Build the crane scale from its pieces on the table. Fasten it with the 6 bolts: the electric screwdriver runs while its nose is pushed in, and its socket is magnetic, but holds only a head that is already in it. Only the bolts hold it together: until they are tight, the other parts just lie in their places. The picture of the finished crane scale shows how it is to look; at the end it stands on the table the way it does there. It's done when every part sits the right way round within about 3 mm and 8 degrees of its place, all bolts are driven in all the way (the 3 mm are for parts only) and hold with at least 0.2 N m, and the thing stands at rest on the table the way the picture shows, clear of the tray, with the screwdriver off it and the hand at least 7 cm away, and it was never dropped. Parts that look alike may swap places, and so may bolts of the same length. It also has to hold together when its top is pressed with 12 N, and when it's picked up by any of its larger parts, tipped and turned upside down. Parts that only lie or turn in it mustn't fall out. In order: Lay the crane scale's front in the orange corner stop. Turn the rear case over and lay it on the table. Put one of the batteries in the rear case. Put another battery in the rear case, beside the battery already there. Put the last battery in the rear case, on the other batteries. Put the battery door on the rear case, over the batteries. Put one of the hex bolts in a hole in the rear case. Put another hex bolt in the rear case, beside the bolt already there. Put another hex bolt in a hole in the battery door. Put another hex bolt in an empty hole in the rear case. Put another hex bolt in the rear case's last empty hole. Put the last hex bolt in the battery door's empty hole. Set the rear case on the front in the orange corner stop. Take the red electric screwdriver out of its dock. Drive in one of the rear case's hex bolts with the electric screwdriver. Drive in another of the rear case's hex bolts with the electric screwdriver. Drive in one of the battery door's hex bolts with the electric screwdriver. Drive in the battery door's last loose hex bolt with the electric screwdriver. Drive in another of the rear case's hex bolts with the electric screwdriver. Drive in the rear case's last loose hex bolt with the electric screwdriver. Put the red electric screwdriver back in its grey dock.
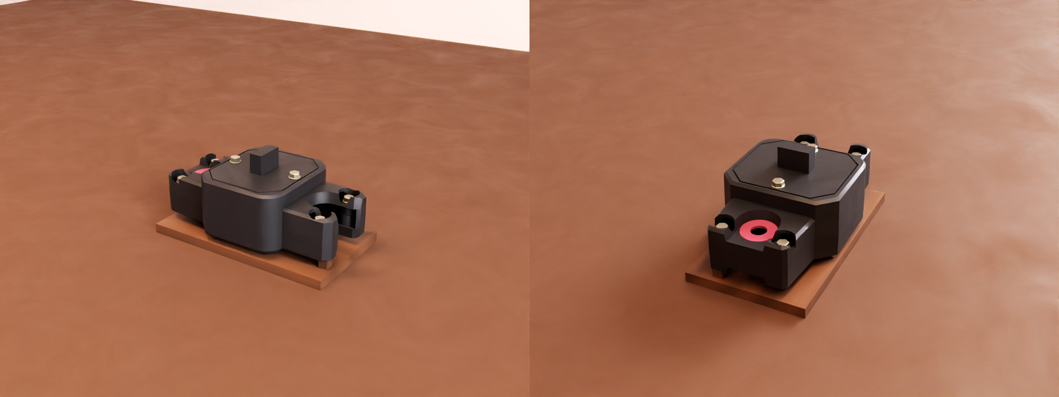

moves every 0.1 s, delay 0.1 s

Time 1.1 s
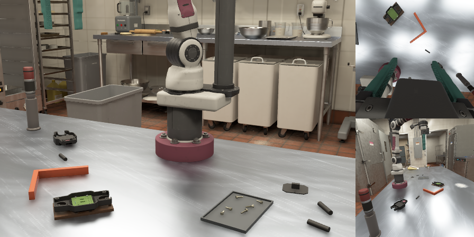C515 R438513493501600500410501545080

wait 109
R501504498500501500490
R503513493500502500500
R508524486500505500500
R513534480500508500500
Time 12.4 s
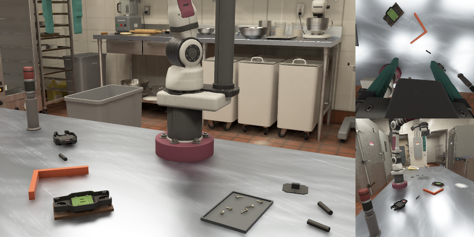C515 R440518490501600500412501548070

R515541475500511500500
R515545472499512500500
R515546471499514500500
R516546471499515500500
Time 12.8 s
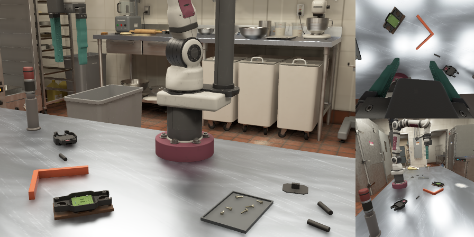C515 R445534481501600501420500559070

R517547471499516500500
R516547471499516500500
R515547471498516500500
R515548472498516500500
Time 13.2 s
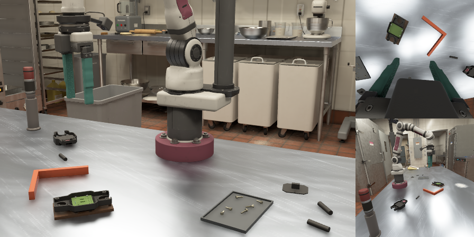C515 R452556468501600501437500578070

R516548473499515500500
R517547474499515500500
R518546474498514500500
R518544474498513500500
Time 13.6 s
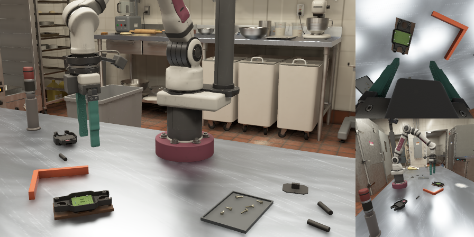C515 R459575457501600501455499589070

R515540477499511500500
R510533482499508500500
R505525487498505500500
R502516493
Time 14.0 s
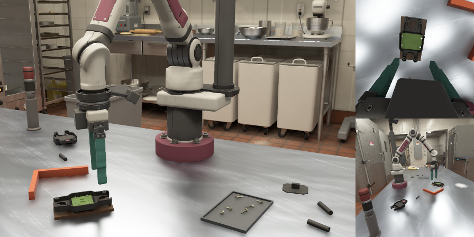C515 R464588450501600502465499594070

R500510497499501500500
hold
R500501500
hold
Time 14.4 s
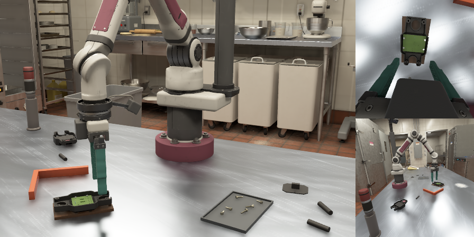C515 R464592449501600501467500594070

hold
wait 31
R500502499500500500494
R501507497
R502513496500500500494
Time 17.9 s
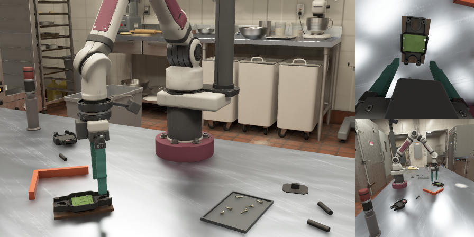C515 R464592449501600500467500594066

R502515498500500500494
R501514500
R501510501
R500507501
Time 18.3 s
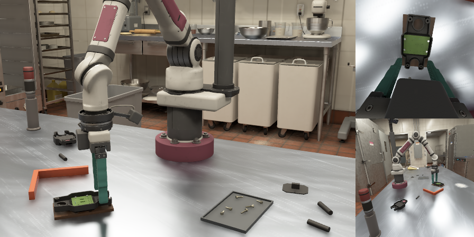C515 R465598448501600501467500594058

R500504500
hold
hold
R500500500500500500494
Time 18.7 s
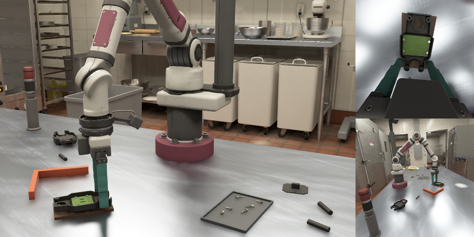C515 R465600448501600501467500594058

hold
R500500500500500500494
R500500500500500500494
hold
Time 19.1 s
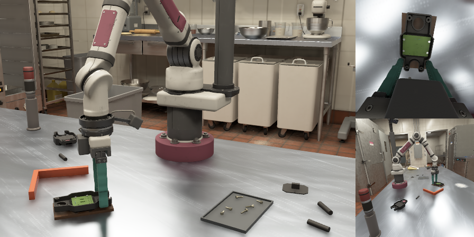C515 R465600448501600501467500594052

R500500500500500500494
R500500500500500500494
hold
R500500500500500500494
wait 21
R499496502
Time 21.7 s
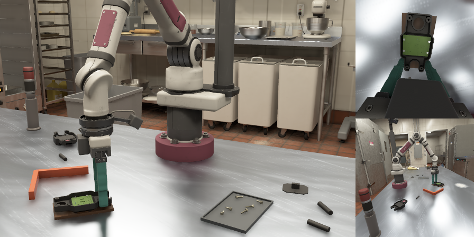C515 R465600448501600501467500594047

R498489504
R493483512500501500500
R486481525500503500500
R479485536500503500500
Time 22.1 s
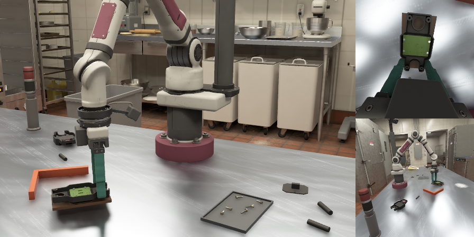C515 R462594453501600500469501595047

R475491542501504500500
R474497544502504500500
R476500545502504500500
R480501540502503501500
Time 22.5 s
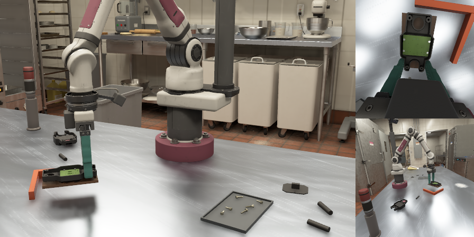C515 R453592468502600499473501596047

R485502531501502501500
R490503521501501501500
R494504513
R498504507
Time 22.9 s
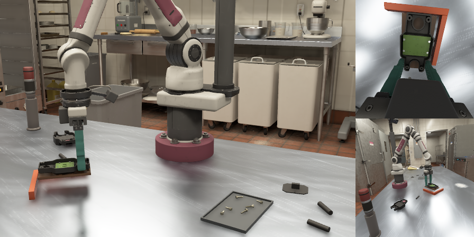C515 R447592480501600500476500597047

hold
hold
hold
R499500500500501500500
hold
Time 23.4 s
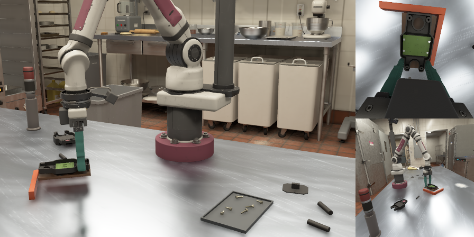C515 R447593481501600501476500597047

hold
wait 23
R501501499
R502504499
R501507499500501500500
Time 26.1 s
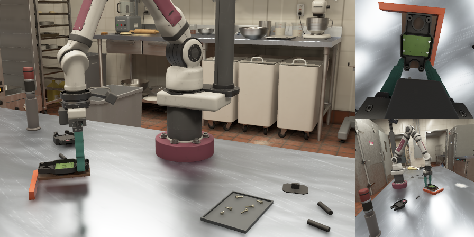C515 R447594481501600501477500597047

R499509500
R498509501
R498509502
R498507502
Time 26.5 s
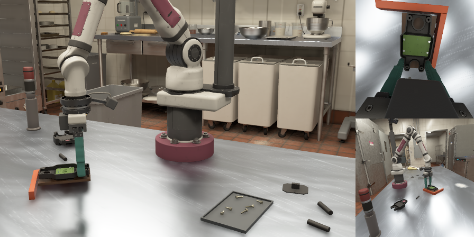C515 R447597481501600501477500597047

R497505501
R497503501
R498501501
R498500501
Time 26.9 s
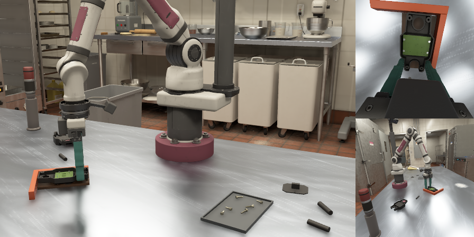C515 R446600481501600501477500597047

R499501501
hold
hold
hold
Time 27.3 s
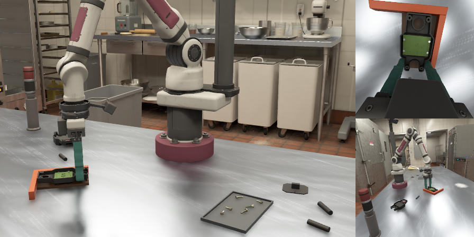C515 R445600481501600500477500597047

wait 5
R500501500500500500515
R500501500500500500504
hold
hold
hold
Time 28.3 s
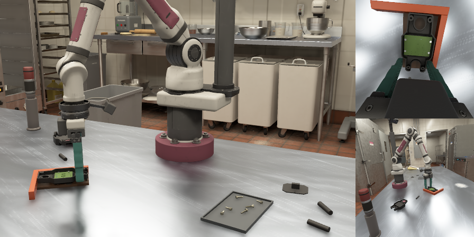C515 R446600481501600500477500597053

hold
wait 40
R500499500
R500494500
R499488502501500500500
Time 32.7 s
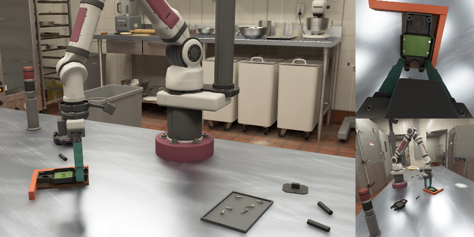C515 R446600481501600500477500597050

R496483511504494498500
R492479522509487496530
R489483532513481494500
R488490539516478493500
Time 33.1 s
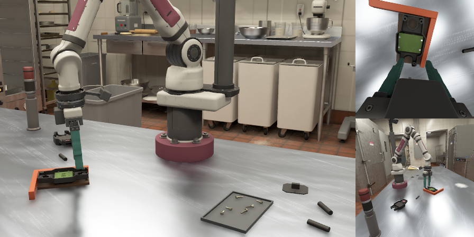C515 R443592487504600508466494594058

R488495541517476493500
R488496538517476493500
R488497536517475493500
R487498535517475493500
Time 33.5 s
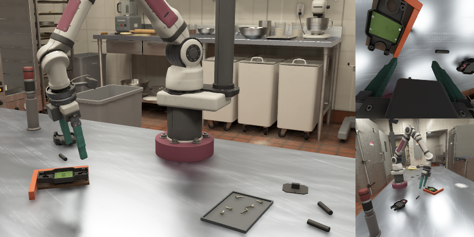C515 R438590503508595531436481575080

R487499535518475493500
R487499535518475493500
R486498535517475493500
R485498535517475493500
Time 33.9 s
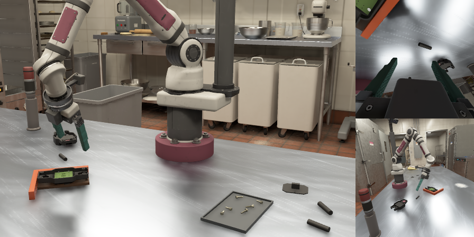C515 R432589519501583556411476538080

R485498535517475493500
R486498535517475493500
R486497535517475493500
R486497536517475493500
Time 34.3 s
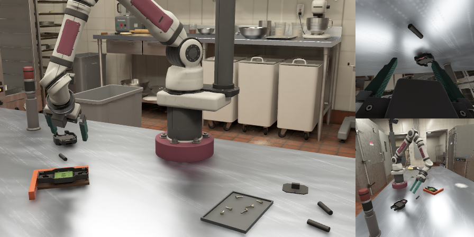C515 R427588532489571570402480505080

R485497537517475493500
R485498536517475493500
R486500533515478494500
R488503528511483496500
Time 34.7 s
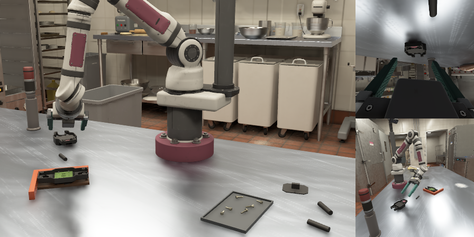C515 R420587547470556577405493468080

R492506519507489497500
R496507510505493498500
R498505504
R500502501501498500500
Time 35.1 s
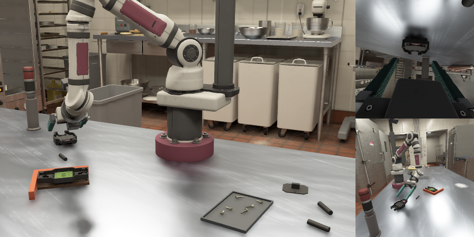C515 R417589554461550577411500455080

hold
hold
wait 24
R500501500
R500507500
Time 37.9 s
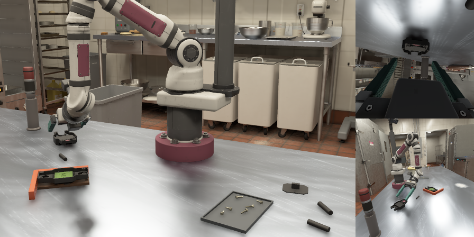C515 R417590554460550577411500454080

R500515501
R500518502
R499516503
R499512503
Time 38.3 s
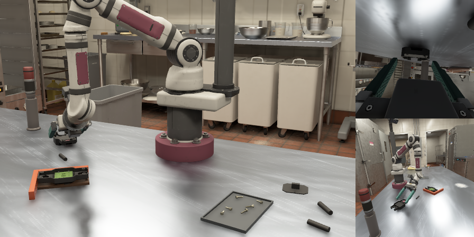C515 R417595555460549577411500454080

R499508502
R499504501
hold
R500500500
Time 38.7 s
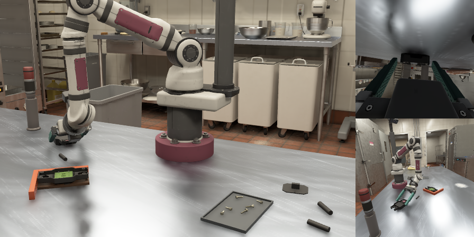C515 R417598555460549577411500454080

R501500500500500500497
hold
R500500500
R500500500500500500497
hold
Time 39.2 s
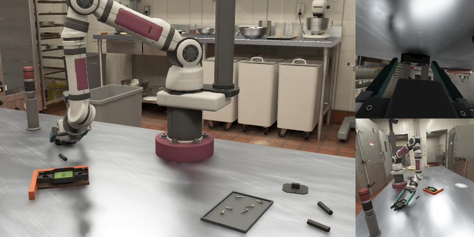C515 R417598555460549577411500454077

R500500500500500500497
hold
R500500500500500500497
hold
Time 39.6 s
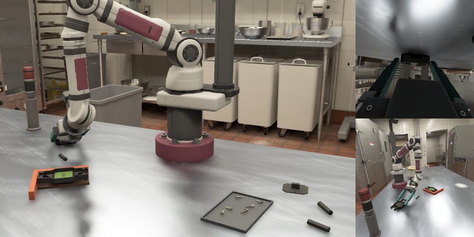C515 R417598555460549577411500454071

R500500500500500500497
hold
R500500500500500500497
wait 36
R501493499499501501500
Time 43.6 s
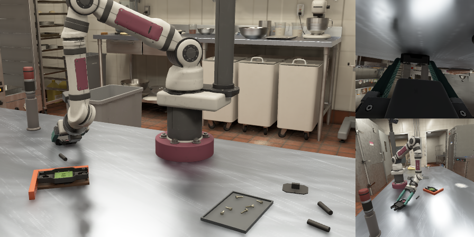C515 R417598555460549577411500454065

R502483498497502503500
R509475488493506506500
R518474476489510510500
R526480466485514513500
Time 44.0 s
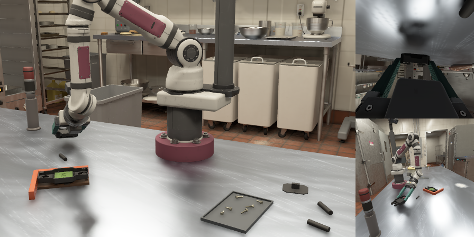C515 R419591552461553576409492459065

R529489462483516515500
R530495461482516515500
R529498461481516515500
R527498462481517515500
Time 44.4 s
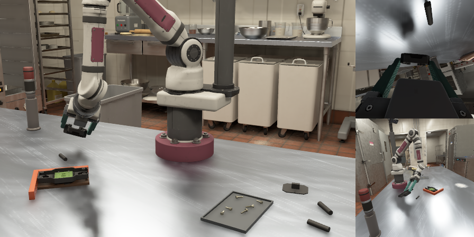C515 R431586537464562570408465483065

R524498463481517515500
R523498464481517515500
R524499465481516515500
R524500465481516515500
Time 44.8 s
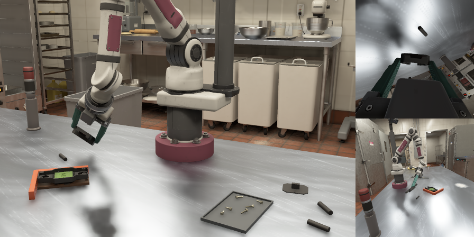C515 R441585521463571560418444516065

R523500465481516515500
R522500464480517515500
R523500464480517515500
R523500464481516515500
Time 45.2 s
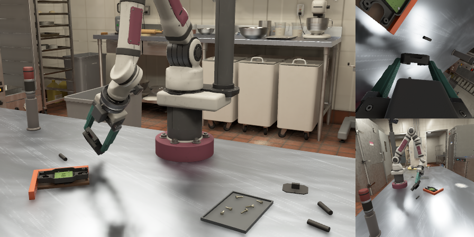C515 R451585507458577549439436548065

R523499464481516515500
R523497464481516515500
R524497465480516515500
R524498465481516515500
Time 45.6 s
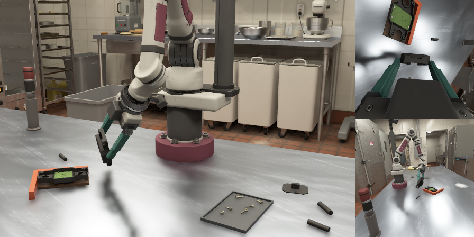C515 R462584491449577537471444577065

R524499464481516515500
R524499463481516515500
R525498462481516515500
R526496461481516515500
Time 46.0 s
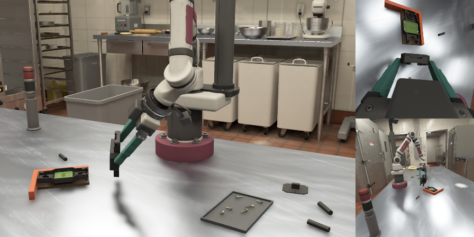C515 R470583478440574530497460592065

R527495459481515515500
R527497459482514514500
R526501460484513513500
R521505467487510510500
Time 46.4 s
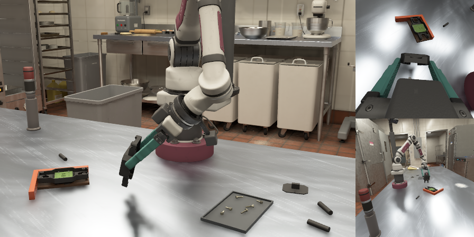C515 R482582462431568526523486596065

R514509478491506507500
R508511488495503504500
R504511494
R501507497499500500500
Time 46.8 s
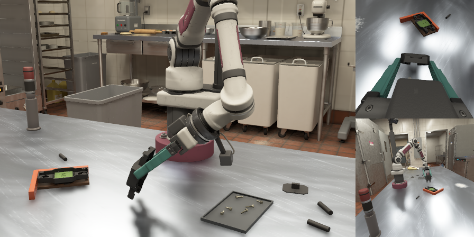C515 R487585454427564525532499595065

R500503499
hold
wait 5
R501500500499500499496
R503501499499500497508
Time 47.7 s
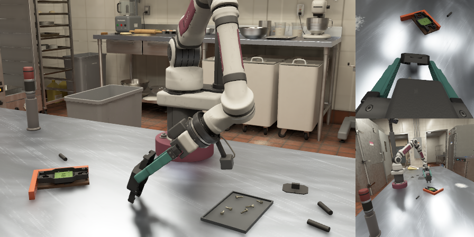C515 R487586453427564525532500595065

R506503498498500494500
R508505497497500490500
R510506497496500488500
R511507496495500486508
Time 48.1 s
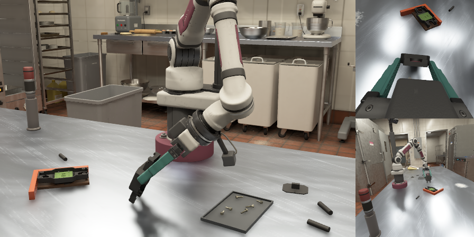C515 R489587452432570523532500595066

R511508496495500485500
R511509496495500485500
R511510497495500485500
R511511497495500484500
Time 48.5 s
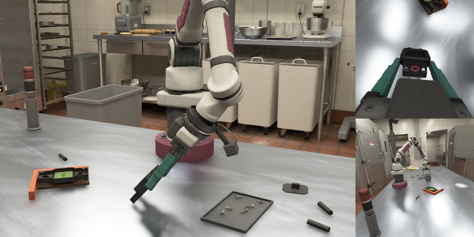C515 R494591451448583518532500595066

R509512497495501484500
R508513497495500484500
R507513497494500485500
R506512498494500485500
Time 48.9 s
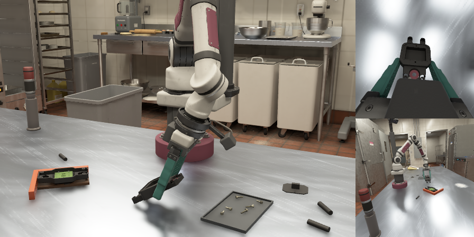C515 R498596450467594512532499595066

R506512498495500486500
R505512498496500486500
R504511498496500487500
R503507499496500489500
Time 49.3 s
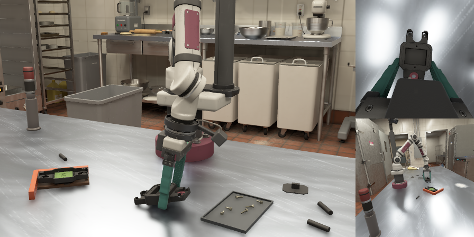C515 R500601449487599505532499595066

R503503499497500491500
R501501499498500494500
R500502500
hold
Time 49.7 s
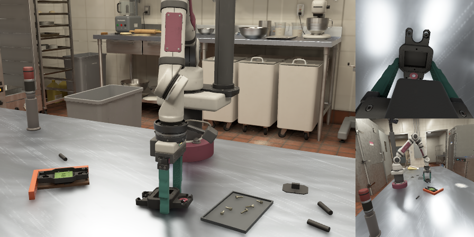C515 R501603448500600501532499595066

R500501500
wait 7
R500501500500500500515
hold
hold
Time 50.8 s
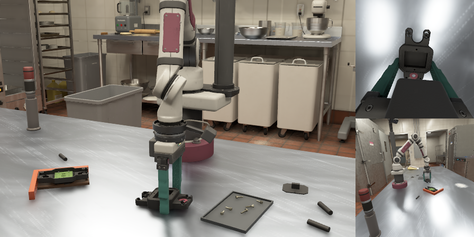C515 R501603448500600500532500595066

hold
hold
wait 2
R500498500
R500494499
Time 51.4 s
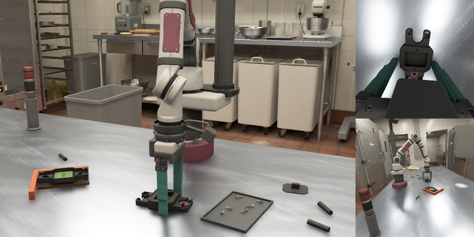C515 R501603448500600500532500595080

R501488500
R501484501
R500482501
R500482500
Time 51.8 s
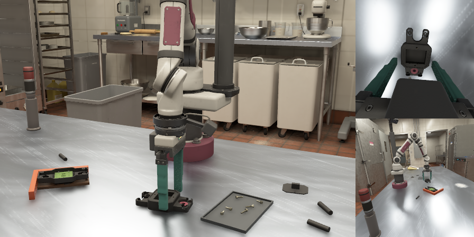C515 R502599448500600500532500595080

R500489500
R500496500
hold
hold
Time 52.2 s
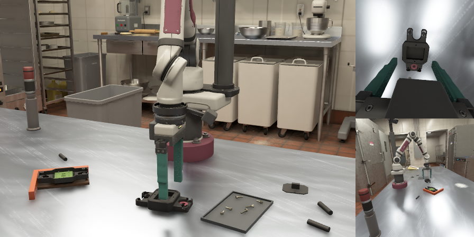C515 R501594448500600500532500595080

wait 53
R501498500500500500497
R505493498500497500500
R513488496500494500500
R526489491500489500500
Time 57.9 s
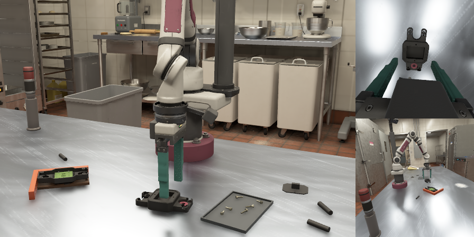C515 R502593448500600500530500595077

R539494487500484500500
R546499483500480500500
R549501482500477499500
R550502482500476499500
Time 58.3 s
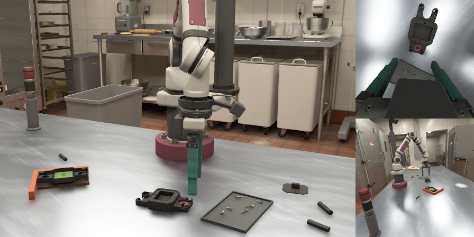C515 R516590443499600500510500599077

R550502483500475499500
R548501484500474499500
R547500485500474498500
R549501484500474498500
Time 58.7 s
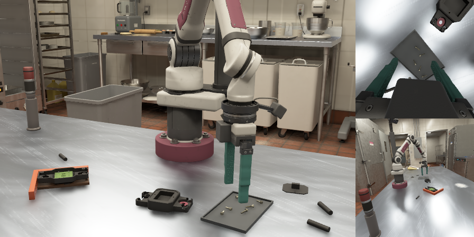C515 R536590436499600501475499597077

R551502484500476499500
R550502483500479499500
R546503484499482499500
R536506486499486498500
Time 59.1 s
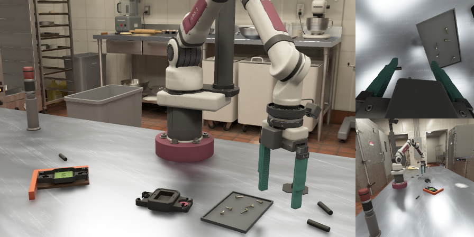C515 R556590430499600501445498583077

R525509489499491498500
R514510493500495499500
R507509497500497499500
hold
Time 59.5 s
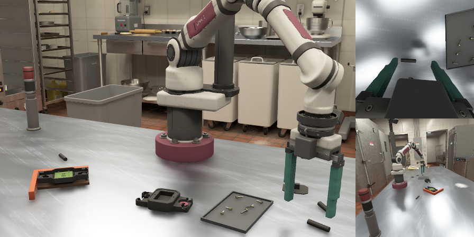C515 R567594426499600501433499574077

R500502500
hold
R500500500500500500503
hold
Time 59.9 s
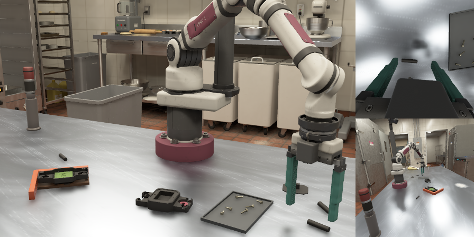C515 R568595426500600501432500573077

hold
R500500500500500500497
hold
hold
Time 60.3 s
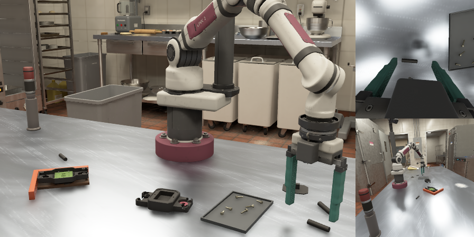C515 R568595426500600501432499573080

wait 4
R500500500500500500503
hold
hold
R500500500500500500497
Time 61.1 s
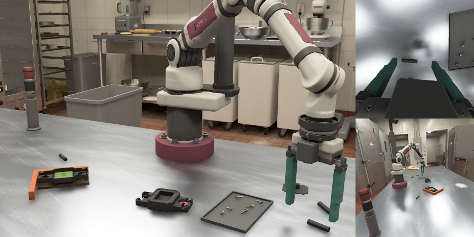C515 R568595426500600501432499573080

hold
hold
hold
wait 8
R501501499500500500497
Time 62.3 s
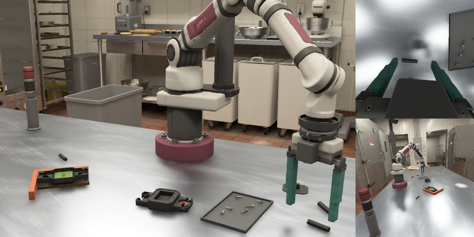C515 R568595426500600501432499573077

R506506498500500500508
R510510498
R510512499499499500497
R507512499
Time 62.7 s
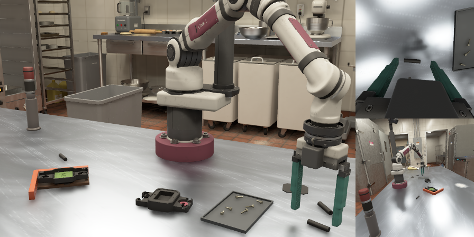C515 R570598425500600501432499573075

R504510499
R501507499500500499497
R500504500
R500502500500500500497
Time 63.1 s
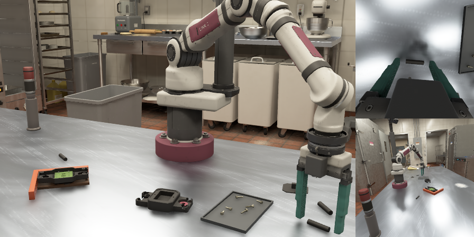C515 R572601425501600501431500573068

hold
R500500500500500500497
hold
R499500500500500500497
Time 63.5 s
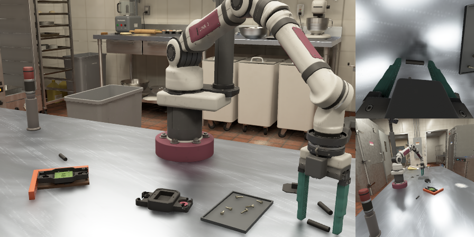C515 R572601425500600501431500573062

hold
R500500500
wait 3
R500500500500500500503
hold
hold
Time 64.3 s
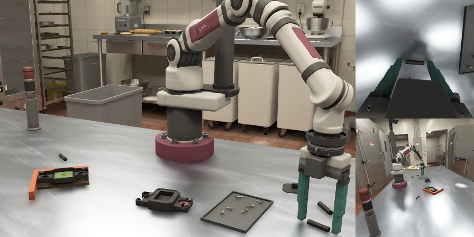C515 R572601425500600501431500573059

R500500500500500500497
hold
hold
hold
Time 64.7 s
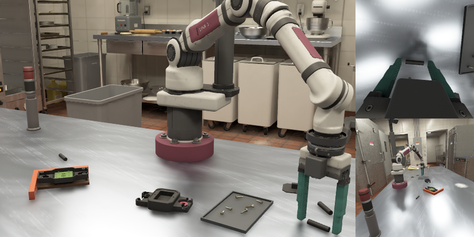C515 R572601425500600501431500573059

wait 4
R500500500500500500503
hold
hold
R500500500500500500497
hold
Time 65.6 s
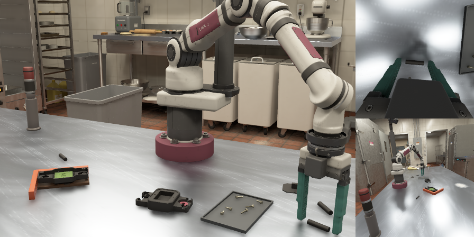C515 R572601425500600501431500573062

R500500500500500500497
R500500500500500500495
R500499500500500500495
R500499500500500500495
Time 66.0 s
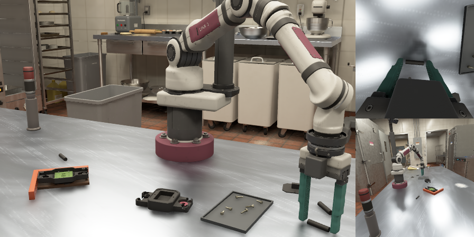C515 R572601425500600501431500573051

R500500500500500500495
R500500500500500500495
R500500500500500500495
R500500500500500500495
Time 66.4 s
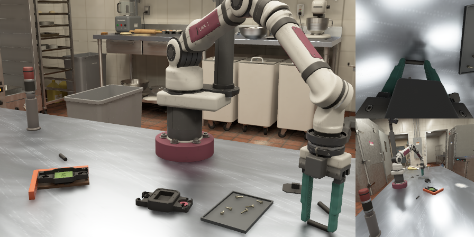C515 R572601425500600501431500573044

hold
R500500500500500500495
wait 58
R500497501500499500500
R498489502500496500500
R492481504500491501500
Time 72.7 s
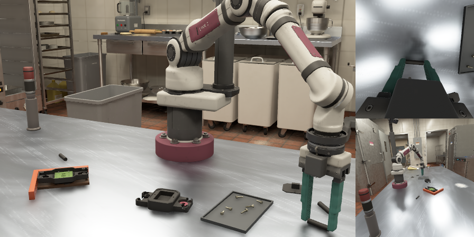C515 R571600426500600501430500571043

R480477508500483502500
R469479512500477502500
R462486514500473502500
R460492514500472503500
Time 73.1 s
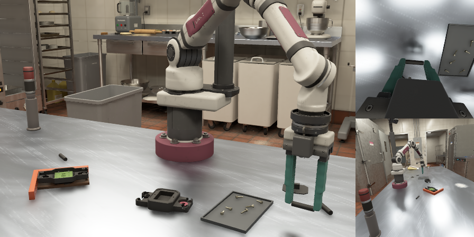C515 R563592429500600499415500552043

R460495514500471503500
R461496513500471503500
R464496512500471504500
R466496511500472504500
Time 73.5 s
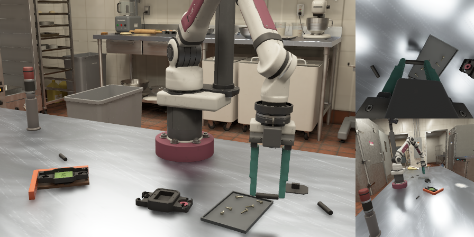C515 R546590434498600497401498514043

R467497510500472503500
R467499510501471503500
R467498511500471503500
R468497511500472503500
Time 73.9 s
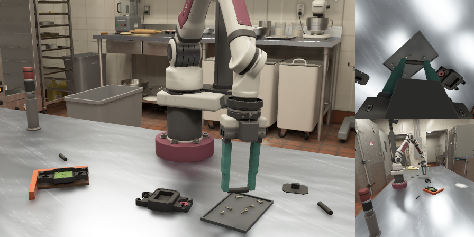C515 R533589438496600496404495474043

R467497511500472503500
R466497511500471503500
R464497511500471503500
R463497510500472503500
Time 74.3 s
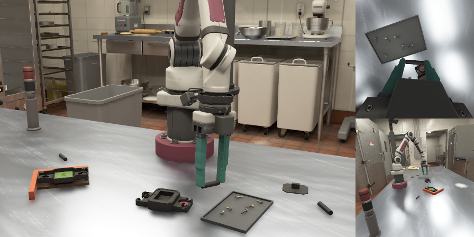C515 R519587443496600493422492438043

R463497511500473503500
R463498511499474503500
R464501511499476503500
R467505511500480503500
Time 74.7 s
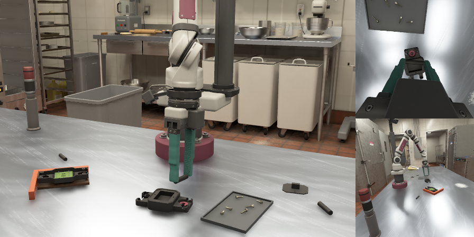C515 R504587447497599490450490414043

R475509509500485502500
R483511506500489502500
R491510503500493501500
R497507501500497501500
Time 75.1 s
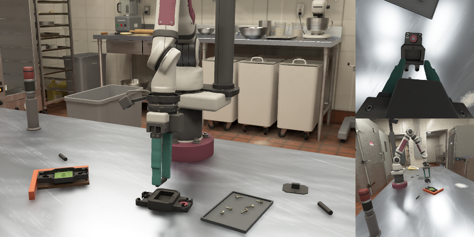C515 R495590450497599489469489406043

R500504500
hold
hold
hold
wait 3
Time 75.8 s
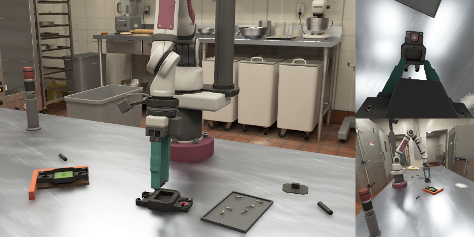C515 R495592450496599489470489405043

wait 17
R499502500
R499505500
R499507500
R499506500
R499505500
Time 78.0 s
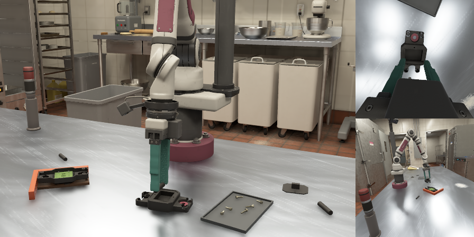C515 R495594450496599489470489405043

R500505501
R500504501
R500503501
R500502501501499500500
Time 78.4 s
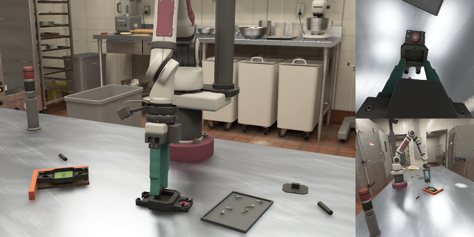C515 R494596450496599489470489405043

R500502502502499499500
R500502501504500499500
R500503500506501498500
R500503500507500498500
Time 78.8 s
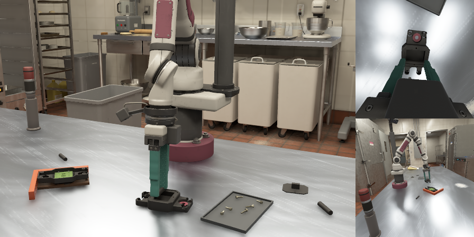C515 R494596451497600492471492405043

R500503500506500498500
R500502500504500499500
hold
hold
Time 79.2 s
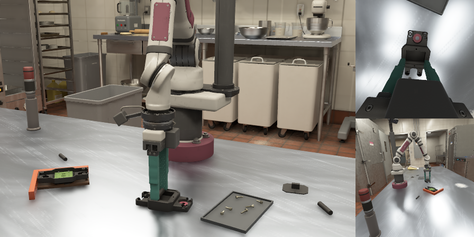C515 R495597451500600501470501405043

hold
hold
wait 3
R500501500500500500514
R500501500500500500506
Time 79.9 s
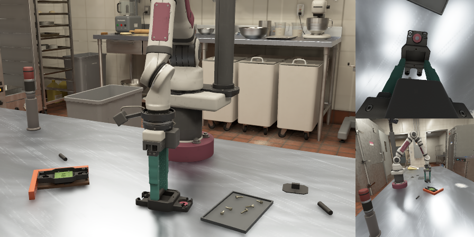C515 R495597451500600501470500405043

hold
hold
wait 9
R500501501
R500500502
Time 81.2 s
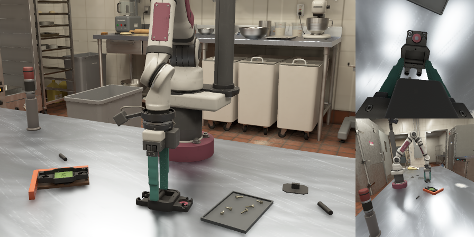C515 R495597451500600500470500405049

R501500503
R501500503
R501499502
R500497501
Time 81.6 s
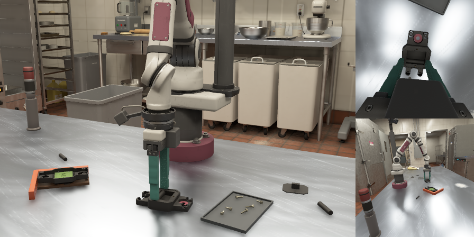C515 R495597452500600500470500405049

R500495500
R500492499
R500490499
R499487498
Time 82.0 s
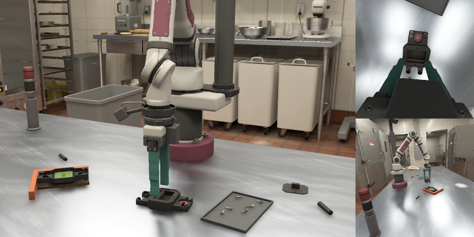C515 R495595452500600500470500405049

R499487498
hold
hold
R500500500
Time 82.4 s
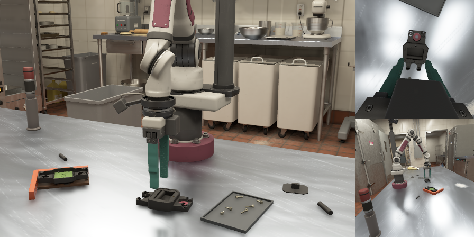C515 R495591451500600501470500404049

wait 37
R503496499500499500527
R510490498
R522488497500497500500
R537491497501495499500
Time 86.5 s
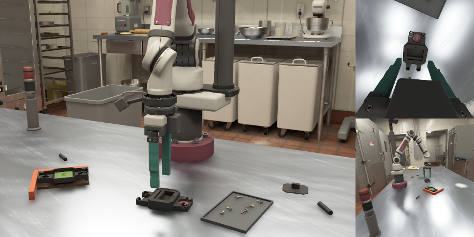C515 R497588451500600501471500404074

R548496497501493499500
R553499497500492499500
R556501498500491499500
R558503497500490499500
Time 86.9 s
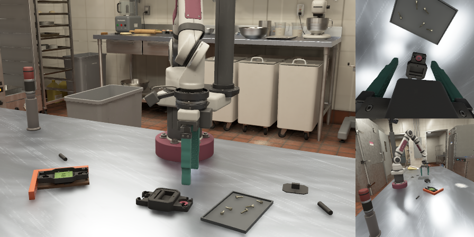C515 R514587450499600501480501402076

R558504496500490499500
R555504495500490498500
R554504495500490498500
R555504496500490498500
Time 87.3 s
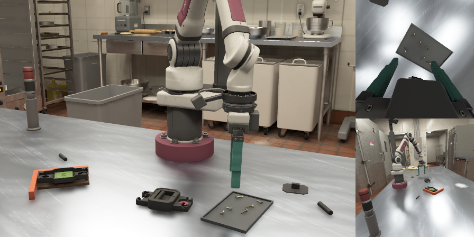C515 R537588448498600501493501400076

R557504496500490498500
R557504495500490498500
R556505495500491499500
R554506495500492499500
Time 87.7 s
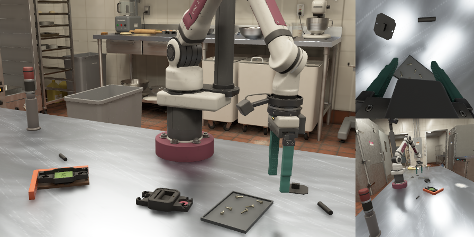C515 R559589446499600501507501400076

R547507497500493498500
R536508499500495498500
R524509500
R513509499499498499500
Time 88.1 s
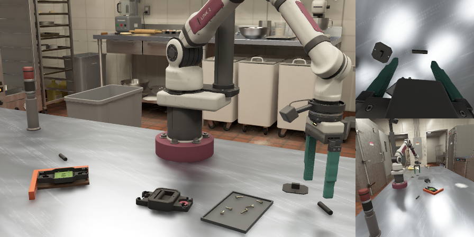C515 R578592445499600502517502401076

R506507499
R502504499
R501502500500500499500
R500500500
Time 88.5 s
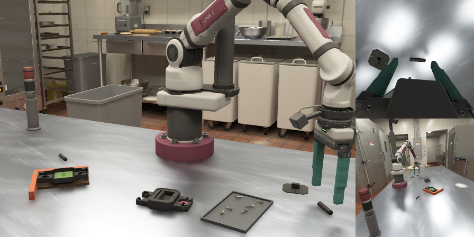C515 R581595445499600501518501402076

hold
hold
hold
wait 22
R498503498500500500495
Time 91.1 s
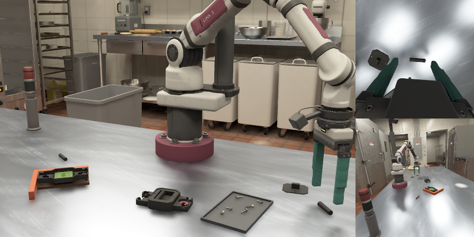C515 R581595445500600501518501402076

R496508495500499500500
R495512494500499500495
R497512496500499500500
R499510498500499500495
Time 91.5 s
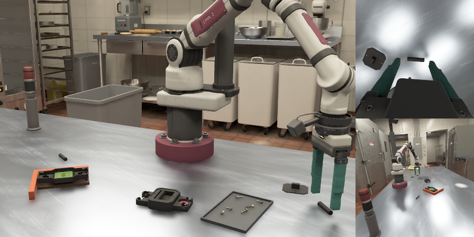C515 R580599443500600501520501402066

R501508499
R501506500500500500496
R501503500
hold
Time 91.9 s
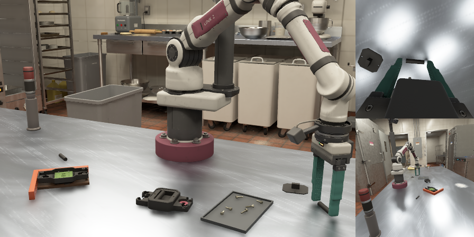C515 R580601443500600501520501402057

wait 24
R500500500500499500495
hold
hold
R501500500500500500495
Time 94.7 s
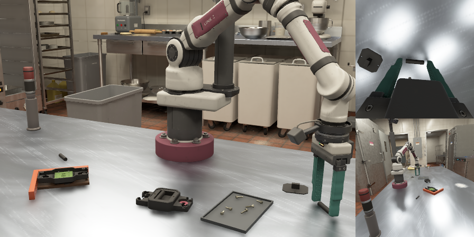C515 R580601443500600501521501402052

hold
R500500500500500500495
hold
R500501500500500500495
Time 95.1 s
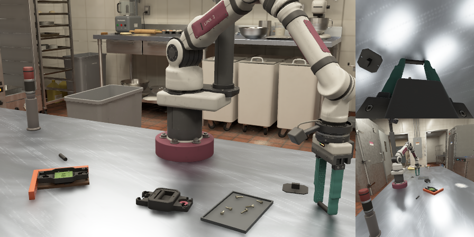C515 R580601443500600501521501402044

hold
R500500500500500500495
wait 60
R499494500500501500500
R496485499499502500500
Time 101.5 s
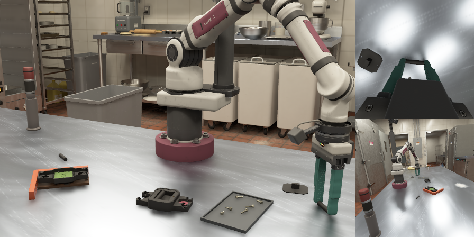C515 R580601443500600501521501402043

R484478500499503500500
R468475503499505500500
R455479505499508501500
R449487506499509501500
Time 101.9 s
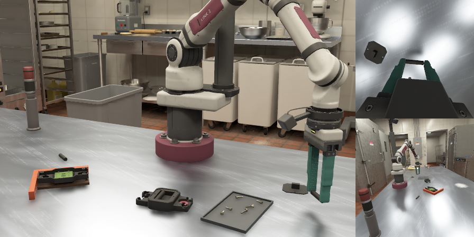C515 R574593443501600499516499401043

R446493505498510501500
R445496505498510502500
R444497505498511502500
R443497506498511502500
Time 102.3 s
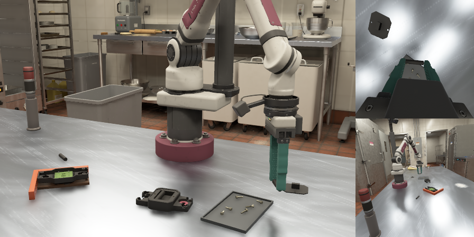C515 R553589445501600496503496400043

R442497506498511502500
R442497505498511502500
R442498505498511502500
R443497506498511502500
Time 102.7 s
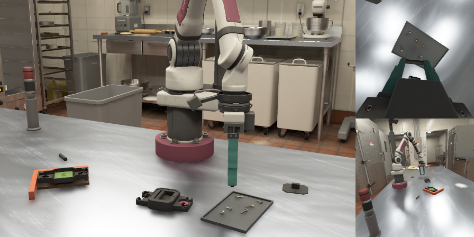C515 R530588447500600493487493401043

R446498506498510502500
R450500505498508502500
R459505504499506501500
R472509501500504501500
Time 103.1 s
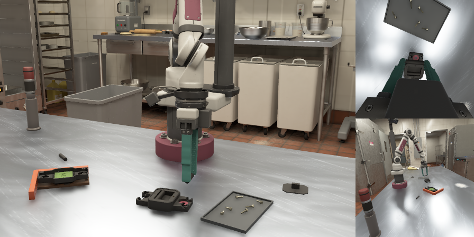C515 R508587449498599490474490404043

R484511500500503502500
R493511500
R497508500
hold
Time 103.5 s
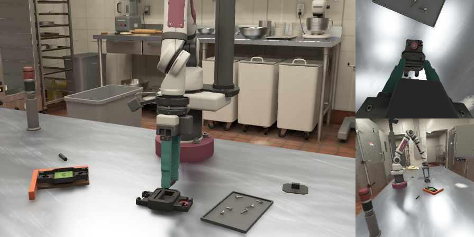C515 R500592449496599490470489405043

hold
hold
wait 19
R500501500
R501503499
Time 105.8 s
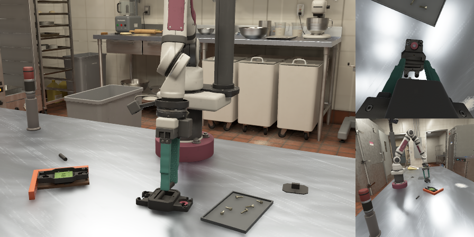C515 R500592449496599490470489405043

R501505500
R500506500
R499506501
R499506500
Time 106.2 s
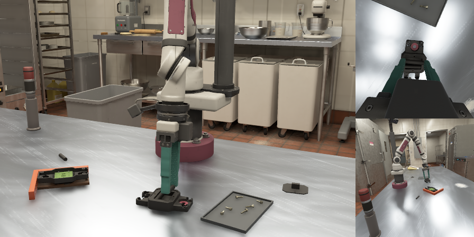C515 R500595449496599490470489405043

R499505500
R500503500
R500502501
R500501502501500499500
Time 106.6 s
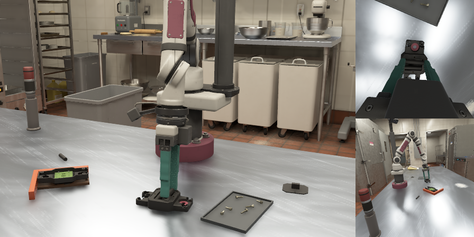C515 R500596449496599490470489405043

R500501502503500499500
R500501501505500498500
R500502500506500498500
R500503499507500498500
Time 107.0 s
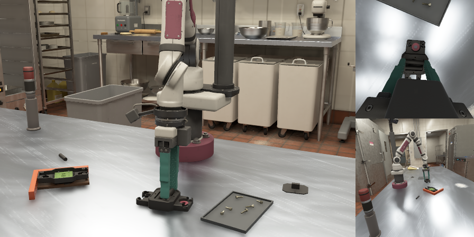C515 R500597450498600495470494405043

R500503499506500498500
hold
hold
hold
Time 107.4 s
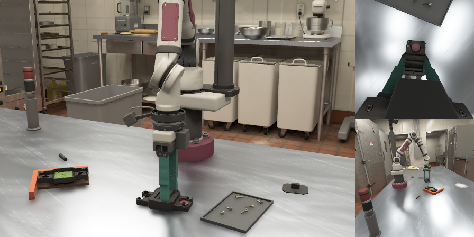C515 R500597450500600501470501405043

hold
hold
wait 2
R500501501500500500515
R500501501500500500506
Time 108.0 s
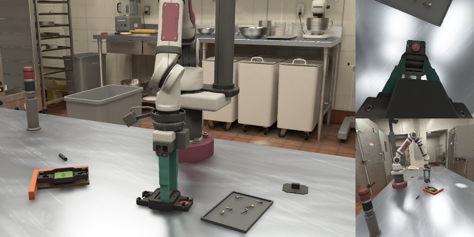C515 R500597450500600501470501405043

hold
hold
hold
hold
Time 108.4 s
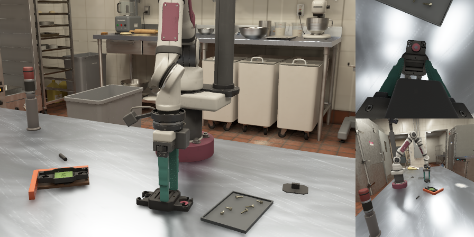C515 R500597450500600501470501405049

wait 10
R501500501
R501499502
R501498503
R500498502
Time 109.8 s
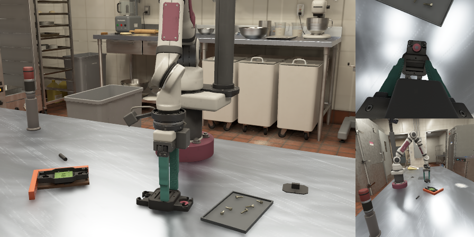C515 R500597451500600501470501405049

R500497501
R500495500
R501492498
R500489498
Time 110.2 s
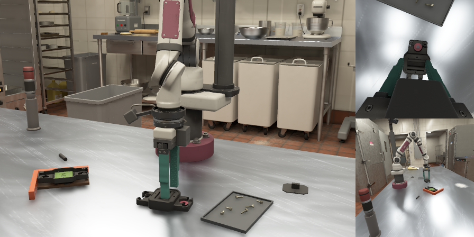C515 R500596451500600501470501405049

R499487498
R499488499
R500493499
hold
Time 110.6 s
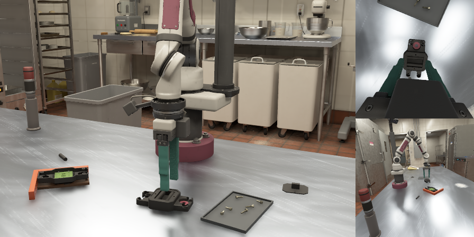C515 R500591450500600501470501405049

hold
hold
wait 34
R498498502500502500527
R493492506500506500500
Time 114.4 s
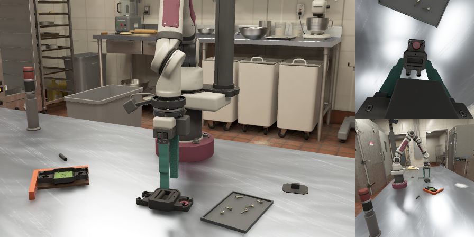C515 R500591450500600501470501405049

R485487513500511500500
R473489523500518500500
R464494531501524500500
R462498535501527500500
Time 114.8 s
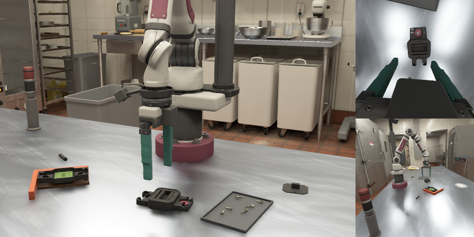C515 R492586457501600500452501412076

R463501534501529501500
R465503533501529501500
R466504532501529501500
R466504530501530501500
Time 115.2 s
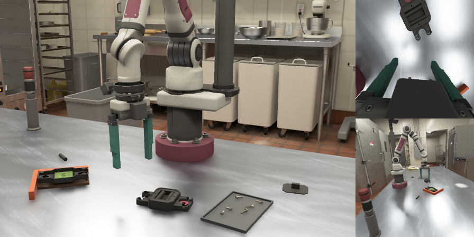C515 R476587472502600500418501442076

R467504529502530501500
R467503528502529501500
R467502527501529501500
R467501527501530501500
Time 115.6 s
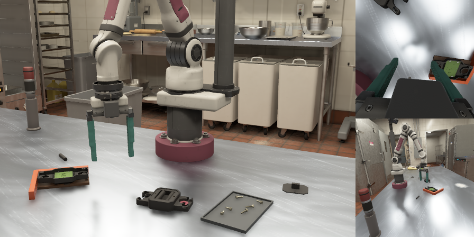C515 R464588482502600500403502475076

R468502527501530501500
R468502529502529501500
R467502530502529501500
R467502532501530501500
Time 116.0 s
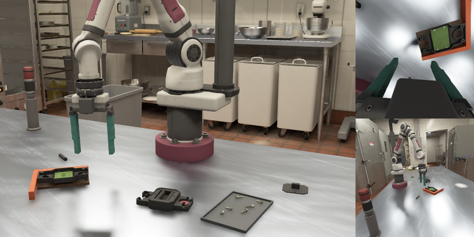C515 R451589493502600499401503517076

R466502532501530502500
R464502534502530501500
R462503535502529501500
R462504535501528501500
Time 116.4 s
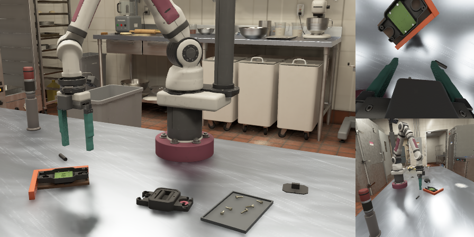C515 R437590506502600499417502556076

R465505532501525501500
R471507525501519501500
R479508517502513501500
R488509509501508501500
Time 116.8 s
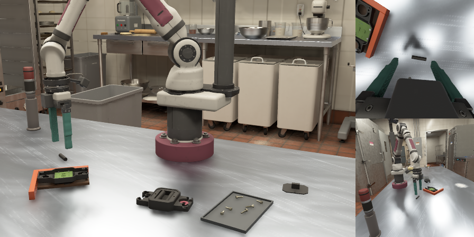C515 R424592518502600499440502580076

R494508505501504501500
R498505502
hold
hold
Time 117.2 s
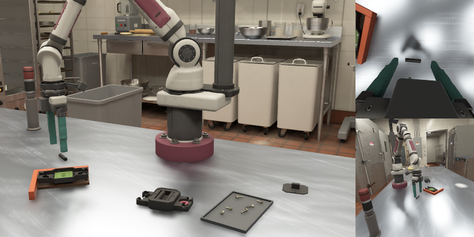C515 R422595519501600500443501582076

hold
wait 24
R500500500500500500495
R502503500
R505509501
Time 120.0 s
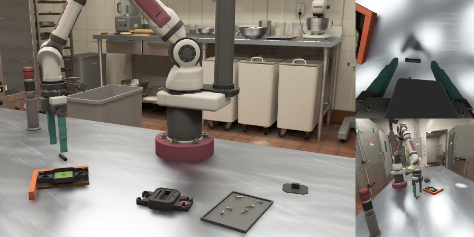C515 R422595519501600500442501582076

R506513501500500500495
R505513501
R503511500500500500495
R502509500
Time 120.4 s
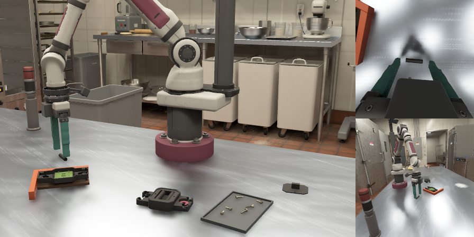C515 R424599519501600500442501582066

R501505501500500500496
R500502501
hold
hold
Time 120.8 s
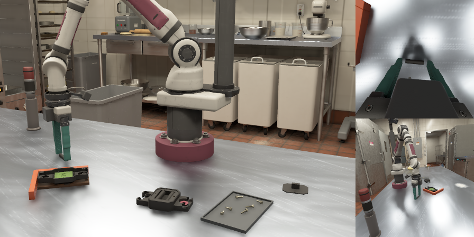C515 R424602520501600500442501582057

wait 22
R500500500500500500495
hold
R500500499
R500500499500500500495
hold
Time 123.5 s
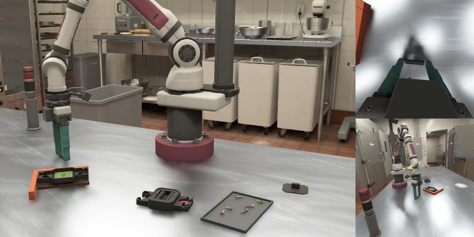C515 R424601519501600500442501582047

R500500500500500500495
hold
R500500500500500500495
hold
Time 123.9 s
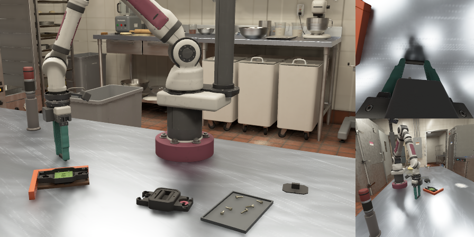C515 R424601519501600500442501582043

R500500500500500500495
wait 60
R501493499500501500500
R503483498500503500500
R511475490501505500500
R521474479501508500500
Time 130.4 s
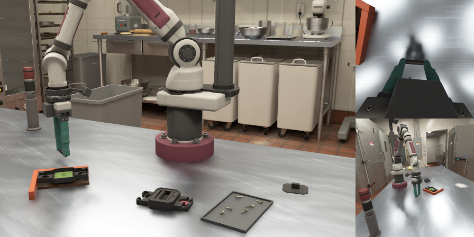C515 R425597519500600500445500583043

R530480470501510500500
R535488465501512499500
R538494462501513499500
R540496461501514499500
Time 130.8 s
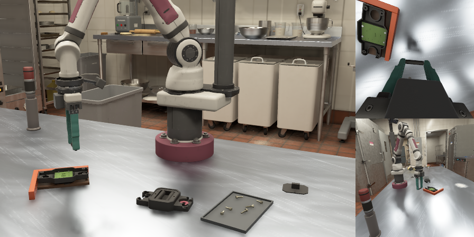C515 R437590507499600503458497591043

R541497461500514499500
R541497461500515499500
R541498462501516499500
R541499462501516499500
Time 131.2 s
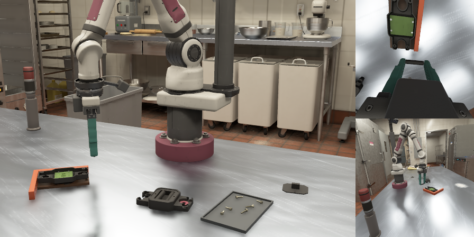C515 R454588491499600506477494597043

R541499462501516498500
R542499462500516498500
R542499462500516499500
R541499461501515499500
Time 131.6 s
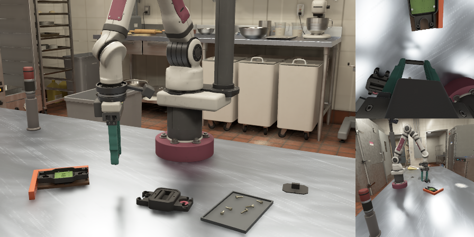C515 R471587476500600509499491600043

R542498460501514498500
R543498459500514498500
R541499461500512499500
R536501465500510499500
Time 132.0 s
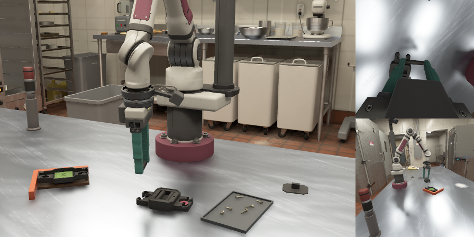C515 R488587460502599512519488597043

R526506474500508499500
R517511483500506499500
R509513491
R504512496499502499500
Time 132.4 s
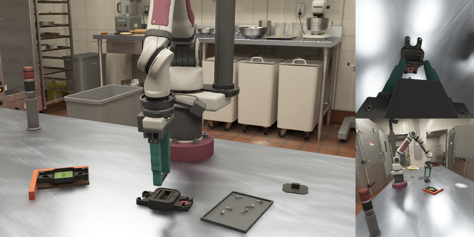C515 R497589451503599513529487595043

R501508499
R500503499
hold
hold
hold
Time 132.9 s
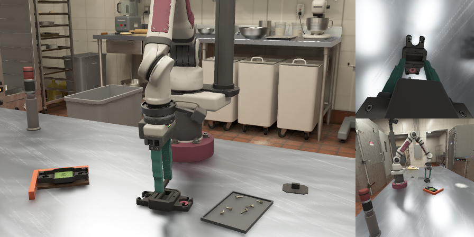C515 R498592450504599512529488595043

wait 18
R500501500
R501503500
R501504500
R501505500
R500506500
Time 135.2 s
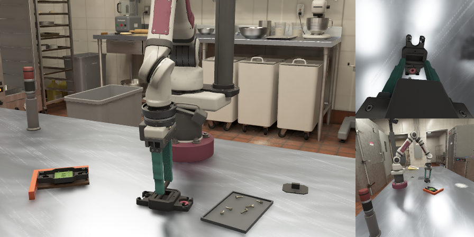C515 R498593450504599512529487595043

R500506500
R499504499
R499503499
hold
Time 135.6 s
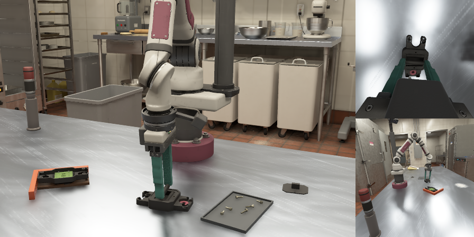C515 R498595450504599512529487595043

R500501500499500501500
R500501500497500501500
R500502500495500501500
R500502501494500502500
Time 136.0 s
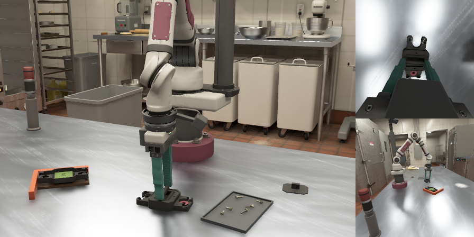C515 R498596450503600508530491595043

R500503501494500503500
R500504501495500502500
R500503501497500501500
hold
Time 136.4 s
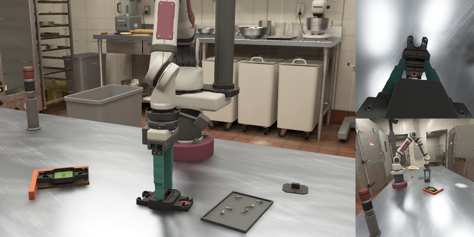C515 R498597450500600500530500595043

hold
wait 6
R499501501
R499500501501500500514
R499500501501500500506
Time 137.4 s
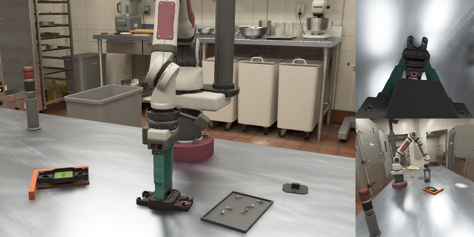C515 R498597450500600500530500595043

hold
hold
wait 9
R500500499
R500500498
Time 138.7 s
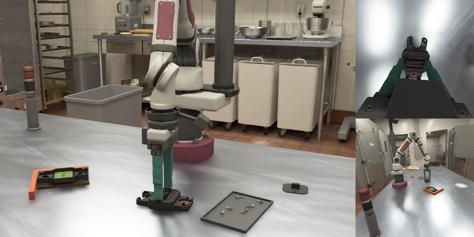C515 R497597450500600501530499595049

R500500497
R499499497
R499498498
R500497499
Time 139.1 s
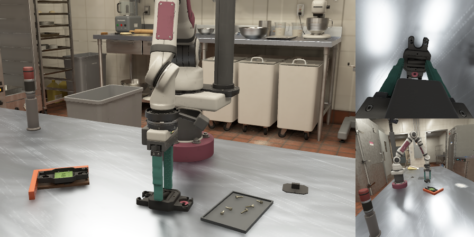C515 R497597449500600501530499595049

R501495500
R501492501
R501489501
R501488501
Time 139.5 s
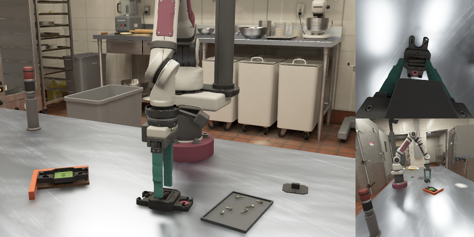C515 R497594449500600500530500595049

R501490501
R500495501
hold
hold
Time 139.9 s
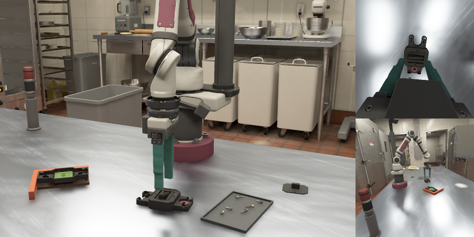C515 R498591450500600500530500596049

hold
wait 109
R500502500
R500507500
R499511500
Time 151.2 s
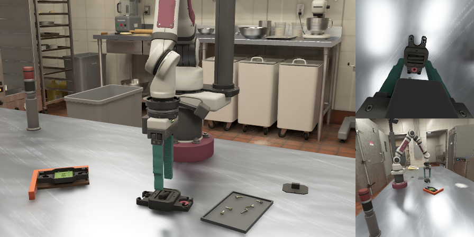C515 R498591450500600501530499595049

R499512500
R500511500
R500508501
R500505502
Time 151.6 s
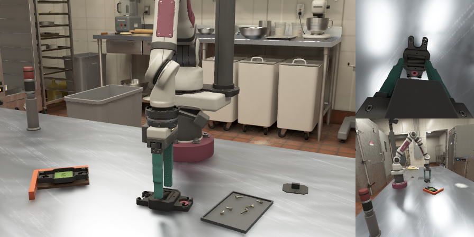C515 R497596450500600501530499595049

R500503502
R501501502
R502500503
R502500503
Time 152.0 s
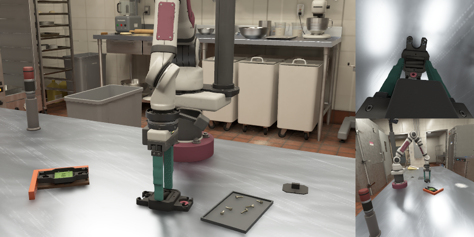C515 R498597451500600501530499595049

R501500502
hold
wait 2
R500499499
R500498498
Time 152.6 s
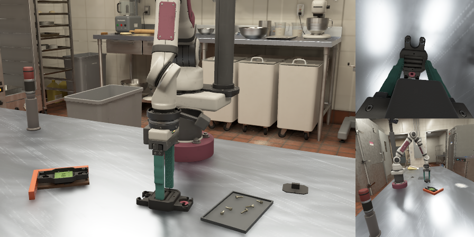C515 R498597451500600501530499595049

R500497499
R500494499
R500491500
R500488499
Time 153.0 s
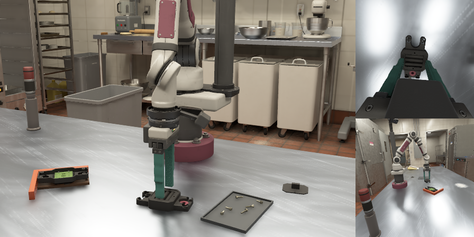C515 R498596451500600501530499595049

R499487499
R498490499
R499495500
hold
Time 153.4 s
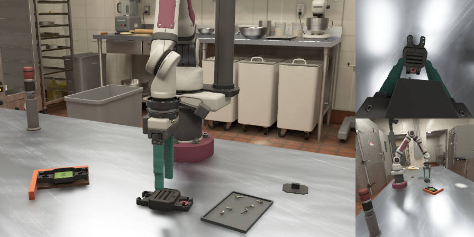C515 R498591450500600500530500596049

hold
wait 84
R501499500500500500513
R506494502
R513488504
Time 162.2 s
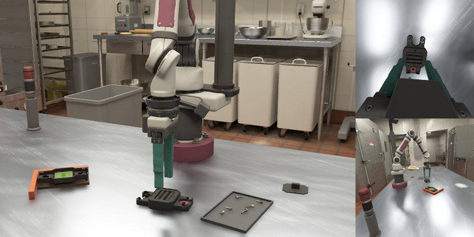C515 R498590450500600501530499595049

R527489507
R541494509
R551500513500500499500
R555503515
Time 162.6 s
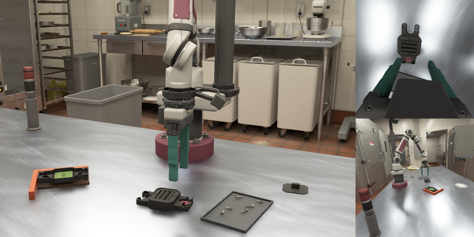C515 R508587453499600500530500595062

R555503517
R554502517
R553501517
R552502517501501498500
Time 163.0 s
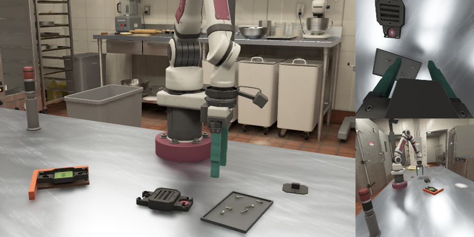C515 R530588460499600500530501595062

R552503516
R553505514
R553505513
R551505512
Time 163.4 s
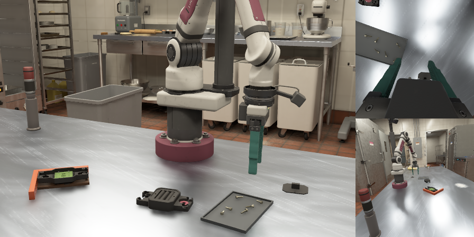C515 R551589466498600500531500595062

R541506511
R529508510
R517510506
R509510502500500499500
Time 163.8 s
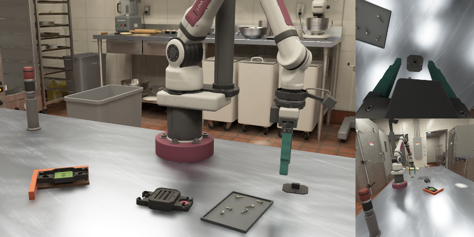C515 R567591471499600500531500595062

hold
R501502500
hold
hold
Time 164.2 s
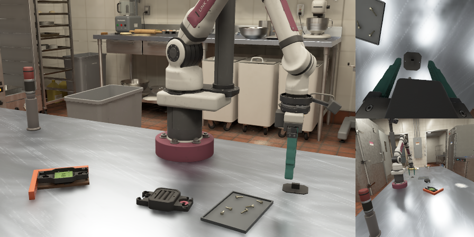C515 R570594471499600500531500595062

hold
hold
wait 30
R501502499500500500495
R505507496
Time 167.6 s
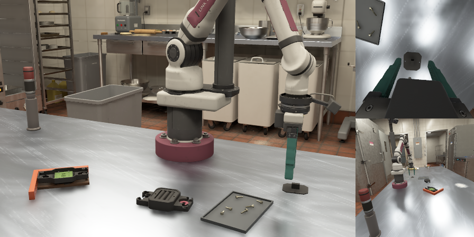C515 R570594471500600500531500595062

R508512494
R507514494500499500495
R505514496
R502511498500499499495
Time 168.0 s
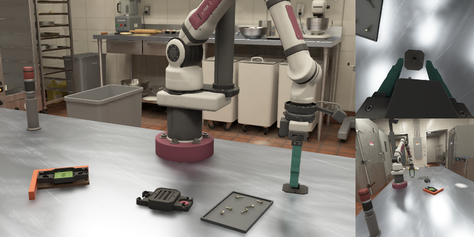C515 R572599469499600501530499595052

R501508499
R500504500499500500495
hold
R500500500500500500495
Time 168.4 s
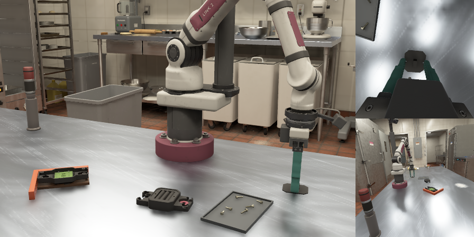C515 R573602469499600500530500596042

hold
R500500500500500500495
hold
R500500500500500500495
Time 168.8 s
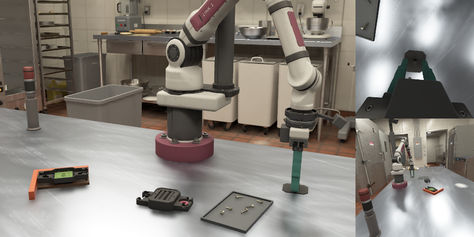C515 R573602469500600500530500596032

hold
R500500500500500500495
hold
R500500500500500500495
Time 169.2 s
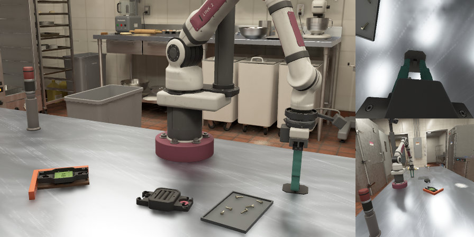C515 R573602469500600500530500596022

hold
R500500500500500500495
hold
R500500500500500500497
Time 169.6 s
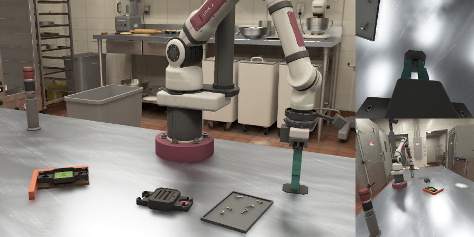C515 R573602469500600500530500596012

hold
R500500500500500500497
hold
hold
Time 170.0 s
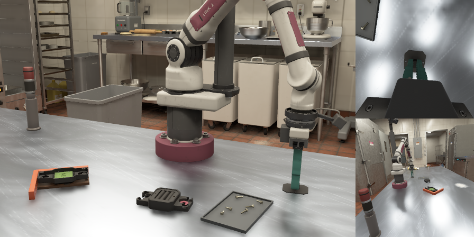C515 R573602469500600500530500596007

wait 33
R499496500500499500500
R497486500500496500500
R490478498500491500500
R475475494500484500500
R462479490500478500500
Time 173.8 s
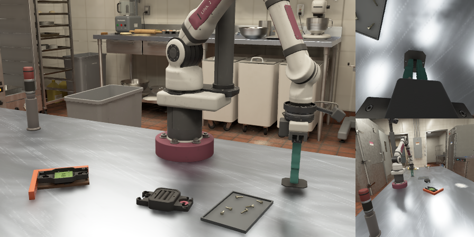C515 R571597469500600500524500597007

R454486489500475501500
R453492489500474501500
R455495489500473501500
R458497489500473501500
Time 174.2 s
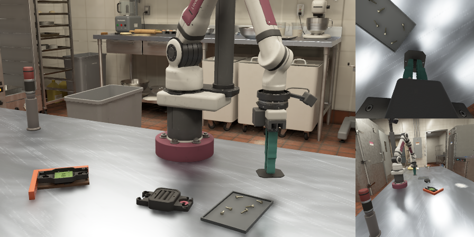C515 R554590465501600500491500600007

R460498490500473502500
R460498490500473502500
R459498489500473502500
R457499490500474501500
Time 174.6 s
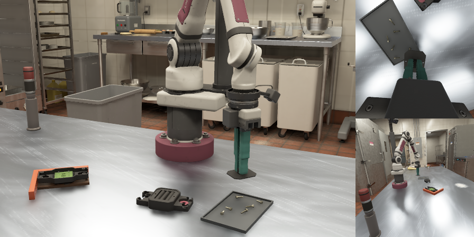C515 R538589460501600500454500589007

R457499490500474501500
R457498490499474501500
R456497489499475502500
R455498488500476502500
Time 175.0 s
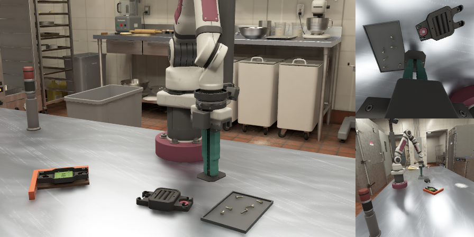C515 R518588455502600500422502563007

R454501487500477502500
R458506488500480501500
R468510492500485501500
R480512496500490502500
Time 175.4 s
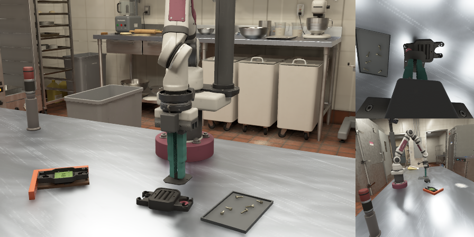C515 R501589451502600501407502537007

R490511499499494502500
R496508500
R499505500
R500502500
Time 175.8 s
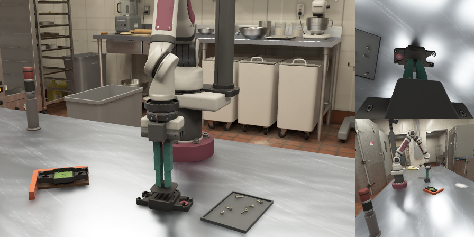C515 R497593450501600500405501530007

hold
hold
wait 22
R500502500
R500506500
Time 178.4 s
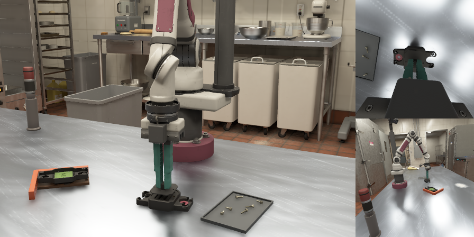C515 R497593450501600500405501530007

R500508500
R500506501
R500505501
R500504501
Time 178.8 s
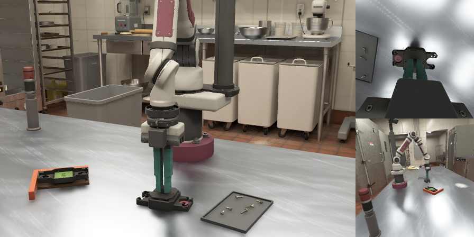C515 R497596450501600500405501530007

R501503501
hold
R500503501
R498502501
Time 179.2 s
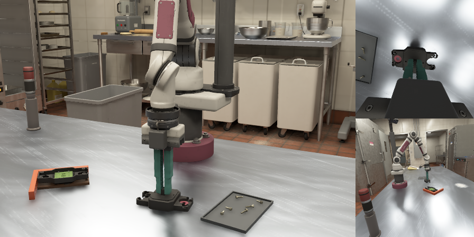C515 R497596450500600500405501530007

R497502500
R497502499
R500502498
R501502498
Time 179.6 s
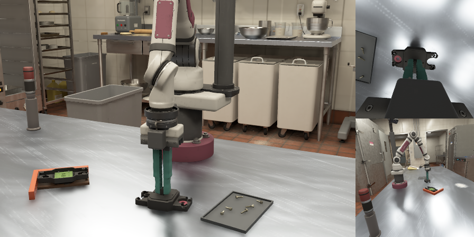C515 R497596450501600500405501530007

R502502499
R503502500
R502502501
R502502502
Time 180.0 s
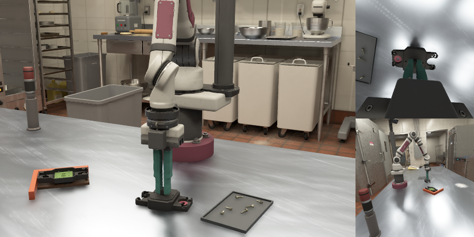C515 R497596450500600500405500531007

R500500502
R499500501
R498500500
R498500499
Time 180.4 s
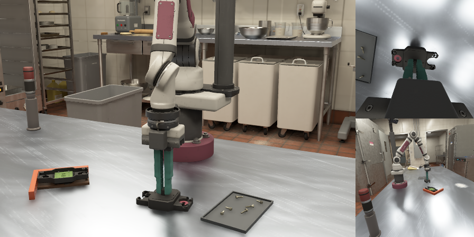C515 R497597451501600500405501530007

R499500498
R500500498
hold
R502500500
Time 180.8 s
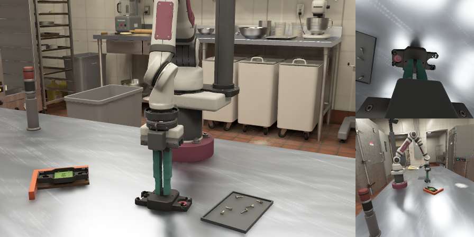C515 R497597450501600500405501530007

hold
R502500501
R500501501
R499501501
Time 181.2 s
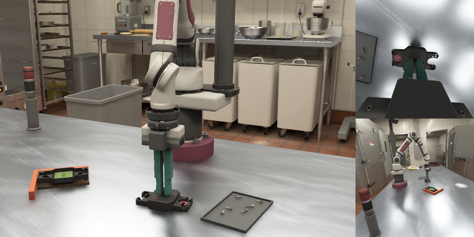C515 R498597450501600500405501530007

hold
hold
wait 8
R500500500500499500510
hold
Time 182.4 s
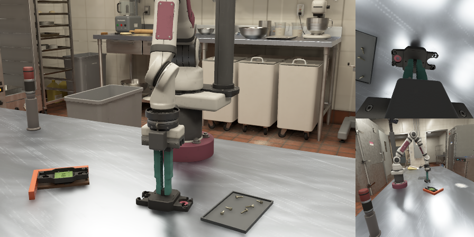C515 R497597451501600500405501530007

hold
hold
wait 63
R500496500
R500490500
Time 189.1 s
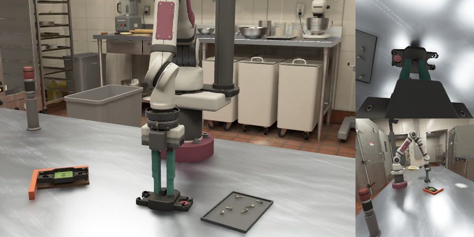C515 R497597451501600500404501529017

R506485498501495500500
R517481494501486500500
R526484492500478500500
R530490492500473500500
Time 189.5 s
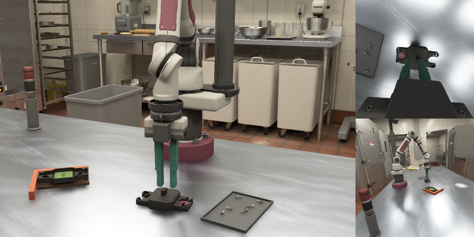C515 R502590449500600501401500517017

R532496492500471499500
R533499492500470499500
R533500491500470499500
R532500491500470500500
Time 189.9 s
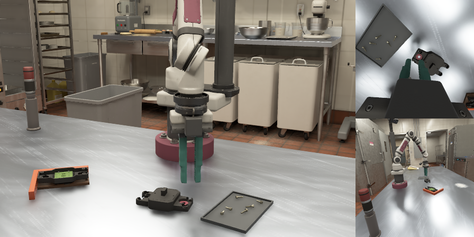C515 R513588446500600501402500482017

R532500491500470499500
R533501492500470499500
R533500492500470499500
R534499492500470499500
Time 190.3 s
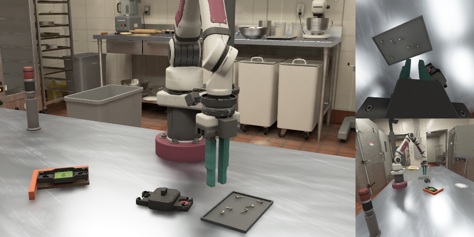C515 R526588443500600501418500443017

R532498492500474499500
R527498493500481499500
R518499495500488499500
R509500498
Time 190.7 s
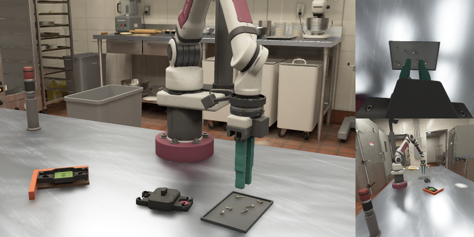C515 R539588440500600501443501418017

hold
hold
hold
hold
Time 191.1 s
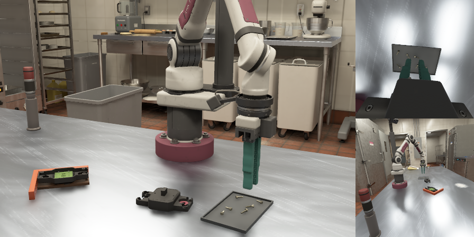C515 R541588439500600501447501415017

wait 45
R500500500500499500500
R497501499500495500500
R494502499500490500500
R492503498500484500500
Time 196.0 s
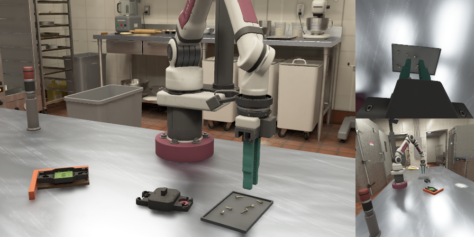C515 R540588439500600501449501414017

R491504497500478500500
R489504496500474500500
R489503497499472500500
R490503498499472500500
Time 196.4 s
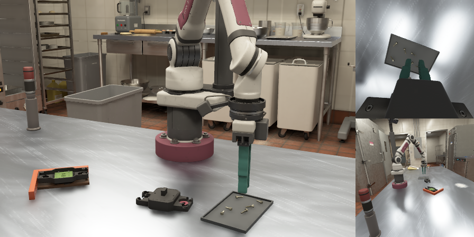C515 R537589438501600502476502403017

R491503498500472501500
R492504498500472501500
R492504497500472500500
R492505498500472500500
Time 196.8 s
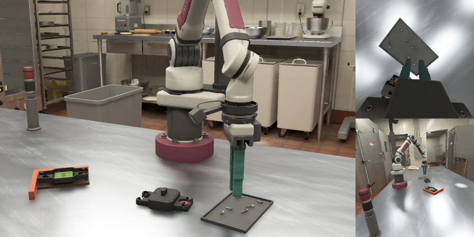C515 R533591437500600501516501401017

R491505499500472500500
R492506499500472500500
R493506498500472500500
R493506497499472500500
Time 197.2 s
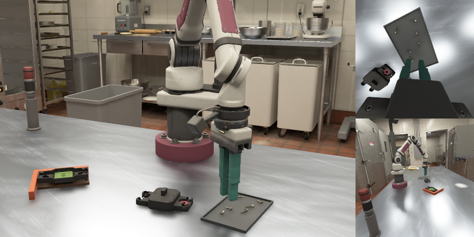C515 R529593436500600501553501415017

R493506498499472500500
R495508498500472500500
R496510498500474500500
R497510499500479500500
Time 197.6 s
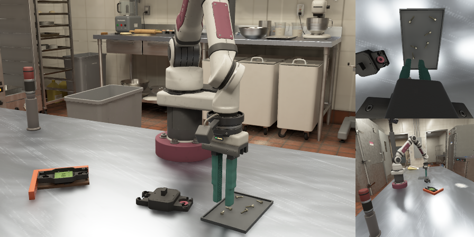C515 R527596435500600501582500443017

R499509500499484500500
R500506500500491500500
hold
hold
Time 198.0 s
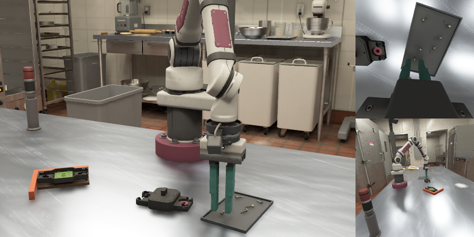C515 R526599435500600501593500464017

R500499500499500500500
hold
hold
hold
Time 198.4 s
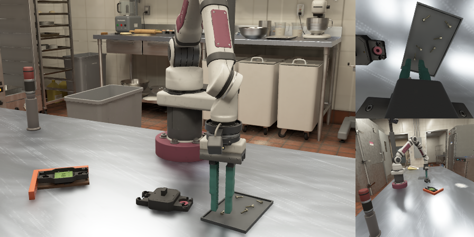C515 R526599435500600500593500464017

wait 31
R500502500500500500496
R501504501500501500500
R500505501
R500505500
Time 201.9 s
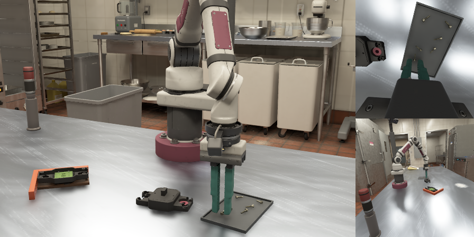C515 R527600435500600500593500464013

R500505500
R500504500
R499503500
R499503499
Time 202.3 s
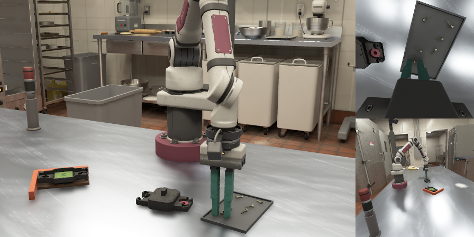C515 R526602435500600500593500464013

R500503499
hold
hold
R500503500500500500500
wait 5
R500502500
R499501500500500500496
hold
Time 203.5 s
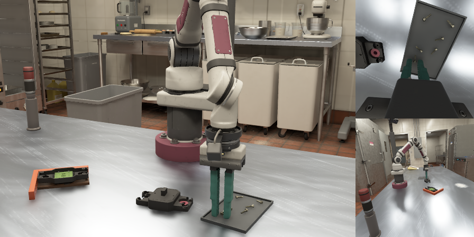C515 R526602435500600500593500463013

hold
R500501500500500500497
hold
hold
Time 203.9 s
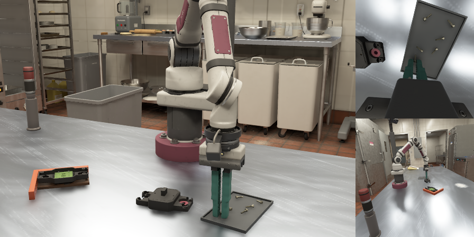C515 R526602435500600500593500463006

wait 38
R501497500501502500500
R501492500502506500500
R500487501503513499500
R497485502504520499500
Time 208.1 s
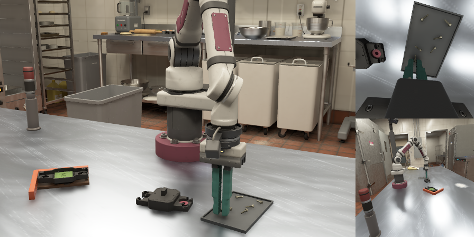C515 R526600435500600502591501458006

R495485504506525499500
R493487505507528499500
R491490506507529499500
R490492506507528500500
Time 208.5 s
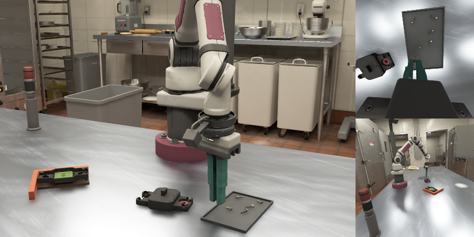C515 R524594437504599509570504429006

R489494505508528500500
R489495505508528500500
R489496505508528500500
R490496506508528500500
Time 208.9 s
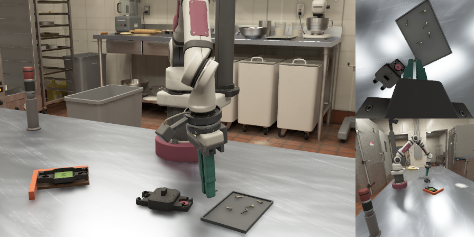C515 R520592439510598517536513408006

R491496505508528500500
R491497505508528500500
R491498505509527500500
R492498505509527500500
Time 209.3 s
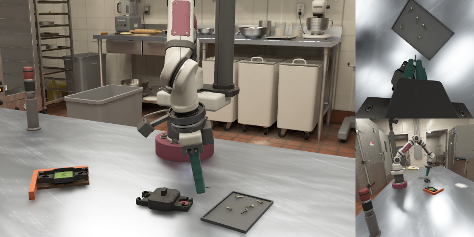C515 R515590441519595524493525404006

R492497504509527500500
R491497504510527501500
R491497504511527501500
R491498504511527500500
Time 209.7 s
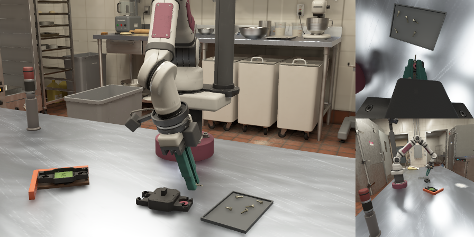C515 R512589443527592527462536415006

R492498504510527500500
R492497504511527500500
R493497504511527500500
R492498504512527499500
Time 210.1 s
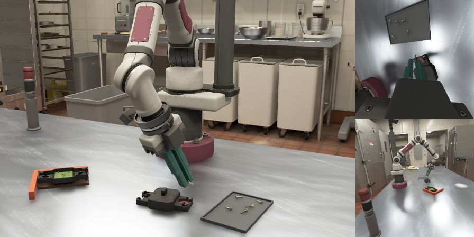C515 R509588444538588528433548443006

R492498504512526499500
R492498503512526499500
R491498503513526499500
R491498503514526499500
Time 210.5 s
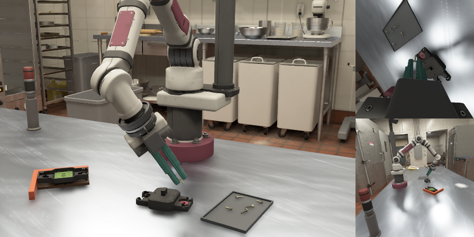C515 R505587446551582526418556485006

R491499503514525499500
R490500503513525498500
R490500503514525497500
R490498503514525497500
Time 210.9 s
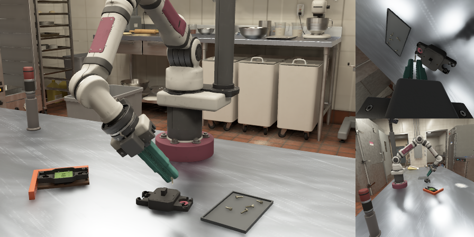C515 R502586447561576522421557521006

R490498502515525497500
R490499502515524497500
R491500503515524496500
R490500503515524495500
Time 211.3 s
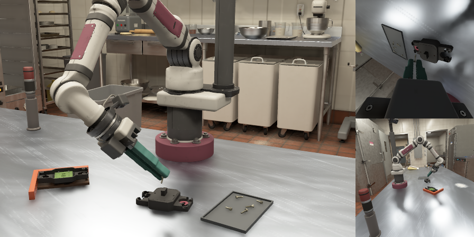C515 R498585448570570514437552558006

R490500503516524494500
R489501502516523494500
R489502502516523494500
R488502503516523493500
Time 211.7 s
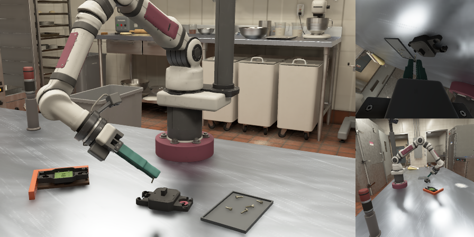C515 R493586449580560502470537588006

R488504503516523492500
R489508502517522492500
R491511500516521492500
R493513499515519492500
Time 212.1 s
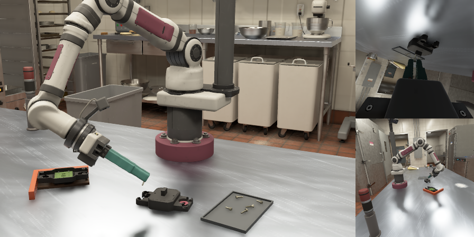C515 R489588449585553491499518598006

R496513499511515493500
R499511500507509496500
R500507501503504499500
R500503500
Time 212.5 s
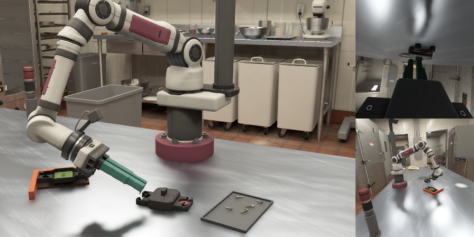C515 R488593449586547483518503598006

hold
hold
R500500500
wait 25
R500501500
R500503501
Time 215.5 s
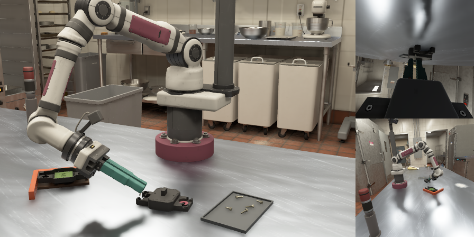C515 R487593449586548482518504598006

R500505502
R499505502
R499505501
R500504501
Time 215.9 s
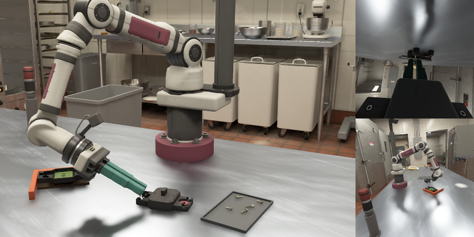C515 R487595450586548482518504598006

R500504501
hold
hold
R500501500
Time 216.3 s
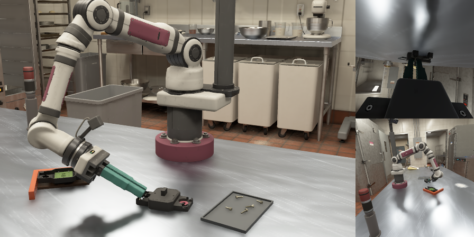C515 R487596450586548482518504598006

hold
R500501500
R500501500
R500502500
hold
R500500500
hold
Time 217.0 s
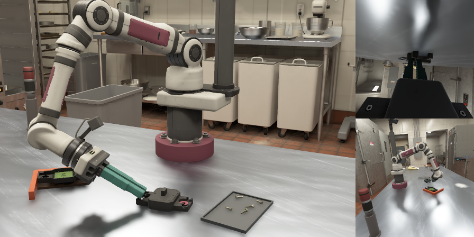C515 R487596450586547482518503598006

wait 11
R501501500
hold
R501501499
hold
hold
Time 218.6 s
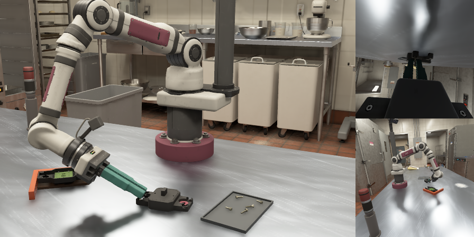C515 R487597450586548482518504598006

hold
R501501499
R501501500499501497500
R500501500499501494500
R499500501498500491500
R498500501498500490500
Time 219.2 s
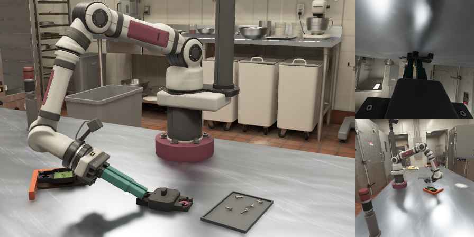C515 R488597450588544481519503598006

R498500500498500490500
R498501500498500491500
R499501500498500493500
hold
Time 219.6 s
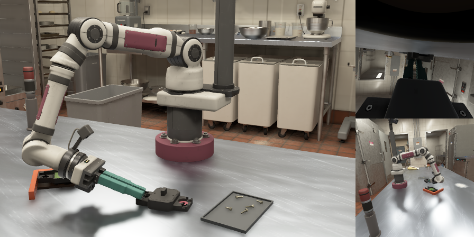C515 R487597450593531481519503598006

hold
hold
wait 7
R500500500500500500505
hold
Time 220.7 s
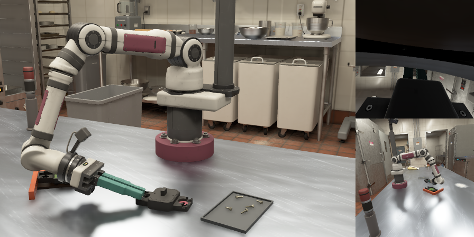C515 R487597450594528480519504598006

hold
hold
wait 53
R500495500
R500489501
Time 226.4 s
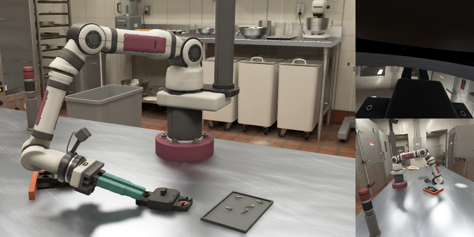C515 R487597450594528480519504598011

R503484502497495503500
R508482503493488507506
R514484504489482509500
R518488505486479510500
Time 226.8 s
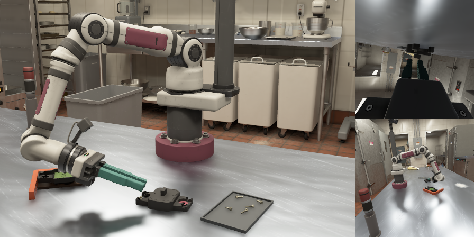C515 R488591450594532486512509599011

R520492504485477510500
R521495504485476509500
R519496504485476508500
R516497504485476508500
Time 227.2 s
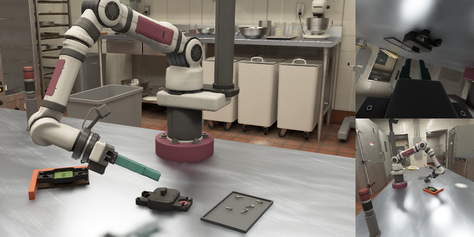C515 R496588453589544507479529593017

R514497503485476507500
R514498503485475506500
R513498503486475505500
R512499503486475505500
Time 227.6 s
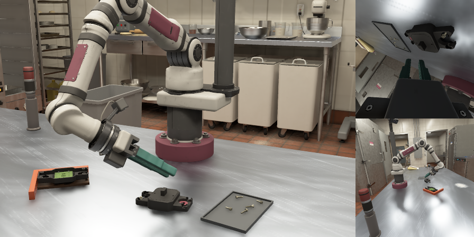C515 R503587454578557525446543572017

R512499503486475504500
R512500503486475503500
R512500502486475503500
R511500501486474502500
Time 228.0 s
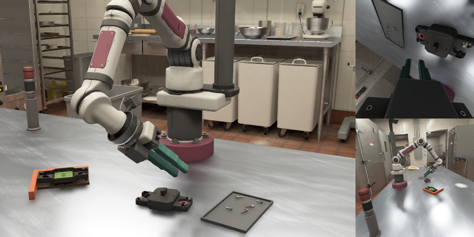C515 R508587456561569539421551534017

R512501501486474501500
R512501501487474501500
R512501501487474501500
R512501500487474501500
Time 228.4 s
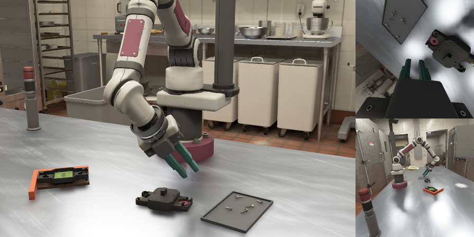C515 R512587456546577544415552498017

R512502500488473500500
R512502499489473500500
R513502499489473499500
R513502500489473499500
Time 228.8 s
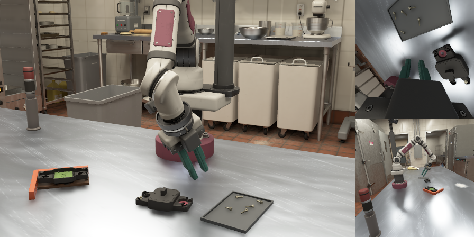C515 R517588456529585544423548457017

R513502499489473499500
R513502498489473498500
R514503498490473498500
R514505499490473498500
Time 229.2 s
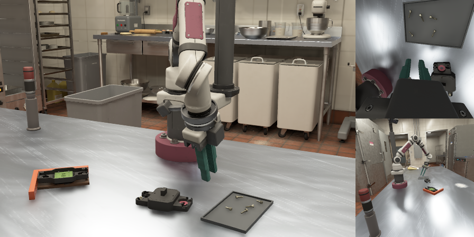C515 R522589456514591538448540425017

R515506499490473498500
R515506499490473498500
R516506499491473498500
R517507498491473498500
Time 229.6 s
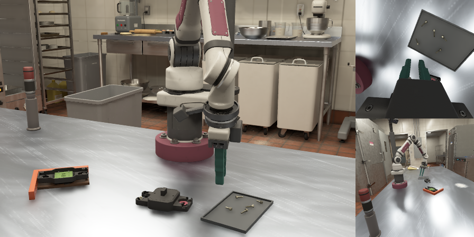C515 R528591456503596528482528406017

R516510499492474498500
R512512499492476499500
R507512499494481499500
R503510500496487499500
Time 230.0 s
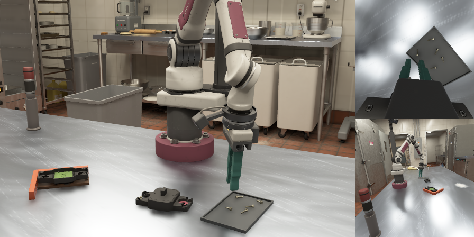C515 R535596455496599515522516404017

R501506500498493499500
hold
hold
hold
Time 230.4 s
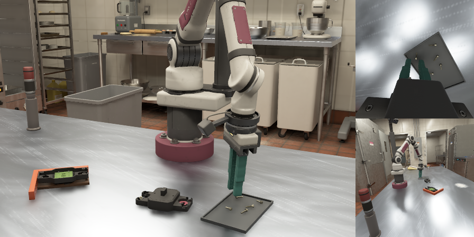C515 R535598455496599513531513406017

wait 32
R500500500500500500496
R501503500500499500500
R501506500
R501507501500499500500
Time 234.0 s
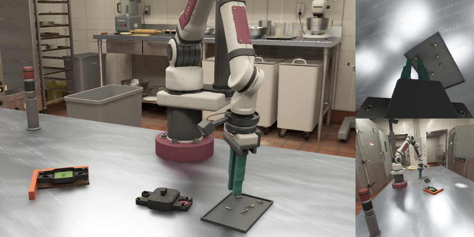C515 R535598455496599513531513406013

R500506501
R500505500
R500504499
hold
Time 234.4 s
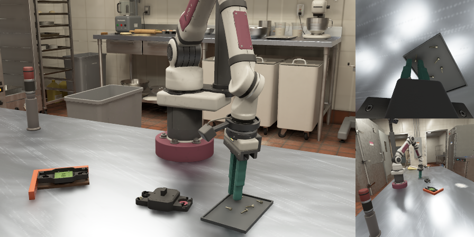C515 R535601455496599513532513406013

R500502500
R500501500500500500496
hold
hold
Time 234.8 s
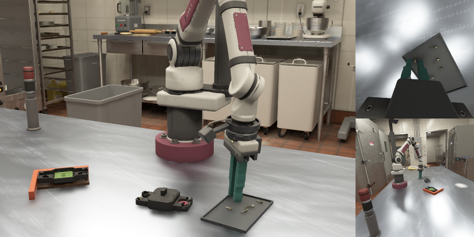C515 R535602455496599513532513406013

R500501500500500500497
hold
hold
hold
hold
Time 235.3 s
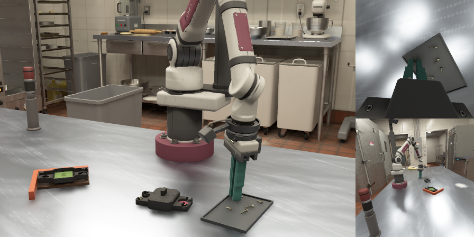C515 R535602455496599513532514406006

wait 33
R500497500500503500500
R500490501501507500500
R496484501503514501500
R491482502506521501500
R487484503507526502500
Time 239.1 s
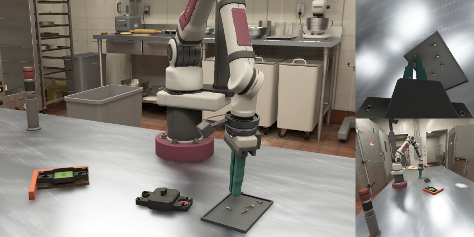C515 R534597455497599516519516403006

R485487502508528502500
R484490502508528502500
R484493503508528502500
R484494504509528502500
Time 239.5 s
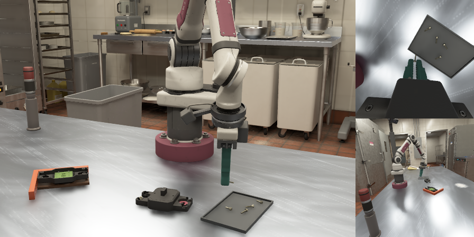C515 R529592456502597525485525404006

R484495504509528502500
R485496504509528502500
R486497503509527503500
R487497502510527502500
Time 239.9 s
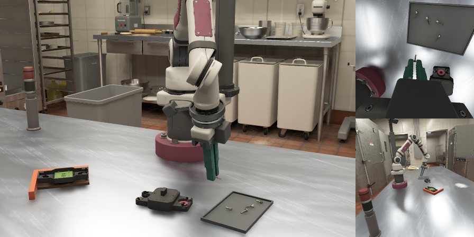C515 R523590458512593534448535422006

R487498502510527502500
R487498502510527502500
R487497503510527501500
R487496503511527501500
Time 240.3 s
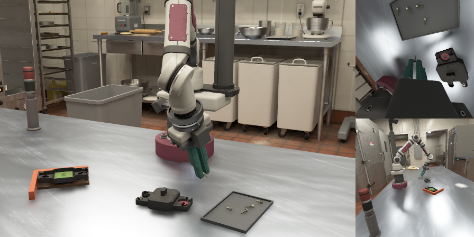C515 R518589459524588540423542453006

R488497502511527501500
R488498501511527501500
R489498501512527500500
R488498501512526500500
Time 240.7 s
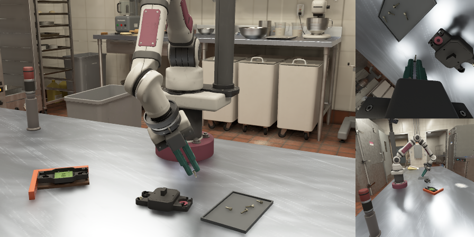C515 R513587459539582541411546493006

R487498502512526499500
R486498501512526499500
R485499500513526499500
R485500500513526498500
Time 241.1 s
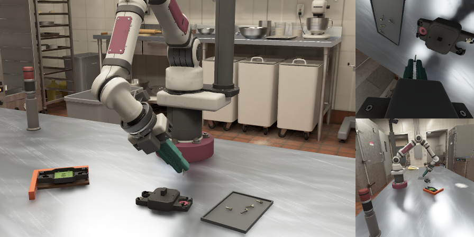C515 R507586460555575537417544534006

R485499500513526497500
R485499500514525497500
R485500499514525496500
R484501500514525495500
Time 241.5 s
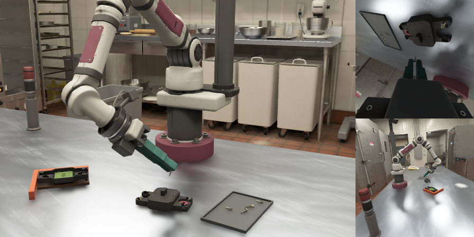C515 R501586459570566527438537569006

R483501500514525495500
R482504500514524494500
R482509499514524493500
R485512499513522493500
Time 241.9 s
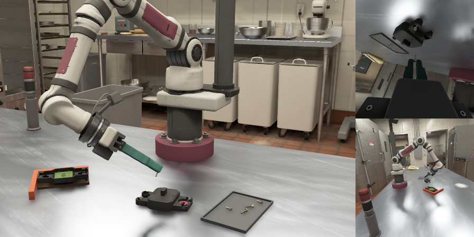C515 R494586459582556512470524592006

R490514498511519494500
R495514498508514496500
R498512499505508498500
R500508499
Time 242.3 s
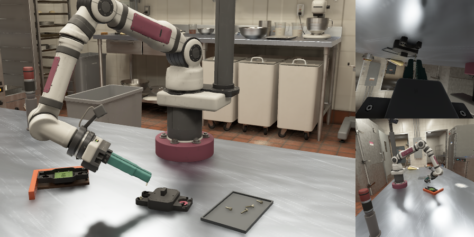C515 R490592458588547498497509600006

hold
hold
hold
hold
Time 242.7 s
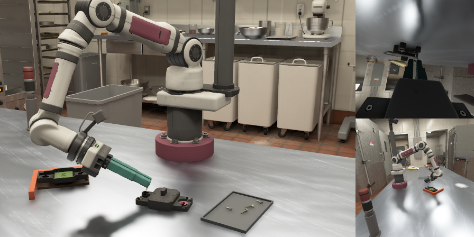C515 R490594458588547496500508600006

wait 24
R499502500
R498503500
R498504501
R500505501
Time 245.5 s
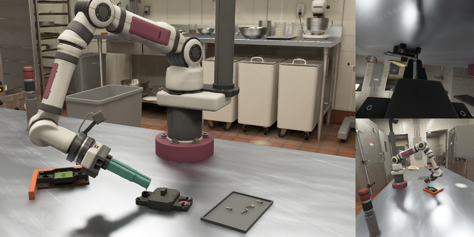C515 R489595458588547497500508600006

R501505501
R500504500
hold
hold
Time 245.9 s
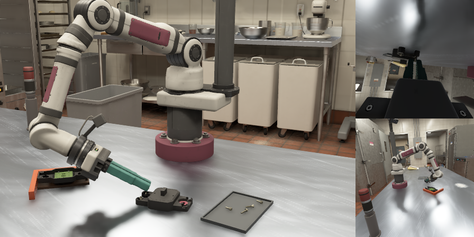C515 R489596458588547497500508600006

R500501500
hold
R500502500
R500500500
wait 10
R500500499
R501500499
R501501500
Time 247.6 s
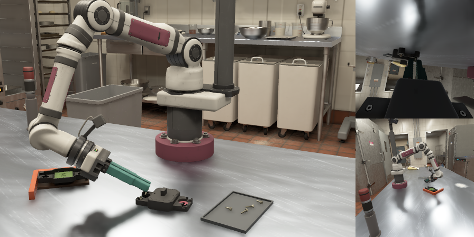C515 R489596458588547497500508600006

hold
hold
R501500500
hold
R501500500
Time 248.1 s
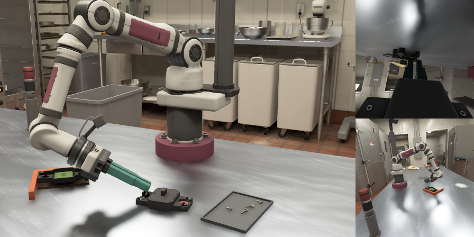C515 R490596458588547497500508600006

hold
R500500501500500498500
R500500501500501495500
R499501500500501492500
R499501500500500490500
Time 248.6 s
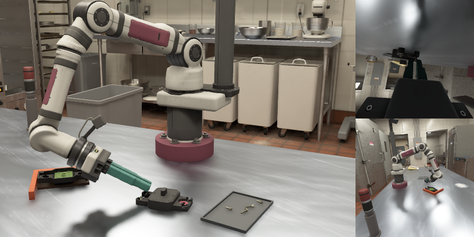C515 R490596458589545496500508600006

R499501500499500490500
R499500500499500490500
R499500500500500492500
hold
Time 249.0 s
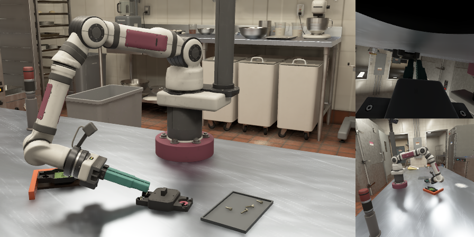C515 R489597458595532496502508600006

hold
hold
hold
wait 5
R500500500500500500505
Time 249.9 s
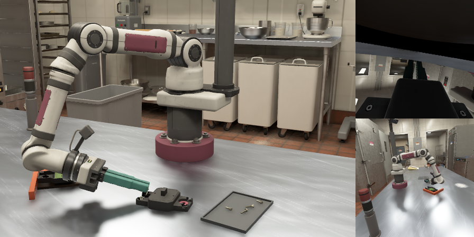C515 R489597458596528496502508600006

hold
hold
hold
hold
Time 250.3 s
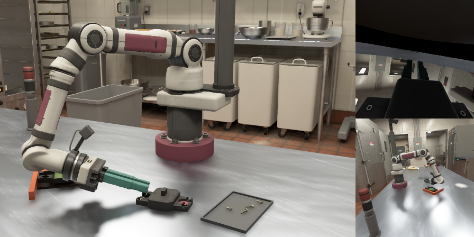C515 R489597458596528496502508600011

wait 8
R500498500
R499493501
R503486499500500502500
R511479495500500507500
R522479492501500512506
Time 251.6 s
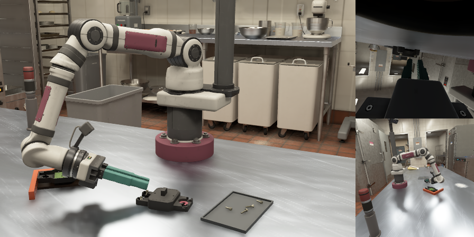C515 R489594458595529496502508600011

R532484490502501518500
R539490489502501522500
R542494490502501525500
R541497491502501527500
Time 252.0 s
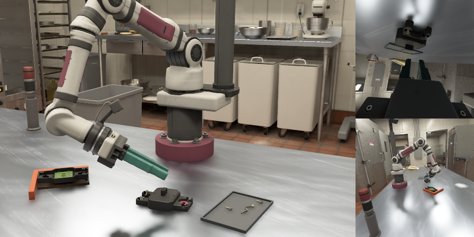C515 R504587454584555496501506600017

R539499491502502528500
R537501490502502527500
R534503491502501525500
R531504492502501522500
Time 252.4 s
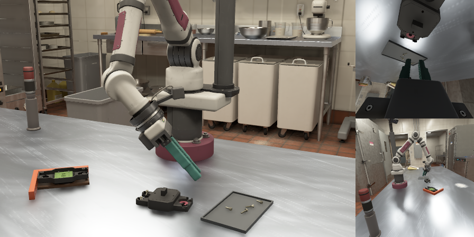C515 R518587451560580497501503600017

R528504494501501519500
R525504494500501516500
R522505493500501514500
R521505493501501513500
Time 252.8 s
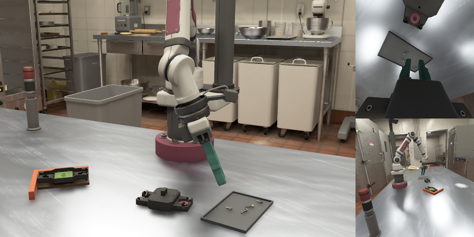C515 R529589449535594498501501600017

R522505494501501512500
R522506494500501512500
R523509494500501512500
R521512494501501511500
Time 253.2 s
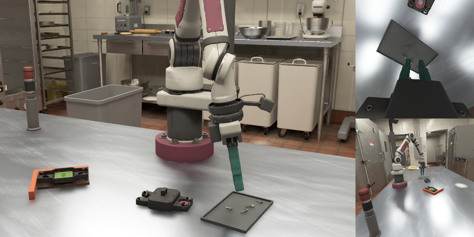C515 R538592446516599499502500600017

R517514495501501509500
R510513497500501506500
R505510499499500504500
R501506499500500502500
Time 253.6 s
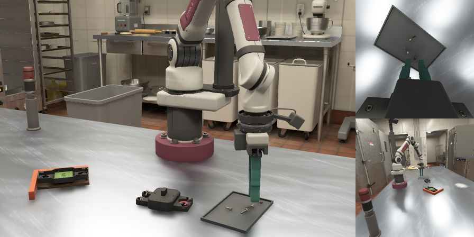C515 R545597444502600501503499600017

R500503499500500501500
hold
hold
hold
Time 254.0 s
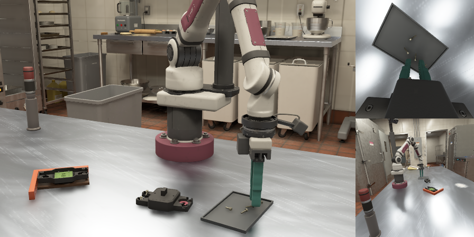C515 R545599444500600500503500600017

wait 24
R500500500500500500496
R500501500
R500503500500501500500
R499504500500502500500
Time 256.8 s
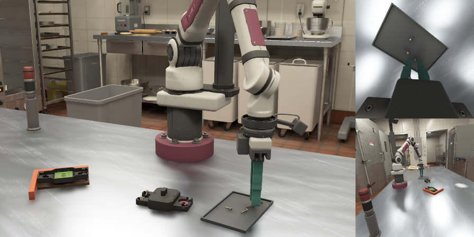C515 R545599444500600500503500600013

R499505500
R500504500
R501503500
R500503501
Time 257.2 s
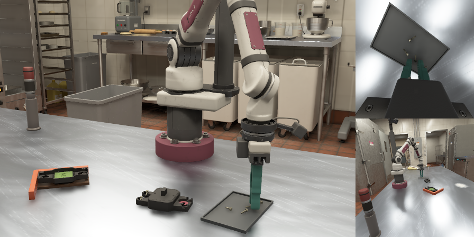C515 R545601444500600500505500600013

R500503501
hold
hold
R500500499500500500496
hold
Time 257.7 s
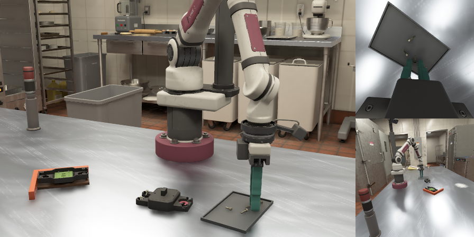C515 R545602444500600500505500600013

R500500500
R500500500500500500497
hold
R500500500
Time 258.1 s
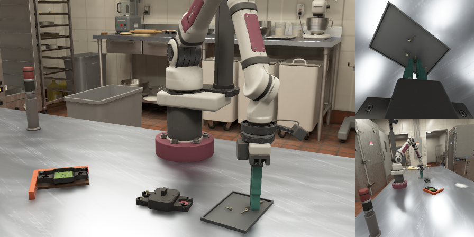C515 R545602444500600500505500600006

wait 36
R500499500
R499493500500500498500
R497485501499500496500
R491481501499501493500
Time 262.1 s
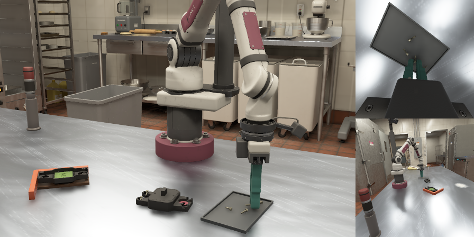C515 R544599444503600500505500600006

R483481502499501490500
R479485503499501488500
R478490504498501488500
R479493505498501489500
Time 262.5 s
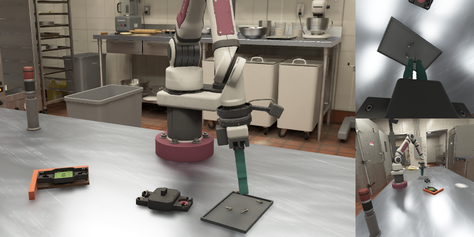C515 R538593445517599498507501600006

R479495505499501489500
R479496504499501488500
R478496503498502488500
R476495504498502486500
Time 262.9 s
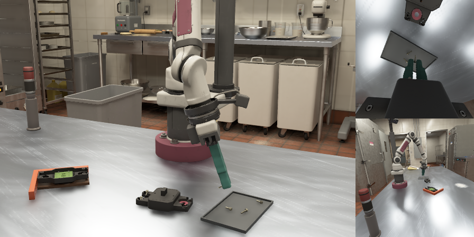C515 R530591447534594495509502600006

R474494504498501484500
R470492505497502481500
R466491506497502478500
R460491507496503475500
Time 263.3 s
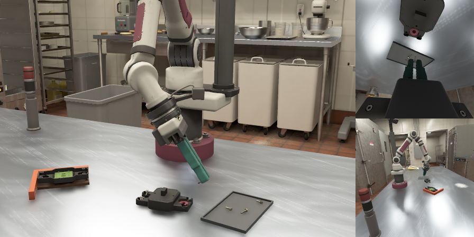C515 R518587448556582489513504599006

R455492507496502475500
R456496507497502477500
R461502506498502481500
R473509505498501486500
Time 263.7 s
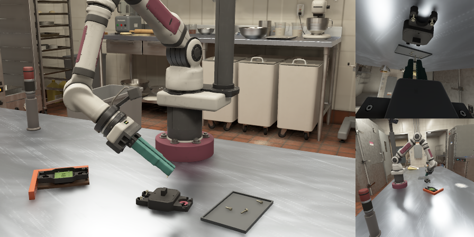C515 R500584450580558483519504598006

R485513503499500491500
R495513502500500496500
R499511501500500499500
R500507501
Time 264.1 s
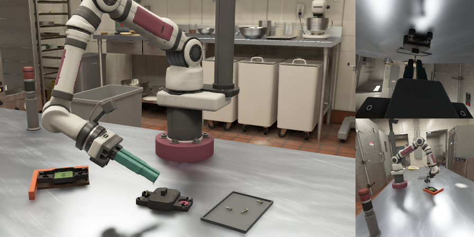C515 R494588451586548481520503598006

hold
R500501500
hold
hold
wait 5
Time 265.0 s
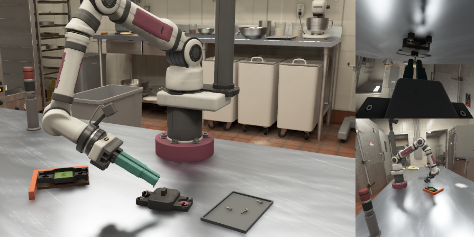C515 R494590452586548481520503598006

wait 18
R500501500
R500503500
R501504500
R501504500
R501504500
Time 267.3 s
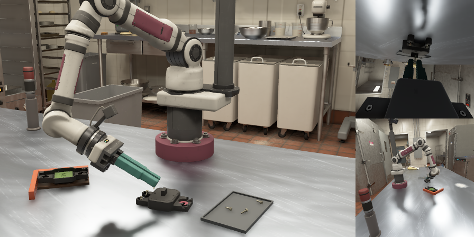C515 R495591452586548481520503598006

R500504500
R500503500
R500503500
hold
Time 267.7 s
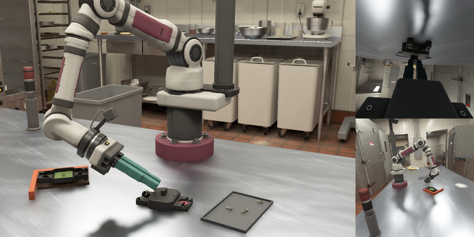C515 R495592452586548481520503598006

hold
R500501501
hold
R500501500
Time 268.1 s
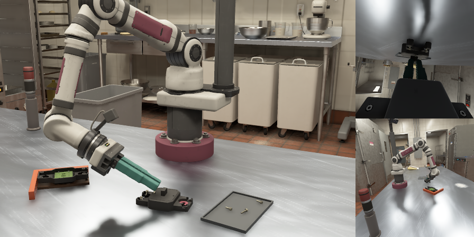C515 R495593452586548481520503598006

R500501499
hold
R500501500
hold
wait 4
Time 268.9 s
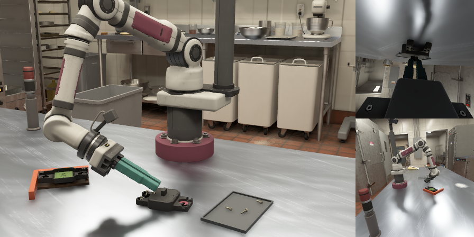C515 R495593452586548481520503598006

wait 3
R500500500
hold
R501501500
hold
hold
R501500500
R501500499
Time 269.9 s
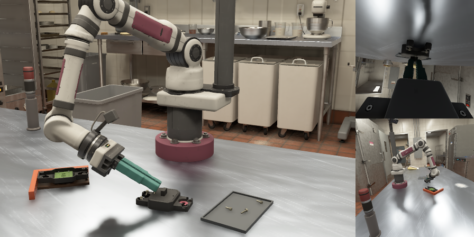C515 R495593452586548481520503598006

R501501499
R501501499500500499500
R500501500499500496500
R499500500499500493500
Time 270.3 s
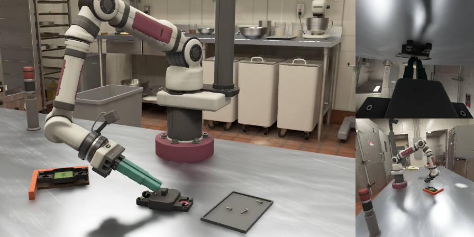C515 R495594451586547481520503598006

R499500500498500491500
R499500500498501491500
R499500501498501491500
R498499500498500491500
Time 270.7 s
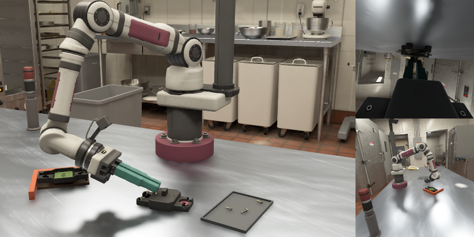C515 R495594451591536480521503598006

R499500500499500494500
R500500500499500497500
hold
R500500500500500500500
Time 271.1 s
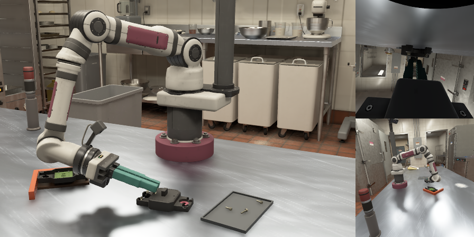C515 R495593451594528479521503598006

hold
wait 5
R500500500500500500505
hold
hold
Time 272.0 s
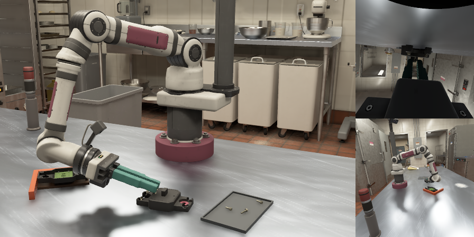C515 R495594451594529479521503598011

hold
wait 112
R500499500
R500494500
R501488500
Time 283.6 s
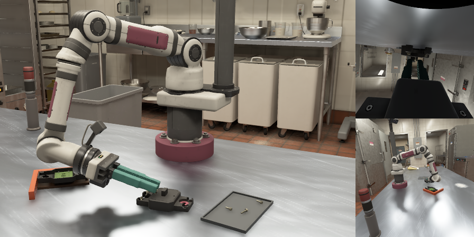C515 R495593451594529479521503598011

R510484498499496506500
R522483496497492513506
R531489494496489520500
R536497494495486524500
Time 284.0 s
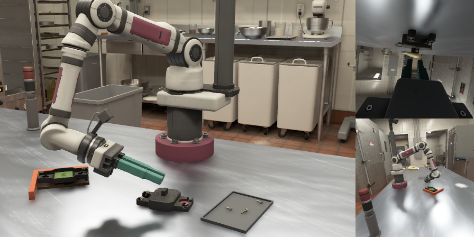C515 R499588451592536483515506599011

R536503494495485526500
R533506493494485526500
R530506493494485526500
R529505493495485526500
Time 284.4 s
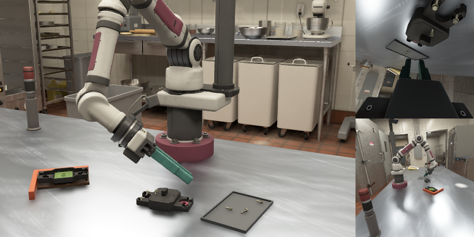C515 R513588448575566496492515599017

R529503492495486526500
R529503491494486525500
R528505491494486524500
R527506491495486523500
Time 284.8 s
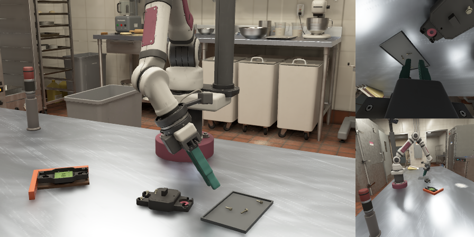C515 R527591445542591504463513592017

R527507491495487522500
R527507492495489520500
R523510493496491516500
R517511494497494512500
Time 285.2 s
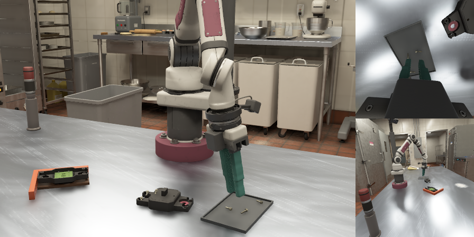C515 R536594443515599503446505584017

R509511496498496508500
R504510499498497505500
hold
hold
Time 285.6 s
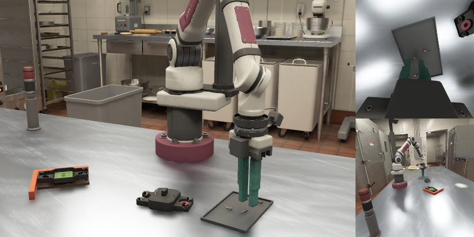C515 R541598441501600501439500579017

R500500500
hold
hold
hold
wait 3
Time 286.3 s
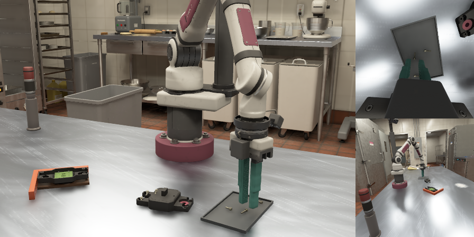C515 R541599441501600500439500579017

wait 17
R500502500500500500496
R500504499
R500505499500499500500
R500505499
R500505499
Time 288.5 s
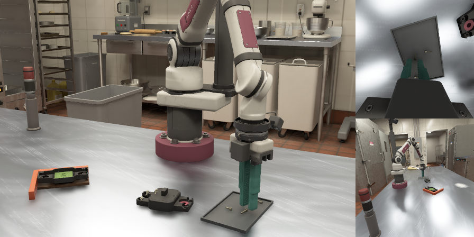C515 R541600441501600500439500579013

hold
R499502500
R499503500
R500503500500500500496
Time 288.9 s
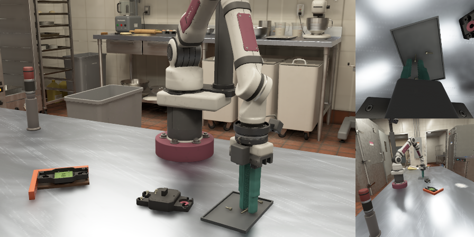C515 R541602441501600500438500579013

hold
R500500500500500500497
hold
hold
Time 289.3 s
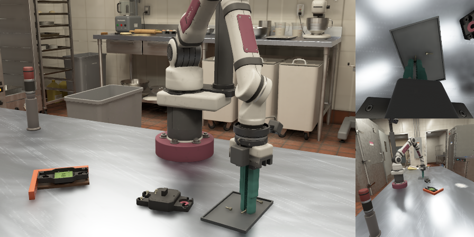C515 R541602440501600500438500579006

hold
R500500500500500500497
R500500500500500500505
hold
hold
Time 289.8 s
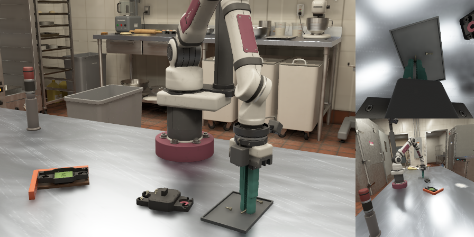C515 R541602440501600500438500579006

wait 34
R500498501501499501500
R499493501503496501500
R497487501506491502500
R494485502510484503500
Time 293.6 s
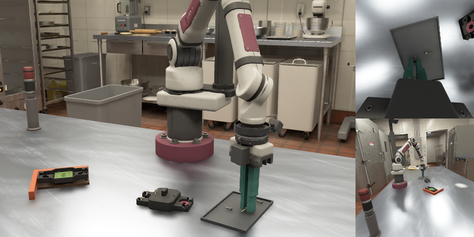C515 R541601441500600502436498577006

R491486504513478504500
R488488504515475505500
R485489504515475505500
R484492504515475505500
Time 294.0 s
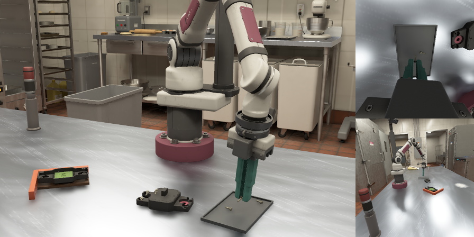C515 R537595442493598517418484555006

R485494505515475505500
R485495504515475506500
R485495504515475506500
R485496504515475505500
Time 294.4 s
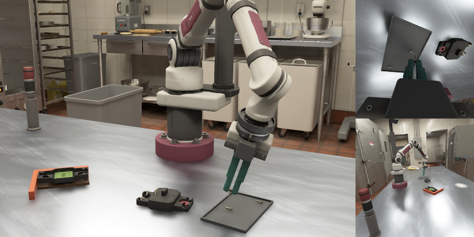C515 R531592444477592532406471519006

R485496503515475505500
R485497501515475505500
R485497501515475505500
R485497500515475505500
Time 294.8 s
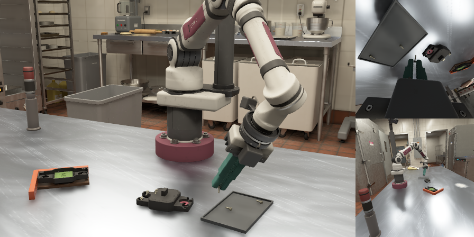C515 R525590445459582539409465478006

R484496500515475505500
R485497500514474505500
R485498500514474505500
R484499499515475505500
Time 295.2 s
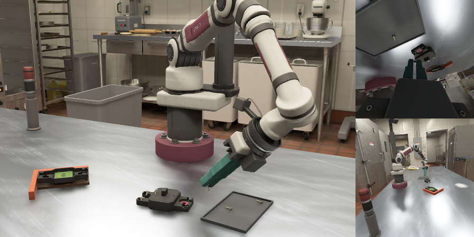C515 R518589445440571537426468441006

R484500499515475505500
R484500500514475505500
R484501500514475505500
R485503499515475505500
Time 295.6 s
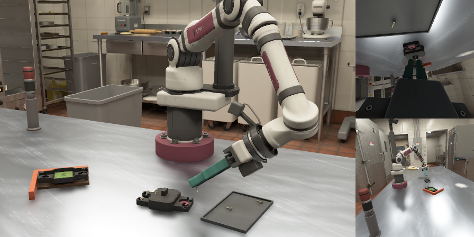C515 R511588445424559526454480413006

R486506498515475505500
R490509498513477504500
R495510498511481503500
R498510498507488502500
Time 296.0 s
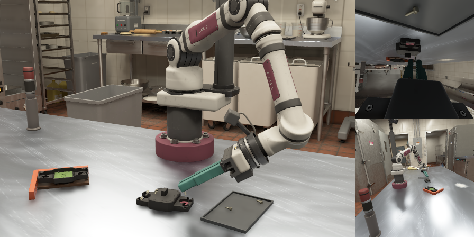C515 R505590444414550509488497401006

R499508499503494501500
hold
hold
hold
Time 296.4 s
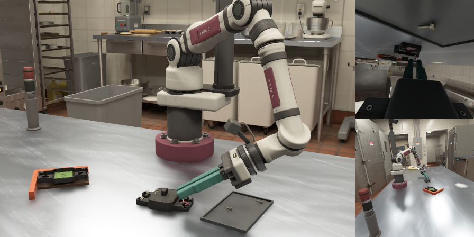C515 R505594443412548502499504400006

hold
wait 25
R502502499
R503503498
R503504498
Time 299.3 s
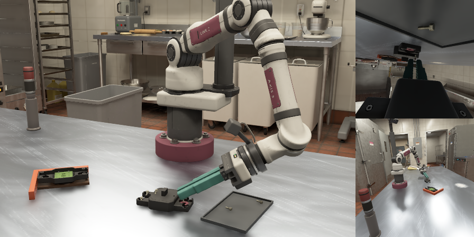C515 R505594443412548502499503400006

R501504498
R500504499
R500503500
R500503500
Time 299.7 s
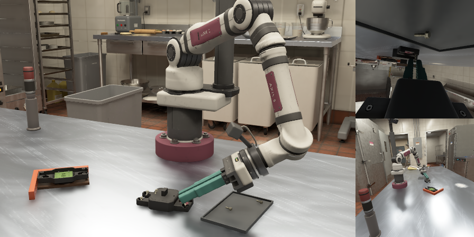C515 R506596443412548502499503400006

R500502499
R500501499
R501501500
R501502500
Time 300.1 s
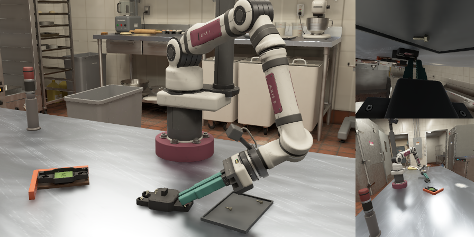C515 R506596442412548502499503400006

hold
R499501500
hold
hold
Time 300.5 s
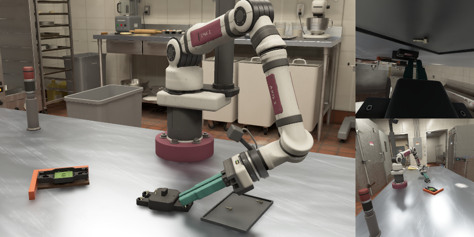C515 R506597442412548502499503400006

hold
R500501500
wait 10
R499501500
hold
hold
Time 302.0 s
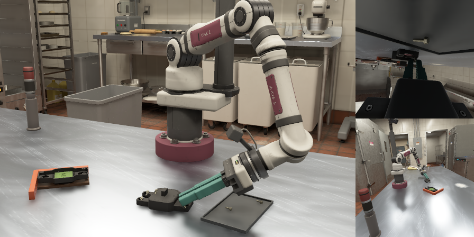C515 R506597442412548502499503400006

R499500500
hold
R499500500
R500501500500500503500
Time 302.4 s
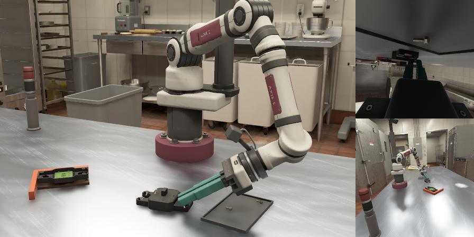C515 R505597442412548502499503400006

R500501500500500507500
R501500500500500509500
R502500500500500510500
R502499500500500510500
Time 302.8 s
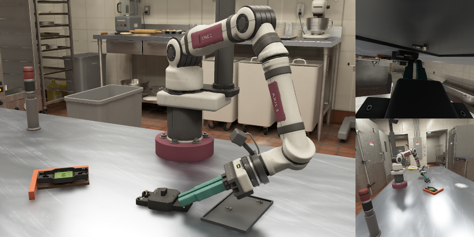C515 R505597442409541503499503400006

R502499500500500510500
R501500500500500507500
hold
R500500500
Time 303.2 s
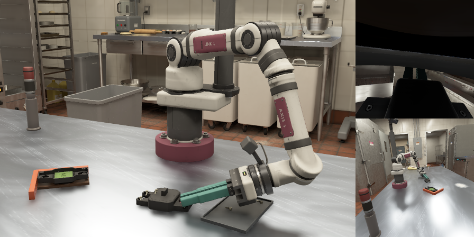C515 R506597442404529503498503400006

hold
hold
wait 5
R500500500500500500514
R500500500500500500505
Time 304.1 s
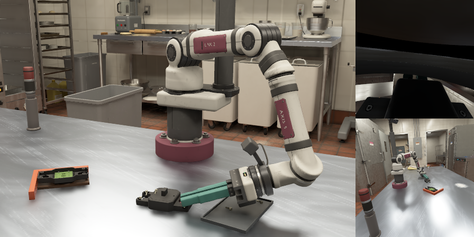C515 R506597442404529503498503400006

hold
hold
hold
hold
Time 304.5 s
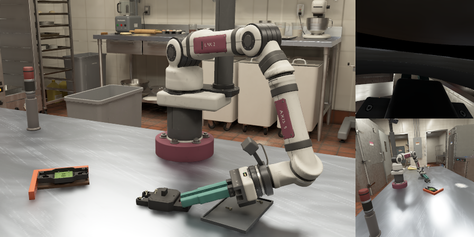C515 R506597442404529503498503400011

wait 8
R500499500
R500495500
R500490501499501499500
R502487502494504497500
R504487502487508495506
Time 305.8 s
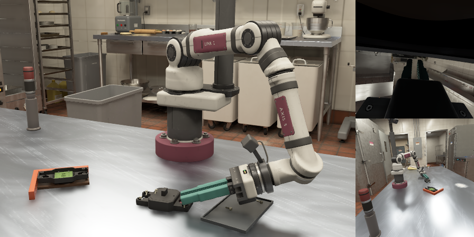C515 R506595443404529503498503400011

R508491503482513493500
R511495503479516492500
R512499503478517492500
R512501504478518493500
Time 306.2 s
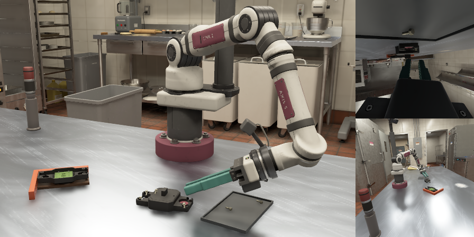C515 R509591444409539510481481404017

R512501504479519493500
R512501502479519493500
R511502502480520494500
R510502502480521495500
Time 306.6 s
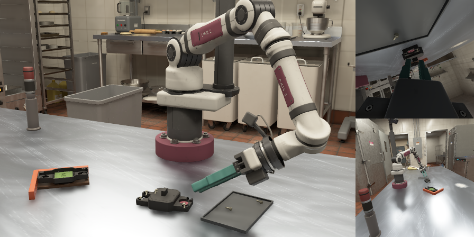C515 R514592445417553518455456422017

R510502502481521495500
R510502501481521495500
R510503502482522495500
R510502502482523496500
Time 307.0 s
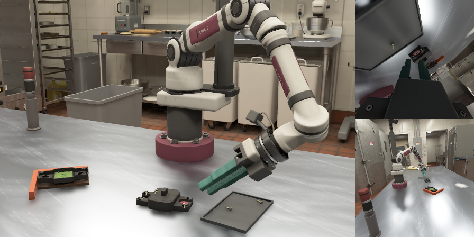C515 R519593446427564525433442453017

R510502502483524496500
R510503502483524497500
R510503502484524497500
R510502502484524497500
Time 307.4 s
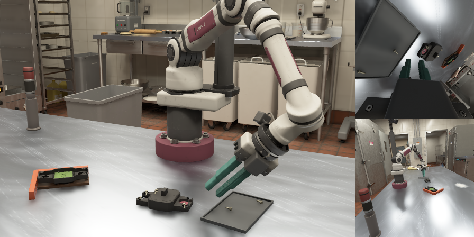C515 R524594447441575530421439498017

R509502502485525497500
R509503502486525498500
R510502501487526498500
R510502501487526498500
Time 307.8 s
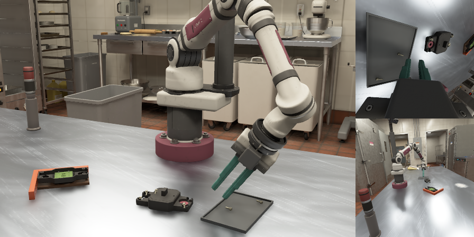C515 R527595448453583531424444533017

R510502500487526498500
R510501500488527498500
R510501500489527498500
R510501501489527498500
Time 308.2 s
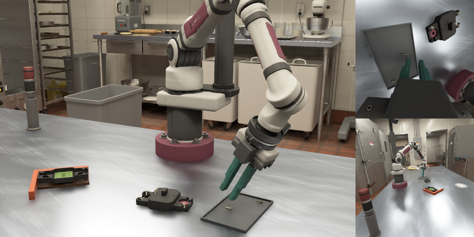C515 R531596448467589530442455568017

R510501501490527498500
R509501501490527498500
R509502501491528498500
R509502500492528498500
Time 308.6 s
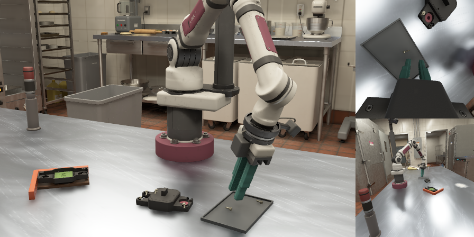C515 R535596448480594527473468591017

R509502500492528498500
R509501501493528498500
R510501500493528498500
R511501499494529498500
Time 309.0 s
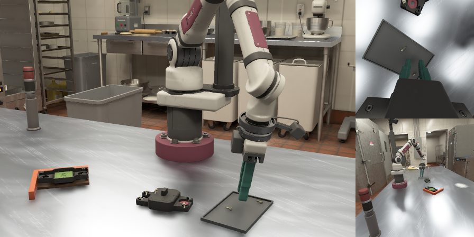C515 R540597448493598521515480597017

R510502498494529498500
R510502499494528497500
R510501499495528497500
R511501500495528497500
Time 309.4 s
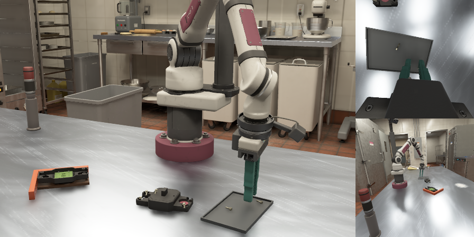C515 R544598448503599513552487584017

R511501500496528496500
R511500500496527496500
R509500500497522497500
R507500501498516498500
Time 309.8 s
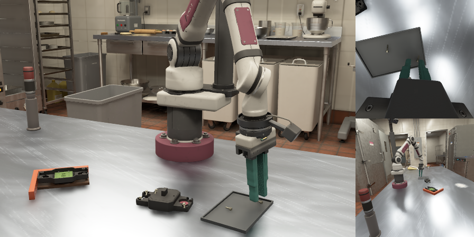C515 R548598447511599506578488562017

R504500500499509499500
hold
hold
hold
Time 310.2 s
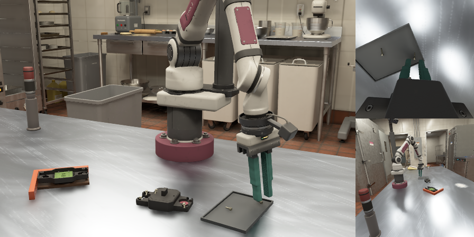C515 R550598447513599502586488549017

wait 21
R500500500500500500496
R500502500502501500500
R500505500504503502500
R500506500504503502506
R500505500
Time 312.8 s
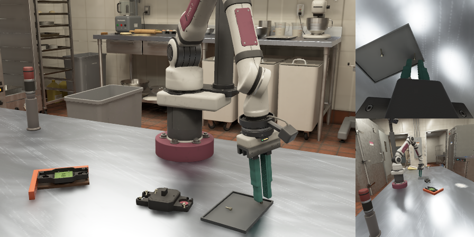C515 R550599447512599504587487547013

R499504500
R500504500
R500504500
hold
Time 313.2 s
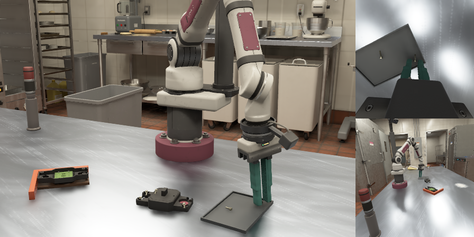C515 R550601447511599506588487546013

R500501499
hold
hold
R500501500500500500496
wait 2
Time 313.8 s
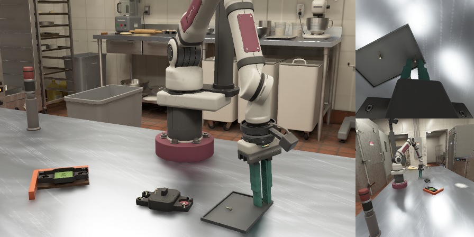C515 R550602447511599506588487546013

R500501499500500500497
hold
hold
hold
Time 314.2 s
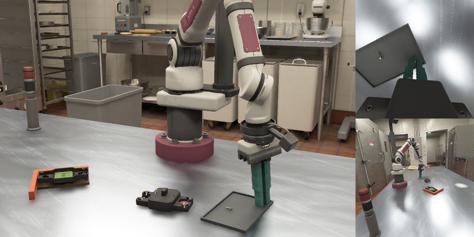C515 R550602447511599506588487546006

hold
R500501500
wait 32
R500497500500497501500
R499492501500493501500
R497489501501485502500
R495488501503477503500
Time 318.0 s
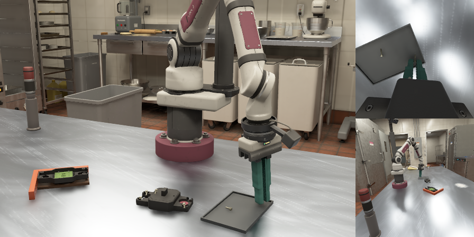C515 R549599448509599508583488555006

R494489502504472503500
R492491502504471503500
R491493502504471503500
R490495502504471503500
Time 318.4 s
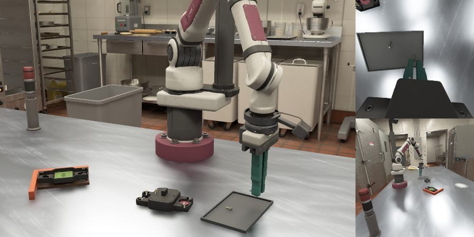C515 R546595448500599515555487583006

R490496502505470503500
R490496503506471502500
R490496502506471502500
R490497501506471502500
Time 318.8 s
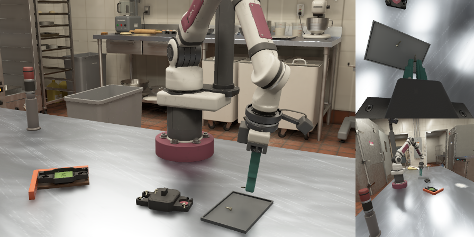C515 R542593449492598520522483596006

R490497501507471502500
R489497502508471502500
R489497502508471502500
R489498502508472502500
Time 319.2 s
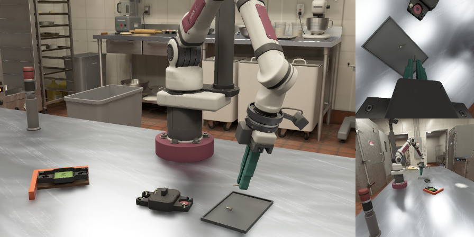C515 R538592450480595523482473595006

R490498502509472502500
R490498502509472502500
R490497501510472503500
R490498501510472503500
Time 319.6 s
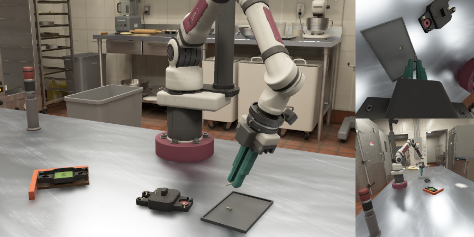C515 R534591451469592525447462576006

R490498501511472502500
R490498501511472502500
R490498500512473503500
R490498500512473503500
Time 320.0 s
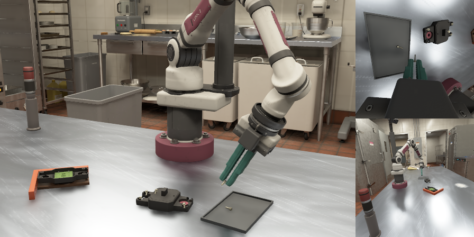C515 R529590451456587523424450543006

R490497500513474503500
R491497500514474503500
R491498500514474504500
R490498500514474504500
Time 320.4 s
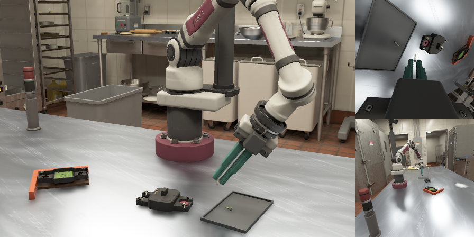C515 R525589451445581521418443502006

R490498500514474504500
R490498500515475504500
R489498500516475505500
R489498499516475505500
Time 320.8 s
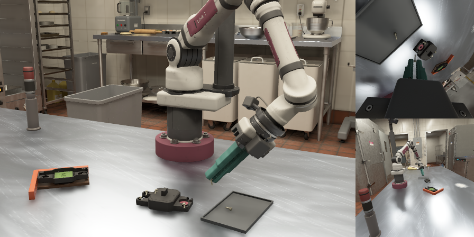C515 R521588451434574514428443461006

R490499500516476506500
R490499500516476506500
R489498500517476507500
R489498500517477507500
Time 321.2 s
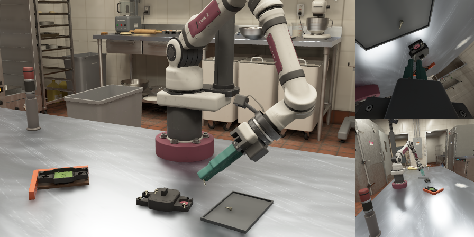C515 R516587451424565505455453424006

R489500500517477507500
R489502499518477508500
R490503499518478509500
R490505499518479509500
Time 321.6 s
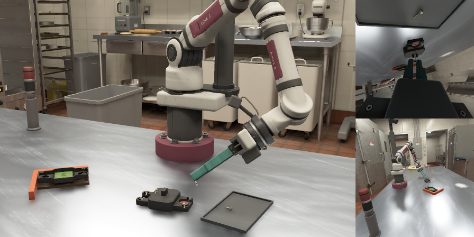C515 R512588450418557496484469406006

R492508499517480509500
R495510499516481509500
R498510499511486507500
R498509500506493504500
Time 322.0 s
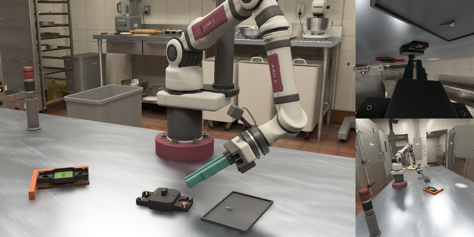C515 R509591450414549485513493401006

R499506500502498501500
R500503500501499500500
R500501500
hold
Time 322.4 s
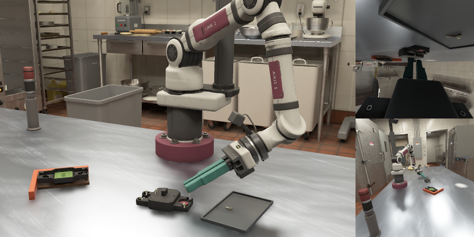C515 R509593450413547483518497402006

hold
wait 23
R501502500
R502504500
R501505500
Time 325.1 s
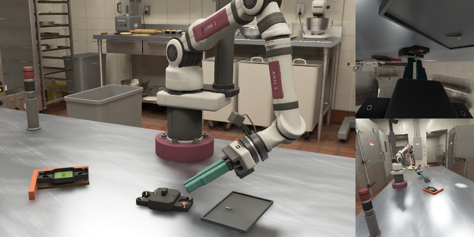C515 R509593450414547483518496402006

R500504501
R500503501
R501503500
R500502500
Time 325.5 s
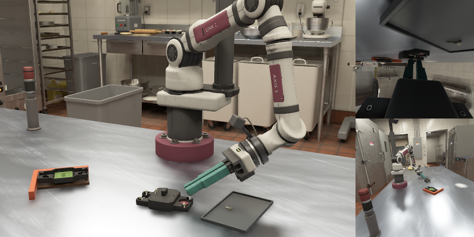C515 R509595450413547483517496402006

R500501500
R500501500
hold
R500502500
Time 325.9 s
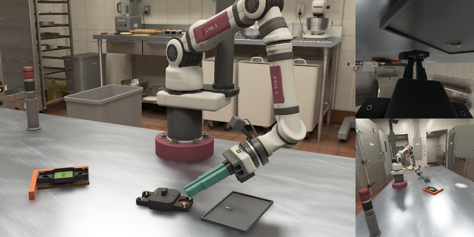C515 R509596450414547483517496402006

hold
R500501501
hold
hold
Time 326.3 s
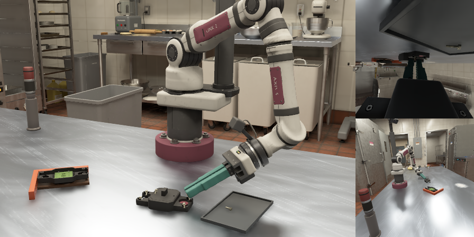C515 R509596450414547483517496402006

hold
hold
hold
hold
hold
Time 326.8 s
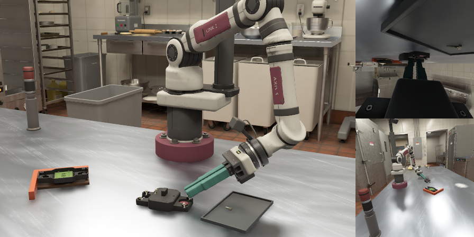C515 R509596450414547483518496402006

hold
hold
R500500500499500502500
R500500499499500505500
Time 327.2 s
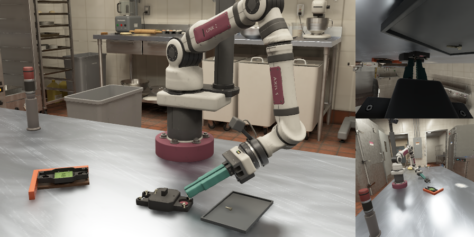C515 R509596450413546483518496402006

R500500499498500508500
R501500500498500510500
R502500500498500510500
R502501500498500509500
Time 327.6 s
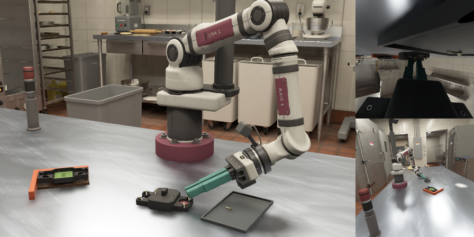C515 R509596450408536482518496402006

R502501500498500507500
hold
hold
hold
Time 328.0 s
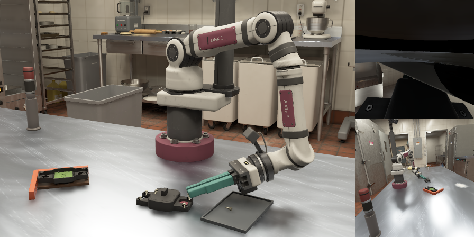C515 R510596450406527482518495402006

hold
hold
hold
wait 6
R500501500501500499505
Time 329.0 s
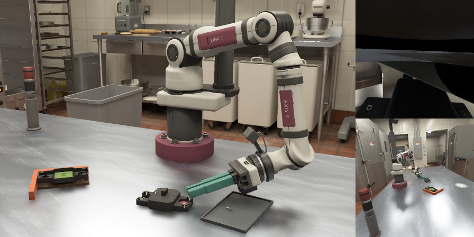C515 R510596450406527481518495402006

hold
hold
hold
hold
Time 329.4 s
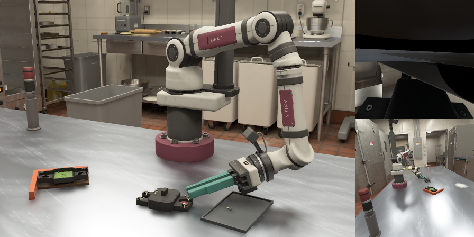C515 R510596450406528482518496402011

hold
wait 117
R499499500500500497500
R499499500501501494500
R498499501503501491500
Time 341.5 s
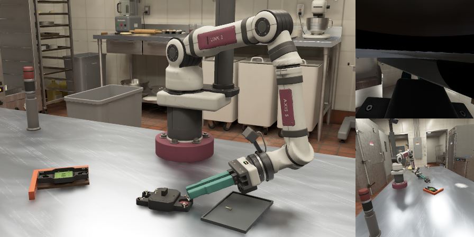C515 R509596450407531482518496402011

R498500500503502489500
R497500500503502487500
R497501499504502487500
R497501499504502487500
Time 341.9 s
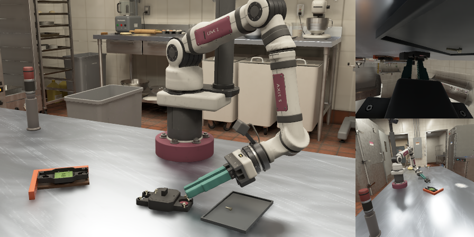C515 R509596450411544485515497401011

R498501500504502488500
R498501500503501490500
R499501500502501492500
hold
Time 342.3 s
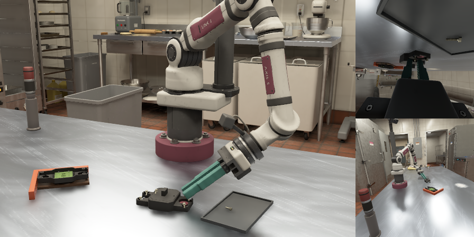C515 R507597450420559490513500401011

R499501500
hold
hold
hold
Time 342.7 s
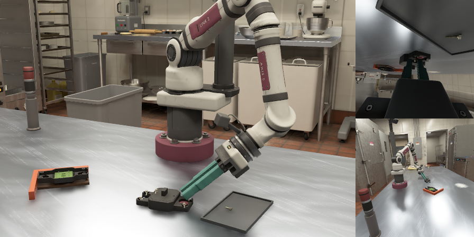C515 R507597450422562491512500401011

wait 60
R500500500500500500497
hold
hold
hold
R500500500500500500497
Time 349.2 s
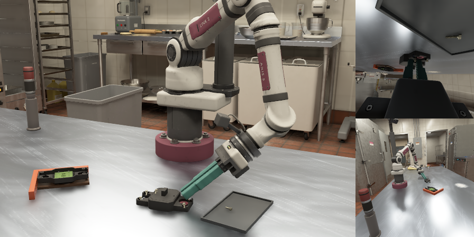C515 R507597450422562491512500401007

hold
hold
hold
hold
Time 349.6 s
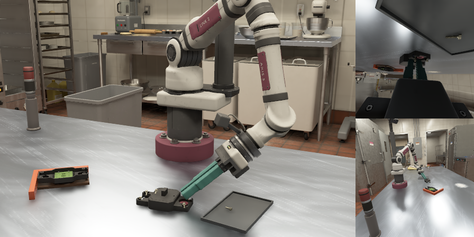C515 R507597450422562491512500401006

hold
hold
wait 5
R500500500499500503500
R500499500498501507500
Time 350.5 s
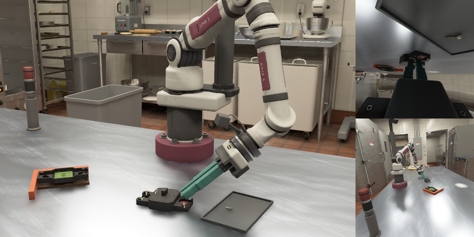C515 R507597450422562491512500401006

R501499500497501510500
R501499499498500511500
R501499499499500510500
R501500500499500510500
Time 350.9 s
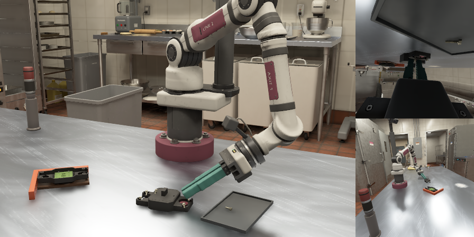C515 R507597450414550490511499401006

R501500501498500510500
R502500501498500510500
R502500500499500508500
R502500500499500508500
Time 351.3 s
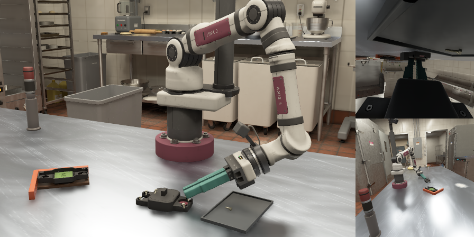C515 R508596450409539489511498401006

R502500501499499507500
R502501501499499507500
hold
R501501500500500502500
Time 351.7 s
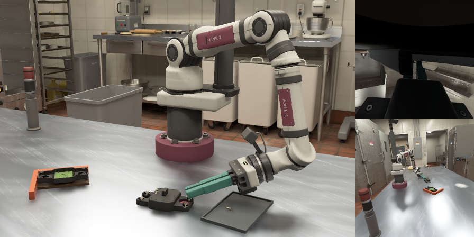C515 R509596450405529488512498401006

hold
hold
hold
hold
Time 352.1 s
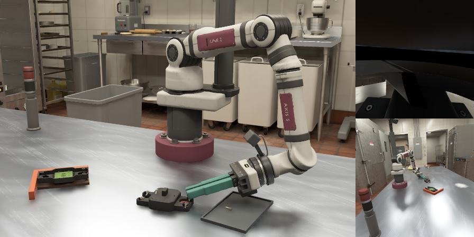C515 R509597450404527488512498401006

hold
hold
hold
hold
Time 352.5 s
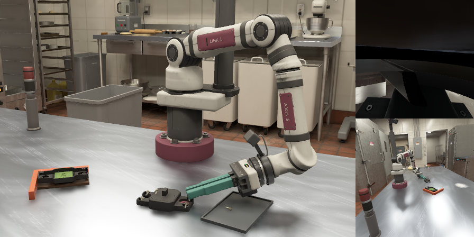C515 R509597450405527488512498401006

hold
hold
hold
hold
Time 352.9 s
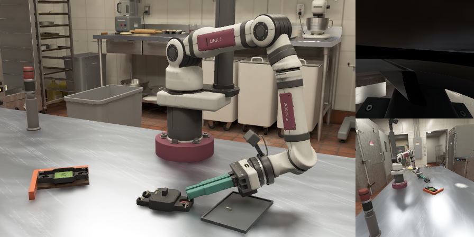C515 R509597450405527488512498401006

hold
hold
hold
hold
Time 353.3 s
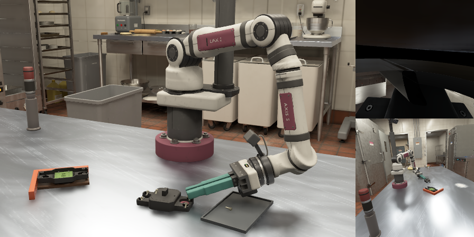C515 R509597450405527488512498401006

hold
hold
hold
hold
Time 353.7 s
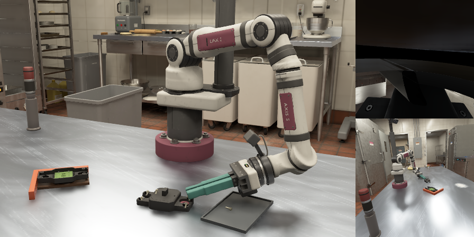C515 R509597450405527488512498401006

hold
hold
hold
hold
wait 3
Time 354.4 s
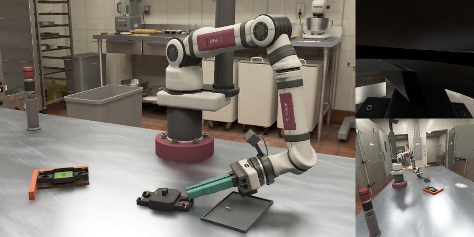C515 R509597450405527488512498401006

hold
hold
hold
hold
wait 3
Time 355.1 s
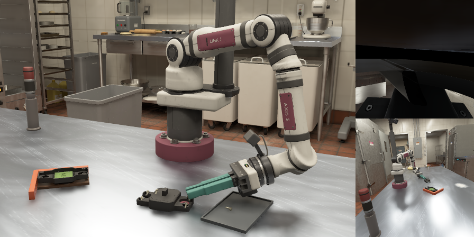C515 R509597450405527488512498401006

hold
hold
hold
hold
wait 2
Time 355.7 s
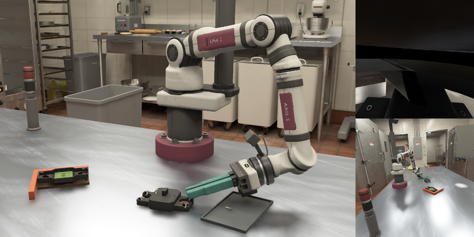C515 R509597450405527488512498401006

hold
hold
hold
hold
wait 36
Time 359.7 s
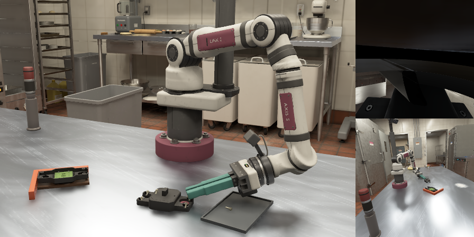C515 R509597450405527488512498401006

hold
hold
hold
hold
hold
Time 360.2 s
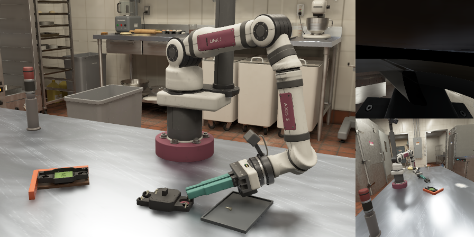C515 R509597450405527488512498401006

hold
hold
hold
hold
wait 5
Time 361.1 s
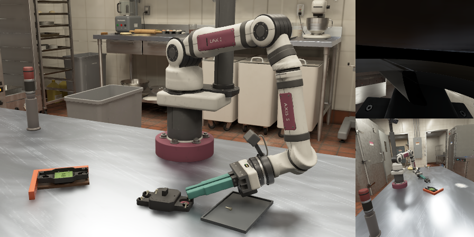C515 R509597450405527488512498401006

hold
hold
hold
hold
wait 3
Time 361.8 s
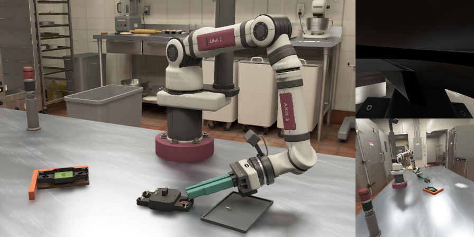C515 R509597450405527488512498401006

hold
hold
hold
hold
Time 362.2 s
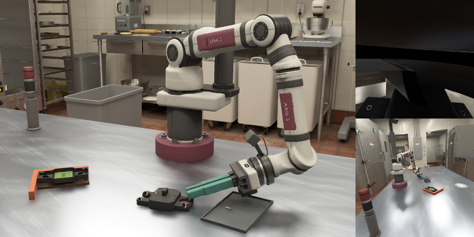C515 R509597450405527488512498401006

hold
hold
hold
hold
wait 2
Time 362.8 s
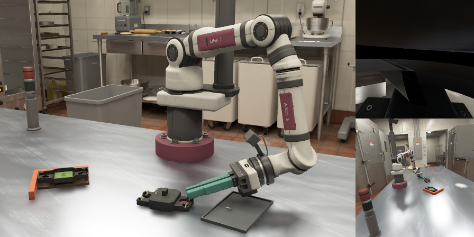C515 R509597450405527488512498401006

hold
hold
hold
hold
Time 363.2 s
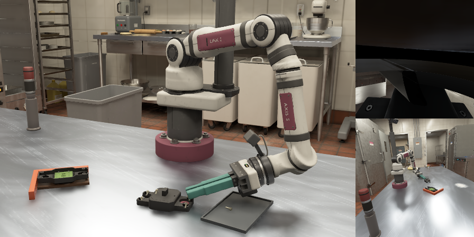C515 R509597450405527488512498401006

hold
hold
hold
hold
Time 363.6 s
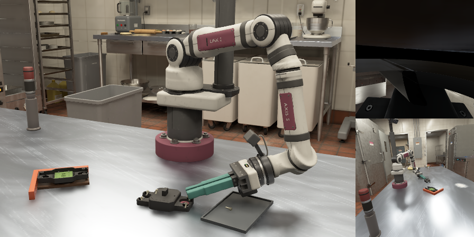C515 R509597450405527488512498401006

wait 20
R500500500500500500505
hold
hold
hold
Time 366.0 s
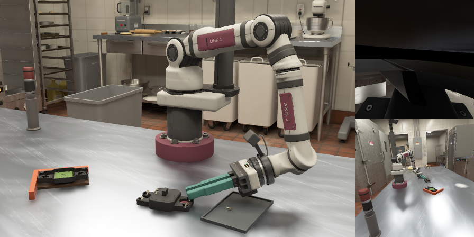C515 R509597450405527488512498401011

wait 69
R500498500
R499494500
R498489500499501499500
R499488500494505497500
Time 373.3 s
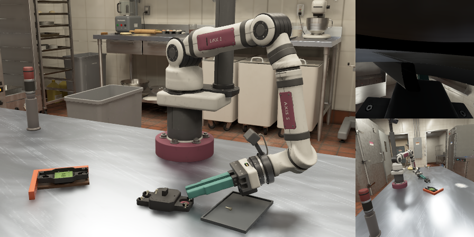C515 R509596450405527488512498401011

R501490500488509494506
R503494500482513492500
R504497499479516491500
R505499499479517490500
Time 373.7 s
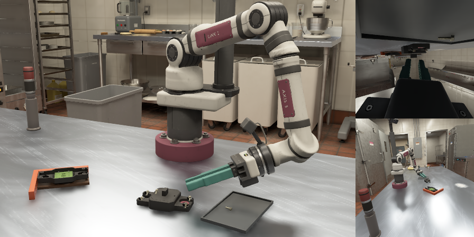C515 R509592450406533494500483401017

R505499499479517491500
R505500499479518492500
R506501498479519492500
R506501499480519492500
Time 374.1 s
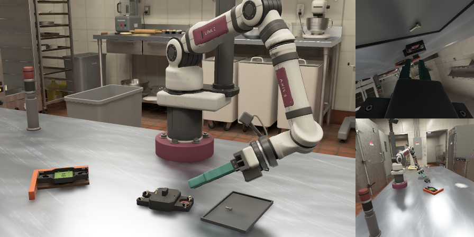C515 R512592450412546506470453417017

R506502499480519493500
R506502499480520494500
R505502499480521494500
R505502499481521494500
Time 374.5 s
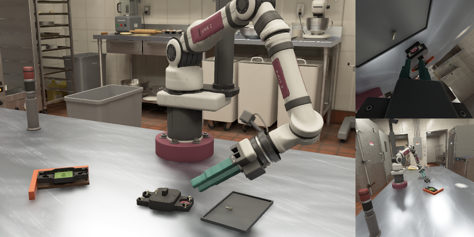C515 R514592450419557514445437445017

R506502499481521494500
R506502499482521495500
R505502498482522496500
R506502498483523496500
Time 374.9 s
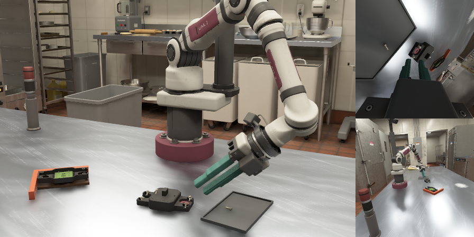C515 R516593449428567520430432478017

R506502498483523496500
R506502498483523496500
R506502498483523496500
R506502498484524496500
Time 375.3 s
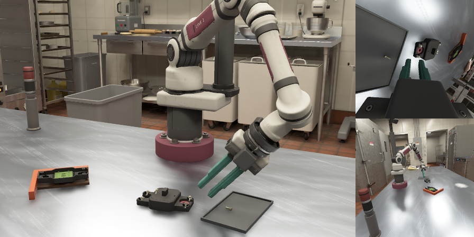C515 R519594448441577524427436524017

R506502498485524497500
R505502498486525497500
R505502498486525497500
R505502497486525497500
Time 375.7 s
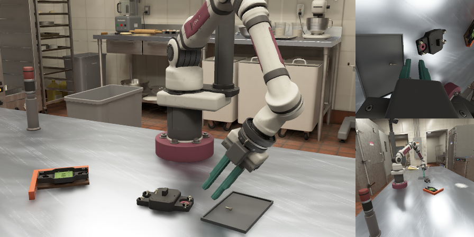C515 R522595448451584525437446556017

R506503498486525497500
R506502498487526497500
R505501497488526497500
R505501497488526497500
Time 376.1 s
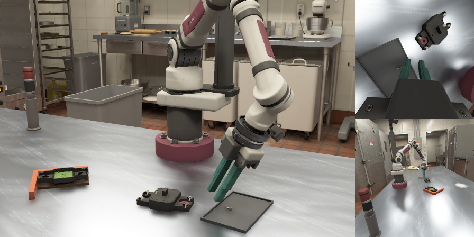C515 R524596447464590524461462584017

R506502497488526497500
R506502497489527497500
R506502496490527497500
R505501496490527497500
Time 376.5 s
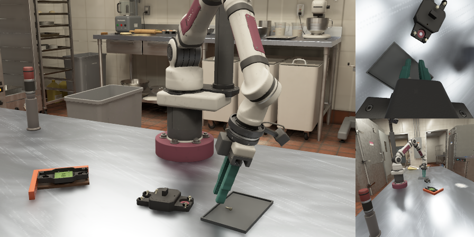C515 R526597445475595520495478597017

R505502496490527497500
R506502496491527497500
R506501495491527496500
R506501496491527496500
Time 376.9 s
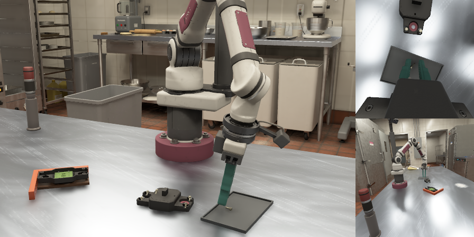C515 R529598443486598514532491594017

R506501496491527496500
R506501495492527496500
R505501496493526495500
R505501496495521496500
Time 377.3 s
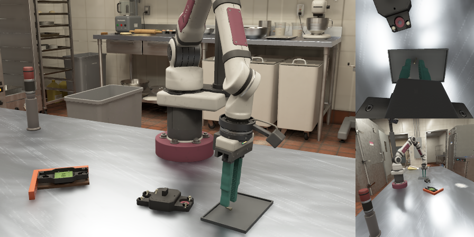C515 R531598441495600506565499576017

R504501496496515497500
hold
hold
R500500500500500500500
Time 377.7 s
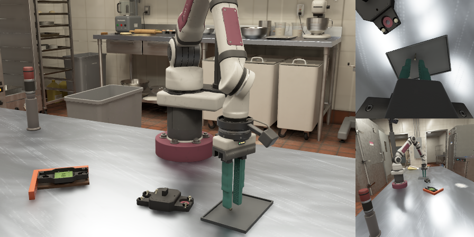C515 R533599440500600500581500559017

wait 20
R500501500500501500496
R500503500
R500506500500501500500
R501506500
R501505500
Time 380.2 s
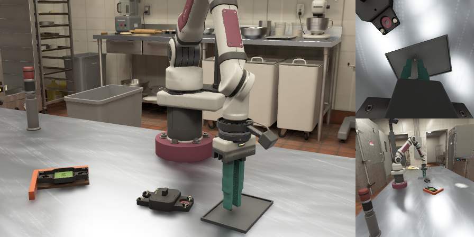C515 R533600440500600500581500558013

R500504500
R500503500
R500502500
R500502500
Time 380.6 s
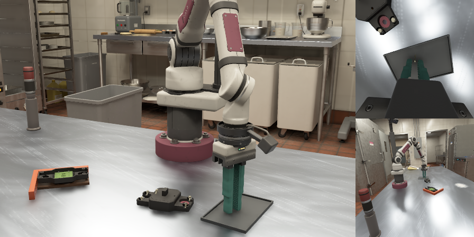C515 R533602440500600500581500558013

hold
R499500500500500500496
hold
R500500500500500500497
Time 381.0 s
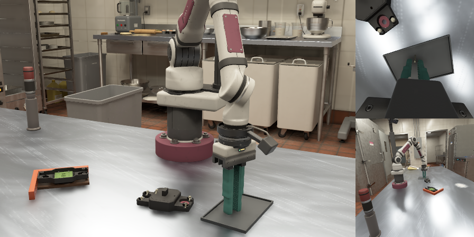C515 R533602440500600500581500558012

R500500500500500500497
hold
hold
hold
hold
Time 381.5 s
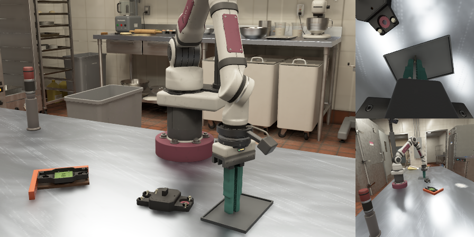C515 R533602440500600500581500558006

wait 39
R500499500500499500500
R500495500501495501500
R499491500502490501500
R498489501504482502500
R496490502506476503500
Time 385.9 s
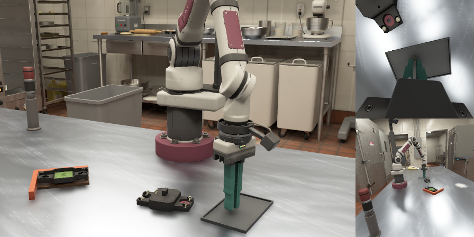C515 R532600440499600502575499566006

R496491503507472504500
R495492503507471504500
R493493504507471503500
R492494504508472502500
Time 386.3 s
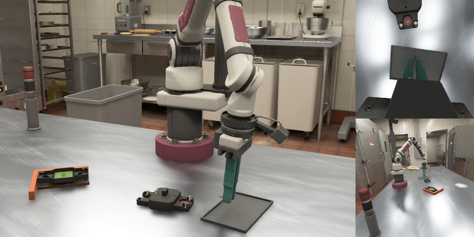C515 R530596441492599509544495590006

R492494503509472502500
R493494502509471503500
R493495503509471503500
R492495503510472502500
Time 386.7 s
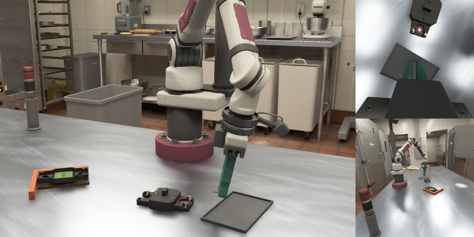C515 R527593443483597516505484599006

R491495503510473501500
R491496503511472501500
R492496503511472502500
R493495502511472502500
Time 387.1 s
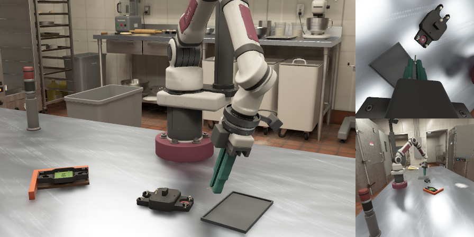C515 R523591444473594522463468587006

R492496502512473501500
R491497503513473501500
R491497503514474501500
R491496503514474501500
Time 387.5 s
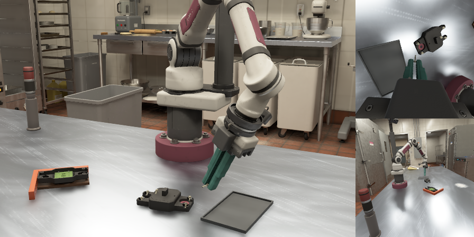C515 R520590445464590526437456564006

R491496502514474501500
R491497502515474501500
R491497502516474501500
R491496502516474501500
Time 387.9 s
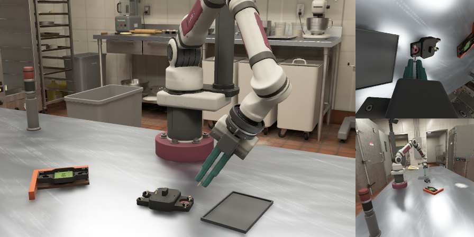C515 R516588446453584528420446527006

R491496502516475501500
R491497503517476501500
R491498503518476501500
R490498502519476501500
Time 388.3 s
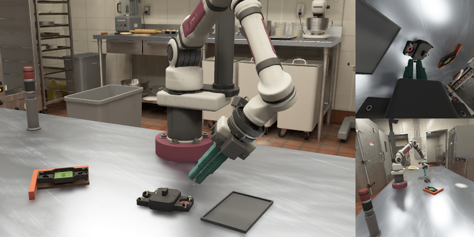C515 R513587447442576529418444485006

R490498502519477501500
R490498502519478501500
R490498503520478501500
R490498503521478502500
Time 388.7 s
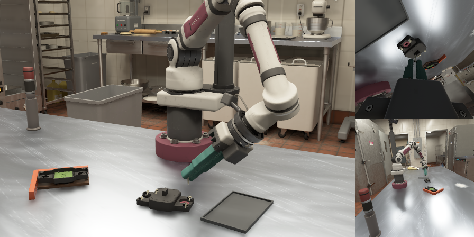C515 R508586448433568528430454445006

R489499503521479502500
R489500503521480502500
R489502503522480502500
R490505503522481502500
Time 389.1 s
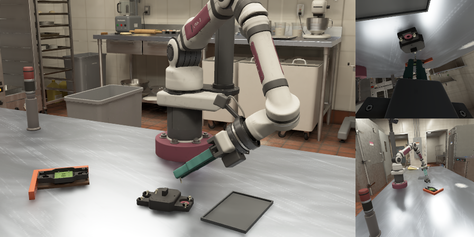C515 R504585449423558526452474416006

R492507502522483502500
R495509501519485502500
R498509500512490502500
R499508500506495501500
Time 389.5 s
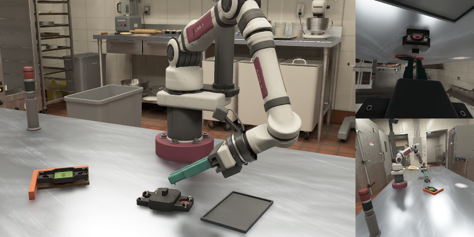C515 R501589450416549523473499404006

hold
hold
R500500499
hold
hold
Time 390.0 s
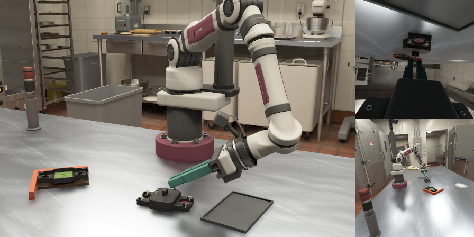C515 R501590450415548522476502403006

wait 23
R500501500
R500503500
R500504499
R500505500
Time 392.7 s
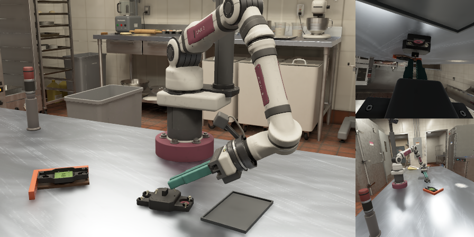C515 R501591449415548522476502403006

R499504500
R500504500
hold
R500502500
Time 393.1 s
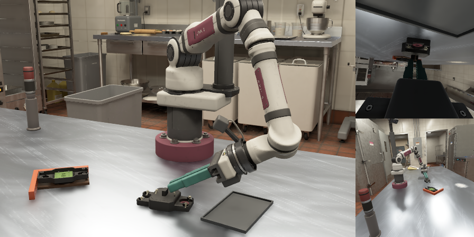C515 R501593449415548522476502403006

hold
R500501500
R500501500
hold
hold
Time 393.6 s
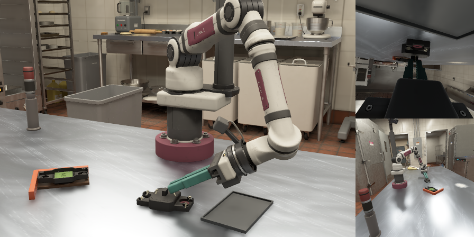C515 R500593449415548522476502403006

R500501500
hold
hold
R500500500
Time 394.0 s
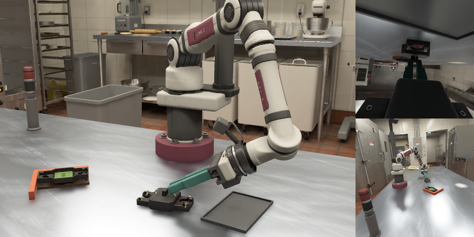C515 R500593449415548522476502403006

hold
hold
hold
hold
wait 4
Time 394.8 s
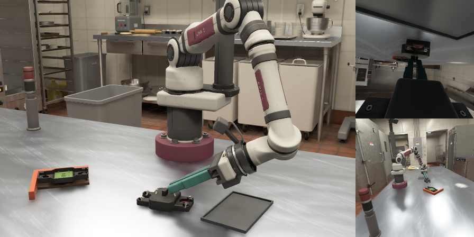C515 R500593449415548522476502403006

hold
R500501500
hold
hold
hold
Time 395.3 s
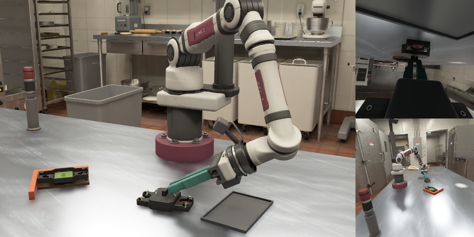C515 R500593449415548522476502403006

R499502500
hold
R499502500
hold
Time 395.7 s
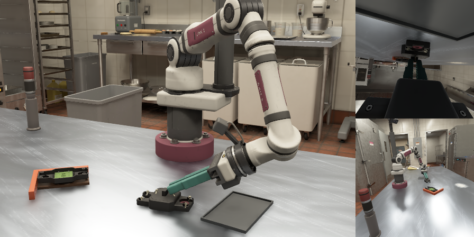C515 R500594449415548522476502403006

R499501500
R499501500500500501500
R499501499501500504500
R500501499502500507500
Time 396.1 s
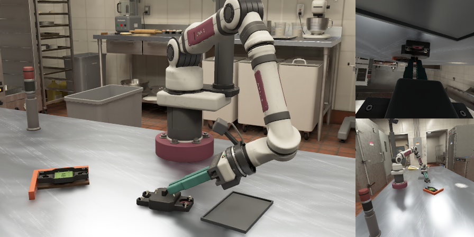C515 R500594449415547522475502403006

R500501499502500509500
R501500499502499509500
R501500500502499509500
R502500500502500509500
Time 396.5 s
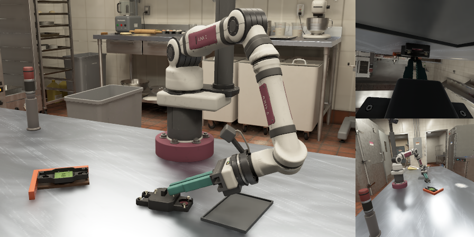C515 R500594449410537524475502403006

R501501500
hold
hold
hold
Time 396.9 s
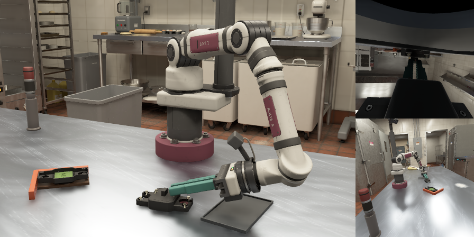C515 R501594449407529524475502403006

hold
hold
hold
hold
hold
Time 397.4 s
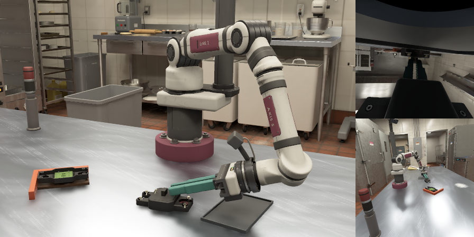C515 R501594449407529524475501403006

R500500500500500501505
hold
hold
hold
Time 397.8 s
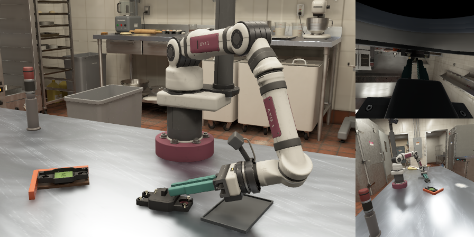C515 R501594449407528524475501403011

hold
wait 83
R500497500
R500492500500500499500
R500489500499500495500
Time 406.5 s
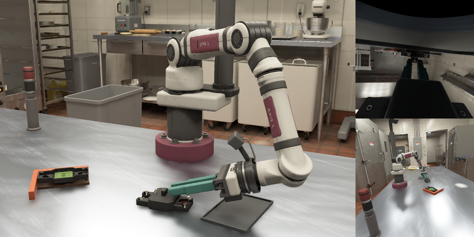C515 R501593449407528524475501403011

R500488499497500490540
R499489500495501483540
R499492501494501477540
R499495502493502475540
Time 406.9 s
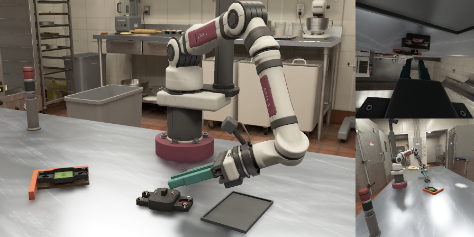C515 R501589449412542523475501403023

R498497502493502474540
R497498501493501474529
R496499501493501474500
R496500500493502474500
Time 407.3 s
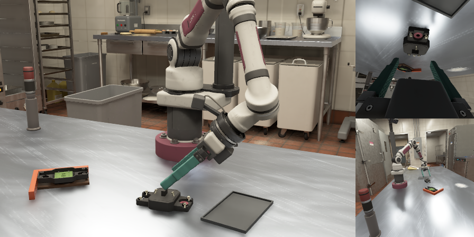C515 R499588450434572518474501403080

R497501500493502474500
R497501501493501474500
R497501501492501474500
R498503501493501476500
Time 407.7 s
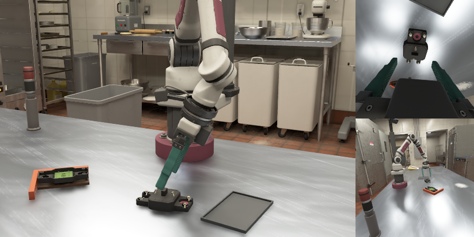C515 R498588450470595510472501404080

R499506500494501479500
R500506500495501484500
R500505500497501489500
R501503500498500494500
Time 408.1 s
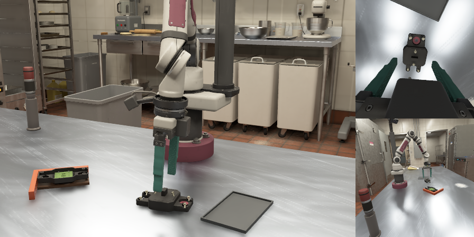C515 R498590450495600503471501404080

hold
hold
R500500500
hold
hold
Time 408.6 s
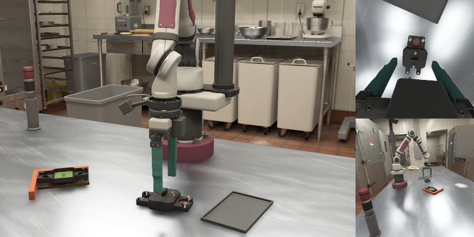C515 R498591450500600501471501404080

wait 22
R499503500
R499512499500501500500
R498519499
R499521500
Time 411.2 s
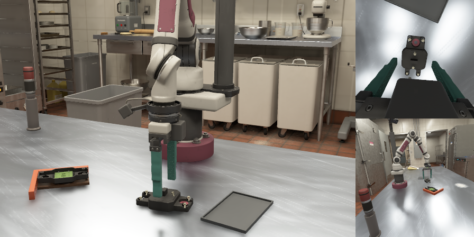C515 R498595450500600501471501404080

R499518500
R500514500
R500509500
R500505500
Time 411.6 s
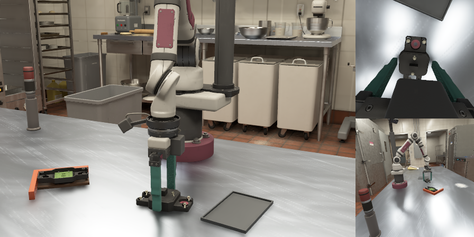C515 R497601450500600501471501404080

hold
R500500500
R500500500500500500495
hold
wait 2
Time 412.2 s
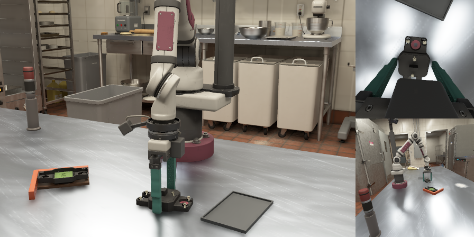C515 R497602450500600501471501404080

R500499500500500500495
hold
R500500500500500500495
hold
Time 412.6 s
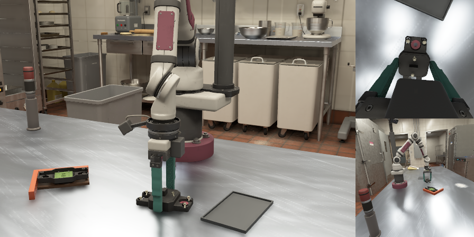C515 R497602450500600501471501404070

R500500500500500500495
hold
R500500500500501500495
hold
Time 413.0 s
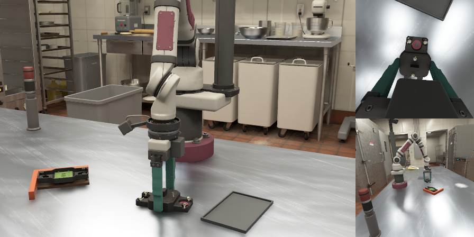C515 R497602450500600501471501404065

R500500500500500500500
hold
hold
hold
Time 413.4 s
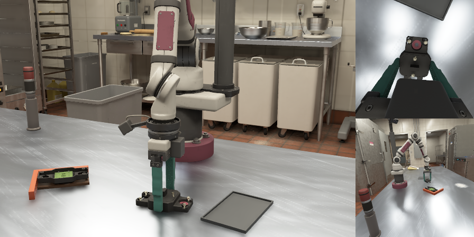C515 R497602450500600501470501405065

hold
hold
hold
hold
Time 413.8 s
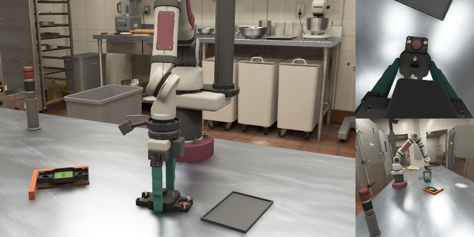C515 R497602450500600501470501405065

hold
hold
hold
hold
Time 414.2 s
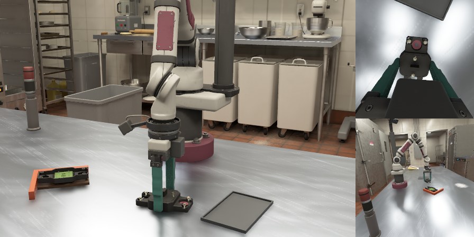C515 R497602450500600501470501405065

hold
hold
hold
hold
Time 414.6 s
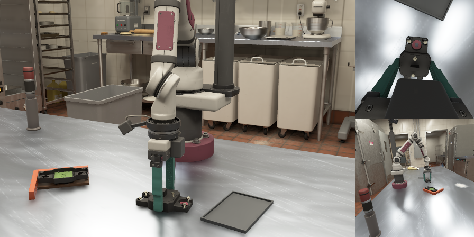C515 R497602450500600501470501405065

hold
hold
hold
R500497501500502500500
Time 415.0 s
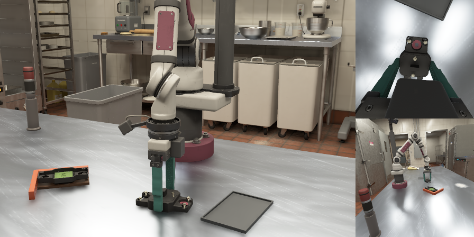C515 R497602450500600501470501405065

R499488502500506500500
R495479503500512500500
R485474507500520500500
R476476510501526500500
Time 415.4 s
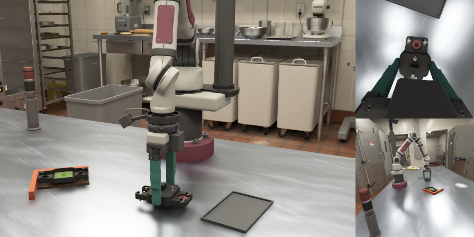C515 R496596451500600500459500409065

R471485511501529500500
R471493511501530500500
R472497512501530500500
R472498513501530501500
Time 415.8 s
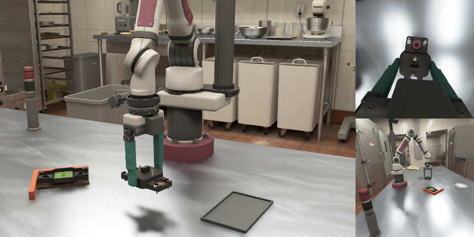C515 R486590455501600500430501429065

R472498513501530501500
R473498512500530501500
R473499511500530501500
R473500510501530501500
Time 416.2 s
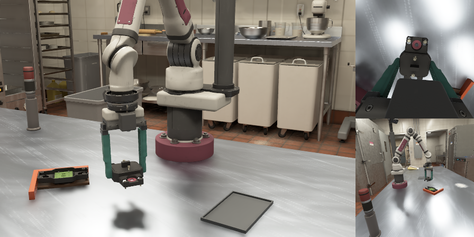C515 R475589460502600500407502464065

R474500510501530501500
R475499510500530501500
R474499510500530500500
R474499510501530500500
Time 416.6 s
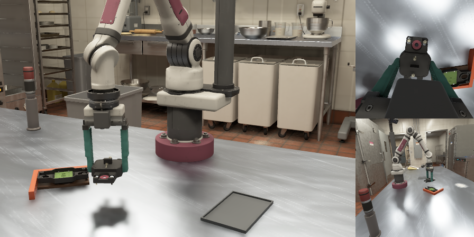C515 R465589464501600500400501506065

R474499510501530501500
R474500510501530501500
R473499509500530501500
R472499509500530501500
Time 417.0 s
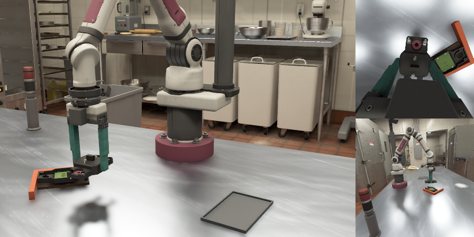C515 R454589468502600500412501547065

R471498510500530501500
R470499511501530500500
R468501513501530500500
R467502514500528501500
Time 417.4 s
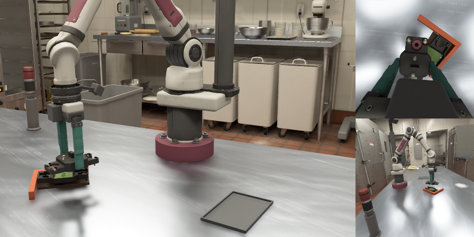C515 R441588472502600500444501583065

R470504513500524501500
R476505510500519501500
R485507506501512501500
R493506502500507501500
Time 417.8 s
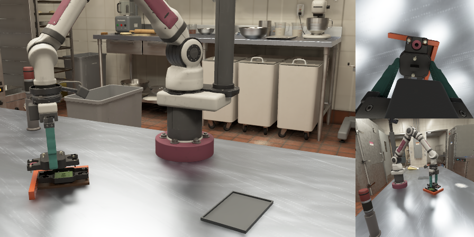C515 R431590476502600500470501596065

R498504500
R500501500500501500500
hold
hold
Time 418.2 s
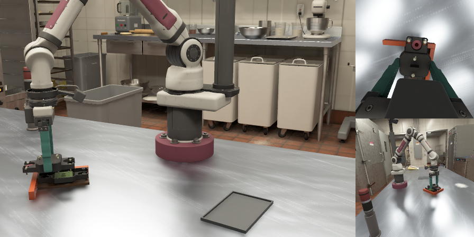C515 R429592477501600500477500597065

hold
hold
hold
hold
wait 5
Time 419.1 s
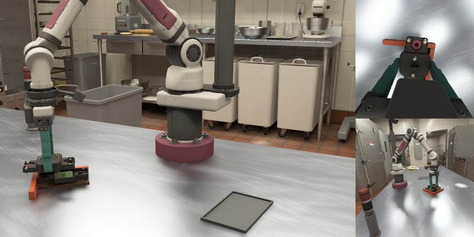C515 R429591477501600500477500597065

hold
hold
hold
hold
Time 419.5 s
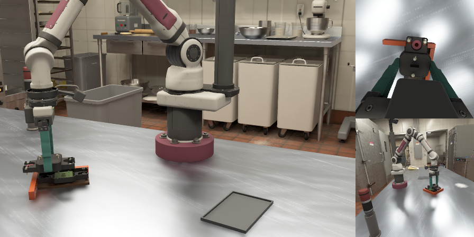C515 R429591477501600500477500597065

hold
hold
hold
hold
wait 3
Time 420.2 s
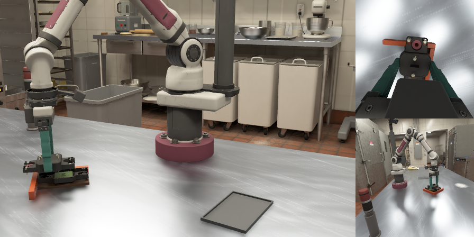C515 R429591477501600500477500597065

hold
hold
hold
hold
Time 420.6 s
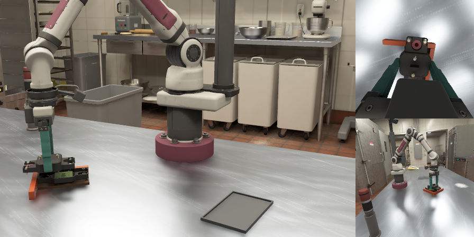C515 R429591477501600500477500597065

hold
hold
hold
hold
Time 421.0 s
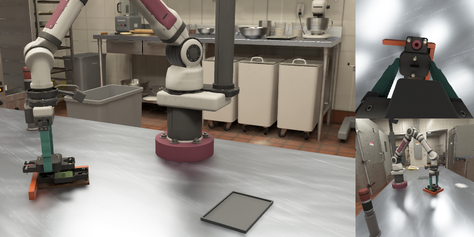C515 R429591477501600500477500597065

hold
hold
hold
hold
hold
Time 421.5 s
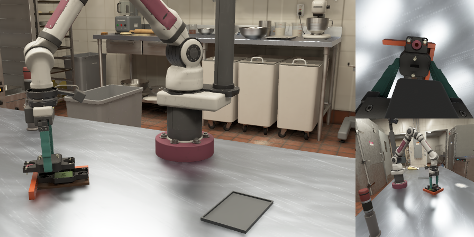C515 R429591477501600500477500597065

hold
hold
hold
hold
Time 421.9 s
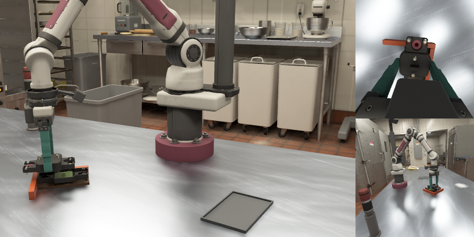C515 R429591477501600500477500597065

hold
hold
hold
hold
hold
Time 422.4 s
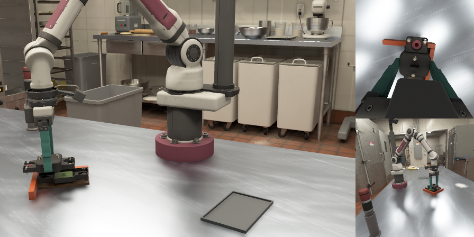C515 R429591477501600500477500597065

hold
R501500500
R503500501500499500500
R506500502
R510500503500499501500
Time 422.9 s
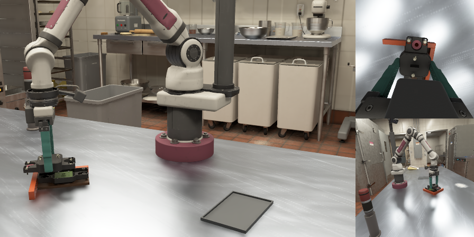C515 R429592477501600500476500597065

R512501504
R512503504
R510504503500500499500
R508505502
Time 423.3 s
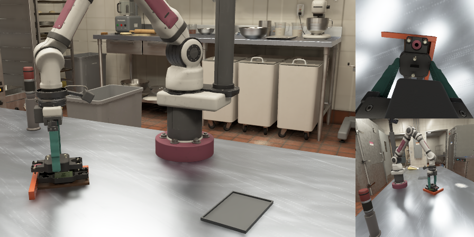C515 R434592479500600500475500597065

R504505501
R502505501
R501504500
R500503500
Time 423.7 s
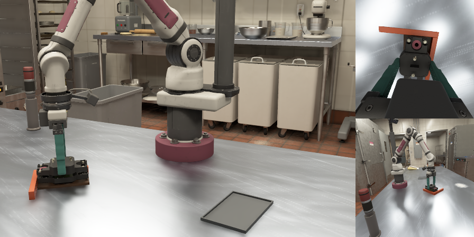C515 R436594479501600500475500597065

R499502499
hold
R500500500
R501499501
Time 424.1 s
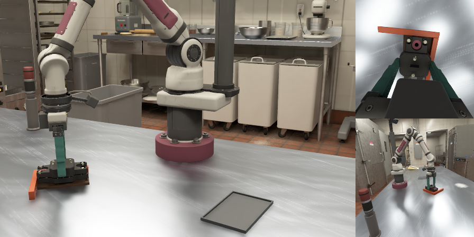C515 R436595479501600500475500597065

R501499502
R500499502
R498500501
hold
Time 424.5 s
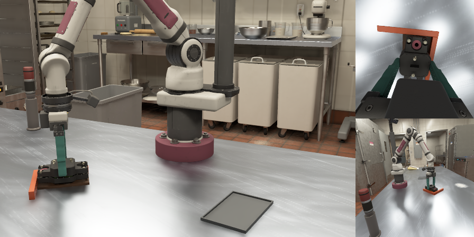C515 R436595480501600500475500597065

R498499499
R499499498
R500500498
R501501499
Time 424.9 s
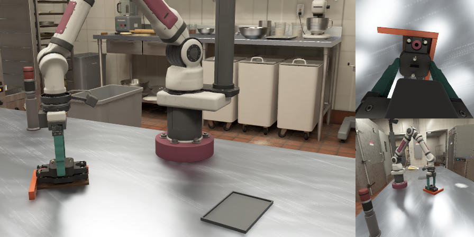C515 R435595479501600500475500597065

hold
R501500500
R501500501
hold
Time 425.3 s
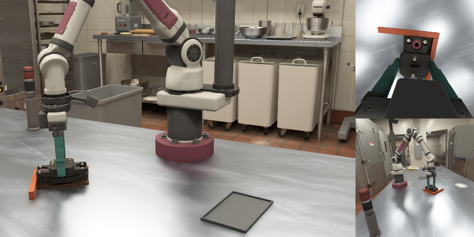C515 R436595479501600500475500597065

R499501500
hold
R500501500
R501502500
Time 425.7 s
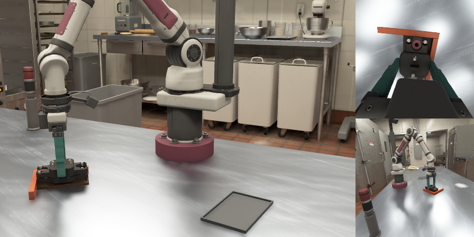C515 R435596479501600500475500597065

R501502500
hold
R500501501
hold
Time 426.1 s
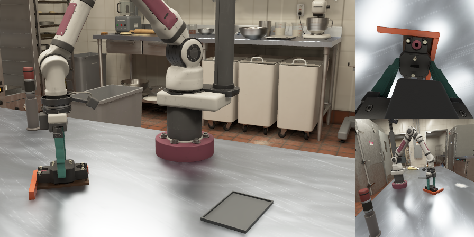C515 R436596479501600500475501597065

hold
hold
hold
hold
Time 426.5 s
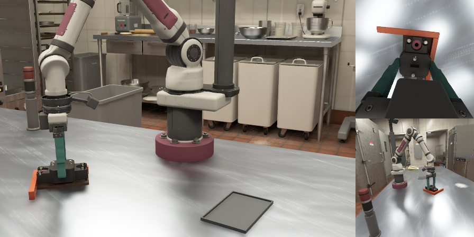C515 R436596479501600500475501597065

hold
hold
R500501501
hold
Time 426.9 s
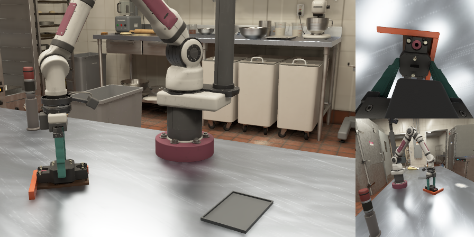C515 R436596479501600500475501597065

hold
R500501501
hold
hold
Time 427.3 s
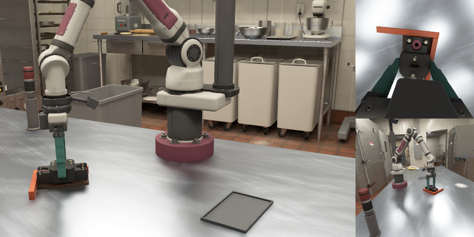C515 R436596479501600499476501597065

hold
hold
hold
R500501501500500500515
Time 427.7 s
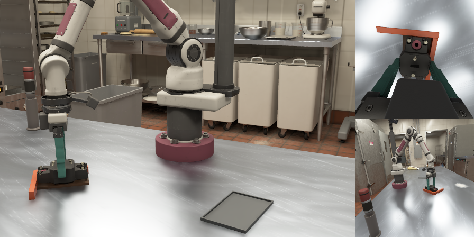C515 R436596480501600499475501597065

hold
hold
R500501500
hold
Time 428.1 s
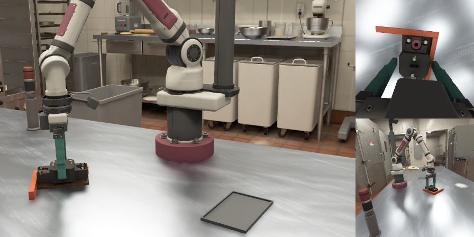C515 R436596480501600499475501597080

R500498499
R500494499
R500488499
R500484500
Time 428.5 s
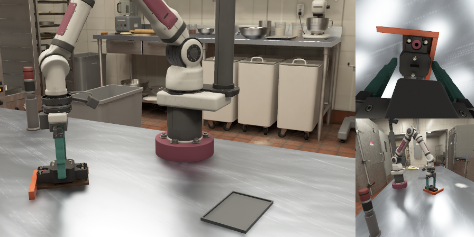C515 R436595480501600499475501597080

R500480500
R499478500
R499482500
hold
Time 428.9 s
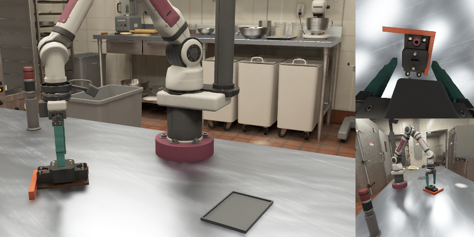C515 R436588479500600499475501597080

hold
hold
R500500500
hold
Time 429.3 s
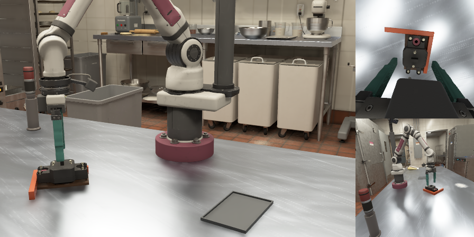C515 R435585479501600499475501597080

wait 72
R500500500500500500495
R499494503
R498484506500501501500
R493479519500503502495
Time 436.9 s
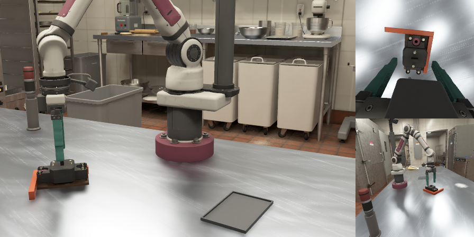C515 R435585480501600499475501597075

R486480536501504502500
R480486548501505503495
R478493552501506504500
R477497553501507504497
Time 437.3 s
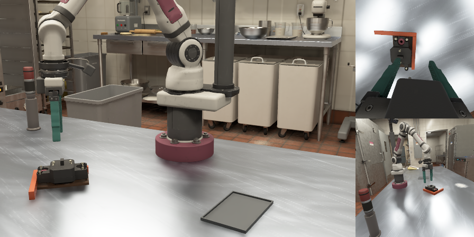C515 R430577492498600499480500598065

R478498554501507504500
R478497556502507505500
R478495557502508505500
R477494556502508505500
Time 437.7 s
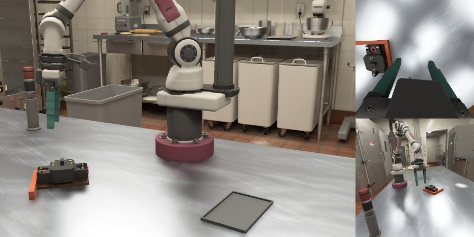C515 R421576514492600499490500599062

R476494556502508506500
R476495556502508506500
R478495556502509506500
R479496555502509505500
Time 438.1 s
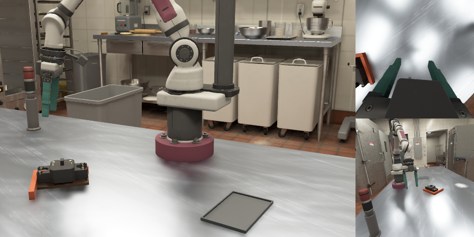C515 R410573539484599501503500600062

R479497554502508505500
R478497554502508506500
R477497556501508506500
R478497557501508505500
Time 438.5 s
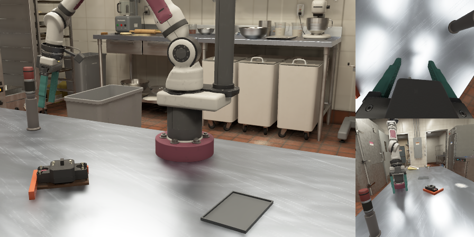C515 R402572561477597503514500599062

R479497556502507505500
R478496555502507505500
R475496554502506504500
R476497547501505503500
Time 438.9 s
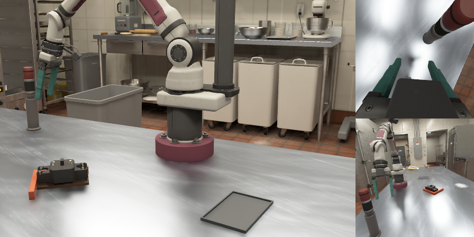C515 R394571580473596506522501597062

R479499536501504503500
R483501523
R486503513
R490502506501501501500
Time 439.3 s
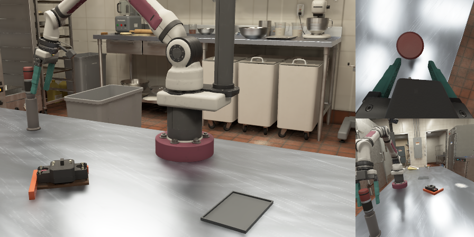C515 R385570595470595507528501596062

hold
R499500501
hold
hold
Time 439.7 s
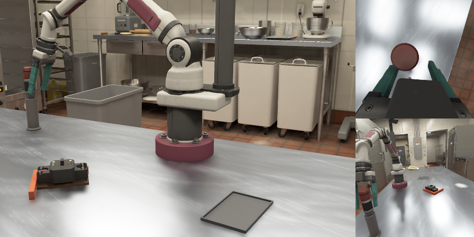C515 R383571597470595508528501596062

hold
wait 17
R498501498
R494504493
R490506491500500501484
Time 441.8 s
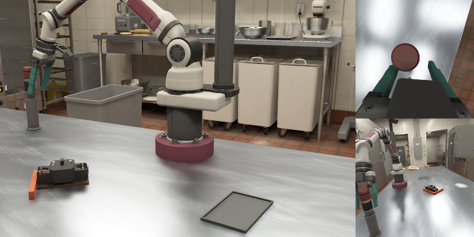C515 R382571596470595508528501596062

R487505495
R487503500
R489501502
R493501502
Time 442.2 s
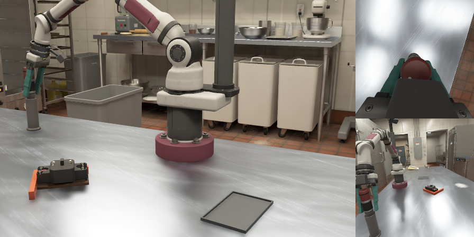C515 R378573595469595508529501596046

R496500501
hold
hold
R500500501500500500460
R500500501500500500460
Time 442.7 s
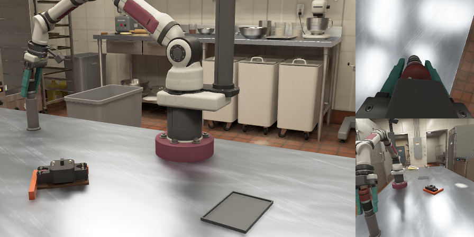C515 R376573595469595508528501596046

R500500500500500500460
R500500500500500500460
R501500500500500500467
hold
hold
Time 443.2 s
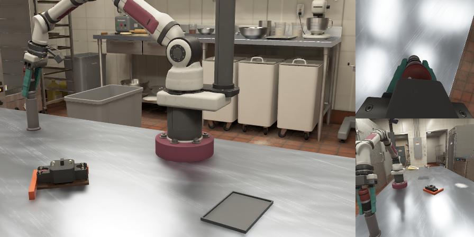C515 R376573595469595508528501596034

hold
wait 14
R500493501
R500482501
R500466502
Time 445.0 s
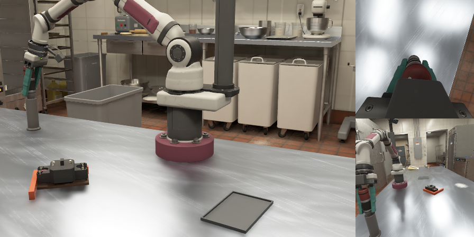C515 R376570595469595508528501596034

R500452501
R500444500
R501442499500499500500
R505446493500495500500
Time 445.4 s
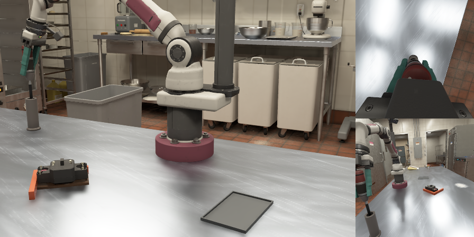C515 R376552595469595508528501596034

R511452482500488500500
R517467470500483500500
R522486461500481500500
R523499457500481499500
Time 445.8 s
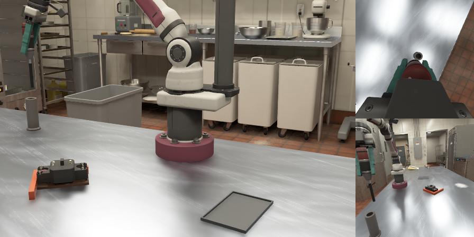C515 R383536585467594502508501600034

R523505457499480499500
R522507459499480499500
R522508460499480499500
R522508461499480499500
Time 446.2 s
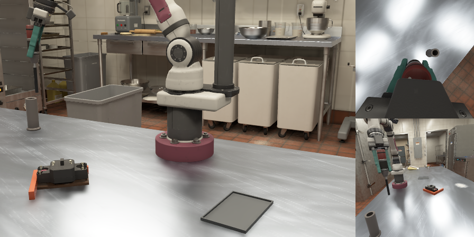C515 R391538570467594494484500599034

R522507464499480499500
R521506466500480500500
R521506467500481500500
R520506468499481499500
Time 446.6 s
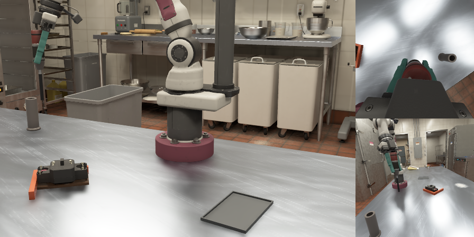C515 R400541554470594485455500589034

R521508469499480499500
R521508468499480499500
R521507468500480500500
R520506468500480500500
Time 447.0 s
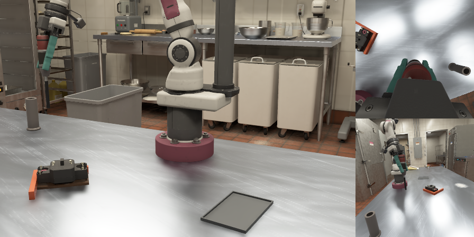C515 R408544543475594478435501576034

R519506468499480500500
R520505468499480499500
R521504467499480499500
R521505467499480500500
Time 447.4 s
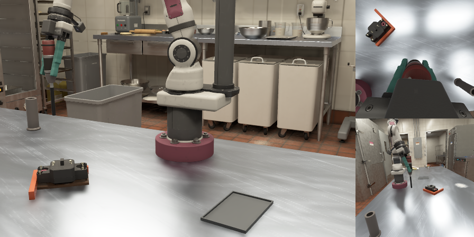C515 R417547529483594472415501553034

R521507467499481500500
R521507466500481500500
R522505464500480500500
R522505463499480500500
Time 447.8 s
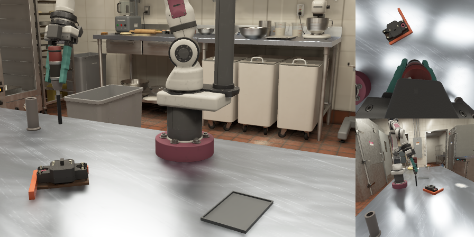C515 R424549517490594469405500531034

R523507463499480499500
R524508463499481499500
R527510461499480500500
R527510460499481500500
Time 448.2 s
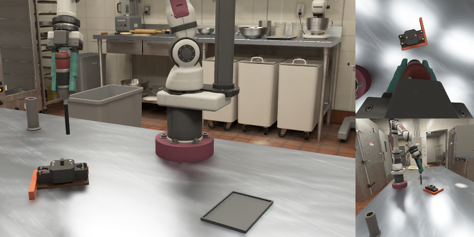C515 R435553500500594467400501501034

R526510459499481500500
R523510464499484499500
R518509472499489499500
R512508482499493500500
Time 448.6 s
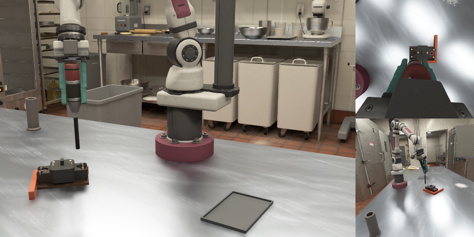C515 R444557487507595468402501480034

R507507490499496500500
R503505496
R501502499
hold
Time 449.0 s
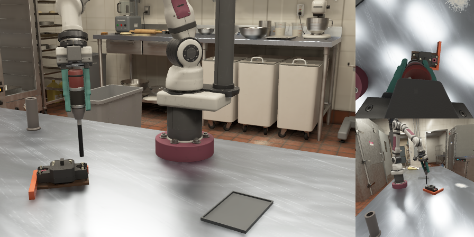C515 R446560483509594468403501476034

hold
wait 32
R500501501
R499503502
R498504503
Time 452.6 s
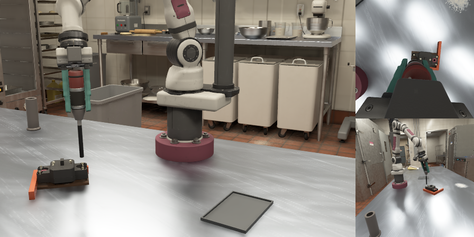C515 R446560483509594468403501476034

R498504504
R499504504
R499504503
R500503502
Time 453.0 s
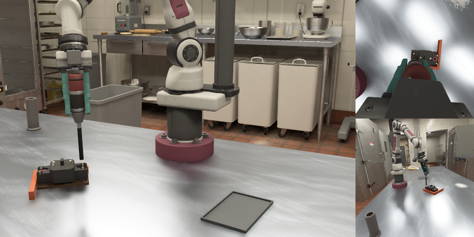C515 R446562484509594468403501476034

R500502501
R501502501
hold
R501501500
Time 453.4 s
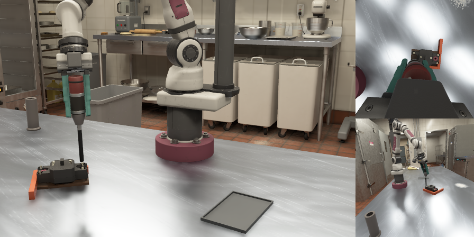C515 R446564485509594468403501476034

R501502500
R501502500
R500501500
R499500500
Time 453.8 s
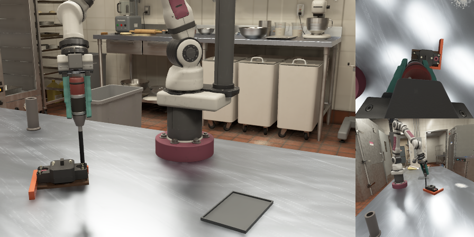C515 R446564485509594468403501476034

hold
hold
hold
hold
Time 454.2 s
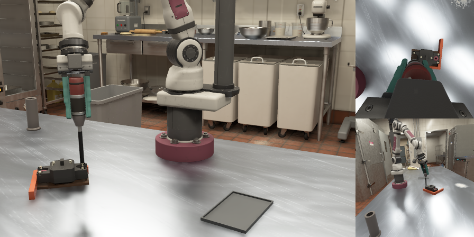C515 R446565485509594468403501476034

hold
hold
hold
hold
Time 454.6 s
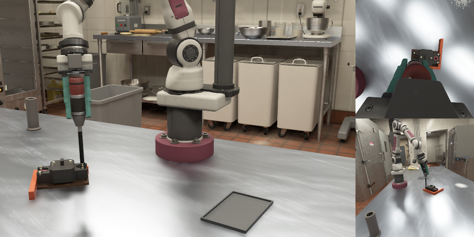C515 R446565485509594468403501476034

hold
R500502500
R500503500
R501504500
R501504500
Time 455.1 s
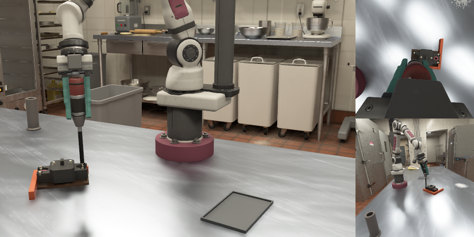C515 R446565485509594468403501476034

hold
R500503500
R499503500
R500504500
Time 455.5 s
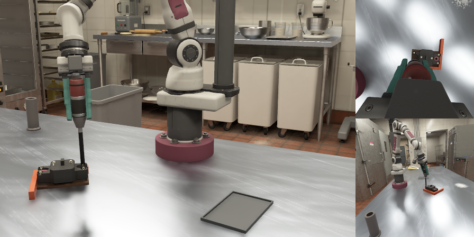C515 R446566485510594467403501476034

R500504500
R500504500
hold
R500504500
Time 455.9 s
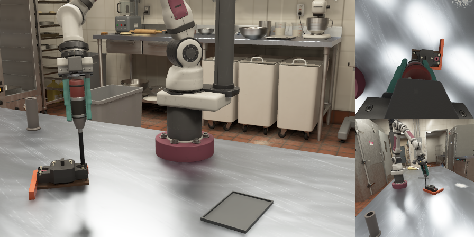C515 R446566485510594467403502476034

R500504500
R500504500
R500505500
hold
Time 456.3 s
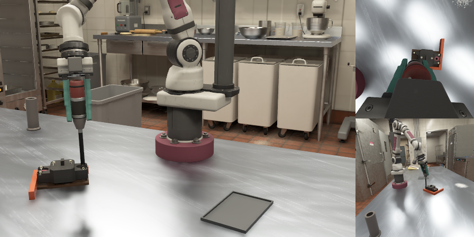C515 R446566485510594467403501476034

hold
hold
hold
hold
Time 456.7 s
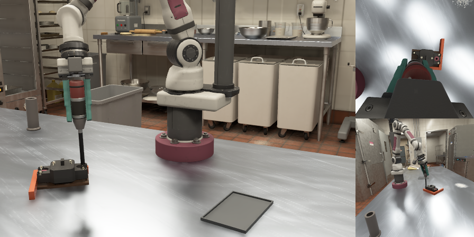C515 R446566485510594467403501476034

R500505500
hold
hold
hold
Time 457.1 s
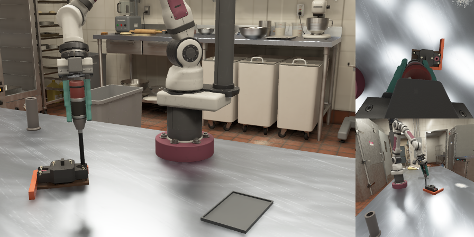C515 R446567485510594467403501476034

hold
R500505500
hold
hold
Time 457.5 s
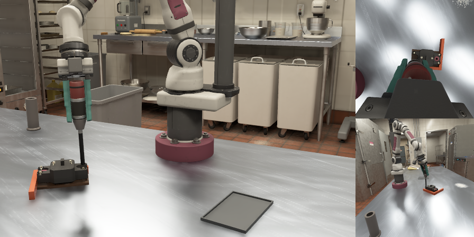C515 R446567485510594467403501476034

hold
hold
hold
hold
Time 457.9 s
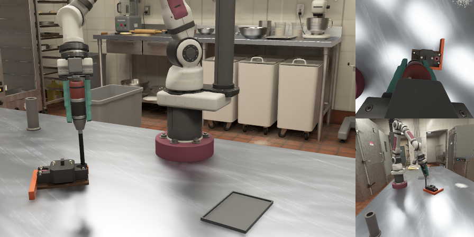C515 R446567485510594467403501476034

R500505500
hold
hold
hold
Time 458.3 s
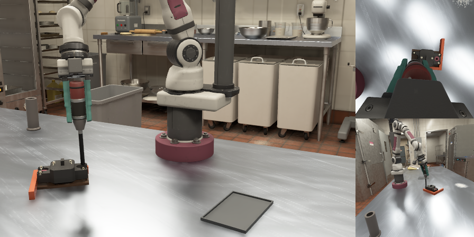C515 R446567485510594467403501476034

hold
hold
hold
R500505500
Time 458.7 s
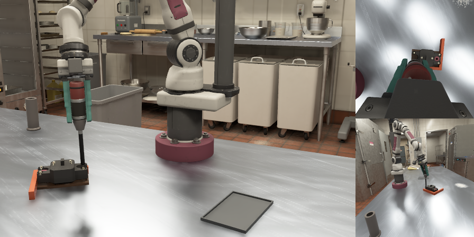C515 R446567485510594467403501476034

hold
hold
hold
hold
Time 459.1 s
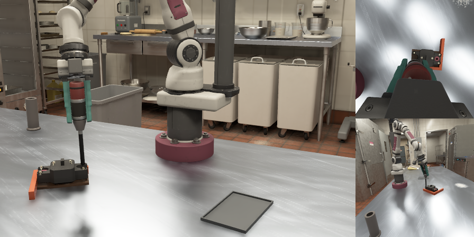C515 R446567485510594467403501476034

hold
hold
R500505500
hold
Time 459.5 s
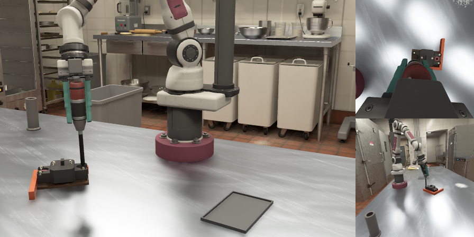C515 R446567485510594467403501476034

hold
hold
R499505500500500501500
hold
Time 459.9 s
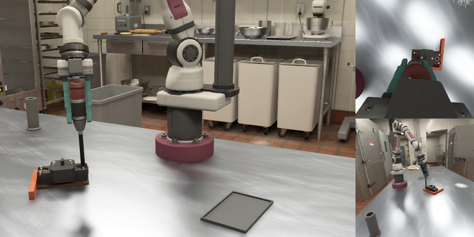C515 R446567485510594467403502476034

hold
R500505500
hold
hold
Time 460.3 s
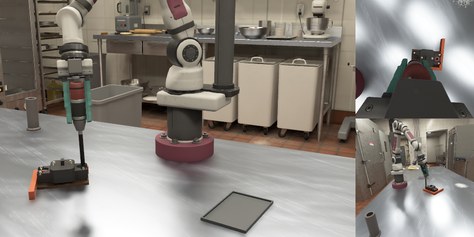C515 R446567485510594467403502475034

hold
hold
hold
hold
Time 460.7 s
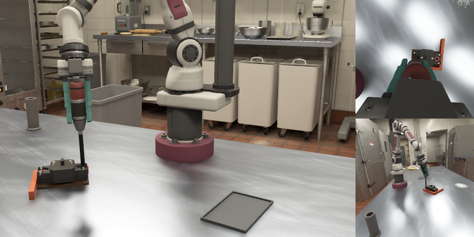C515 R446567485510594467403502475034

hold
hold
hold
hold
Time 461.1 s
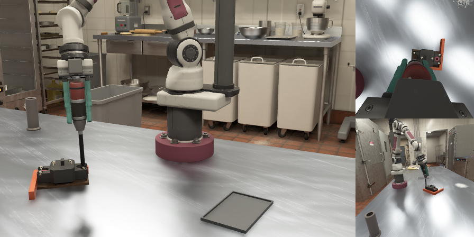C515 R446567485510594467403502475034

hold
hold
R499505500501500500500
R496504499501500498500
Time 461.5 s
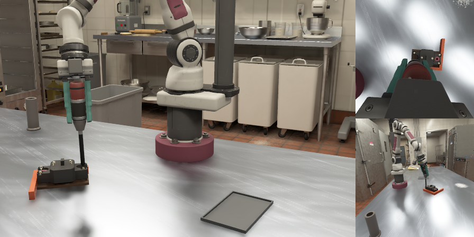C515 R446567485510594467403502475034

R493504499502500495500
R491504498503500492500
R490504497503500491500
R489504497503500490500
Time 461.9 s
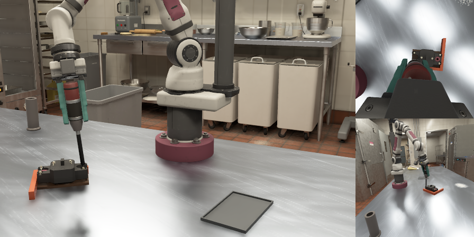C515 R444567484518593469404511475034

R489505497503501490500
R490506498503501491500
R491506498502500492500
R491507499502500493500
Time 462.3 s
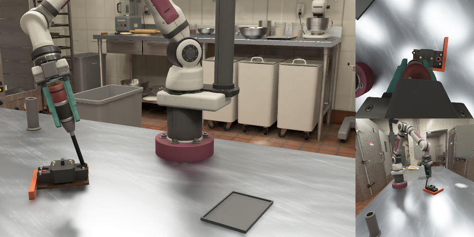C515 R439568483533591474407527476034

R492507499502501493500
R492506499502501494500
R492505499502500494500
R493505499502500495500
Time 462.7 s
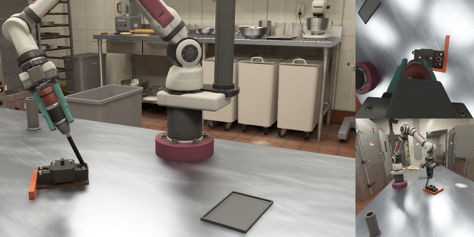C515 R436569482543587476411538477034

R495504499501500497500
R496501499
R497498499500500501500
R497495499500500501500
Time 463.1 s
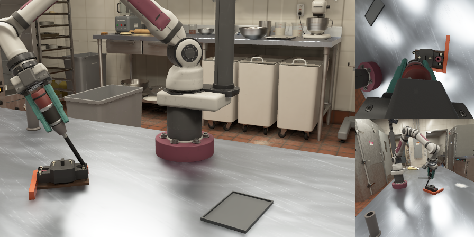C515 R434569482550584477414545478034

R497493499
R497490500500500502500
R498488500499500503500
R499484499499500504500
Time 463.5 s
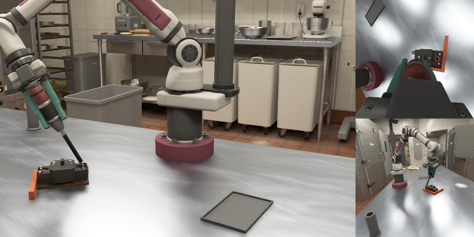C515 R433566482549584478413544478034

R498478497499500506500
R494470496498500509500
R488467495497499512500
R481473493496500515500
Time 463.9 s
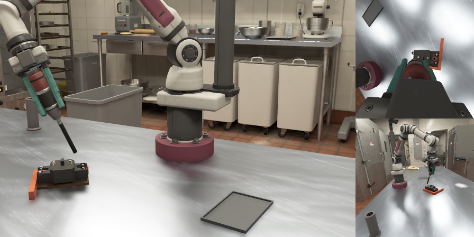C515 R432558481541588476409536477034

R478486492496500516500
R482502493495500517500
R488514495496500516500
R495519497497500512500
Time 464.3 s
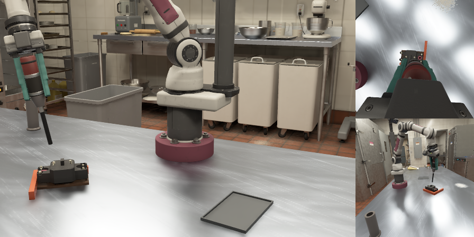C515 R424552478521593471404514475034

R498517499498500507500
R500512500499500503500
R500507500
R500504500
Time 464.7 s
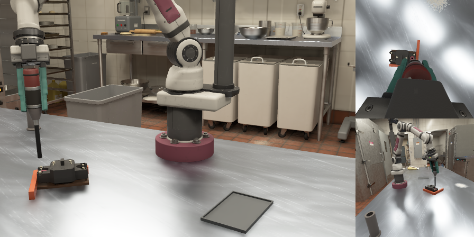C515 R423559477510594468403501475033

hold
hold
hold
hold
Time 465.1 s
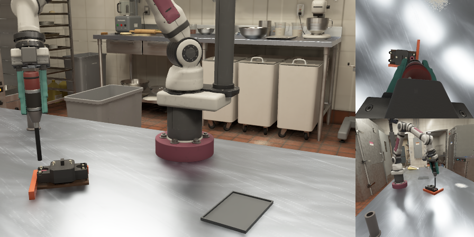C515 R423560477510594468403501475033

hold
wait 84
R500501501
R499503503
R499505504
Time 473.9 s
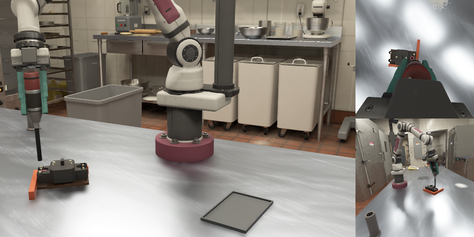C515 R423560477510594468403501475033

R499504504
R499503503
R500503502
R500503501
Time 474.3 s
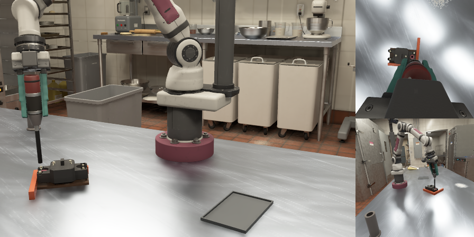C515 R422562478510594468403501475033

R500502500
R500502501
hold
R500501500
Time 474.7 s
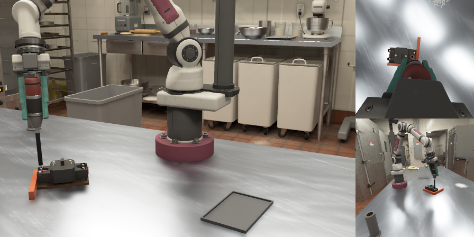C515 R422564479510594468403501475033

R500501500
R500501500
hold
R500501500
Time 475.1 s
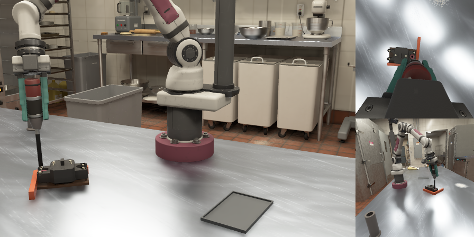C515 R422564479510594468403501475033

hold
R499502500
R500499500
R500499500
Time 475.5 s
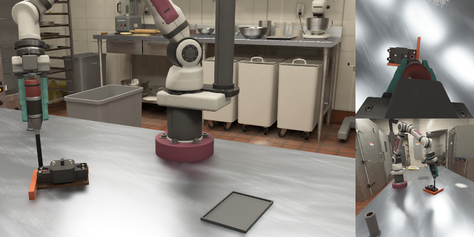C515 R422565479510594468403502475033

hold
hold
hold
hold
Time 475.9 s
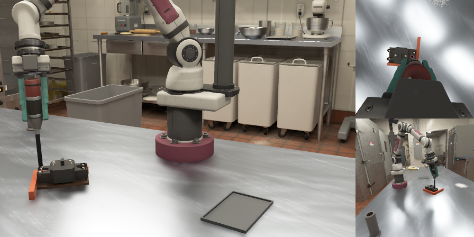C515 R422564479510594468403501475033

hold
hold
hold
hold
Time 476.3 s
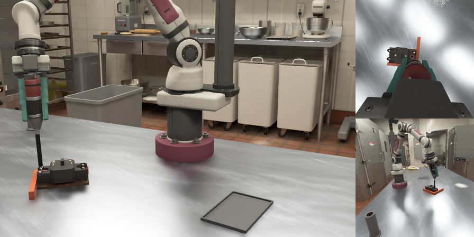C515 R422564479510594468403501475033

R500502500
R500505500
R500507501
hold
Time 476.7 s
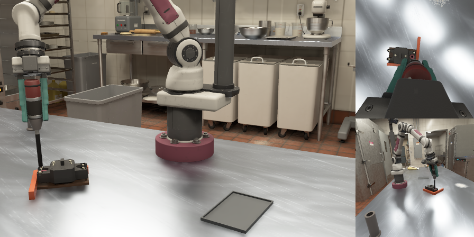C515 R422565479510594468403501475033

R500504500
R499504499500500501500
R500505500
hold
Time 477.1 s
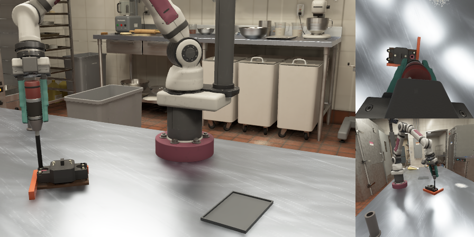C515 R422566479510594468403502475033

R500504500
R499504500
R499505500
hold
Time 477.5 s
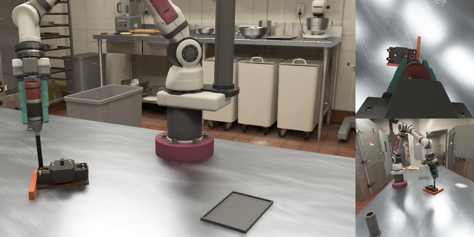C515 R422566479510594468403502475033

hold
R500505500
hold
hold
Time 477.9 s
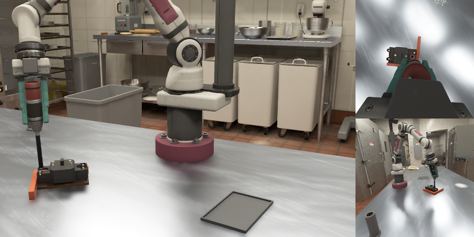C515 R422566479510594468403502475033

R499505500
hold
hold
R500505500
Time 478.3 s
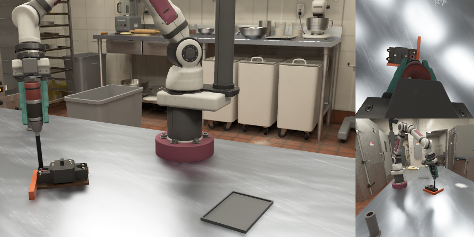C515 R422566479510594468403502475033

hold
hold
R499506500
hold
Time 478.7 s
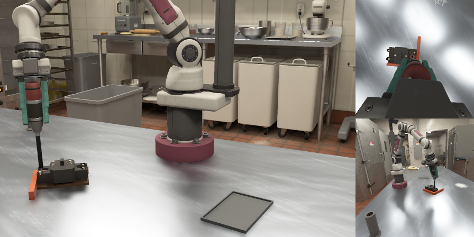C515 R422566479510594468403502475033

R499505500
hold
hold
R500505500
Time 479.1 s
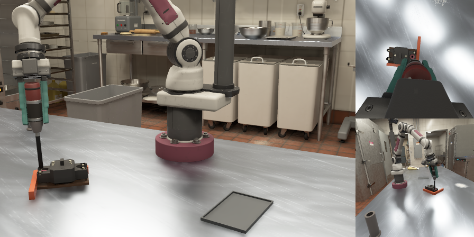C515 R422567479510594468403502475033

hold
hold
hold
R499505500
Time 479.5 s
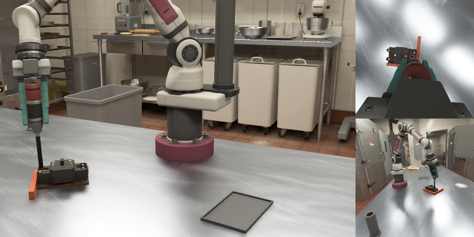C515 R422567479510594468403502475033

hold
hold
R500505500
hold
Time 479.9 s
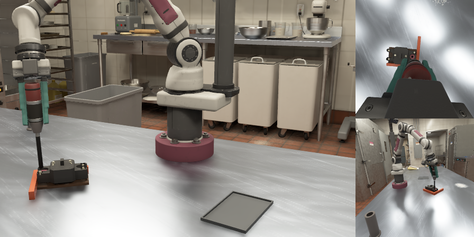C515 R422567479510594468403502475033

hold
R499505500
hold
hold
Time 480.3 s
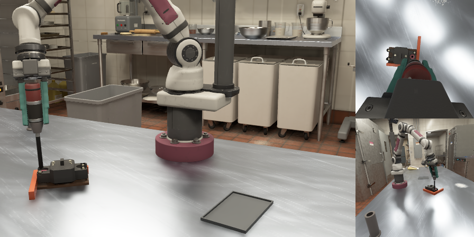C515 R422567479510594468403502475033

R500505500
hold
hold
R499505500
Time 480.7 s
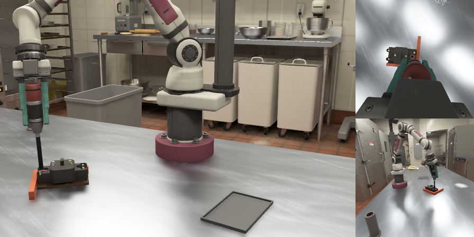C515 R422567479510594468403502475033

hold
hold
R500505500
hold
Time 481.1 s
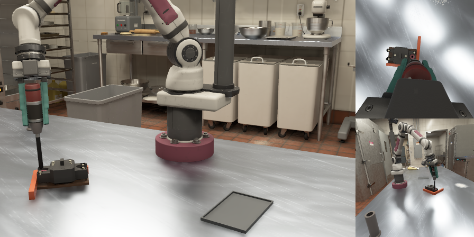C515 R422567479510594468403502475033

hold
R499505500
hold
hold
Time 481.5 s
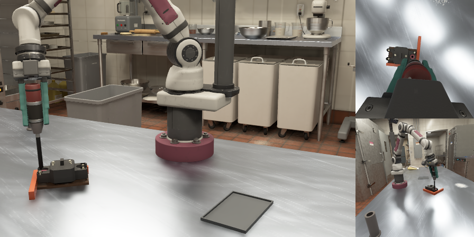C515 R422567479510594468403502474033

hold
hold
hold
hold
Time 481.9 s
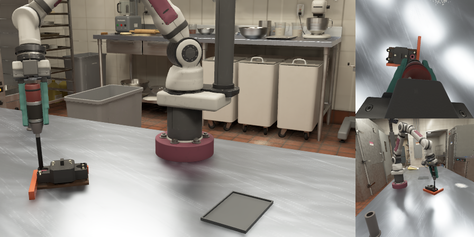C515 R422567479510594468403502475033

hold
hold
hold
hold
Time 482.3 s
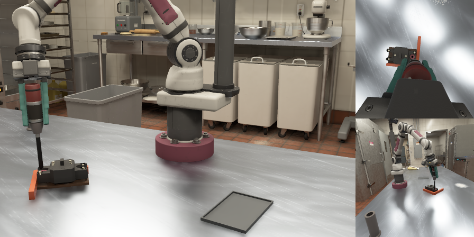C515 R422567479510594468403502475033

hold
hold
hold
R501505500501500503500
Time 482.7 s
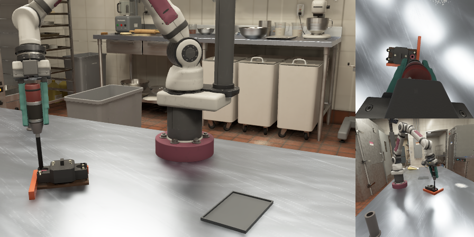C515 R422567479510594468403502475033

R503505499501500505500
R505505498502500508500
R507506497503500511500
R509506496504499513500
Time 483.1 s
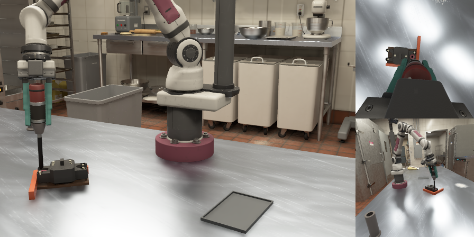C515 R424567478503595469403496476033

R509507496504499513500
R509508497504499512500
R508508499503500511500
R507508500503500511500
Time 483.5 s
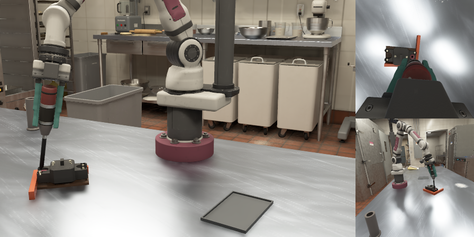C515 R429568477487596474405481475033

R507508499504499509500
R506508499504499509500
R505508499504500508500
R504507500503500507500
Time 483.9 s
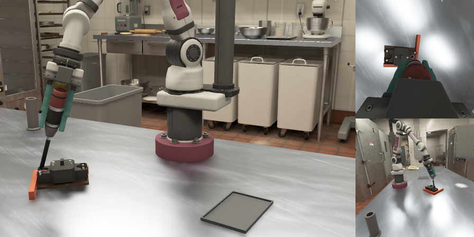C515 R432569476476594477408470474033

R504507500503500507500
R503505500
R502502500502499504500
R502499500
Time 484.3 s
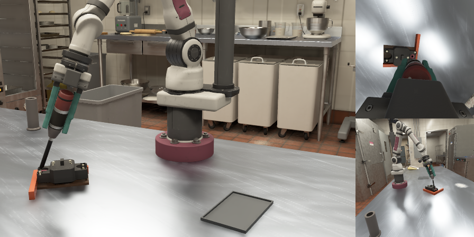C515 R434569476469593480410464474033

R503495500
R502493501500500500500
R501491500500500499500
R500490500499500497500
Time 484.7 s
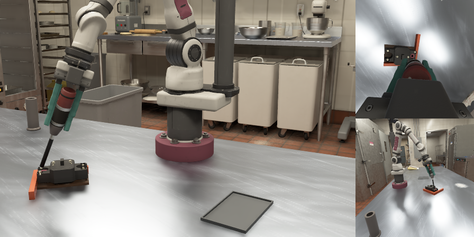C515 R435567476468593480411463473033

R499491500499500497500
R496491500499500495500
R494488501498500491500
R494485500496500487500
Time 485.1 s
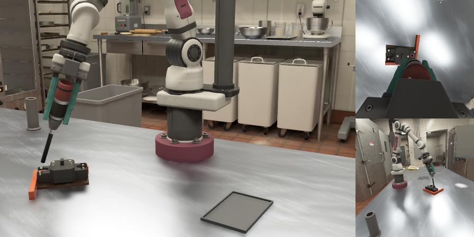C515 R434564476474594479409469473033

R494483500495500485500
R494485500495500484500
R494489500495500484500
R494494500496500486500
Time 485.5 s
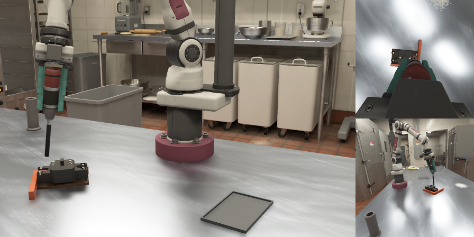C515 R431557476498596471404491475032

R494495500497500489500
R496496500498500493500
R500499499
R502501499
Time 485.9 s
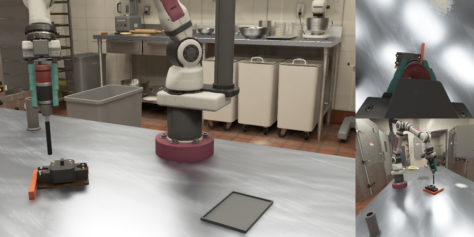C515 R430556475509594468403501475033

hold
R501499500
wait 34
R500500501
R500502502
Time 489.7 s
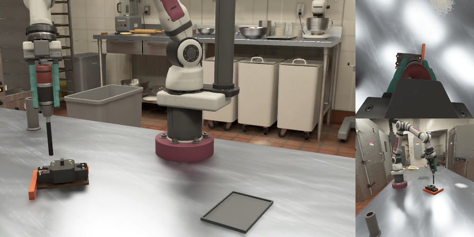C515 R430556475509594468403501475033

R501504502
R501505502
R501504503
R501503503
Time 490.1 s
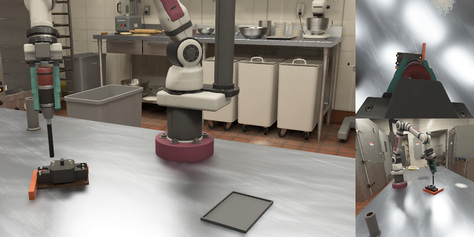C515 R431558476509594468403501475033

R501503502
R501503500
R500503500
R500502500
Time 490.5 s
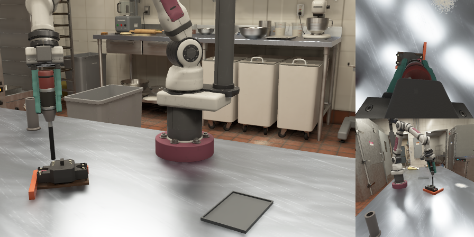C515 R431559477509594468403501475033

R499502500
hold
R500500500
R500500500
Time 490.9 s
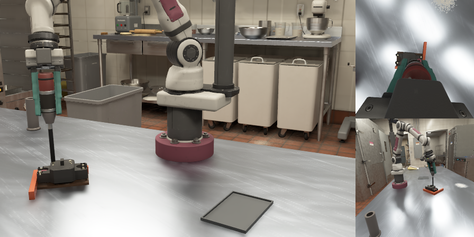C515 R431561477509594468403501475033

hold
R499500500
hold
R499500501
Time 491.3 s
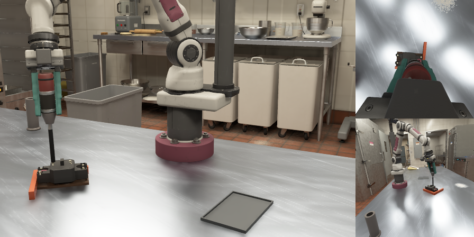C515 R431561477509594468403501475033

R499499500
R499499500
R500500500
hold
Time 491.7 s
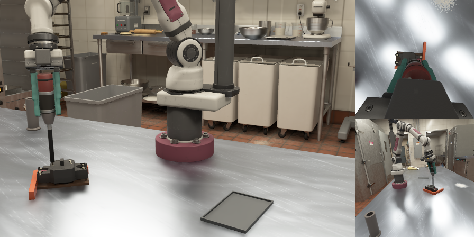C515 R430561477509594468403501475033

R500500500
R500500500
R499501500
R499501500
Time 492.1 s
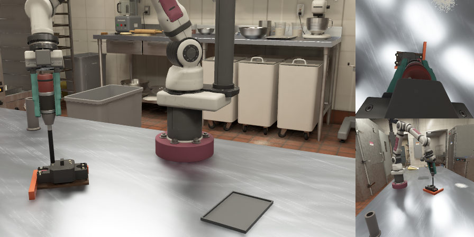C515 R430561477509594468403501475033

R500499500
hold
hold
hold
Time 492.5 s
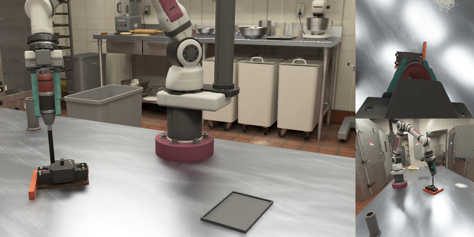C515 R430561477509594468403501475033

hold
hold
hold
hold
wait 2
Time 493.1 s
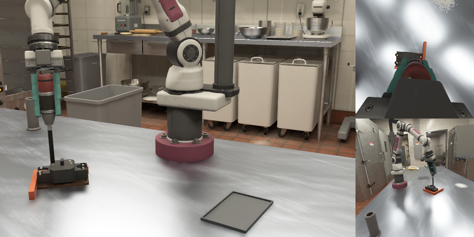C515 R430561477509594468403501475033

R500500500
R500502500
R499504500
R499506500
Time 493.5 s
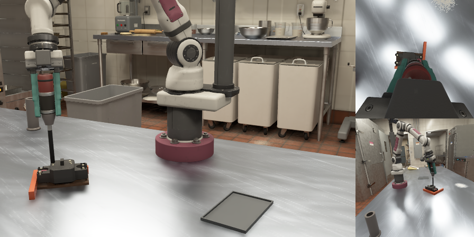C515 R430562477509594468403501475033

hold
R500504500
R500504500
R500505500
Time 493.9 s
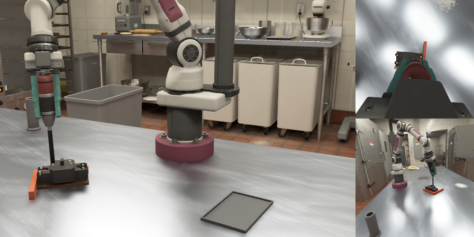C515 R430562477510594468403501475033

hold
R500505500
hold
R500505500
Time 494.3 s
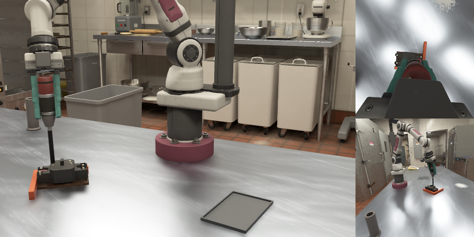C515 R430563477510594468403501475033

R500506500
hold
hold
hold
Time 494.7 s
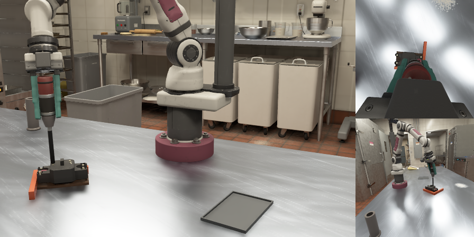C515 R430563477510594468403501475033

hold
hold
hold
hold
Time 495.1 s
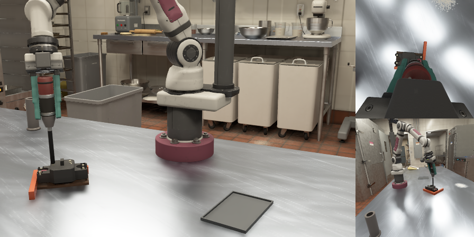C515 R430563477510594468403501475033

hold
R500506500
hold
hold
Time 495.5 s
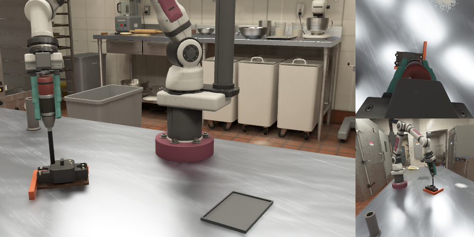C515 R430563477510594468403501475033

hold
hold
hold
hold
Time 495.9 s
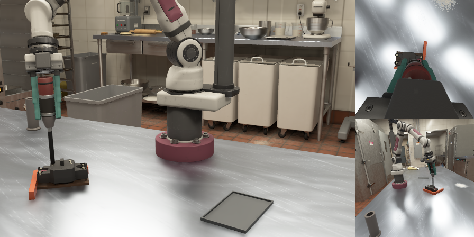C515 R430563477509594468403501475033

hold
hold
hold
R500506500
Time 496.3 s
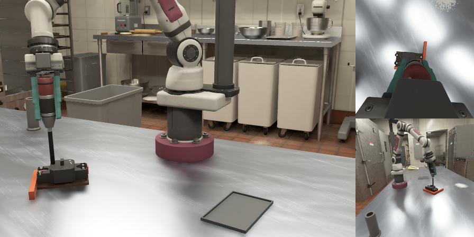C515 R430563477509594468403501475033

hold
hold
R500505500
hold
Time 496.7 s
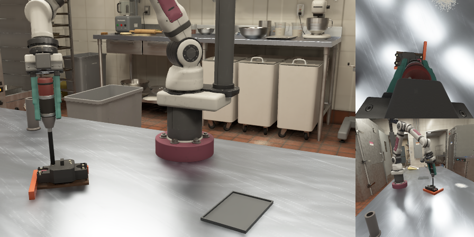C515 R430563477510594468403501475033

R500505500
hold
R500506500
hold
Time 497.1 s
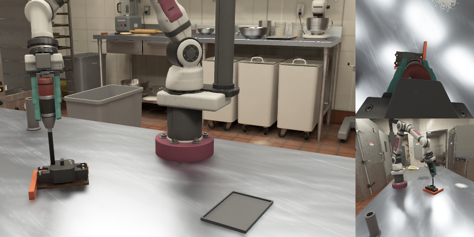C515 R430563477510594468403501475033

hold
R500505500
hold
hold
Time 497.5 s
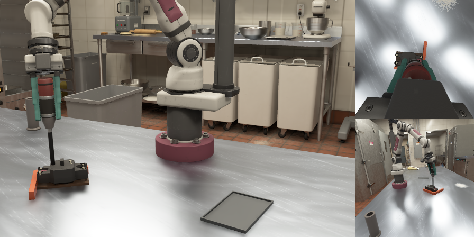C515 R430564477510594468403501475033

R500505500
hold
R500506500
hold
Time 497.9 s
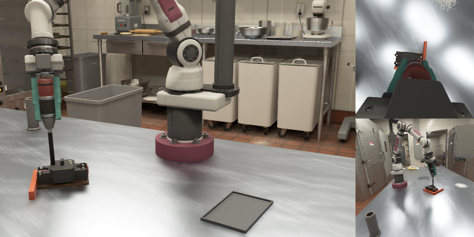C515 R430564477510594468403501475033

R500505500
hold
hold
hold
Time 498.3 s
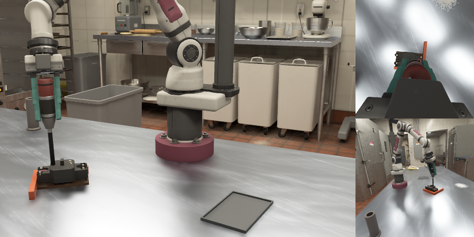C515 R430564477510594468403501475033

hold
hold
hold
hold
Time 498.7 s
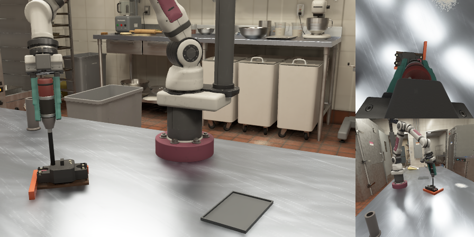C515 R430564477510594468403501475033

hold
hold
hold
hold
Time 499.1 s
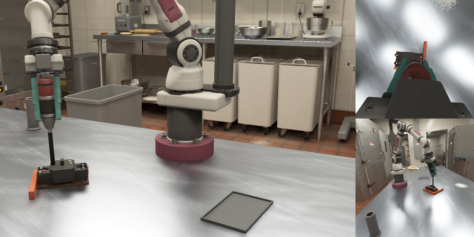C515 R430564477510594468403501475033

hold
hold
hold
hold
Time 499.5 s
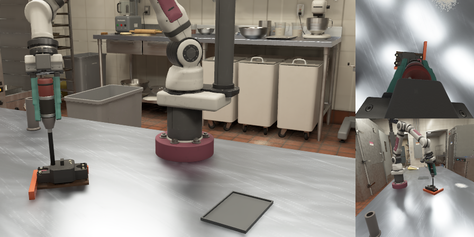C515 R430564477510594468403501475033

hold
R502505499500500503500
R504505498501500506500
R507505497502500509500
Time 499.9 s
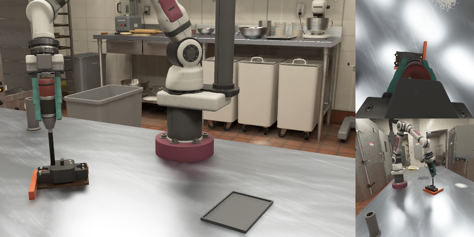C515 R431564477507595469403499475033

R509505496503500511500
R511505496503500512500
R510506496503499512500
R509507497503499511500
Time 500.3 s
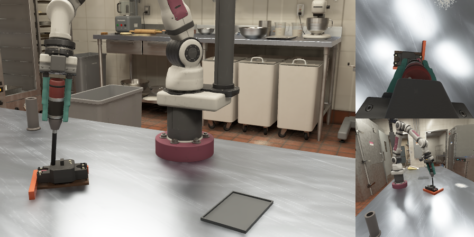C515 R435564475493596473404486476033

R509507497503499510500
R508508498503499510500
R507508498503499509500
R506508499503500508500
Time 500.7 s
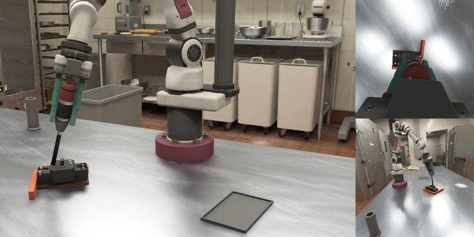C515 R439565474479595477407473474033

R505507499502500507500
R504507499502499506500
R503506499502499505500
R501503500
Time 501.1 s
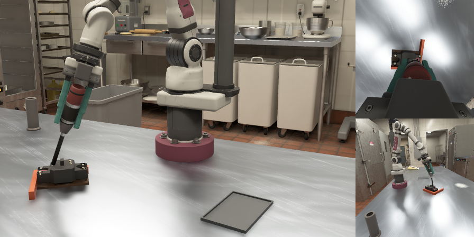C515 R441566473470593480410465473033

R500499500501500502500
R500495499
R501493499
R501491499
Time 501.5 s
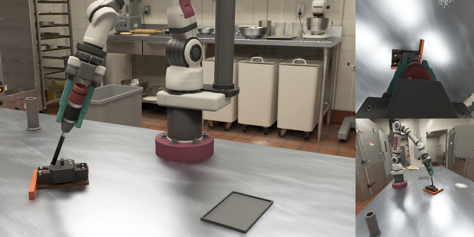C515 R442565473468593481411464473033

R502490500499500499500
R501492500499500497500
R499493501499500496500
R497491502499500494500
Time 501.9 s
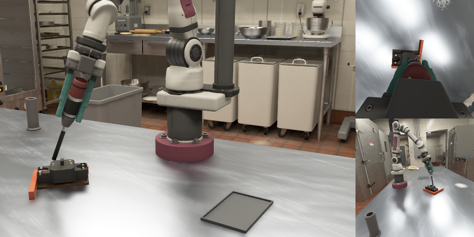C515 R443562473470593480410466473033

R497487503498500491500
R498487504497500487500
R500487506496500485500
R500490507495500484500
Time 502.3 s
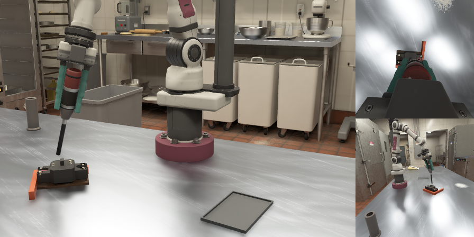C515 R442557474485596476406479474033

R498494508495500483500
R497500506496500486500
R497501504497500490500
R498502502499500494500
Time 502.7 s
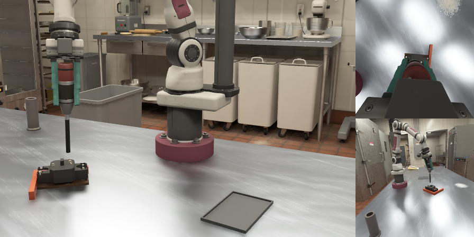C515 R441555477506595470403498475033

R499503501
R500502500500500500500
hold
hold
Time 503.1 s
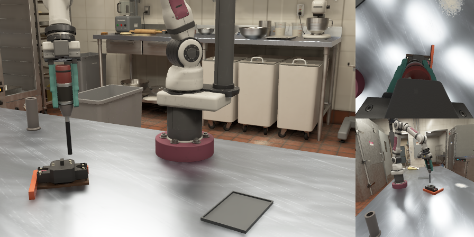C515 R441556477509595469403501475033

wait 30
R500500501
R500501502
R499503503
R498504503
R498504503
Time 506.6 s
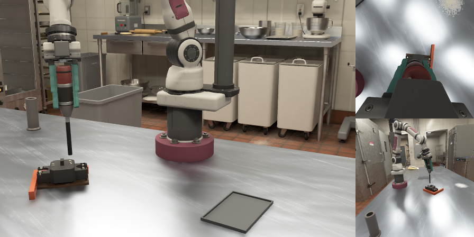C515 R441557478509595469403501475033

R498504502
R499504501
R499503500
R500502500
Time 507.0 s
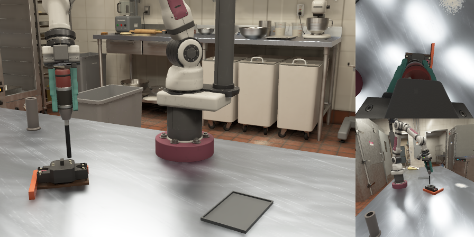C515 R440559478509595469403501475033

R500502500
R500502500
R500501500
R500500501
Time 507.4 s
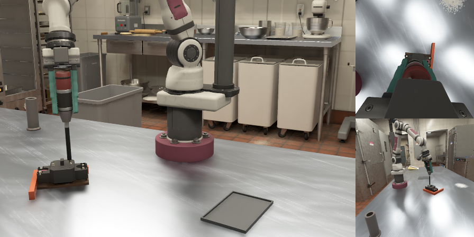C515 R440560478509595469403501475033

R500500501
R501500501
R501500500
R501500500
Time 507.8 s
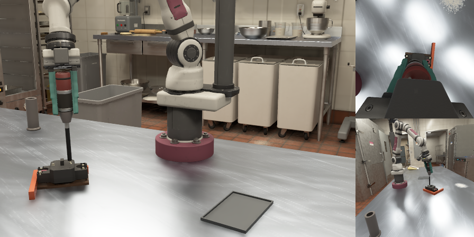C515 R440561479509595469403501475033

hold
R501500501
R501500502
hold
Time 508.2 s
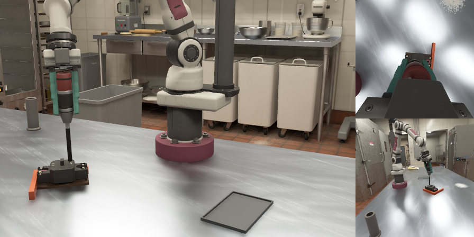C515 R440561479509595469403501475033

R501501501
R500501500
R499501500
R499501500
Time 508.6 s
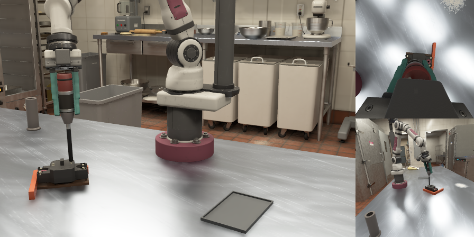C515 R441561479509595469403501475033

R500502501
R500499500
hold
hold
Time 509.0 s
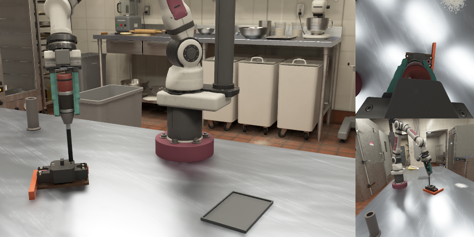C515 R441561479509595469403501475033

hold
hold
hold
hold
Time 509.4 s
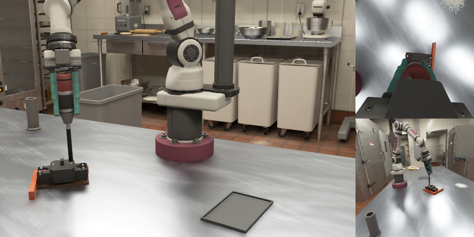C515 R441561479509595469403501475033

hold
hold
hold
R499502500
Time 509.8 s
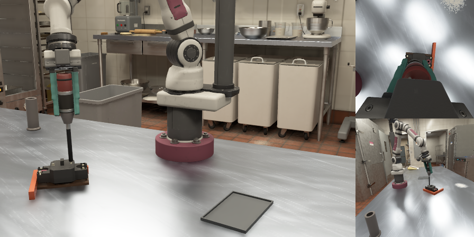C515 R441561479509595469403501475033

R499504500
R500506500
R500505500
R500504500
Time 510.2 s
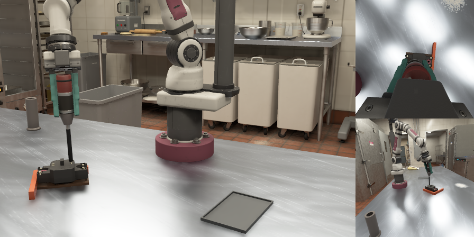C515 R441562479509595469403501475033

hold
R500504500
R500505500
hold
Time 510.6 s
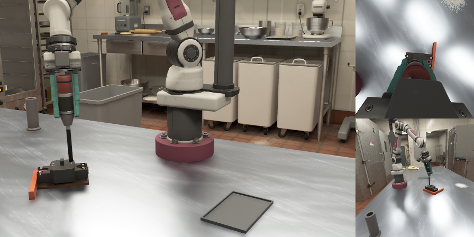C515 R441563479509595469403502475033

hold
hold
hold
R500505500
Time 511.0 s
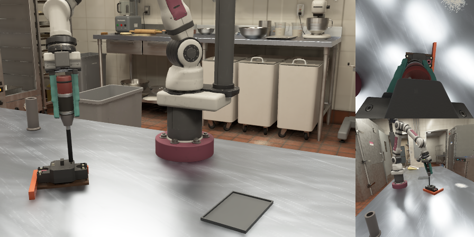C515 R441563479510595469403502475033

hold
hold
hold
R500505500
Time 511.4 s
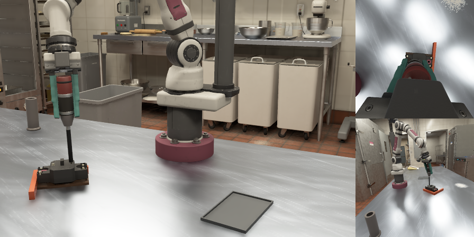C515 R441563479510595469403502475033

hold
hold
hold
R500505500
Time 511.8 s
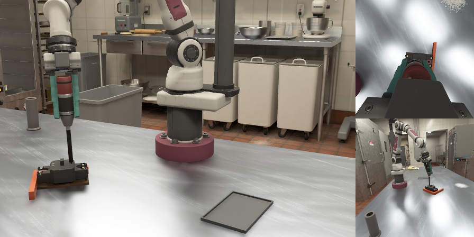C515 R441563479510595469403502475033

hold
hold
hold
R500505500
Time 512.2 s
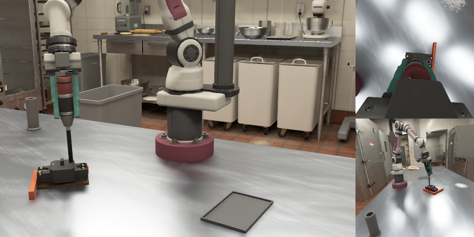C515 R441563479510595469403502475033

hold
hold
hold
R500505500
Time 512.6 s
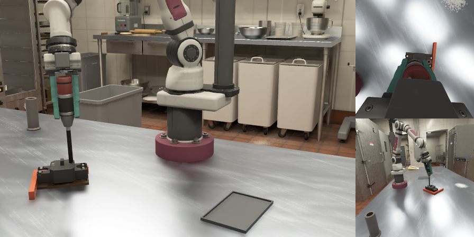C515 R441563479510595469403502475033

hold
hold
hold
R499505500
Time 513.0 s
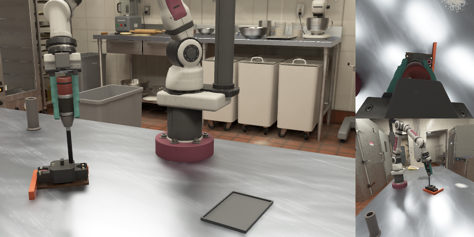C515 R441563479509595469403502475033

hold
hold
R500505500
hold
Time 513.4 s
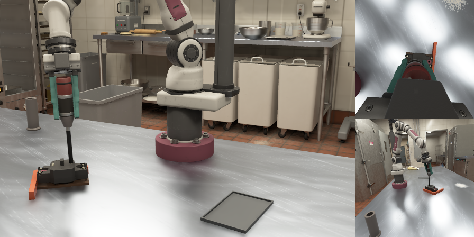C515 R440563479510595469403502475033

hold
hold
hold
R500505500
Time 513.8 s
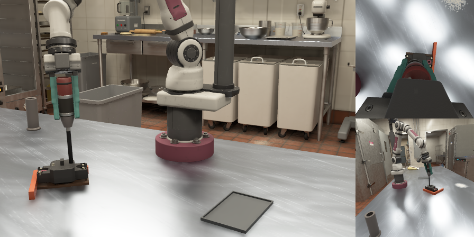C515 R441564479510595469403502475033

hold
hold
hold
hold
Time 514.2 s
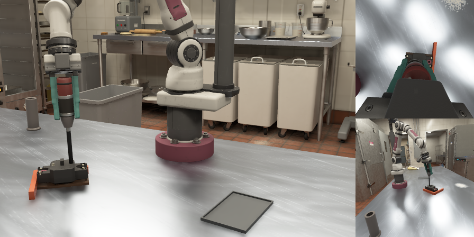C515 R441564479510595469403502475033

R499505500
hold
hold
hold
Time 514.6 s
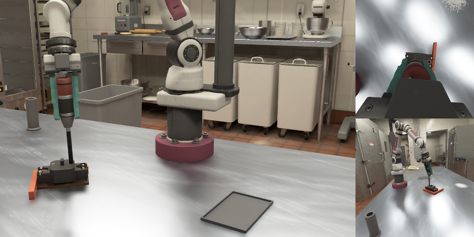C515 R440564479510594469403502475033

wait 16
R499505500
R496505499501500498500
R493505499502500495500
R490505498503500493500
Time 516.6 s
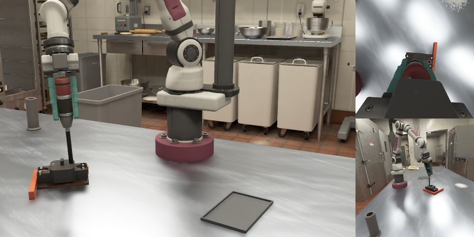C515 R440564479513594470403505475033

R489505498503501491500
R488506497503501490500
R488506497503500491500
R489506497503500492500
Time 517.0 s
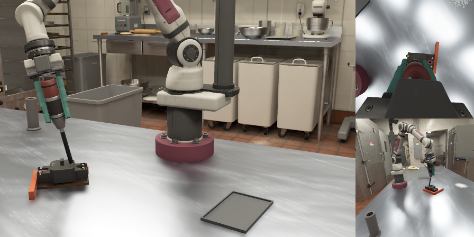C515 R435564478528592474406522475033

R490506498502501493500
R491506498502501494500
R491506498501500494500
R492506498501500495500
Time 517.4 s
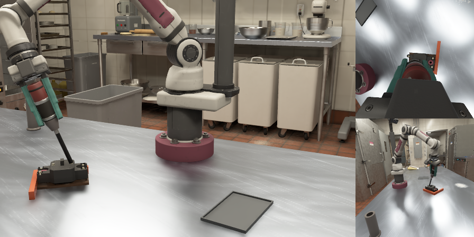C515 R432565477540589477409535477033

R493506499501501496500
R494505499501501497500
R495503499501500497500
R497500500
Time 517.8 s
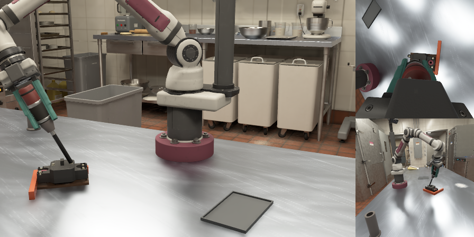C515 R429566476548585479413544478033

R498497500
R498494500500500501500
R497492499
R497490499500500501500
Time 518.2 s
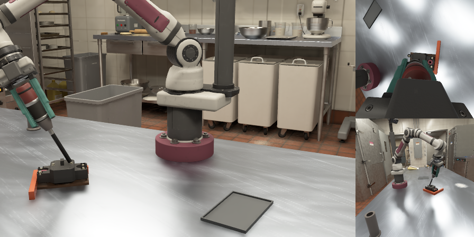C515 R428564476549585479413544478033

R499490499499500502500
R503492500499500504500
R507493500498500506500
R514492500498500509500
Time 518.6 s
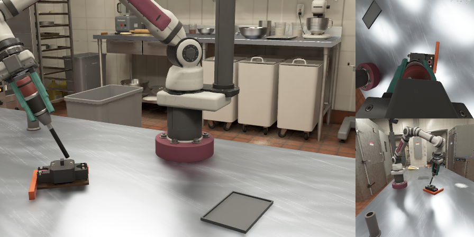C515 R428561476545587478411540477033

R520491500497500513500
R526493500496500515500
R530495500496500515500
R530497499497499514500
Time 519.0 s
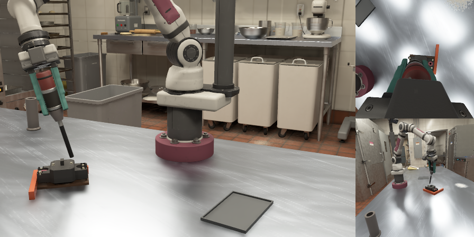C515 R437559476527592473405521476033

R528498499497499513500
R521500498498500510500
R513501499498500507500
R507502500
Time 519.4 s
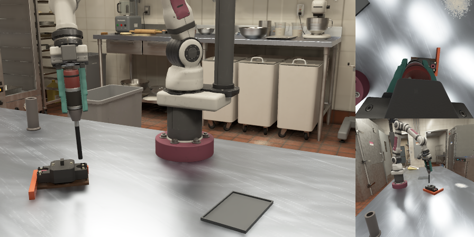C515 R448559475510595470403502476033

R504502501500500501500
hold
hold
hold
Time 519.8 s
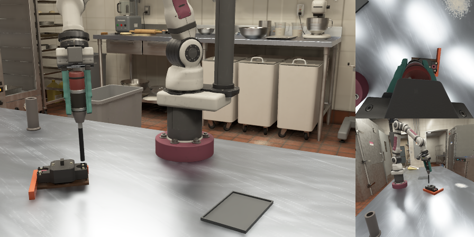C515 R449560475509595470403501476033

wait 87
R500500501
R499502502
R499504503
R499505503
R499505504
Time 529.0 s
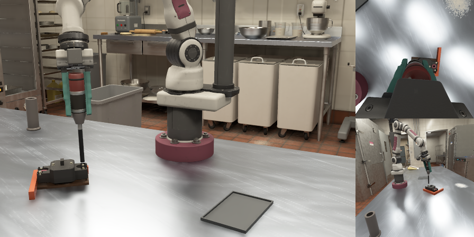C515 R448561476509595469403501475033

R499504503
R499504502
R500503501
R500502500
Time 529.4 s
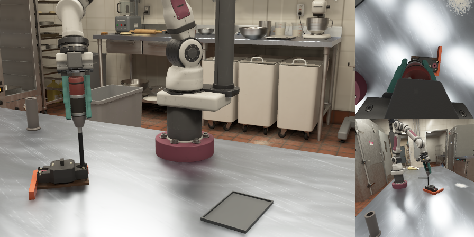C515 R448563477509595469403501476033

R500502500
R500502500
R500502500
R500501500
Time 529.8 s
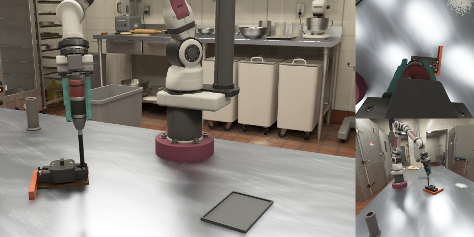C515 R448564477509595470403501476033

hold
R501501500
R501502499
R500499500
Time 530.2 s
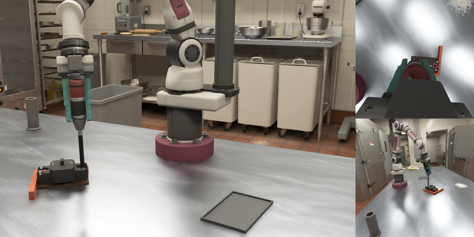C515 R448565477508595469403501476033

hold
hold
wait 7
R500500499
R501503499
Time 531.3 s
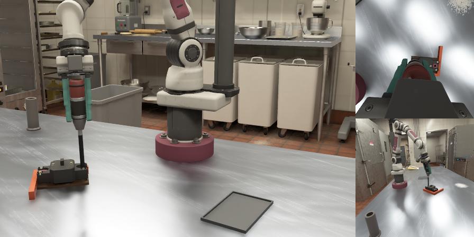C515 R448564477509595470403501476033

R501505500
R501505500
R500504500
R500504500
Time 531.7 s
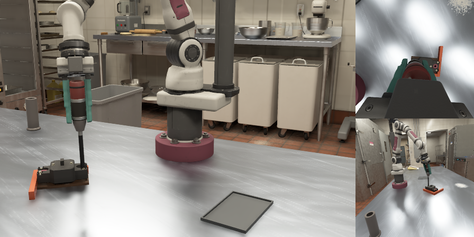C515 R448565477509595469403501476033

hold
R500504500
R500504500
hold
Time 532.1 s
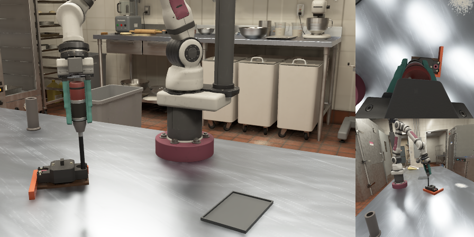C515 R448566477509595469403501476033

R500504500
hold
R500504500
hold
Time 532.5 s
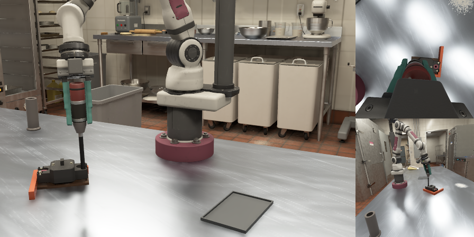C515 R448566477509595469403501476033

R500504501
R500505501
hold
hold
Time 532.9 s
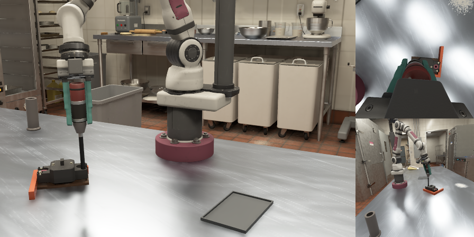C515 R448566477509595469403501476033

hold
hold
hold
R500505500
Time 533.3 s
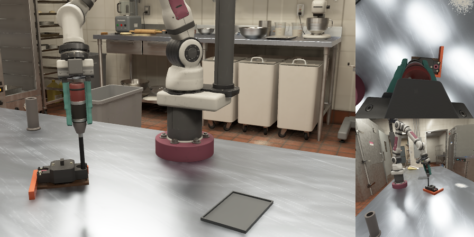C515 R448566477509595469403501476033

hold
hold
hold
hold
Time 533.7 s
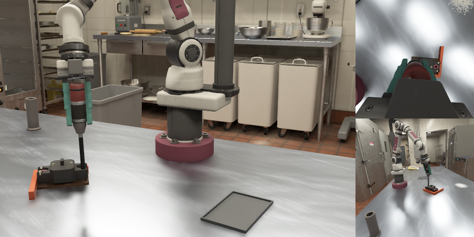C515 R448567477509595469403501476033

hold
R500505500
hold
hold
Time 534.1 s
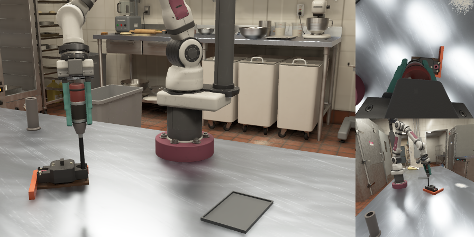C515 R448567477509595469403501476033

hold
hold
hold
hold
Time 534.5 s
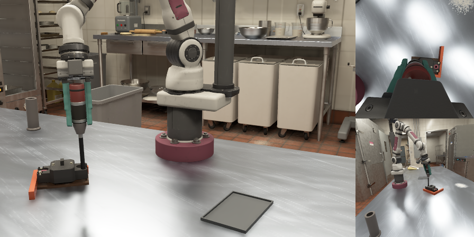C515 R448567477509595469403501476033

R500505500
hold
hold
hold
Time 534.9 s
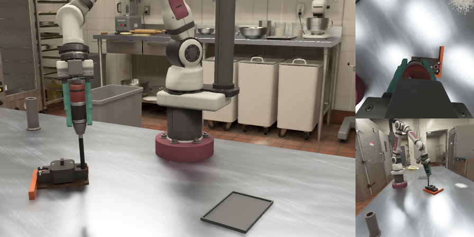C515 R448567477509595469403501476033

hold
hold
hold
R500505500
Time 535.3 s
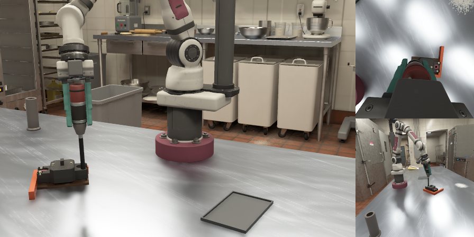C515 R448567477509595469403501476033

hold
hold
hold
hold
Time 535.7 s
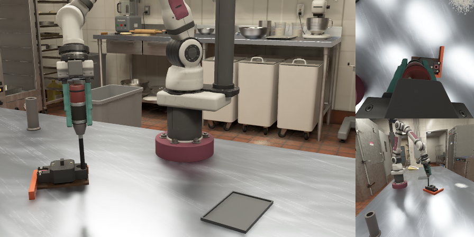C515 R448567477509595469403501476033

hold
hold
hold
R500505501
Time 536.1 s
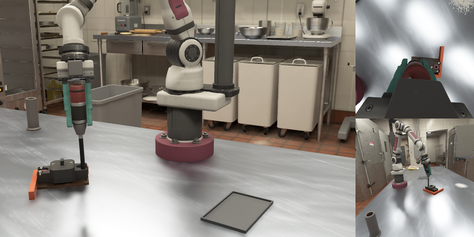C515 R448567477509595469403502475033

hold
hold
R500505500
hold
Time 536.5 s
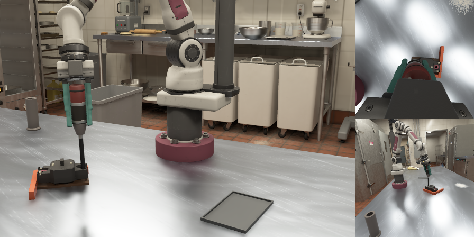C515 R448567477509595469403501476033

hold
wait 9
R499505500500500500500
R496504500501500497500
R493504499502500494500
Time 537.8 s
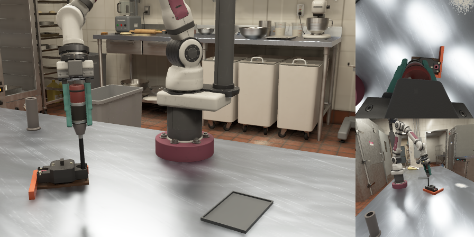C515 R448567477510595469403502476033

R491505499503500492500
R490505499503500491500
R489505498503500490500
R489505498504500490500
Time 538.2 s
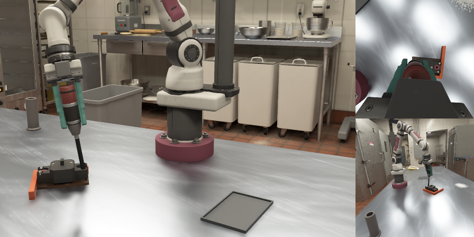C515 R445567476522593472404515475033

R490505498503500491500
R491505499503501492500
R492505499503501493500
R493506499502500493500
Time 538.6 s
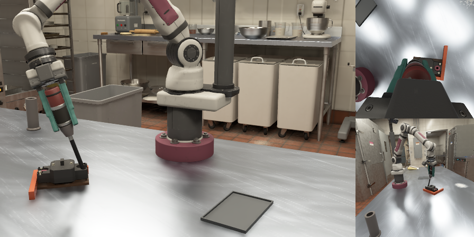C515 R441568475536590476408530476033

R493506499502500493500
R493505499502500494500
R494505500502501495500
R494503500502500496500
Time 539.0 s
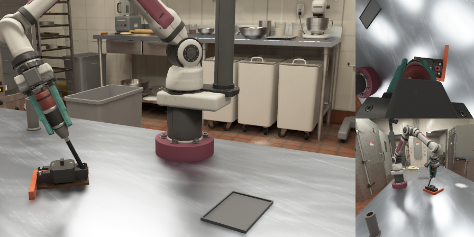C515 R438569474545586478412540477033

R496500500501500498500
R497498501
R498495500
R497492500
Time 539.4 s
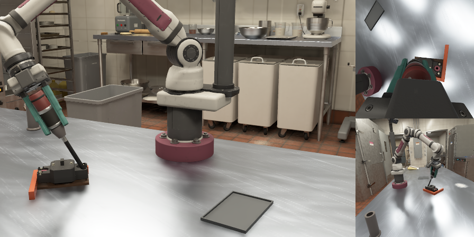C515 R436568474550584479414545478033

R497490500500500502500
R498489500500500503500
R499487499499500504500
R498483498498500506500
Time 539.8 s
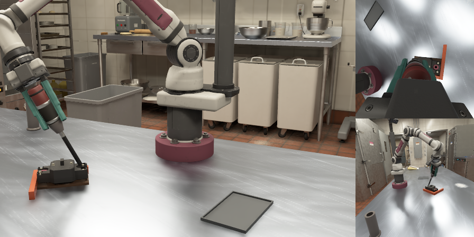C515 R435565474547586479412543478033

R492479496497500510500
R486478493497500513500
R481482491496500515500
R480490491496500516500
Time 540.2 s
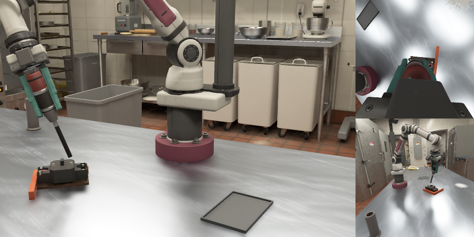C515 R432557472535590476408530476033

R482499493496500516500
R487505495496500514500
R494509498497500511500
R499509500498500507500
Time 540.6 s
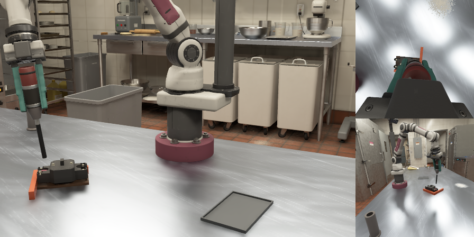C515 R425556469516594471404508475032

R501507501499500504500
R500504501
hold
hold
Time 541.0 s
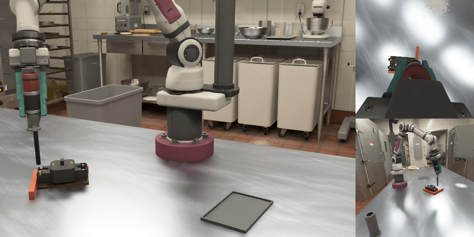C515 R425560469509595469403501475033

R500499500
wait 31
R500501501
R500503503
R500504504
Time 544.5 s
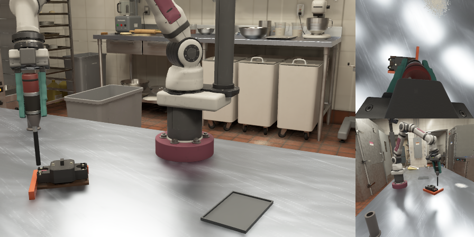C515 R425560469509595469403501475033

R499504504
R500505504
R500504503
R501503501
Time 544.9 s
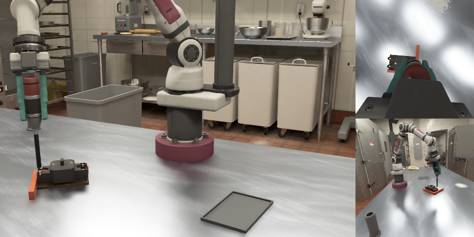C515 R425563471509595469403501475033

R500502500
R500502500
R500501500
R500501500
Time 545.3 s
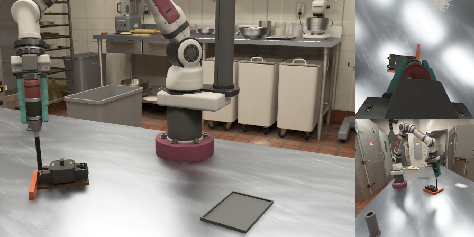C515 R425564471509595469403501475033

R500501499
R500501499
R500501499
hold
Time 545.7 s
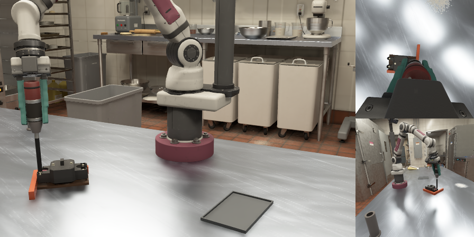C515 R425564471509595469403501475033

R499500500
R499500500
R500501500
R500502500
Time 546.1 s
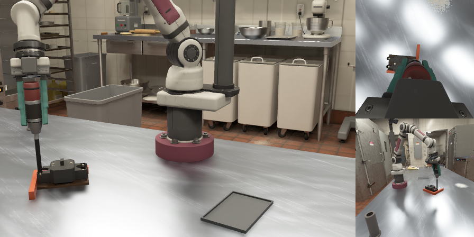C515 R424565471509595469403501475033

R500499500
hold
hold
hold
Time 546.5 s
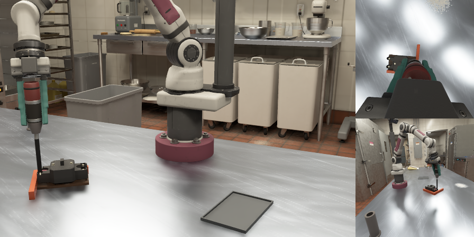C515 R425565471509595469403501475033

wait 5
R500500500
R500502500
R500503500
R500504500
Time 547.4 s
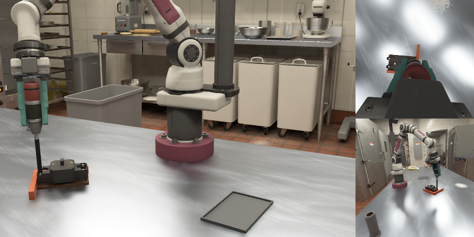C515 R425565471509595469403501475033

R500504500
R500504500
R500504500
R500504500
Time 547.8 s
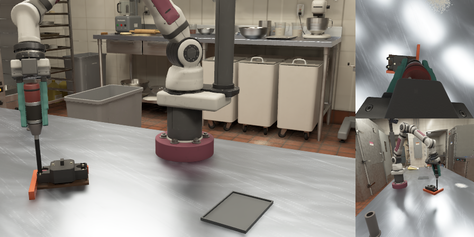C515 R424566471509595469403501475033

R500504500
R500505500
hold
hold
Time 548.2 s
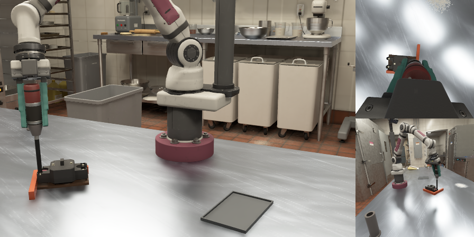C515 R424566471509595469403501475033

hold
R500505499
hold
hold
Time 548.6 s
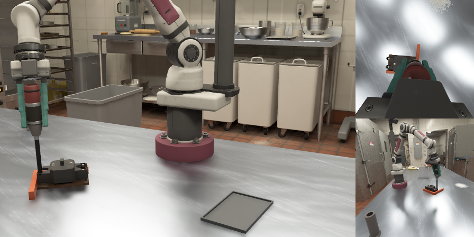C515 R424566471509595469403501475033

hold
hold
hold
R500504500
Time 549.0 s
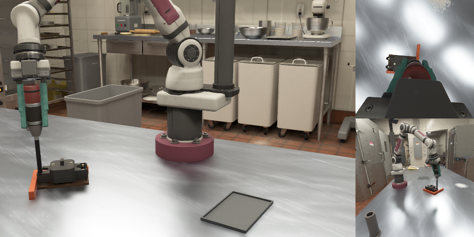C515 R424566471509595469403501475033

hold
hold
hold
R500505500
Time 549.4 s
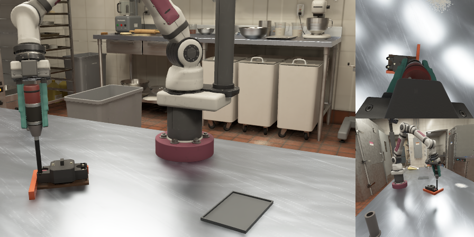C515 R424566471509595469403501475033

R500507501
R501508501
R501509501
R501509502
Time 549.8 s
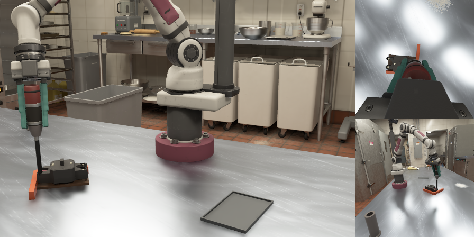C515 R424567471509594468403501475033

hold
R501509502
R501510502
hold
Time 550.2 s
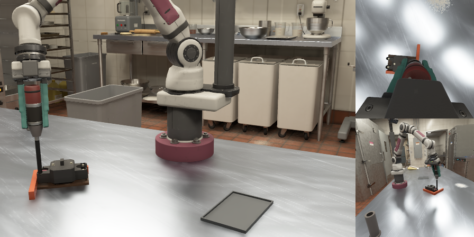C515 R425567471509594467403501475033

hold
hold
hold
hold
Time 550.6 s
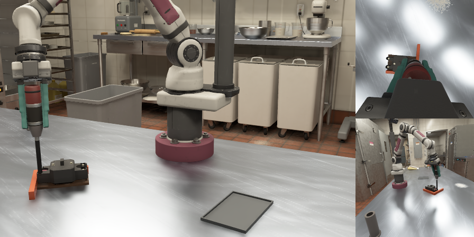C515 R425567471509594468403501475033

hold
R501510502
hold
hold
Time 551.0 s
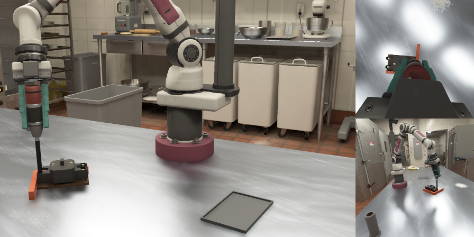C515 R425567471509594468403500475033

hold
hold
R501510501
hold
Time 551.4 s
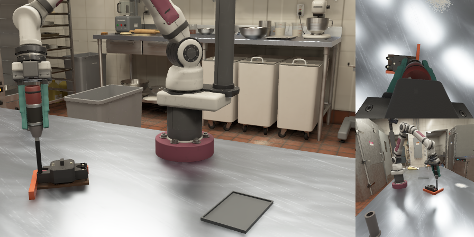C515 R425567471509594468403500475033

hold
hold
hold
hold
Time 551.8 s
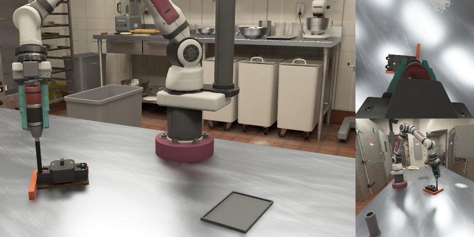C515 R425567471509594468403500475033

hold
hold
hold
hold
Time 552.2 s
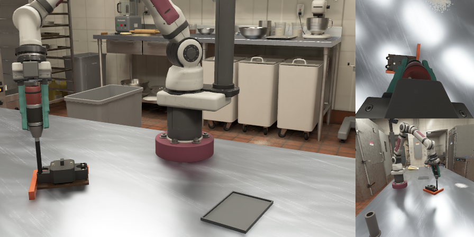C515 R425567471509594468403500475033

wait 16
R503507499502500503500
R506504498503500506500
R509504497504500509500
R511505497504500510500
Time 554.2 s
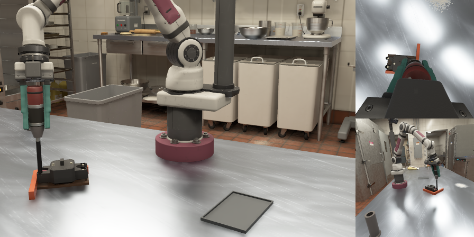C515 R426567471505595469403497475033

R512505497504500511500
R511506498504500511500
R511507499504500510500
R510507500504500509500
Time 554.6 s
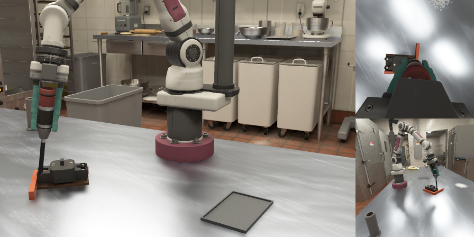C515 R430568470489596474405482475033

R509507501504500508500
R507508501504500507500
R507508501505500506500
R507507501505500506500
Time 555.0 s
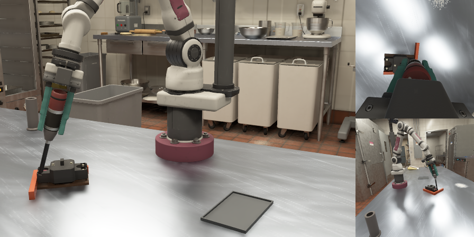C515 R434569469475594477408470475033

R506507501504500506500
R506505501503500505500
R504502501
R503499501502501501500
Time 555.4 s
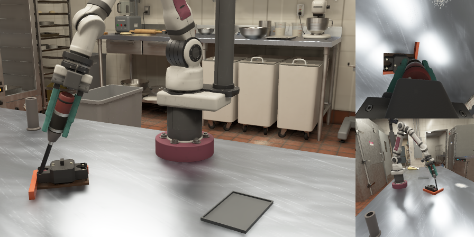C515 R436569469468592480411463473033

R503496500
R503494500
R502492501501500499500
R501489501500500498500
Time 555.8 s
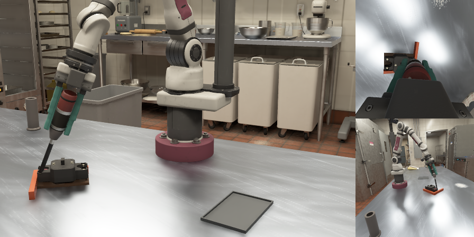C515 R437568468467592481411463473033

R499483503499503499500
R496477508498506499500
R487474520497511499500
R480476532497514499500
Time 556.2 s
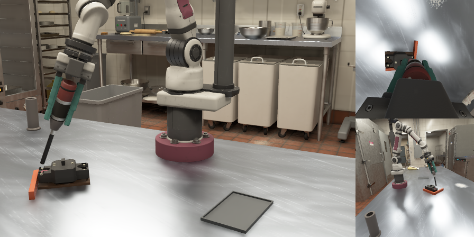C515 R437561470468593481409464477033

R476482542497517499500
R475487545497518499500
R475491544497519500500
R476492541497519500500
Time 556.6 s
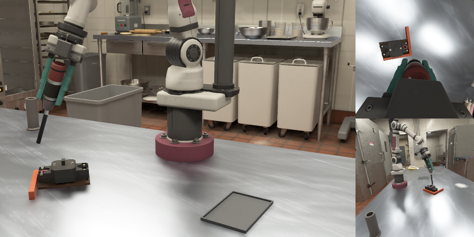C515 R428554485467593483406466499033

R478493539496519499500
R479493539496519499500
R479492539497519499500
R479492539497519499500
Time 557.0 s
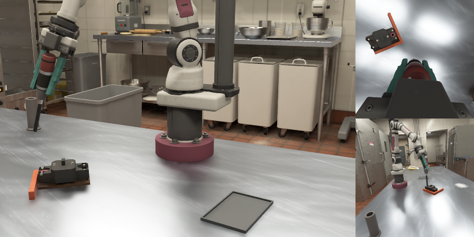C515 R419551501464592486409468526033

R479492537497519500500
R479492535497519500500
R479491534496519499500
R479491535496520499500
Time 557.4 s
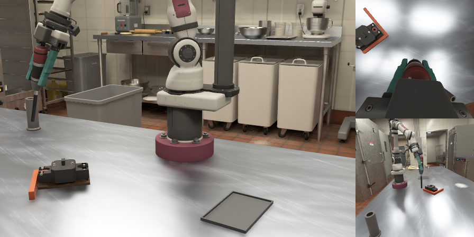C515 R410548515462592490418472550033

R480492536496519499500
R481493536497519499500
R481494535497519500500
R482495535497519500500
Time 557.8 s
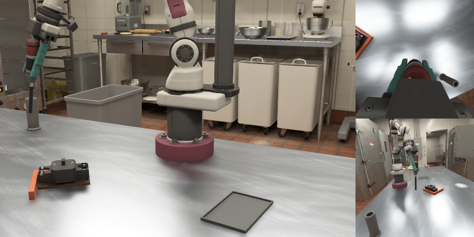C515 R401544531463593495436478574033

R482494535496519499500
R482494536496519499500
R483493537496519499500
R484493538496519500500
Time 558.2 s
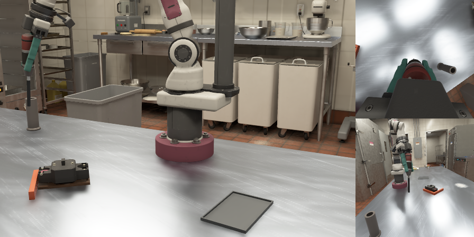C515 R394542545464593499457484589033

R484493539496519500500
R484494539497519499500
R484495539497519499500
R485495540496519499500
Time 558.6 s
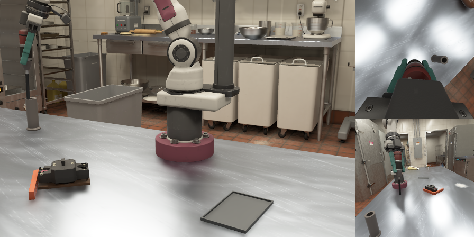C515 R388540558465594502479490597033

R486494543496519500500
R487493546496519500500
R486495550497518499500
R485498551497517499500
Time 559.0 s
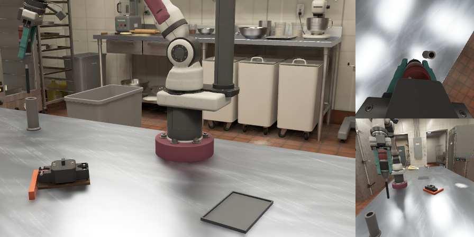C515 R383538575468595505505497600033

R486503544498514500500
R489508534498511501500
R493511520499507501500
R497511510500504500500
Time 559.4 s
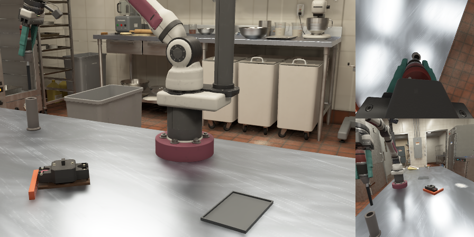C515 R377539593471595506524501597033

hold
R499501500
hold
R500500500
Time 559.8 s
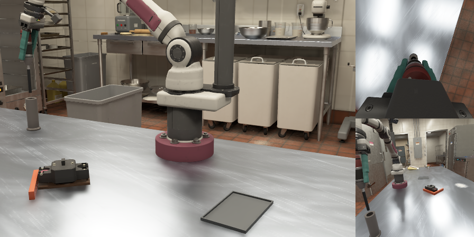C515 R376542595471595507528501596033

hold
hold
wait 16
R499503500
R499510500
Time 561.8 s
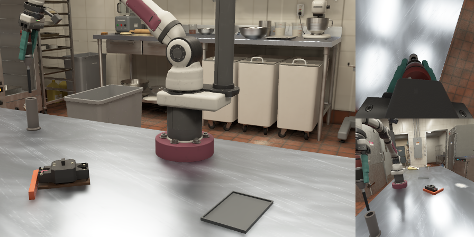C515 R376542595471595507528501596033

R499520499
R499529498500501499500
R499534499
R501536501499500499500
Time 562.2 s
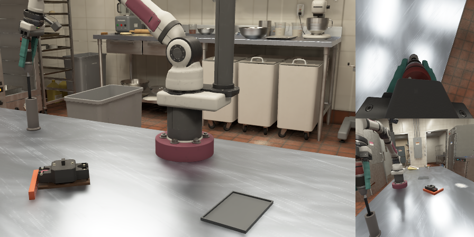C515 R376550595471596508528501596033

R502535501499500499500
R502534501
R501528499
R500521499
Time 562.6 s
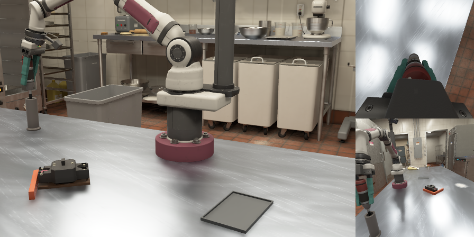C515 R376566595473596507529501596033

R500513500
R500509501
R501505500
hold
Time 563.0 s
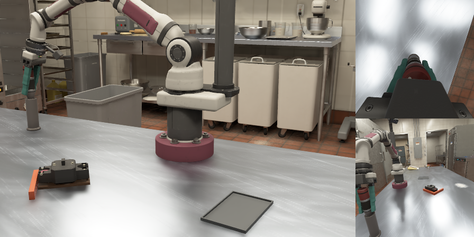C515 R376572595473596507529501596033

hold
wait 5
R500500500500500500523
R500501500
hold
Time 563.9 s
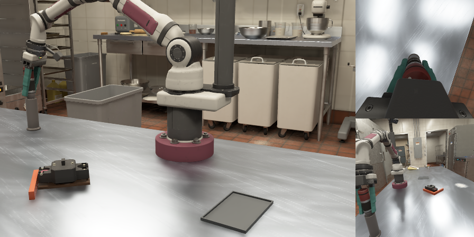C515 R376573595473596507529501596037

R507500499
R514498497
R523492493
R527488491
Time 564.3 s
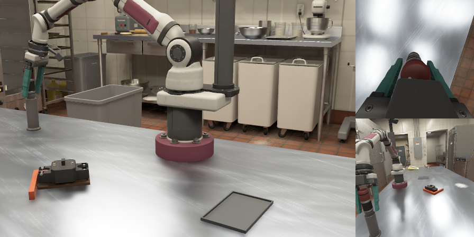C515 R379572595473596507529501596056

R524487492
R517489494
R510493497
hold
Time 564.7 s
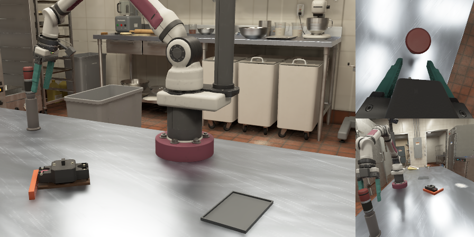C515 R388567592472596507529501596056

hold
hold
hold
hold
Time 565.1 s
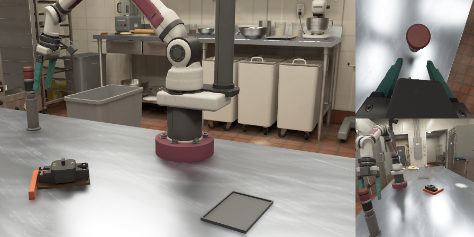C515 R389567591473596507529501596056

hold
hold
hold
hold
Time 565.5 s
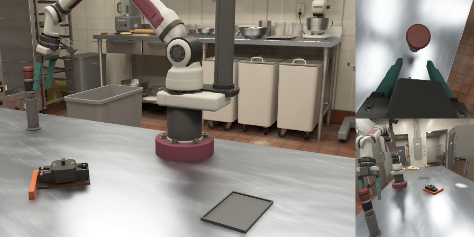C515 R389567591473596507529501596056

hold
hold
hold
hold
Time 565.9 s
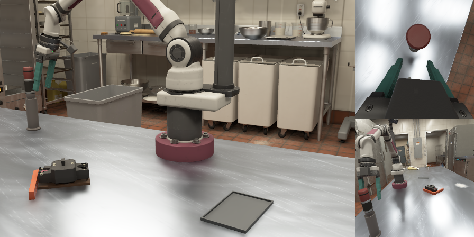C515 R389567591473596507529501596056

done
